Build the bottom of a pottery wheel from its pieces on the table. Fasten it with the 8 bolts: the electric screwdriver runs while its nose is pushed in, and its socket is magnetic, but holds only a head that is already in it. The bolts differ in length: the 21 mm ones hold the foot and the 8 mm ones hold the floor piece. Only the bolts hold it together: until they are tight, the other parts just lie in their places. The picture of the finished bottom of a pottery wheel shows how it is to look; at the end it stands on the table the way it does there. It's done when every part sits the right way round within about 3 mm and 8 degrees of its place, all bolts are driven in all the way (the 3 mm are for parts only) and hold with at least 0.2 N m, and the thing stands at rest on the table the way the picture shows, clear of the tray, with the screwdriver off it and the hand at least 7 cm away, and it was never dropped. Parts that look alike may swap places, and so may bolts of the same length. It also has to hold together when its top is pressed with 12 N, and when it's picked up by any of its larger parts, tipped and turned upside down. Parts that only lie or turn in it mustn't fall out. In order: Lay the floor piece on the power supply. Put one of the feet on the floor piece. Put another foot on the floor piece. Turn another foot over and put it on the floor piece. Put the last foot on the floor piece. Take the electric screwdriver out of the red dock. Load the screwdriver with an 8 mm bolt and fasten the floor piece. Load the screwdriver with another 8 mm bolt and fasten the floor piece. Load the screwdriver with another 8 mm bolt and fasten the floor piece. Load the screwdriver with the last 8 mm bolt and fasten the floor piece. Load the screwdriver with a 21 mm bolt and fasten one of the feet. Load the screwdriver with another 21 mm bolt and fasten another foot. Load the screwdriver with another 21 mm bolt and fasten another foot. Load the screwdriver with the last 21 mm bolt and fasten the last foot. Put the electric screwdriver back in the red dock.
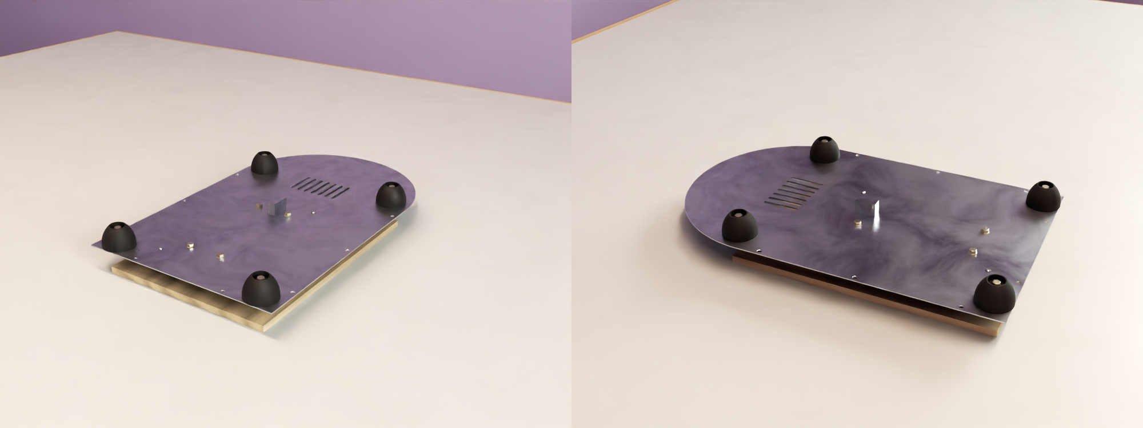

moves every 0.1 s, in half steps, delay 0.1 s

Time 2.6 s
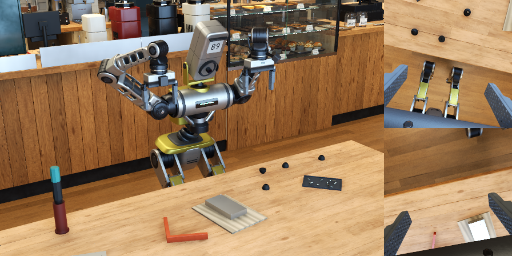C519 R468637705500600500587500549110e414611744 L562629719500600500413500451110e570608783

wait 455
R500496500 L500496500e500496500
R500484500e500484500 L500484500e500484500
R500470500e500470500 L500470500e500470500
R500458500e500456500 L500458500e502456500
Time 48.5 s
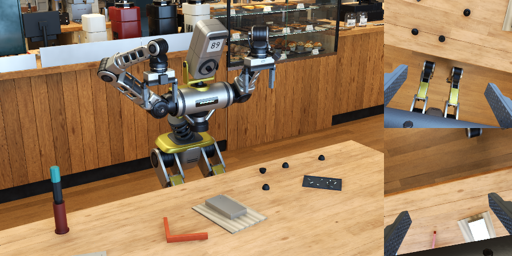C519 R468635704500600500587500549110e414609744 L562626719500600500413500451110e570606783

R500448500e500446500 L500448500e502446500
R500440500e498438500 L500440500e502436500
R500436500e497434497 L500436498e504428501
R500436500e493428494 L498434498e508422500
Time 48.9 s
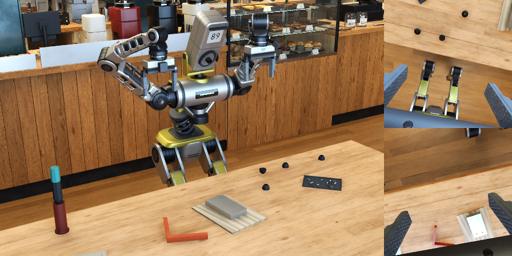C519 R468620704500600500587500549110e415596745 L562612720500600498413499451110e568594783

R500438500e489426493 L499434496e515418497
R500442500e486428491 L499440496e519416496
R500452500e482432490 L501448494e522420495
R500464500e480442487 L499458494e524428493
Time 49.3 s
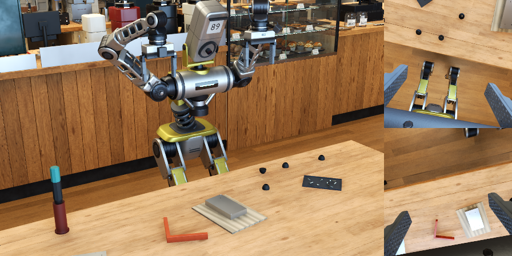C519 R468609705500600500587500549110e417587745 L562601720500600496413498451110e567585783

R500478500e478456487 L499472494e524442493
R500492500e482472490 Le524460495
Le517476498
hold
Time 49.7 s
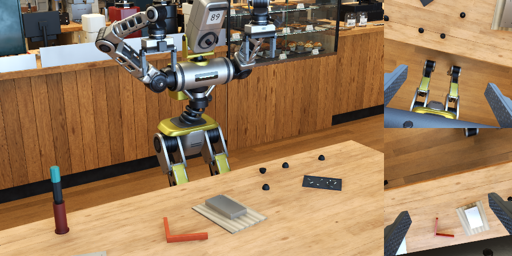C519 R468605705500600500587500549110e415579744 L562596719500600499413500451110e569577783

R500498500
hold
hold
B500500499
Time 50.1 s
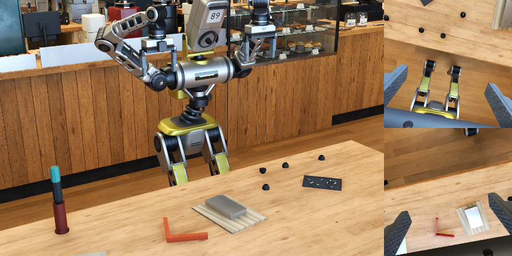C519 R468605705500600500587500549110e414579744 L562596719500600500413500451110e570576783

R498500502 L496498499 B500500495
R489500502500502500500 L491498494500502500500 B499500486
R478500505500506500500 L482500490500506500500e468502489 B498500477
R471500510500508500500 L473500486500508500500e447502488 B498500468
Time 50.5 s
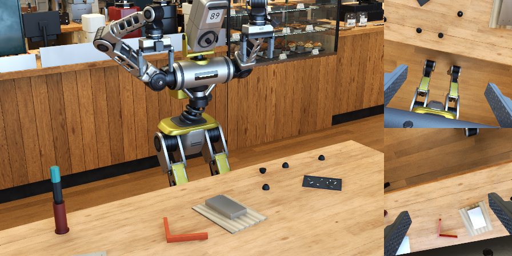C519 R463605706500600500589500545110e412579746 L558596717500600500411500454110e568576781

R469498511500508500500 L446496486499516504500e427504487 B497500459
R471500512500508500500 L451498491497516503500 B496500451
R470500514500508500500 L469502493496508499500 B496500444
R476498515500506500500 L482504496498504500500 B496500438
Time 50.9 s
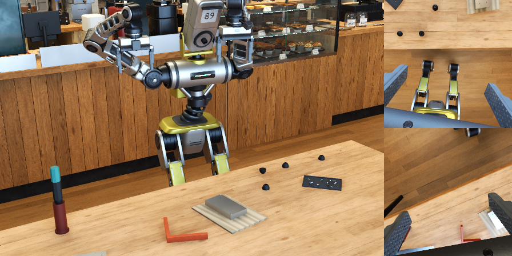C519 R441605716500600500596500527110e399582761 L535596710499600499403499476110e550576773

R481500512500506500500e491504521 L483506494498504500500 B495501432
R480500514500506500500 L519474525499512496500 B495501427
R484498515500504500500e497498520 L545476527504530499500 B495500424
R491498512500504500500 L421448515471548491500 B495500422
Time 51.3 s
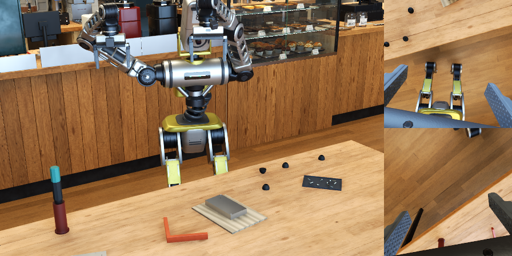C519 R417605737501600500600499502110e387584789 L512593709500600498400500505110e539575767

R493500505 L411572412488484526500e423622423 B494501420
R484502509500502500500e502496509 L528532494516474500500e527496490 B494501419
R512498492502500502500 L504496501500502502500 B500500502
hold
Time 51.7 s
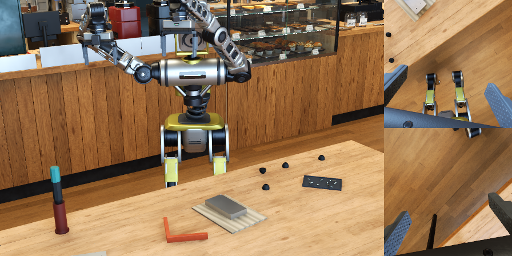C519 R406605749501600500599499488110e383584809 L488591710498599488405501530110e523579764

R492502506 L483498511498502500500
L487502505
R505498497 L505500497
hold
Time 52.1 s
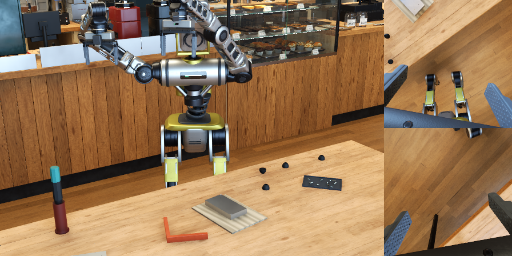C519 R406605750501600500599499488110e383584810 L486590711497599487405501532110e523578765

hold
R498500502
hold
hold
hold
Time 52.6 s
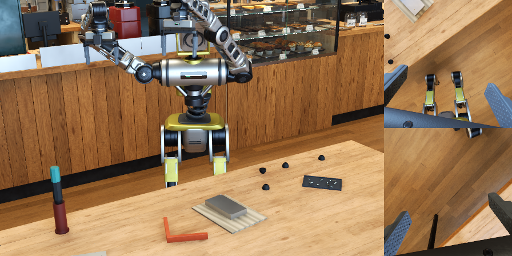C519 R406605750500600500599500488110e383584810 L486590710497599487405501532110e523578764

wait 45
L502502498500496500500
L505502495502492502500
L508504492503488503500
L510508490503484503500
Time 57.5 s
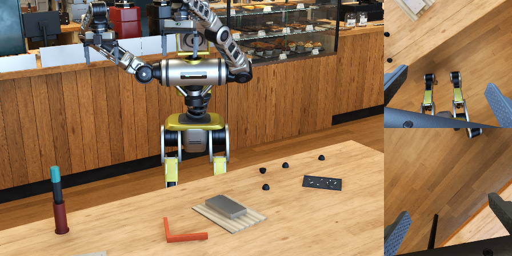C519 R406605750500600500599500488110e383584810 L487590710496599488404500528110e524578764

L515510489505480503500
L519508488505476505500
L522512483507470506500
L525514481507466506500
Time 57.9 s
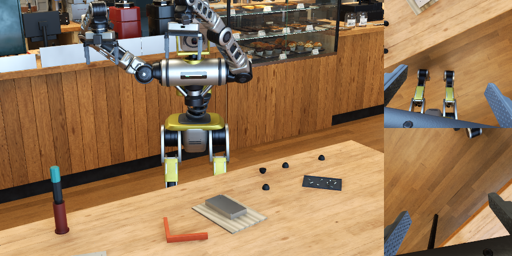C519 R406605750500600500599500488110e383584810 L490592707495599491401496512110e526578762

L527518480507462506500
L529520480508458508500
L532522479510454509500e535504481
L534524477513452507500
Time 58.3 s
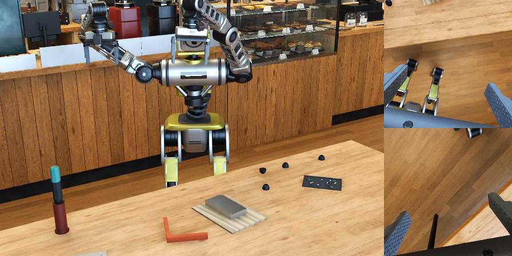C519 R406605750501600500599499488110e383584810 L497597702491600496403491476110e534578759

L536528475513448505500
L540530478513444505500
L542532479515442506500e547504482
L542534479517440506500
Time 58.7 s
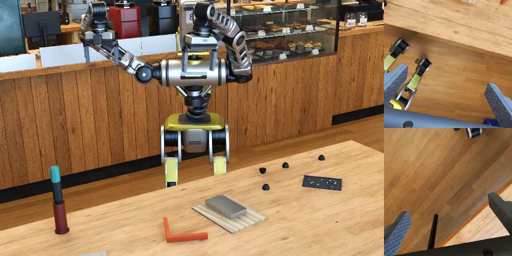C519 R406605750501600500599499488110e383584810 L505603698488599501419491442110e540579756

L542538477518438504500e548514480
L543540481518436502500
L545540484518434502500e551516485
L546542486520432501500
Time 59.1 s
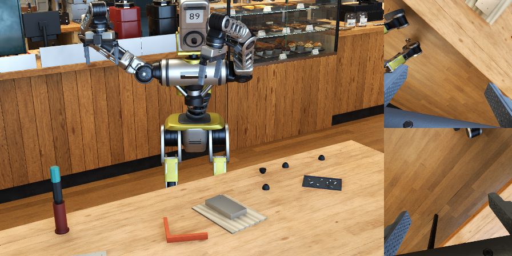C519 R406605750500600500599500488110e383584810 L514611693483598508455499411110e550581751

L546544486520430501500e553522485
L544546487521428499500
L545546490523428499500e556524490
L545546492523428499500
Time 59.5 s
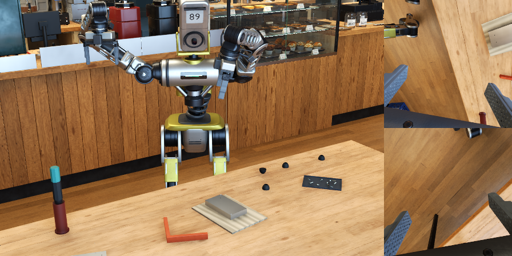C519 R406605750500600500599500488110e383584810 L525621690477597513507515401110e561586749

L546548494523428497500e557528494
L544548498526428496500
L543546500525430498500e553530500
L543544502523430497500e557532503
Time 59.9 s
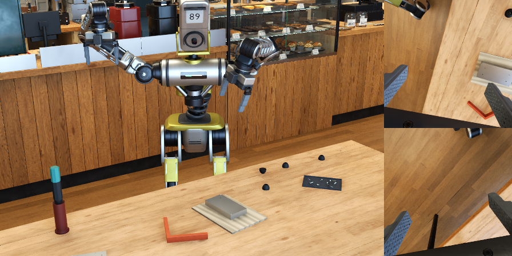C519 R406605750501600500599500488110e383584810 L534632689471594516557531424110e573592747

L542544504526430496500e554532504
L540544505526430494500e550530507
L537542507526432494500
L537540508526432496500e546530513
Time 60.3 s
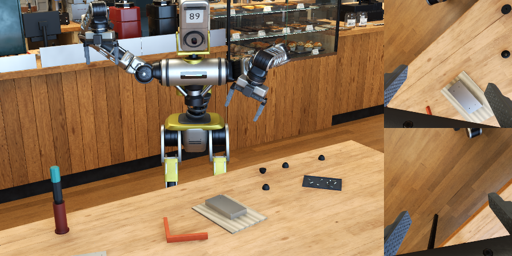C519 R406605750500600500599500488110e383584810 L544642690465592517587538470110e585599748

L537538508524434495500e548534515
L537538508524436495500e545532517
L534534512524438495500e541528518
L532532511524440495500
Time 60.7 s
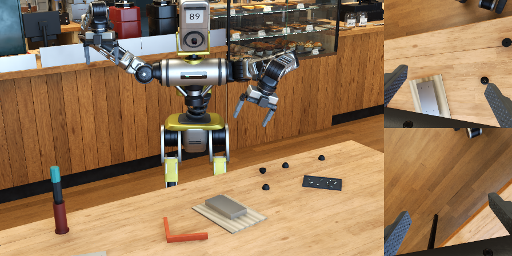C519 R406605750500600500599500488110e383584810 L552650692460590515591536523110e595605751

L530530511523442497500e536526521
L530528511521444497500
L530526513519448496500e534526522
L526524512519452496500
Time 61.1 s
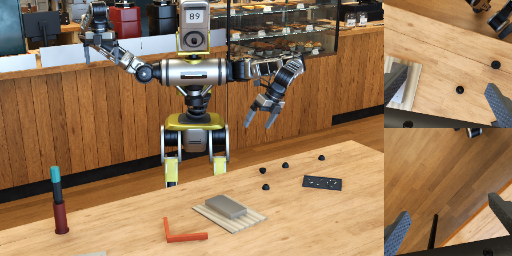C519 R406605750500600500599500488110e383584810 L559657695457589512569525568110e605612757

L524522512519454498500e526522520
L522520511517456498500
L522518511515458497500e522518521
L520514511515462499500
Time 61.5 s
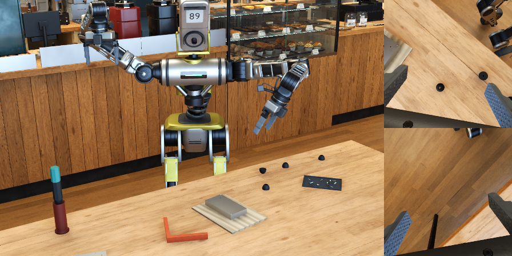C519 R406605750500600500599500488110e383584810 L563661697455589508545515588110e609615761

L518512510513468499500
L517510508511472498500e515512514
L513512507510474500500
L511510507508478500500
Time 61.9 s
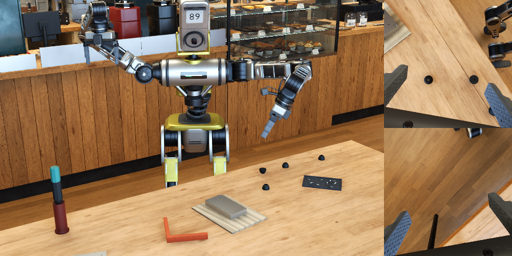C519 R406605750500600500599500488110e383584810 L567664699454589505523506597110e613618765

L509508506506482499500
L509504504506486499500
L505504503504490499500
L502502500
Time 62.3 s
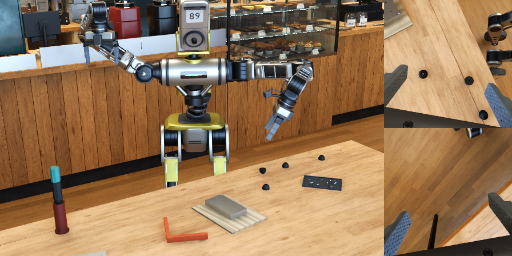C519 R406605750500600500599500488110e383584810 L569666700453588504510501600110e615619767

L500500500500498500500
hold
hold
hold
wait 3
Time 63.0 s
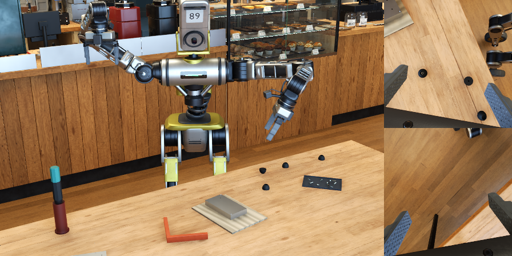C519 R406605750500600500599500488110e383584810 L569666701454588503508500600110e615619768

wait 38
R498500500498504500500
R494500499497508497500
R490500500493512494500
R486500499492518492500
R482502498491524488500
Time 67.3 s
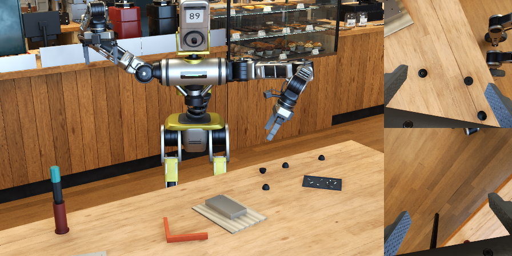C519 R405605750503600497598497482110e382585811 L569666701454588503508500600110e615619768

R481502496489528485500
R477502493488532483500e485530519
R475502492486536480500
R476506490487540476500
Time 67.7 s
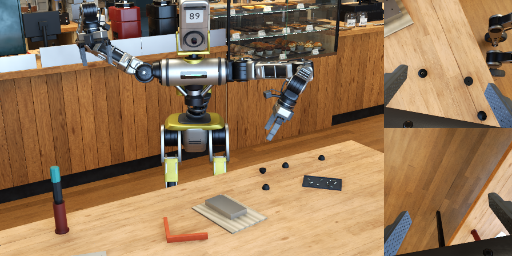C519 R401605749512598487591484463110e379591814 L569666701454588503508500600110e615619768

R474510488487542475500
R473514484490542471500e479550510
R476518480495542470500
R478526479499542469500
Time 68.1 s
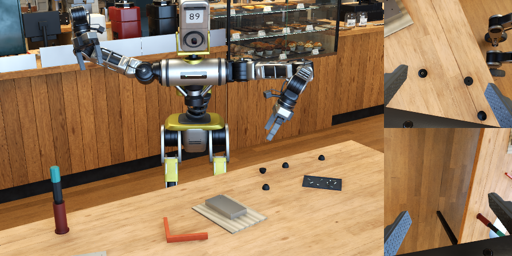C519 R395607746525593473571463439110e374602817 L569666701453588503508500600110e615619768

R483536476505542468500e484556490
R488546473511538470500
R495552470516534473500e488548479
R501556469520530476500e490546473
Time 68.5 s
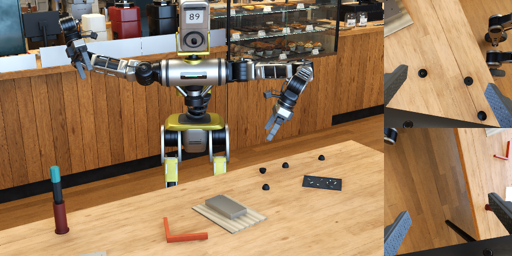C519 R391615741537587466538453420110e370614815 L569666701454588503508500600110e615619768

R510560467523526479500e495540468
R518560467524524483500 L502502500
R524556467525522487500
R530550466525520489500e501530453 L500498500
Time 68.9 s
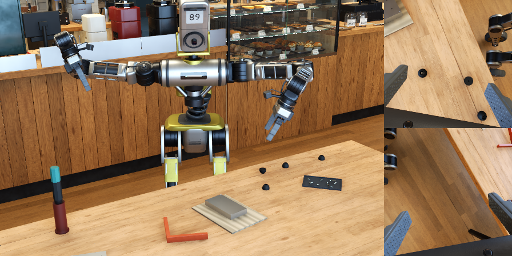C519 R393628734544585472512463408110e369623808 L569666701454589503508500600110e615620768

R535548465526518494500e502518453
R539544466525518498500e504508454 Le500504498
R542540469524518501500e506502454
R542534471523518505500e509498453 Le498508500
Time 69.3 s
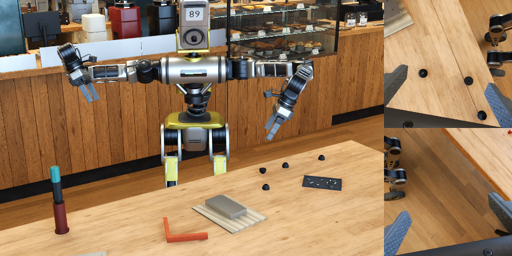C519 R400638726546587483497482402110e369627798 L569665700454589503508501600110e616619767

R539530472523516509500e510490455
R536524475520518511500e512488456 Le496504499
R534524477517518514500e513482462
R527518480514518518500e514480464 Le496506499
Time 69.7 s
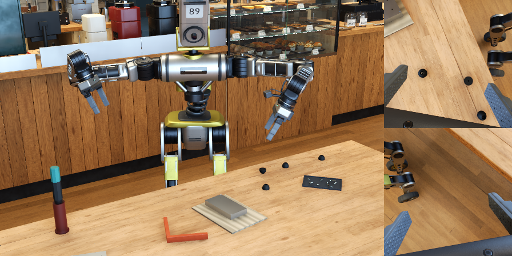C519 R409645720539592493484499401110e372626787 L569666701454588503508500600110e616619767

R522516483512516517500e513472468
R516510485510518519500e514474473
R513506487510518519500e516470475 Le496498499
R509504490508518518500e515472481
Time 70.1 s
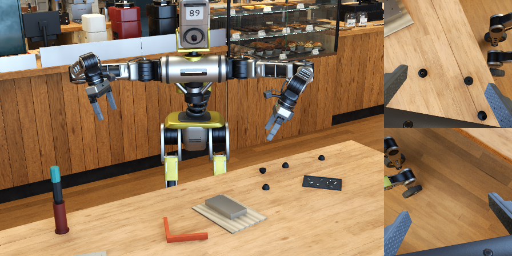C519 R415649716523597498469506405110e375619779 L569666701454589503508500600110e615621767

R504502491504516517500
R499502494502514517500e511472488
R497504493502514517500
R497500493501512515500e510476492
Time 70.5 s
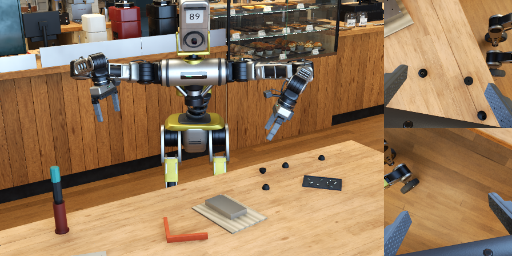C519 R415649714512599500458505409110e377615776 L569666701454588503508501600110e615620768

R497500495502510511500
R497498497500510508500
R496500499500508508500e504488499
R498498500
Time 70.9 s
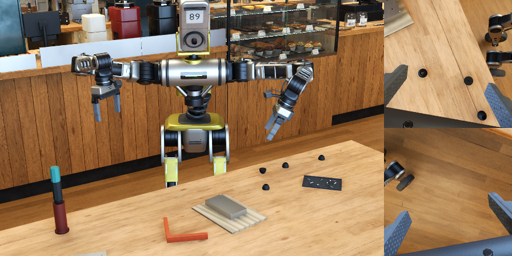C519 R415649713503600500450501413110e379611774 L569666701454588503508500600110e615620768

hold
hold
hold
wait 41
B500500498
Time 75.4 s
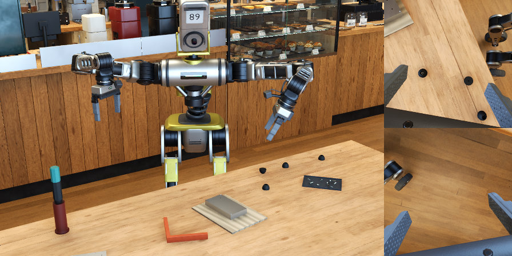C519 R414649713501600500449500414110e380610774 L569666701454588503508500600110e615620768

R495500505500502500500 L495500497500502500500 B502500491
R485500513500504500500 L482500490500504500500 B504500479
R470502522500508500500 L465500482500508500500 B506500466
R462502530500510500500 L456500478500510500500 B508500454
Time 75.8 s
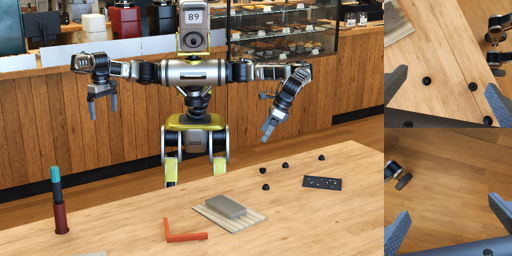C519 R408649718500600500443500418110e377610779 L562666695454588506515500599110e613620762

R464500533500510500500 L453500479500510500500 B509499445
R470500532500510500500 L456500484500510500500 B511499437
R476500532500508500500 L461500489500508500500 B512499431
R482500525500506500500 L469500493500506500500 B512499427
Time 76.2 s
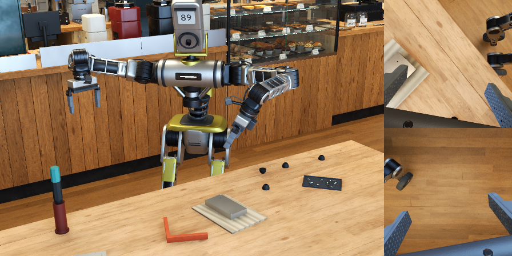C519 R384649739500600499424500435110e369614803 L528666679457588518539500592110e593619734

R489500520502504500500 L477500495500504500500 B513499425
R493500515502504500500 L486498499 B513499425
L494500499 B512500427
R503500497500500500500 L504500501 B511500432
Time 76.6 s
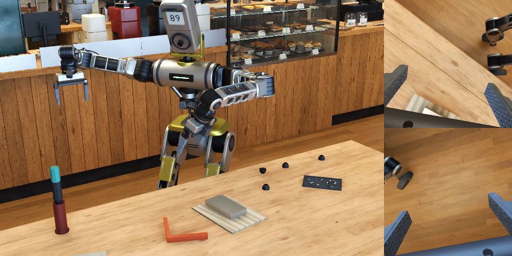C519 R366649766500600500410500456110e368616831 L490666671463588529561500579110e565619707

R505500489500496500500 L515500499 B510499439
R505500479500494500500 L523500497500496500500 B509499448
R507500471500494500500 L530500496500492500500 B508500457
R510498463500492500500 L539500492500490500500 B506500468
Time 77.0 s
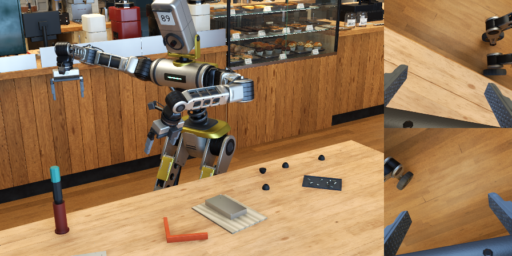C519 R359649783500600500404500470110e371615850 L466666670468588534573500568110e544619692

R510498457500490500500 L545500490500490500500 B503500481
R509500453500490500500 L549500491500490500500 B502500493
R511500453500490500500e495478460 L549500493500490500500 B506500500
R507500461500492500500 L539500492500492500500 B516500501
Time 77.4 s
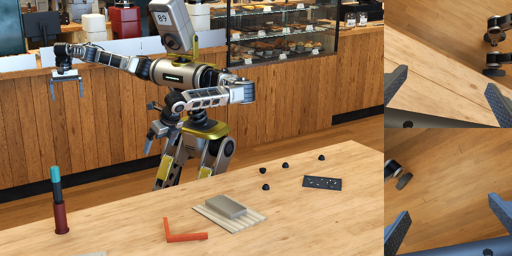C519 R359649779501600500405500468110e371612849 L468666668467588533571500570110e545620689

R501500476 L522502495 B528500501
R499502487500498500500 L507502495 B539500501
R499502494 L502502498500500500500 B547500502
R501502496 B554500502
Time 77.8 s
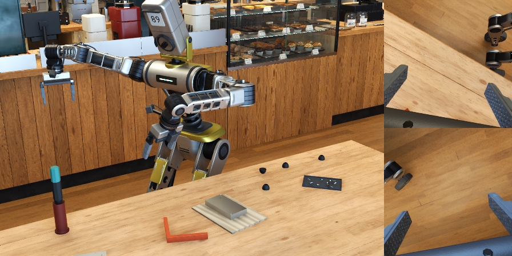C519 R351649763500600500406500465110e364609835 L465666656466588532569500573110e544620682

L502500498 B560500502
L500500498 B564500502
B566500503
R500500498 B566500503
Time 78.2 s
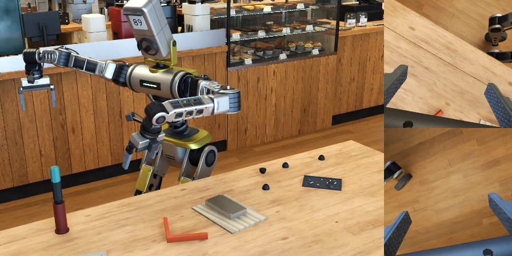C519 R335649740500600500407500464110e348609813 L450666635466588531568501573110e529620662

B563500502
R500500500 B559500502
B554500502
B547500502
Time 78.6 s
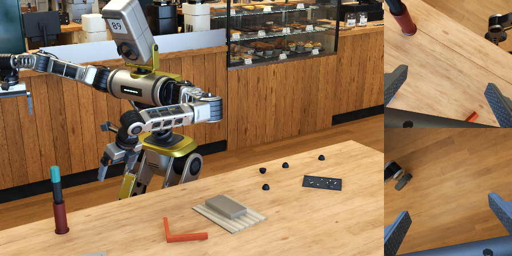C519 R319649717500600500407500463110e330609790 L434666613465588531568500574110e513620640

B538501501
R501498504 B528501501
B517500501
L500498502 B507499501
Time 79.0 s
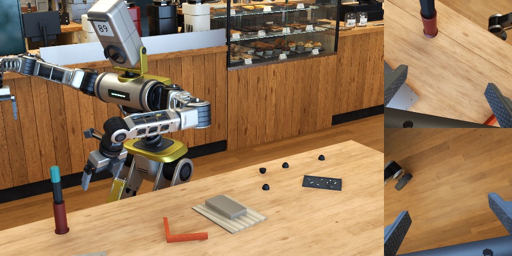C519 R310649705500600500407500463110e320609775 L425666600465588531567500574110e503620627

B501500504
R503500495 L508498502500498500500 B500500510
R506500483500496500500 L519502498500496500500 B502500517
R506500475500494500500 L526502496500494500500 B503500525
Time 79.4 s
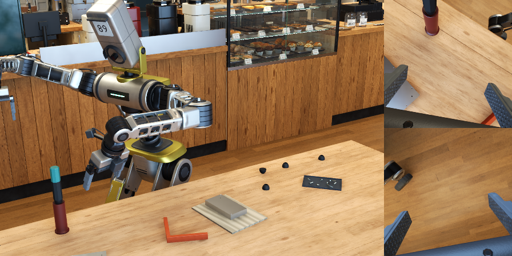C519 R310649701500600500408500461110e318609772 L429666600464588530565500576110e504620626

R509500471500494500500 L530500496500494500500 B504500532
R513500470500494500500 L533500499500494500500 B504500539
R513500472500494500500 L531500499500494500500 B505500545
R512500474500494500500 L531500501500494500500 B505500552
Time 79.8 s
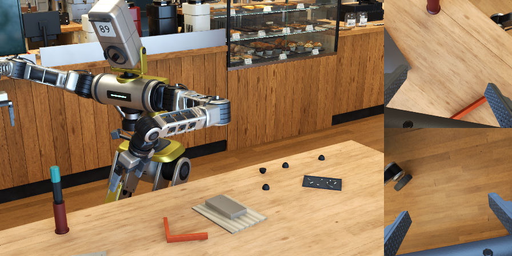C519 R317649680501600500415500447110e315608754 L449666598460588524553501585110e519621634

R512500474500494500500 L528500502500494500500 B506500557
R514500476500494500500 L526500504500494500500 B506501562
R513500480500494500500 L523500505502496500500 B507501567
R514500483 L521500507502496500500 B507501571
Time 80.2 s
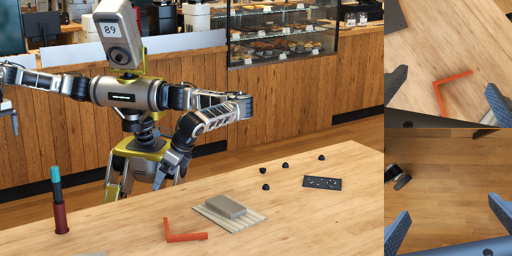C519 R331649651501600500429501429110e315607724 L479666601456589515532501595110e539622651

R511500486498496502500 L517500506500496500500 B507500574
R510500490 L515500506500496500500 B507500577
R510498492500496500500 L513500507 B508500580
R510500492 L511500507500498500500 B508501582
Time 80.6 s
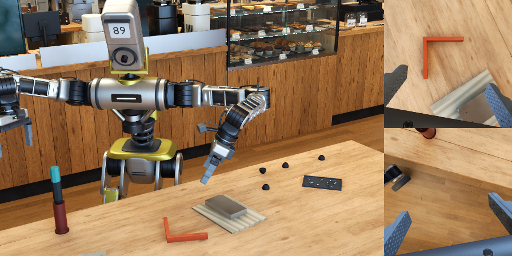C519 R356649623500600500450500414110e322606691 L511666612453588503507500600110e557623676

R508502494500498500500 L509500506 B508501582
R505500497 L505500505500498500500 B508501582
B508501582
B508500582
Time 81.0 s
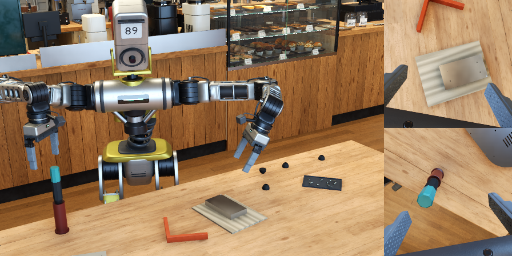C519 R388649601500600500474500403110e338606658 L540666632454588490480500598110e568623705

L500500498 B508500580
R495500503 L497500495 B507501577
R491500502500502500500 L495500493500502500500 B507501574
R489498502 L495500493500504500500 B507500571
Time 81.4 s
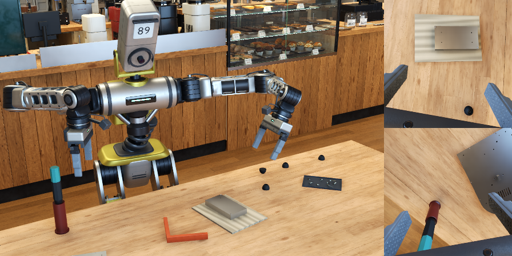C519 R421649590500600500498500400110e359606632 L561666656458588480457500590110e571623734

R485500501500502500500 L492500488 B507500567
R483502502500504500500 L491500484500504500500 B506500562
R481500502500504500500 L492500482500504500500 B505501556
R480500499500504500500 L492500482500504500500 B505501551
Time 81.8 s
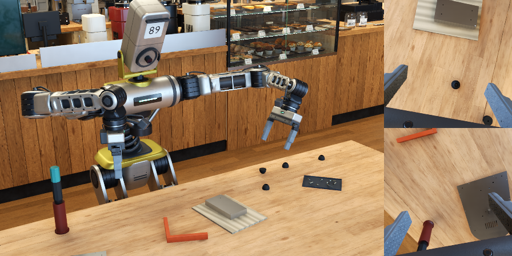C519 R446649586500600500516500401110e379607615 L573666676462588473442500582110e568623755

R478500499500504500500 L493498478500504500500 B504500545
R476500499500506500500 L493500476500506500500 B504500539
R472500498500506500500 L490500473500506498500 B503500532
R472500496500506500500 L492500472500506498500e506488475 B502500525
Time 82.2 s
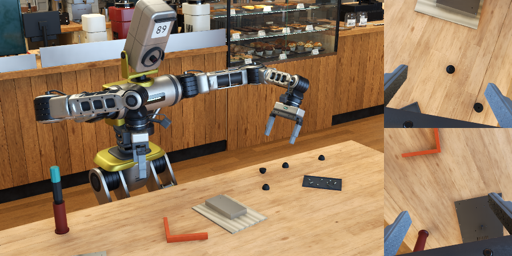C519 R460649586500600500525500403110e392608606 L578666687464588469435500576110e565622767

R470500495500506500500 L492498472500506500500 B502500518
R468500497500506500500 L492500472500506500500 B501500510
R470502495500506500500 L493502470500506500500
R472498496500506500500 L492498472500506500500
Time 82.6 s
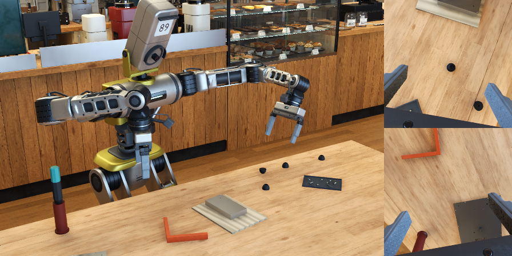C519 R461649585500600500525500403110e393608604 L579666687465588469435500576110e564620767

R478498497500506500500 L492498480500504500500
R490500500 L498502489500502500500
L501502496
hold
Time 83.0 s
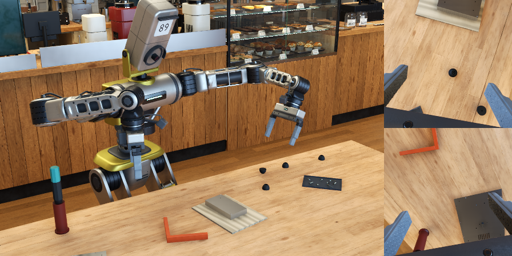C519 R456649585500600500522500402110e389609605 L577666683464588470437500578110e565620763

R498500500
L500500500
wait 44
R497502497 L498500502
R491510494 L490500506500496500500
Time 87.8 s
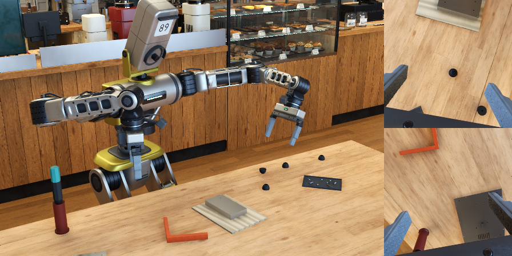C519 R456649585500600500522500402110e389609605 L577666683464588470437500578110e565620763

R480518487500500500492 L481500512500490500500
R466528478 L468498521502484498500
R454540469500500500491 L458498529502478498500
R443550464 L446500537500472500500
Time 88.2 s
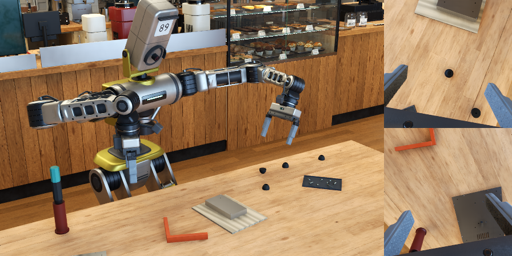C519 R452653582500600500522500402102e385612605 L573666685466589469432500573110e563620769

R438554459500500500491 L440502540500470500500
R436556457 L445500535500474500500
R436558457500500500491 L457498525500480500500
R436560457 L471498518500486500500
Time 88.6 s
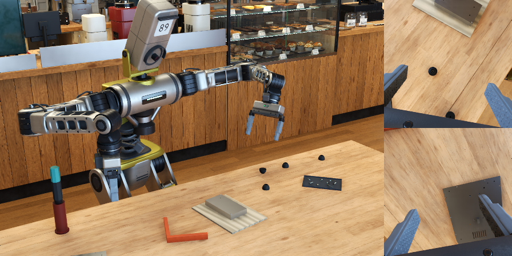C519 R439665573500600501522501402084e377619608 L561666693475589462418501557110e558622784

R434560456498500500491 L483500512502492502500
R436560459
R436560459500500500493
R434562456
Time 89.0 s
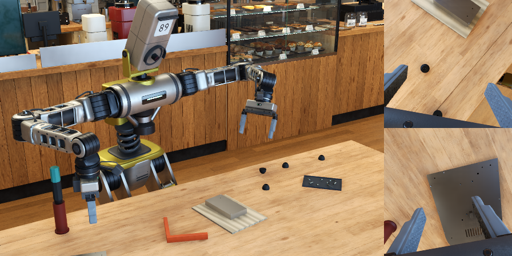C519 R424678564501600500522500402066e370624611 L557666696477589461414500551110e556623788

R432562456500500500497
R434560456
R440556458
R447548463
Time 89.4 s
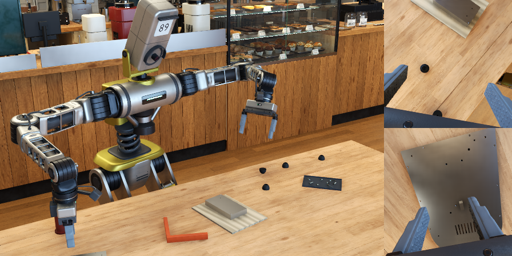C519 R410691554501600501522501402056e369626612 L557666696477589461414500551110e556623788

R455538471
R470526481
R484516490
R495506497e502494498
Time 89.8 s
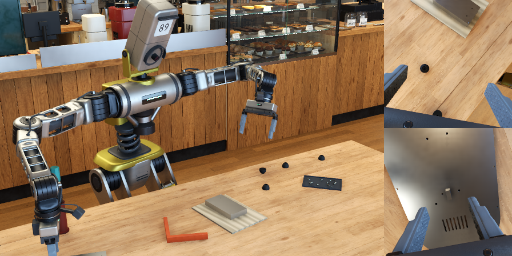C519 R400700547501600501522501402056e371628611 L557666696477589461414500551110e556623788

hold
hold
hold
hold
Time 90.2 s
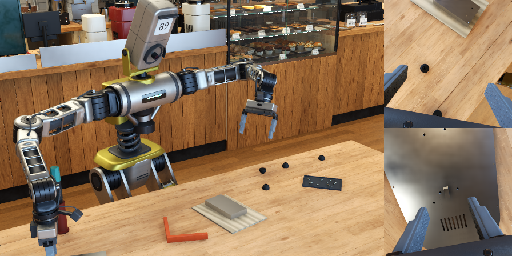C519 R399701547501600501522500402056e371627611 L557666696477589461414500551110e556622788

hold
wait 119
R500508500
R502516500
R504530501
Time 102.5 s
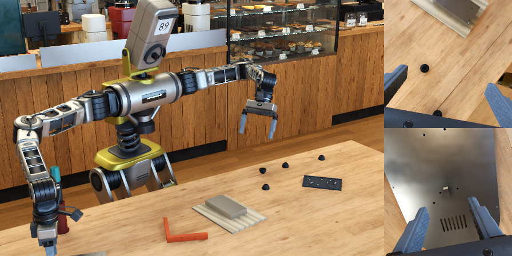C519 R399702547501600500522500402056e372627611 L557666696477589461414500551110e556622788

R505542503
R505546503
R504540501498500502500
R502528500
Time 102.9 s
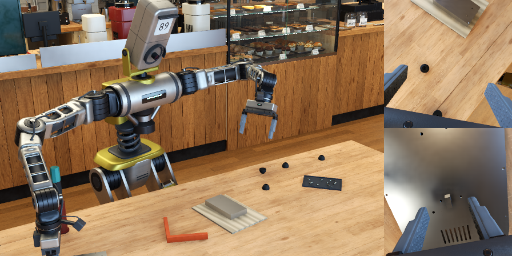C519 R400710548500600501522501402056e374629609 L557666696477589461414500551110e556622788

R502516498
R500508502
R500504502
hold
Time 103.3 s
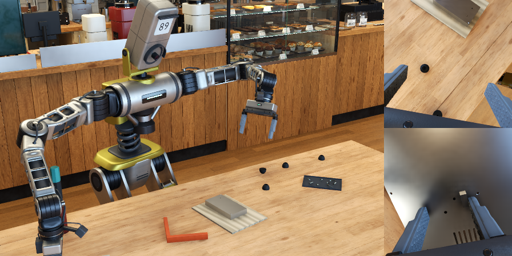C519 R401714547500600499522499402057e375630609 L557666696477589461414500551110e556622788

hold
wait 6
R497492503
R497480505
R499462504
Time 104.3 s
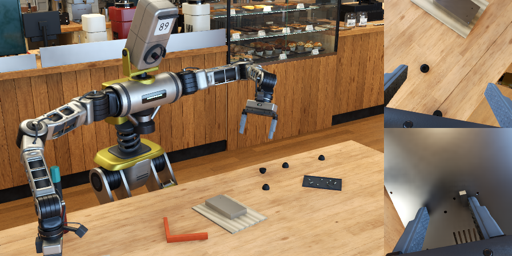C519 R401713547500600500522500402056e375630609 L557666696477589461414500551110e556622788

R500450502
R498452500
R500464498
R500480500
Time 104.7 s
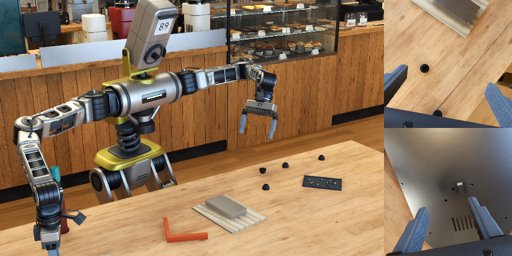C519 R400703548500600499522499402056e371628611 L557666696477589461414500551110e556622788

R500492500
hold
hold
hold
hold
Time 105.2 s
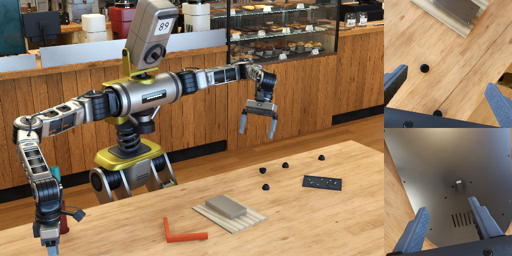C519 R400702548500600500522500402056e371627611 L557666696477589461414500551110e556622788

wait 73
R502504498
R505510495
R509520490500498498500
R511530486
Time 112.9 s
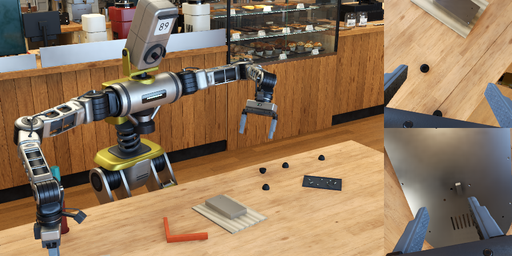C519 R401703547500600500522500403056e372627610 L557666696477589461414500551110e556622788

R514536483
R512538482
R509534488
R506524491500500500500
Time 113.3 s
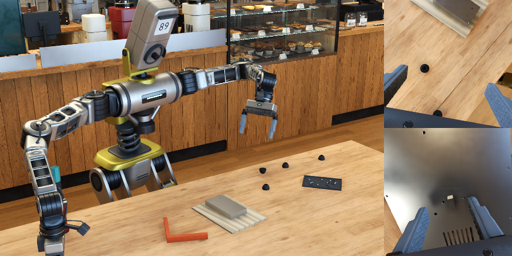C519 R404711543501600500523500403056e378630607 L557666696477589461414500551110e556622788

R503516497
R502510498
hold
hold
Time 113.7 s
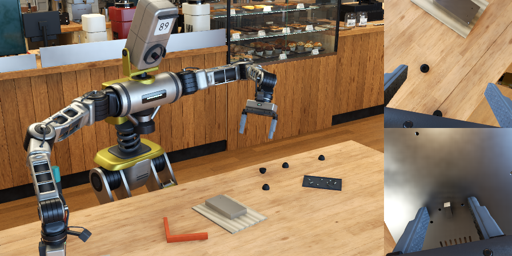C519 R405714543501600500523500403056e381632606 L557666696477589461414500551110e556622788

hold
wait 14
R500500500500500500460
R500500500500500500460
R500500500500500500465
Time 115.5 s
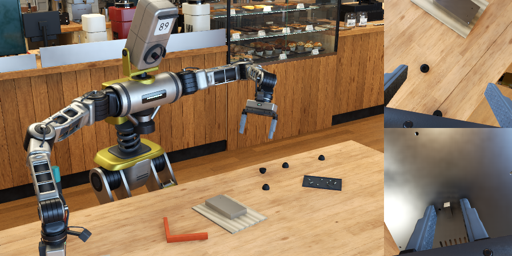C519 R405714543501600500523500403020e381632606 L557666696477589461414500551110e556622788

hold
hold
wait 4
R500492500
R502482502
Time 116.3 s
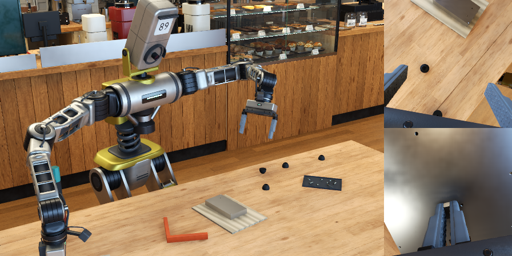C519 R405714543501600500523500403008e381632606 L557666696477589461414500551110e556622788

R504466501500498500500
R509452504500496500500
R526452514500490498500
R541460528500484498500
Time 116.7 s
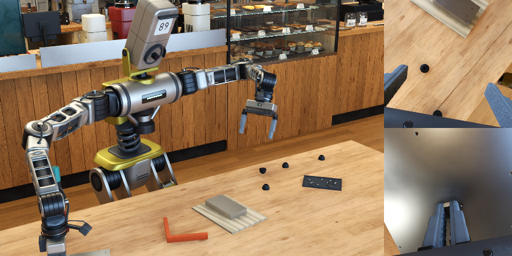C519 R405708543500600500525500403008e379629606 L557666696477589461414500551110e556622788

R558474542500476500500e488484506
R570488553500468500500
R577494559500464498500
R578498561502464498500
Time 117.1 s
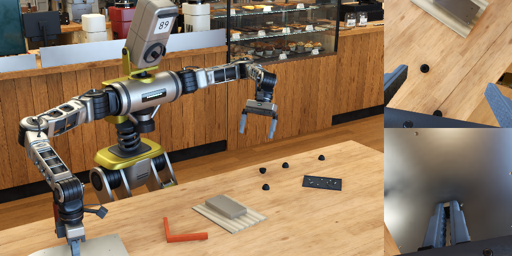C519 R417703552500600500542500409008e377626608 L557666696477589461414500551110e556621788

R581496558500464498500
R583496558500464500500e525494487
R581494558500466500500 Le500508502
R582492556500464498500e537492484
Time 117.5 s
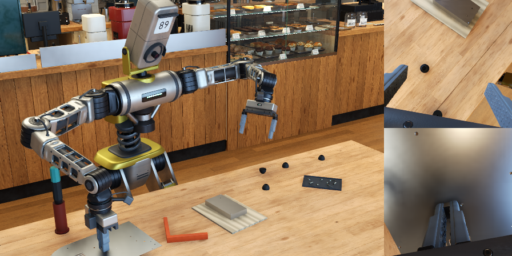C519 R435703564500600500565500424008e380626606 L557666696477589461414500551110e556621788

R580494555502464498500 Le500506502
R582494554500464498500e552490481
R581498558500464500500 L500502500500500500500e500508502
R585494558500464500500e563490484
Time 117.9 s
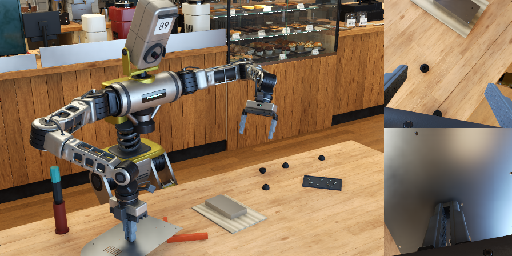C519 R453702577500600500583500445008e389626603 L557666696477589461414500551110e556622788

R581496560502464500500 Le500506502
R582492556500464498500e568492489
R579496557500464500500
R584494556500464498500
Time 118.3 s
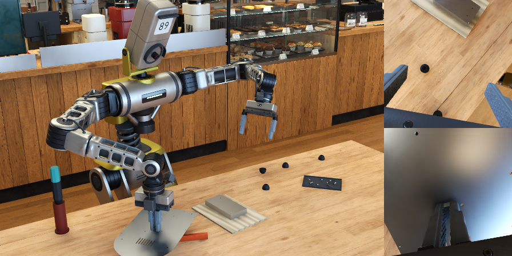C519 R471702589500600500595500470008e403625599 L557666696477589461414500551110e556622788

R581498558500464498500
R579498557500464500500
R579496557500464500500
R581494558500464498500e583498515
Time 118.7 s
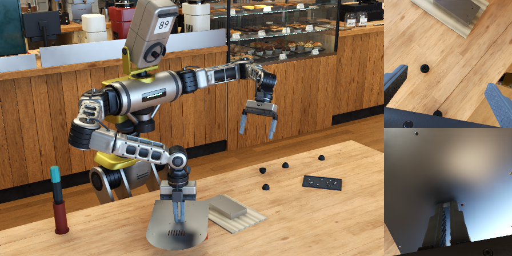C519 R489701602500600500600500498008e420625599 L557666696477589461414500551110e556621788

R581496558500466500500 Le500508502
R581496558500466500500
R581494558500464498500
R579492557500464498500
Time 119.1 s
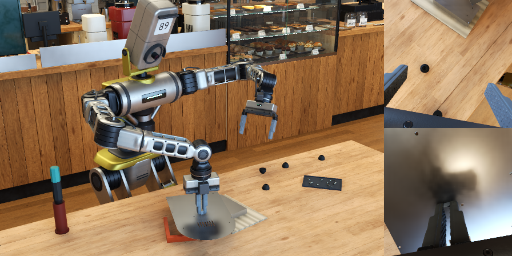C519 R507701614500600500597500525008e438627604 L557666696477589461414500551110e556623788

R579496559500464500500e580502545
R577500557500466500500
R565506548500470500500
R551510538500478498500
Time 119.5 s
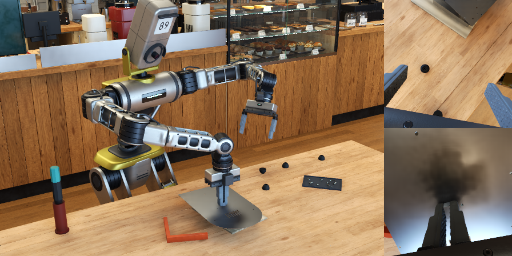C519 R525701627500600500587500550008e456628614 L557666696477589461414500551110e556622788

R533516524500486498500
R518520512500492500500
R505518503
R500510500
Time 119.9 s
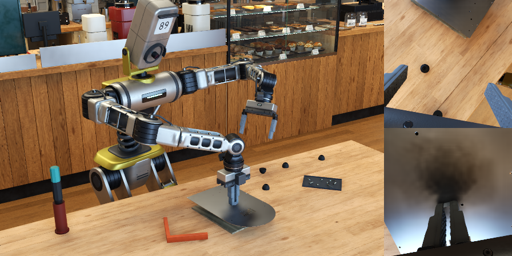C519 R533705633500600501579500561008e464632621 L557666696477589461414500551110e556622788

R500502500
hold
R500498500
hold
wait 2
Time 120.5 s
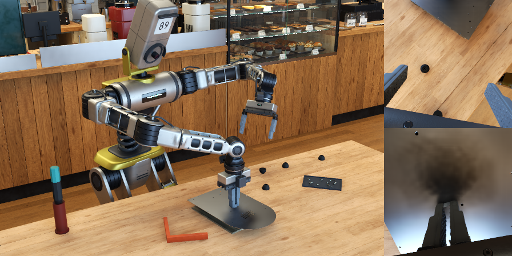C519 R533707633500600500579500561008e464633621 L557666696477589461414500551110e556622788

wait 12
R498500500
R500502500
R500504500
R500504502
R500506502500500502500
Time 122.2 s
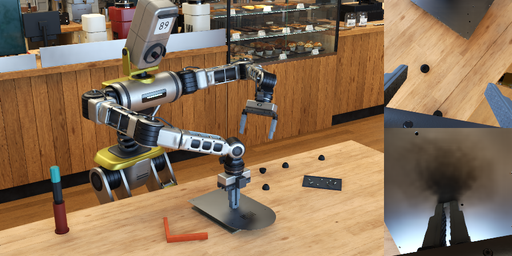C519 R533708633500600500579500561008e464633621 L557666696477589461414500551110e556622788

R500506502
R500506500
R500504500
R500504500
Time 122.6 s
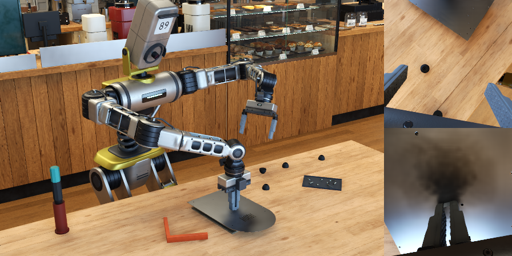C519 R533709633500600500579500561008e465634622 L557666696477589461414500551110e556622788

hold
R498504500
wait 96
R498506502500500500523
hold
hold
hold
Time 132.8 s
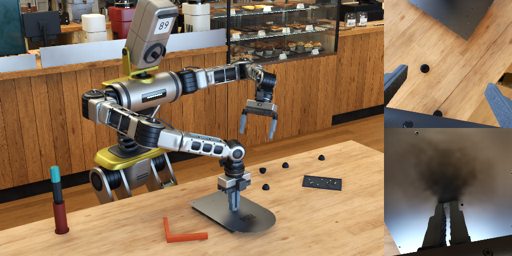C519 R533710633500600500579500561008e465634622 L557666696477589461414500551110e556622788

hold
R500504500
R500502500 L502502502500500500497
R500494500 L506506508502498498500
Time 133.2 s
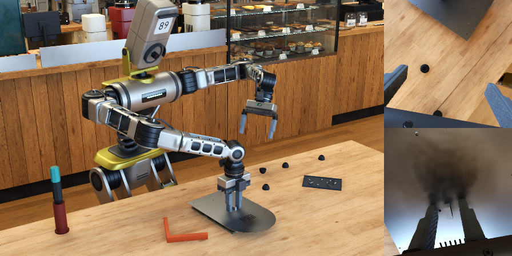C519 R533710633500600500579500561031e464635622 L557666696477589461414500551110e556622788

R500482498 L517514516507496497491
R495466495 L528524529509496496500
R488456491 L540534542513494497488
R475448484 L548542552517490496500
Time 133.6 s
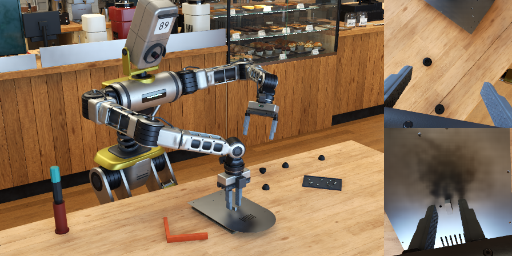C519 R532706633500600500579500561031e464632621 L561669699479591464413500549098e555623789

R460444477 L553548555520490492487
R446446467 L556550560518490492500
R435448462 L558552562518488492488
R427450459 L558554560519488490500
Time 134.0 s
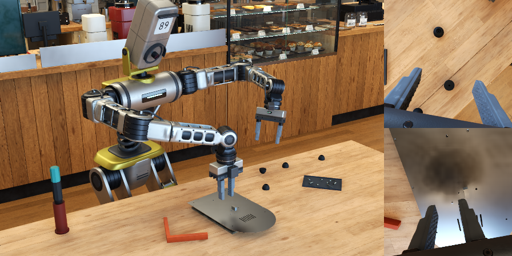C519 R524694628500600500579500561031e455625613 L572679712485596475410497543073e554624792

R426450454 L558552560519490490493
R429452453 L558550560518488492500
R429452453e423470476 L554550560518488492500
R427450452 L549550554516490491500e503506497
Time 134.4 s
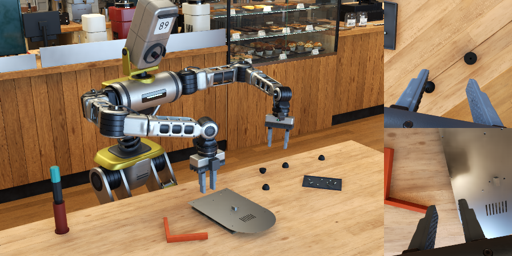C519 R508683618500600500579500561031e438618604 L585690725493599488406498534054e553626793

R426448454 L541548546514492491500
R428448455 L530544529510494492500
R428452455 L520542519507496495503
R430450457 L510528509
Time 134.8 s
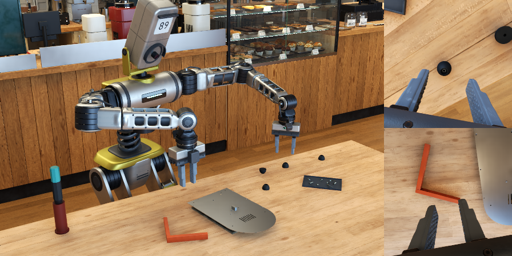C519 R492672608500600500579500561031e420612601 L594701735499600498404500528054e554627792

R429452459 L503516503500500498495
R427454459 L500508500
R430456457
R439460461 L500500500500500500505
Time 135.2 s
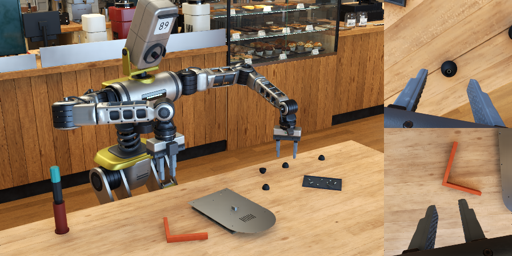C519 R476661599500600500579500561031e404611601 L595705736501600500404501527057e554628791

R449466470
R464478479
R478486487
hold
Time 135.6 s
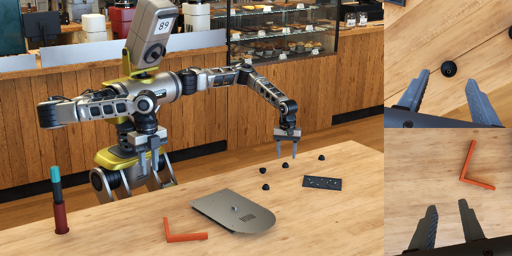C519 R465654592500600501579500561031e394611602 L595705736501600500404501527052e554628791

hold
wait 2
R500500500
hold
hold
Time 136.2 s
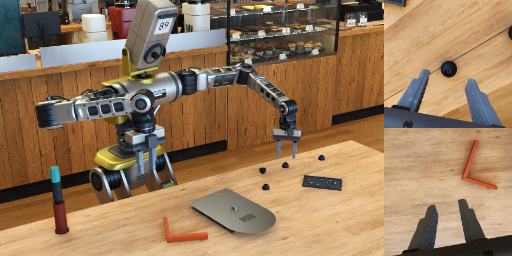C519 R464653591500600500579500561031e394611603 L595705736501600500404501527052e554628791

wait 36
L500504500
L500512500
L498522500
L498532498
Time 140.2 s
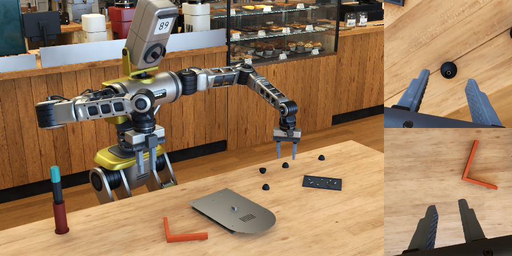C519 R464653591500600500579500561031e394611603 L595707736501600500404501527052e554628791

L498536498
L498534500
L500526502
L500516502
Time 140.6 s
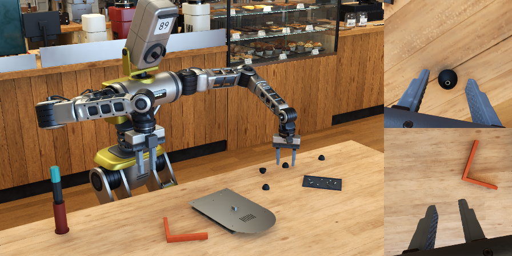C519 R464653591500600500579500561031e394611603 L595715736500600500404501527052e556629789

L500506500
L500502500
hold
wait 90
L500500500500500502482
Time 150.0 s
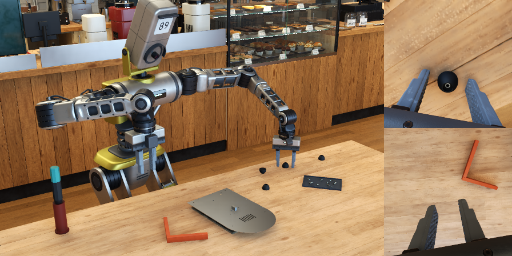C519 R464653591500600500579500561031e394611603 L595716736501600500404501527052e556630788

hold
hold
hold
L500500500500500500495
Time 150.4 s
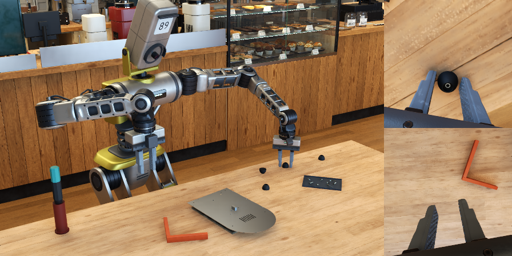C519 R464653591500600500579500561031e394611603 L595716736500600499404500527034e556630788

hold
L500500500500500500471
hold
hold
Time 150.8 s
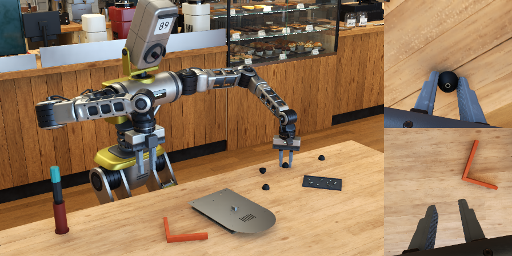C519 R464653591500600500579500561031e394611603 L595716736500600499404500527027e556630788

hold
L500498500
L500490500
L500480500
L497466497500504500500
L493456494500512500500
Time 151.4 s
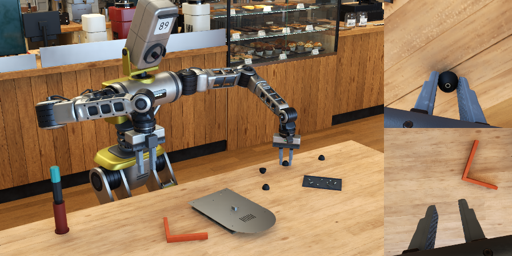C519 R464653591500600500579500561031e394611603 L595713736500600499404500528027e555629789

L487458487500526500500
L476468478500540500500
L468482470502554500500
L463492463502566500500
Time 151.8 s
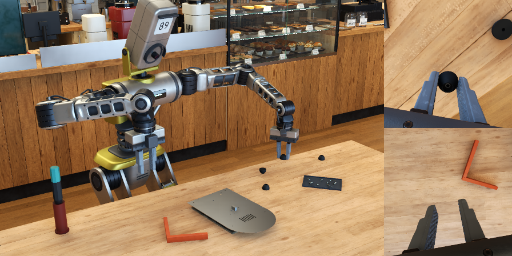C519 R464653591500600500579500561031e394611603 L591705732500600499413500550027e554628791

L460496460500570500500e509494486
L459498462500570500500
L461498462500570500500
L462498460500572502500
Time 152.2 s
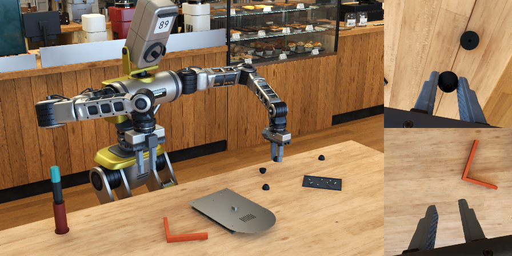C519 R464653591500600500579500561031e394610603 L582704724500600500450500587027e556627788

L462498460498572502500e511496478
L460498460498570500500
L458496460500570500500
L460496460500572500500
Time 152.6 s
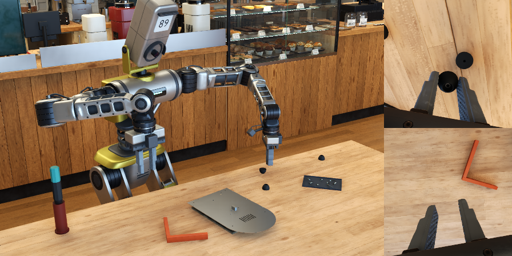C519 R464653591500600500579500561031e394609603 L574703715500600500503500600027e558627783

L461496462500572500500e513494468
Re500508502 L461496462500570500500
L462498460500570500500e514496464
L462500460500570500500
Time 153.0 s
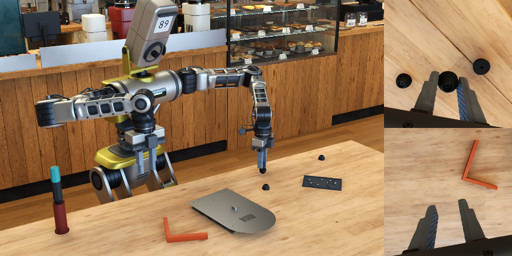C519 R464654591500600501579500561031e394610603 L564703706500600501560500580027e562627774

L462494459498570500500
L459498462500572502500
L460496460500572500500e511492453
L458496460500570500500
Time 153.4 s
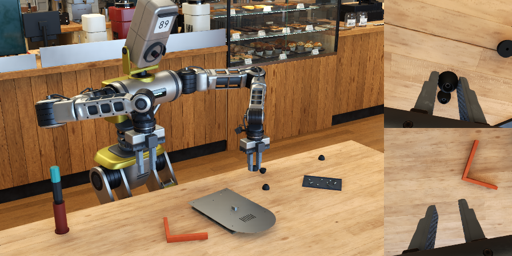C519 R464653591500600500579500561031e394610603 L556702698500600500590500543027e564627768

L458496460500570500500
L459496464500570500500
L459496462500572500500
L460496460500572502500e502492447
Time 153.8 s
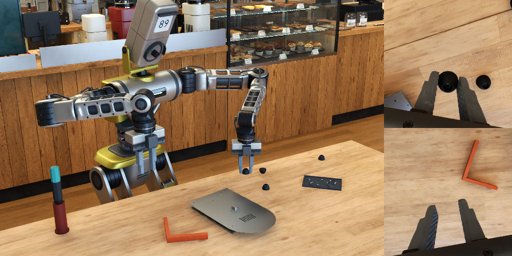C519 R464653591500600500579500561031e394609603 L547701689500600501600500491027e566626757

Re500508502 L460496460500570502500
L459496462498570500500e498494448
Re500508502 L459496464500570500500
L460494460500570500500e494492445
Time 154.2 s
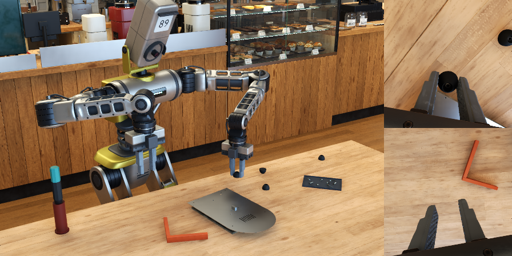C519 R464653591500600500579500561031e394610603 L538700681500600500580500440027e566625746

L459500462500570500500
L461498462498566500500
L468510470500556500500
L477518474500542500500
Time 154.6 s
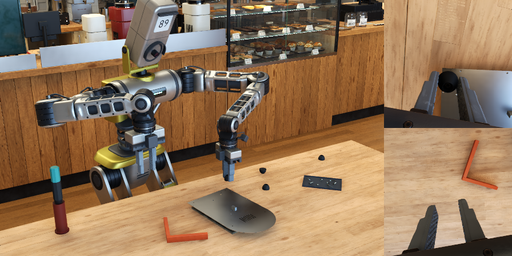C519 R464653591500600500579500561031e394609603 L530700673501600500541500409027e564624734

L487528485500524500500
L495530495500512500500
L498524500
L500514500
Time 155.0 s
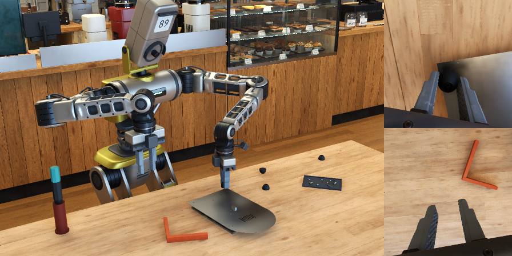C519 R464653591500600500579500561031e394609603 L527706670501600501524500403027e562627728

L502506500
hold
hold
hold
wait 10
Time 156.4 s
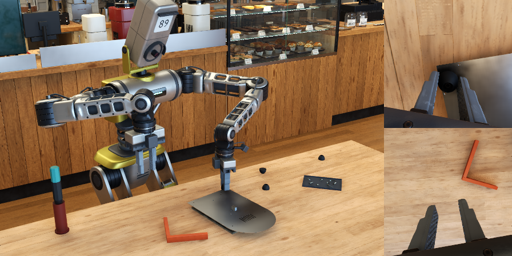C519 R464653591500600500579500561031e394609603 L527707670501600500525500403027e562628728

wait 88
L500502500
L500504500
L502508502
L502508502
L502506500
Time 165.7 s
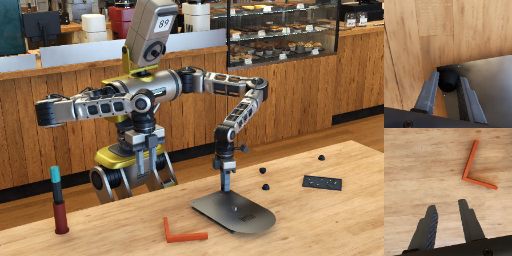C519 R464653591500600500579500561031e394609603 L527708670501600500525500403027e562629728

L500504498500500500515
hold
hold
hold
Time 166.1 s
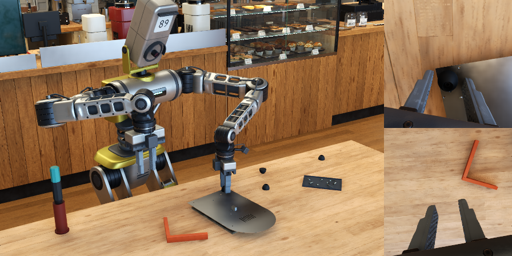C519 R464653591500600500579500561031e394609603 L528709670501600500525500403042e562629728

hold
L500492500
L500480500
L506466501
L513456505500500500503
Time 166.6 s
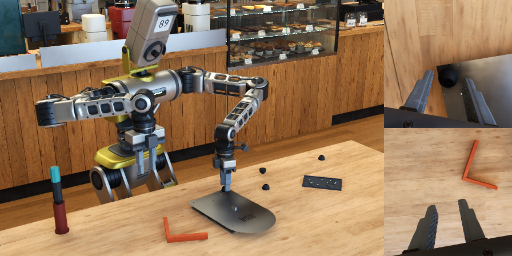C519 R464653591500600500579500561031e394609603 L528706670501600500525500403042e562628728

L532460513
L551472520500500500503
L570486526
L581496531500500500503
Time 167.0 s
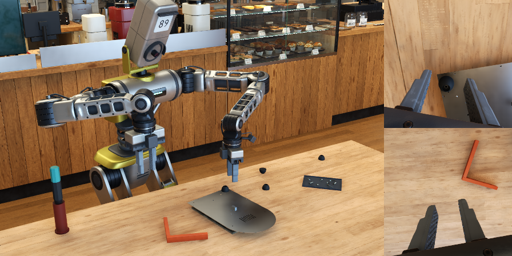C519 R464653591500600500579500561031e394609603 L536699673501600500525500403047e564624735

L589502535
L591504533
L587506532
L579510530e501498533
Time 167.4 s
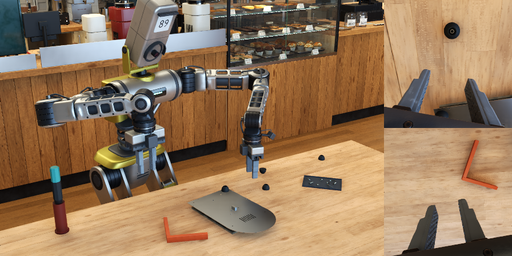C519 R464653591500600500579500561031e394609603 L558699681500600500525500403050e566624750

L561520522
L542526514500500500505
L523526507
L508520502500500500497
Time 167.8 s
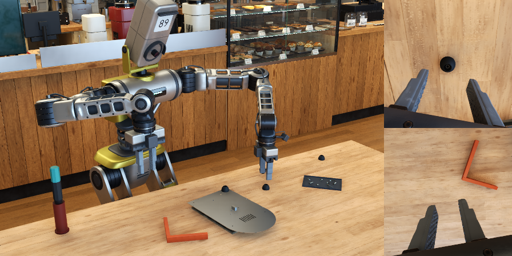C519 R464653591500600500579500561031e393609603 L568703685500600500525500403055e566625753

L500512500
hold
hold
hold
hold
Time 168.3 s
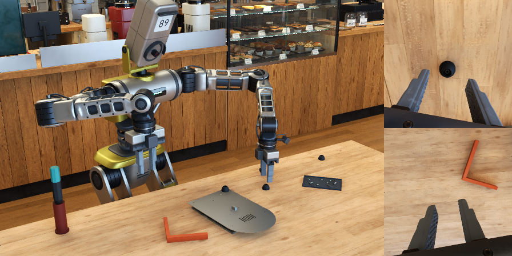C519 R464653591500600500579500561031e393609603 L568706685500600500525500403052e566626753

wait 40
L500508500
L500518500
L500530500
L500536500500500498500
L500536502
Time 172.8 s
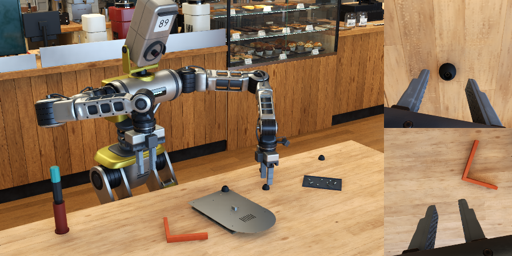C519 R464653591500600500579500561031e394609603 L568710685500600500525500403052e566629752

L500532500
L500520500
L500508500
L500502500
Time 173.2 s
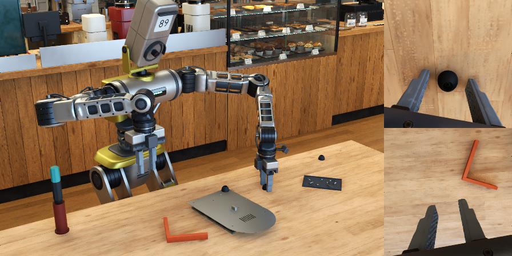C519 R464653591500600500579500561031e394609603 L568716685501600501525500403052e566631750

hold
hold
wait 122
L498500500500500500482
hold
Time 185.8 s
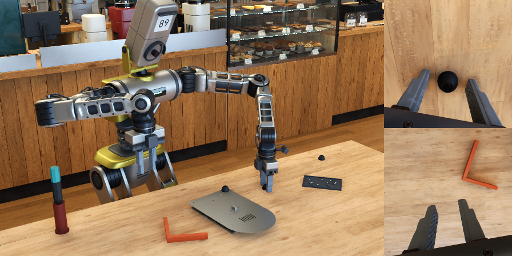C519 R464653591500600500579500561031e394609603 L568716685501600500525500403052e566631751

L500500500
hold
L500500500500500500495
hold
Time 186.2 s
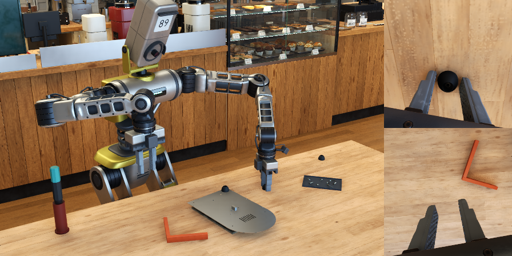C519 R464653591500600500579500561031e394609603 L568716685501600500525500403029e566631750

L500500500500500500471
hold
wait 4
L500496500
L500488500
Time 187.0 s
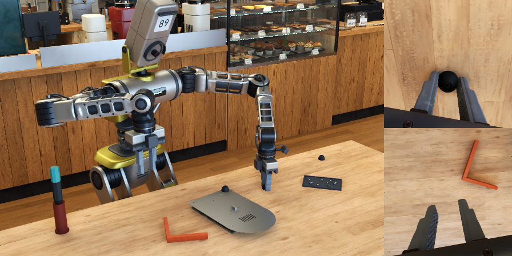C519 R464653591500600500579500561031e394609603 L568716685501600500525500403027e566631750

L497474497500502500500
L493462494500504500500
L484456490500512500500
L466458480500528500500
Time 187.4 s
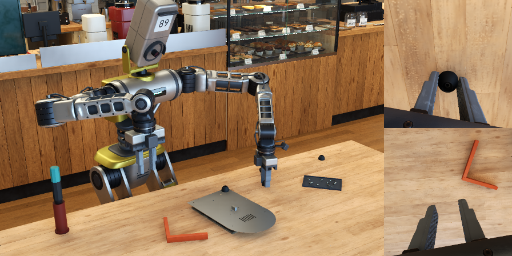C519 R464653591500600500579500561031e394609603 L567711684501600500523500403027e566629751

L445468471502542500500
L428482463502554500500e500486457
L418492457500562502500
L412494455500564502500
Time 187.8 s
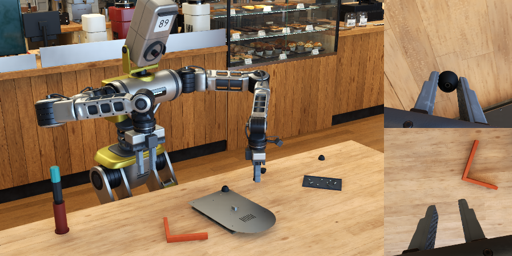C519 R464653591500600500579500561031e394610603 L556704678501600500493501400027e566625746

L412494453500564500500
L413496451500564500500
L413496451500566500500
L412494453500566500500
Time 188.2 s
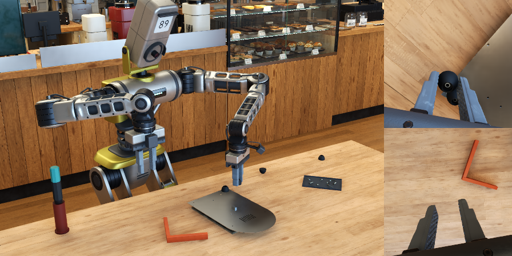C519 R464653591500600500579500561031e394610603 L536703668501600500447501415027e563626731

L414492454500564502500
L417490452500564502500e464494426
Re498498500 L419490453500564500500
L417494452498564500500
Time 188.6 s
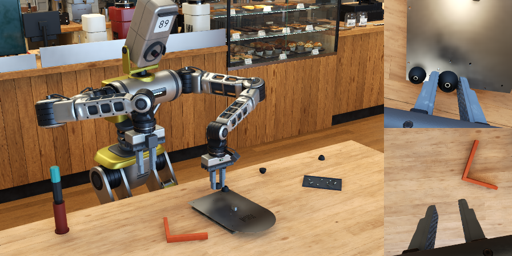C519 R464653591499600501579500561031e394609603 L517701658500600500413500451027e557625715

L423502458500558500500
L438506465500546500500
L456518478500532502500
L476528486498518502500
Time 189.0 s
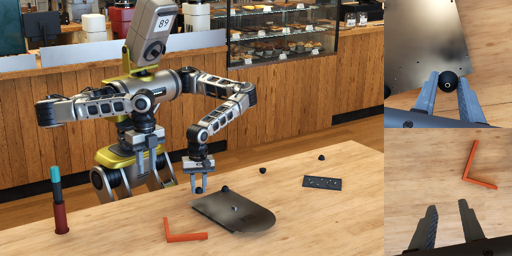C519 R464653591500600500579500561031e394610602 L501701649501600500400501493027e547627701

L491528494498508500500
L496522499500502500500
L500514500
hold
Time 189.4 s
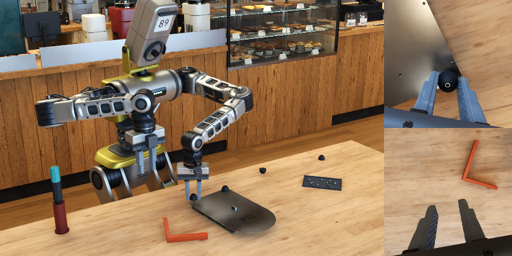C519 R464653591500600500579500561031e394609602 L497707647500600500400500502027e544630698

hold
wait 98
L500502500
L500504502
L500508502
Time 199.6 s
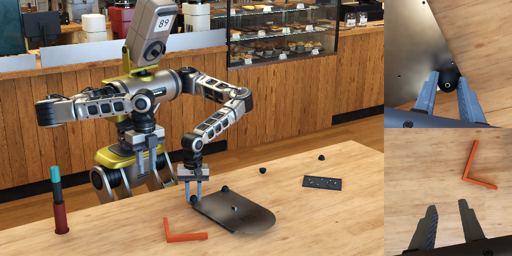C519 R464653591500600500579500561031e394610602 L498707647500600500400500501027e544631698

L500508500
L500506500
L498504500500500500515
hold
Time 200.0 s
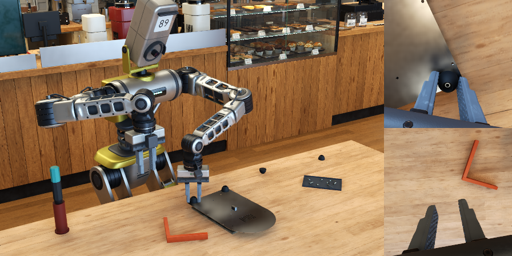C519 R464653591500600500579500561031e394610602 L498709647500600500400500501027e544632698

L500502500
hold
hold
L500490500
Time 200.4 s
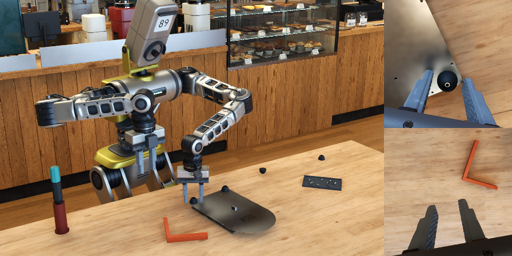C519 R464653591500600500579500561031e394610602 L497709647500600500400500501042e543632698

L500480500
L503468505
L510458510500498500504
L523458524500492500500
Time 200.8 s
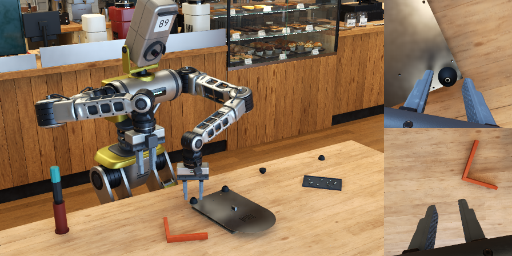C519 R464653591500600500579500561031e394610602 L498705647500600500400500501042e544630699

L538468540500488500500e536468541
Re498500502 L553482557500484500500
L564494568500478500500e551486575
Re500508502 L571500576502476500500
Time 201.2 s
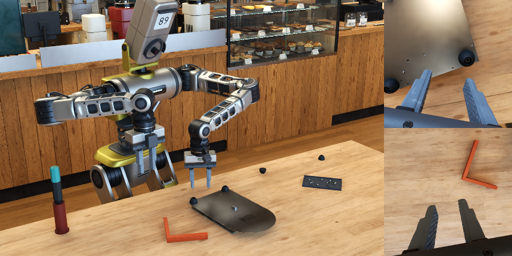C519 R464653591500600500579500561031e393609602 L506698656500600499400500493046e552624708

L573496574500478500504e545486592
L575500577502478500500
L578496573500478500500
L575500577502478498500
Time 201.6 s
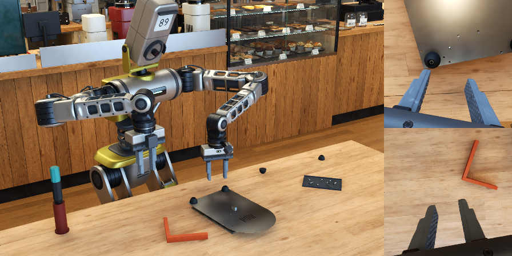C519 R464653591500600500579500561031e393609602 L524698674500600499404500473050e564622734

L573496576502476498500
L571498576500476500500
L571500576500478500504
L571500574502478500500
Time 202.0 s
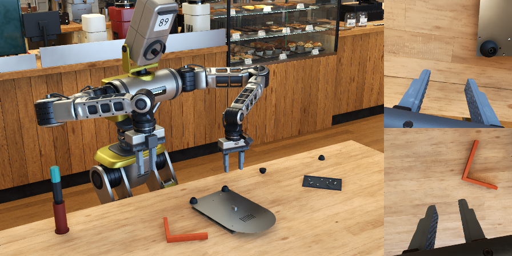C519 R464653591500600501579500561031e393609602 L538697689500600499409500458050e566621752

L572500572502476500500
L573502574500476498500
L573502576500478498500
L568504571502480500500
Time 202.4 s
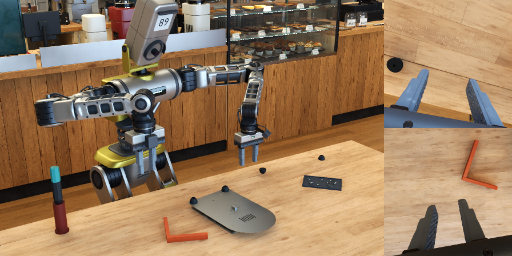C519 R464653591500600501579500561031e393609602 L554697705500600499418500443054e562622774

L559508563502480500500
L546518550500484498503
L531524536500490498500
L518522519500494500495
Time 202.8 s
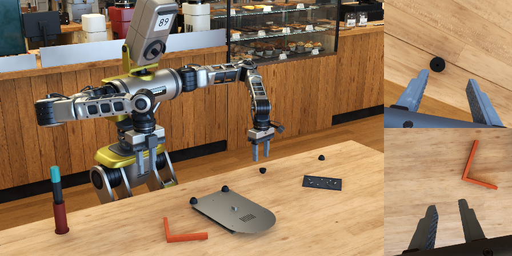C519 R464653591500600500579500561031e393609602 L567700719500600500427500432057e556623787

L507518506500498500500
L500512500
hold
L500500500
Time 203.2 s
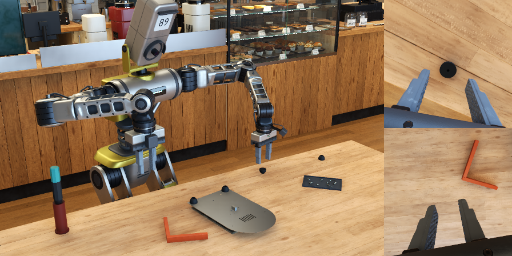C519 R464653591500600500579500561031e393609602 L569703721501600500428500430052e556624788

hold
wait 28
L500506500
L500514500
L500524500
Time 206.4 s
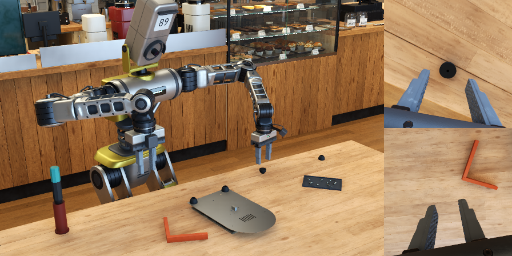C519 R464653591500600500579500561031e393609602 L569704721501600500428500430052e556624788

L500536498
L498538498
L498536502
L500526502
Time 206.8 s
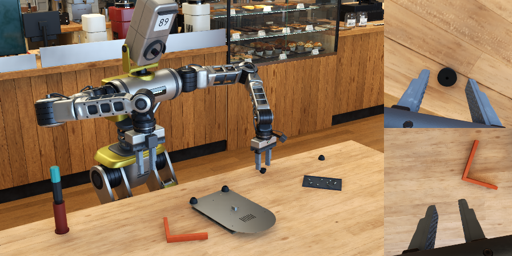C519 R464653591500600500579500561031e393609602 L569711721501600500428500430052e557626786

L500514502
hold
hold
L500500500
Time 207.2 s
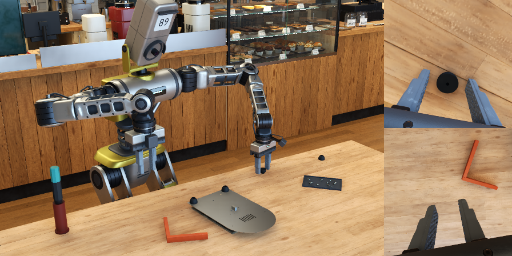C519 R464653591500600500579500561031e393609602 L569715721501600500428500430052e558627785

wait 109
L500500500500500500482
hold
hold
hold
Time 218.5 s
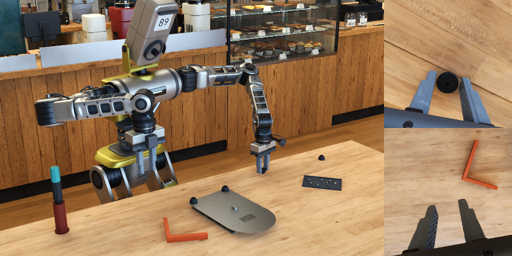C519 R464653591500600500579500561031e393609602 L569715721501600500428500430034e558627785

L500500500500500500495
hold
L500500500500500500471
hold
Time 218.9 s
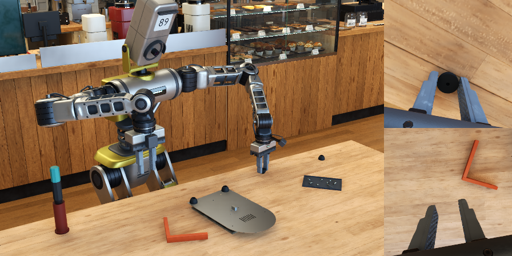C519 R464653591500600500579500561031e393609602 L569715721501600500428501430029e558627785

hold
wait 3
R502502502500502498500 L500498500
R509504512506504493500 L500488500
R520510527513510487504 L500476500500498500500
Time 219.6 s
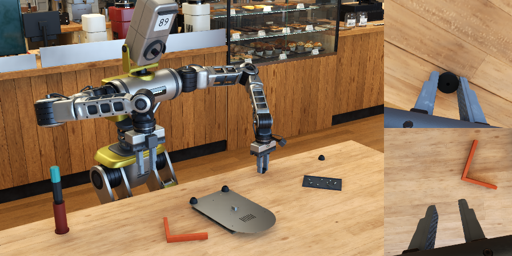C519 R465654592501600501580499560031e393609602 L569714722501600500428501430027e558626785

R534518547525518479500 L498464500500494502500
R547522564535524471504 L493456494497488503500
R558526577545530465500 L489458487494474507500
R567528585552532463504 L482466479493458513500
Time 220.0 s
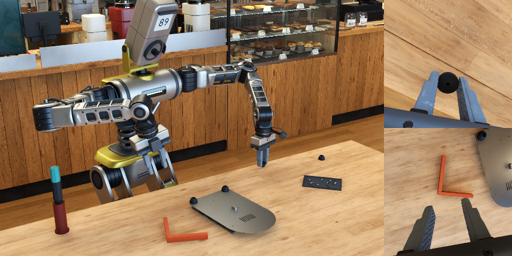C519 R473658603520596520585473545039e391613602 L568706721499600498434498425027e556625787

R570528590557530464500e485534501 L478476470490444518500
R571528592561528467503 L475484466489436522500
R569526592562526469500 L473488465490434524500
R566526587562524473500 L473490467494434527500
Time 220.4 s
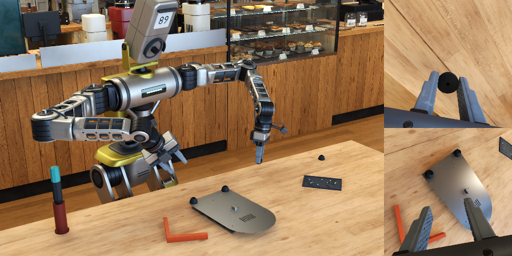C519 R488664623550571550580440506046e389620602 L563701714488599488473485405027e556623788

R564522580557520476500 L473488465495434530500
R555520572548514480500e530550496 L473488465497434532500
R544518557534508487500 L473490467500434535500
R534516541520504492500 L473490467502436535500
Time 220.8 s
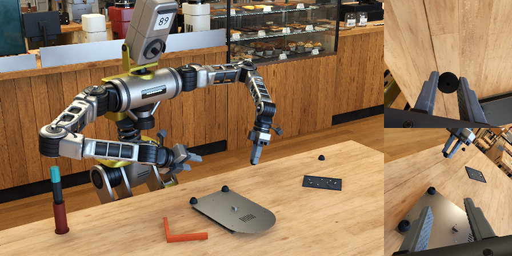C519 R501669639566540564569433471046e393631602 L557699707474594476526483405027e556624787

R521510525509502496500 L473488467504438536500
R511506513 L473490467506438538500e504496493
R505502505 L473490467507440543500
L475490468511442543500
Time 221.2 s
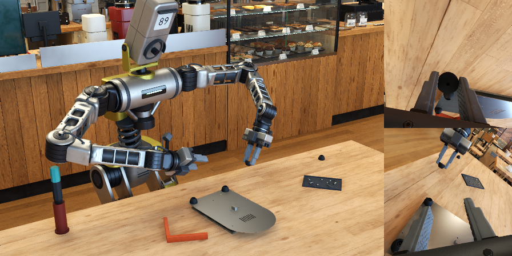C519 R505670644568534565566434466046e398636602 L551696699463586464570500428027e557625786

L475488466512444546500
L475486466514446546500
L473488467516448549500
L473486467516450549500
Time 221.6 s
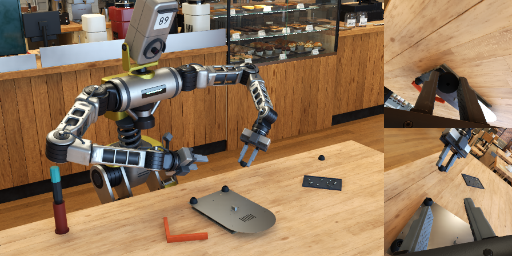C519 R505671644568534565567434466046e398636602 L545694692452575454587534464027e558626784

L473486467517454551500e507502485
L473486467520456554500
L475484468522456554500
L474484469522460556500
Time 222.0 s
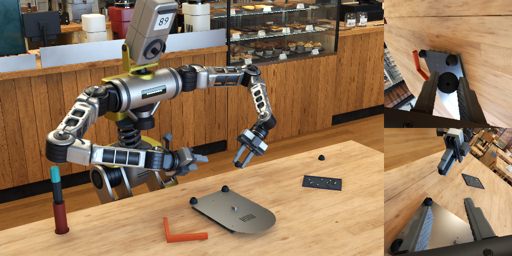C519 R505671644568534565567434466046e398636602 L539690684442559444568573506027e560628779

L474486469524464557500
L475486468526466557500
L475486466527468560500
L477486468527470560500e508510475
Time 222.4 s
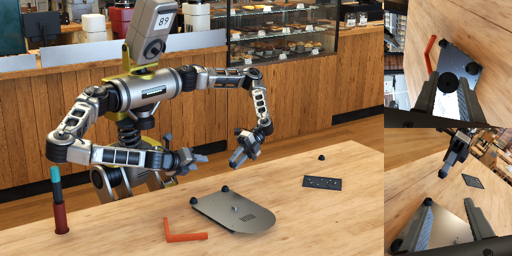C519 R505671644568534565567434466046e398636602 L533687678435545438531589533027e561630776

L476486470527472560500
L476486470529476562500
L474488469530480564500
L474486469531482562500
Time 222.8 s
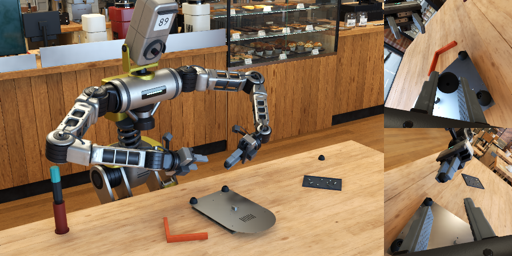C519 R505670644568534565567434466046e398636602 L528684671431528433481582554027e562633771

L474484469531486562500
L474484469530490564500e504516464
L476486470532492565500
L476486472532494565500
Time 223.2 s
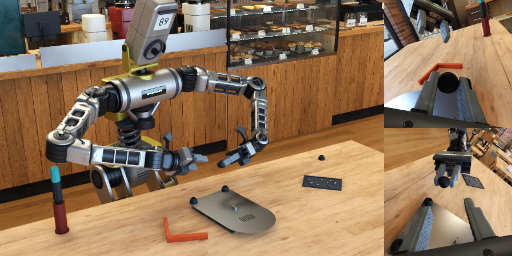C519 R505670644568534565567434466046e398636602 L522681664428510431442548566027e563637764

L476486472532498565500
L478484470532502565500
L480484471530504564500
L478486472530508564500e497518458
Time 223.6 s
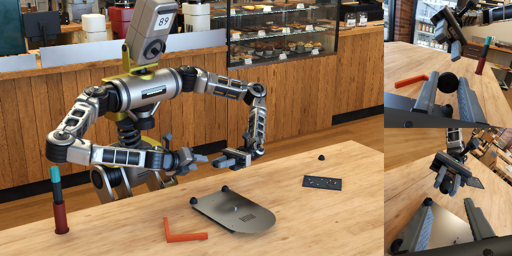C519 R505671644568534565567434466046e398636602 L517678657429491431431497572027e563641756

L478486472532512565500
L478484472531514561500
L479486477526514555500
L484490480522512546500
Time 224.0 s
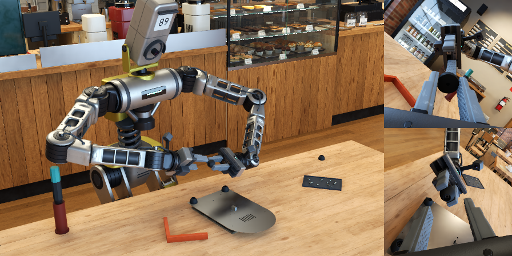C519 R505671644568534565567434466046e398636602 L512674651431474433450450571027e562646747

L489494485515510532500
L494496492510506521500
L497498497
hold
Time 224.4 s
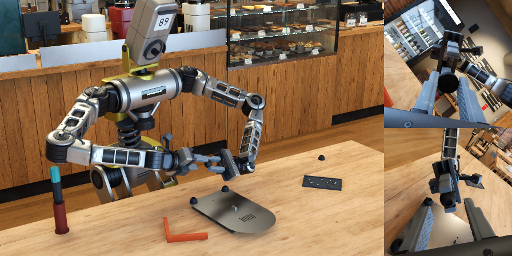C519 R505671644568534565567434466046e398636602 L510673649433466434468433567027e560649741

hold
hold
L500500500500502500500
hold
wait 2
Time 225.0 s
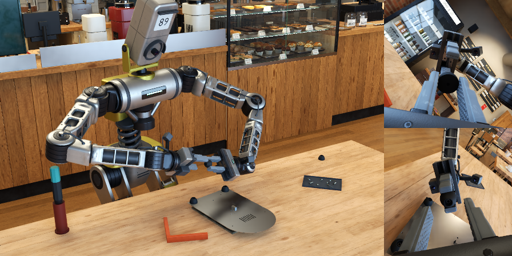C519 R505671644568534565567434466046e398636602 L510673649433466434468433567027e560649741

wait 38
R502502502
R503504505
R508504508
R511506513
R515508514
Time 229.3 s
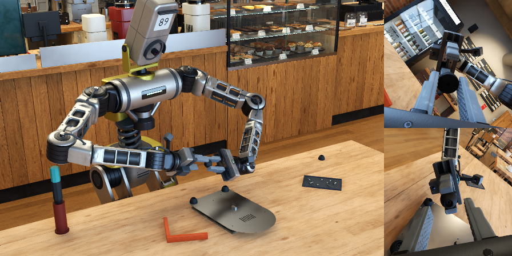C519 R506671645568534565567434466046e399637601 L510673649433466434468433567027e560649741

R519510517
R519510517
R515508514
R508506508
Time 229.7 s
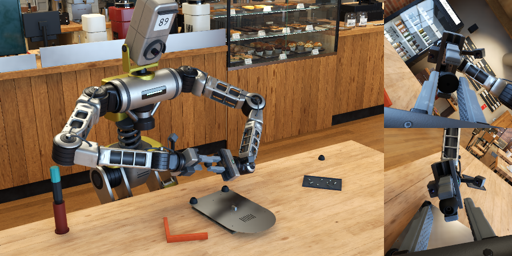C519 R510673649568534565567434466046e403638601 L510673649433466434468433567027e560649741

R505504505
hold
hold
hold
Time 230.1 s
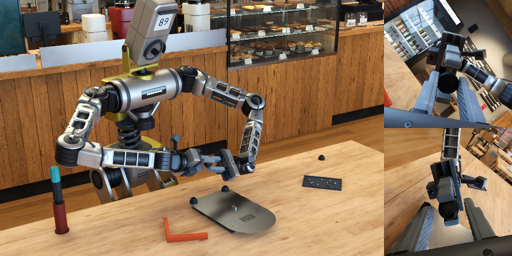C519 R511674650568534565567434466046e405639601 L510673649433466434468433567027e560649741

hold
hold
R500500500500500500460
R500500500500500500460
R500500500500500500472
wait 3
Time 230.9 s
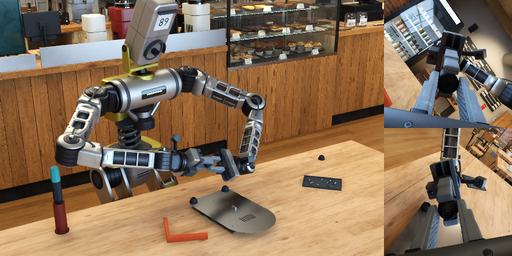C519 R512674650568534565566434466027e405639601 L510673649433466434468433567027e560649741

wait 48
L500500500500500500525
hold
hold
hold
R498498498 L502502502
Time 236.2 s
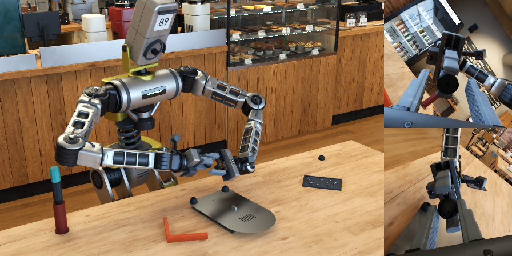C519 R512674650568534565566434466027e405639601 L510673649433466434468433567052e560649741

R494496492 L507504506
R489496483498500502500 L517510516
R489500469490498508500 L526516529
R498510456480496514500 L537516537501498496500
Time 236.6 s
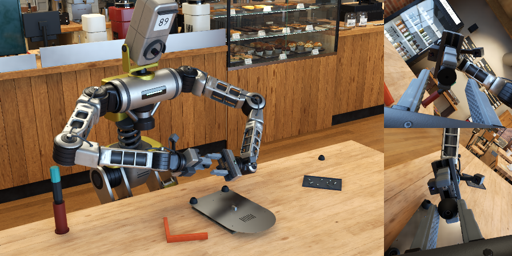C519 R510674647567536565567434467027e403638601 L513674651433466434468433567052e560649742

R512528445466496523500e540444489 L544512541507498485500e514466538
R529544437456494531500 L550502542512498474500
R541552427450492538500 L552492541518498459500
R546558424446490541500 L555484539525498446500
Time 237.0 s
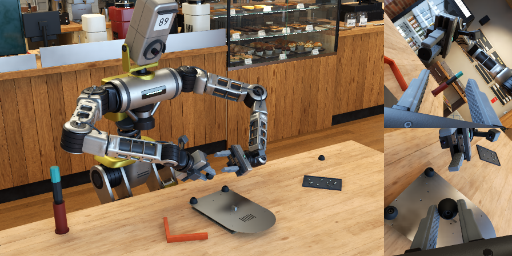C519 R514681635555564554580442487027e411628599 L523676660430480431457434562052e563642751

R546556422446488541500e626446525 L556476542529502437500
R545554422447488541500 L558474544532504433500e493414574
R543552422447488541500 L559472546532506433500e483444574
R537550428452488540500e625502565 L563472547531510435500e483454556
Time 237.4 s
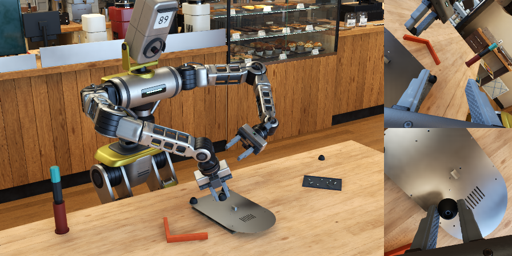C519 R523693617526593526595470513027e438618604 L535671670432529433430450550052e564621767

R532542442461490534500 L565468546533514436500e487452530
R522542458471492526500 L567470546536516434500
R513546478484494515500 L570470551537518437500e494454499
R506542493492496506500 L572466553541522440500
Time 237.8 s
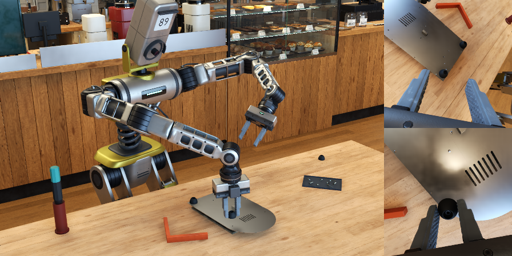C519 R529702606502600502597498524027e461621617 L550664680452573452416476549052e561611775

R500530500 L570464551542524440500
R500518502500500500500 L565464548542524444500
L559466546540522452500
L550472540536518461500
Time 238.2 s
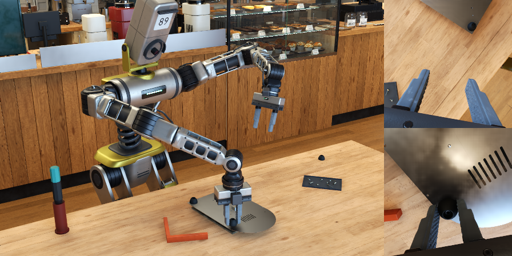C519 R530707605500600500597500525027e464626621 L565656691484597482419497558052e560601772

L533480526527514473500
L517488514518510486500
L506496508
hold
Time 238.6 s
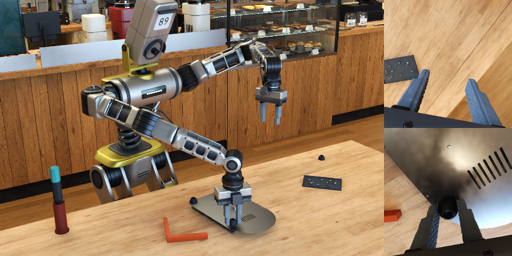C519 R530707605500600500597500525027e464626621 L571652696500600499424500565052e559595767

L500500500
hold
L500500500
hold
L500498500e496506499
Le494514499
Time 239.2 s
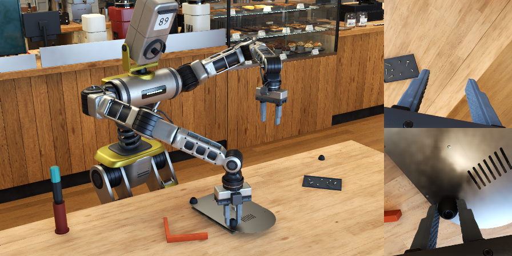C519 R530707605500600500597500525027e464626621 L571652696500600500424500565052e559595767

Le496518499
L500500500e496518499
hold
hold
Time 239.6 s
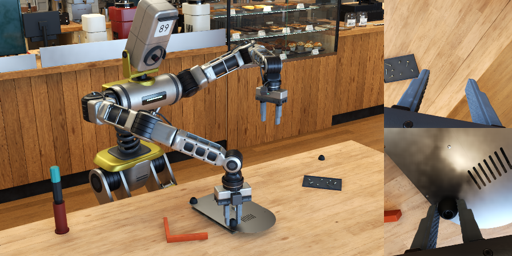C519 R530708605500600500597500525027e463628620 L571653696500600500424500565052e558599767

R500500500
hold
hold
hold
hold
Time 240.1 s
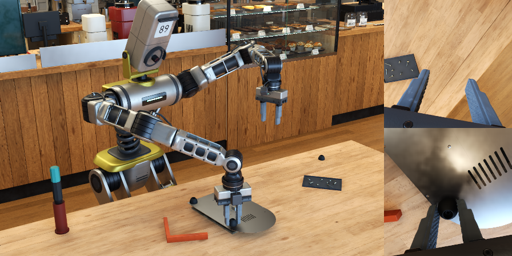C519 R530708605500600500597500525027e463628619 L571652696500600500424500565052e558599767

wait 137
R500502502
hold
R500504502
R498506500
R500506502
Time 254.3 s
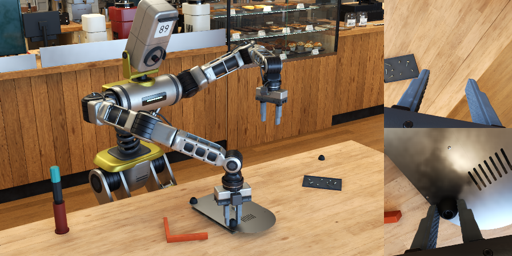C519 R530708606500600500597500525027e463629619 L571652696500600500424500565052e558599767

R500504502500500500515
hold
hold
hold
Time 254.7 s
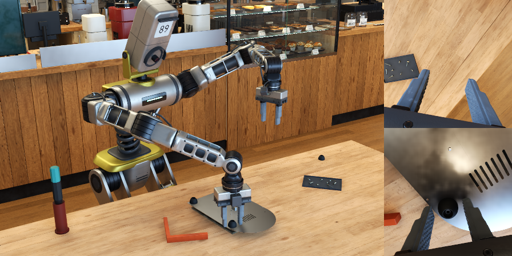C519 R530709606500600500597500525042e463629619 L571652696500600500424500565052e558599767

hold
R500492498
R500482498
R496466499
R490454498
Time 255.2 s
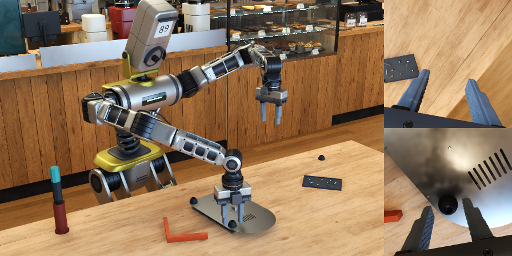C519 R529706606500600500597500525042e463628619 L571652696500600500424500565052e558599767

R477442495
R461440493
R443440489
R431442486
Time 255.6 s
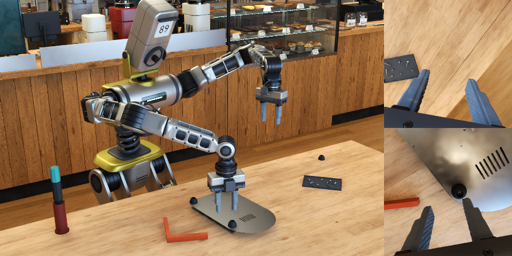C519 R523694604500600500597500525042e456619614 L571652696500600500424500565052e558599767

R424446485
R422448484
R420448484
R418448481
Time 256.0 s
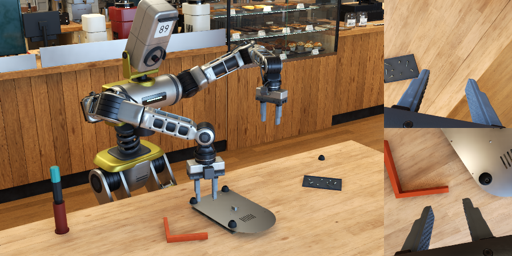C519 R506682601501600500597499525042e439608607 L571652696500600500424500565052e558599767

R420448482e420470492
R421450480
R422448482
R422446482
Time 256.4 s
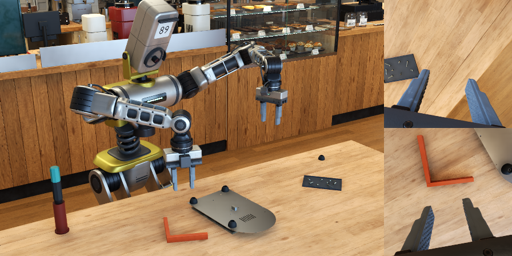C519 R489670597501600500597499525042e420602605 L571653696500600500424500565052e558600767

R422446482
R424448483e428490510
R430454484
R442460487
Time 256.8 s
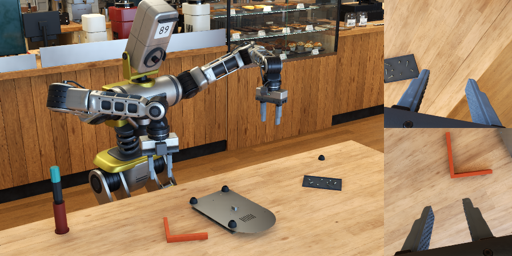C519 R472659594501600500597499525042e402599606 L571653696500600500424500565052e558600767

R457472490502500502500
R475482494
R489490495
hold
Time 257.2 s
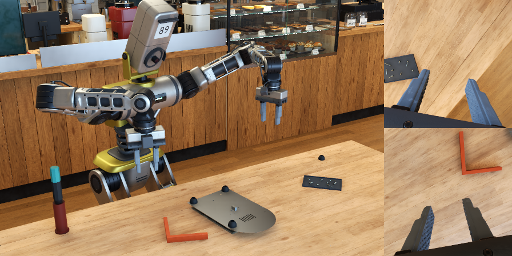C519 R464653592500600501597500525042e393600607 L571652696500600500424500565052e558600767

R500500500
hold
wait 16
B498500501
R504500501 L501500504500498498500 B491500507
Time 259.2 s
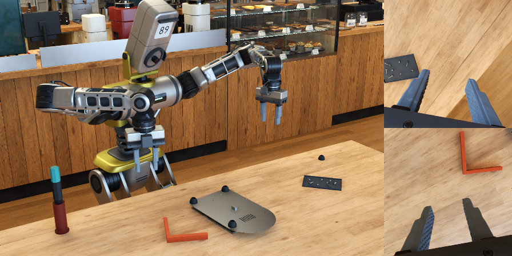C519 R464653592500600501597500525042e393600608 L571652696500600500424500565052e558600767

R516500504500496500500 L502500517500496498500 B480500517
R527498508500494500500 L503498531500494500500 B468499526
R532496511498492500500 L504498538498492500500 B457499534
R532498511498492500500 L502498535500492500500 B448498542
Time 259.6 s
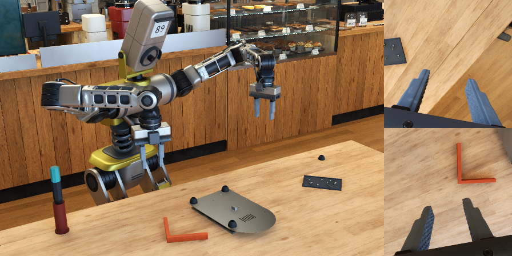C519 R468653601499600501594500533042e396599611 L566653715500600500418500557052e550601781

R530500513500494500500 L503498533500494500500 B442497547
R524500512500494498500 L502500529500496500500 B438497550
R517500508 L499500520500496500500 B436497552
R511500507500498500500 L499498514 B437497552
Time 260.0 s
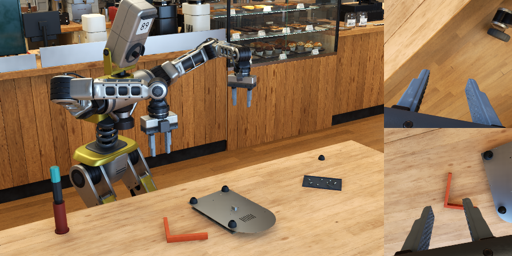C519 R472653627500600501586500551042e400598623 L546653757500600500409500541052e520604818

L499498504 B440497549
R497500495 L501500494 B445498544
R490500490500502500500 L502500484502502500500 B452498539
R485500486500504500500 L503500478500504500500 B461499532
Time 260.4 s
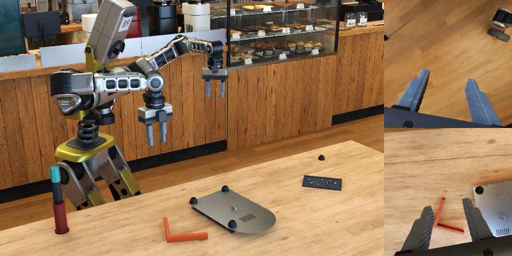C519 R466653650499600500577500563042e396597635 L520652790500600500404500527052e484605847

R480502481500506500500e475500494 L506502473500506500500 B472499523
R476502480500506500500 L510502467500506500500 B484500514
R474502478500508500500 L511502461500508500500 B496500507
R478504481 L509502469 B508500508
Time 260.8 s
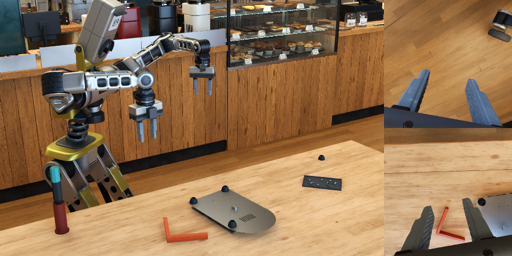C519 R458653655500600500576500565042e388598640 L509652796501600500403501525052e467602855

R494502492 L505502489 B521500518
R515500507500498500500 L499500514500498500500 B533501530
R530500519500494500500 L495502532500494502500 B543502540
R533500524500492502500 L490502537500492502500 B551502549
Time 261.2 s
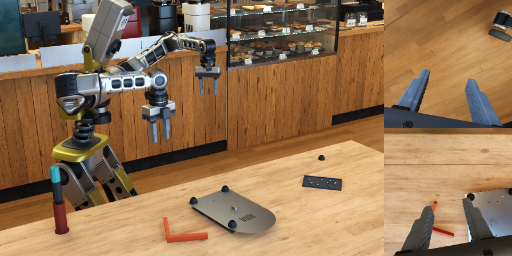C519 R475653656500600500572500569042e400599636 L517652800501600500402501519052e471601854

R530502523500492502500 L487502532500492500500 B557503555
R522502519500492500500 L488502526502492500500 B562503558
R515500516 L492500519 B563504559
R508500508502498500500 L494500509500498500500 B561504558
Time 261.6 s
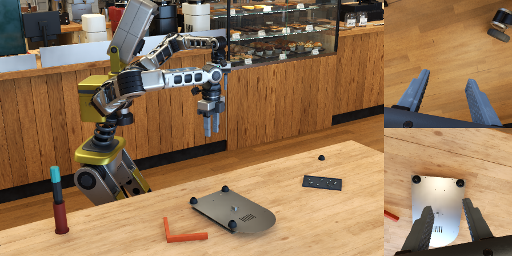C519 R527653673499600500552500585042e463597638 L531652822500600500400500494052e475605867

L497500503 B557503554
R493498494 L503500497500502500500 B551502548
R489500485500504498500 L509498486500504500500 B542502540
R485500478500506498500 L515498481500506500500 B531501531
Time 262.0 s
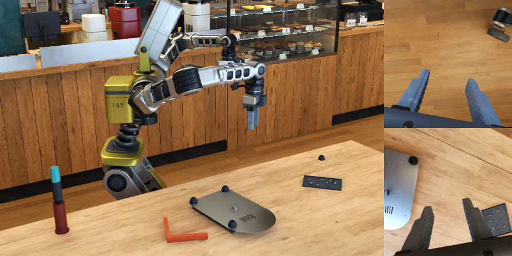C519 R557653686499600501540500592042e495597643 L542653835500600500402500481052e479605871

R480498473500508500500e476500480 L519498478500508500500 B520500519
R477498466500510500500 L523498470500508500500
R476498462500510498500 L526498465500510500500 B502500496
R474498461500510500500 L526498465500510500500 B502500487
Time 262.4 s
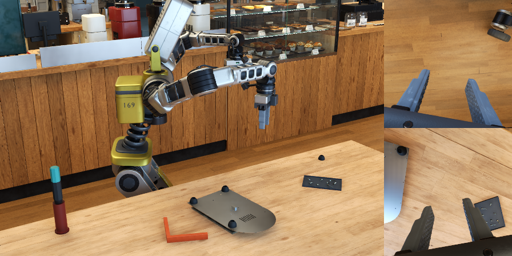C519 R563653685499600501542500591042e507598642 L550653834500600500402500482052e486602871

R478500462500510500500 L528500465500510500500e531480474 B505500477
R479504465500508500500 L528502467500508500500 B508500467
R477500468500508500500 L522500466500508498500 B511500459
R478500470500508502500 L520500468500508498500 B513500451
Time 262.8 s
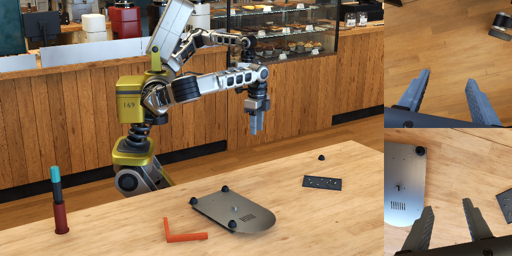C519 R554653669500600501555499583042e494602633 L564652818500600500400500497052e503598862

R479500475500508502500 L517502471500508500500 B514499444
R477500476500508500500 L513500470500508500500 B515499437
R476500478500506500500 L511498472500506500500 B516499431
R481500483500506500500 L510500476500504500500 B517499427
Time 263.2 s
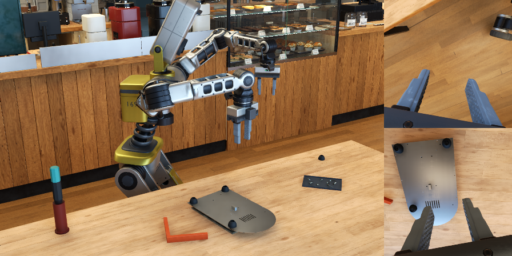C519 R538653646500600501573499568042e473605624 L583652789500600500402500521052e531597846

R484500490 L506500481500504500500 B518499424
R485500493500504502500 L504500484500504500500 B519498421
R489500493 L501500488500504500500 B519498420
R493500496500502500500 L500500490 B519499420
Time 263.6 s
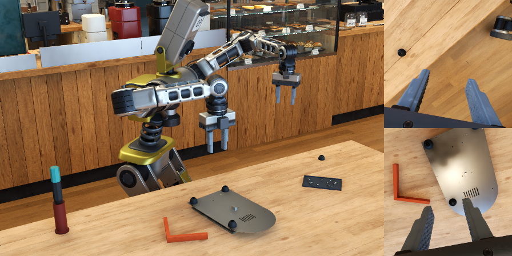C519 R515653626500600501589500546042e447608621 L597652752500600500411499546052e560596819

B519499421
L501500504 B518499424
R506500499500498500500 L501500506498498500500 B517499427
R512500503 L502500511 B516499432
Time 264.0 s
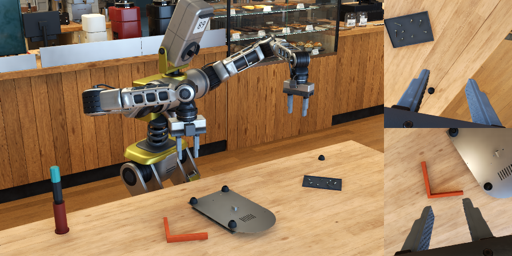C519 R492653613500600501597500523042e423608625 L601653716500600501425499566052e582596789

R516500504500496502500 L503500515500496500500 B515499437
R518500500500496502500 L504500519500496500500 B514499444
R522500501500494500500 L507500524500494500500 B512499451
R527500500500494500500 L510500527500494500500 B509500459
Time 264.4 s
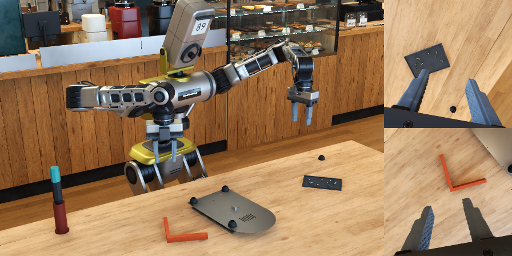C519 R476653607500600501600500507042e409606631 L600652691500600500436500577052e594597765

R531500501500494500500e526478494 L510500529500494500500 B507500468
R534500502498492500500 L511500533500492500500 B505500477
R537498498498492500500 L515500534500492500500 B504500487
R537500498500492500500 L515500534500492500500
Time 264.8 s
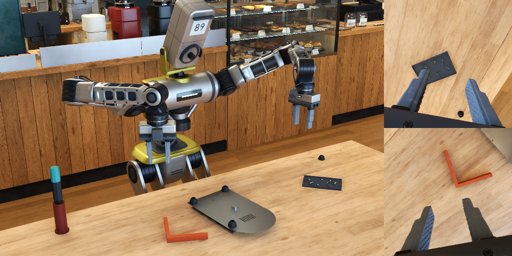C519 R473653605500600500600500504042e406602634 L599653685500600500439500579052e599598757

R535500500500492500500 L513500532500492500500
R525500500500494500500 L509500525500494500500
R513498499 L503498513
R504500499 L501500504
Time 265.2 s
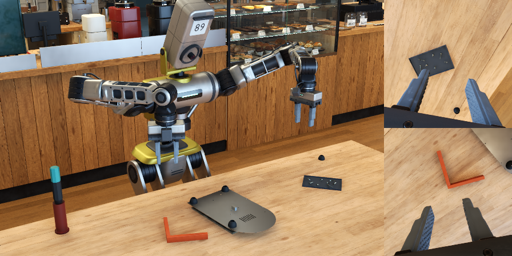C519 R479653605500600500600500509042e412600632 L602652691500600500435500576052e601600762

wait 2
L500500500
R502500500
hold
R500500500
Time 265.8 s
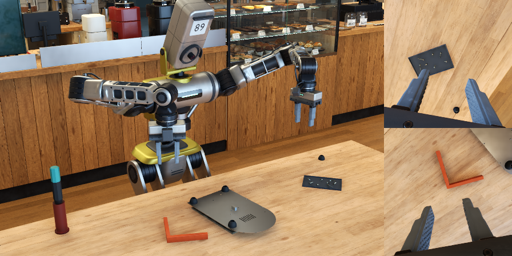C519 R479653605500600500600500509042e412600632 L602652691500600500435500576052e601600763

R498500500
hold
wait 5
L503504505
L508510512
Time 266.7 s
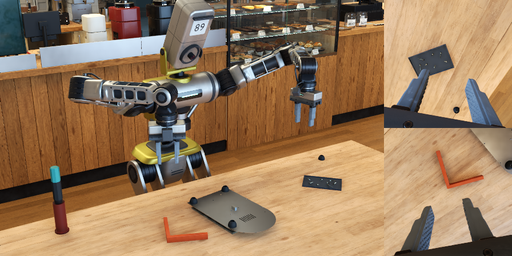C519 R479653605500600500600500509042e412600632 L602652691500600500435500576052e601600763

L513518524500502500500
L520530537500504500500
L527538553500506500500
L534544565500506500500e505554561
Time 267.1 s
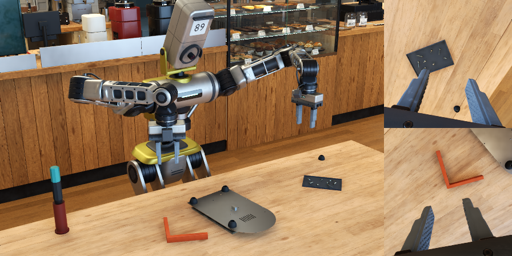C519 R479653605500600501600500509042e412600632 L605657696500600500437500577052e601604768

L537548570500506500500
L539552571500506500500
L540554569500506500500
L539554571502506500500
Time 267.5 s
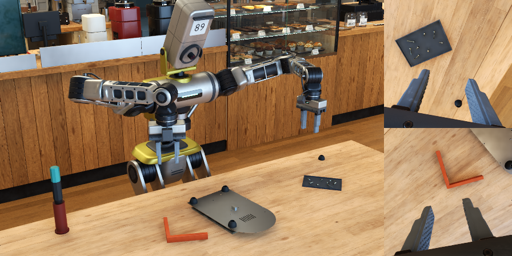C519 R479653605500600501600500509042e412600632 L613667711500600499440500580052e601616782

L541552573502506500500
L541550571500506498500
L539550571500506498500
L539550571500506500500
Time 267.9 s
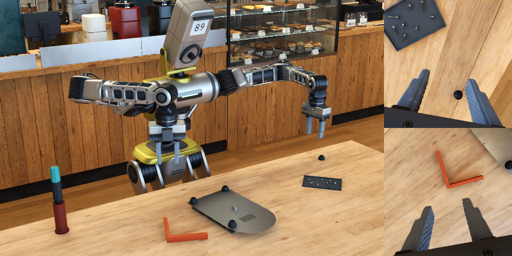C519 R479653605500600501600500509042e412600632 L623680728500600500445500583052e596629796

L541550571500506500500
L541550571500506498500
L540552567500506498500
L536554566
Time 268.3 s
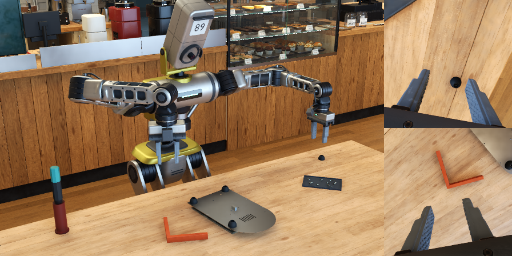C519 R479653605500600501600500509042e412600632 L631690742500600500448500586052e591634802

L528554556500504500500
L520548539e494496509
L513540524
L506528510
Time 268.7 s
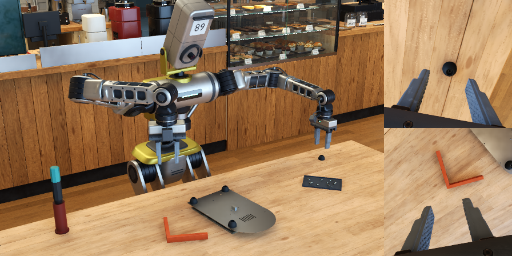C519 R479653605500600500600500509042e412600632 L637701754500600500451500587052e588636806

L502516502
L500508500
hold
hold
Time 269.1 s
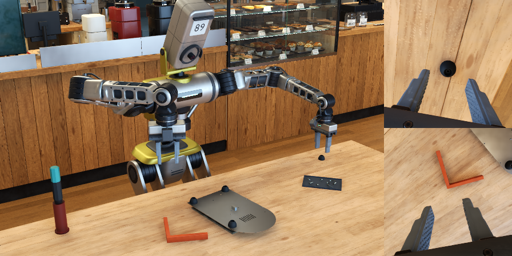C519 R479653605500600500600500509042e412600632 L638706755500600500451500587052e589635805

hold
L500498500500502500500
hold
L500500500
hold
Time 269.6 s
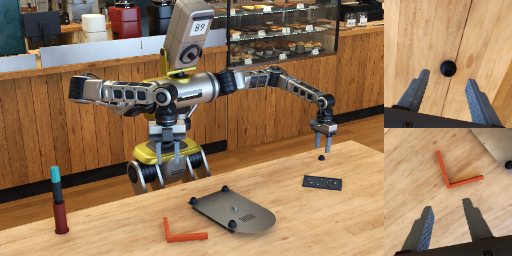C519 R479653605500600500600500509042e412600632 L638706755500600500452500587052e589635805

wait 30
L500504500
L498512500
L498524500
L500536500e510486490
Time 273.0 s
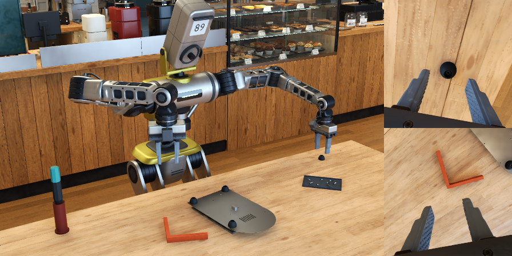C519 R479653605500600500600500509042e412600632 L638708755500600500451500587052e589635805

L500540500
L498536500
L498524500
L500512500
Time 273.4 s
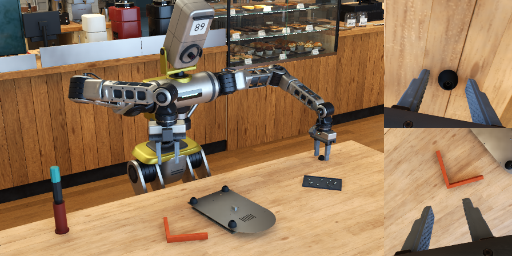C519 R479653605500600500600500509042e412600631 L638715755500600500452500587052e591633803

L500506500
hold
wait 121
L500500500500500500482
hold
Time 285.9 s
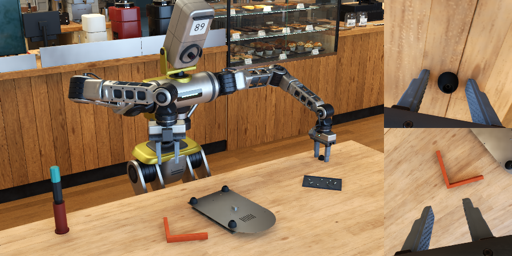C519 R479653605500600500600500509042e412600631 L638717755500600500452500587052e592633802

hold
hold
L500500500500500500495
hold
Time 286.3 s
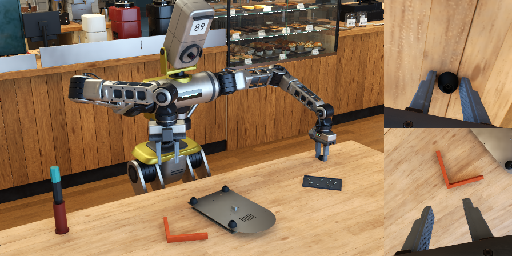C519 R479653605500600500600500509042e412600631 L638717755500600500452500587034e592633802

L500500500500500500471
hold
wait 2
L500498500
L502490500
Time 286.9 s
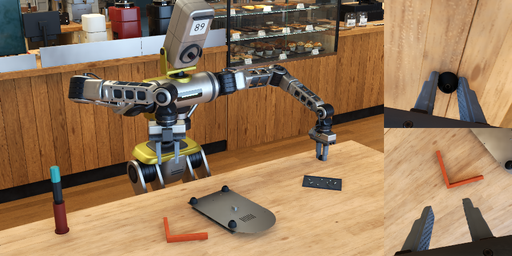C519 R479653605500600500600500509042e412600631 L638717755500600500452500587027e592633802

L500480500
L497466495
L491456486
L482458469502502500500
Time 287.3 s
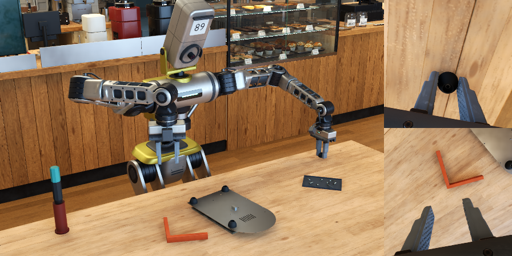C519 R479653605500600500600500509042e412600631 L637712755500600500451500587027e590633804

L472466451502504500500
L460478431500504500500
L451490419500504500500
L448496414500506500500
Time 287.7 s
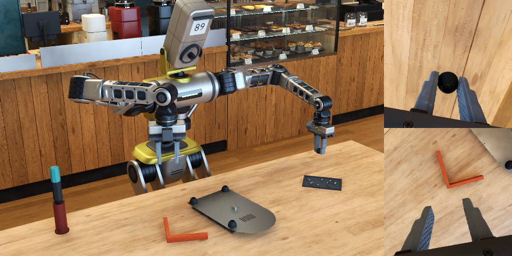C519 R479653605500600500600500509042e412600631 L631705744500600500453500588027e592632802

L448498414
L446500414500504502500
L442500413498506502500
L442500413498506500500
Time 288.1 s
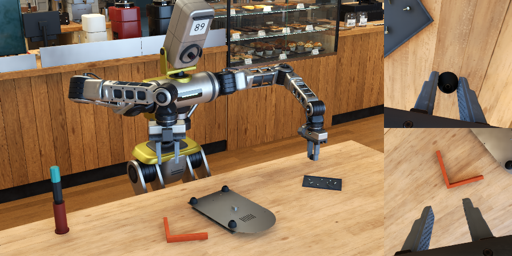C519 R479653605500600500600500509042e412600631 L620704726500600501456499590027e599629791

L446498414500506500500
L448494414500506500500
L448492412
L446496414500504502500
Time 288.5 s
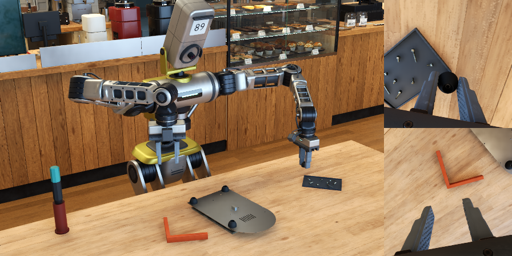C519 R479653605500600500600500509042e412600631 L608704706501600500461500592027e605626774

L446498414500506502500
L446498414498506500500e501490406
L444498413498506500500
L448496412500506500500
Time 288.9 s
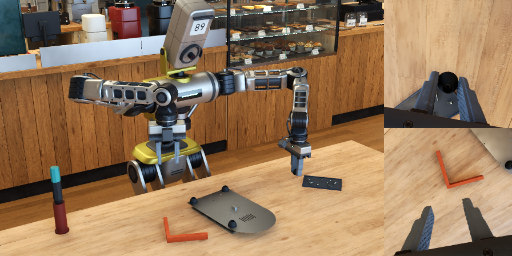C519 R479653605500600500600500509042e412600631 L595703687500600500464500593027e606625754

L450496413500504500500
L450496415498504500500
L447494416498506500500
L447496418500506500500
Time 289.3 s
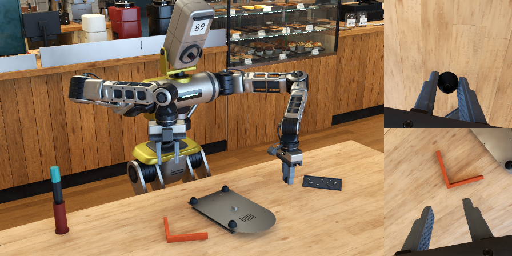C519 R479653605500600500600500509042e412600632 L584702668500600500467500595027e603625734

L445496416500506500500
L444496413e449502417
L444494411498504500500
L446494414498506500500
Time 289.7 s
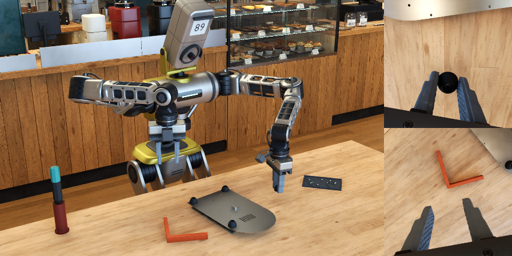C519 R479653605500600500600500509042e412600632 L572701649500600501471499596027e593626715

L448498420498506500500
L456508432498504500500
L469520448
L484528470498502500500
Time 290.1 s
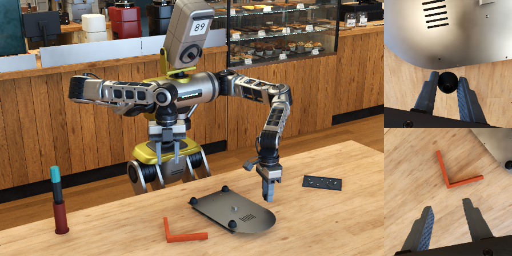C519 R479653605500600500600500509042e412600632 L560701632500600500475500597027e579629699

L494530488
L500524498
L502516500
hold
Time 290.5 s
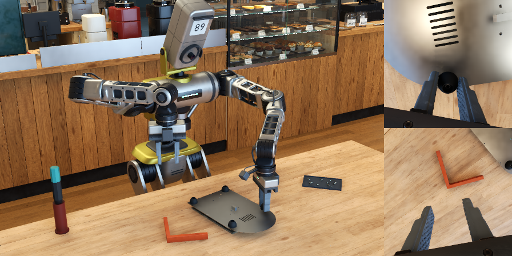C519 R479653605500600500600500509042e412600632 L558707628500600500476500597027e574634696

hold
L500500500
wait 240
L502502500
L502504500
L504508501
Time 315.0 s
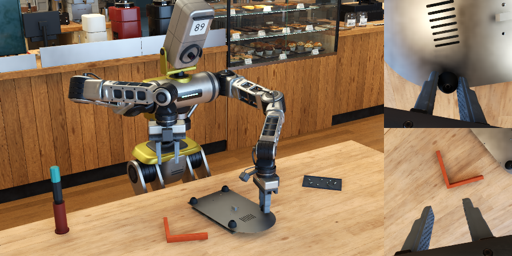C519 R479653605500600500600500509042e412600632 L558708628500600500476500597027e574634696

L502508500
L500506500
L500504500500500500515
hold
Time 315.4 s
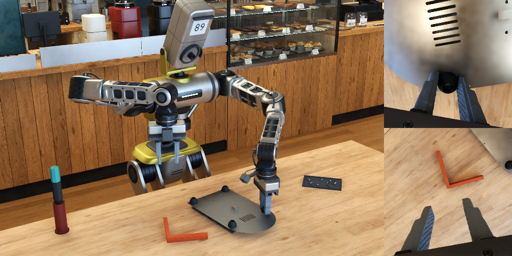C519 R479653605500600500600500509042e412600632 L559709628500600500476500597027e574635696

hold
hold
R496500501 L500498500
R485500501500502500500 L500490500
R471500502500504500504 L500478502
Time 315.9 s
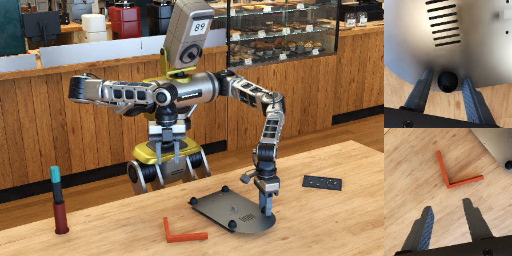C519 R479653605500600500600500509042e411600632 L559710628500600500476500597042e574635696

R450500505500506500500 L503464505
R428498508500508500503 L511458513500498500496
R412498509500510500500 L526462529500496500500
R404500509500510500500 L543472547502492500495
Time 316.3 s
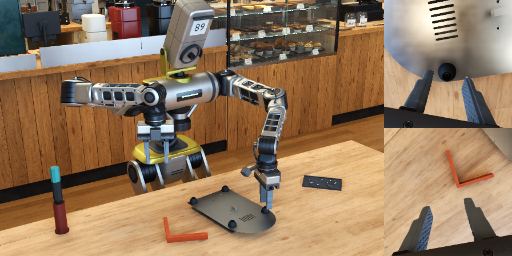C519 R468653606500600500600500504045e402605635 L560703630500600499475501597038e576631698

R402500508500510500500 L556486562502490500500
R402500508500510502500 L564496572500490500495
R404498509502512502505 L569500577500488500500
R414498507502510502503 L564498570502490500494
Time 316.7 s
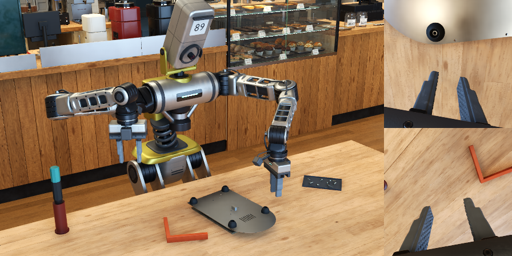C519 R447653608501600500600499497045e387619643 L572699642501600500469501595028e589627710

R446498504500506502500 L539498544502494500500
R475500500 L516500518
R488500499500502502500 L508502508500498500500
R487500501502502500500 L510502509
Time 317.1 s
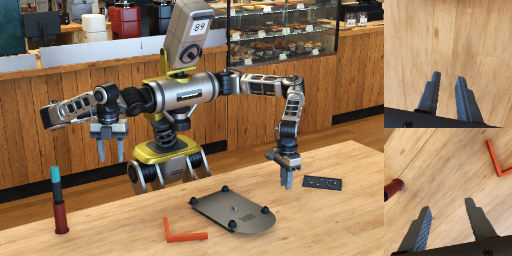C519 R435652609500600500600500492048e382628648 L581699652500600500464500593022e596625720

R487500501e494500509 L510500510500498500500
R487500501500502500500 L508500510
R487500501e491494512 L508500510
R487500501 L510502510500498500500e504502509
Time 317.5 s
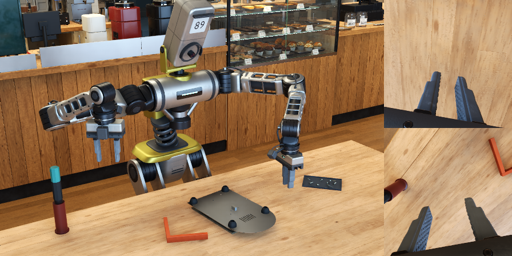C519 R432652609500600500600500490048e381629650 L583699654500600500462500593022e598624722

R487498501500502500500e494496509 L510500509500498500500
R485500501 L508500510e504506511
R487498501e491492510 L508496508500498500500
R487502501 L508502510e504506511
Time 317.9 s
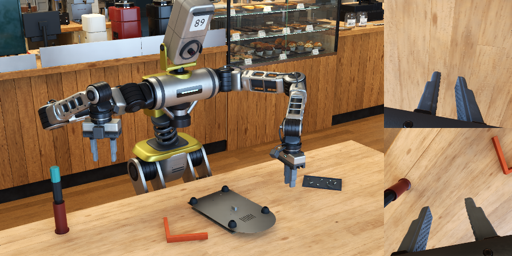C519 R429652609500600500599500489048e379629652 L585698657500600500462500592022e599624724

R488498499500502502500e494494509 L511498507
R487500501 L510502510500498500500e505504513
R487498501e493494511 L510498509
R469502503500504500505e484498525 L522504528500496500495
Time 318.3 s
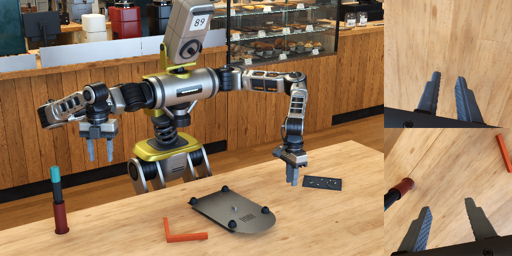C519 R426652609500600500599500488048e378628653 L587698658500600500460500592022e600623726

R435498506500508500500e473496547 L548500550500492500500e520502556
R409500510500510500497e468500560 L565504572500490500490
R402500508500512500500e468490567 L568504579500488500500
R402502508500512500500e472476568 L568504579500488500500
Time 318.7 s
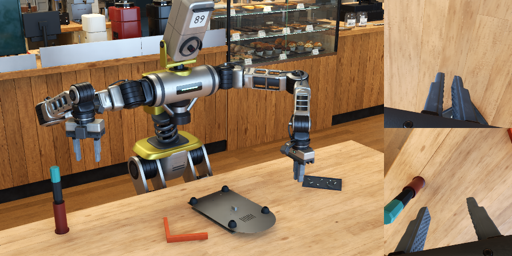C519 R413652611500600500599500483050e373628663 L596699669500600500456500590012e604624737

R406502509500510500500e479462567 L570500580500488500500e510504580
R416506508500508502500e487460558 L568504579500488500500
R435512506500508502500e494464546 L567508577500488500500e502508570
R455514506e499470533 L557508566502490500503
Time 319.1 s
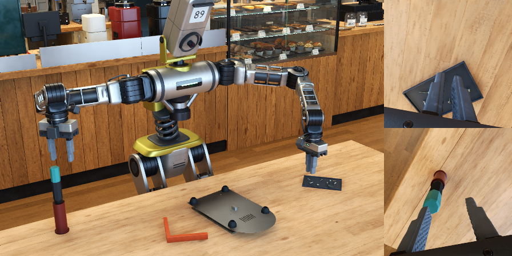C519 R393653612500600500597500475050e368622676 L611700686500600500447500585012e606624755

R476516505500502500500e504482519 L544516551500494500500e500514537
R494510499e506486512 L530522531500496500496
L515524516e502514509
Re508504502 L505518503
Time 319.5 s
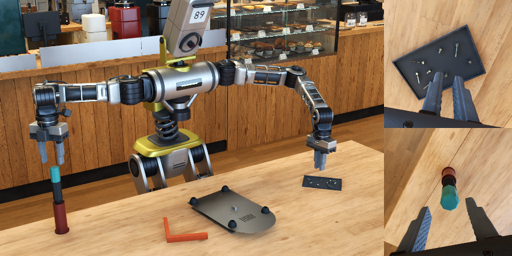C519 R387655613500600500596500473050e368618681 L622704698499600500443500582009e606627764

Le500500498
Re505496503
Le501494496
Re504512499
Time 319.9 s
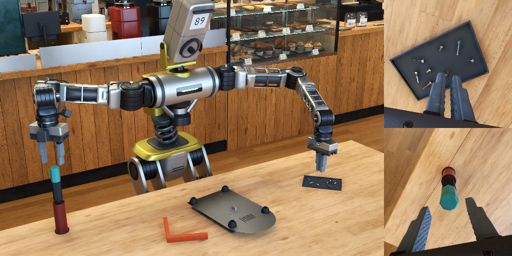C519 R387655613500600500596500473050e368615681 L622704698500600499443500582009e606627764

Le500492498
Re504508501
Le501492496
Re502508500
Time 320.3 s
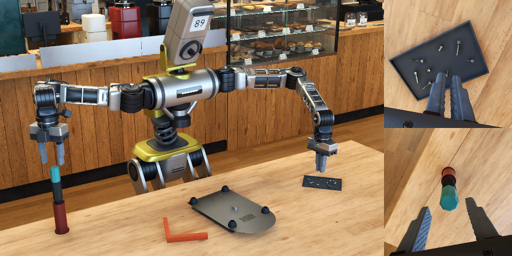C519 R387656613500600500596500473050e368616681 L622705698500600499443500582009e606628764

Le500494498
Re502508500
Le500492498
Re500506500
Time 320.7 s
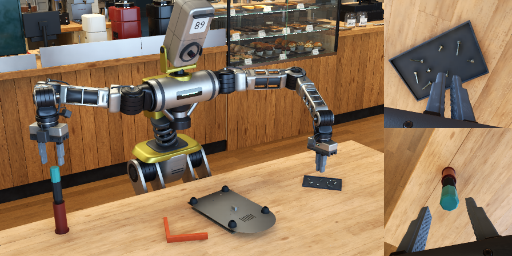C519 R387656613500600500596500473050e368616681 L622705698500600500443500582009e606628765

Le501492496
Re500508500
Le500496498
Re500506500
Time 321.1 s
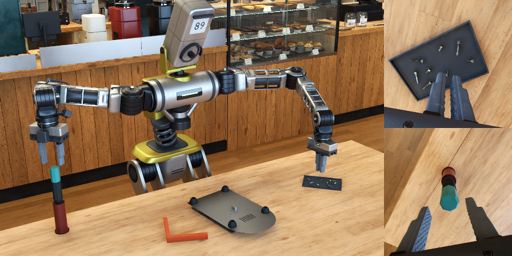C519 R387656613500600500596500473050e368616681 L622705698500600500443500582009e606627764

hold
hold
hold
hold
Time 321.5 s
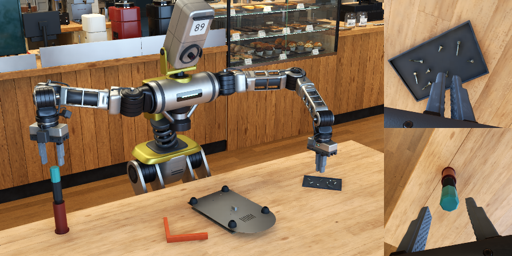C519 R387656613500600500596500473050e368617681 L622705698500600500443500582009e606628765

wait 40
R500502500500496500500 L500504500
R500506498500490500500 L500510500
R502512498500484500500 L502520500500502500500
R504520499500478500500 L502530500500504500500e500502490
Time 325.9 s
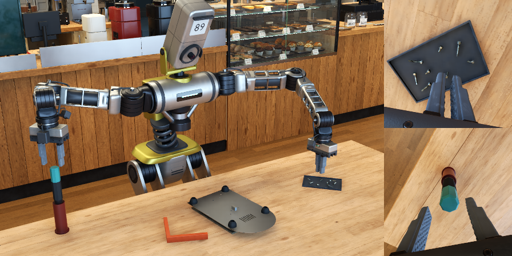C519 R387657613500600500598500478050e368617681 L622706698500600500443500582009e606628764

R502532498498476500500 L502536502
R500544498498476500500 L500536502500502500500
R500552500500484500500e499512506 L500532502
R500556502500492500500 L500522500
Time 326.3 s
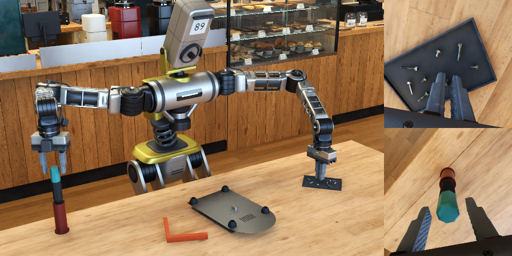C519 R387665612500600500600500495050e368617682 L622714698499600500445500583009e606629762

R500550502 L500512500
R500538500 L500504500
R500528500 L500506500
R500516500
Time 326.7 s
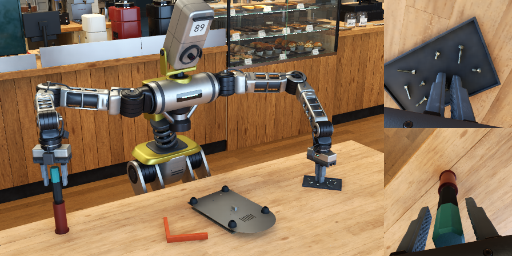C519 R387675613500600500600500497050e368618683 L622716698500600500445500583008e606631762

R500506500
hold
hold
R500500500500500500460 L500506500500502500500
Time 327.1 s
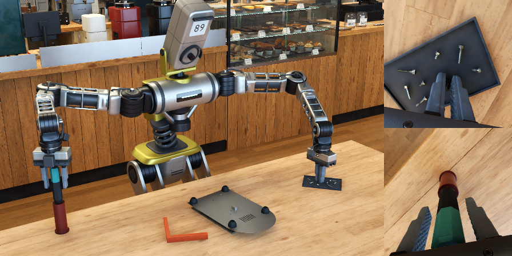C519 R387676613500600500600500497050e368618683 L622716698500600500445500583008e606631762

R500500500500500500460
R500500500500500500471 L500506500500500500500
hold
hold
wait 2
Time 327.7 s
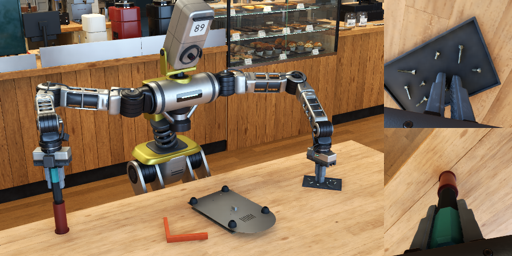C519 R387676613501600500600499497028e368619683 L622716698500600500445500583008e606631762

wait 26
R500498500 L500504500
R500490500 L498502500e501492496
R500478500 L498498500
R500460498
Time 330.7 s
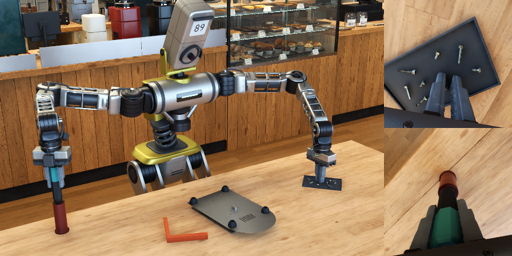C519 R387675613500600500600500497028e368618683 L622716698500600500445500583009e606631762

R500442498e501502494 L498500500
R500430500 L500504500
R498426502 L500506500
R498424500
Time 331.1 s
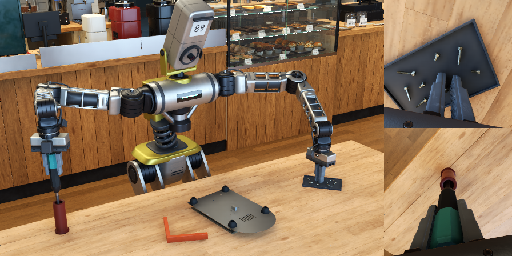C519 R387662613500600500600500497028e368618682 L622716698500600500445500583009e606631762

R503426497e506474485
R510434494e509464486
R516446493e511464486
R528470492e511474486
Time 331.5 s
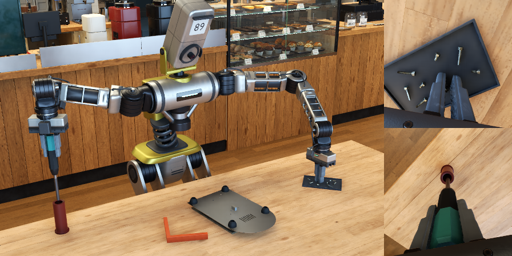C519 R388647612500600500600500497028e369613680 L622716698500600500445500583009e606630761

R546496488e510478484
R561522483
R568536479
R572542480
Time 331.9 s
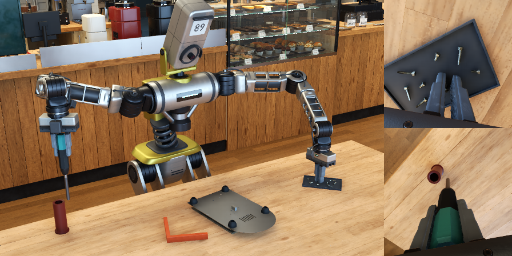C519 R399648609500600500600500497028e372609676 L622716698500600500445500583009e606630761

R576538482500502500500
R582530490500506500500
R589520496500510500500
R596508503500514500500
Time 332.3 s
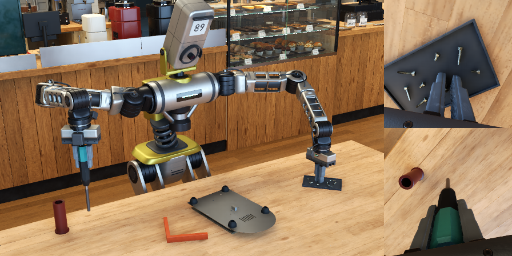C519 R416656606500600500600500494028e374613665 L622716698500600500445500583009e606630761

R601500509500518498500
R603498509500518498500
R601498509500518500500e563582414
R595500507500518500500e564552426 Le500502500
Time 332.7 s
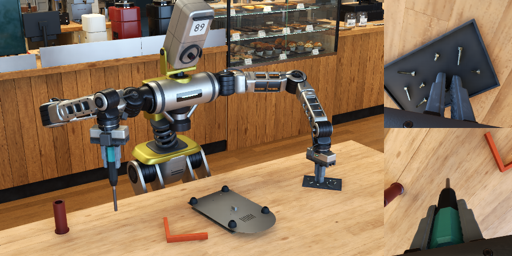C519 R438657607500600500598500481028e381626649 L622716698500600500445500583009e606630761

R590498508500518500500e560518444
R590494508500518500500e562502446 Le500506500
R597496508500518498500e567494448
R600492513500518498500e575494449
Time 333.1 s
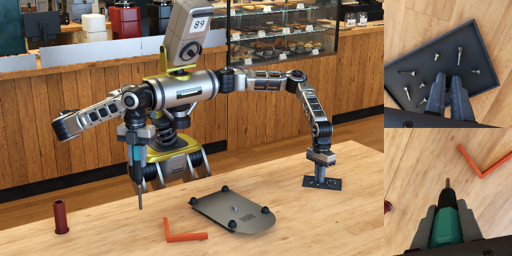C519 R457657609500600500595501468028e396632635 L622716698500600500445500583008e606630761

R602488521500516500500e573482457
R597488532500514500500e569468467
R594488538500514498500e565458474 Le500500498
R591488541500512498500e564452480
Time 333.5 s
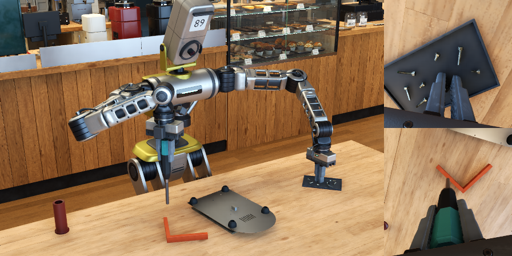C519 R479654615500600501590501457028e412628625 L622716698500600500445500583009e606629761

R589484541500512500500e569448485 Le501510504
R591480543498512500500e572438492
R589486543498512498500e575440497
R588486545500512498500
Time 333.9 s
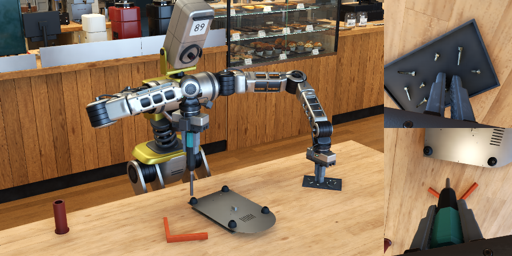C519 R499651624499600500586500449028e428617622 L622716698500600500445500583008e606630761

R588484545502512500500
R588482545500510500500
R590482545500510498500e589476516
R591484543500512498500
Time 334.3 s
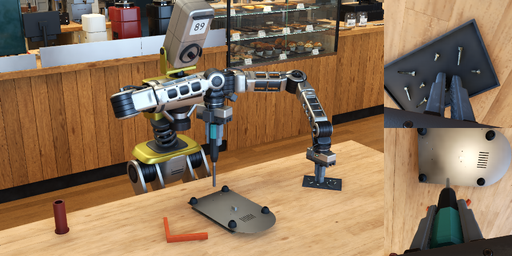C519 R518648634499600500581501441028e447610622 L622716698500600500445500583008e606630761

R591486543500512500500
R589484543498510500500
R587484542498510498500
R583486542500512498500
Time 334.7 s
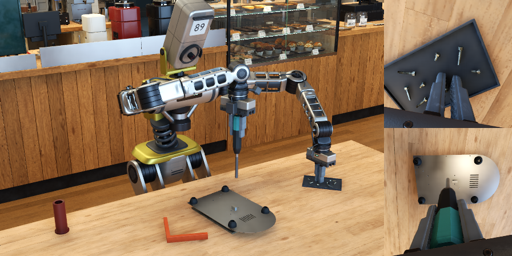C519 R538645643499600500576501434028e467605628 L622716698500600500445500583008e606630761

R577488540500510500500
R563498531500508500500
R547508521500506498500
R528514511
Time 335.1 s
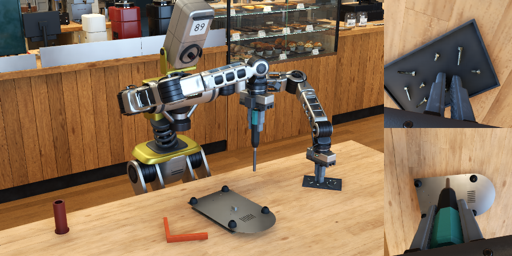C519 R553644651499600501570501429028e483604638 L622716698500600500445500583008e606630761

R513514505
R504510501
hold
hold
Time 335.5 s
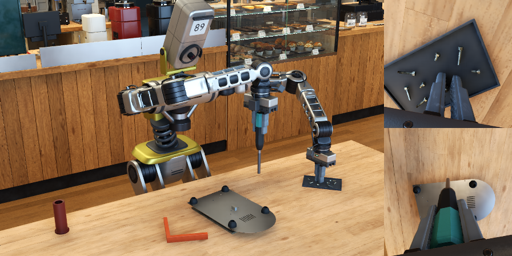C519 R556646653500600501570500429028e486605640 L622716698500600500445500583008e606630761

hold
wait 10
L500504502500500500503
L500504502500500500503
L500502502500500500488
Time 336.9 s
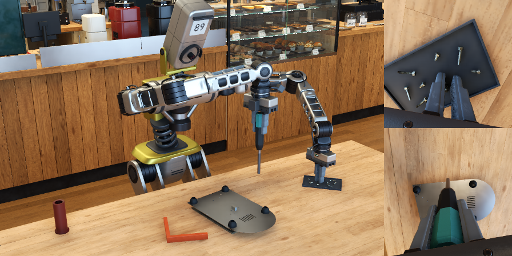C519 R556646652500600501570500429028e486605640 L622716698500600500445500584011e606630762

R500498500
hold
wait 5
L500500500
L500492500
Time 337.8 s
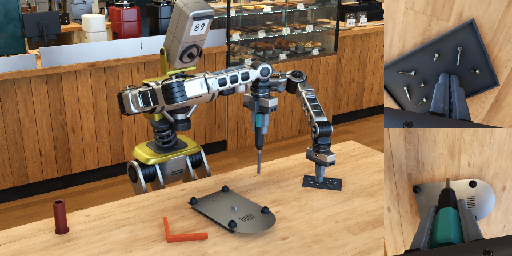C519 R556646652500600501570500429028e486605640 L622716698500600500445500584001e606630762

L500478500
L498460498500504502500
L493454494497512505500
L484458488494524509500
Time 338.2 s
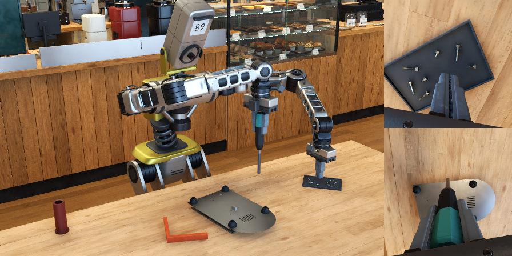C519 R556646652500600501570500429028e486605640 L621710698499600499447500585001e606629763

L473468482489538512500
L463482473482550514500
L458492470478556517500
L456496469476560517500
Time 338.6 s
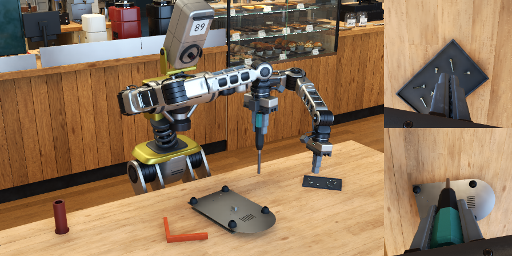C519 R556646652500600501570500429028e486605640 L615704693488599491476506597001e606628765

L456494469472560516500
L455494471468560513500
L455494471465558510500
L455496471463558510500
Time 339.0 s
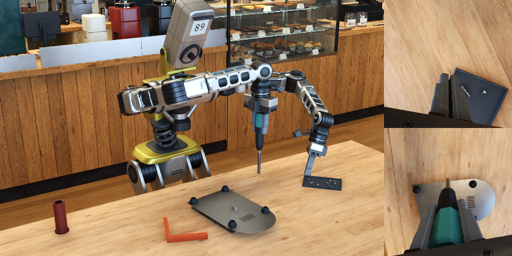C519 R556646652500600501570500429028e486605640 L605703687470593480519527595001e606631765

L455494471461556508500e501510496
Re500494502 L455492471457554507500
L457490472456554504500
L457492472454552502500
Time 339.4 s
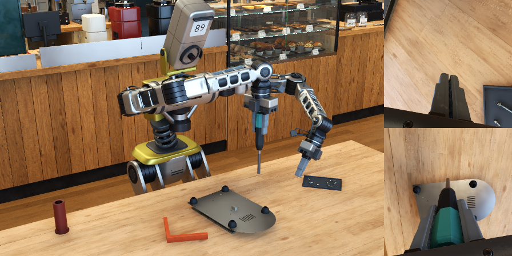C519 R556646652500600501570501429028e486605640 L595701680454583469551554567001e606633765

L458494470451548501500
L460492468449546501500
L460492470447544498500
L458492470446542496500
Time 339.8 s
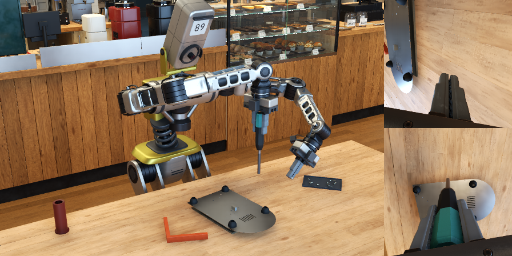C519 R556646652500600501570501429028e486605640 L586700673440569460568571521001e606638763

L457490472444538495500
L457490474442536495500
L459490474440534494500
L461492473438530492500
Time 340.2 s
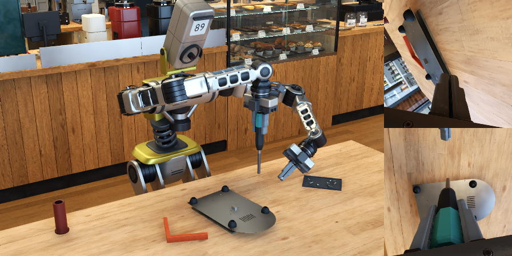C519 R556646652500600501570500429028e486605640 L577698667429552452569566470001e605645762

L462492471436526492500
L460490470434524491500
L459488472437522490500
L459490474439518490500
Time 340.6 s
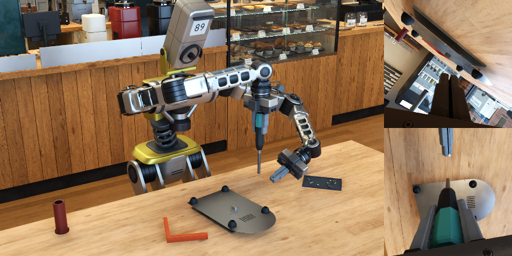C519 R556646652500600501570500429028e486605640 L568696661422532447562537431001e602655759

L459492474443512491500
L461496475455508492500
L468498478471504493500
L475500484484502496500
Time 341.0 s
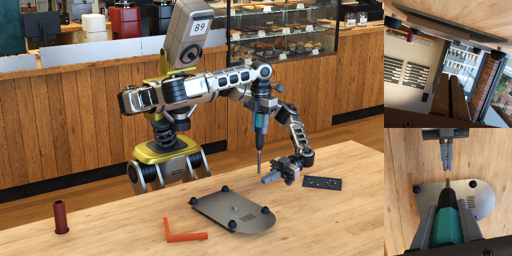C519 R556646652500600501570500429028e486605640 L559694655419516444557504418001e598664755

L484502490
L493500494
L498500500500500500500
L500500500
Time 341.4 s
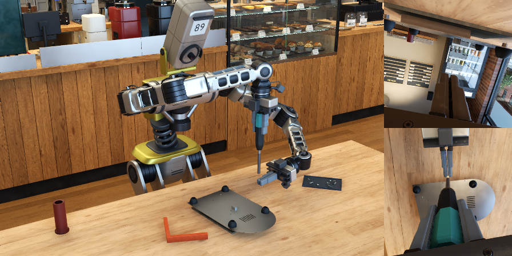C519 R556646652500600501570500429028e486605640 L557694653418515444557500417001e596667753

hold
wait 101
R500500500
R502508500
R502516500
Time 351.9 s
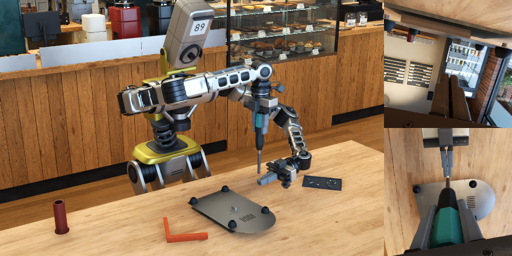C519 R556646652500600501570500429028e486605640 L557694653418515444557500418001e596667753

R502516502
R500514502
R500512502 L500498502
R500508500
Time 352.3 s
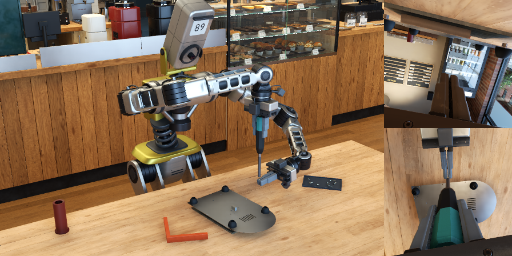C519 R556650653500600501570500429028e486606639 L557694653418515444557500418001e596667753

R500506498
R500504500
R502504500
R504502501498514500500
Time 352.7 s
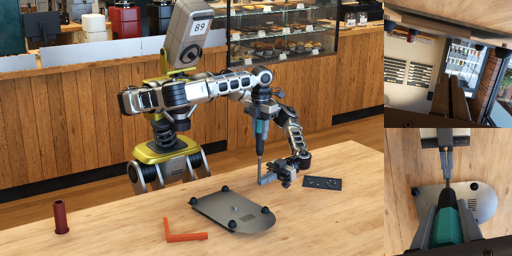C519 R556652653500600501570501429028e486607639 L557695653418515444557500418001e596667754

R503504503498556500500
R503504503498594500500
R502504502500608500500
R502502500500610500500
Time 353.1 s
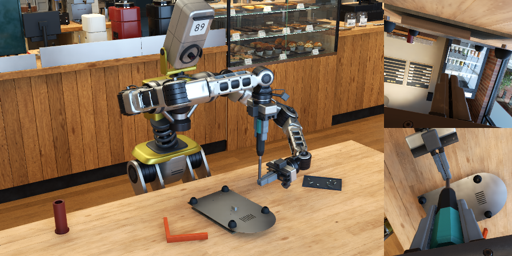C519 R557652653499600501538501408028e487606640 L557695653419515444557500418001e596667754

R500502502498606498500
R500502502498584498500
R498500500500528500500
R498500498500472500500
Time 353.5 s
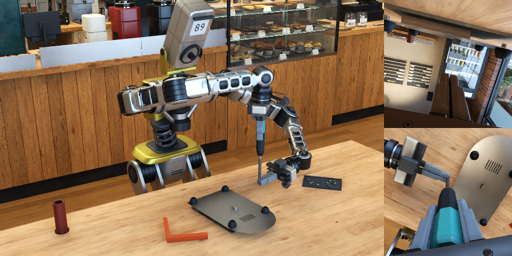C519 R557652654500600501465500406028e486604640 L557695653418515444557500418001e596667754

R500502500498434498500
R502504500498416500500
R502502498500410500500
R500502498500408498500
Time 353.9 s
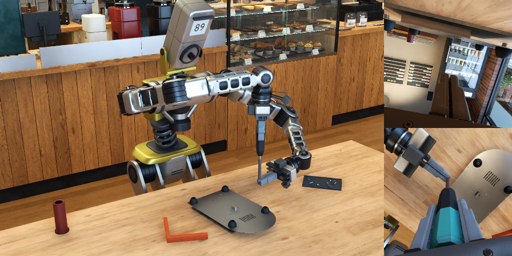C519 R557652653500600500505500400028e487606640 L557694653418515444557500418001e596667753

R498502498500408498500
R500502498500420498500
R500502498500454500500
hold
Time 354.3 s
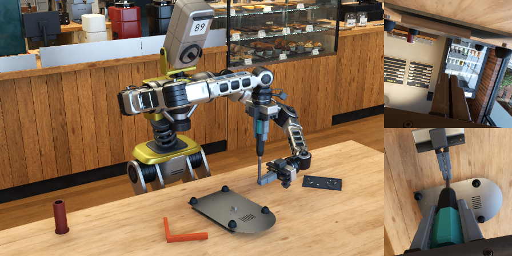C519 R557652653500600501565501424028e487608639 L557694653419515444557500418001e596667754

L500498500
hold
hold
hold
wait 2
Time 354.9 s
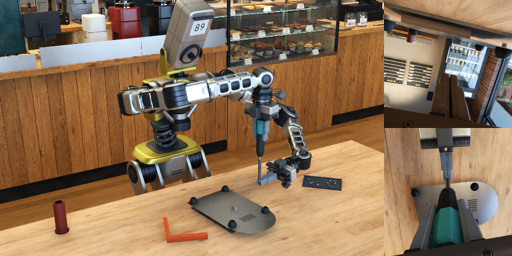C519 R557652653500600501570501428028e487608639 L557695653418515444557500418001e596667753

hold
hold
hold
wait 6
L500500500500500500516
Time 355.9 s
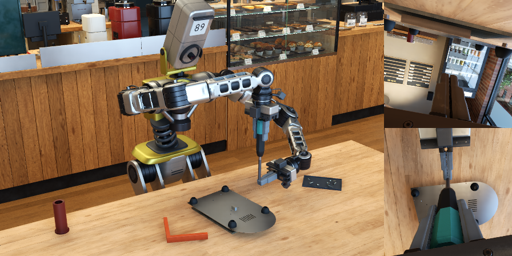C519 R557653653500600501570501428028e487608639 L557694653418515444557500418001e596667753

hold
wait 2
L502500502
L507500506
L516498510
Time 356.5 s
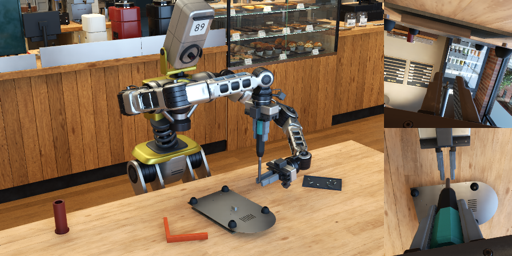C519 R557653653500600501570501428028e487608639 L557694653418515444557500418016e596666754

L529498517501500494500
R498498500 L542500524507500489503
R491500494 L556504533513502478500e524454522
R481504483 L567510540518502467495
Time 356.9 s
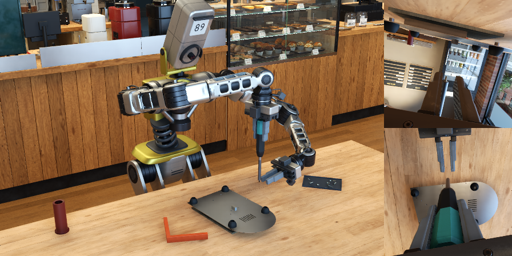C519 R557653653500600501570501428028e487608639 L563694657419519444557500418019e598664756

R466510470 L576516544524502456500
R452512458 L580522547530502451500
R440514449 L582522545530502447500
R432516446e429504459 L582520545532504448496
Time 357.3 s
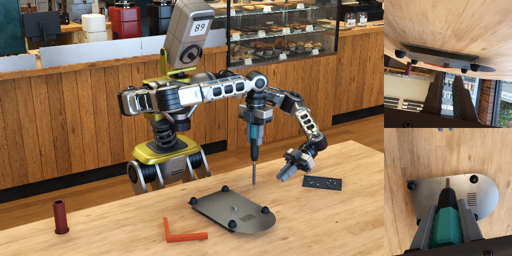C519 R550655647500600501570500428028e480610633 L579697666429552452555497416014e603651762

R430518447 L585518548532504448500
R435520452 L587518549532504448500
R449526462 L587518551532506448500
R465530474 L587516551532506448500
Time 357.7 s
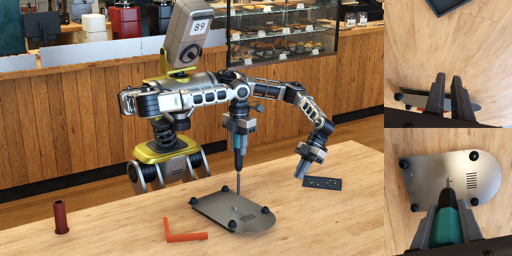C519 R535659635500600501570500428028e464612625 L598702677456585470551496414010e605642763

R481530485 L583516548532504452500
R493526494 L573518541528504457500
R500518498 L556522531522504466500
R500512498 L538522521516504477500
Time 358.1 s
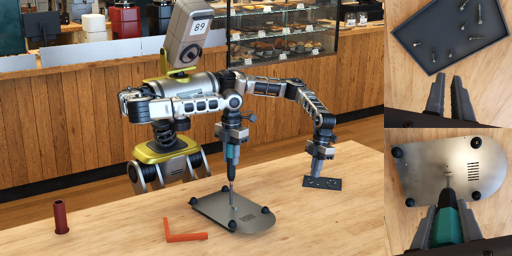C519 R530666631500600501570501428028e459615623 L616705687489599492547499412010e606638761

L520520511509502488500
L507516506
hold
hold
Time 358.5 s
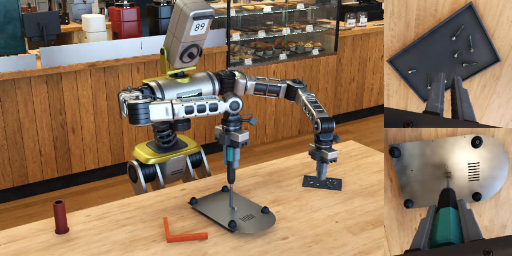C519 R530668631500600501570501428028e459616623 L622709690500600500546500411010e606639759

hold
hold
hold
hold
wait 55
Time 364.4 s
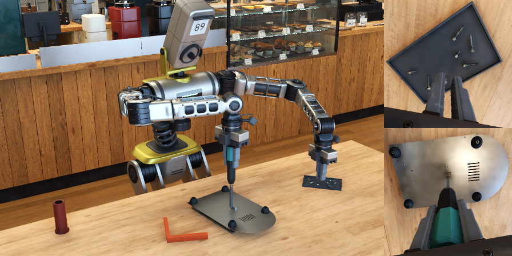C519 R530668631500600501570501428028e459616623 L622710690500600500546500411010e606639759

hold
hold
hold
hold
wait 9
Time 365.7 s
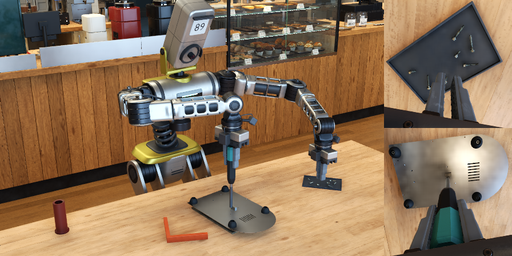C519 R530668631500600501570501428028e459616623 L622710690500600500546500411010e606639759

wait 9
R500500500 L500504500500502498500
R502502500 L498508498500506498500
R502504498 L497514497500508500500
L498520500500508500500
R500502500 L498522500500508500500
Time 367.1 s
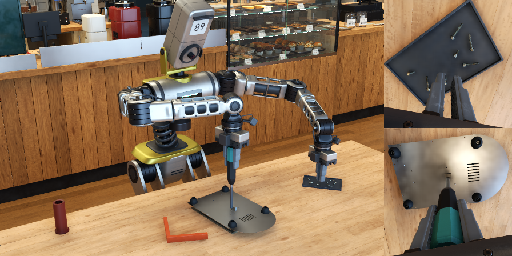C519 R530669631500600501570501428028e459617623 L621712690500600500542500409010e606640759

R500502502 L500520498500506500500
R500504500 L500516500502504500500
R500504500 L500510502
hold
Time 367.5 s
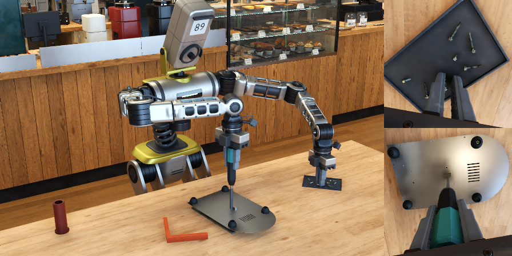C519 R530669631499600500570501428028e459617623 L621716690500600501538501408010e605641757

L500504500
hold
hold
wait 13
L500504500500500500497
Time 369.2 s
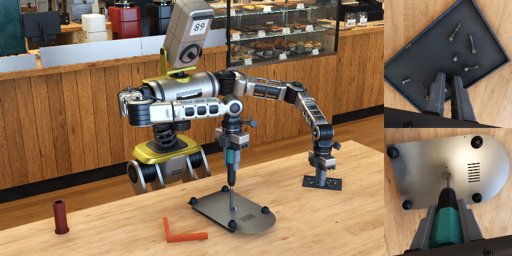C519 R530670631500600500570501428028e459617623 L621716690500600501538501408010e605641757

R500502500
R500508502 L500502502500500500495
R500510502
R500512500
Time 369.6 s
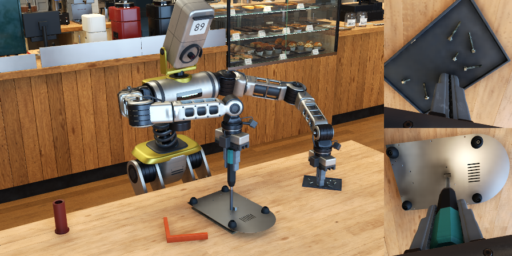C519 R530670631500600500570500428028e459617622 L621716690500600501538500407001e605641757

R500512500
hold
R500510500
hold
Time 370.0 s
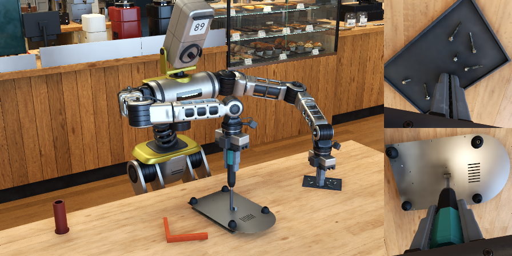C519 R530671631500600500570500428028e459618622 L621716690500600500538500408001e605641758

L498496500
R500510500 L498488502
L497474497498500502500
L495462495497498503500
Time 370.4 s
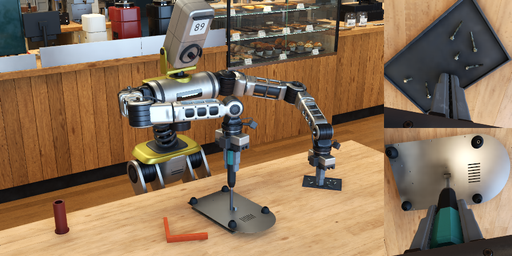C519 R530671631500600500570500428028e459618622 L621715690500600501538501407001e606641758

L482456488493498511500
L462458477487496522500e502484509
L440468466478494534500
L422478455471494545500
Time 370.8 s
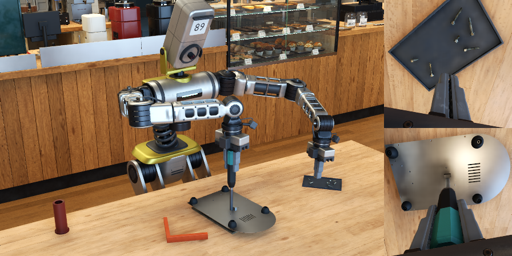C519 R530671631500600500570500428028e459618622 L616706687492600495540498408001e606638760

R500510500 L409486448470492551500
L404486445469492554500
L404484443467492556500
R500510500 L408482444467492556500
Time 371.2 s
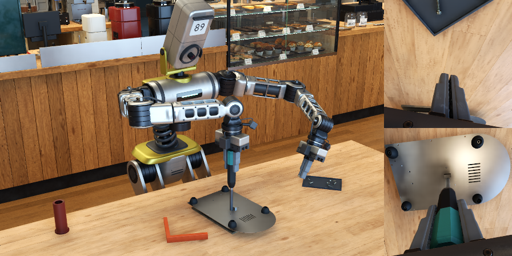C519 R530671631500600500570500428028e459618622 L597702677458587473546494412001e605642762

L410482447469494556500
L412482447471494557500
L414482447471496555500
R500510500 L416480448474496551500e479558475
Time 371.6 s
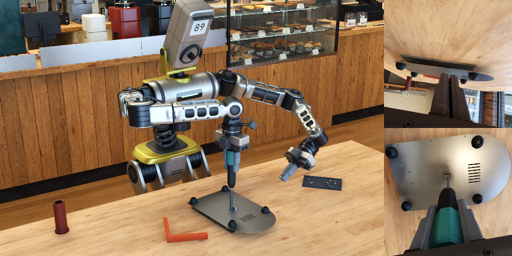C519 R530671631500600500570501428028e459618622 L577698665430553453553495415001e603652760

L422484454478496544500
L435490461482498533500
L455496471489500520500
L473500484496500509500
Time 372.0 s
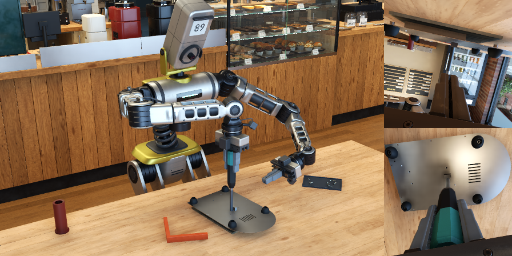C519 R530672631500600500570501428028e459618622 L560694655419519445556499417001e598664754

L487502493
R500510500
hold
R500512500
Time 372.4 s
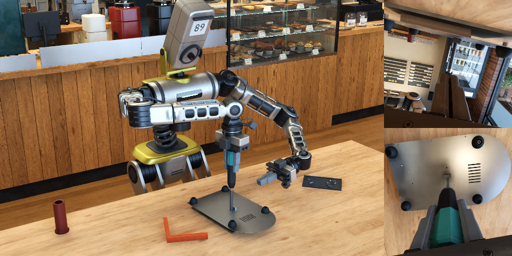C519 R530672631500600500570500429028e459618622 L556694653418515445556500417001e596666753

hold
R500512500 L500500498
hold
R500512500
hold
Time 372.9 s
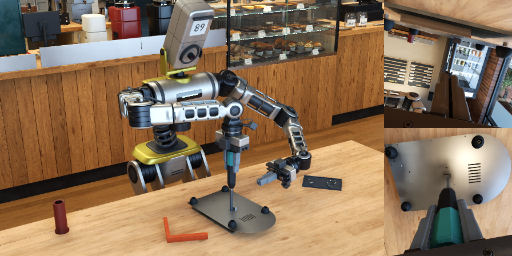C519 R530672631500600500570500428028e459619622 L556694653418515445556500417001e596666752

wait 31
R500504500
R500492500
R500484500
R500480500
R500476500
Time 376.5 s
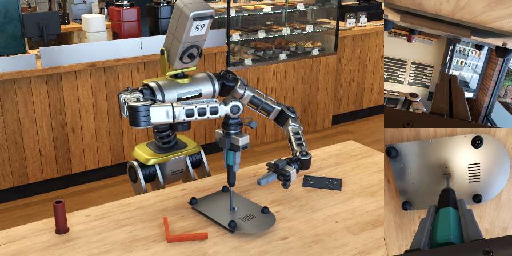C519 R530671631499600500570501428028e459618622 L556694652418515445556500417001e596666752

R500480498
R504474501500496500500
R509464506498492500500
R519456517498484500500
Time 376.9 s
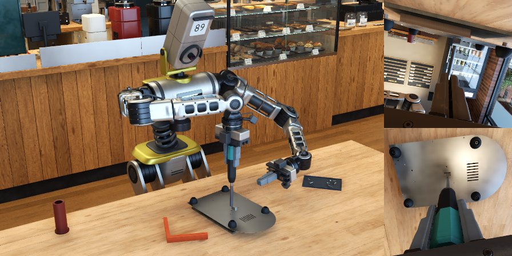C519 R531666631500600501571501429028e459616623 L556694652418515445556500417001e596666752

R531450528500474500500
R545450537500460500500
R555454545500450500500e559472530
R563456549500446498500
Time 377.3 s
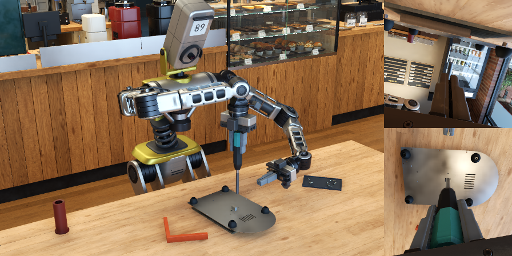C519 R537655636500600500583500445028e467611626 L556694652418515445556500417001e596666752

R565458550500446498500
R557470546500450500500
R548482540500456500500
R535496528500468498500
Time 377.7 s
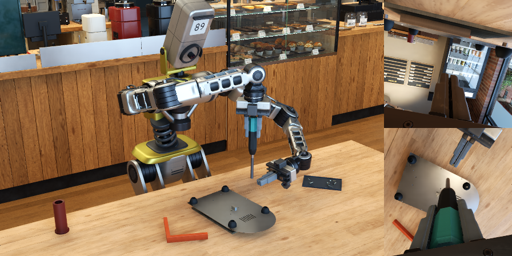C519 R551647647500600500598500482028e481607635 L556694652418515445556500417001e596666752

R523506516500482498500
R511512507500492500500
R503514503
R500510500
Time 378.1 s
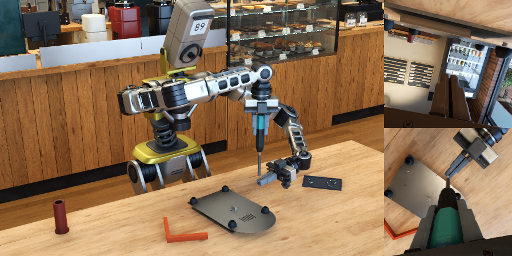C519 R556648651500600501600500498028e486607639 L556694652418515445556500417001e596666752

hold
hold
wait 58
R500500502
R501504506
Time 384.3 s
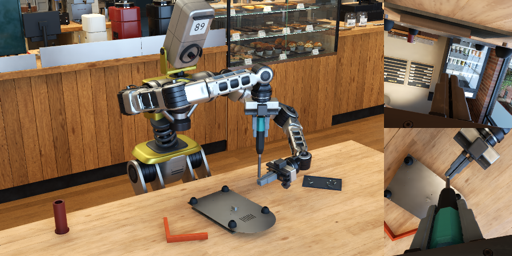C519 R556649651500600501600500498028e486608639 L556694652418515445556500417001e596666752

R501506506
R502506502
R500506500
R500506500
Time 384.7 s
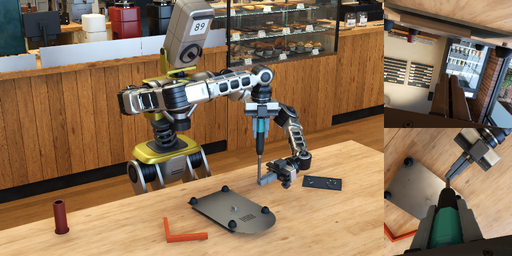C519 R556651652500600500600500498028e487609639 L556694652418515445556500417001e596666752

R500504500
R502502502
R503502503500532500500
R502502502500578500500
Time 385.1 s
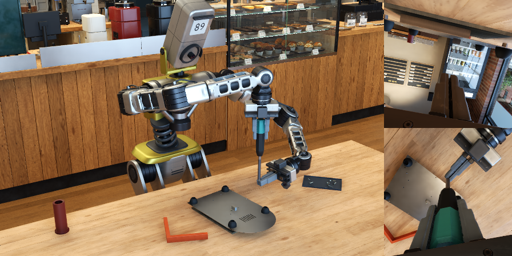C519 R557652652500600501600500498028e487609638 L556695653418515445556500417001e596666752

R500500502498604500500
R500498502498610498500
R498496500500608498500
R498496498500602498500
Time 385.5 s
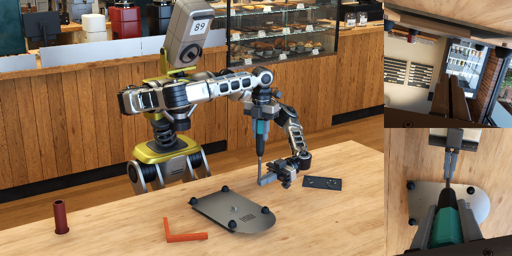C519 R557652653500600500576500435028e487608639 L556694653418515445556500417001e596666752

hold
R500496500498496500500
R500498500498450500500
R502500500500422500500
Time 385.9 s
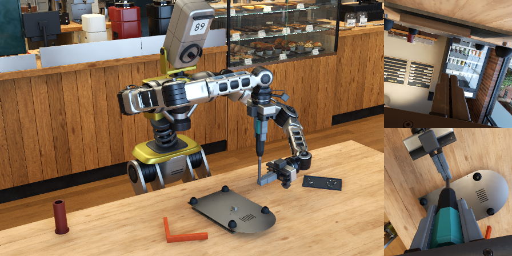C519 R556652652500600500544500410028e486607639 L556694652418515445556500417001e596666752

R504500501500410500500
R504500501500408498500
R502500498500408498500
R500500498500410498500
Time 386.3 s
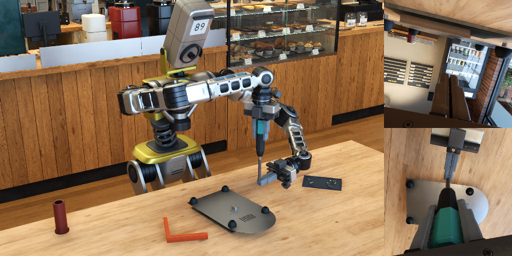C519 R557652652500600500589500454028e487609639 L556694653418515445556500417001e596666752

R500500498500436498500
hold
hold
R500500500498500498500
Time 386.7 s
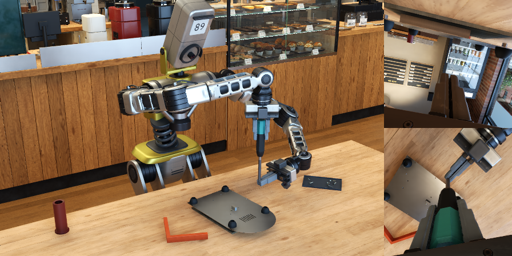C519 R557652652500600501600500499028e487610638 L556695653418515445556500417001e596666752

hold
hold
hold
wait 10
L500498502500500502515
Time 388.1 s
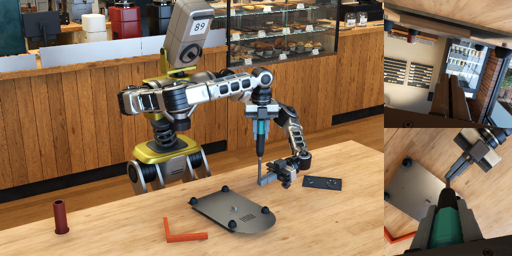C519 R557652652500600500600500499028e487610638 L556694652418515445556500417001e596666752

hold
R500498500500500500500
L505502503
L512500509
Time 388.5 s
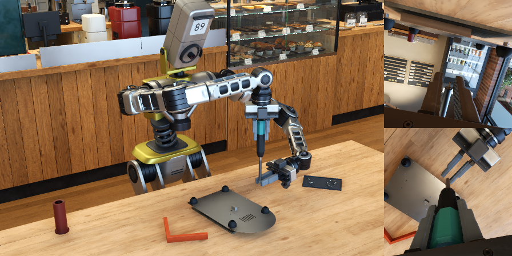C519 R557653652501600500600499498028e487610638 L556694653418514445556500417016e596666752

L523498517499500496500
L535498525496502489500
R494500501 L544502533495504476500
R483502502 L550508540494506464503
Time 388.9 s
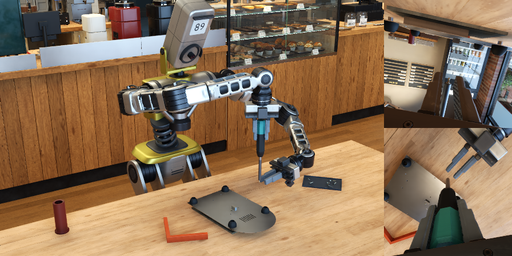C519 R557653652501600500600499499028e487610638 L561694656418517445555497417016e597664755

R464506504 L551512545490510453500
R443508506 L551514545488516444494
R423512505e437500461 L552514543489520440500
R410516506 L552514543491524439500
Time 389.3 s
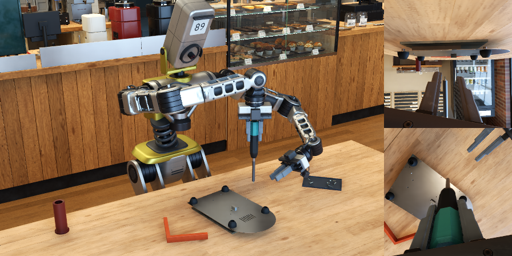C519 R549654653501600500600499499028e480611633 L572696665424540449544473414015e601656762

R408518508 L554512543493526441500e512458517
R412520507 L556512544496530444500
R427524506 L557514546498534444500
R447526506 L557516546500536445497
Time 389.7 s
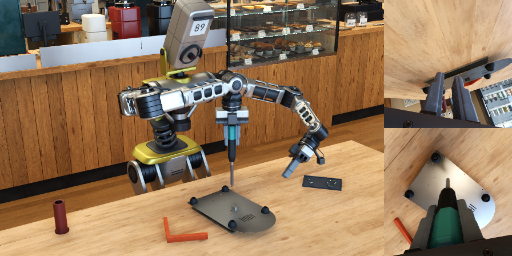C519 R530659654501600500600499499028e464612625 L584699675440569459510456411013e604648767

R469528503 L557516546502538447507
R485528501 L559514546505540450500
R496524501 L559512546509542453500
R500516500 L557512546511544453500
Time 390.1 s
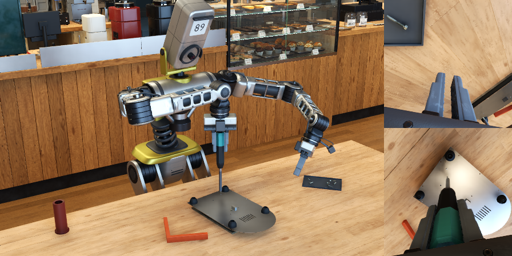C519 R522665655501600500600499499028e458616622 L597702685463589475466462414010e604643769

R500508500 L555512545514544456500
L551512545515542460500
L544516539515536469500
L535522528514528476500
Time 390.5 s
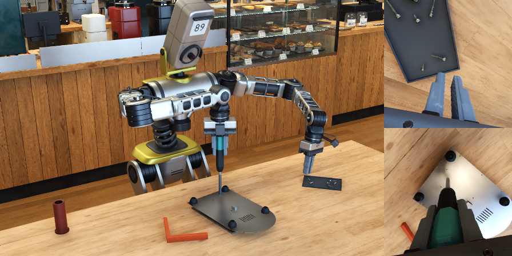C519 R522668655500600500600500499028e458617622 L609705695489599492431486429010e604641770

L521522517509518486500
L508520508
L502514502500502498500
hold
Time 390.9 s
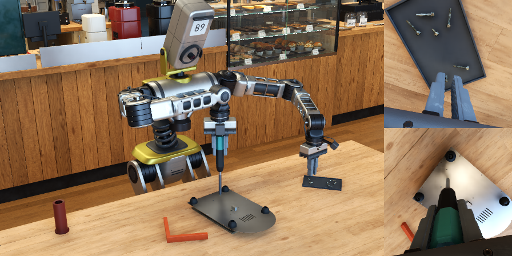C519 R522668655500600500600500499028e458617622 L615709699500600500420500440010e604642770

hold
hold
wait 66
R500500500 L500502500500502500500
R500504498 L498506502500504500500
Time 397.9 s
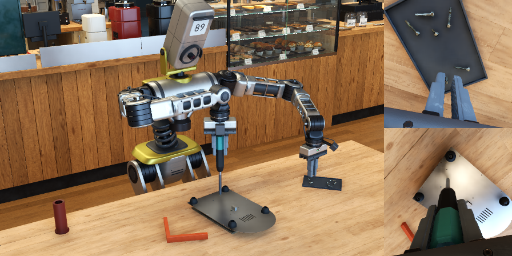C519 R522667655500600500600500499028e458617622 L615710699500600500420500440010e604642770

L498514502502504500500
R500502500 L498520500502504500500
R500502500 L498520500500504500500
R500502500 L500518502
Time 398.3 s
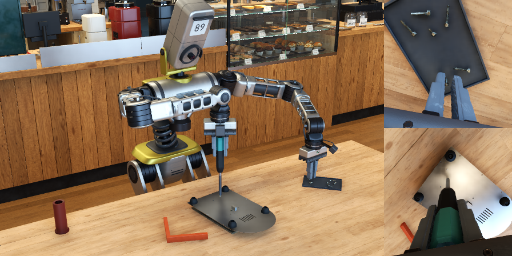C519 R522668655500600500600500499028e458618622 L614713699500600500418500442010e604643769

R500502500 L500514502500502500500
R500504500 L500508500
hold
L500502500
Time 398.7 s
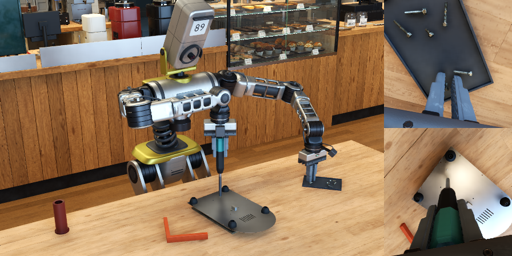C519 R522669655500600500600500499028e458618622 L614716700500600500417500444010e604644769

hold
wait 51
R502502502
R501500506
hold
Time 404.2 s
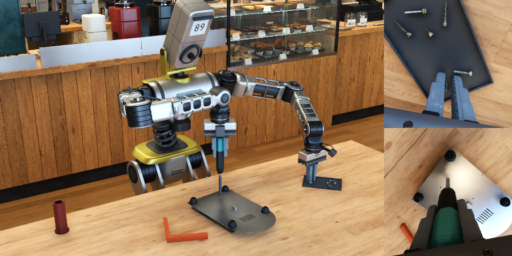C519 R522669655500600500600500498028e458618622 L614716700500600500417500444010e604644769

R499498506
R499498504502498500500
hold
R500500500
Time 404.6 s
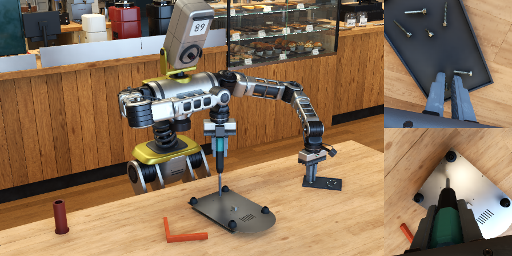C519 R522669656500600499600500499028e458618622 L614716700500600500417500444010e604644769

R500500498
R501500496
hold
hold
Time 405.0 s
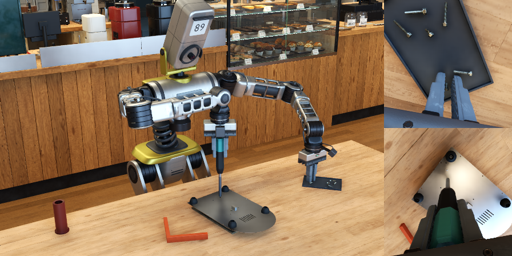C519 R522670655500600500600500499028e458618622 L614716700500600500417500444010e604644769

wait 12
L500502500500500500496
R500504500
R500510502 L500500500500500500489
R500510502
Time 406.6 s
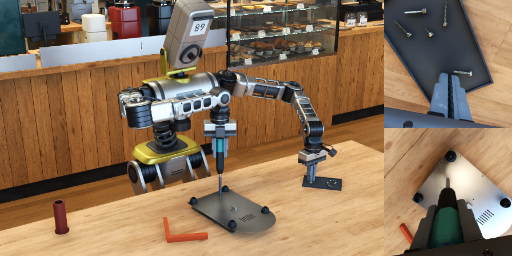C519 R522670655500600500600500499028e458619622 L614716700500600500417500444003e604644769

R500510502
R500510502
hold
R500508500
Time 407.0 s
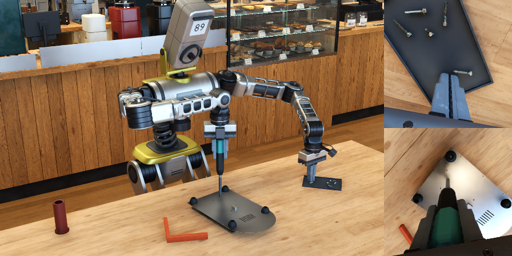C519 R522671655500600500600500499028e458619622 L614716700500600500417500444001e604644769

hold
L502492498
L500480498
L497466495498498502500
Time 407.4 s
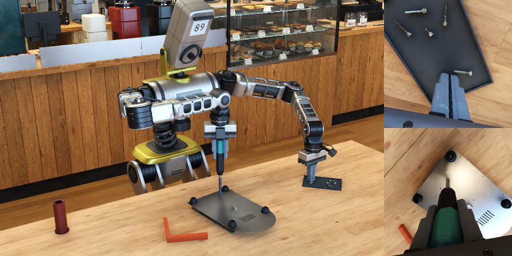C519 R522671655500600500600500499028e458619622 L614715700500600500417500444001e604644769

R500508500 L494456492497492505500
L481456483493482513500
L466464470489474522500
R500508500 L452478460487464532500e500496498
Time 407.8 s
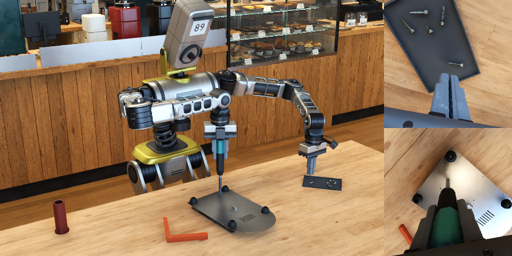C519 R522671655500600500600500499028e458619622 L611706697494600496424492436001e605641770

L443488454485456540500
R500508500 L439492451485452546500
L440492449489452549500
R500508500 L442490450493454550500
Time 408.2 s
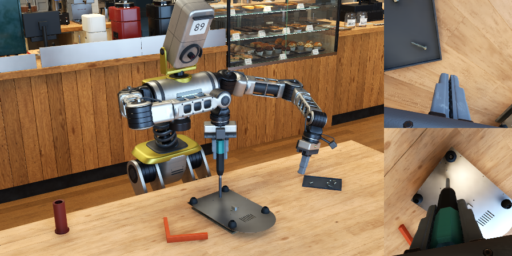C519 R522671655500600500600500499028e458619622 L600703688471594481450469419001e604642769

L441488452494456552500
R500508500 L439486451498460555500
L439486451502462556500
R500510500 L442484450503466558500
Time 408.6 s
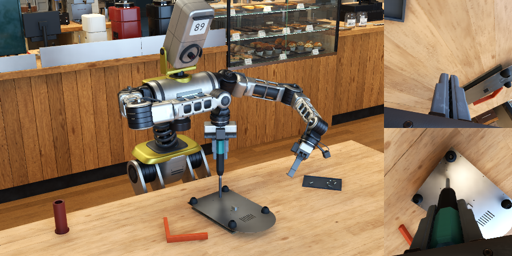C519 R522671655500600500600500499028e458619622 L587700677446576464495455411001e604647767

L442484450505468561500e494528480
L442486450509472561500
L441486452510476562500
R500508502 L441484454511480560500
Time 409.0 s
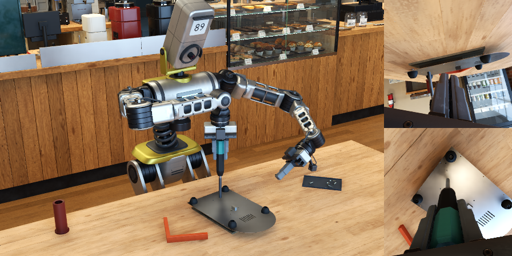C519 R522672655500600500600500499028e458619622 L574697666428549451536466413001e602654762

L443484454511484558500
L448488459510490547500
R500508500 L457494465507494534500
R500510500 L470500477504496519500
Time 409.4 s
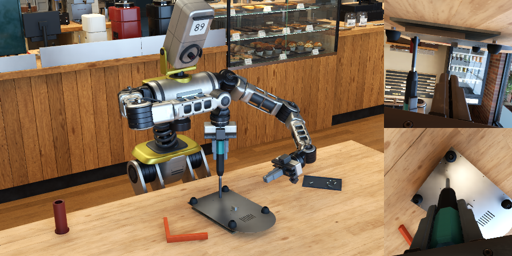C519 R522672655500600500600500499028e458619622 L561694656419520445555494417001e598663756

L481502485
R500510500 L491502494
R500512500
hold
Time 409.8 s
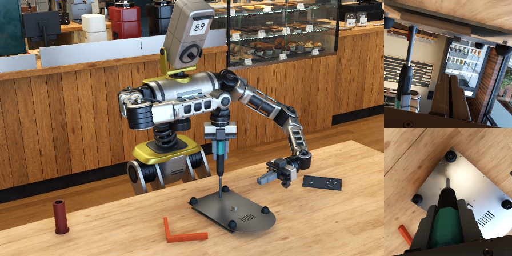C519 R522672655500600500600500499028e458619622 L556694653418514444557500417001e596666753

hold
hold
hold
hold
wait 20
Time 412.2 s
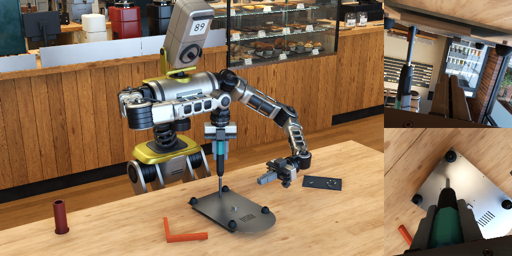C519 R522672655500600500600500499028e458619622 L557694653418515444556500417001e596666753

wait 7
R500502500
R500490500
R500484500
R500482502
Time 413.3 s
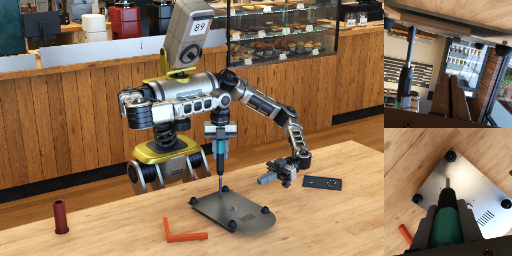C519 R522671655500600500600500499028e458619622 L557694653418515444556500417001e596666753

R500478502
R500480500
R504472499500504500500
R511462498500508500500
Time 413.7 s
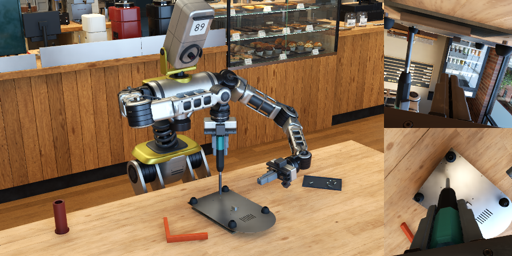C519 R522667655500600501600500499028e458617622 L557694653418515444556500417001e596666753

R526454496500516500500
R543448493500526500500e533464518
R561450493500540500500
R576452493500550500500
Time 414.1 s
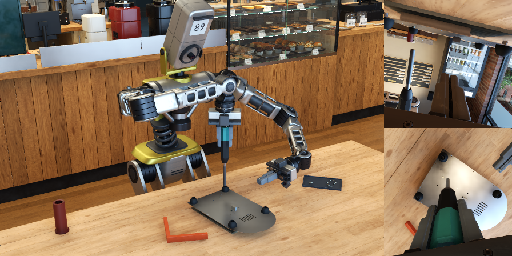C519 R529656654500600501599500483028e465610626 L557694653418515444556500417001e596666753

R584456491498554500500
R586458491498554500500
R576468491498550500500
R564480490500542498500
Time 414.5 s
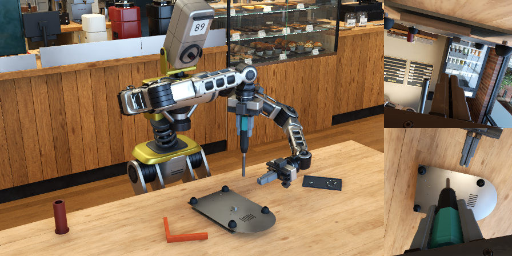C519 R545648653499600501586501449028e477605633 L557694653418515444556500417001e596666753

R545496494500530498500
R528508496498520500500
R513512499498510500500
R504512501
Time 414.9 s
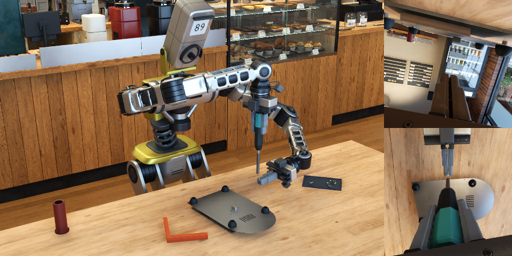C519 R555646651500600500571501430028e486604640 L557694653418515444556500417001e596666753

R498508502
hold
hold
hold
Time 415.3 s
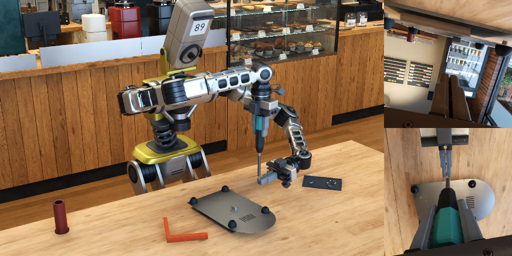C519 R556648651500600500570500429028e486605639 L557694653418515444556500417001e596666753

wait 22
R502500502
R505504505
R505508505
R502510502
R500508500
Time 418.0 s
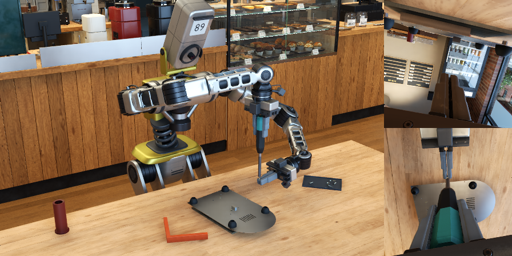C519 R557649652500600500570500429028e487606640 L557694653418515444556500417001e596666753

R500504500
R502502502
R502502502500502500500
R503502503500534500500
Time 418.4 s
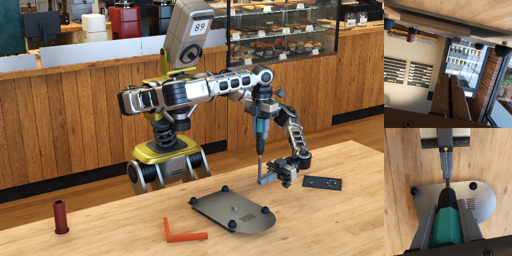C519 R557651652500600500570500429028e487606640 L557694653418515444556500417001e596666753

R502500502500578500500
R501500504500604498500
R499498504500610498500 L498498500
R500498502500608498500
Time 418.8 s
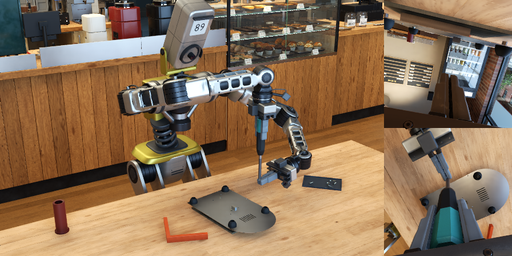C519 R557651653500600500528500404028e487605640 L557694653418515444556500417001e596666753

R500498500500602498500
R500498500
R498496498500496498500
R500498500500450498500
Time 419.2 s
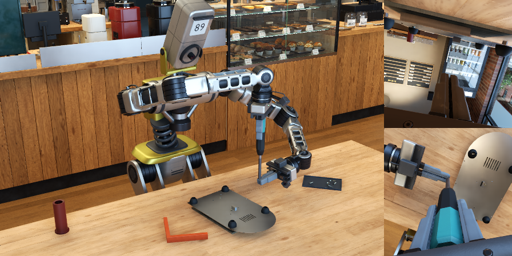C519 R556651653500600500464500407028e486603641 L557694653418515444556500417001e596666753

R502500500500422500500
R504502501500410500500
R502502500500408498500e500506498
R500500500500408498500
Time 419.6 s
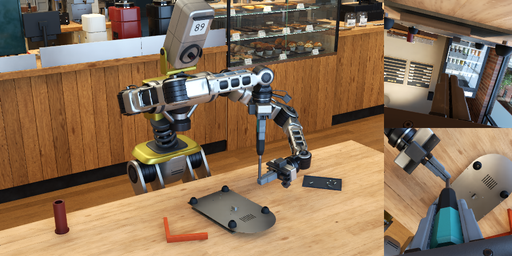C519 R557651653499600500514500401028e487605640 L557694653418515444557500417001e596666753

R500498498500410498500
R500498498500436498500
R500500500500474498500
R500500500
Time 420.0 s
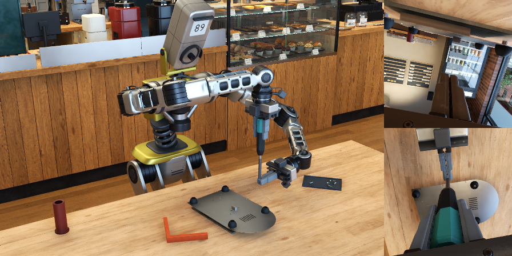C519 R557651653500600500569500427028e487607640 L557694653418515444557500418001e596667753

hold
hold
hold
hold
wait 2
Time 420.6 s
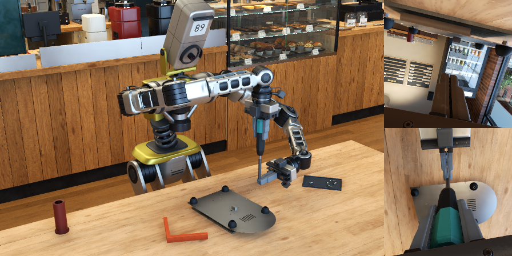C519 R557652653500600500570500429028e487607640 L557694653418515444556500417001e596667753

hold
hold
hold
hold
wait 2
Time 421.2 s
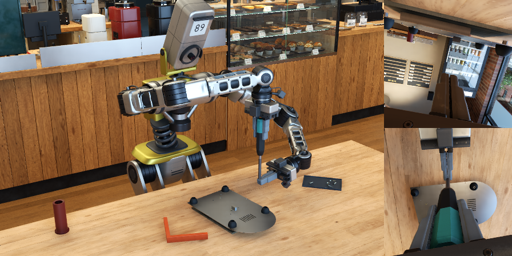C519 R557652653500600500570500429028e487607640 L557694653418515444556500417001e596667753

hold
hold
hold
hold
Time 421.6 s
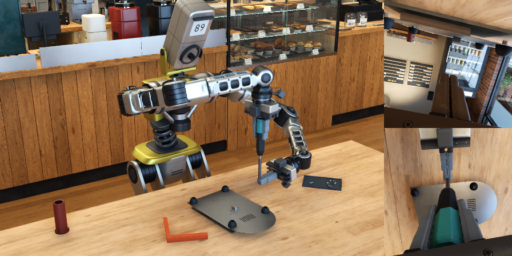C519 R557652653500600500570500429028e487607640 L557694653418515444556500417001e596667753

hold
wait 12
L500500500500500500515
hold
hold
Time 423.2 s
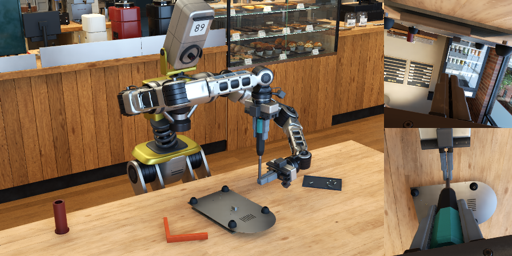C519 R557652653500600500570500428028e487607640 L557694653418515444556500417013e596667753

hold
L503500503
L510498509
L525498518501500496500
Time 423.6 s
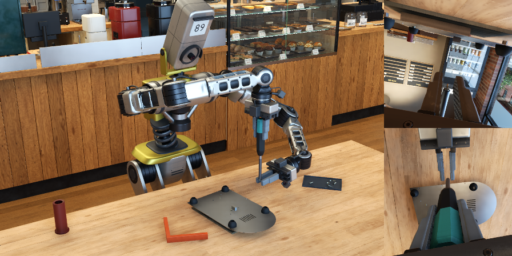C519 R557652653501600500570500428028e486607639 L557694653418515444556500417016e596667753

L541500528502502490500
R495500497 L559502536505504479503e519460523
R486502491 L577508542508504465500
R472508479 L586514546511506453500
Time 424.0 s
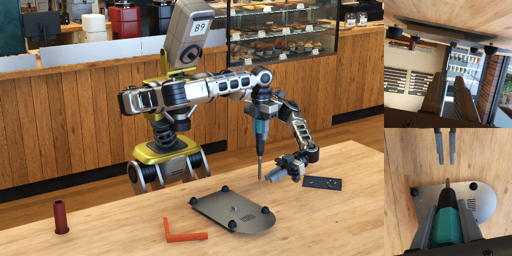C519 R556652652501600500570500428028e486607639 L568694660420526446555495417019e599662757

R459516464 L590520547514508446494
R447522453 L594520548517512442493
R440528447 L594520548518514440500
R443530452 L596520547519516443500
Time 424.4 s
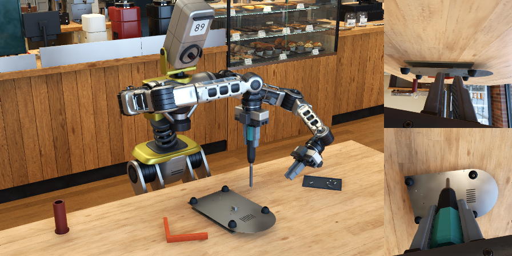C519 R545657642501600500570499428028e474610630 L591699672438566458542483411012e604648763

R454530461 L596520547521518443500
R467532474 L596520549521520443497
R482532488 L595518552523520446507e505470495
R493526496 L595516552526522449500
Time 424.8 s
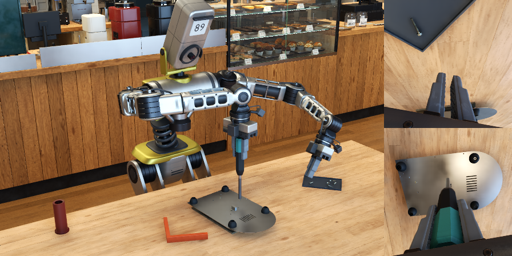C519 R537664636501600500570500428028e466613626 L609702681463589475524483404009e605643762

R498518500 L593516550526522450500
R498510500 L580518543524520458500
L562522533520514468500
L539522519513510478500
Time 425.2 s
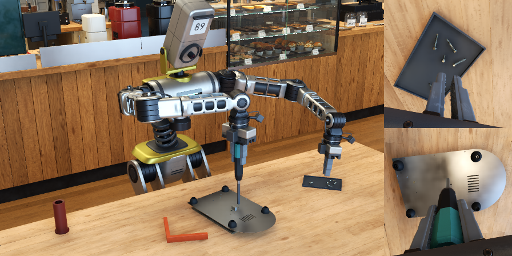C519 R536667636501600500570500429028e465615625 L628706691493600496505496400009e606639760

L519522508507506489500
L505516503
hold
hold
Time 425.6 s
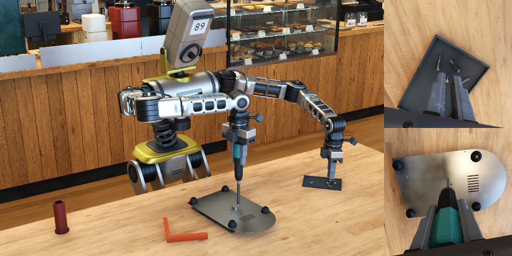C519 R536667636501600500570500428028e465615625 L632710693500600501502501400009e606640759

hold
hold
hold
hold
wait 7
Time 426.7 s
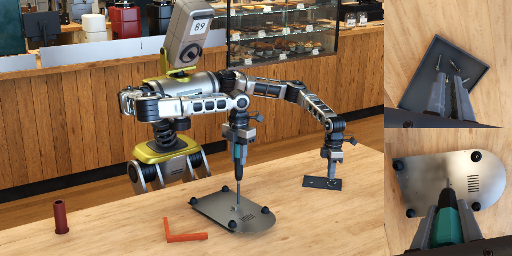C519 R537667636501600500570500428028e465615625 L632710693500600500502500400009e606640759

hold
hold
hold
hold
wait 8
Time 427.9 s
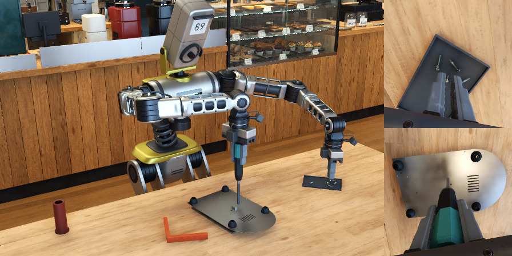C519 R537667636501600500570500428028e465615625 L632710693500600500502500400009e606640759

hold
hold
hold
hold
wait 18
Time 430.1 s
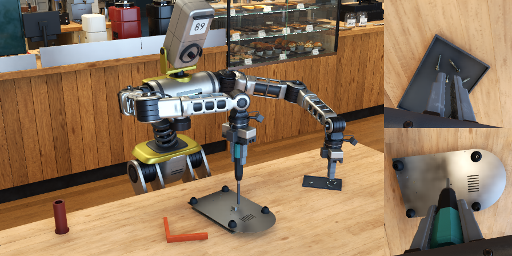C519 R537667636501600500570500428028e465615625 L632710693500600500502500400009e606640759

hold
hold
hold
hold
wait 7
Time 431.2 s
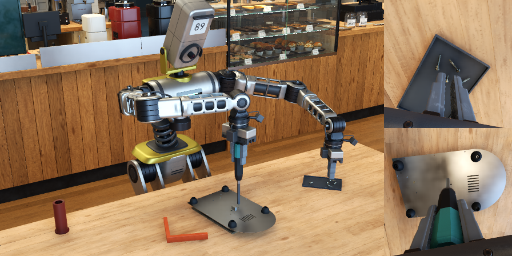C519 R537667636501600500570500428028e465615625 L632710693500600500502500400009e606640759

hold
hold
hold
hold
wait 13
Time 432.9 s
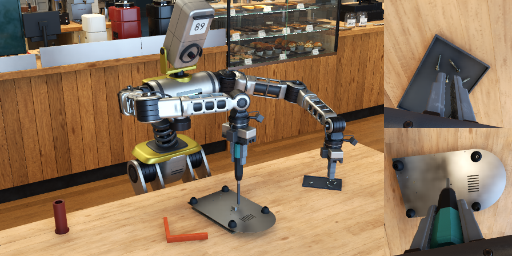C519 R537667636501600500570500428028e465615625 L632710693500600500502500400009e606640759

hold
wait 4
R500500500 L498502500
R498504500 L494506501
R498506500 L492512500500498500500
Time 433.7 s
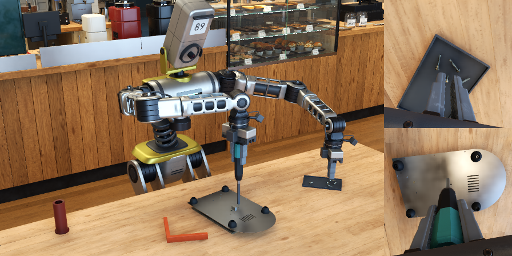C519 R537667636501600500570500428028e465615625 L632710693500600500502500400009e606640759

R498506500 L489516502500496500500
R500504500 L489520502
R500502500 L491520502500498500500
R500502500 L496516499
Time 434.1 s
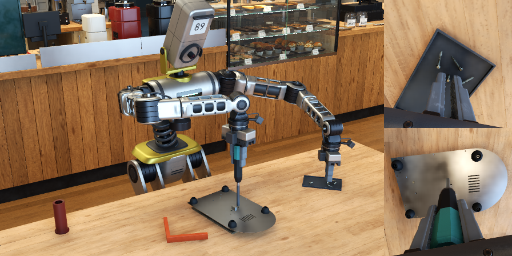C519 R536669636501600500570500428028e465615624 L630713693500600500503500400009e605641759

R500502500 L498510498
R500502500
hold
hold
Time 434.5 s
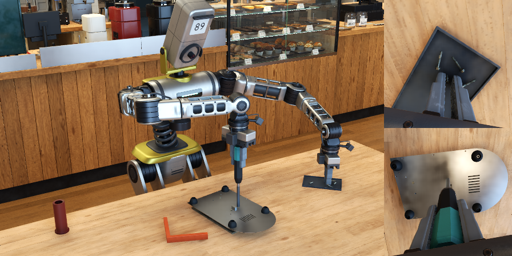C519 R536670636501600500570500428028e465616624 L629716693500600500504500400009e605642759

L500500500500500500503
L500500500500500500503
L500500500500500500494
hold
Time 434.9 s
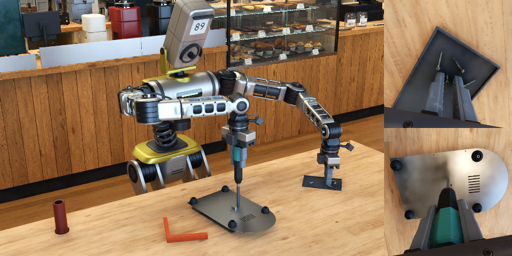C519 R536670636501600500570500428028e465616624 L629716693500600500504500400012e605642759

hold
hold
L500500502
L498500502
L495500503
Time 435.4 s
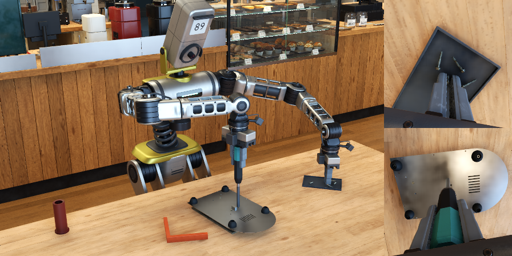C519 R536670636501600500570500428028e465616624 L629716693500600500504500400006e605642759

L488500506
L484498509
L481498510
L481500510
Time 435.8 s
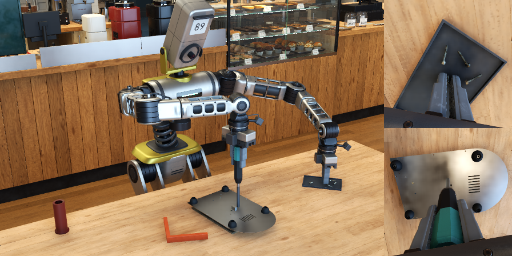C519 R536670636501600500570500428028e465616624 L626715695500600500504500400006e605642761

L486500509
L491500504500500500504
L496500501
hold
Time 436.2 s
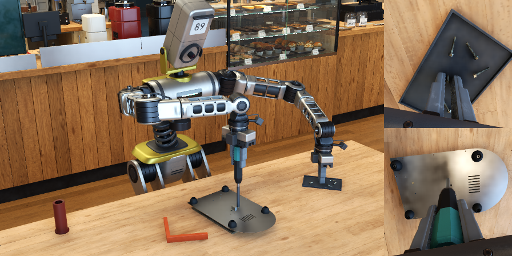C519 R536670636501600500570500428028e465616624 L624716696500600500504500400010e605642763

hold
hold
L502498500
L504498499
L511500498
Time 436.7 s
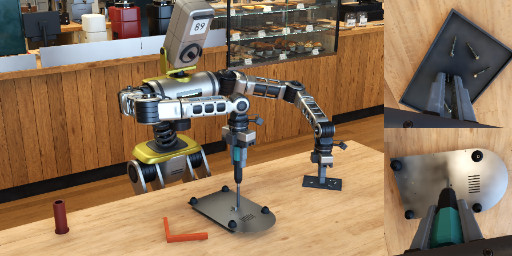C519 R536670636501600500570500428028e465616624 L624715696500600500504500400010e605642763

L517500498
L515502499
L508502500
L502502498
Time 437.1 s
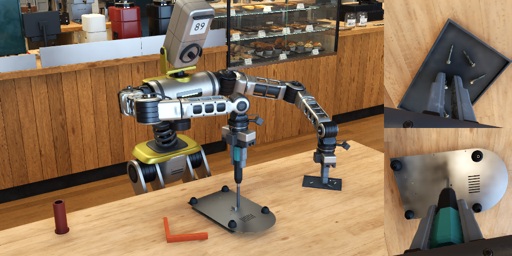C519 R536670636501600500570500428028e465616624 L627716696500600500504500400010e605642762

L500502500
L500502500
hold
hold
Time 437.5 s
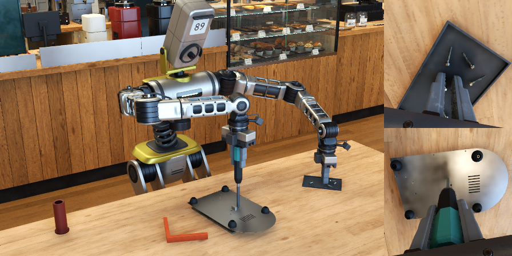C519 R536670636501600500570500428028e465616624 L627716696500600500504500400010e605642762

hold
hold
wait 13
R500500500 L500502500500500500497
R500506500 L500502502
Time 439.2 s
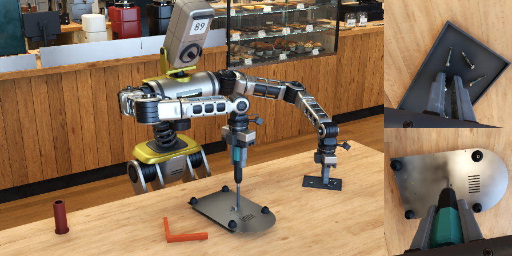C519 R536670636501600500570500428028e465616624 L627716696500600500504500400010e605642762

R500512500 L500502502500500500494
R500512500
R500512500
hold
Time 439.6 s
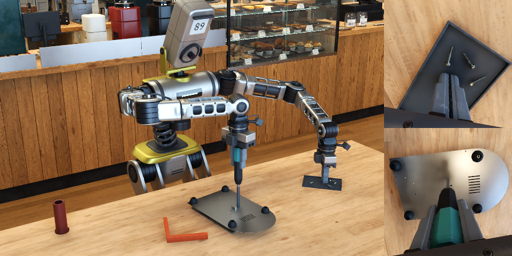C519 R536671636501600500570500428028e465616624 L627716696500600500504500400001e605642762

hold
R500510498
L500498500
L500490500
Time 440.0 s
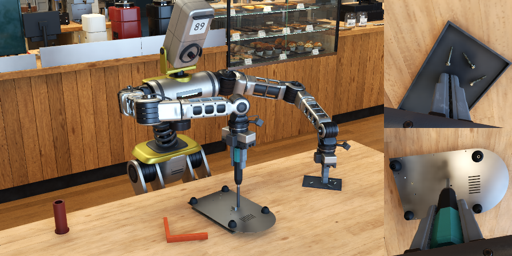C519 R536671636501600500570500428028e465617624 L627716696500600500504500400001e605642762

R498510500 L500478498
R498510500500500500500 L497466495500498502500
L486458491496496507500
R500510500 L470458481490492516500
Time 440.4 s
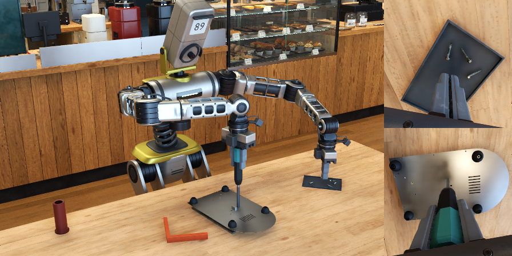C519 R536671636501600500570500429028e465617624 L626710695499600500505500400001e605641763

L451464470484488525500
L431476460479484536500
R498510498 L417484452476482544500e499504504
L412488447475482548500
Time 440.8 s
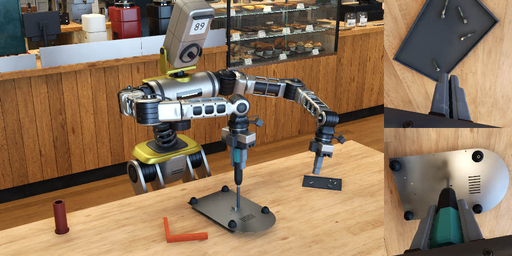C519 R536671636501600500570500429028e465617624 L614703688478597486516489402001e605640765

L410488445476482550500
R500510500 L411488443478482552500
L412486443480482553500
L414484443482484553500
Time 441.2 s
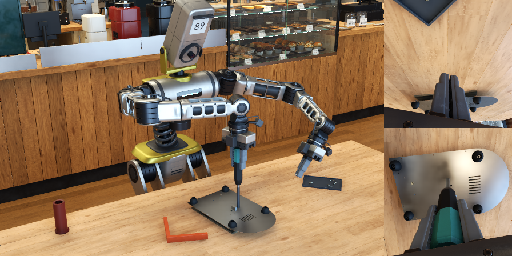C519 R536671636501600501570500429028e465617624 L594700676448578465535482408001e605644764

R498510500 L416482444481486555500
L418482446483488556500e490542481
L419484449484490554500
R500510500 L421484449486492550500
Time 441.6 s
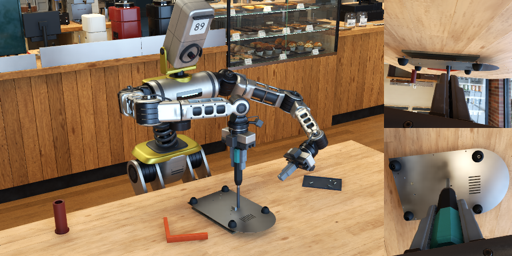C519 R536672636501600500570500429028e465617624 L575696664426546451550489414001e603652761

L427484452489494547500
L435490461492496535500
L450494468493496523500
R500510500 L468498480495498511500
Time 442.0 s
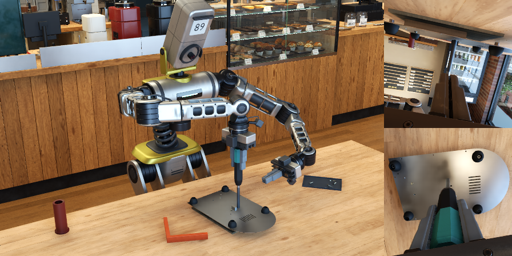C519 R536672636501600500570500429028e465617624 L560694655418518445556499417001e598663755

R500512500 L482502490499500504500
L493502496
R500512500
R498514500
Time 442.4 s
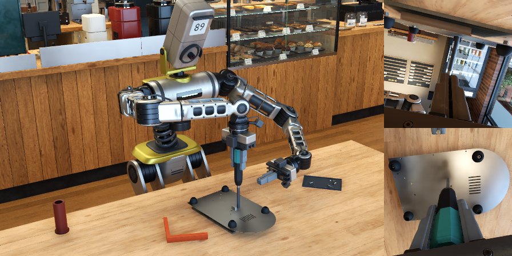C519 R536672636500600500570500429028e465617624 L556694653418514445556500417001e596666753

hold
hold
hold
hold
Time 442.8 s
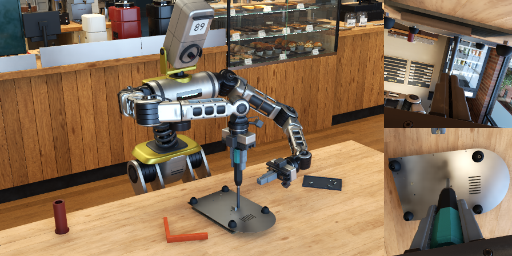C519 R536672636501600500570500429028e465617624 L556694653418515445556500417001e596666753

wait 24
R500502500
R500492500
R498486500
R498482500
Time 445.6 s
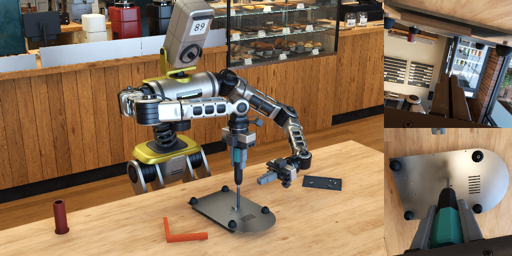C519 R536671636500600500570500429028e465617624 L556694653418515445556500417001e596666753

R498476500
R502476500
R506468501500506500500
R509458506500514500500
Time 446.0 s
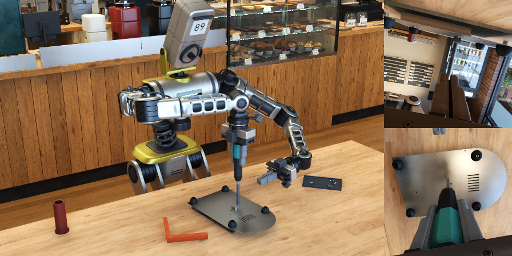C519 R536667636501600500570500428028e465615625 L556694653418515445556500417001e596666753

R513454513500528500500
R520456519500542500500
R529462527500554500500
R534466532500564500500e535468526
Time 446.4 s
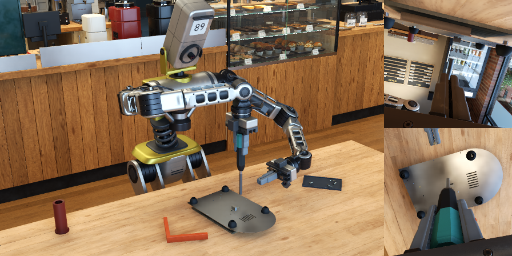C519 R539658638500600501554500416028e468610627 L556694653418515445556500417001e596666753

R535466535500568500500
R533464534500568500500
R533466534500570500500
R534468532500568500500
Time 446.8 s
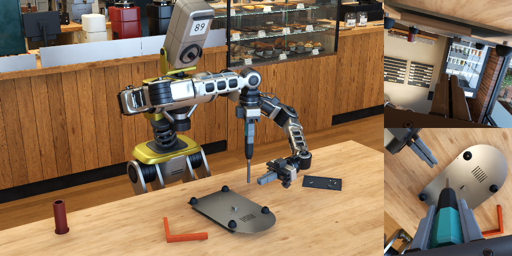C519 R547650646500600501507501400028e476604633 L556694653418515445556500417001e596666753

R532476530500562500500
R527486525500554500500
R518500519500540500500
R510510510498526498500
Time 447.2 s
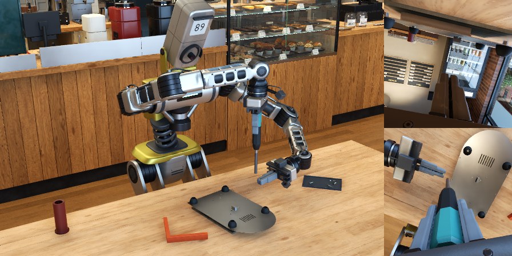C519 R553645652500600501460501408028e483600640 L556694653418515445556500417001e596666753

R505516505500514498500
R502514502
R500508500
R500502500
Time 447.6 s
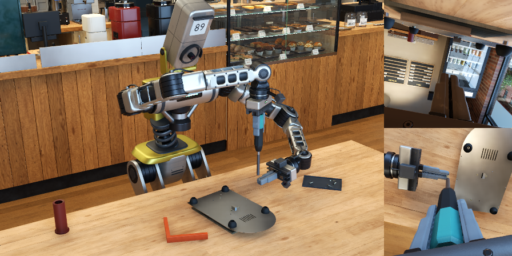C519 R555649654501600501449501414028e484601640 L556694653418515445556500417001e596666753

hold
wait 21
R500500498
R504504493
R506508491
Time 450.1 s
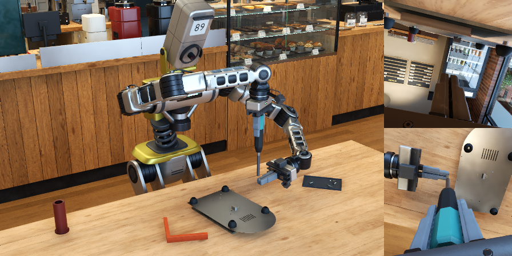C519 R555649653501600501449501414028e485601640 L556694653418515445556500417001e596666753

R503508495
R500506500
R500504502
R502504502
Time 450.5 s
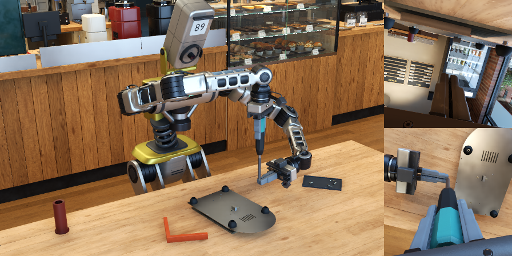C519 R556651652501600501449501414028e485602640 L556694653418515445556500417001e596666753

R503502503
R503502503500474500500
R502502500500430500500
R502502500500400500500
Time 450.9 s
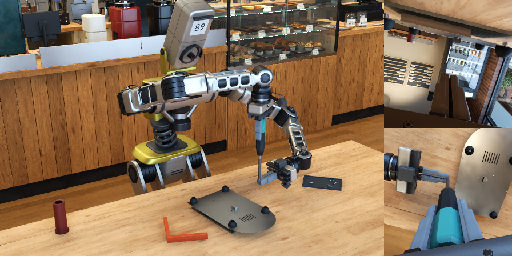C519 R556651653500600501456501410028e486603640 L557694653418515445556500417001e596666753

R500502498500392500500
R500500498500392500500
R500498498500396498500
R500498498500432498500
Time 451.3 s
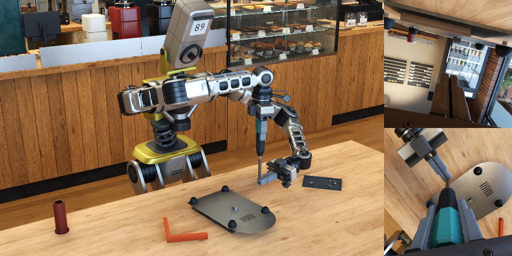C519 R557652652500600501532501405028e487606640 L557694653418515445556500417001e596666753

R498498500500492500500
R498498500498542500500
R500500502498574500500
R500500500500588500500
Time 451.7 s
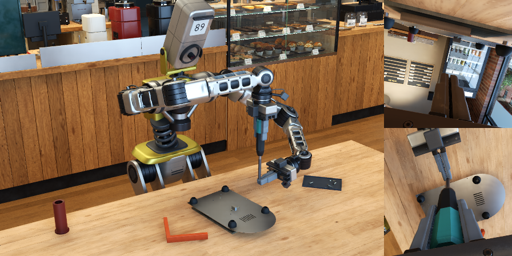C519 R556652652500600501546501411028e486606639 L556694653418515445556500417001e596666753

R500500500500592500500e497484505
R500500500498592500500
R500500502498592500500
R500500502498570500500
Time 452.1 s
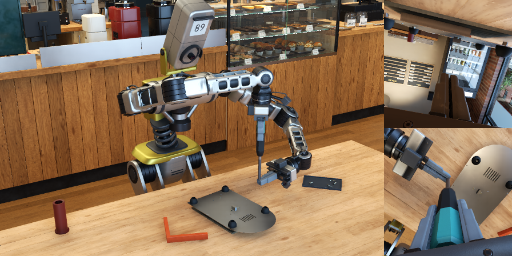C519 R556652653500600501479501402028e486604640 L556694653418515445556500417001e596667753

R500500500498534500500
hold
hold
hold
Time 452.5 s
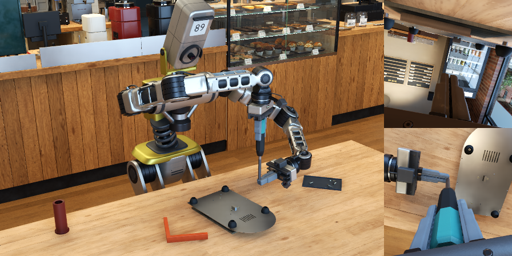C519 R556652653500600500449500414028e486603641 L556694653418515445556500417001e596666753

L500498500
hold
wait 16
L500500500500500500516
hold
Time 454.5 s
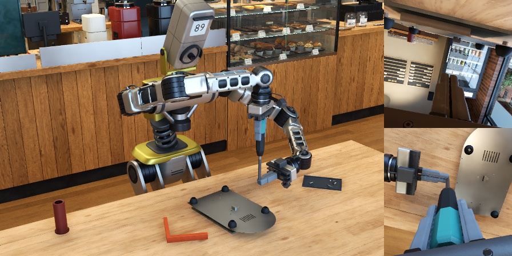C519 R556652653500600500449500414028e486603641 L557694653418515445556500417001e596666753

hold
L500500502
L502500502
L507500506
L514498511
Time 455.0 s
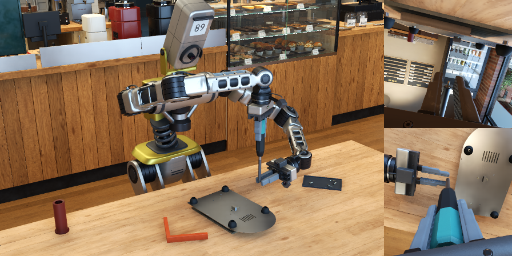C519 R556652653500600500449500414028e486603641 L557694653418515445556500417016e596666753

L528498521503500497500e511480515
R498498500 L541500528509500490503
R490500500 L553506537517500479500
R478502499 L560514544525500471496
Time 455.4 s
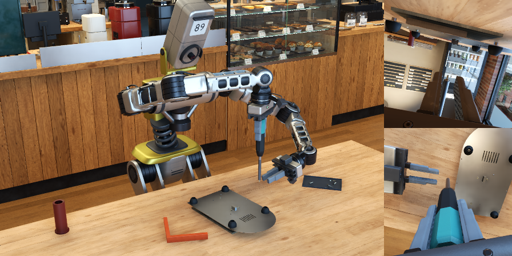C519 R556652653500600500449500414028e485602640 L564694658419522445556501417019e599662756

R457504498 L567518548531498462500
R439508498502500500500 L570522553536498457500
R423514497 L572522553537496453500
R415516495 L572522553538496451497
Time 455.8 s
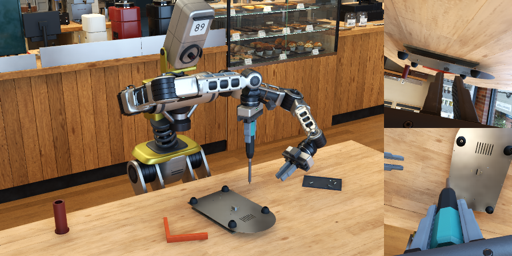C519 R545654652500600500449501414028e477602635 L579698669432557454558504419014e603650763

R413516494 L572520553538496451507
R413514494 L574518554538496451500
R417514495 L575516556538494451500
R425518495 L575516556537494453500
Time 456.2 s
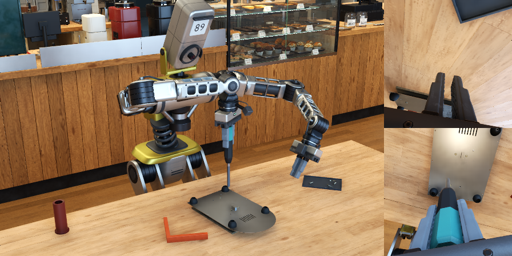C519 R526658651501600501449501414028e461603627 L595702681460588473563504422011e605641766

R441524497 L572520553535496455500
R460528497500500502500 L565524548530496458503e502484492
R480528497 L553524539524496467500
R494526499 L537522527516498477496
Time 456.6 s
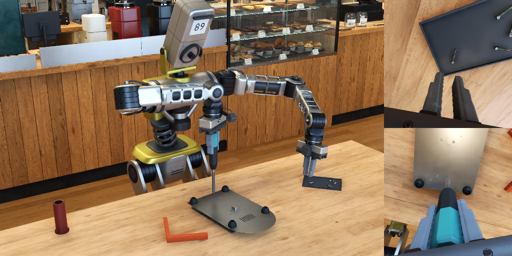C519 R515664651500600500449500414028e449605624 L610706692492600495567501426014e606637765

R500520500 L519520515509500488500
R502510500 L505516505
hold
R500500500
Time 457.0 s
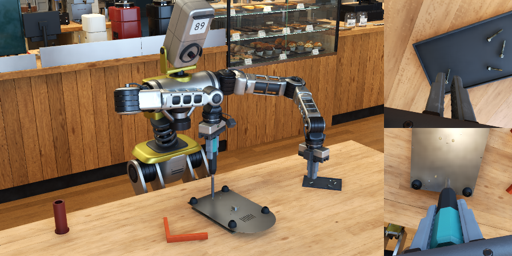C519 R515668651500600500449500414028e449607623 L614710695500600500567500426010e606637764

hold
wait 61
L500502500
R502502502 L500506500
R502504502 L502512500
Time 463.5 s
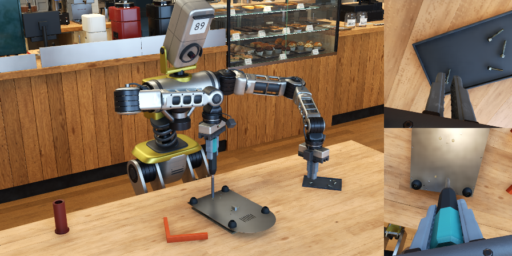C519 R515668651500600500449500414028e449607623 L614710695500600500567500426010e606637764

R502504500 L502518500
R502502500 L500520498
R500502500 L500518498
R500502500 L500516500
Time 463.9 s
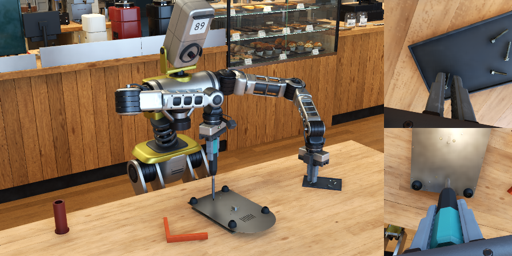C519 R515669651500600500449500414028e449608623 L614714694500600500567500426010e606639763

R500504500 L500510502
L500504500
hold
L500504500500502500500
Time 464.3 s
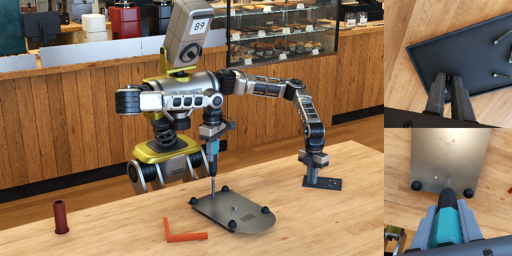C519 R515670651500600500449500414028e449608623 L614716695500600500567500426010e605639763

hold
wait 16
L500504500500500500497
R500504500
R498510500 L500502500500500500490
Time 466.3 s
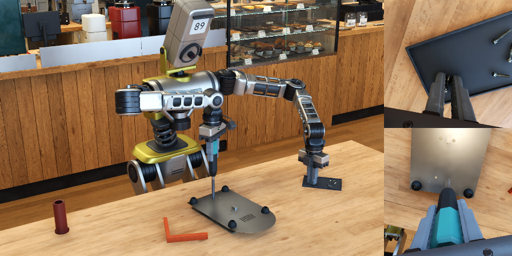C519 R515670651500600500449500414028e449608623 L614716694500600500567500425010e605640763

R500510500
R500512500
hold
hold
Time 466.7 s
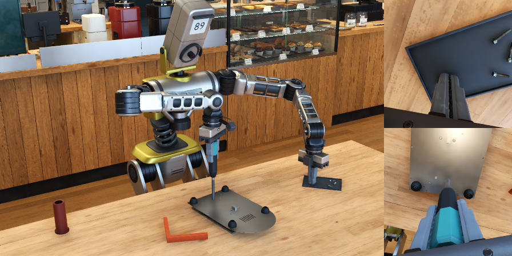C519 R515671651500600500449500414028e449609622 L614716694500600500567500425001e605639763

R500508500
hold
L500496500
R500508500 L500488502
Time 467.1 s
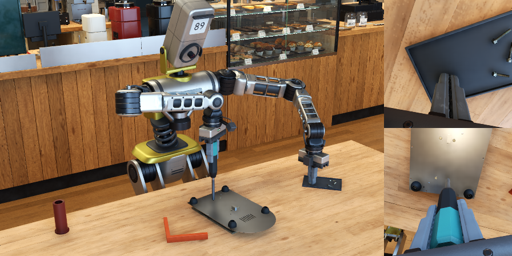C519 R515671651500600500449500414028e450609622 L614716694500600500567500425001e605640763

L497472497500500502500
R500508500 L491460494497500505500
L479456483491500514500
R500508500 L462458471484502525500
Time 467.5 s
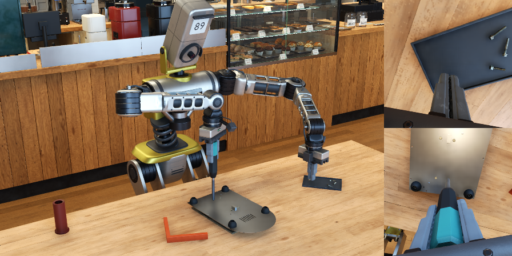C519 R515671651500600500449500414028e450609622 L613710694498600499567501425001e606638764

L442466458475504537500
R500510500 L428478447465506547500
L421484441459506554500
L417484440458504556500
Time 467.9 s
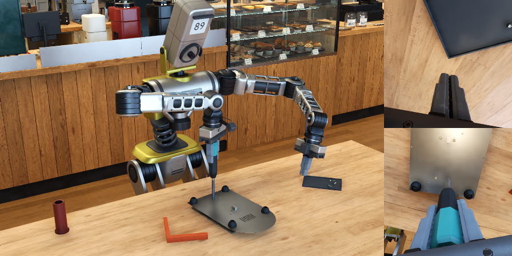C519 R515671651500600500449500414028e450609622 L601703685472594482564504423001e605638766

L416480438458504556500
L418478438456504558500
L420478439454502557500e488552481
L424476439455502555500
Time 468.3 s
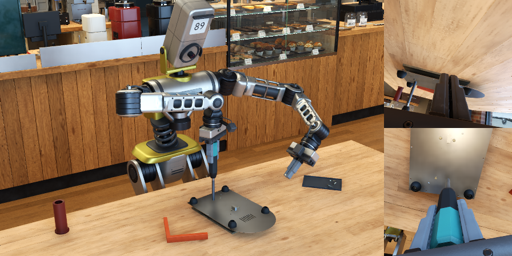C519 R515672651500600500449500414028e450609622 L583699672436564458559505419001e604647764

R500510500 L425474442457502552500
L426476446460502550500
L433478454466500541500
L443484462476500532500
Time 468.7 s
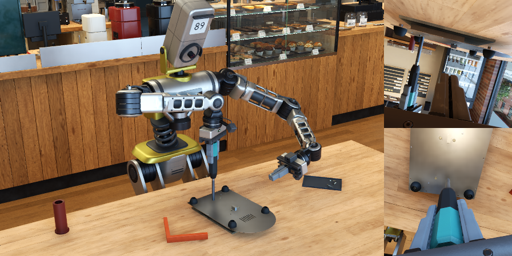C519 R515672651500600500449500414028e450609622 L566693660418518445556502417001e599661757

R500510500 L459490472485500519500
L475496482
L488498491498498502500
hold
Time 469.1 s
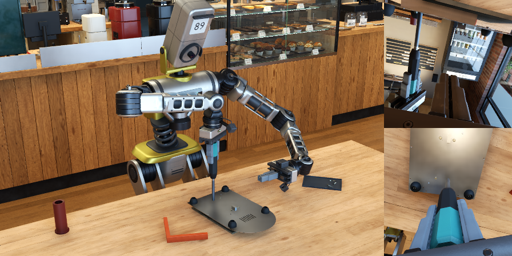C519 R515672651500600500449500414028e450609622 L557691653417498444556500417001e593670752

hold
R500510500
hold
R500512500
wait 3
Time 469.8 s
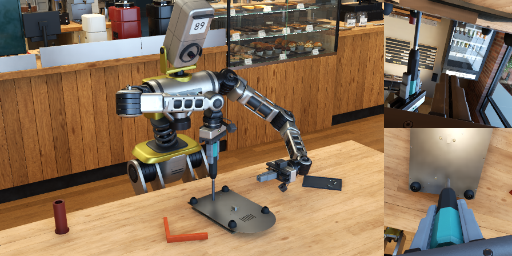C519 R515672651500600500449500414028e450609622 L556691653418498444557500417001e593670752

hold
hold
hold
hold
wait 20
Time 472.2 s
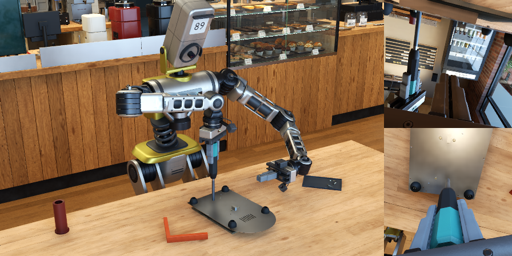C519 R515672651500600500449500414028e450609622 L556691653418498444557500417001e593670752

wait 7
R500504500
R500494500
R500486500
R500484500
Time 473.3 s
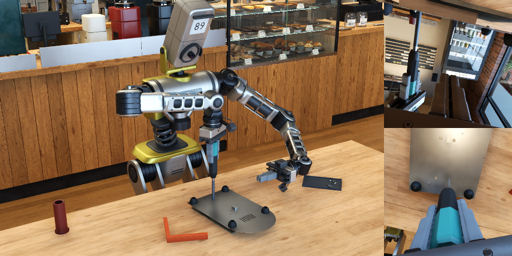C519 R515671651500600500449500414028e450609622 L556691653418498444557500417001e593670752

R500476502
R500476502
R506470499500498500500
R517458498500494500500
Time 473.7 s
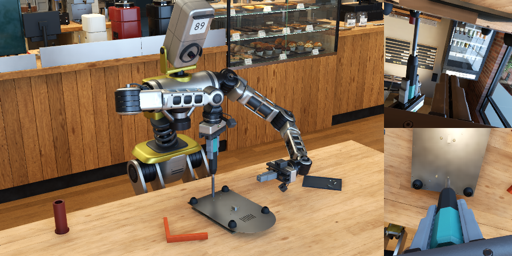C519 R515667651500600500449500414028e449607623 L556690653418498444557500417001e593670752

R533450501500488500500
R552446506500482500500
R570448508498474500500
R583448507498468498500
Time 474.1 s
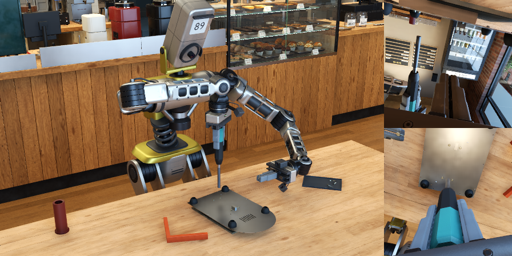C519 R522657651500600501457500410028e455603625 L556691653418498443557500418001e593670752

R587452506500466498500
R587456506500468500500
R583462507500470500500
R577468505498472498500
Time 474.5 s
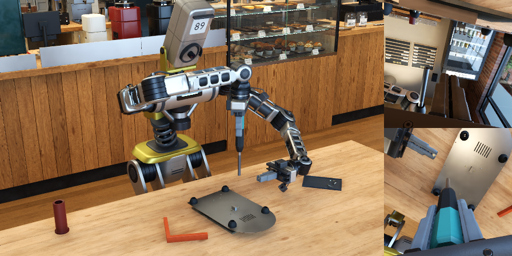C519 R541646653500600500480500402028e473600632 L556691653418498443557500418001e593670752

R561484504498478498500
R541500501500484498500
R521512499500492500500
R506516499
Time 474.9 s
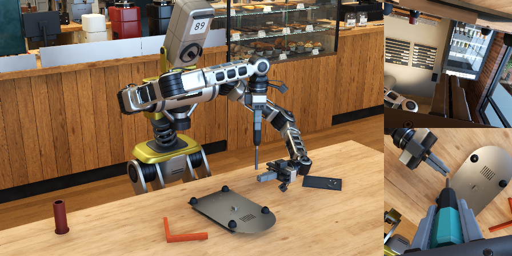C519 R554643654500600500498500400028e485600640 L556691653418498444557500418001e593670752

R500510502
hold
R500500500
hold
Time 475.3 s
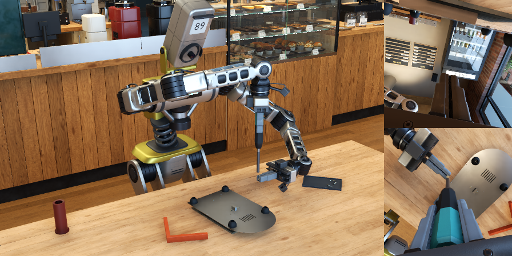C519 R555645654500600500498500400028e485601640 L556691653418498444557500417001e593670752

hold
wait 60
R504502499
R509506498
R506508499
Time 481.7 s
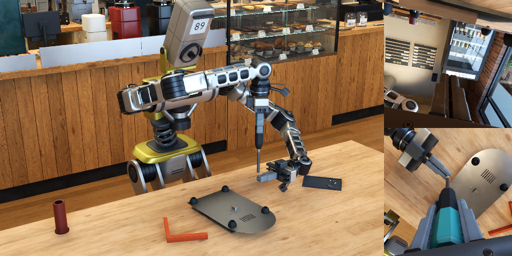C519 R555646653500600500498500400028e486602640 L556691653418498444557500417001e593670752

R502508500
R498506500
R498504500
R500504502
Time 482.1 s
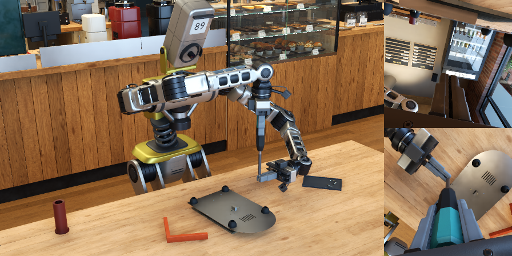C519 R556648653500600500498500400028e486603640 L556691653418498444557500417001e593670752

R503502503500494500500
R503502503500456500500
R502502502500414500500
R502502502500394498500
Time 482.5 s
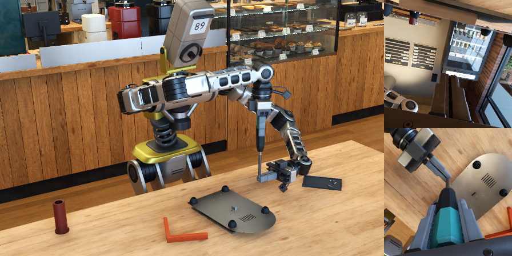C519 R557648654500600500512500401028e487603641 L556691653418498443557500418001e593670753

R502500500502392498500
R500500500502394498500
R500498500502402498500
R498498500502454500500
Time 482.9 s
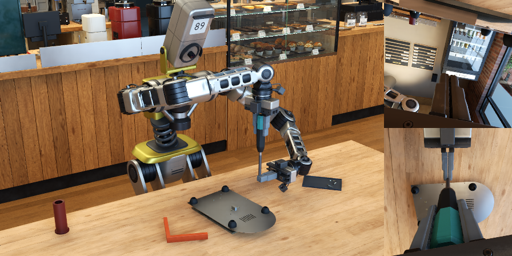C519 R557649653500600500585500447028e487606640 L556691653418498443557500418001e593670753

R498496500500514500500
R498498500500558500500
R500500500502582500500e497488503
R500502500502590500500
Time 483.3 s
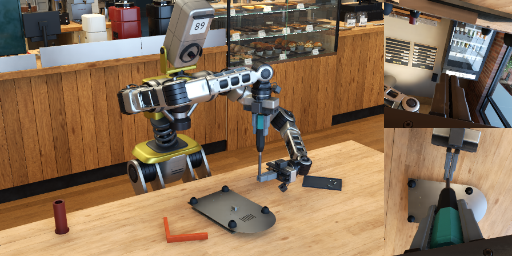C519 R557648653500600500580500441028e487606639 L556691653417498444556500417001e593670752

R500500502500590500500
R499500504500592500500
R500500502500588500500
R500500502500556500500
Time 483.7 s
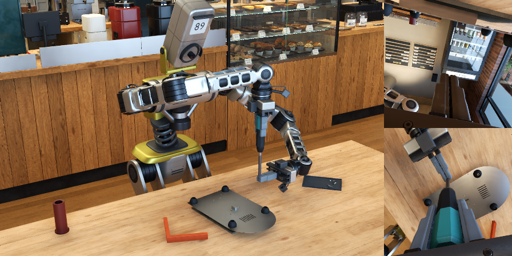C519 R556649653500600500524500403028e486604640 L556691653417498444556500417001e593670752

R498500500500522500500
R498500500
hold
hold
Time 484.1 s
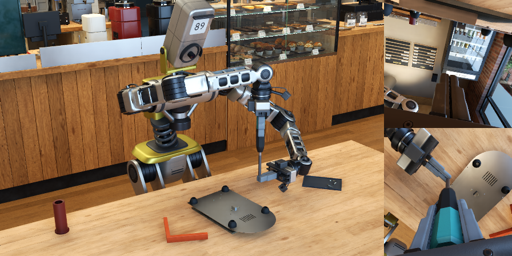C519 R556649654500600500499500400028e486603640 L556691653417498444556500417001e593670752

hold
hold
hold
L500498500500500502500
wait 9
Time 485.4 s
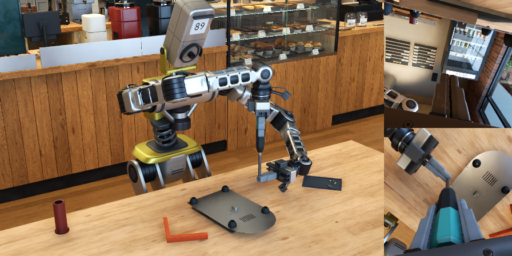C519 R556649654500600500499500400028e486603640 L556691653417498444556500417000e593670752

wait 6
L500500500500500500517
hold
hold
hold
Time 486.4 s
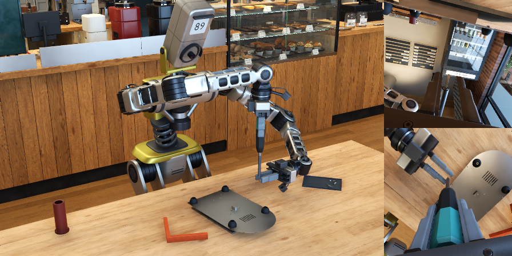C519 R556649654500600500499500400028e486603640 L556691653417498444556500417017e593670752

L502502502
L508502508
L521502515502500498500
L538504523508500494500
R500498498 L553508530513500487503
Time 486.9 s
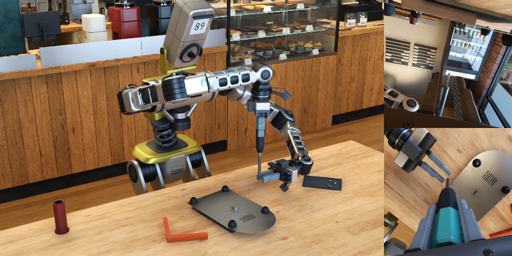C519 R556649654500600500499500400028e486603640 L558691654417498444556500417017e594670754

R503500488 L570512536524500477500e532446524
R504502472 L583518540532500466493
R505504450 L593522542540498458500
R507506432 L596526547545496455500
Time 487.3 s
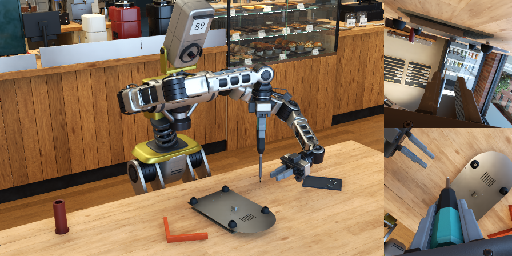C519 R557649651500600500499500400028e486604640 L573694662419522445557505418013e600659759

R508510422 L599524549546494453500
R505514423 L603524550546494451497
R504520439 L605522551544494451507
R504524458 L605520551544492451500
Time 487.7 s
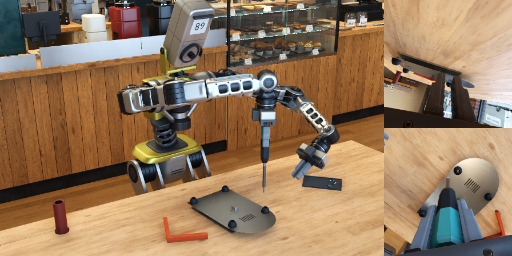C519 R558652635500600500499500400028e487607640 L595699673437565457563511423010e604646762

R501528476 L605520551542490450500
R498526489 L606518549540490450500e506466483
R498520498 L602518546540490452500
R500510500 L593520542535490455500
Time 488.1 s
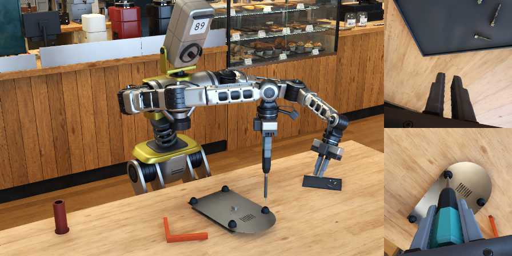C519 R559658628500600500499500400028e488610639 L619703684470593479572509432010e606639760

L574526533527492463500
L552524524518496473500
L526522512511498486500
L509518504503500495500
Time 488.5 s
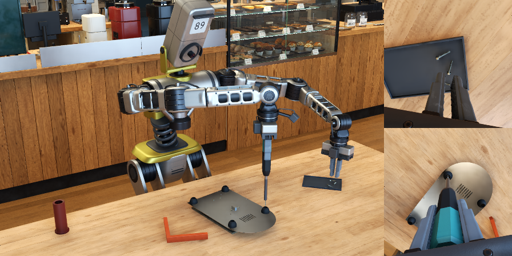C519 R559659628500600500499500400028e488611638 L636708692497600499578501437010e606637756

L500512502500500498500
hold
hold
hold
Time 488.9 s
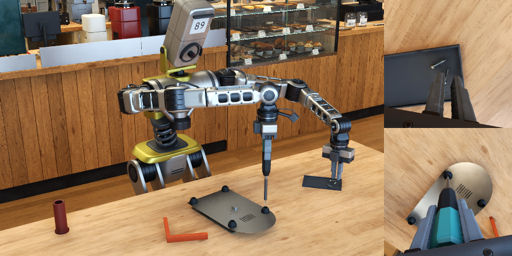C519 R559659628500600500499500400028e488611638 L637710692500600501579501438010e606638755

hold
hold
hold
hold
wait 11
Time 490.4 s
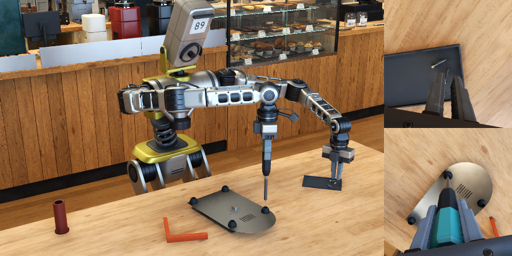C519 R559659628500600500499500400028e488611638 L637710692500600501578501438010e606638755

hold
hold
hold
hold
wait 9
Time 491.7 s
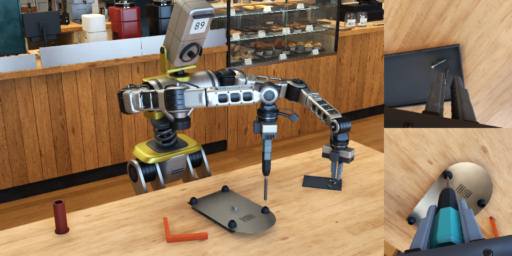C519 R559659628500600500499500400028e488611638 L637710692500600501578501438010e606638755

hold
hold
hold
hold
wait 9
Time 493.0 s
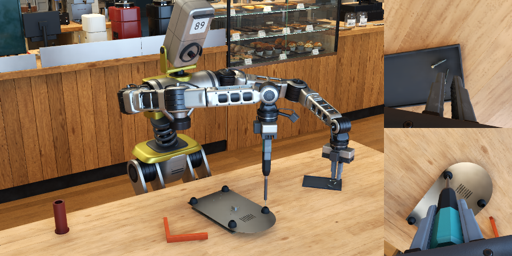C519 R559659628500600500499500400028e488611638 L637710692500600501578501438010e606638755

hold
hold
hold
hold
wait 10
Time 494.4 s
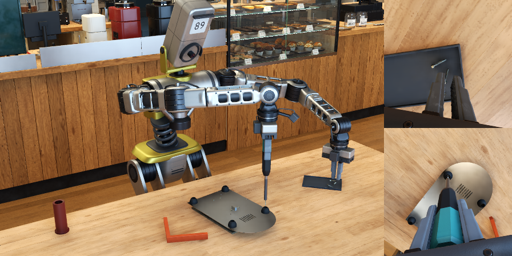C519 R559659628500600500499500400028e488611638 L637710692500600501578501438010e606638755

hold
hold
hold
hold
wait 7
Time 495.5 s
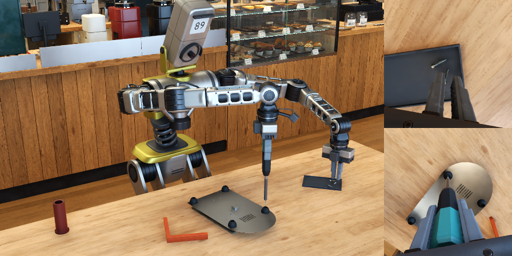C519 R559659628500600500499500400028e488611638 L637710692500600501578501438010e606638755

hold
hold
hold
hold
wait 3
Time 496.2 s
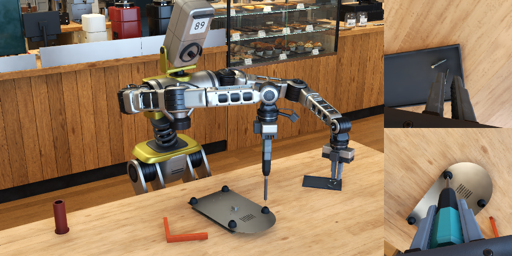C519 R559659628500600500499500400028e488611638 L637710692500600501578501438010e606638755

hold
hold
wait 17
R500504500 L500504500500502500500
R500508500 L498508500
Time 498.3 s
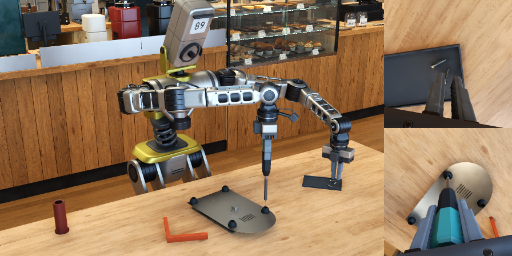C519 R559659628500600500499500400028e488611638 L637710692500600501578501438010e606638755

R498510500 L498516500
R500510500 L498520500
R500508500 L500520500
R500504500 L500516500500502500500
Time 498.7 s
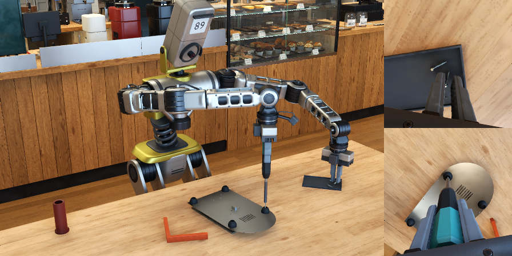C519 R559662628500600500499500400028e487612638 L636714692500600501578501437010e606639754

R500502500 L500510500
R500502500 L500506500
R500502500
R500502500
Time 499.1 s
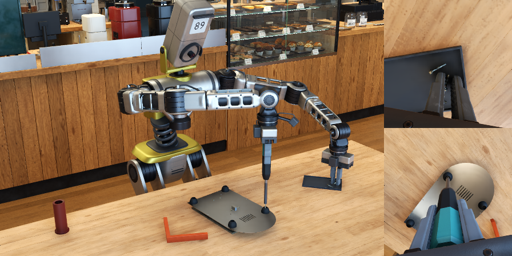C519 R559663628500600500499500400028e487613638 L637716692500600501577501437010e605640753

hold
hold
hold
hold
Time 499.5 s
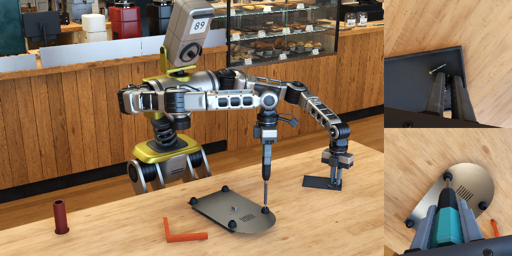C519 R559663628500600500499500400028e487613638 L637716692500600501577501437010e605640754

hold
hold
hold
hold
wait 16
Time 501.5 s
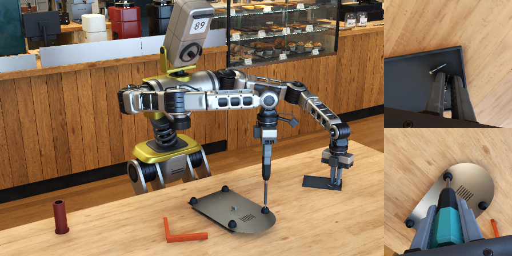C519 R559663628500600500499500400028e487613638 L637716692500600501577501437010e605640754

hold
hold
hold
hold
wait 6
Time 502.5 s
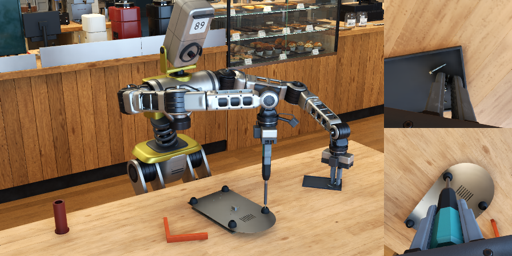C519 R559663628500600500499500400028e487613638 L637716692500600501577501437010e605640754

hold
hold
hold
hold
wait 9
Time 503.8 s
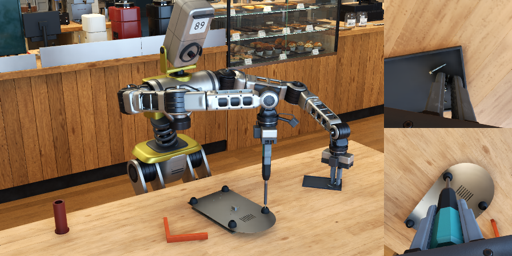C519 R559663628500600500499500400028e487613638 L637716692500600501577501437010e605640754

hold
hold
hold
hold
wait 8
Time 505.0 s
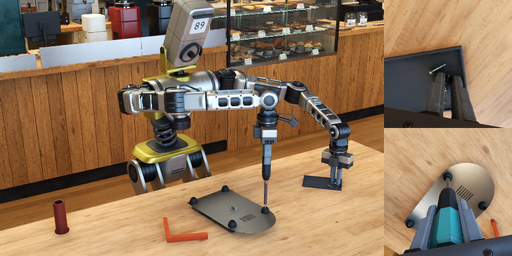C519 R559663628500600500499500400028e487613638 L637716692500600501577501437010e605640754

hold
hold
hold
hold
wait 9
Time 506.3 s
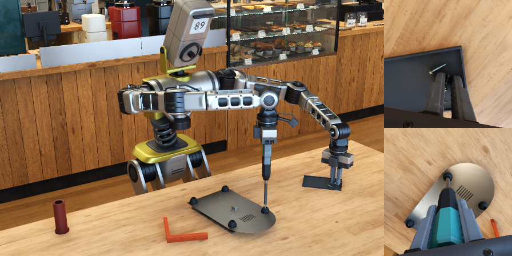C519 R559663628500600500499500400028e487613638 L637716692500600501577501437010e605640754

hold
hold
hold
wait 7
R498502502
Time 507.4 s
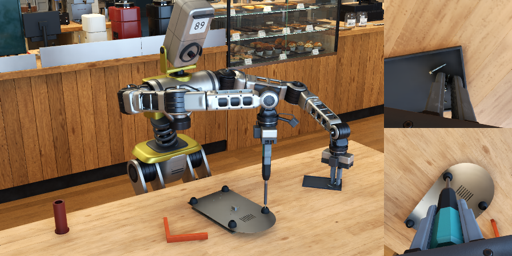C519 R559663628500600500499500400028e487613638 L637716692500600501577501437010e605640754

R496506501
R496508501
R498506502
R500506500
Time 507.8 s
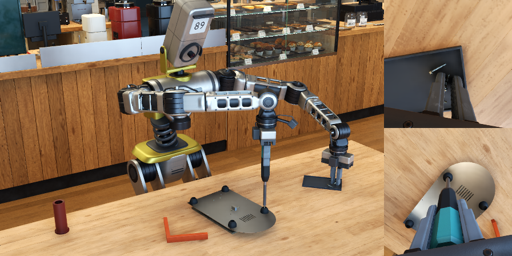C519 R558665628500600500499500400028e486613637 L637716692500600501577501437010e605640754

R500504498
R502502500
R502502500
hold
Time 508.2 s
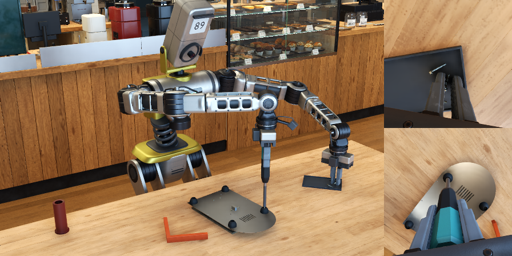C519 R558666628500600500499500400028e487614637 L637716692500600501577501437010e605640754

hold
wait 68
R502502500
R504502501
R506502501
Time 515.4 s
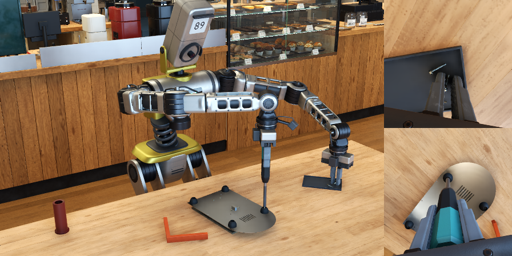C519 R558666628500600500499500400028e487614637 L637716692500600500577500437010e605640754

R506502501
R506500501500500498500
hold
hold
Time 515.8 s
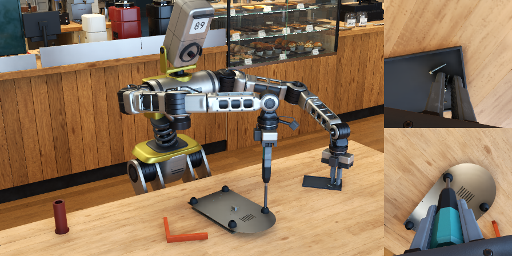C519 R559666628500600500499500400028e488614638 L637716692500600501577500437010e605640754

R500500500
R498500500
R497500497
hold
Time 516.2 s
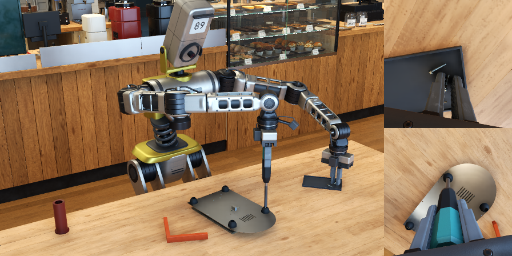C519 R559666628500600500499500400028e487614637 L637716692500600500577500437010e605640754

hold
hold
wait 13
L500502500500500500496
R500502500
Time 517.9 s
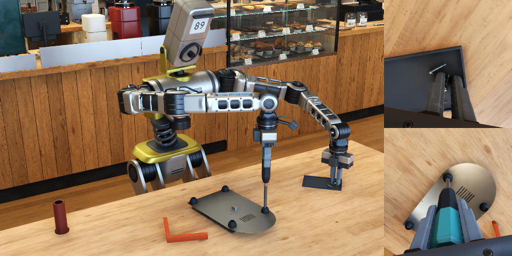C519 R558666628500600500499500400028e487614637 L637716692500600501577501437010e605640754

R500508500 L498500502500500500492
R500512500
R500512500
R500512498
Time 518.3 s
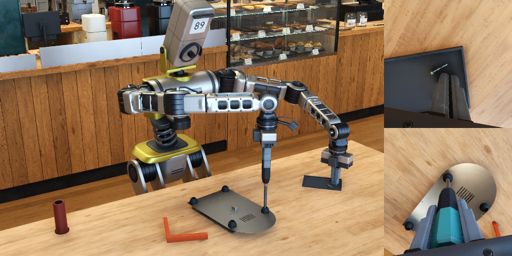C519 R558667628500600500499500400028e487614637 L636716692500600500577500437001e605640754

hold
R500510500
hold
R500510500 L500494498
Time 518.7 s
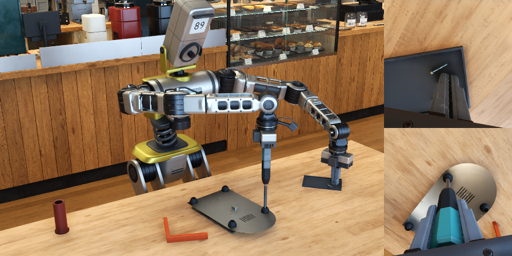C519 R558667628501600500499500400028e487615637 L636716692500600500577500437001e605640754

L500486498
R500510500 L496472499500500502500
L490460498497500503500
L474456488491502512500
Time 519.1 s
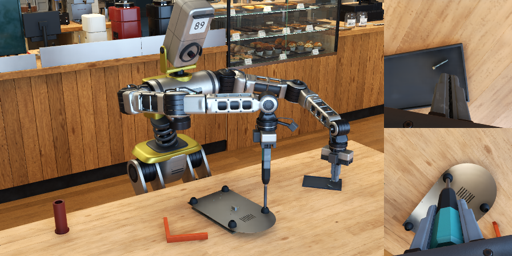C519 R558667628501600500499500400028e487615637 L636711692499600500577500437001e606639755

L456460476486504524500
L432472464478508532500
R502510498 L414482456470510540500
L404486453465510547500
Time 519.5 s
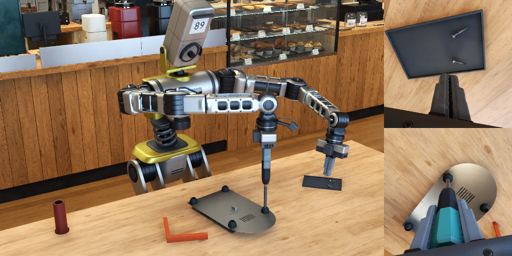C519 R558667628501600500499500400028e487615637 L624704686480597487574506433001e606637758

L401486451462510549500
R500510500 L397484450460508548500e495524511
L397480448458508548500
R500510498 L399480450459508546500
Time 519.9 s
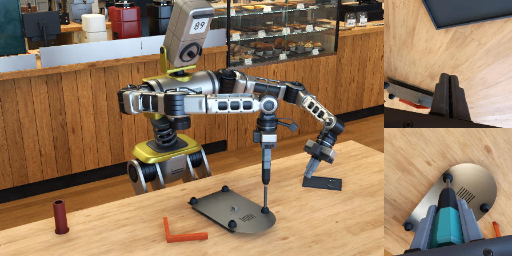C519 R558667628500600500499500400028e487615637 L601700675447577464566511425001e605642761

L399480450459506546500
R500510500 L400480453457506546500
L404480453457504546500
L406480454459502544500
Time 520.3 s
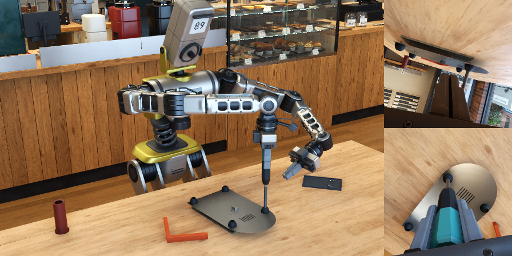C519 R558668628501600500499500400028e487615637 L579695665424540449558507419001e602652760

L410482455462502541500e471564473
L423486460468502532500
R500510500 L440490468477500521500
R500510500 L458492478487500513500
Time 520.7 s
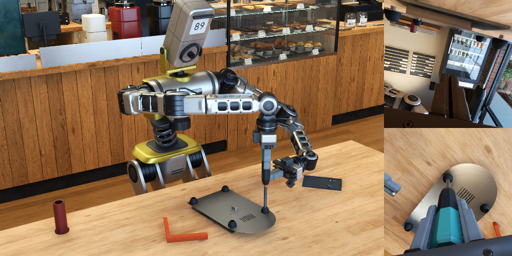C519 R558668628501600500499500400028e487615637 L561691656417504444556501417001e596666755

L475496484
L490498491
R500510498 L497500497500500500500
hold
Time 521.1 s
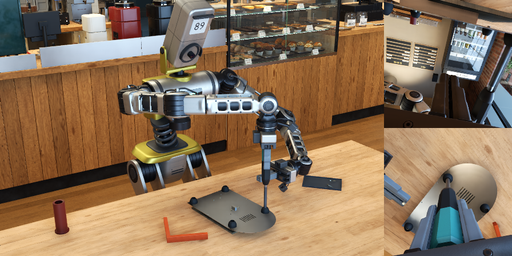C519 R558668628501600500499500400028e487615637 L556690653417498444556500417001e594670752

R500510500
R500510500
hold
R500510498
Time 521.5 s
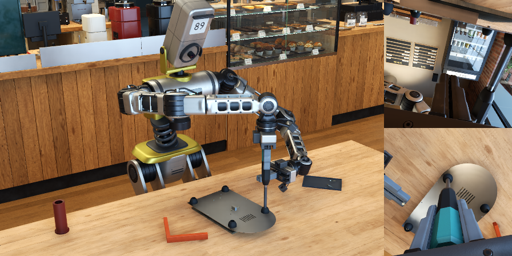C519 R558668628501600500499500400028e487615637 L556691653417498444556500417001e593670752

hold
hold
R502510500
hold
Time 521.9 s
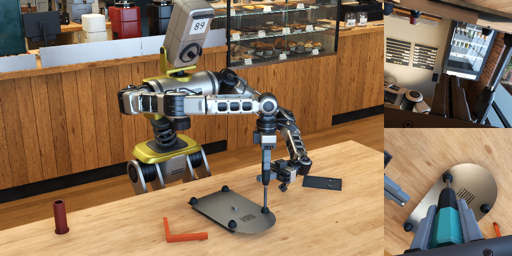C519 R558668628501600500499500400028e487615637 L556691653417498444556500417001e593670752

hold
hold
R500510500
hold
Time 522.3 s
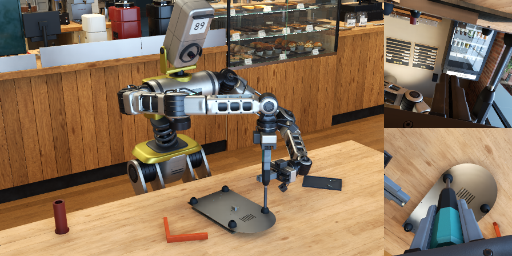C519 R558668628500600500499500400028e487615637 L556691653417498444556500417001e593670752

hold
hold
hold
hold
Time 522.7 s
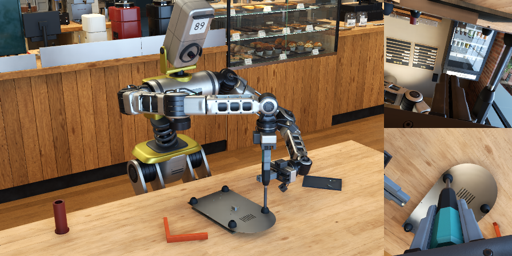C519 R558668628500600500499500400028e487616637 L556691653417498444556500417001e593670752

R500510498
hold
hold
R500512500
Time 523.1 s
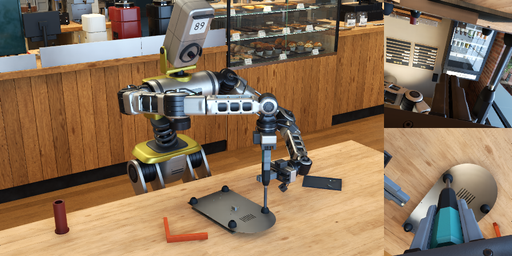C519 R558668628500600500499500400028e487616637 L556691653417498444556500417001e593670752

hold
hold
hold
hold
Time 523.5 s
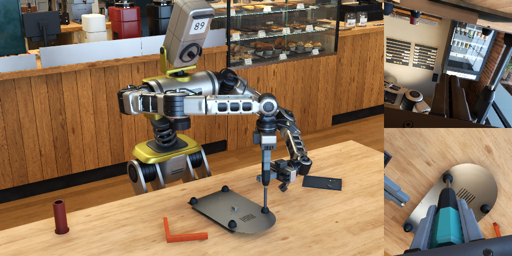C519 R558669628501600500499500400028e487616637 L556691653417498444556500417001e593670752

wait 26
R500504498
R500496498
R500488500
R500484500
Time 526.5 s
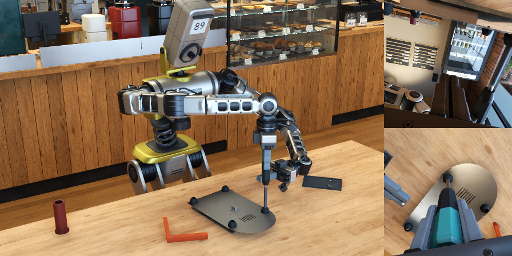C519 R558668628501600500499500400028e487615637 L556691653417498444556500417001e593670752

R500478500
R500476502
R501474504
R501464506500504500500
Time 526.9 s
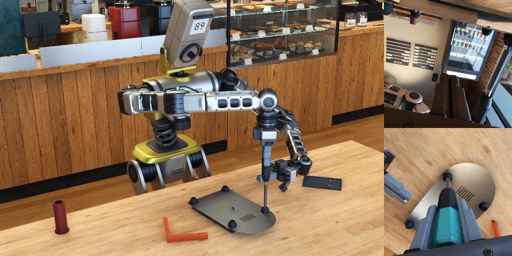C519 R558664628500600500499500400028e487613637 L556691653417498444556500417001e594670752

R498454518500510500500
R495450532500518500500
R494450546500526500500
R493452558500532500500
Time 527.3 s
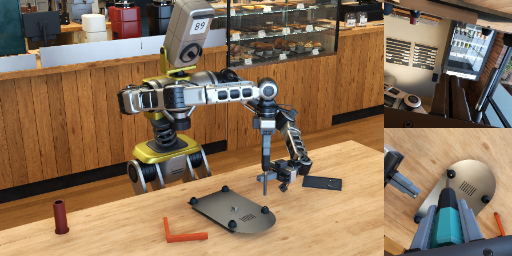C519 R558655632500600500491500400028e487609638 L556691653417498444556500417001e594670752

R492454564500536500500
R489456565500536500500
R489466557500534500500
R491480549500530500500
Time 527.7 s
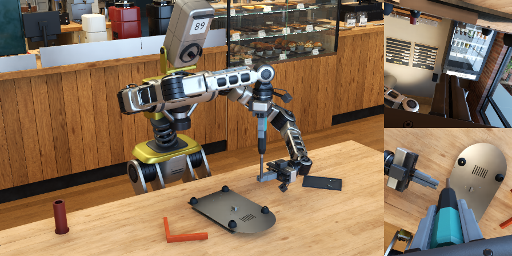C519 R556645646500600499466500406028e485602640 L556691653417498444556500417001e593670752

R494494536502522500500
R497506522502514500500
R498512510e496496499
R499514504
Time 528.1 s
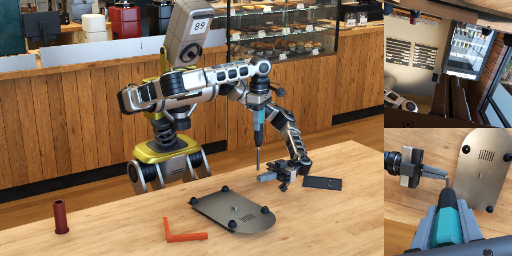C519 R555644654500600500450500413028e485600641 L556691653417498444556500417001e593670752

R500508502
hold
hold
hold
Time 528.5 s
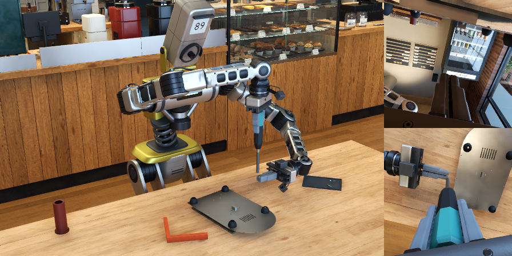C519 R555646654500600500450500414028e485599641 L556691653417498444556500417001e593670752

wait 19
R503500497
R508504494
R507508495
R502508498
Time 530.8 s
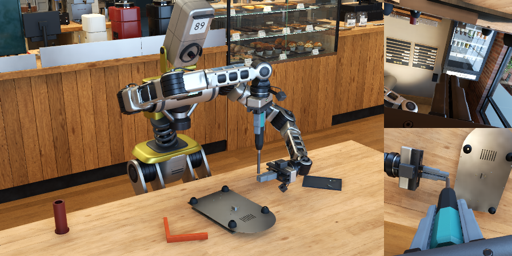C519 R556647654500600500450500414028e485600641 L556691653417498444556500417001e593670752

R500506500
R500504500
R502504500
R503502503
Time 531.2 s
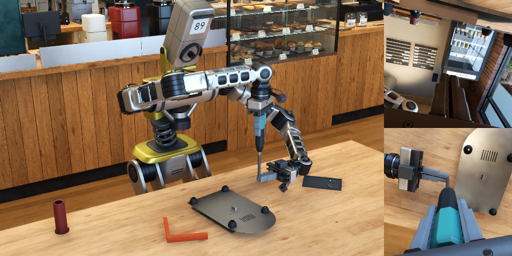C519 R556648654500600500450500414028e485601641 L556691653417498444556500417001e593670752

R503502503500468500500
R502500500500422498500
R500500500500396498500
R500502498500390498500 L498496500
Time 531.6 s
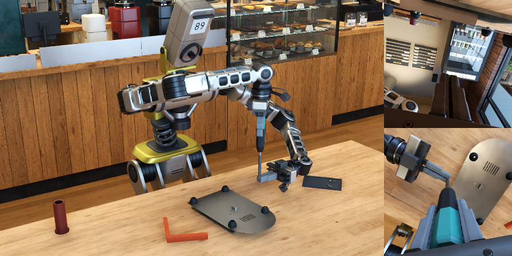C519 R556648654500600500485500401028e486602641 L556691653417498444556500417001e593670752

R502500498500392498500
R502500498500398500500
R500498498
R498498498500504498500
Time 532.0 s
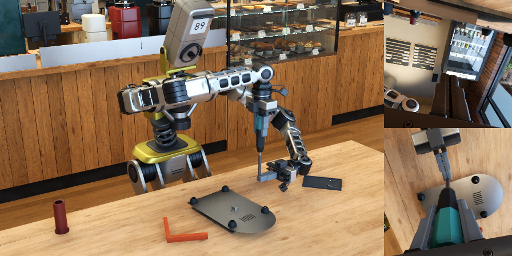C519 R557649653500600500557500418028e487605640 L556691653417498444556500417001e594670752

R498500500500550498500
R500502502500578498500
R502502502500590500500
R502502502500592500500
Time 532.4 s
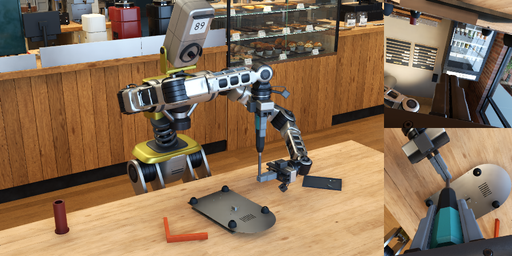C519 R556649653500600501519500402028e486604640 L556691653417498444556500417001e594670752

R500502502498592500500
R500500502498590498500
R500500500500564498500
R500500498500528500500
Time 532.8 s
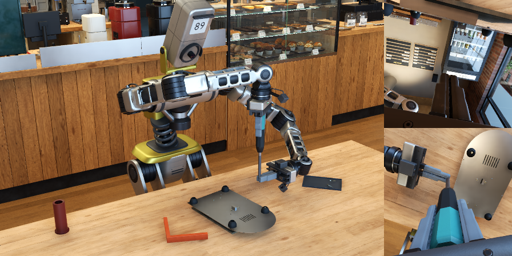C519 R556649654500600500454500411028e486602640 L556691653417498444556500417001e593670752

hold
hold
hold
hold
R500502500
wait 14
L500498500500500502516
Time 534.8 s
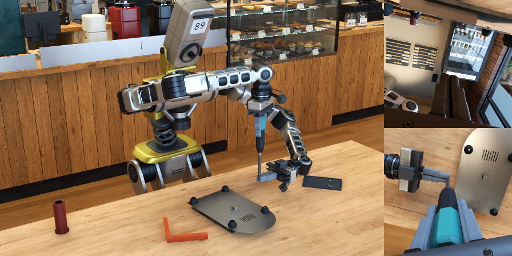C519 R556649654500600500449500414028e486602640 L556691653417498444556500417001e594670752

hold
hold
hold
L502504502
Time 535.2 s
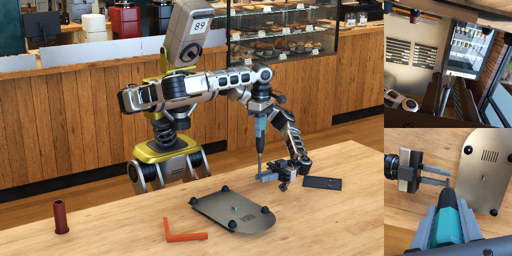C519 R556649654500600500449500414028e486602640 L556690653417498444556500417017e593670752

L509504506
L520504513501500496500
L538504523502500490500
R498498498 L556506531504500481503
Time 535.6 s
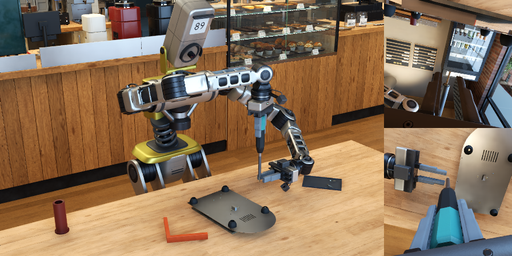C519 R556649654500600500449500414028e486602640 L559691655417500444556500417017e594669753

R494498490 L575516542510502465500
R487500476 L586522546513504454493
R476502460 L593522550517504444500
R467504445 L596524555521506437497
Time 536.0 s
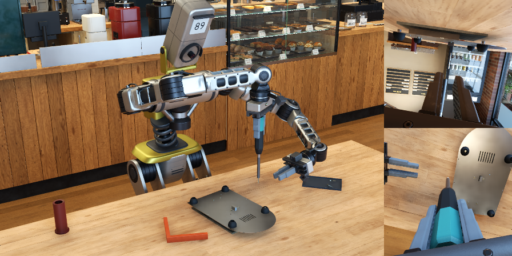C519 R554649650500600500449500414028e484602639 L576695664420527446553490416013e599660759

R461502429 L598524555521510435500
R457502420 L601524552521514435500e517444508
R453502417e451502472 L603522552523516437500
R453504417 L604518555524516438497
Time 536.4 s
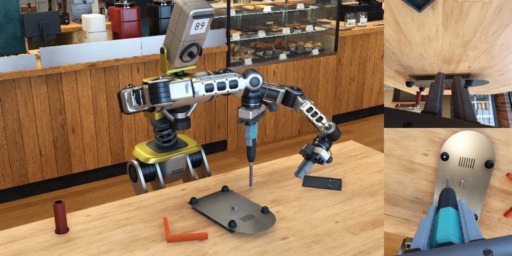C519 R545651634500600500449500414028e475604632 L598700676441570460539481410012e604647763

R453504419 L608518558528518439500
R453506419 L608516558530520441500
R458506423 L602516556529520445500
R464510432 L591516552528518451500
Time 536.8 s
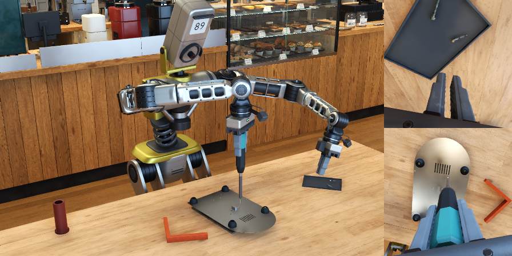C519 R535652616500600500449500414028e465605627 L622703688474595483518488402008e605640763

R470516450 L573522539523516460500
R477520466 L550526526516512473500
R488522483 L526524514509506486500
R495522495 L508520508
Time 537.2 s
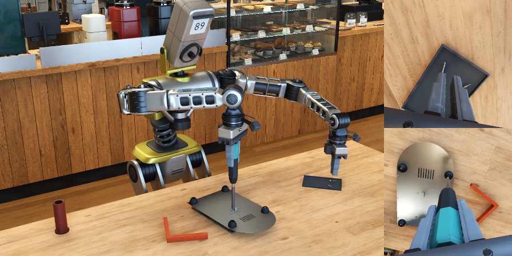C519 R529656606501600500449500414028e460608625 L636708696499600499506499400008e606639761

R498516500 L500510502500500498500
R500508500 L498504500
R500502500
hold
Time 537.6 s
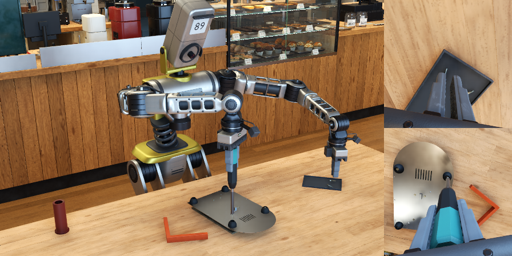C519 R529659606500600500449500414028e459610624 L637710697501600500506500400008e606640760

hold
hold
hold
hold
hold
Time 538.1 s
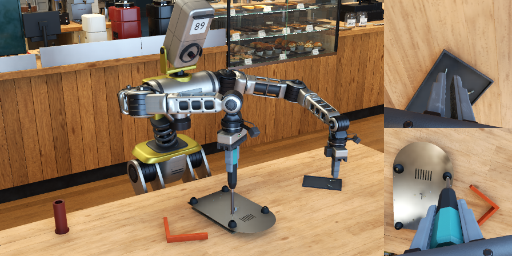C519 R529660606500600500449500414028e459610624 L637710697500600500506500400008e606640760

hold
hold
hold
hold
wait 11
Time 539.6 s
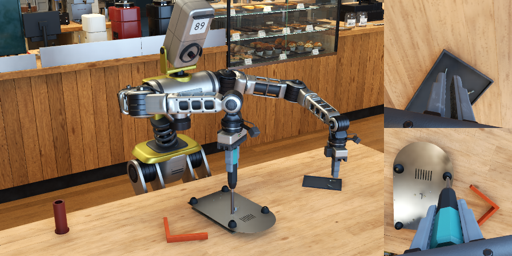C519 R529659606500600500449500414028e459610624 L637710697500600500506500400008e606640760

hold
hold
hold
hold
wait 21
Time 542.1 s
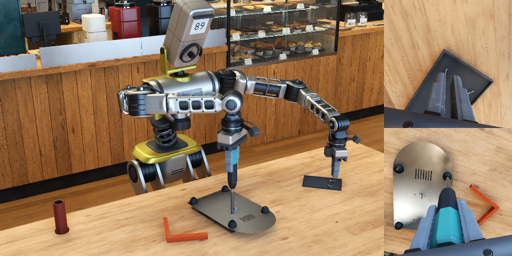C519 R529659606500600500449500414028e459610624 L637710697500600500506500400008e606640760

hold
hold
hold
hold
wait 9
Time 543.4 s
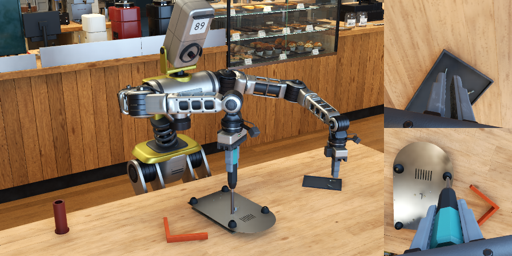C519 R529659606500600500449500414028e459610624 L637710697500600500506500400008e606640760

hold
hold
hold
hold
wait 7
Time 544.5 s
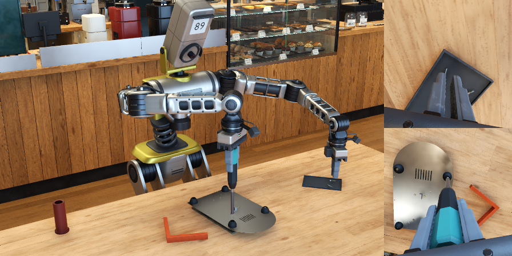C519 R529659606500600500449500414028e459610624 L637710697500600500506500400008e606640760

hold
hold
hold
hold
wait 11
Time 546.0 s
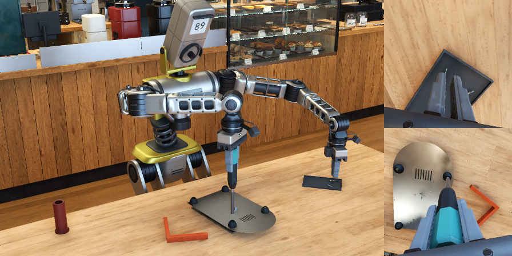C519 R529659606500600500449500414028e459610624 L637710697500600500506500400008e606640760

R500502502 L500504500500502500500
R499508504 L500510502
R499510504 L497516503
R500510502 L497520503500502500500
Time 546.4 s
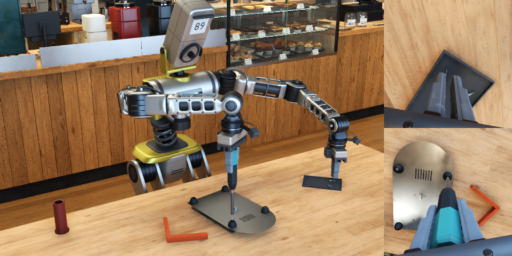C519 R529661606500600500449500414028e459611624 L637711697500600500505500400008e605640760

R500506500 L500522502
R500504500 L500520500
L500512502
R498500502 L500506502
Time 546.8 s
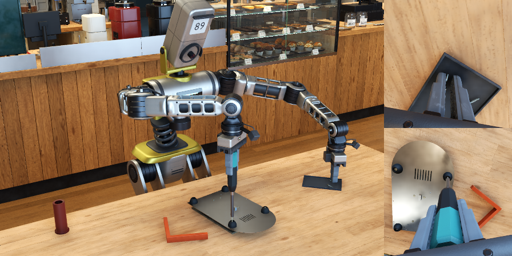C519 R529663606500600500449500414028e459611623 L636716697500600500504500400008e605642760

R498502500
R500502500
hold
hold
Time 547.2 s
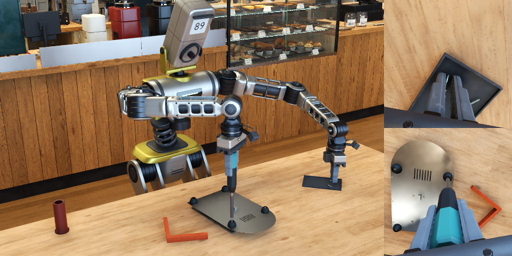C519 R528663606500600500449500414028e458612623 L636716697500600500504500400008e605642760

hold
R500498500
hold
hold
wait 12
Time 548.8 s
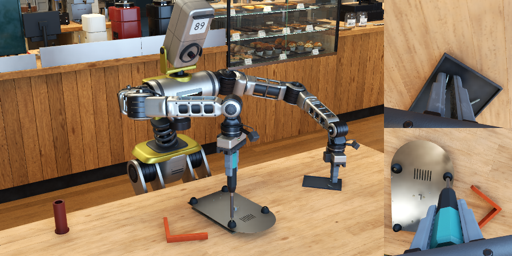C519 R528663606500600500449500414028e458612623 L636716697500600500504500400008e605642760

hold
hold
hold
hold
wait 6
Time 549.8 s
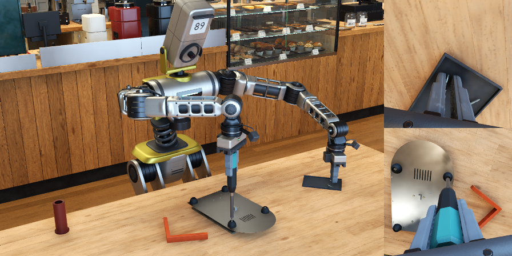C519 R528663606500600500449500414028e458612623 L636716697500600500504500400008e605642760

hold
hold
hold
hold
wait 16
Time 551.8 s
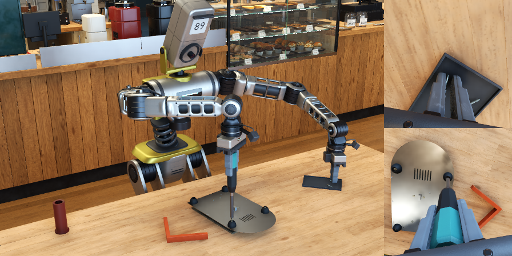C519 R528663606500600500449500414028e458612623 L636716697500600500504500400008e605642760

hold
hold
hold
hold
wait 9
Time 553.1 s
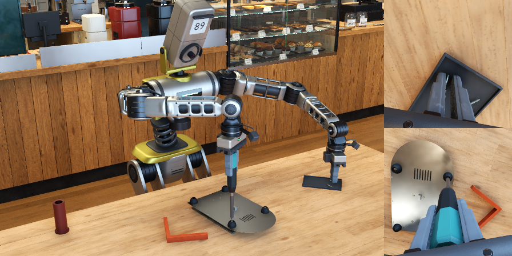C519 R528663606500600500449500414028e458612623 L636716697500600500504500400008e605642760

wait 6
R500504500
R500508500
R500508500
R500506500
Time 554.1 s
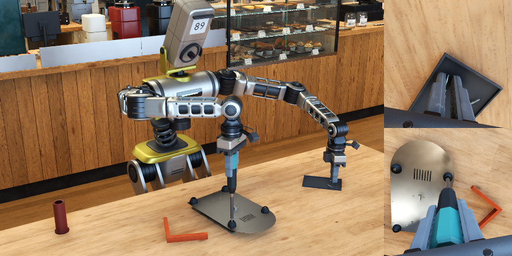C519 R528664606500600500449500414028e458612623 L636716697500600500504500400008e605642760

R500506500
R500504500
R502502500
R502502500
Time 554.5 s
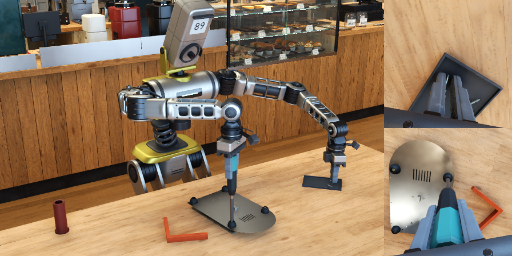C519 R528666606500600500449500414028e458613623 L636716697500600500504500400008e605642760

R500502500
hold
hold
hold
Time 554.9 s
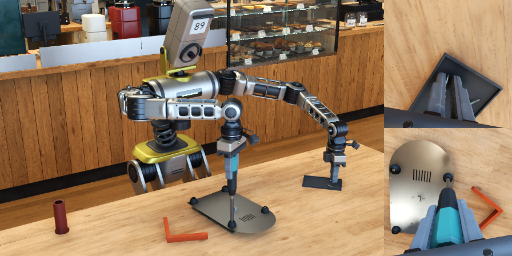C519 R529666606501600500449500414028e458613623 L636716697500600500504500400008e605642760

hold
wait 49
R502502498
R503502497
R503502497
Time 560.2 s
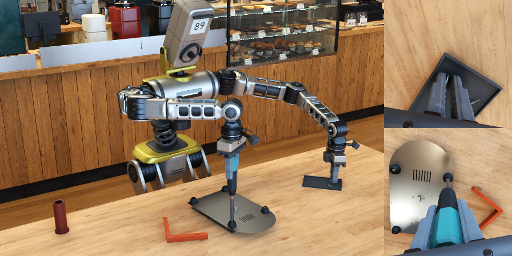C519 R529666606500600500449500414028e459613623 L636716697500600500504500400008e605642760

R505502497
R505502497
R505502497
hold
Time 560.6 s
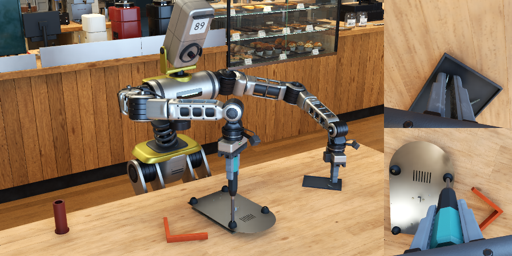C519 R529666606500600500449500414028e460613623 L636716697500600500504500400008e605642760

hold
R500500502
hold
R498500502
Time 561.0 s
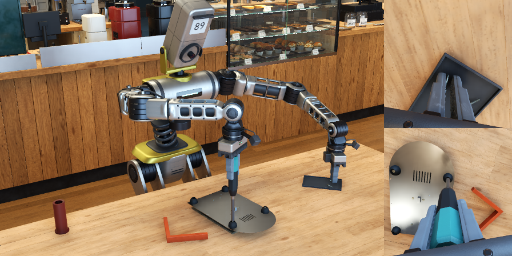C519 R529666606500600500449500414028e460613623 L636716697500600500504500400008e605642760

hold
hold
hold
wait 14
R500502500 L500502502502500500503
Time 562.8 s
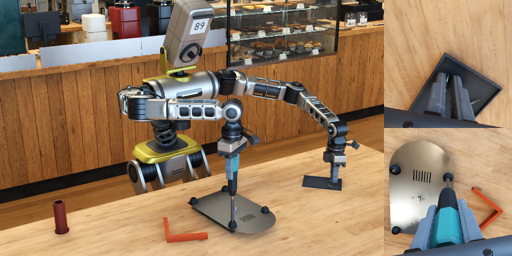C519 R529666606500600500449500414028e459613623 L636716697500600500504500400008e605642760

R500506500 L500502502502500500503
R500510500 L500500500500500500488
R500514500
R500514500
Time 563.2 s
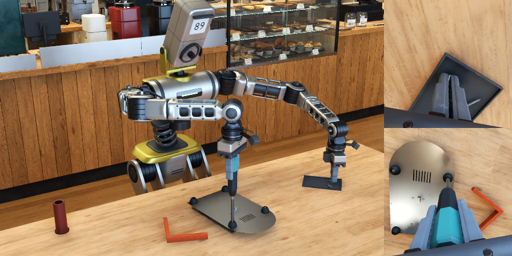C519 R529666606500600500449500414028e459613623 L636716697500600501504501400001e605642760

hold
hold
hold
L502496500
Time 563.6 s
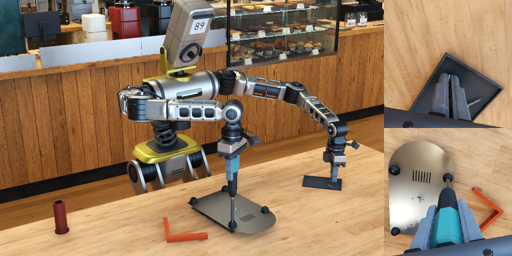C519 R529667606500600500449500414028e459614623 L636716698500600500504500400001e605642760

L502488500
R500510500 L498474498500500502500
L492460492497500503500
R500510498 L477456484493496511500
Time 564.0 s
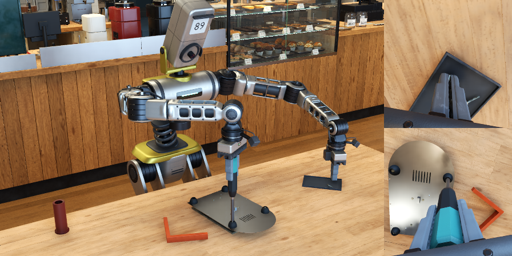C519 R529667606500600500449500414028e459614623 L636713698500600500504500400001e605641760

R500512498 L457460472487490522500
L435470461480486532500
L415480452476484542500
L403486447474482550500e498508508
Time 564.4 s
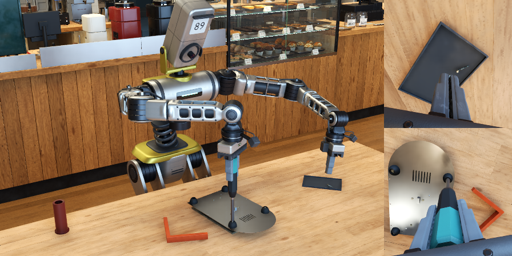C519 R529667606500600500449500414028e459614623 L627704692485598490511492401001e605640762

L401488447473482553500
L402486445475482556500
L404484445477484556500
L406484446477486556500
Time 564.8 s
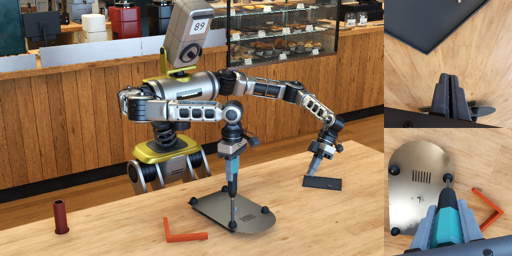C519 R529667606500600500449500414028e459614623 L606701680453582468530481406001e605643764

L406484446479486557500
R500510500 L405482448481488557500
L405480450481490557500
L407480450483492558500
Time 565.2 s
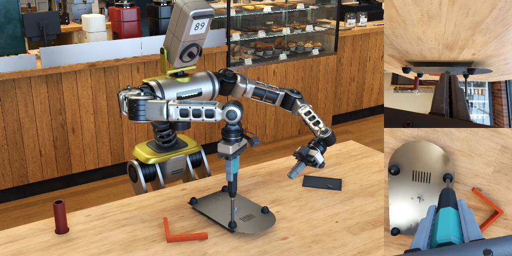C519 R529667606500600500449500414028e459614623 L585697669428550452547484413001e603652762

R500510500 L411480451483494558500e474558471
L419482453486496550500
L429486459489498539500
L446490467492500527500
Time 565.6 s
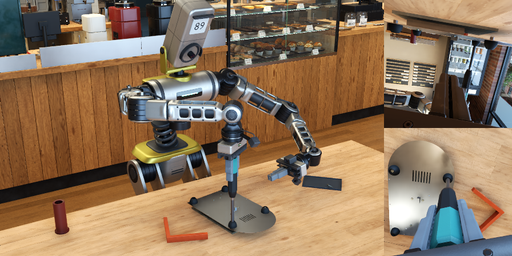C519 R529668606500600500449500414028e459614623 L565693658418510444556495417001e597664756

R500510500 L466496478497500514500
L480498487
hold
R500510500 L498500500500500500500
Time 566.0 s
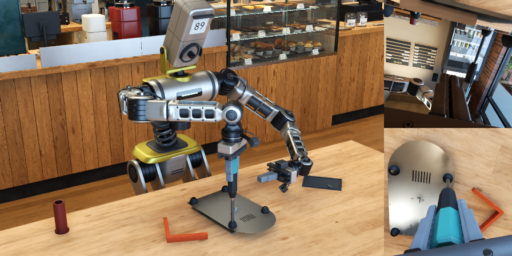C519 R529668606500600500449500414028e459614623 L556691653417498444556500417001e593670752

hold
hold
hold
R500510500
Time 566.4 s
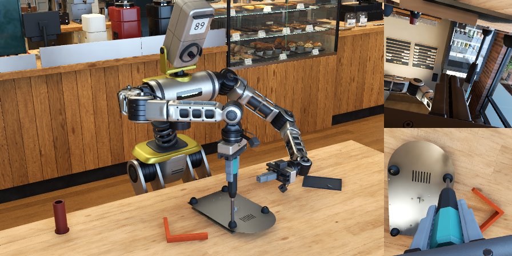C519 R529668606500600500449500414028e459614623 L556691653417498444556500417001e593670752

hold
R500512500
hold
hold
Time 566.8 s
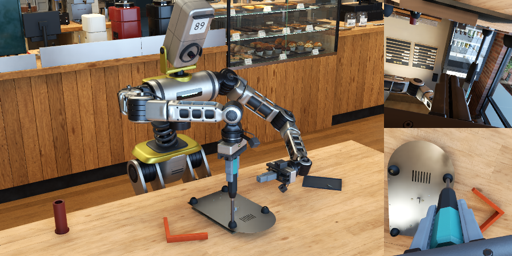C519 R529668606500600500449500414028e459614623 L556691653417498444556500417001e593670752

hold
hold
hold
R500512500
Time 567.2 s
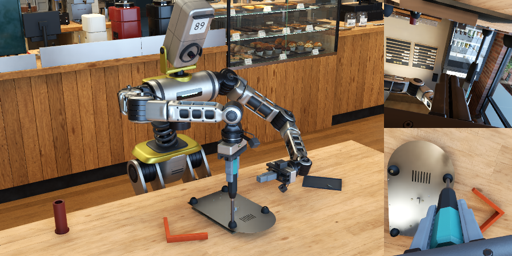C519 R529668606500600500449500414028e459614623 L556691653417498444556500417001e593670752

hold
hold
R500510498
hold
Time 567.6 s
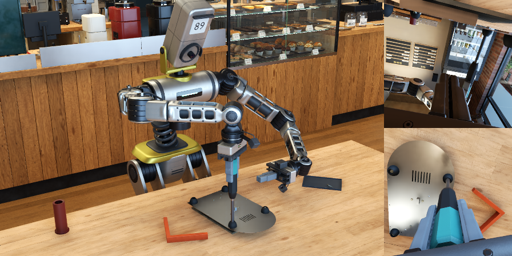C519 R529668606500600500449500414028e459614623 L556691653417498444556500417001e593670752

hold
hold
hold
hold
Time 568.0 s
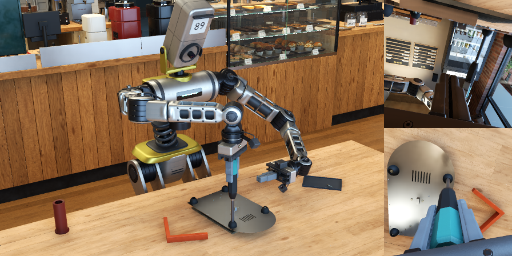C519 R529668606500600500449500414028e459614623 L556691653417498444556500417001e593670752

R500512498
hold
hold
L500502498
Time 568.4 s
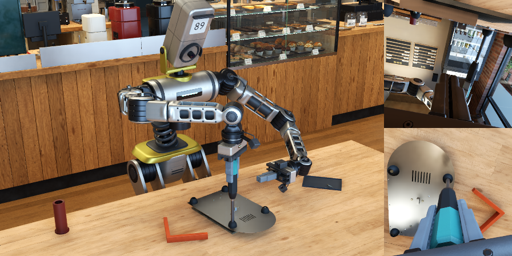C519 R529669606500600500449500414028e459615623 L556691653417498444556500417001e593670752

hold
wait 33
R500508500
R500500500
R500492500
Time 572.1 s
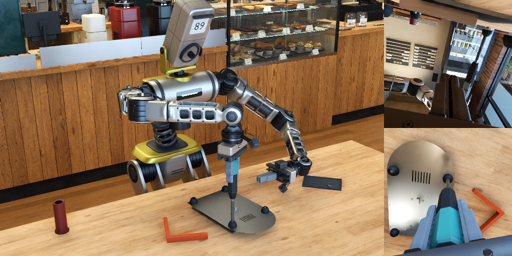C519 R529668606500600500449500414028e459614623 L556691653417498444556500417001e593670752

R500486500
R500482500
R500474500
R502474502
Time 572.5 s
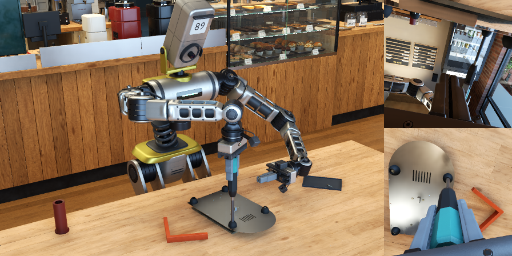C519 R529666606500600500449500414028e459613623 L556691653417498444556500417001e593670752

R504466509500502500500
R511458523500504500500
R523454542500506500500
R534456559500508500500e527468518
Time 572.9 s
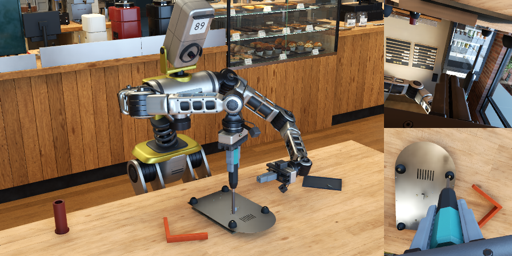C519 R530659608501600500448500415028e460610624 L556691653417498444556500417001e593670752

R543462573500510500500
R547468583500512500500
R549468589500514500500
R550466594500514500500
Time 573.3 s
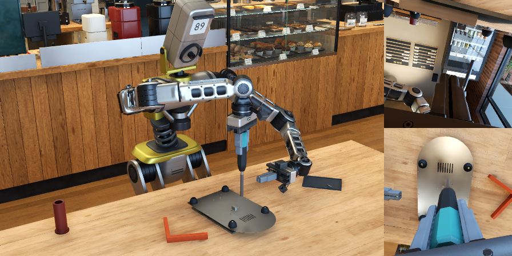C519 R539651623500600500441500419028e468604629 L556691653417498444556500417001e593670752

R548468593500514500500
R545470588500514498500
R541478579500512498500
R534488567500510500500
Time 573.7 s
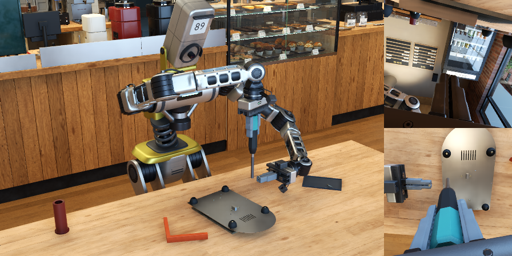C519 R550644644500600500433500426028e479599636 L556691653417498444556500417001e593670752

R524504549500508500500
R514514528
R506518512
R502516502
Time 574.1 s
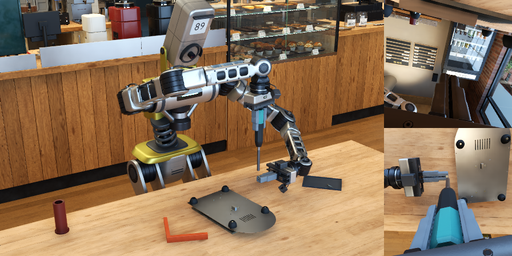C519 R555644655501600500429500430028e485598642 L556691653417498444556500417001e593670752

hold
hold
hold
hold
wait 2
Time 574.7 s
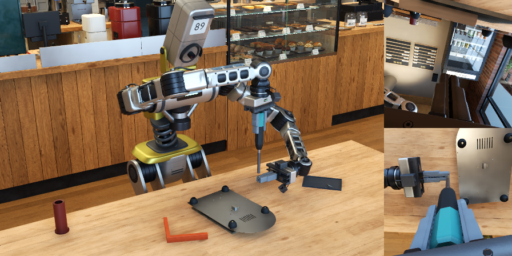C519 R556647655501600500429500430028e485599641 L556691653417498444556500417001e593670752

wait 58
R500500500
R501502494
R502506490
R502506492
R501506496
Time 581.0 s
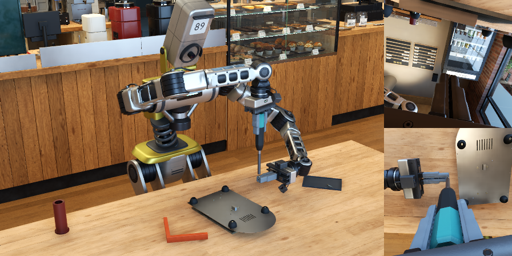C519 R556647654501600500429500430028e485600641 L556691653417498444556500417001e593670752

R500506498
R500506500
R502504502
R503502503500496500500
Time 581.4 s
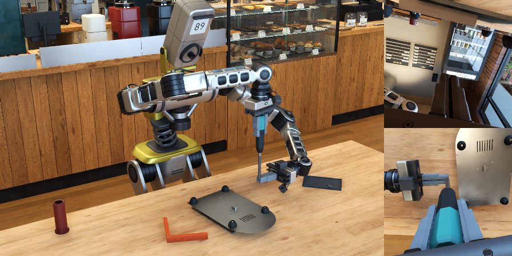C519 R556649653501600500429500430028e485601641 L556691653417498444556500417001e593670752

R502504502500458500500 L500496500
R500504500500416500500
R500502498500394500500
R500500498500390500500
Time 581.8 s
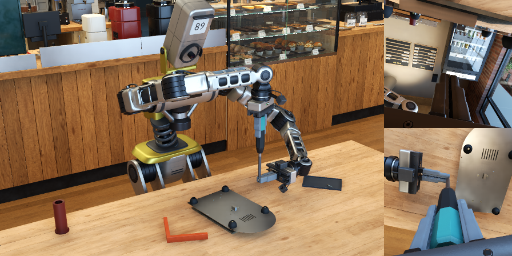C519 R556650654500600500455500411028e486602640 L556692653417498444556500417001e593670752

R500500498500394498500
R499498496500404498500
R498498498500454500500
R496498499500514500500
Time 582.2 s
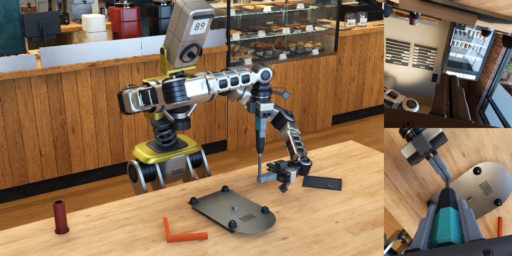C519 R556649653500600500531500405028e486605639 L556691653417498444556500417001e593670752

R498500502500558500500
R502502502500582500500
R503502503500590500500e501484506
R502502502500592500500
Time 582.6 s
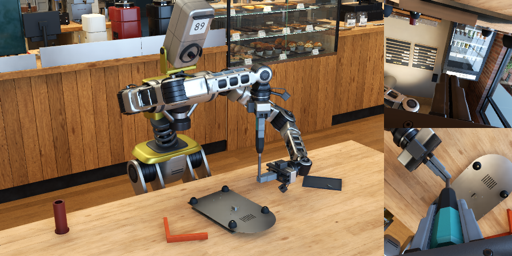C519 R556649653501600501498501400028e486604639 L556691653417498444556500417001e593670752

R500500502500592500500
R500502502500586500500
R500500502500556500500
R500500502500522500500
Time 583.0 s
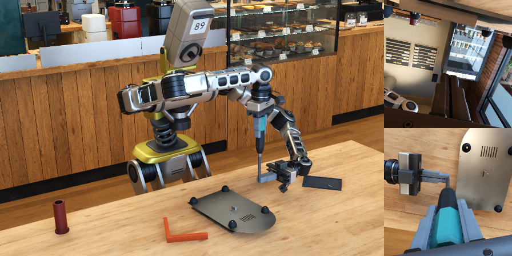C519 R556650654500600500436500424028e486601641 L556691653417498444556500417001e593670752

hold
R500502500
hold
hold
hold
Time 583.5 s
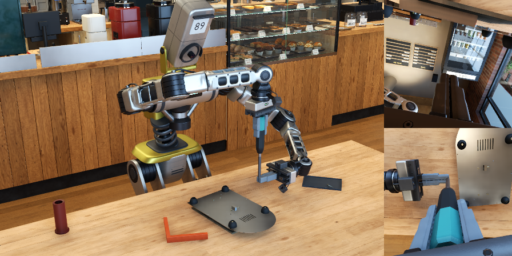C519 R556650654500600500428500430028e486601641 L556691653417498444556500417000e593670752

hold
hold
hold
hold
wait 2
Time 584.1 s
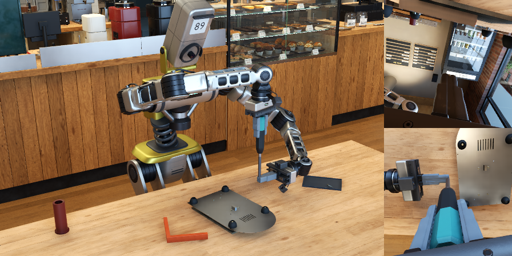C519 R556650654500600500428501430028e485601641 L556691653417498444556500417000e593670752

hold
hold
hold
hold
hold
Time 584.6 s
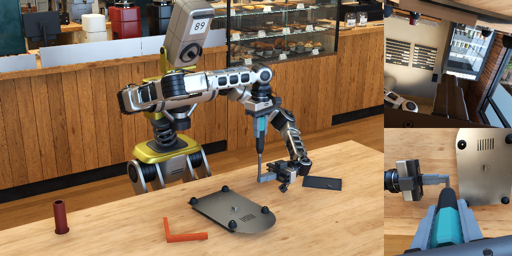C519 R556650654500600500428500430028e486601641 L556691653417498444556500417000e593670752

hold
hold
hold
hold
hold
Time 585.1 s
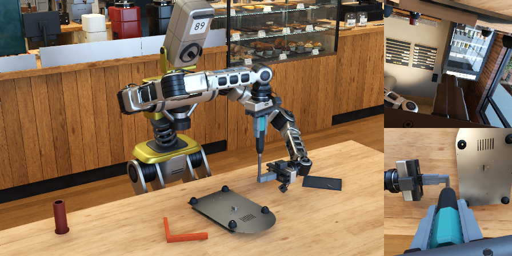C519 R556650654500600500428500430028e486601641 L556691653417498444556500417000e593670752

hold
L500500500500500500517
R500500500500500500500
hold
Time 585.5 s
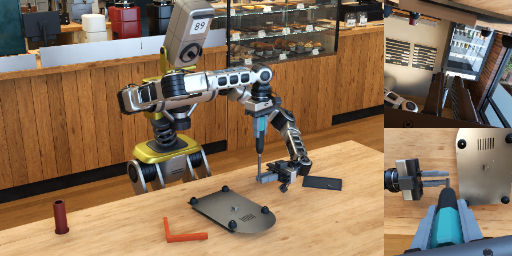C519 R556650654500600501429500430028e486601641 L556691653417498444556500417017e593670752

hold
L503502503
L510500509
L521500515498500498500
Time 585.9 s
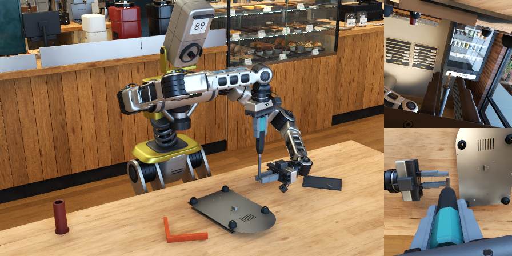C519 R556650654500600500429500430028e486601641 L557691653417498444556500417017e593670752

L532502522498500491500
R494498499 L545508527499500479503
R484498498 L557510529496502464500
R467498499 L563514529493506451500
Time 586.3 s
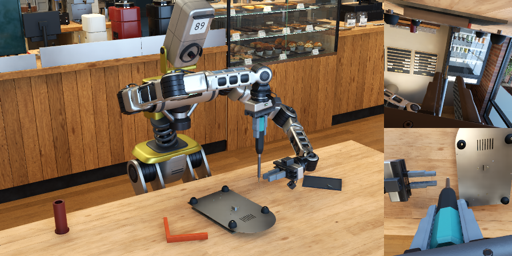C519 R555650654500600500429500430028e485601640 L565692658417507444556492417020e595667756

R446498496 L568518528493508443495
R426498491 L570518526494512437494
R412500490 L568516526494516435500e521450507
R406500489 L568518528494520435500
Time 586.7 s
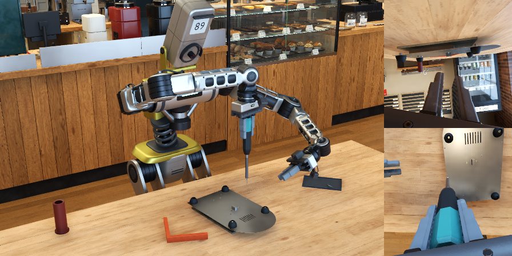C519 R542650652501600500428501430028e475600634 L580696664424539449540466415014e600658759

R404500488 L569520528496524437500
R404502488 L573518529500528438497
R404502488 L573516529502530439500
R406502491 L575514531503532441500
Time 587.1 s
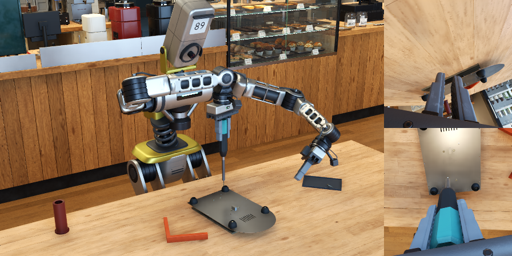C519 R521651650501600500428501430028e456600626 L596700670441571461502453412011e603649759

R406504491e407506493 L574514533507536444500
R414508491 L576512534510538447500
R432514493 L575512531514540448500
R454520496 L575512530515542450503
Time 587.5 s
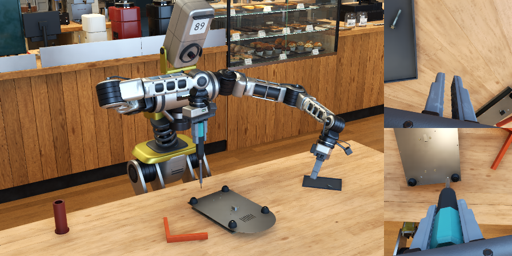C519 R500653648501600500428501430028e432603624 L614703679471594481455469416011e605643756

R474528496 L573514531519540455500e503480480
R490528498 L563516529519536463496
R498520500 L548520521514528473500
R500512500 L532524513510518482500
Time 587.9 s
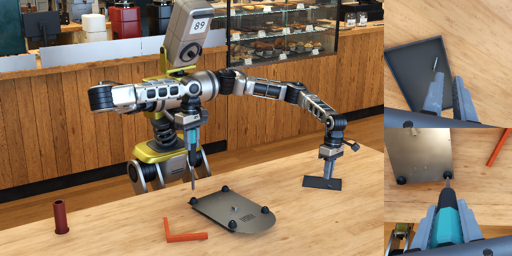C519 R497659647500600500429500430028e429605624 L627706684494600496430493429009e605641753

L515520506507510489500
L505514503
hold
L500502500
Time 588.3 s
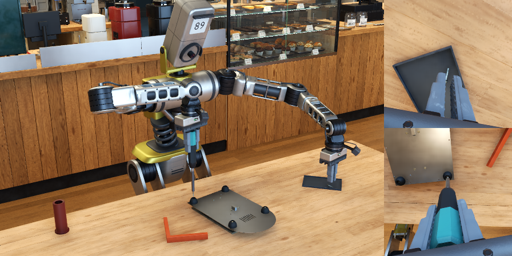C519 R497660647500600500428500430028e429606624 L630710685501600500425501434009e605641751

hold
hold
hold
hold
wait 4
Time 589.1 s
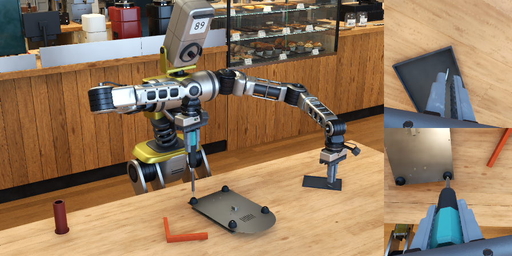C519 R497660647500600500428500430028e429606624 L630710685500600500425501433009e605642751

hold
hold
hold
hold
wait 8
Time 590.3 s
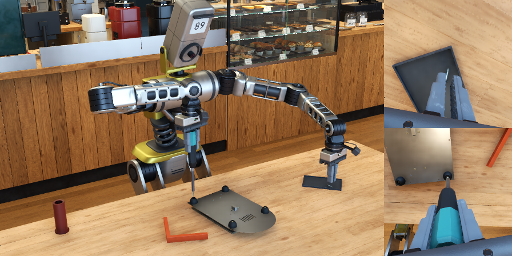C519 R497660647500600500428500430028e429606624 L630710685500600500425501433009e605642751

hold
hold
hold
hold
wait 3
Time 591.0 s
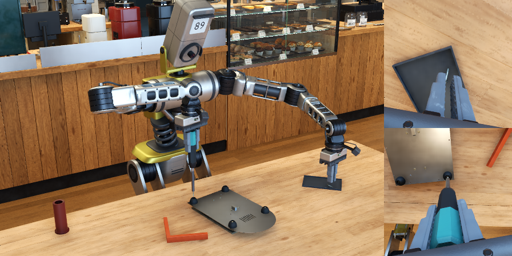C519 R497660647500600500428500430028e429606624 L630710685500600500425501433009e605642751

hold
hold
hold
hold
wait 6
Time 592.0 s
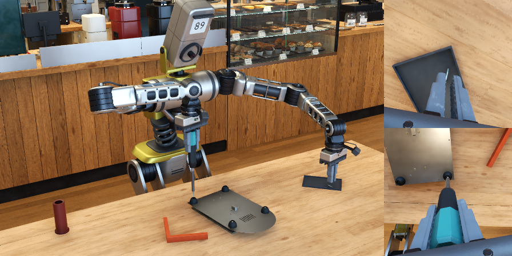C519 R497660647500600500428500430028e429606624 L630710685500600500425501433009e605642751

hold
hold
hold
hold
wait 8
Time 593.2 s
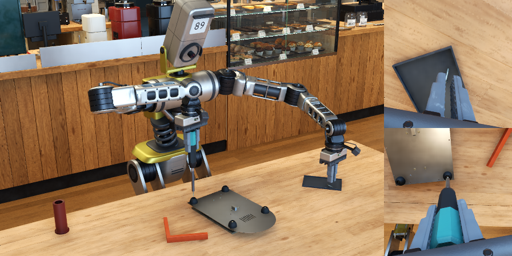C519 R497660647500600500428500430028e429606624 L630710685500600500425501433009e605642751

hold
hold
hold
hold
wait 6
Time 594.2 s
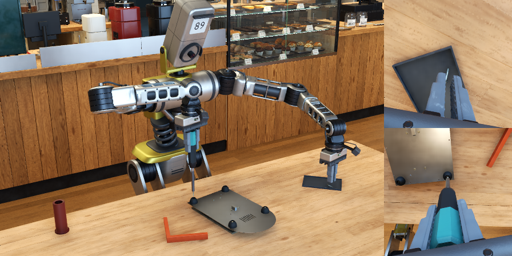C519 R497660647500600500428500430028e429606624 L630710685500600500425501433009e605642751

hold
hold
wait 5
R502502500 L497504503
R502506500 L495508505
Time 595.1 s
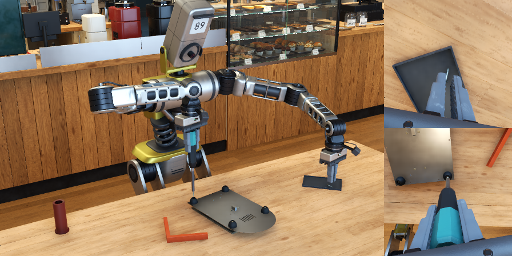C519 R497660647500600500428500430028e429606624 L630710685500600500425501433009e605642751

R500508500 L494514507
R500506500 L492518508
R500504500 L492520508
R500504502 L495518505
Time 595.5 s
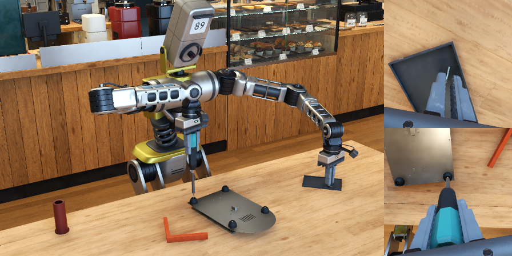C519 R497662647500600500428500430028e429607623 L629713687501600500425501433009e605642753

R500504500 L497514503
R500502500 L500508502500500500503
R500502500 L500502500500500500503
R500504500 L500500500500500500495
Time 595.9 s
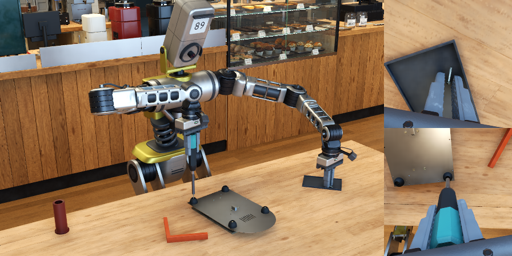C519 R497663647500600500428500430028e429607623 L628716688501600500425501433012e605644753

hold
hold
L500500500498494500500
L500500500498488500500
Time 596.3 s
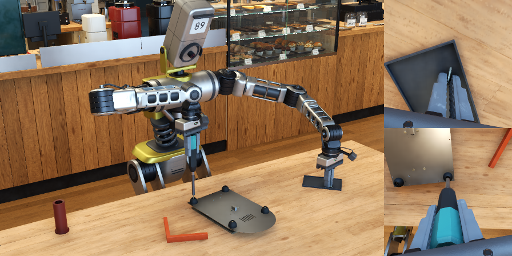C519 R497663647500600500428500430028e429608623 L628716688501600500426501433006e605644753

L500500500500476500500
L500500500500464500500
L500500500500460500500
L502500500500460500500
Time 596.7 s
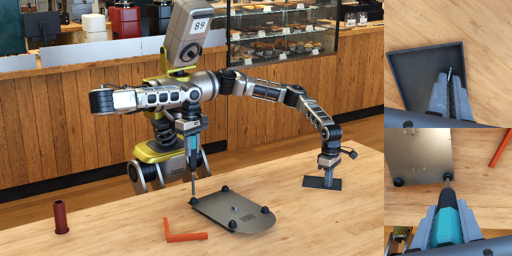C519 R497663647500600500428500430028e429608623 L628716687501600500445500417006e605644754

L502500500500466502500
L500500500500478502504
L498500502500490500500
hold
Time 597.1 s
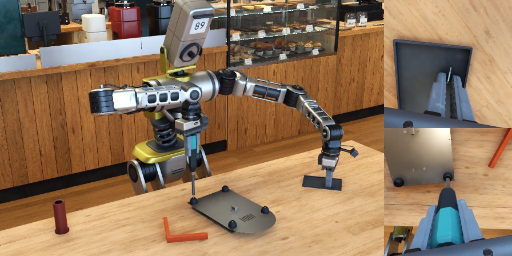C519 R497663647500600500428500430028e429608623 L629716687500600500460500408010e605644754

hold
hold
L502500498
L504498499
L509498496
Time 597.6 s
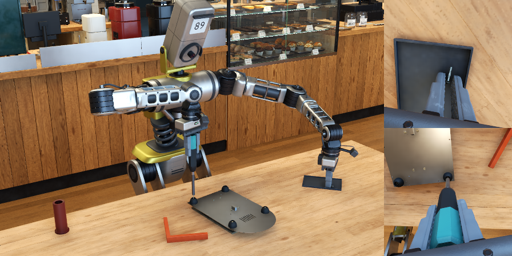C519 R497663647500600500428500430028e429608623 L629716688500600500461500408010e605644754

L514500493
L512502492
L507502495
L502502498
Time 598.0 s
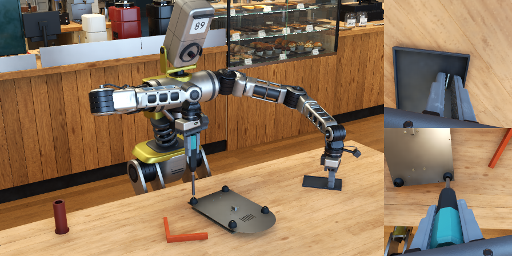C519 R497663647500600500428500430028e429608623 L631716686500600500461500408010e604644752

L500504500
hold
hold
hold
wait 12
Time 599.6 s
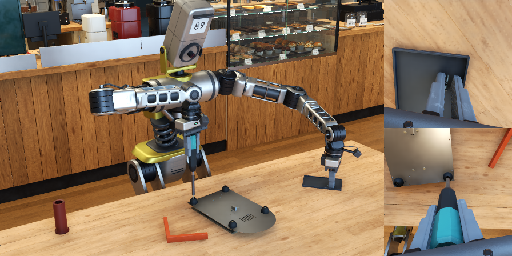C519 R497663647500600500428500430028e429608623 L631716686500600500461500408010e604644751

hold
hold
hold
hold
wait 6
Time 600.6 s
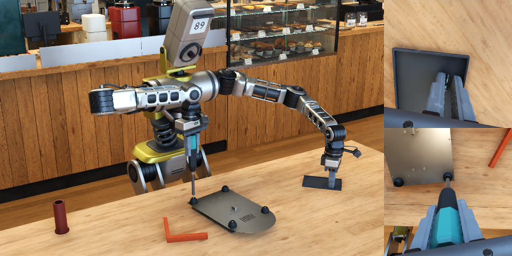C519 R497663647500600500428500430028e429608623 L631716686500600500461500408010e604644751

hold
hold
hold
hold
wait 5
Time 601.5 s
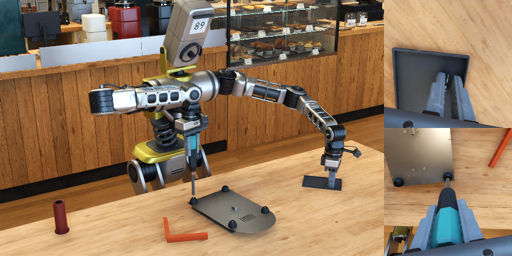C519 R497663647500600500428500430028e429608623 L631716686500600500461500408010e604644751

hold
hold
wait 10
R500502502
R499506504
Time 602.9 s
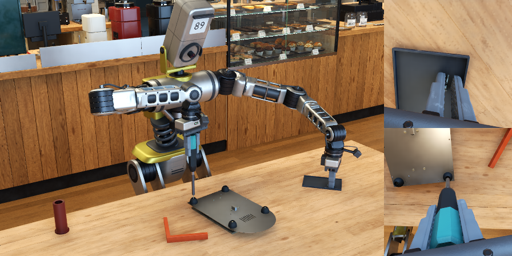C519 R497663647500600500428500430028e429608623 L631716686500600500461500408010e604644751

R497508503
R498506502
R500504500
R502504500
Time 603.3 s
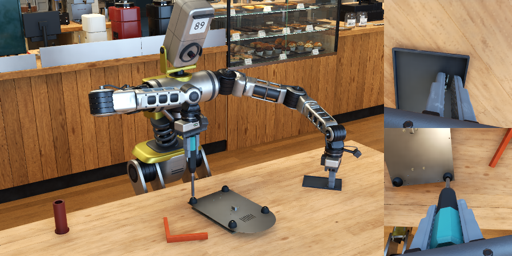C519 R497665648500600500429500430028e429608623 L631716686500600500461500408010e604644751

R502504500
R500502500
R500502500
hold
hold
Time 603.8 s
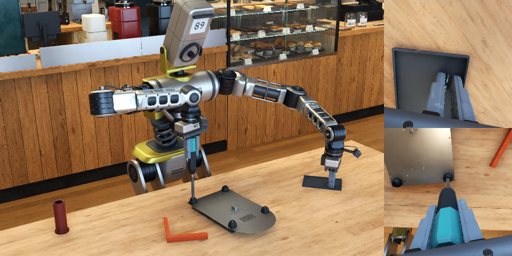C519 R497666648500600500428500430028e429609623 L631716686500600500461500408010e604644751

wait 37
R502502498
R503502497
R505502495
hold
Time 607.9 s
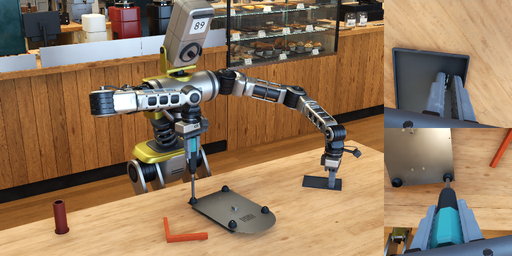C519 R497666648500600501428500430028e430609623 L631716686500600500461500408010e604644751

R503502497
R503500497
R502500498
R500500500
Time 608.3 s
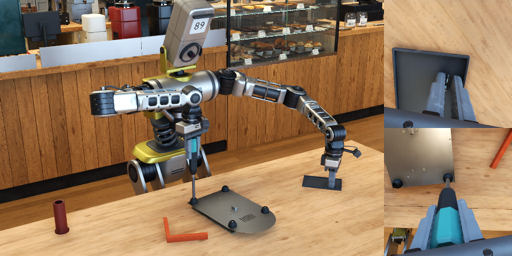C519 R498666647500600501428501430028e430609623 L631716686500600500461500408010e604644751

R498500502
hold
hold
R500500500
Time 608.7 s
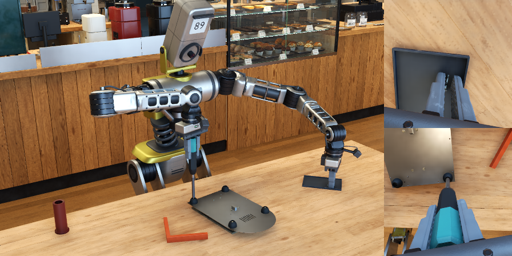C519 R497666648500600501428501430028e430609623 L631716686500600500461500408010e604644751

hold
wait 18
L500504500500500500497
R500504500
R500510500 L498502502500500500495
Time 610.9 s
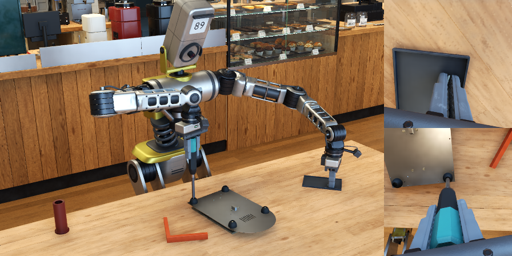C519 R497666648500600500428501430028e430609623 L631716686500600500461500408004e604644751

R500512500
R500512500
L500502500
R500510500
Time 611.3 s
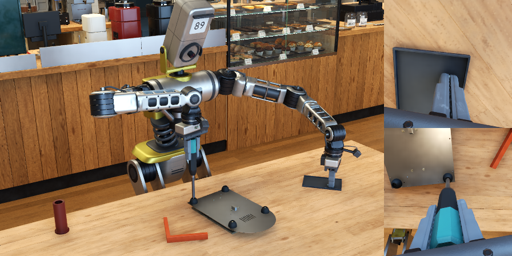C519 R497667648500600500428500430028e430609622 L631716686501600500461500408001e604644752

hold
hold
L500494500
L500484500
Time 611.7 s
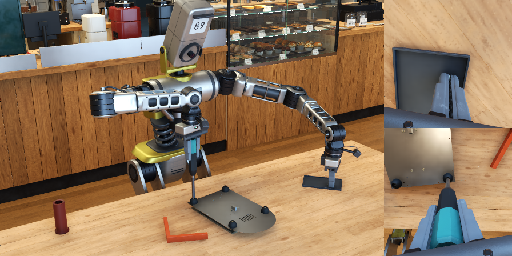C519 R497667648500600500428500430028e430609622 L631716686500600500461500408001e604644752

L497468497500498502500
L492456492497494505500
R498510500 L474456486490488516500
L453462479486482527500
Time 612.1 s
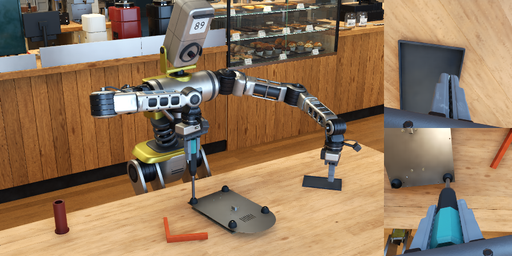C519 R497667648500600500429500430028e430610622 L629708685497600498464497407001e605642753

L433472468481474539500
R500510500 L417482460477468546500
L409488459478468552500
L407486458481468557500
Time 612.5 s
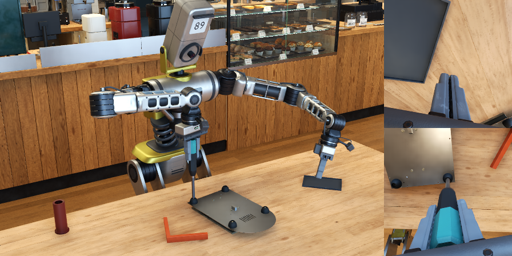C519 R497667648500600500429500430028e430610622 L613703678470593479488475404001e605643756

L407484458482470561500e495522513
L409482459484470562500
L411482459488474563500
L409480459491478566500
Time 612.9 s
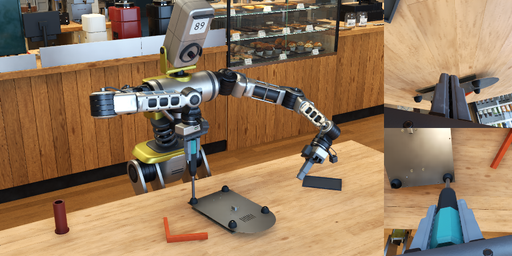C519 R497668648500600500429500430028e430610622 L593699670440568459524466409001e604648759

L408480461493480566500
L412482463493484566500
L414482464495488565500
R500510500 L418480465496492563500
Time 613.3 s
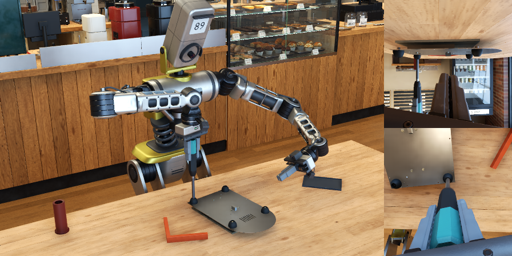C519 R497668648500600500429500430028e430610622 L574695661421530447550481415001e600659759

L426482467496494552500
R500508500 L437488469499498539500
L454492475499500524500
L473498484500500510500
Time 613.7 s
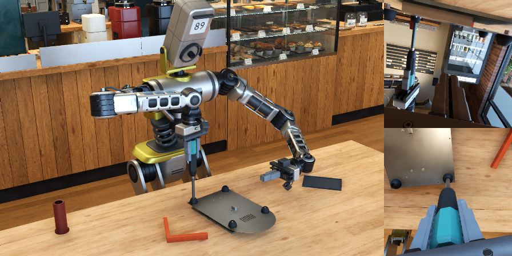C519 R497668648500600500428500430028e430610622 L558691654417500444556499417001e593670754

L487498493
L497500497500500500500
L500502500
R500508500
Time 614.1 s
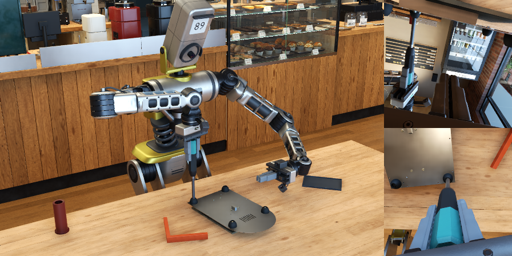C519 R497668648500600500428500430028e430610622 L556691653417498444556500417001e592672752

L500500500
hold
R500508500
R500510500
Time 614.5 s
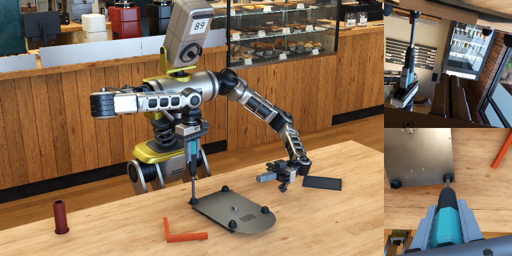C519 R497668648500600500428500430028e430610622 L556691653417498444556500417001e592672753

hold
hold
hold
hold
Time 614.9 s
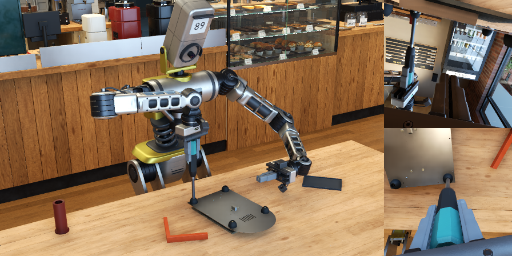C519 R497668648500600500428500430028e430610622 L556691653417498444556500417001e592672752

hold
hold
R500508500
R500510500
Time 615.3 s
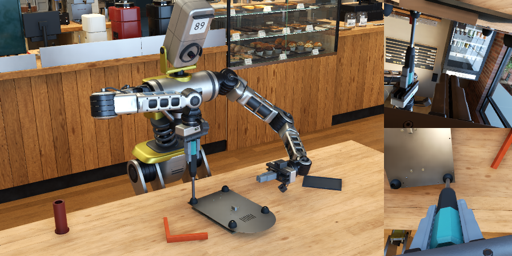C519 R497668648500600500428500430028e430610622 L556691653417498444556500417001e592672752

hold
hold
hold
R500510500
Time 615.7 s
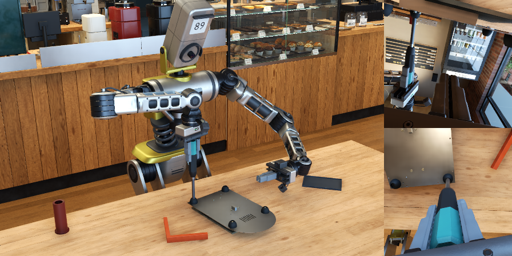C519 R497669648500600500429500429028e430610622 L556691653417498444556500417001e592672752

hold
hold
hold
hold
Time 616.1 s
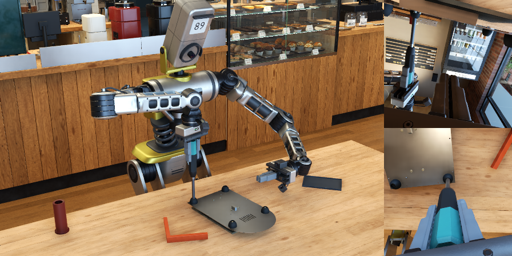C519 R497669648500600500428500430028e430610622 L556691653417498444556500417001e592672752

R498510500
hold
hold
hold
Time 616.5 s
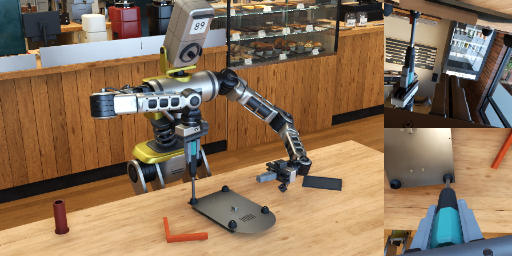C519 R497669648500600500429500430028e430610622 L556691653417498444556500417001e592672752

hold
hold
hold
hold
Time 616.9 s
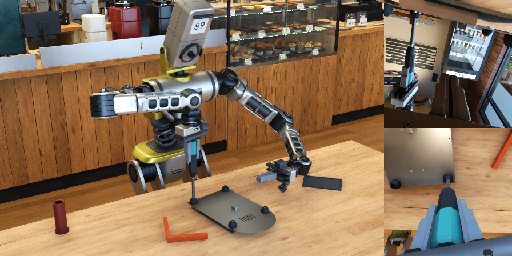C519 R497669648500600500429500430028e430610622 L556691653417498444556500417001e592672752

hold
hold
hold
hold
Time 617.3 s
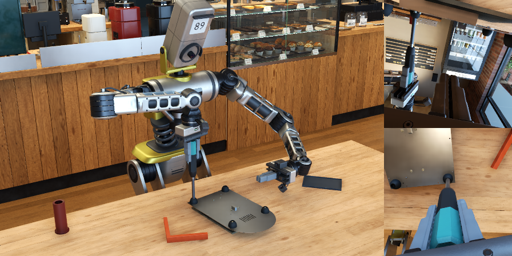C519 R497669648500600500429500430028e430610622 L556691653417498444556500417001e592672752

hold
hold
hold
hold
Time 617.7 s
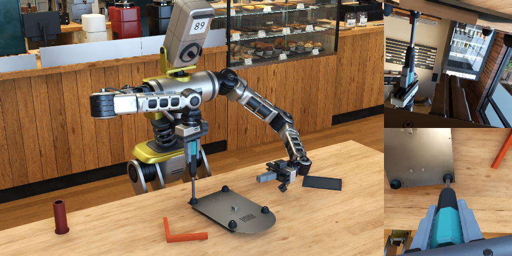C519 R497669648500600500429500430028e430610622 L556691653417498444556500417001e592672752

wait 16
R500506500
R500496498
R500488498
R500484500
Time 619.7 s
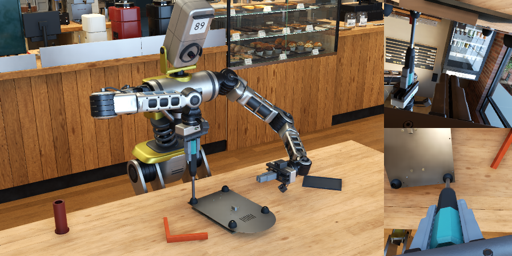C519 R497668648500600500429500430028e430610622 L556691653417498444556500417001e592672752

R500478502
R500478502
R504476501
R513466499e511478505
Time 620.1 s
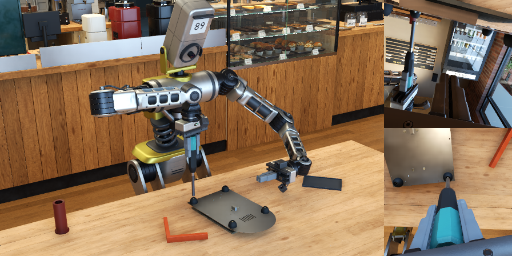C519 R497664648500600500428500430028e429609623 L556691653417498444556500417001e592672753

R528458502
R546456506
R561460510
R575468511
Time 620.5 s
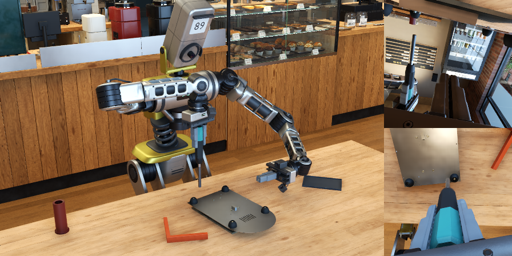C519 R505655648500600500428500430028e435604624 L556691653417498444556500417001e592672752

R584472511
R587472514
R589470514
R591470513
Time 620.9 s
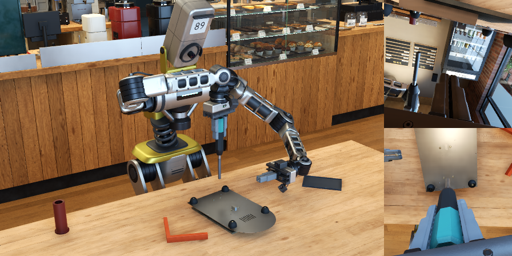C519 R523649651500600500428500430028e453599626 L556691653417498444556500417001e592672752

R592472511
R592474509
R586480509
R576488509
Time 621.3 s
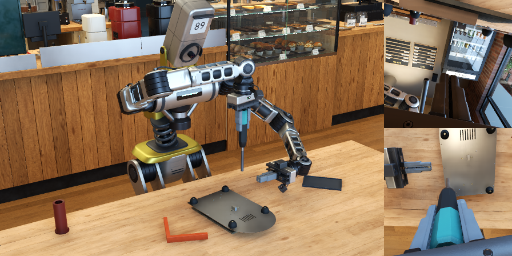C519 R543643654500600500428500430028e472597634 L556691653417498444556500417001e592672752

R560498508
R540510505
R522516501
R509518498
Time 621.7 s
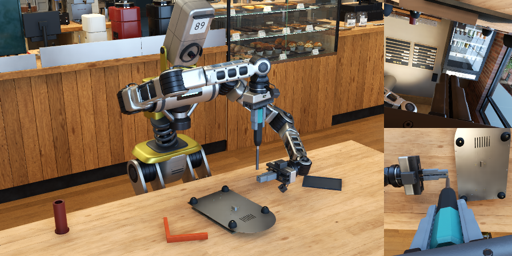C519 R555644655500600500429500430028e484598641 L556691653417498444556500417001e592672752

R500512498
hold
hold
hold
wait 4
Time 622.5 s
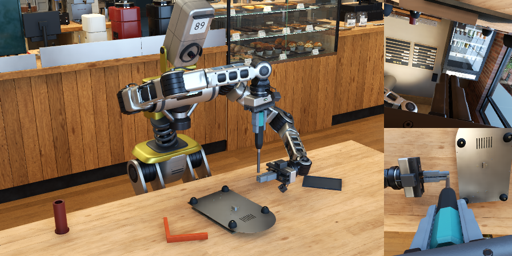C519 R555646655500600500429500430028e485599641 L556691653417498444556500417001e592672752

hold
hold
R500500500
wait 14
R501500496
R504502493
R504506493
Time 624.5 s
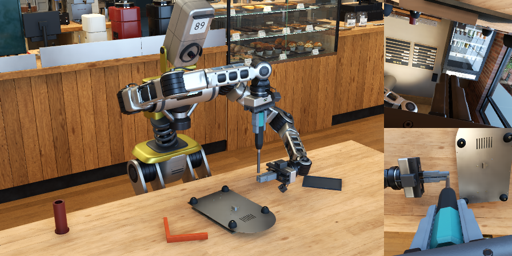C519 R555646655500600500429500430028e485600641 L556691653417498444556500417001e592672752

R501508496
R498506498
R498504500
R500504500
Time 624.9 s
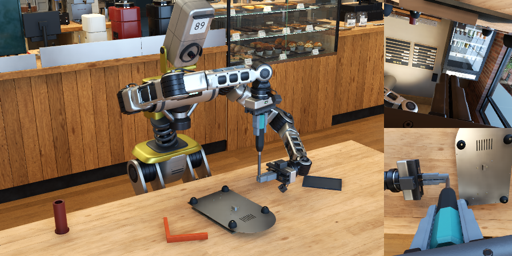C519 R556648654500600500429500430028e485601641 L556691653417498444556500417001e592672752

R503502503
R503502503500472500500 L500498500
R502502500500426500500
R500500498500398500500
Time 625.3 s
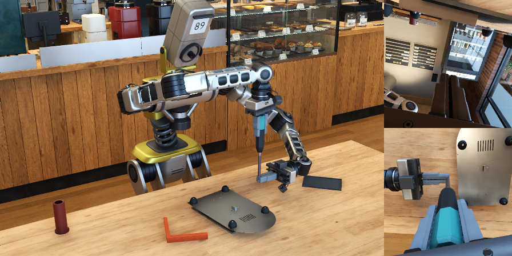C519 R556649654500600500441500419028e486602640 L556691653417498444556500417001e592672753

R500500498500390500500
R498500498500392500500
R498500498500396500500
R498498498500438500500
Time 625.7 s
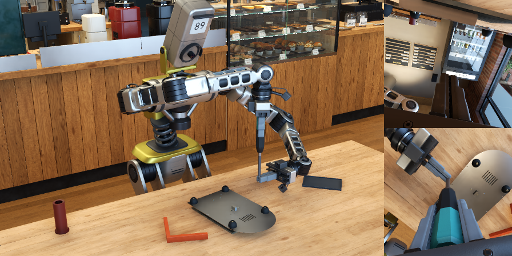C519 R556649653500600500508500400028e486604640 L556691653417498444556500417001e592672753

R498498498500498500500e496492501
R498498500500546500500
R500500502500576500500
R502502502500588500500
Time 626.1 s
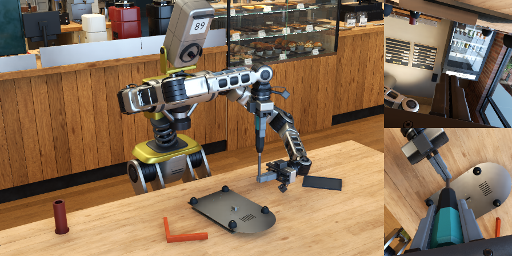C519 R556649653500600501519501402028e486604640 L556691653417498444556500417001e592672752

R502502502500592500500
R500500502500592500500
R500500502500592500500
R500500502500568500500
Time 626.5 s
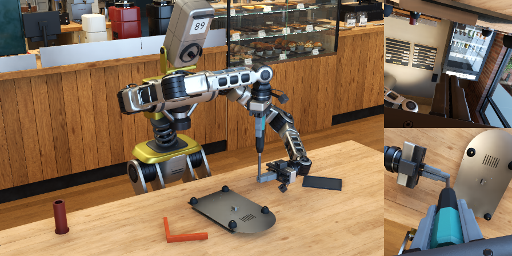C519 R556649653500600501453500412028e486602640 L556691653417498444556500417001e592672752

R500500502500530500500
hold
R500500500500500500500
hold
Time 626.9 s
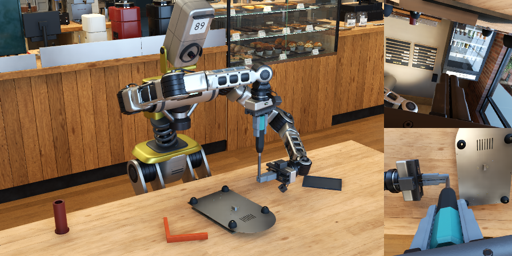C519 R556649654500600500428500430028e485601641 L556691653417498444556500417000e592672752

hold
hold
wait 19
L500500500500500500517
hold
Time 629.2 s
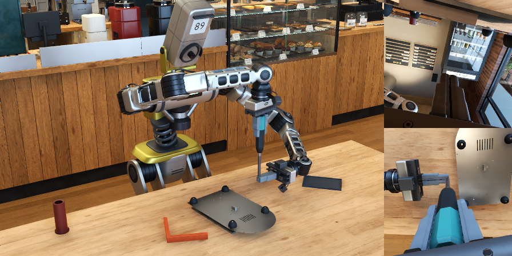C519 R556649654500600500428500430028e485601641 L556691653417498444556500417000e592672752

hold
hold
hold
L505500505e505494503
L512500511
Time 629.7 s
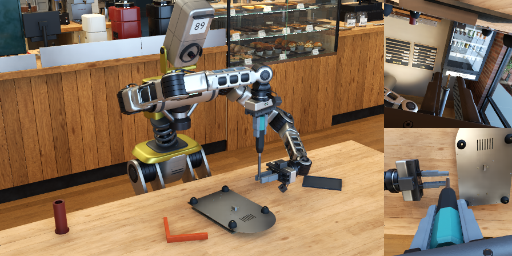C519 R556649654500600500428500430028e486601641 L556691653417498444556500417017e592672752

L526498520503500497500
R498498502 L540496532507500489500
R490500506 L551492545511500478500
R481500510 L560488553517500469500
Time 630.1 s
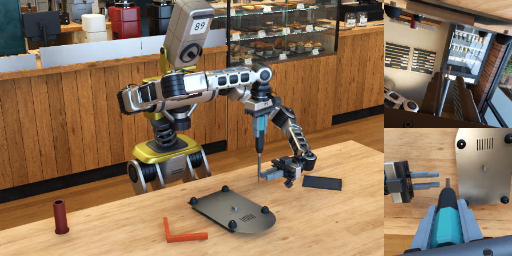C519 R555650654500600500428500430028e485601640 L564690660418508444556499417017e596666759

R467502519 L565486558525500461500
R451504528 L568484563530502451500
R434504536 L569482565532502448500
R425506540 L571482567532502448500
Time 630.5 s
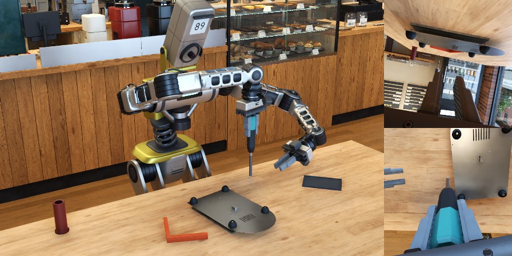C519 R545651660500600500428500430028e477599635 L579687673427547450555497417017e603648770

R425508540 L570482569532502450500
R429510539 L572482572532502450500
R441514532e468490489 L573482574534504448500
R458520523 L575480575534504448500
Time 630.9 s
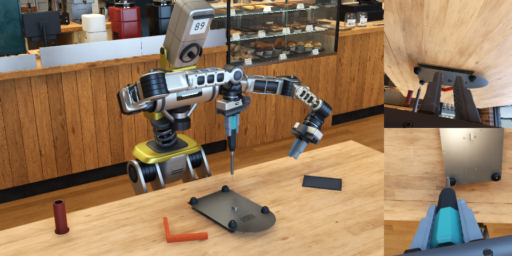C519 R531653667501600500428500430028e469598632 L593683687448578464554497416017e603639776

R476524513 L578478573534504450500
R490526506 L576476573534504450500
R500520502 L569476565531504454500
R502512500 L559478555527504461500
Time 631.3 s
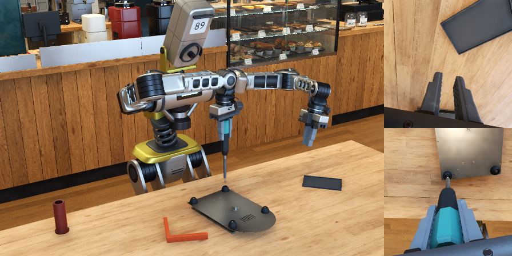C519 R527658670500600500428500430028e466598630 L610678703482597487551498414017e603633780

L544482541520504474500
R500500502 L527488527512502484500
L513494513506500491500
R500498500
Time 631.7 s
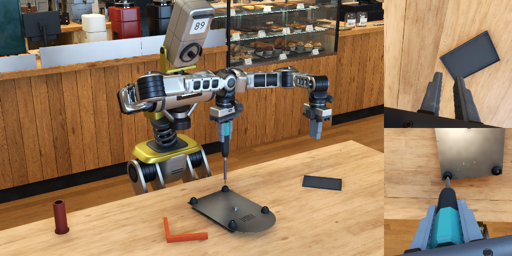C519 R527660670500600500428500430028e467599630 L619674711499600499549500413017e603631781

hold
hold
hold
hold
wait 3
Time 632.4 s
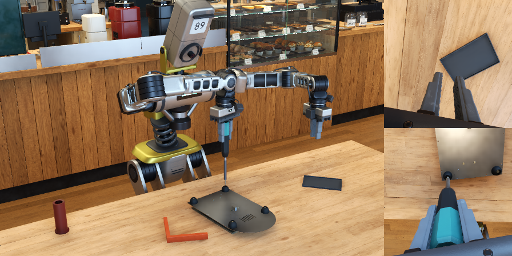C519 R527660670500600500428500430028e467599630 L619674711500600500549500413017e603631781

hold
hold
hold
hold
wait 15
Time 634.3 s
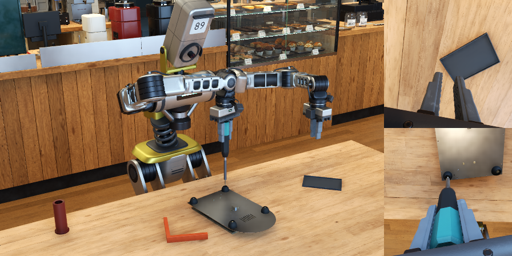C519 R527660670500600500428500430028e467599630 L619674711500600500549500413017e603631781

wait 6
R500502500
R500506500
R498508500
R498508502
R500506500
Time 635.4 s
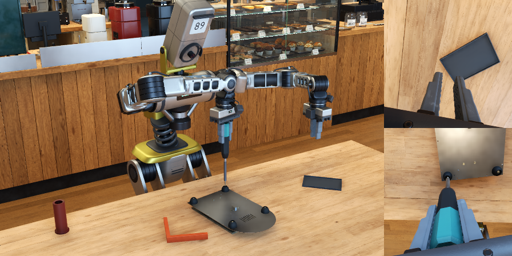C519 R527661670500600500428500430028e467600630 L619674711500600500549500413017e603631781

R502504500
hold
R500502500
R500502500
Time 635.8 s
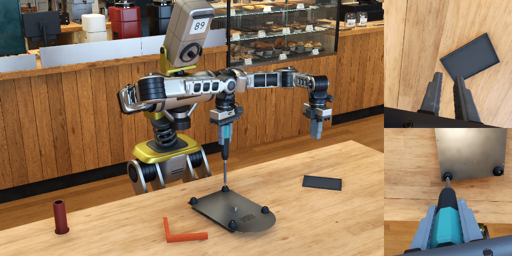C519 R527662670500600500428500430028e467600630 L619674711500600500549500413017e603631781

R500504500
hold
hold
hold
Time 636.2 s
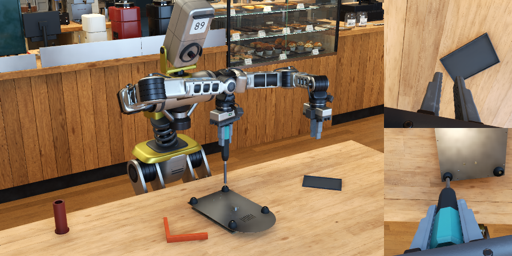C519 R527663670500600500428500430028e468601630 L619674711500600500549500413017e603631781

hold
hold
hold
hold
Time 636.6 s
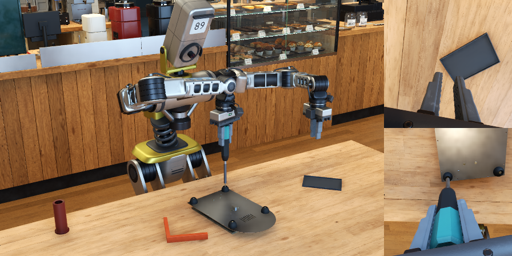C519 R527663670500600500428500430028e468601630 L619674711500600500549500413017e603631781

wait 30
R498500500
R495506503
R495508503
R498506502
R500504500
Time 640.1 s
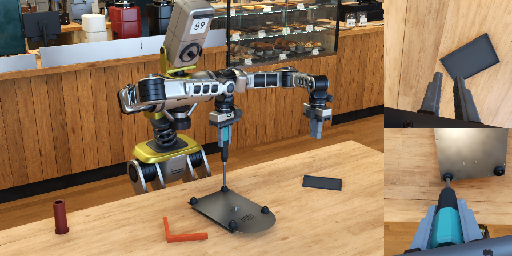C519 R526665670500600500428500430028e467601629 L619674711500600500549500413017e603631781

R500504500
R502502500
R502502502
hold
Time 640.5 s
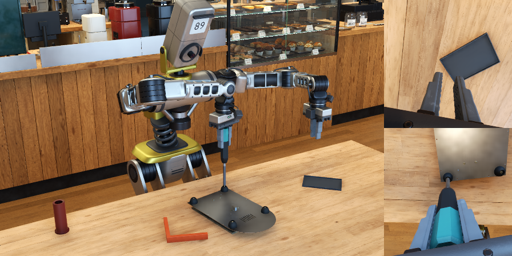C519 R526666670500600500428500430028e468602629 L619674711500600500549500413017e603631781

R500500500
hold
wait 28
R500502498
R503502497
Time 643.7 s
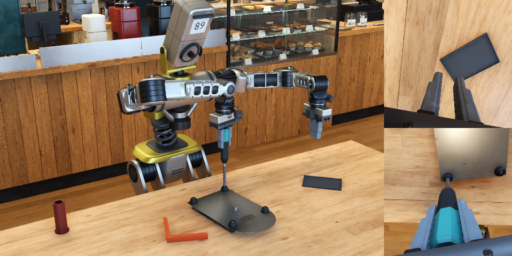C519 R526666671500600500428500430028e468602629 L619674711500600500549500413017e603631781

hold
R505502497
R505502497
R504502499
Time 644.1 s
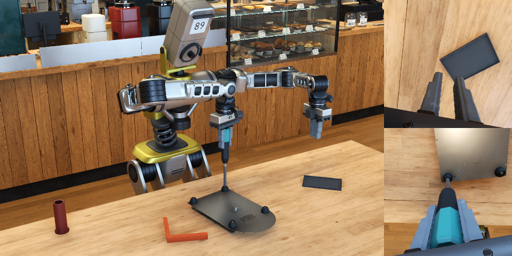C519 R527666670500600501428500430028e468602629 L619674711500600500549500413017e603631781

hold
R500502500
hold
R498502502
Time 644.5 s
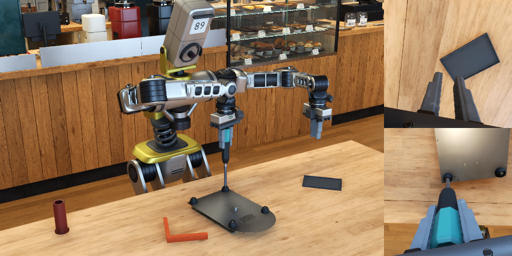C519 R527666670500600500428500430028e468602629 L619674711500600500549500413017e603631781

hold
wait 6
R500502502
hold
R496502501
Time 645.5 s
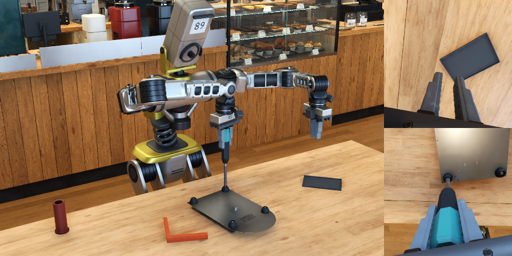C519 R527666670500600500428500430028e468602629 L619674711500600500549500413017e603631781

hold
R497502497
R501500494
R503500497
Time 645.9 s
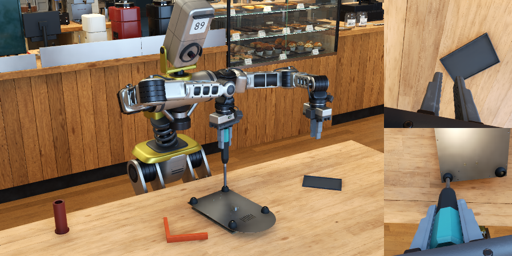C519 R527666670501600500428501430028e468602629 L619674711500600500549500413017e603631781

R506500501
R505500505
R501500504
R497500505
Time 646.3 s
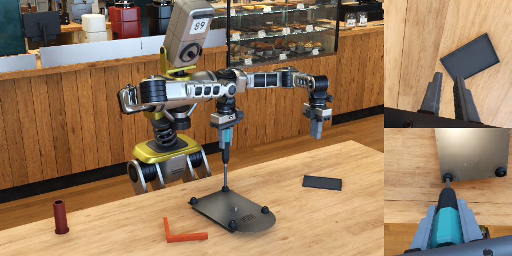C519 R527666670499600500428500430028e469602630 L619674711500600500549500413017e603631781

R495500503
R498500498
hold
hold
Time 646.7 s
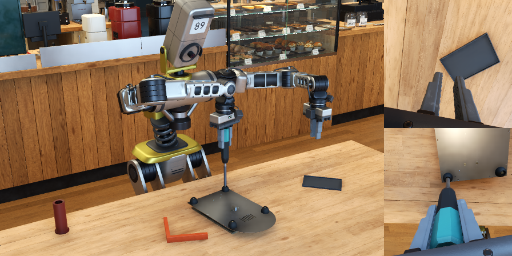C519 R527666670500600500428500430028e468602629 L619674711500600500549500413017e603631781

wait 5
R500504500
R500506500
R500510500
R500512500
R500510500
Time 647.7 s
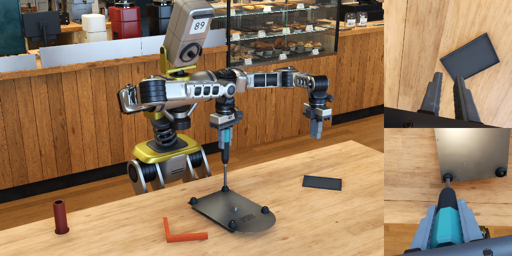C519 R527666670500600500428500430028e468602629 L619674711500600500549500413017e603631781

R500510500
hold
hold
hold
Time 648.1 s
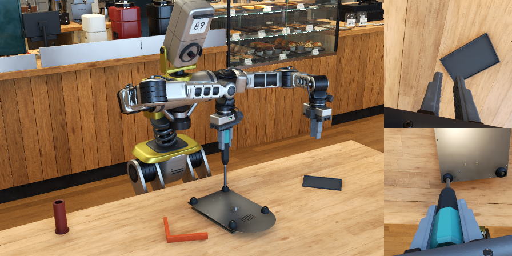C519 R527667670500600500428500430028e468603629 L619674711500600500549500413017e603631781

hold
hold
R498510498
hold
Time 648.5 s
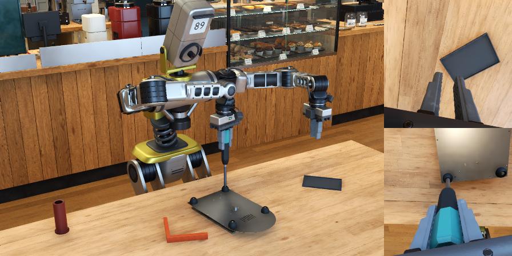C519 R527667670500600500428500430028e468603629 L619674711500600500549500413017e603631781

hold
R500508500
hold
hold
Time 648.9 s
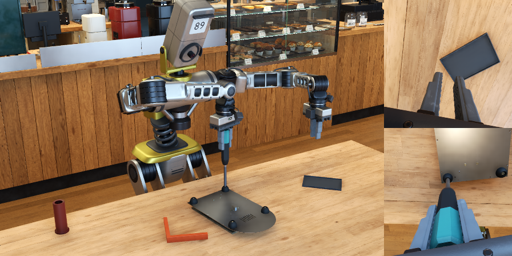C519 R527667670500600500428500430028e468603629 L619674711500600500549500413017e603631781

hold
hold
R500510500
hold
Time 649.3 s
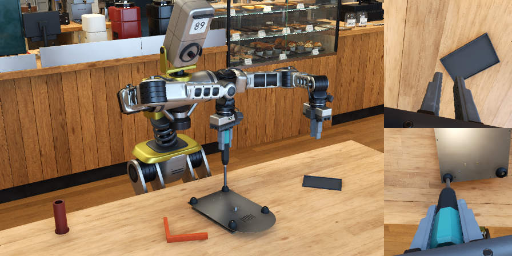C519 R527667670500600500428500430028e468603629 L619674711500600500549500413017e603631781

hold
hold
hold
hold
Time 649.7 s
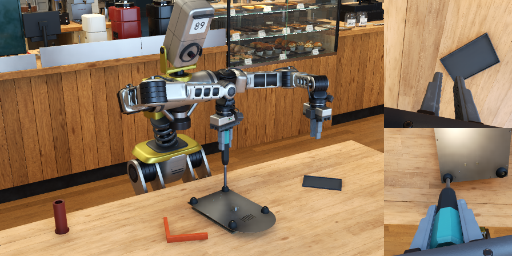C519 R527668670500600500428500430028e468603629 L619674711500600500549500413017e603631781

hold
hold
R500510500
hold
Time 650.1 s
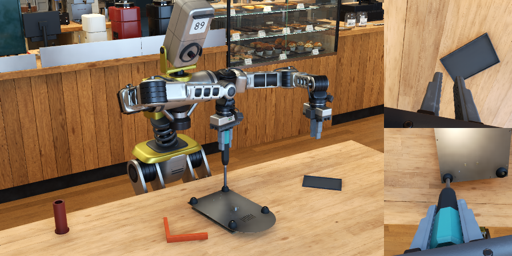C519 R527668670500600500428500430028e468603629 L619674711500600500549500413017e603631781

hold
hold
hold
hold
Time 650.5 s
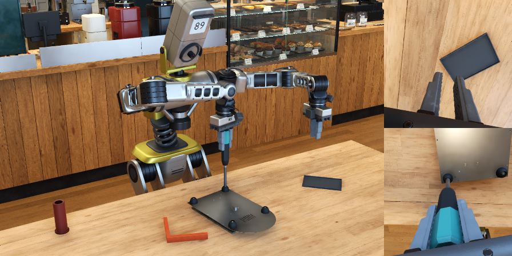C519 R527668670500600500428500430028e469603629 L619674711500600500549500413017e603631781

hold
hold
hold
R500508500
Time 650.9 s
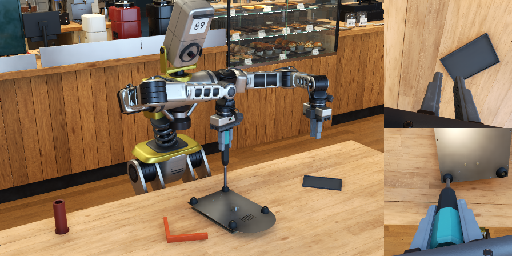C519 R527668670500600500428500430028e469603629 L619674711500600500549500413017e603631781

hold
hold
R500508500
R500510500
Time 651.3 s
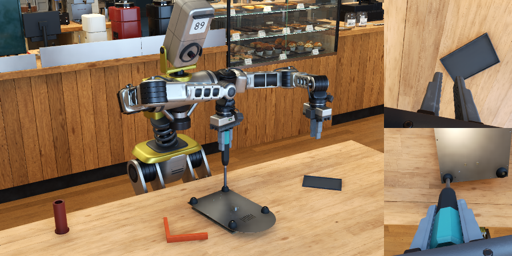C519 R527668670500600500428500430028e469603629 L619674711500600500549500413017e603631781

hold
hold
hold
hold
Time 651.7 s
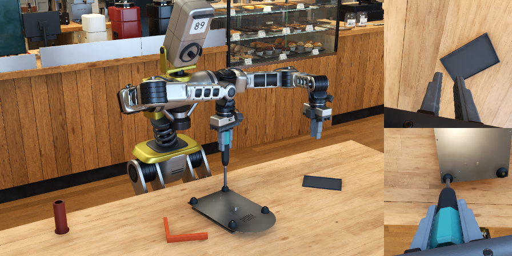C519 R527668670500600500428500430028e469603629 L619674711500600500549500413017e603631781

hold
hold
R500508500
hold
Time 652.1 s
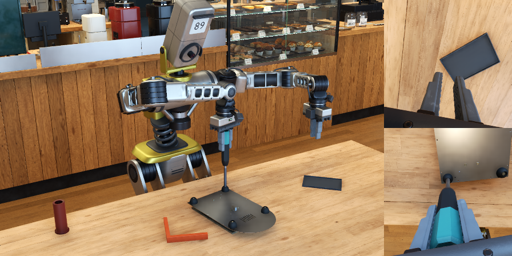C519 R527668670500600500428500430028e469603629 L619674711500600500549500413017e603631781

R500510500
hold
hold
hold
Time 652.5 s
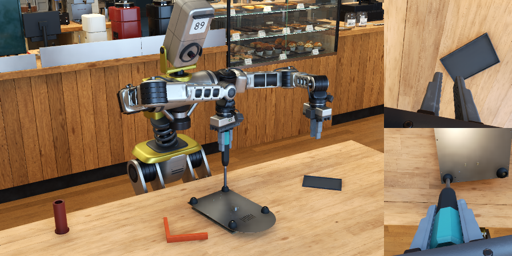C519 R527669670500600500428500430028e469603629 L619674711500600500549500413017e603631781

R498510500
hold
hold
hold
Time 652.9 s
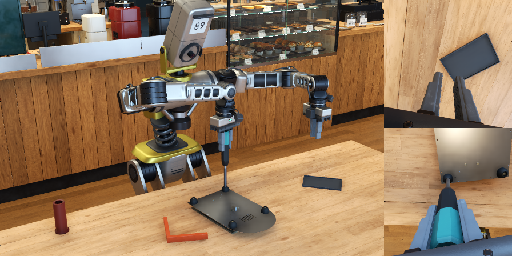C519 R527669670500600500428500430028e469603629 L619674711500600500549500413017e603631781

hold
hold
hold
hold
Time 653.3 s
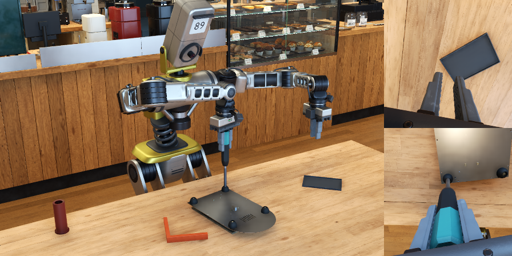C519 R527669670500600500428500430028e469603629 L619674711500600500549500413017e603631781

hold
hold
hold
hold
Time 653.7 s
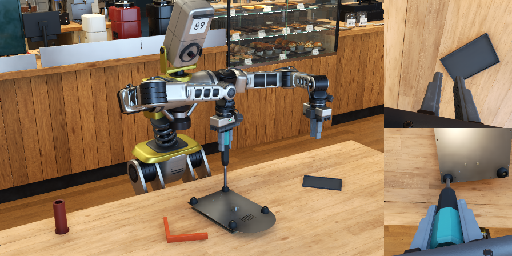C519 R527669670500600500428500430028e469603629 L619674711500600500549500413017e603631781

hold
hold
hold
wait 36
R500506500
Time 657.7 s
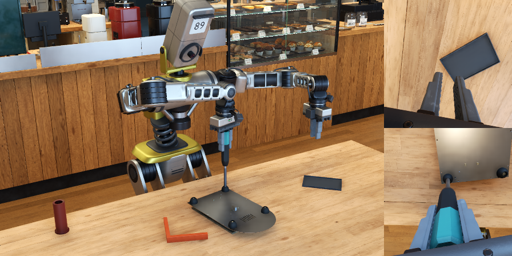C519 R527669670500600500428500430028e469603629 L619674711500600500549500413017e603631781

R500496500
R500488500
R500484500
R500478500
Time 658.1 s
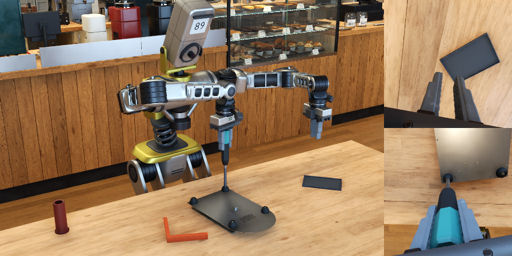C519 R527667670500600500428500430028e468603629 L619674711500600500549500413017e603631781

R500478500
R496476499 L500500500
R487466495500502500500
R472464489500504500500
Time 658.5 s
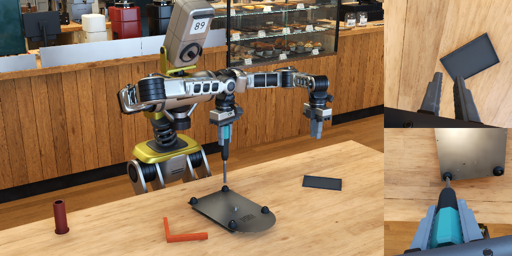C519 R526662670500600500428500430028e467601630 L619674711500600500549500413017e603631781

R453468481500504500500
R432474472500506500500
R415482466500510500500
R404488462500510502500e392502488
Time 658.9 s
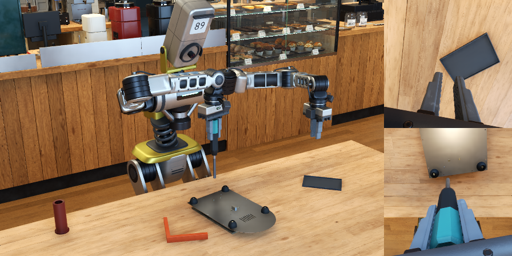C519 R514656665501600500425501434028e456598627 L619674711500600500549500413017e603631781

R403490459500510502500 Le500496500
R403488459500510502500
R401488459500510502500
R402490461500510500500
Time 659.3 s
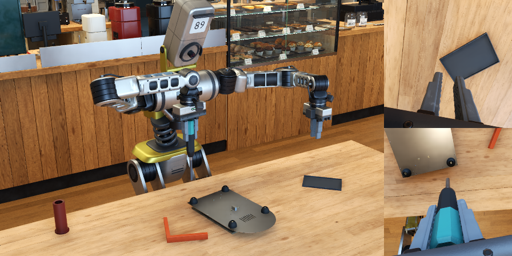C519 R493653656500600500420500440028e431600625 L619674711500600500549500413017e603630781

R404490462500510500500
R404490462500510502500
R405490460500510502500
R403490459500510502500
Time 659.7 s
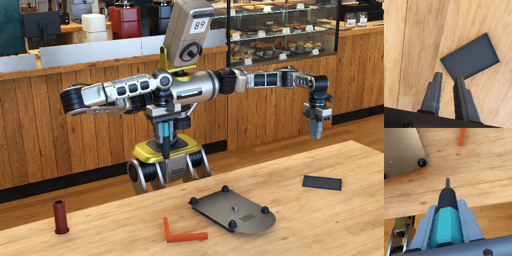C519 R472651648500600500416500446028e405609631 L619674711500600500549500413017e603631781

R402488463500510502500
R418490471500508502500
R451494481500506500500
R476496488
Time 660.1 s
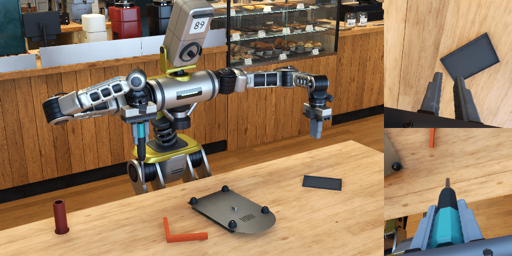C519 R453650641500600500412500452028e387620643 L619674711500600500549500413017e603631781

R483496492500502502500
R485496493
R485496493500502500500
R485498493
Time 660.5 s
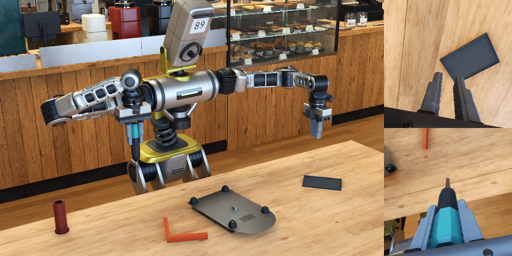C519 R449649639500600500411500454028e383623647 L619674711500600500549500413017e603631781

R485498493
R483496494500502500500
R483496494
R485498493500502500500
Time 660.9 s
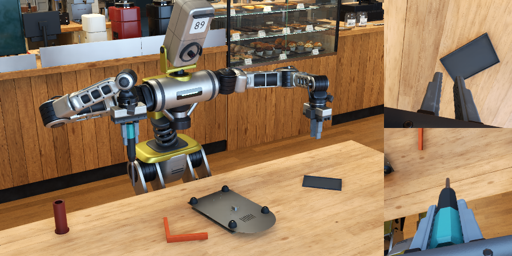C519 R446649638500600500411500455028e382625648 L619674711500600500549500413017e603631781

R485498493
R479496491500502500500e488502518
R466494486500504500500e478494532 Le500500498
R456494484500504502500e474492541
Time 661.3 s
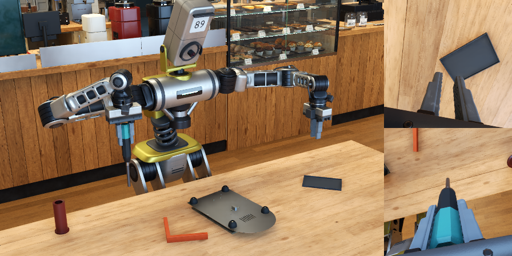C519 R440648635501600500410501456028e378626653 L619674711500600500549500413017e603630781

R453494483500506502500e476492542 Le502502500
R448492478500506500500e475490548
R427490469500508500500e471478563 Le502508498
R413488460498510500500e472462576
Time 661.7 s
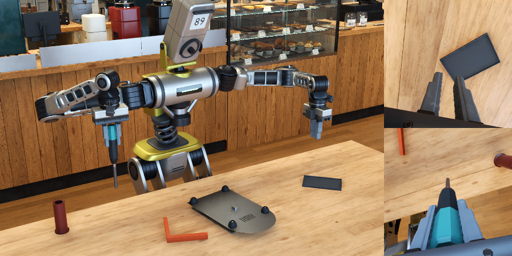C519 R430647631500600501408501460028e374624661 L619674711500600500549500413017e603630781

R404488455500510502500e481452574 Le502506498
R398480454500510502500e489438567
R401486459498510500500e497438557
R406494462498510500500e504440546
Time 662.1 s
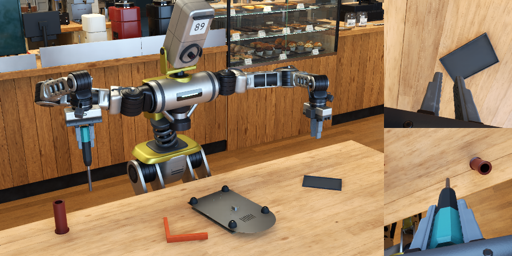C519 R409645622500600501406501467028e370615676 L619674711500600500549500413017e603630781

R412496463500510502500e508448528
R419500467500510502500
R438508476500508500500
R458512484
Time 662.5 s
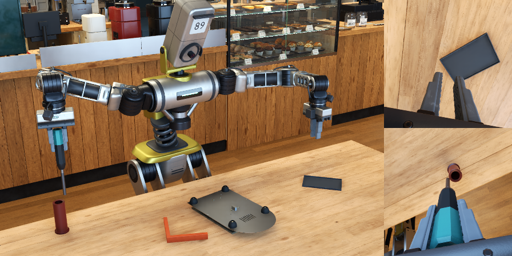C519 R391645614500600500403500474028e371605682 L619674711500600500549500413017e603630781

R479512493500502502500
R492510498
R500506500
hold
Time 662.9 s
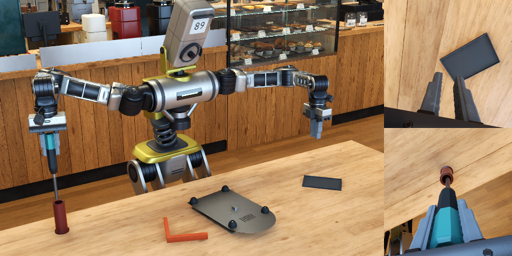C519 R387648613500600500403500475028e371605682 L619674711500600500549500413017e603630781

hold
hold
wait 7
R502502500
R502506502
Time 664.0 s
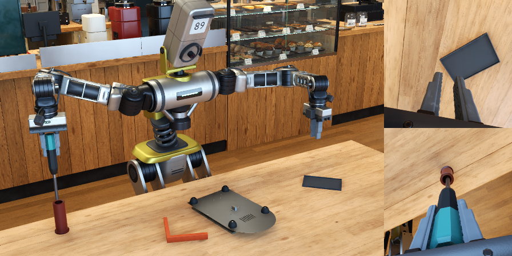C519 R387648613500600500403500475028e371605682 L619674711500600500549500413017e603630781

R501518504
R501532504
R502546502
R500554502
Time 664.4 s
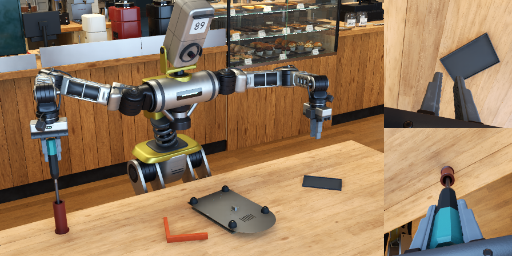C519 R387654614500600500403500475028e370606683 L619674711500600500549500413017e603630781

R500560502
R502564500
R502560500
R500550500
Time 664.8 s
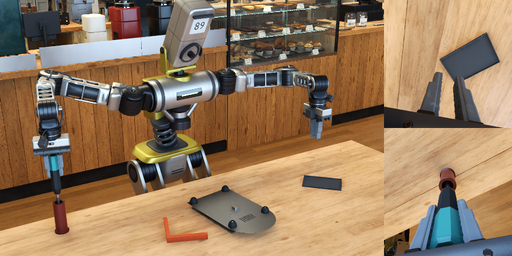C519 R387668614500600500403500475028e370607684 L619674711500600500549500413017e603630781

R500536502
R500526500
R500514500e498510500
R500506500
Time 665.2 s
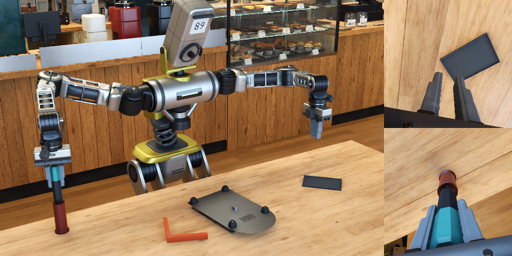C519 R387676614500600500403500475028e370608683 L619674711500600500549500413017e603630781

R500502502
hold
R500500502
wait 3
R500502502500500498523
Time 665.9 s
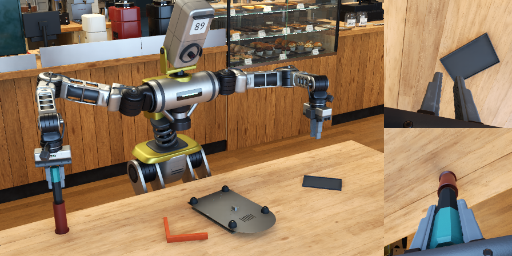C519 R387676614500600499403500475028e370609683 L619674711500600500549500413017e603630781

hold
hold
hold
hold
R500494500
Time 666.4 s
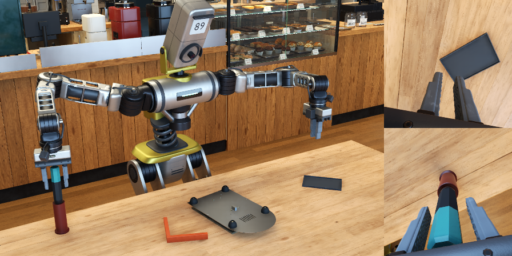C519 R387676614501600500403501475051e370609683 L619674711500600500549500413017e603630781

R500488500
R500474500
R500460500
R500446500
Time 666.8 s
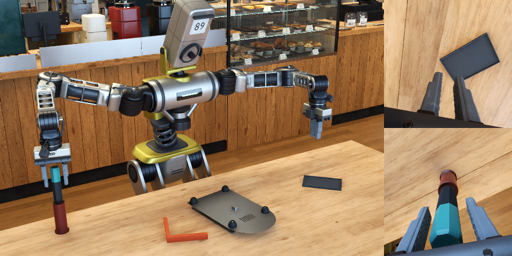C519 R387673614501600500403501475051e370609683 L619674711500600500549500413017e603630781

R500438500
R500440500
R500446500
R500460500
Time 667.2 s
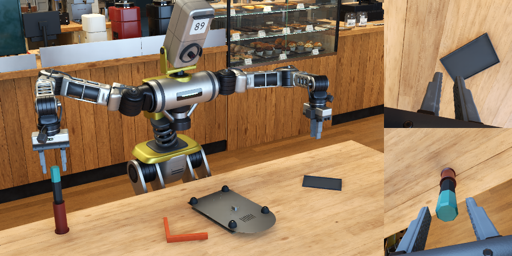C519 R387661614501600500403501475051e370607684 L619674711500600500549500413017e603630781

R500474500
R500486500
hold
hold
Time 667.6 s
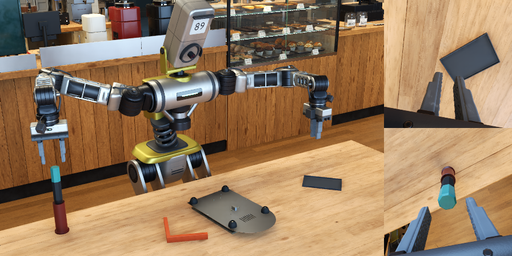C519 R387654614501600500403501475051e370605684 L619674711500600500549500413017e603630781

hold
hold
hold
hold
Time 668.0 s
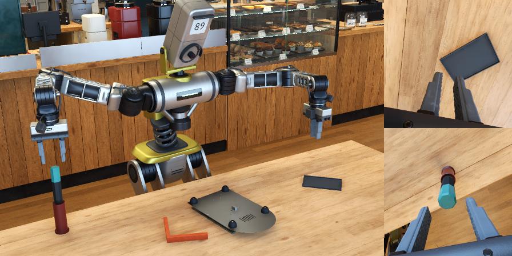C519 R387654614501600500403501475051e371605684 L619674711500600500549500413017e603630781

hold
hold
hold
hold
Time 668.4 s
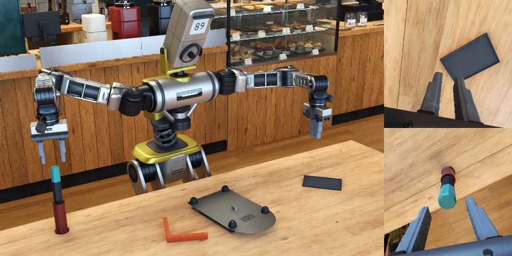C519 R387654614501600500403501475051e371605684 L619674711500600500549500413017e603630781

done
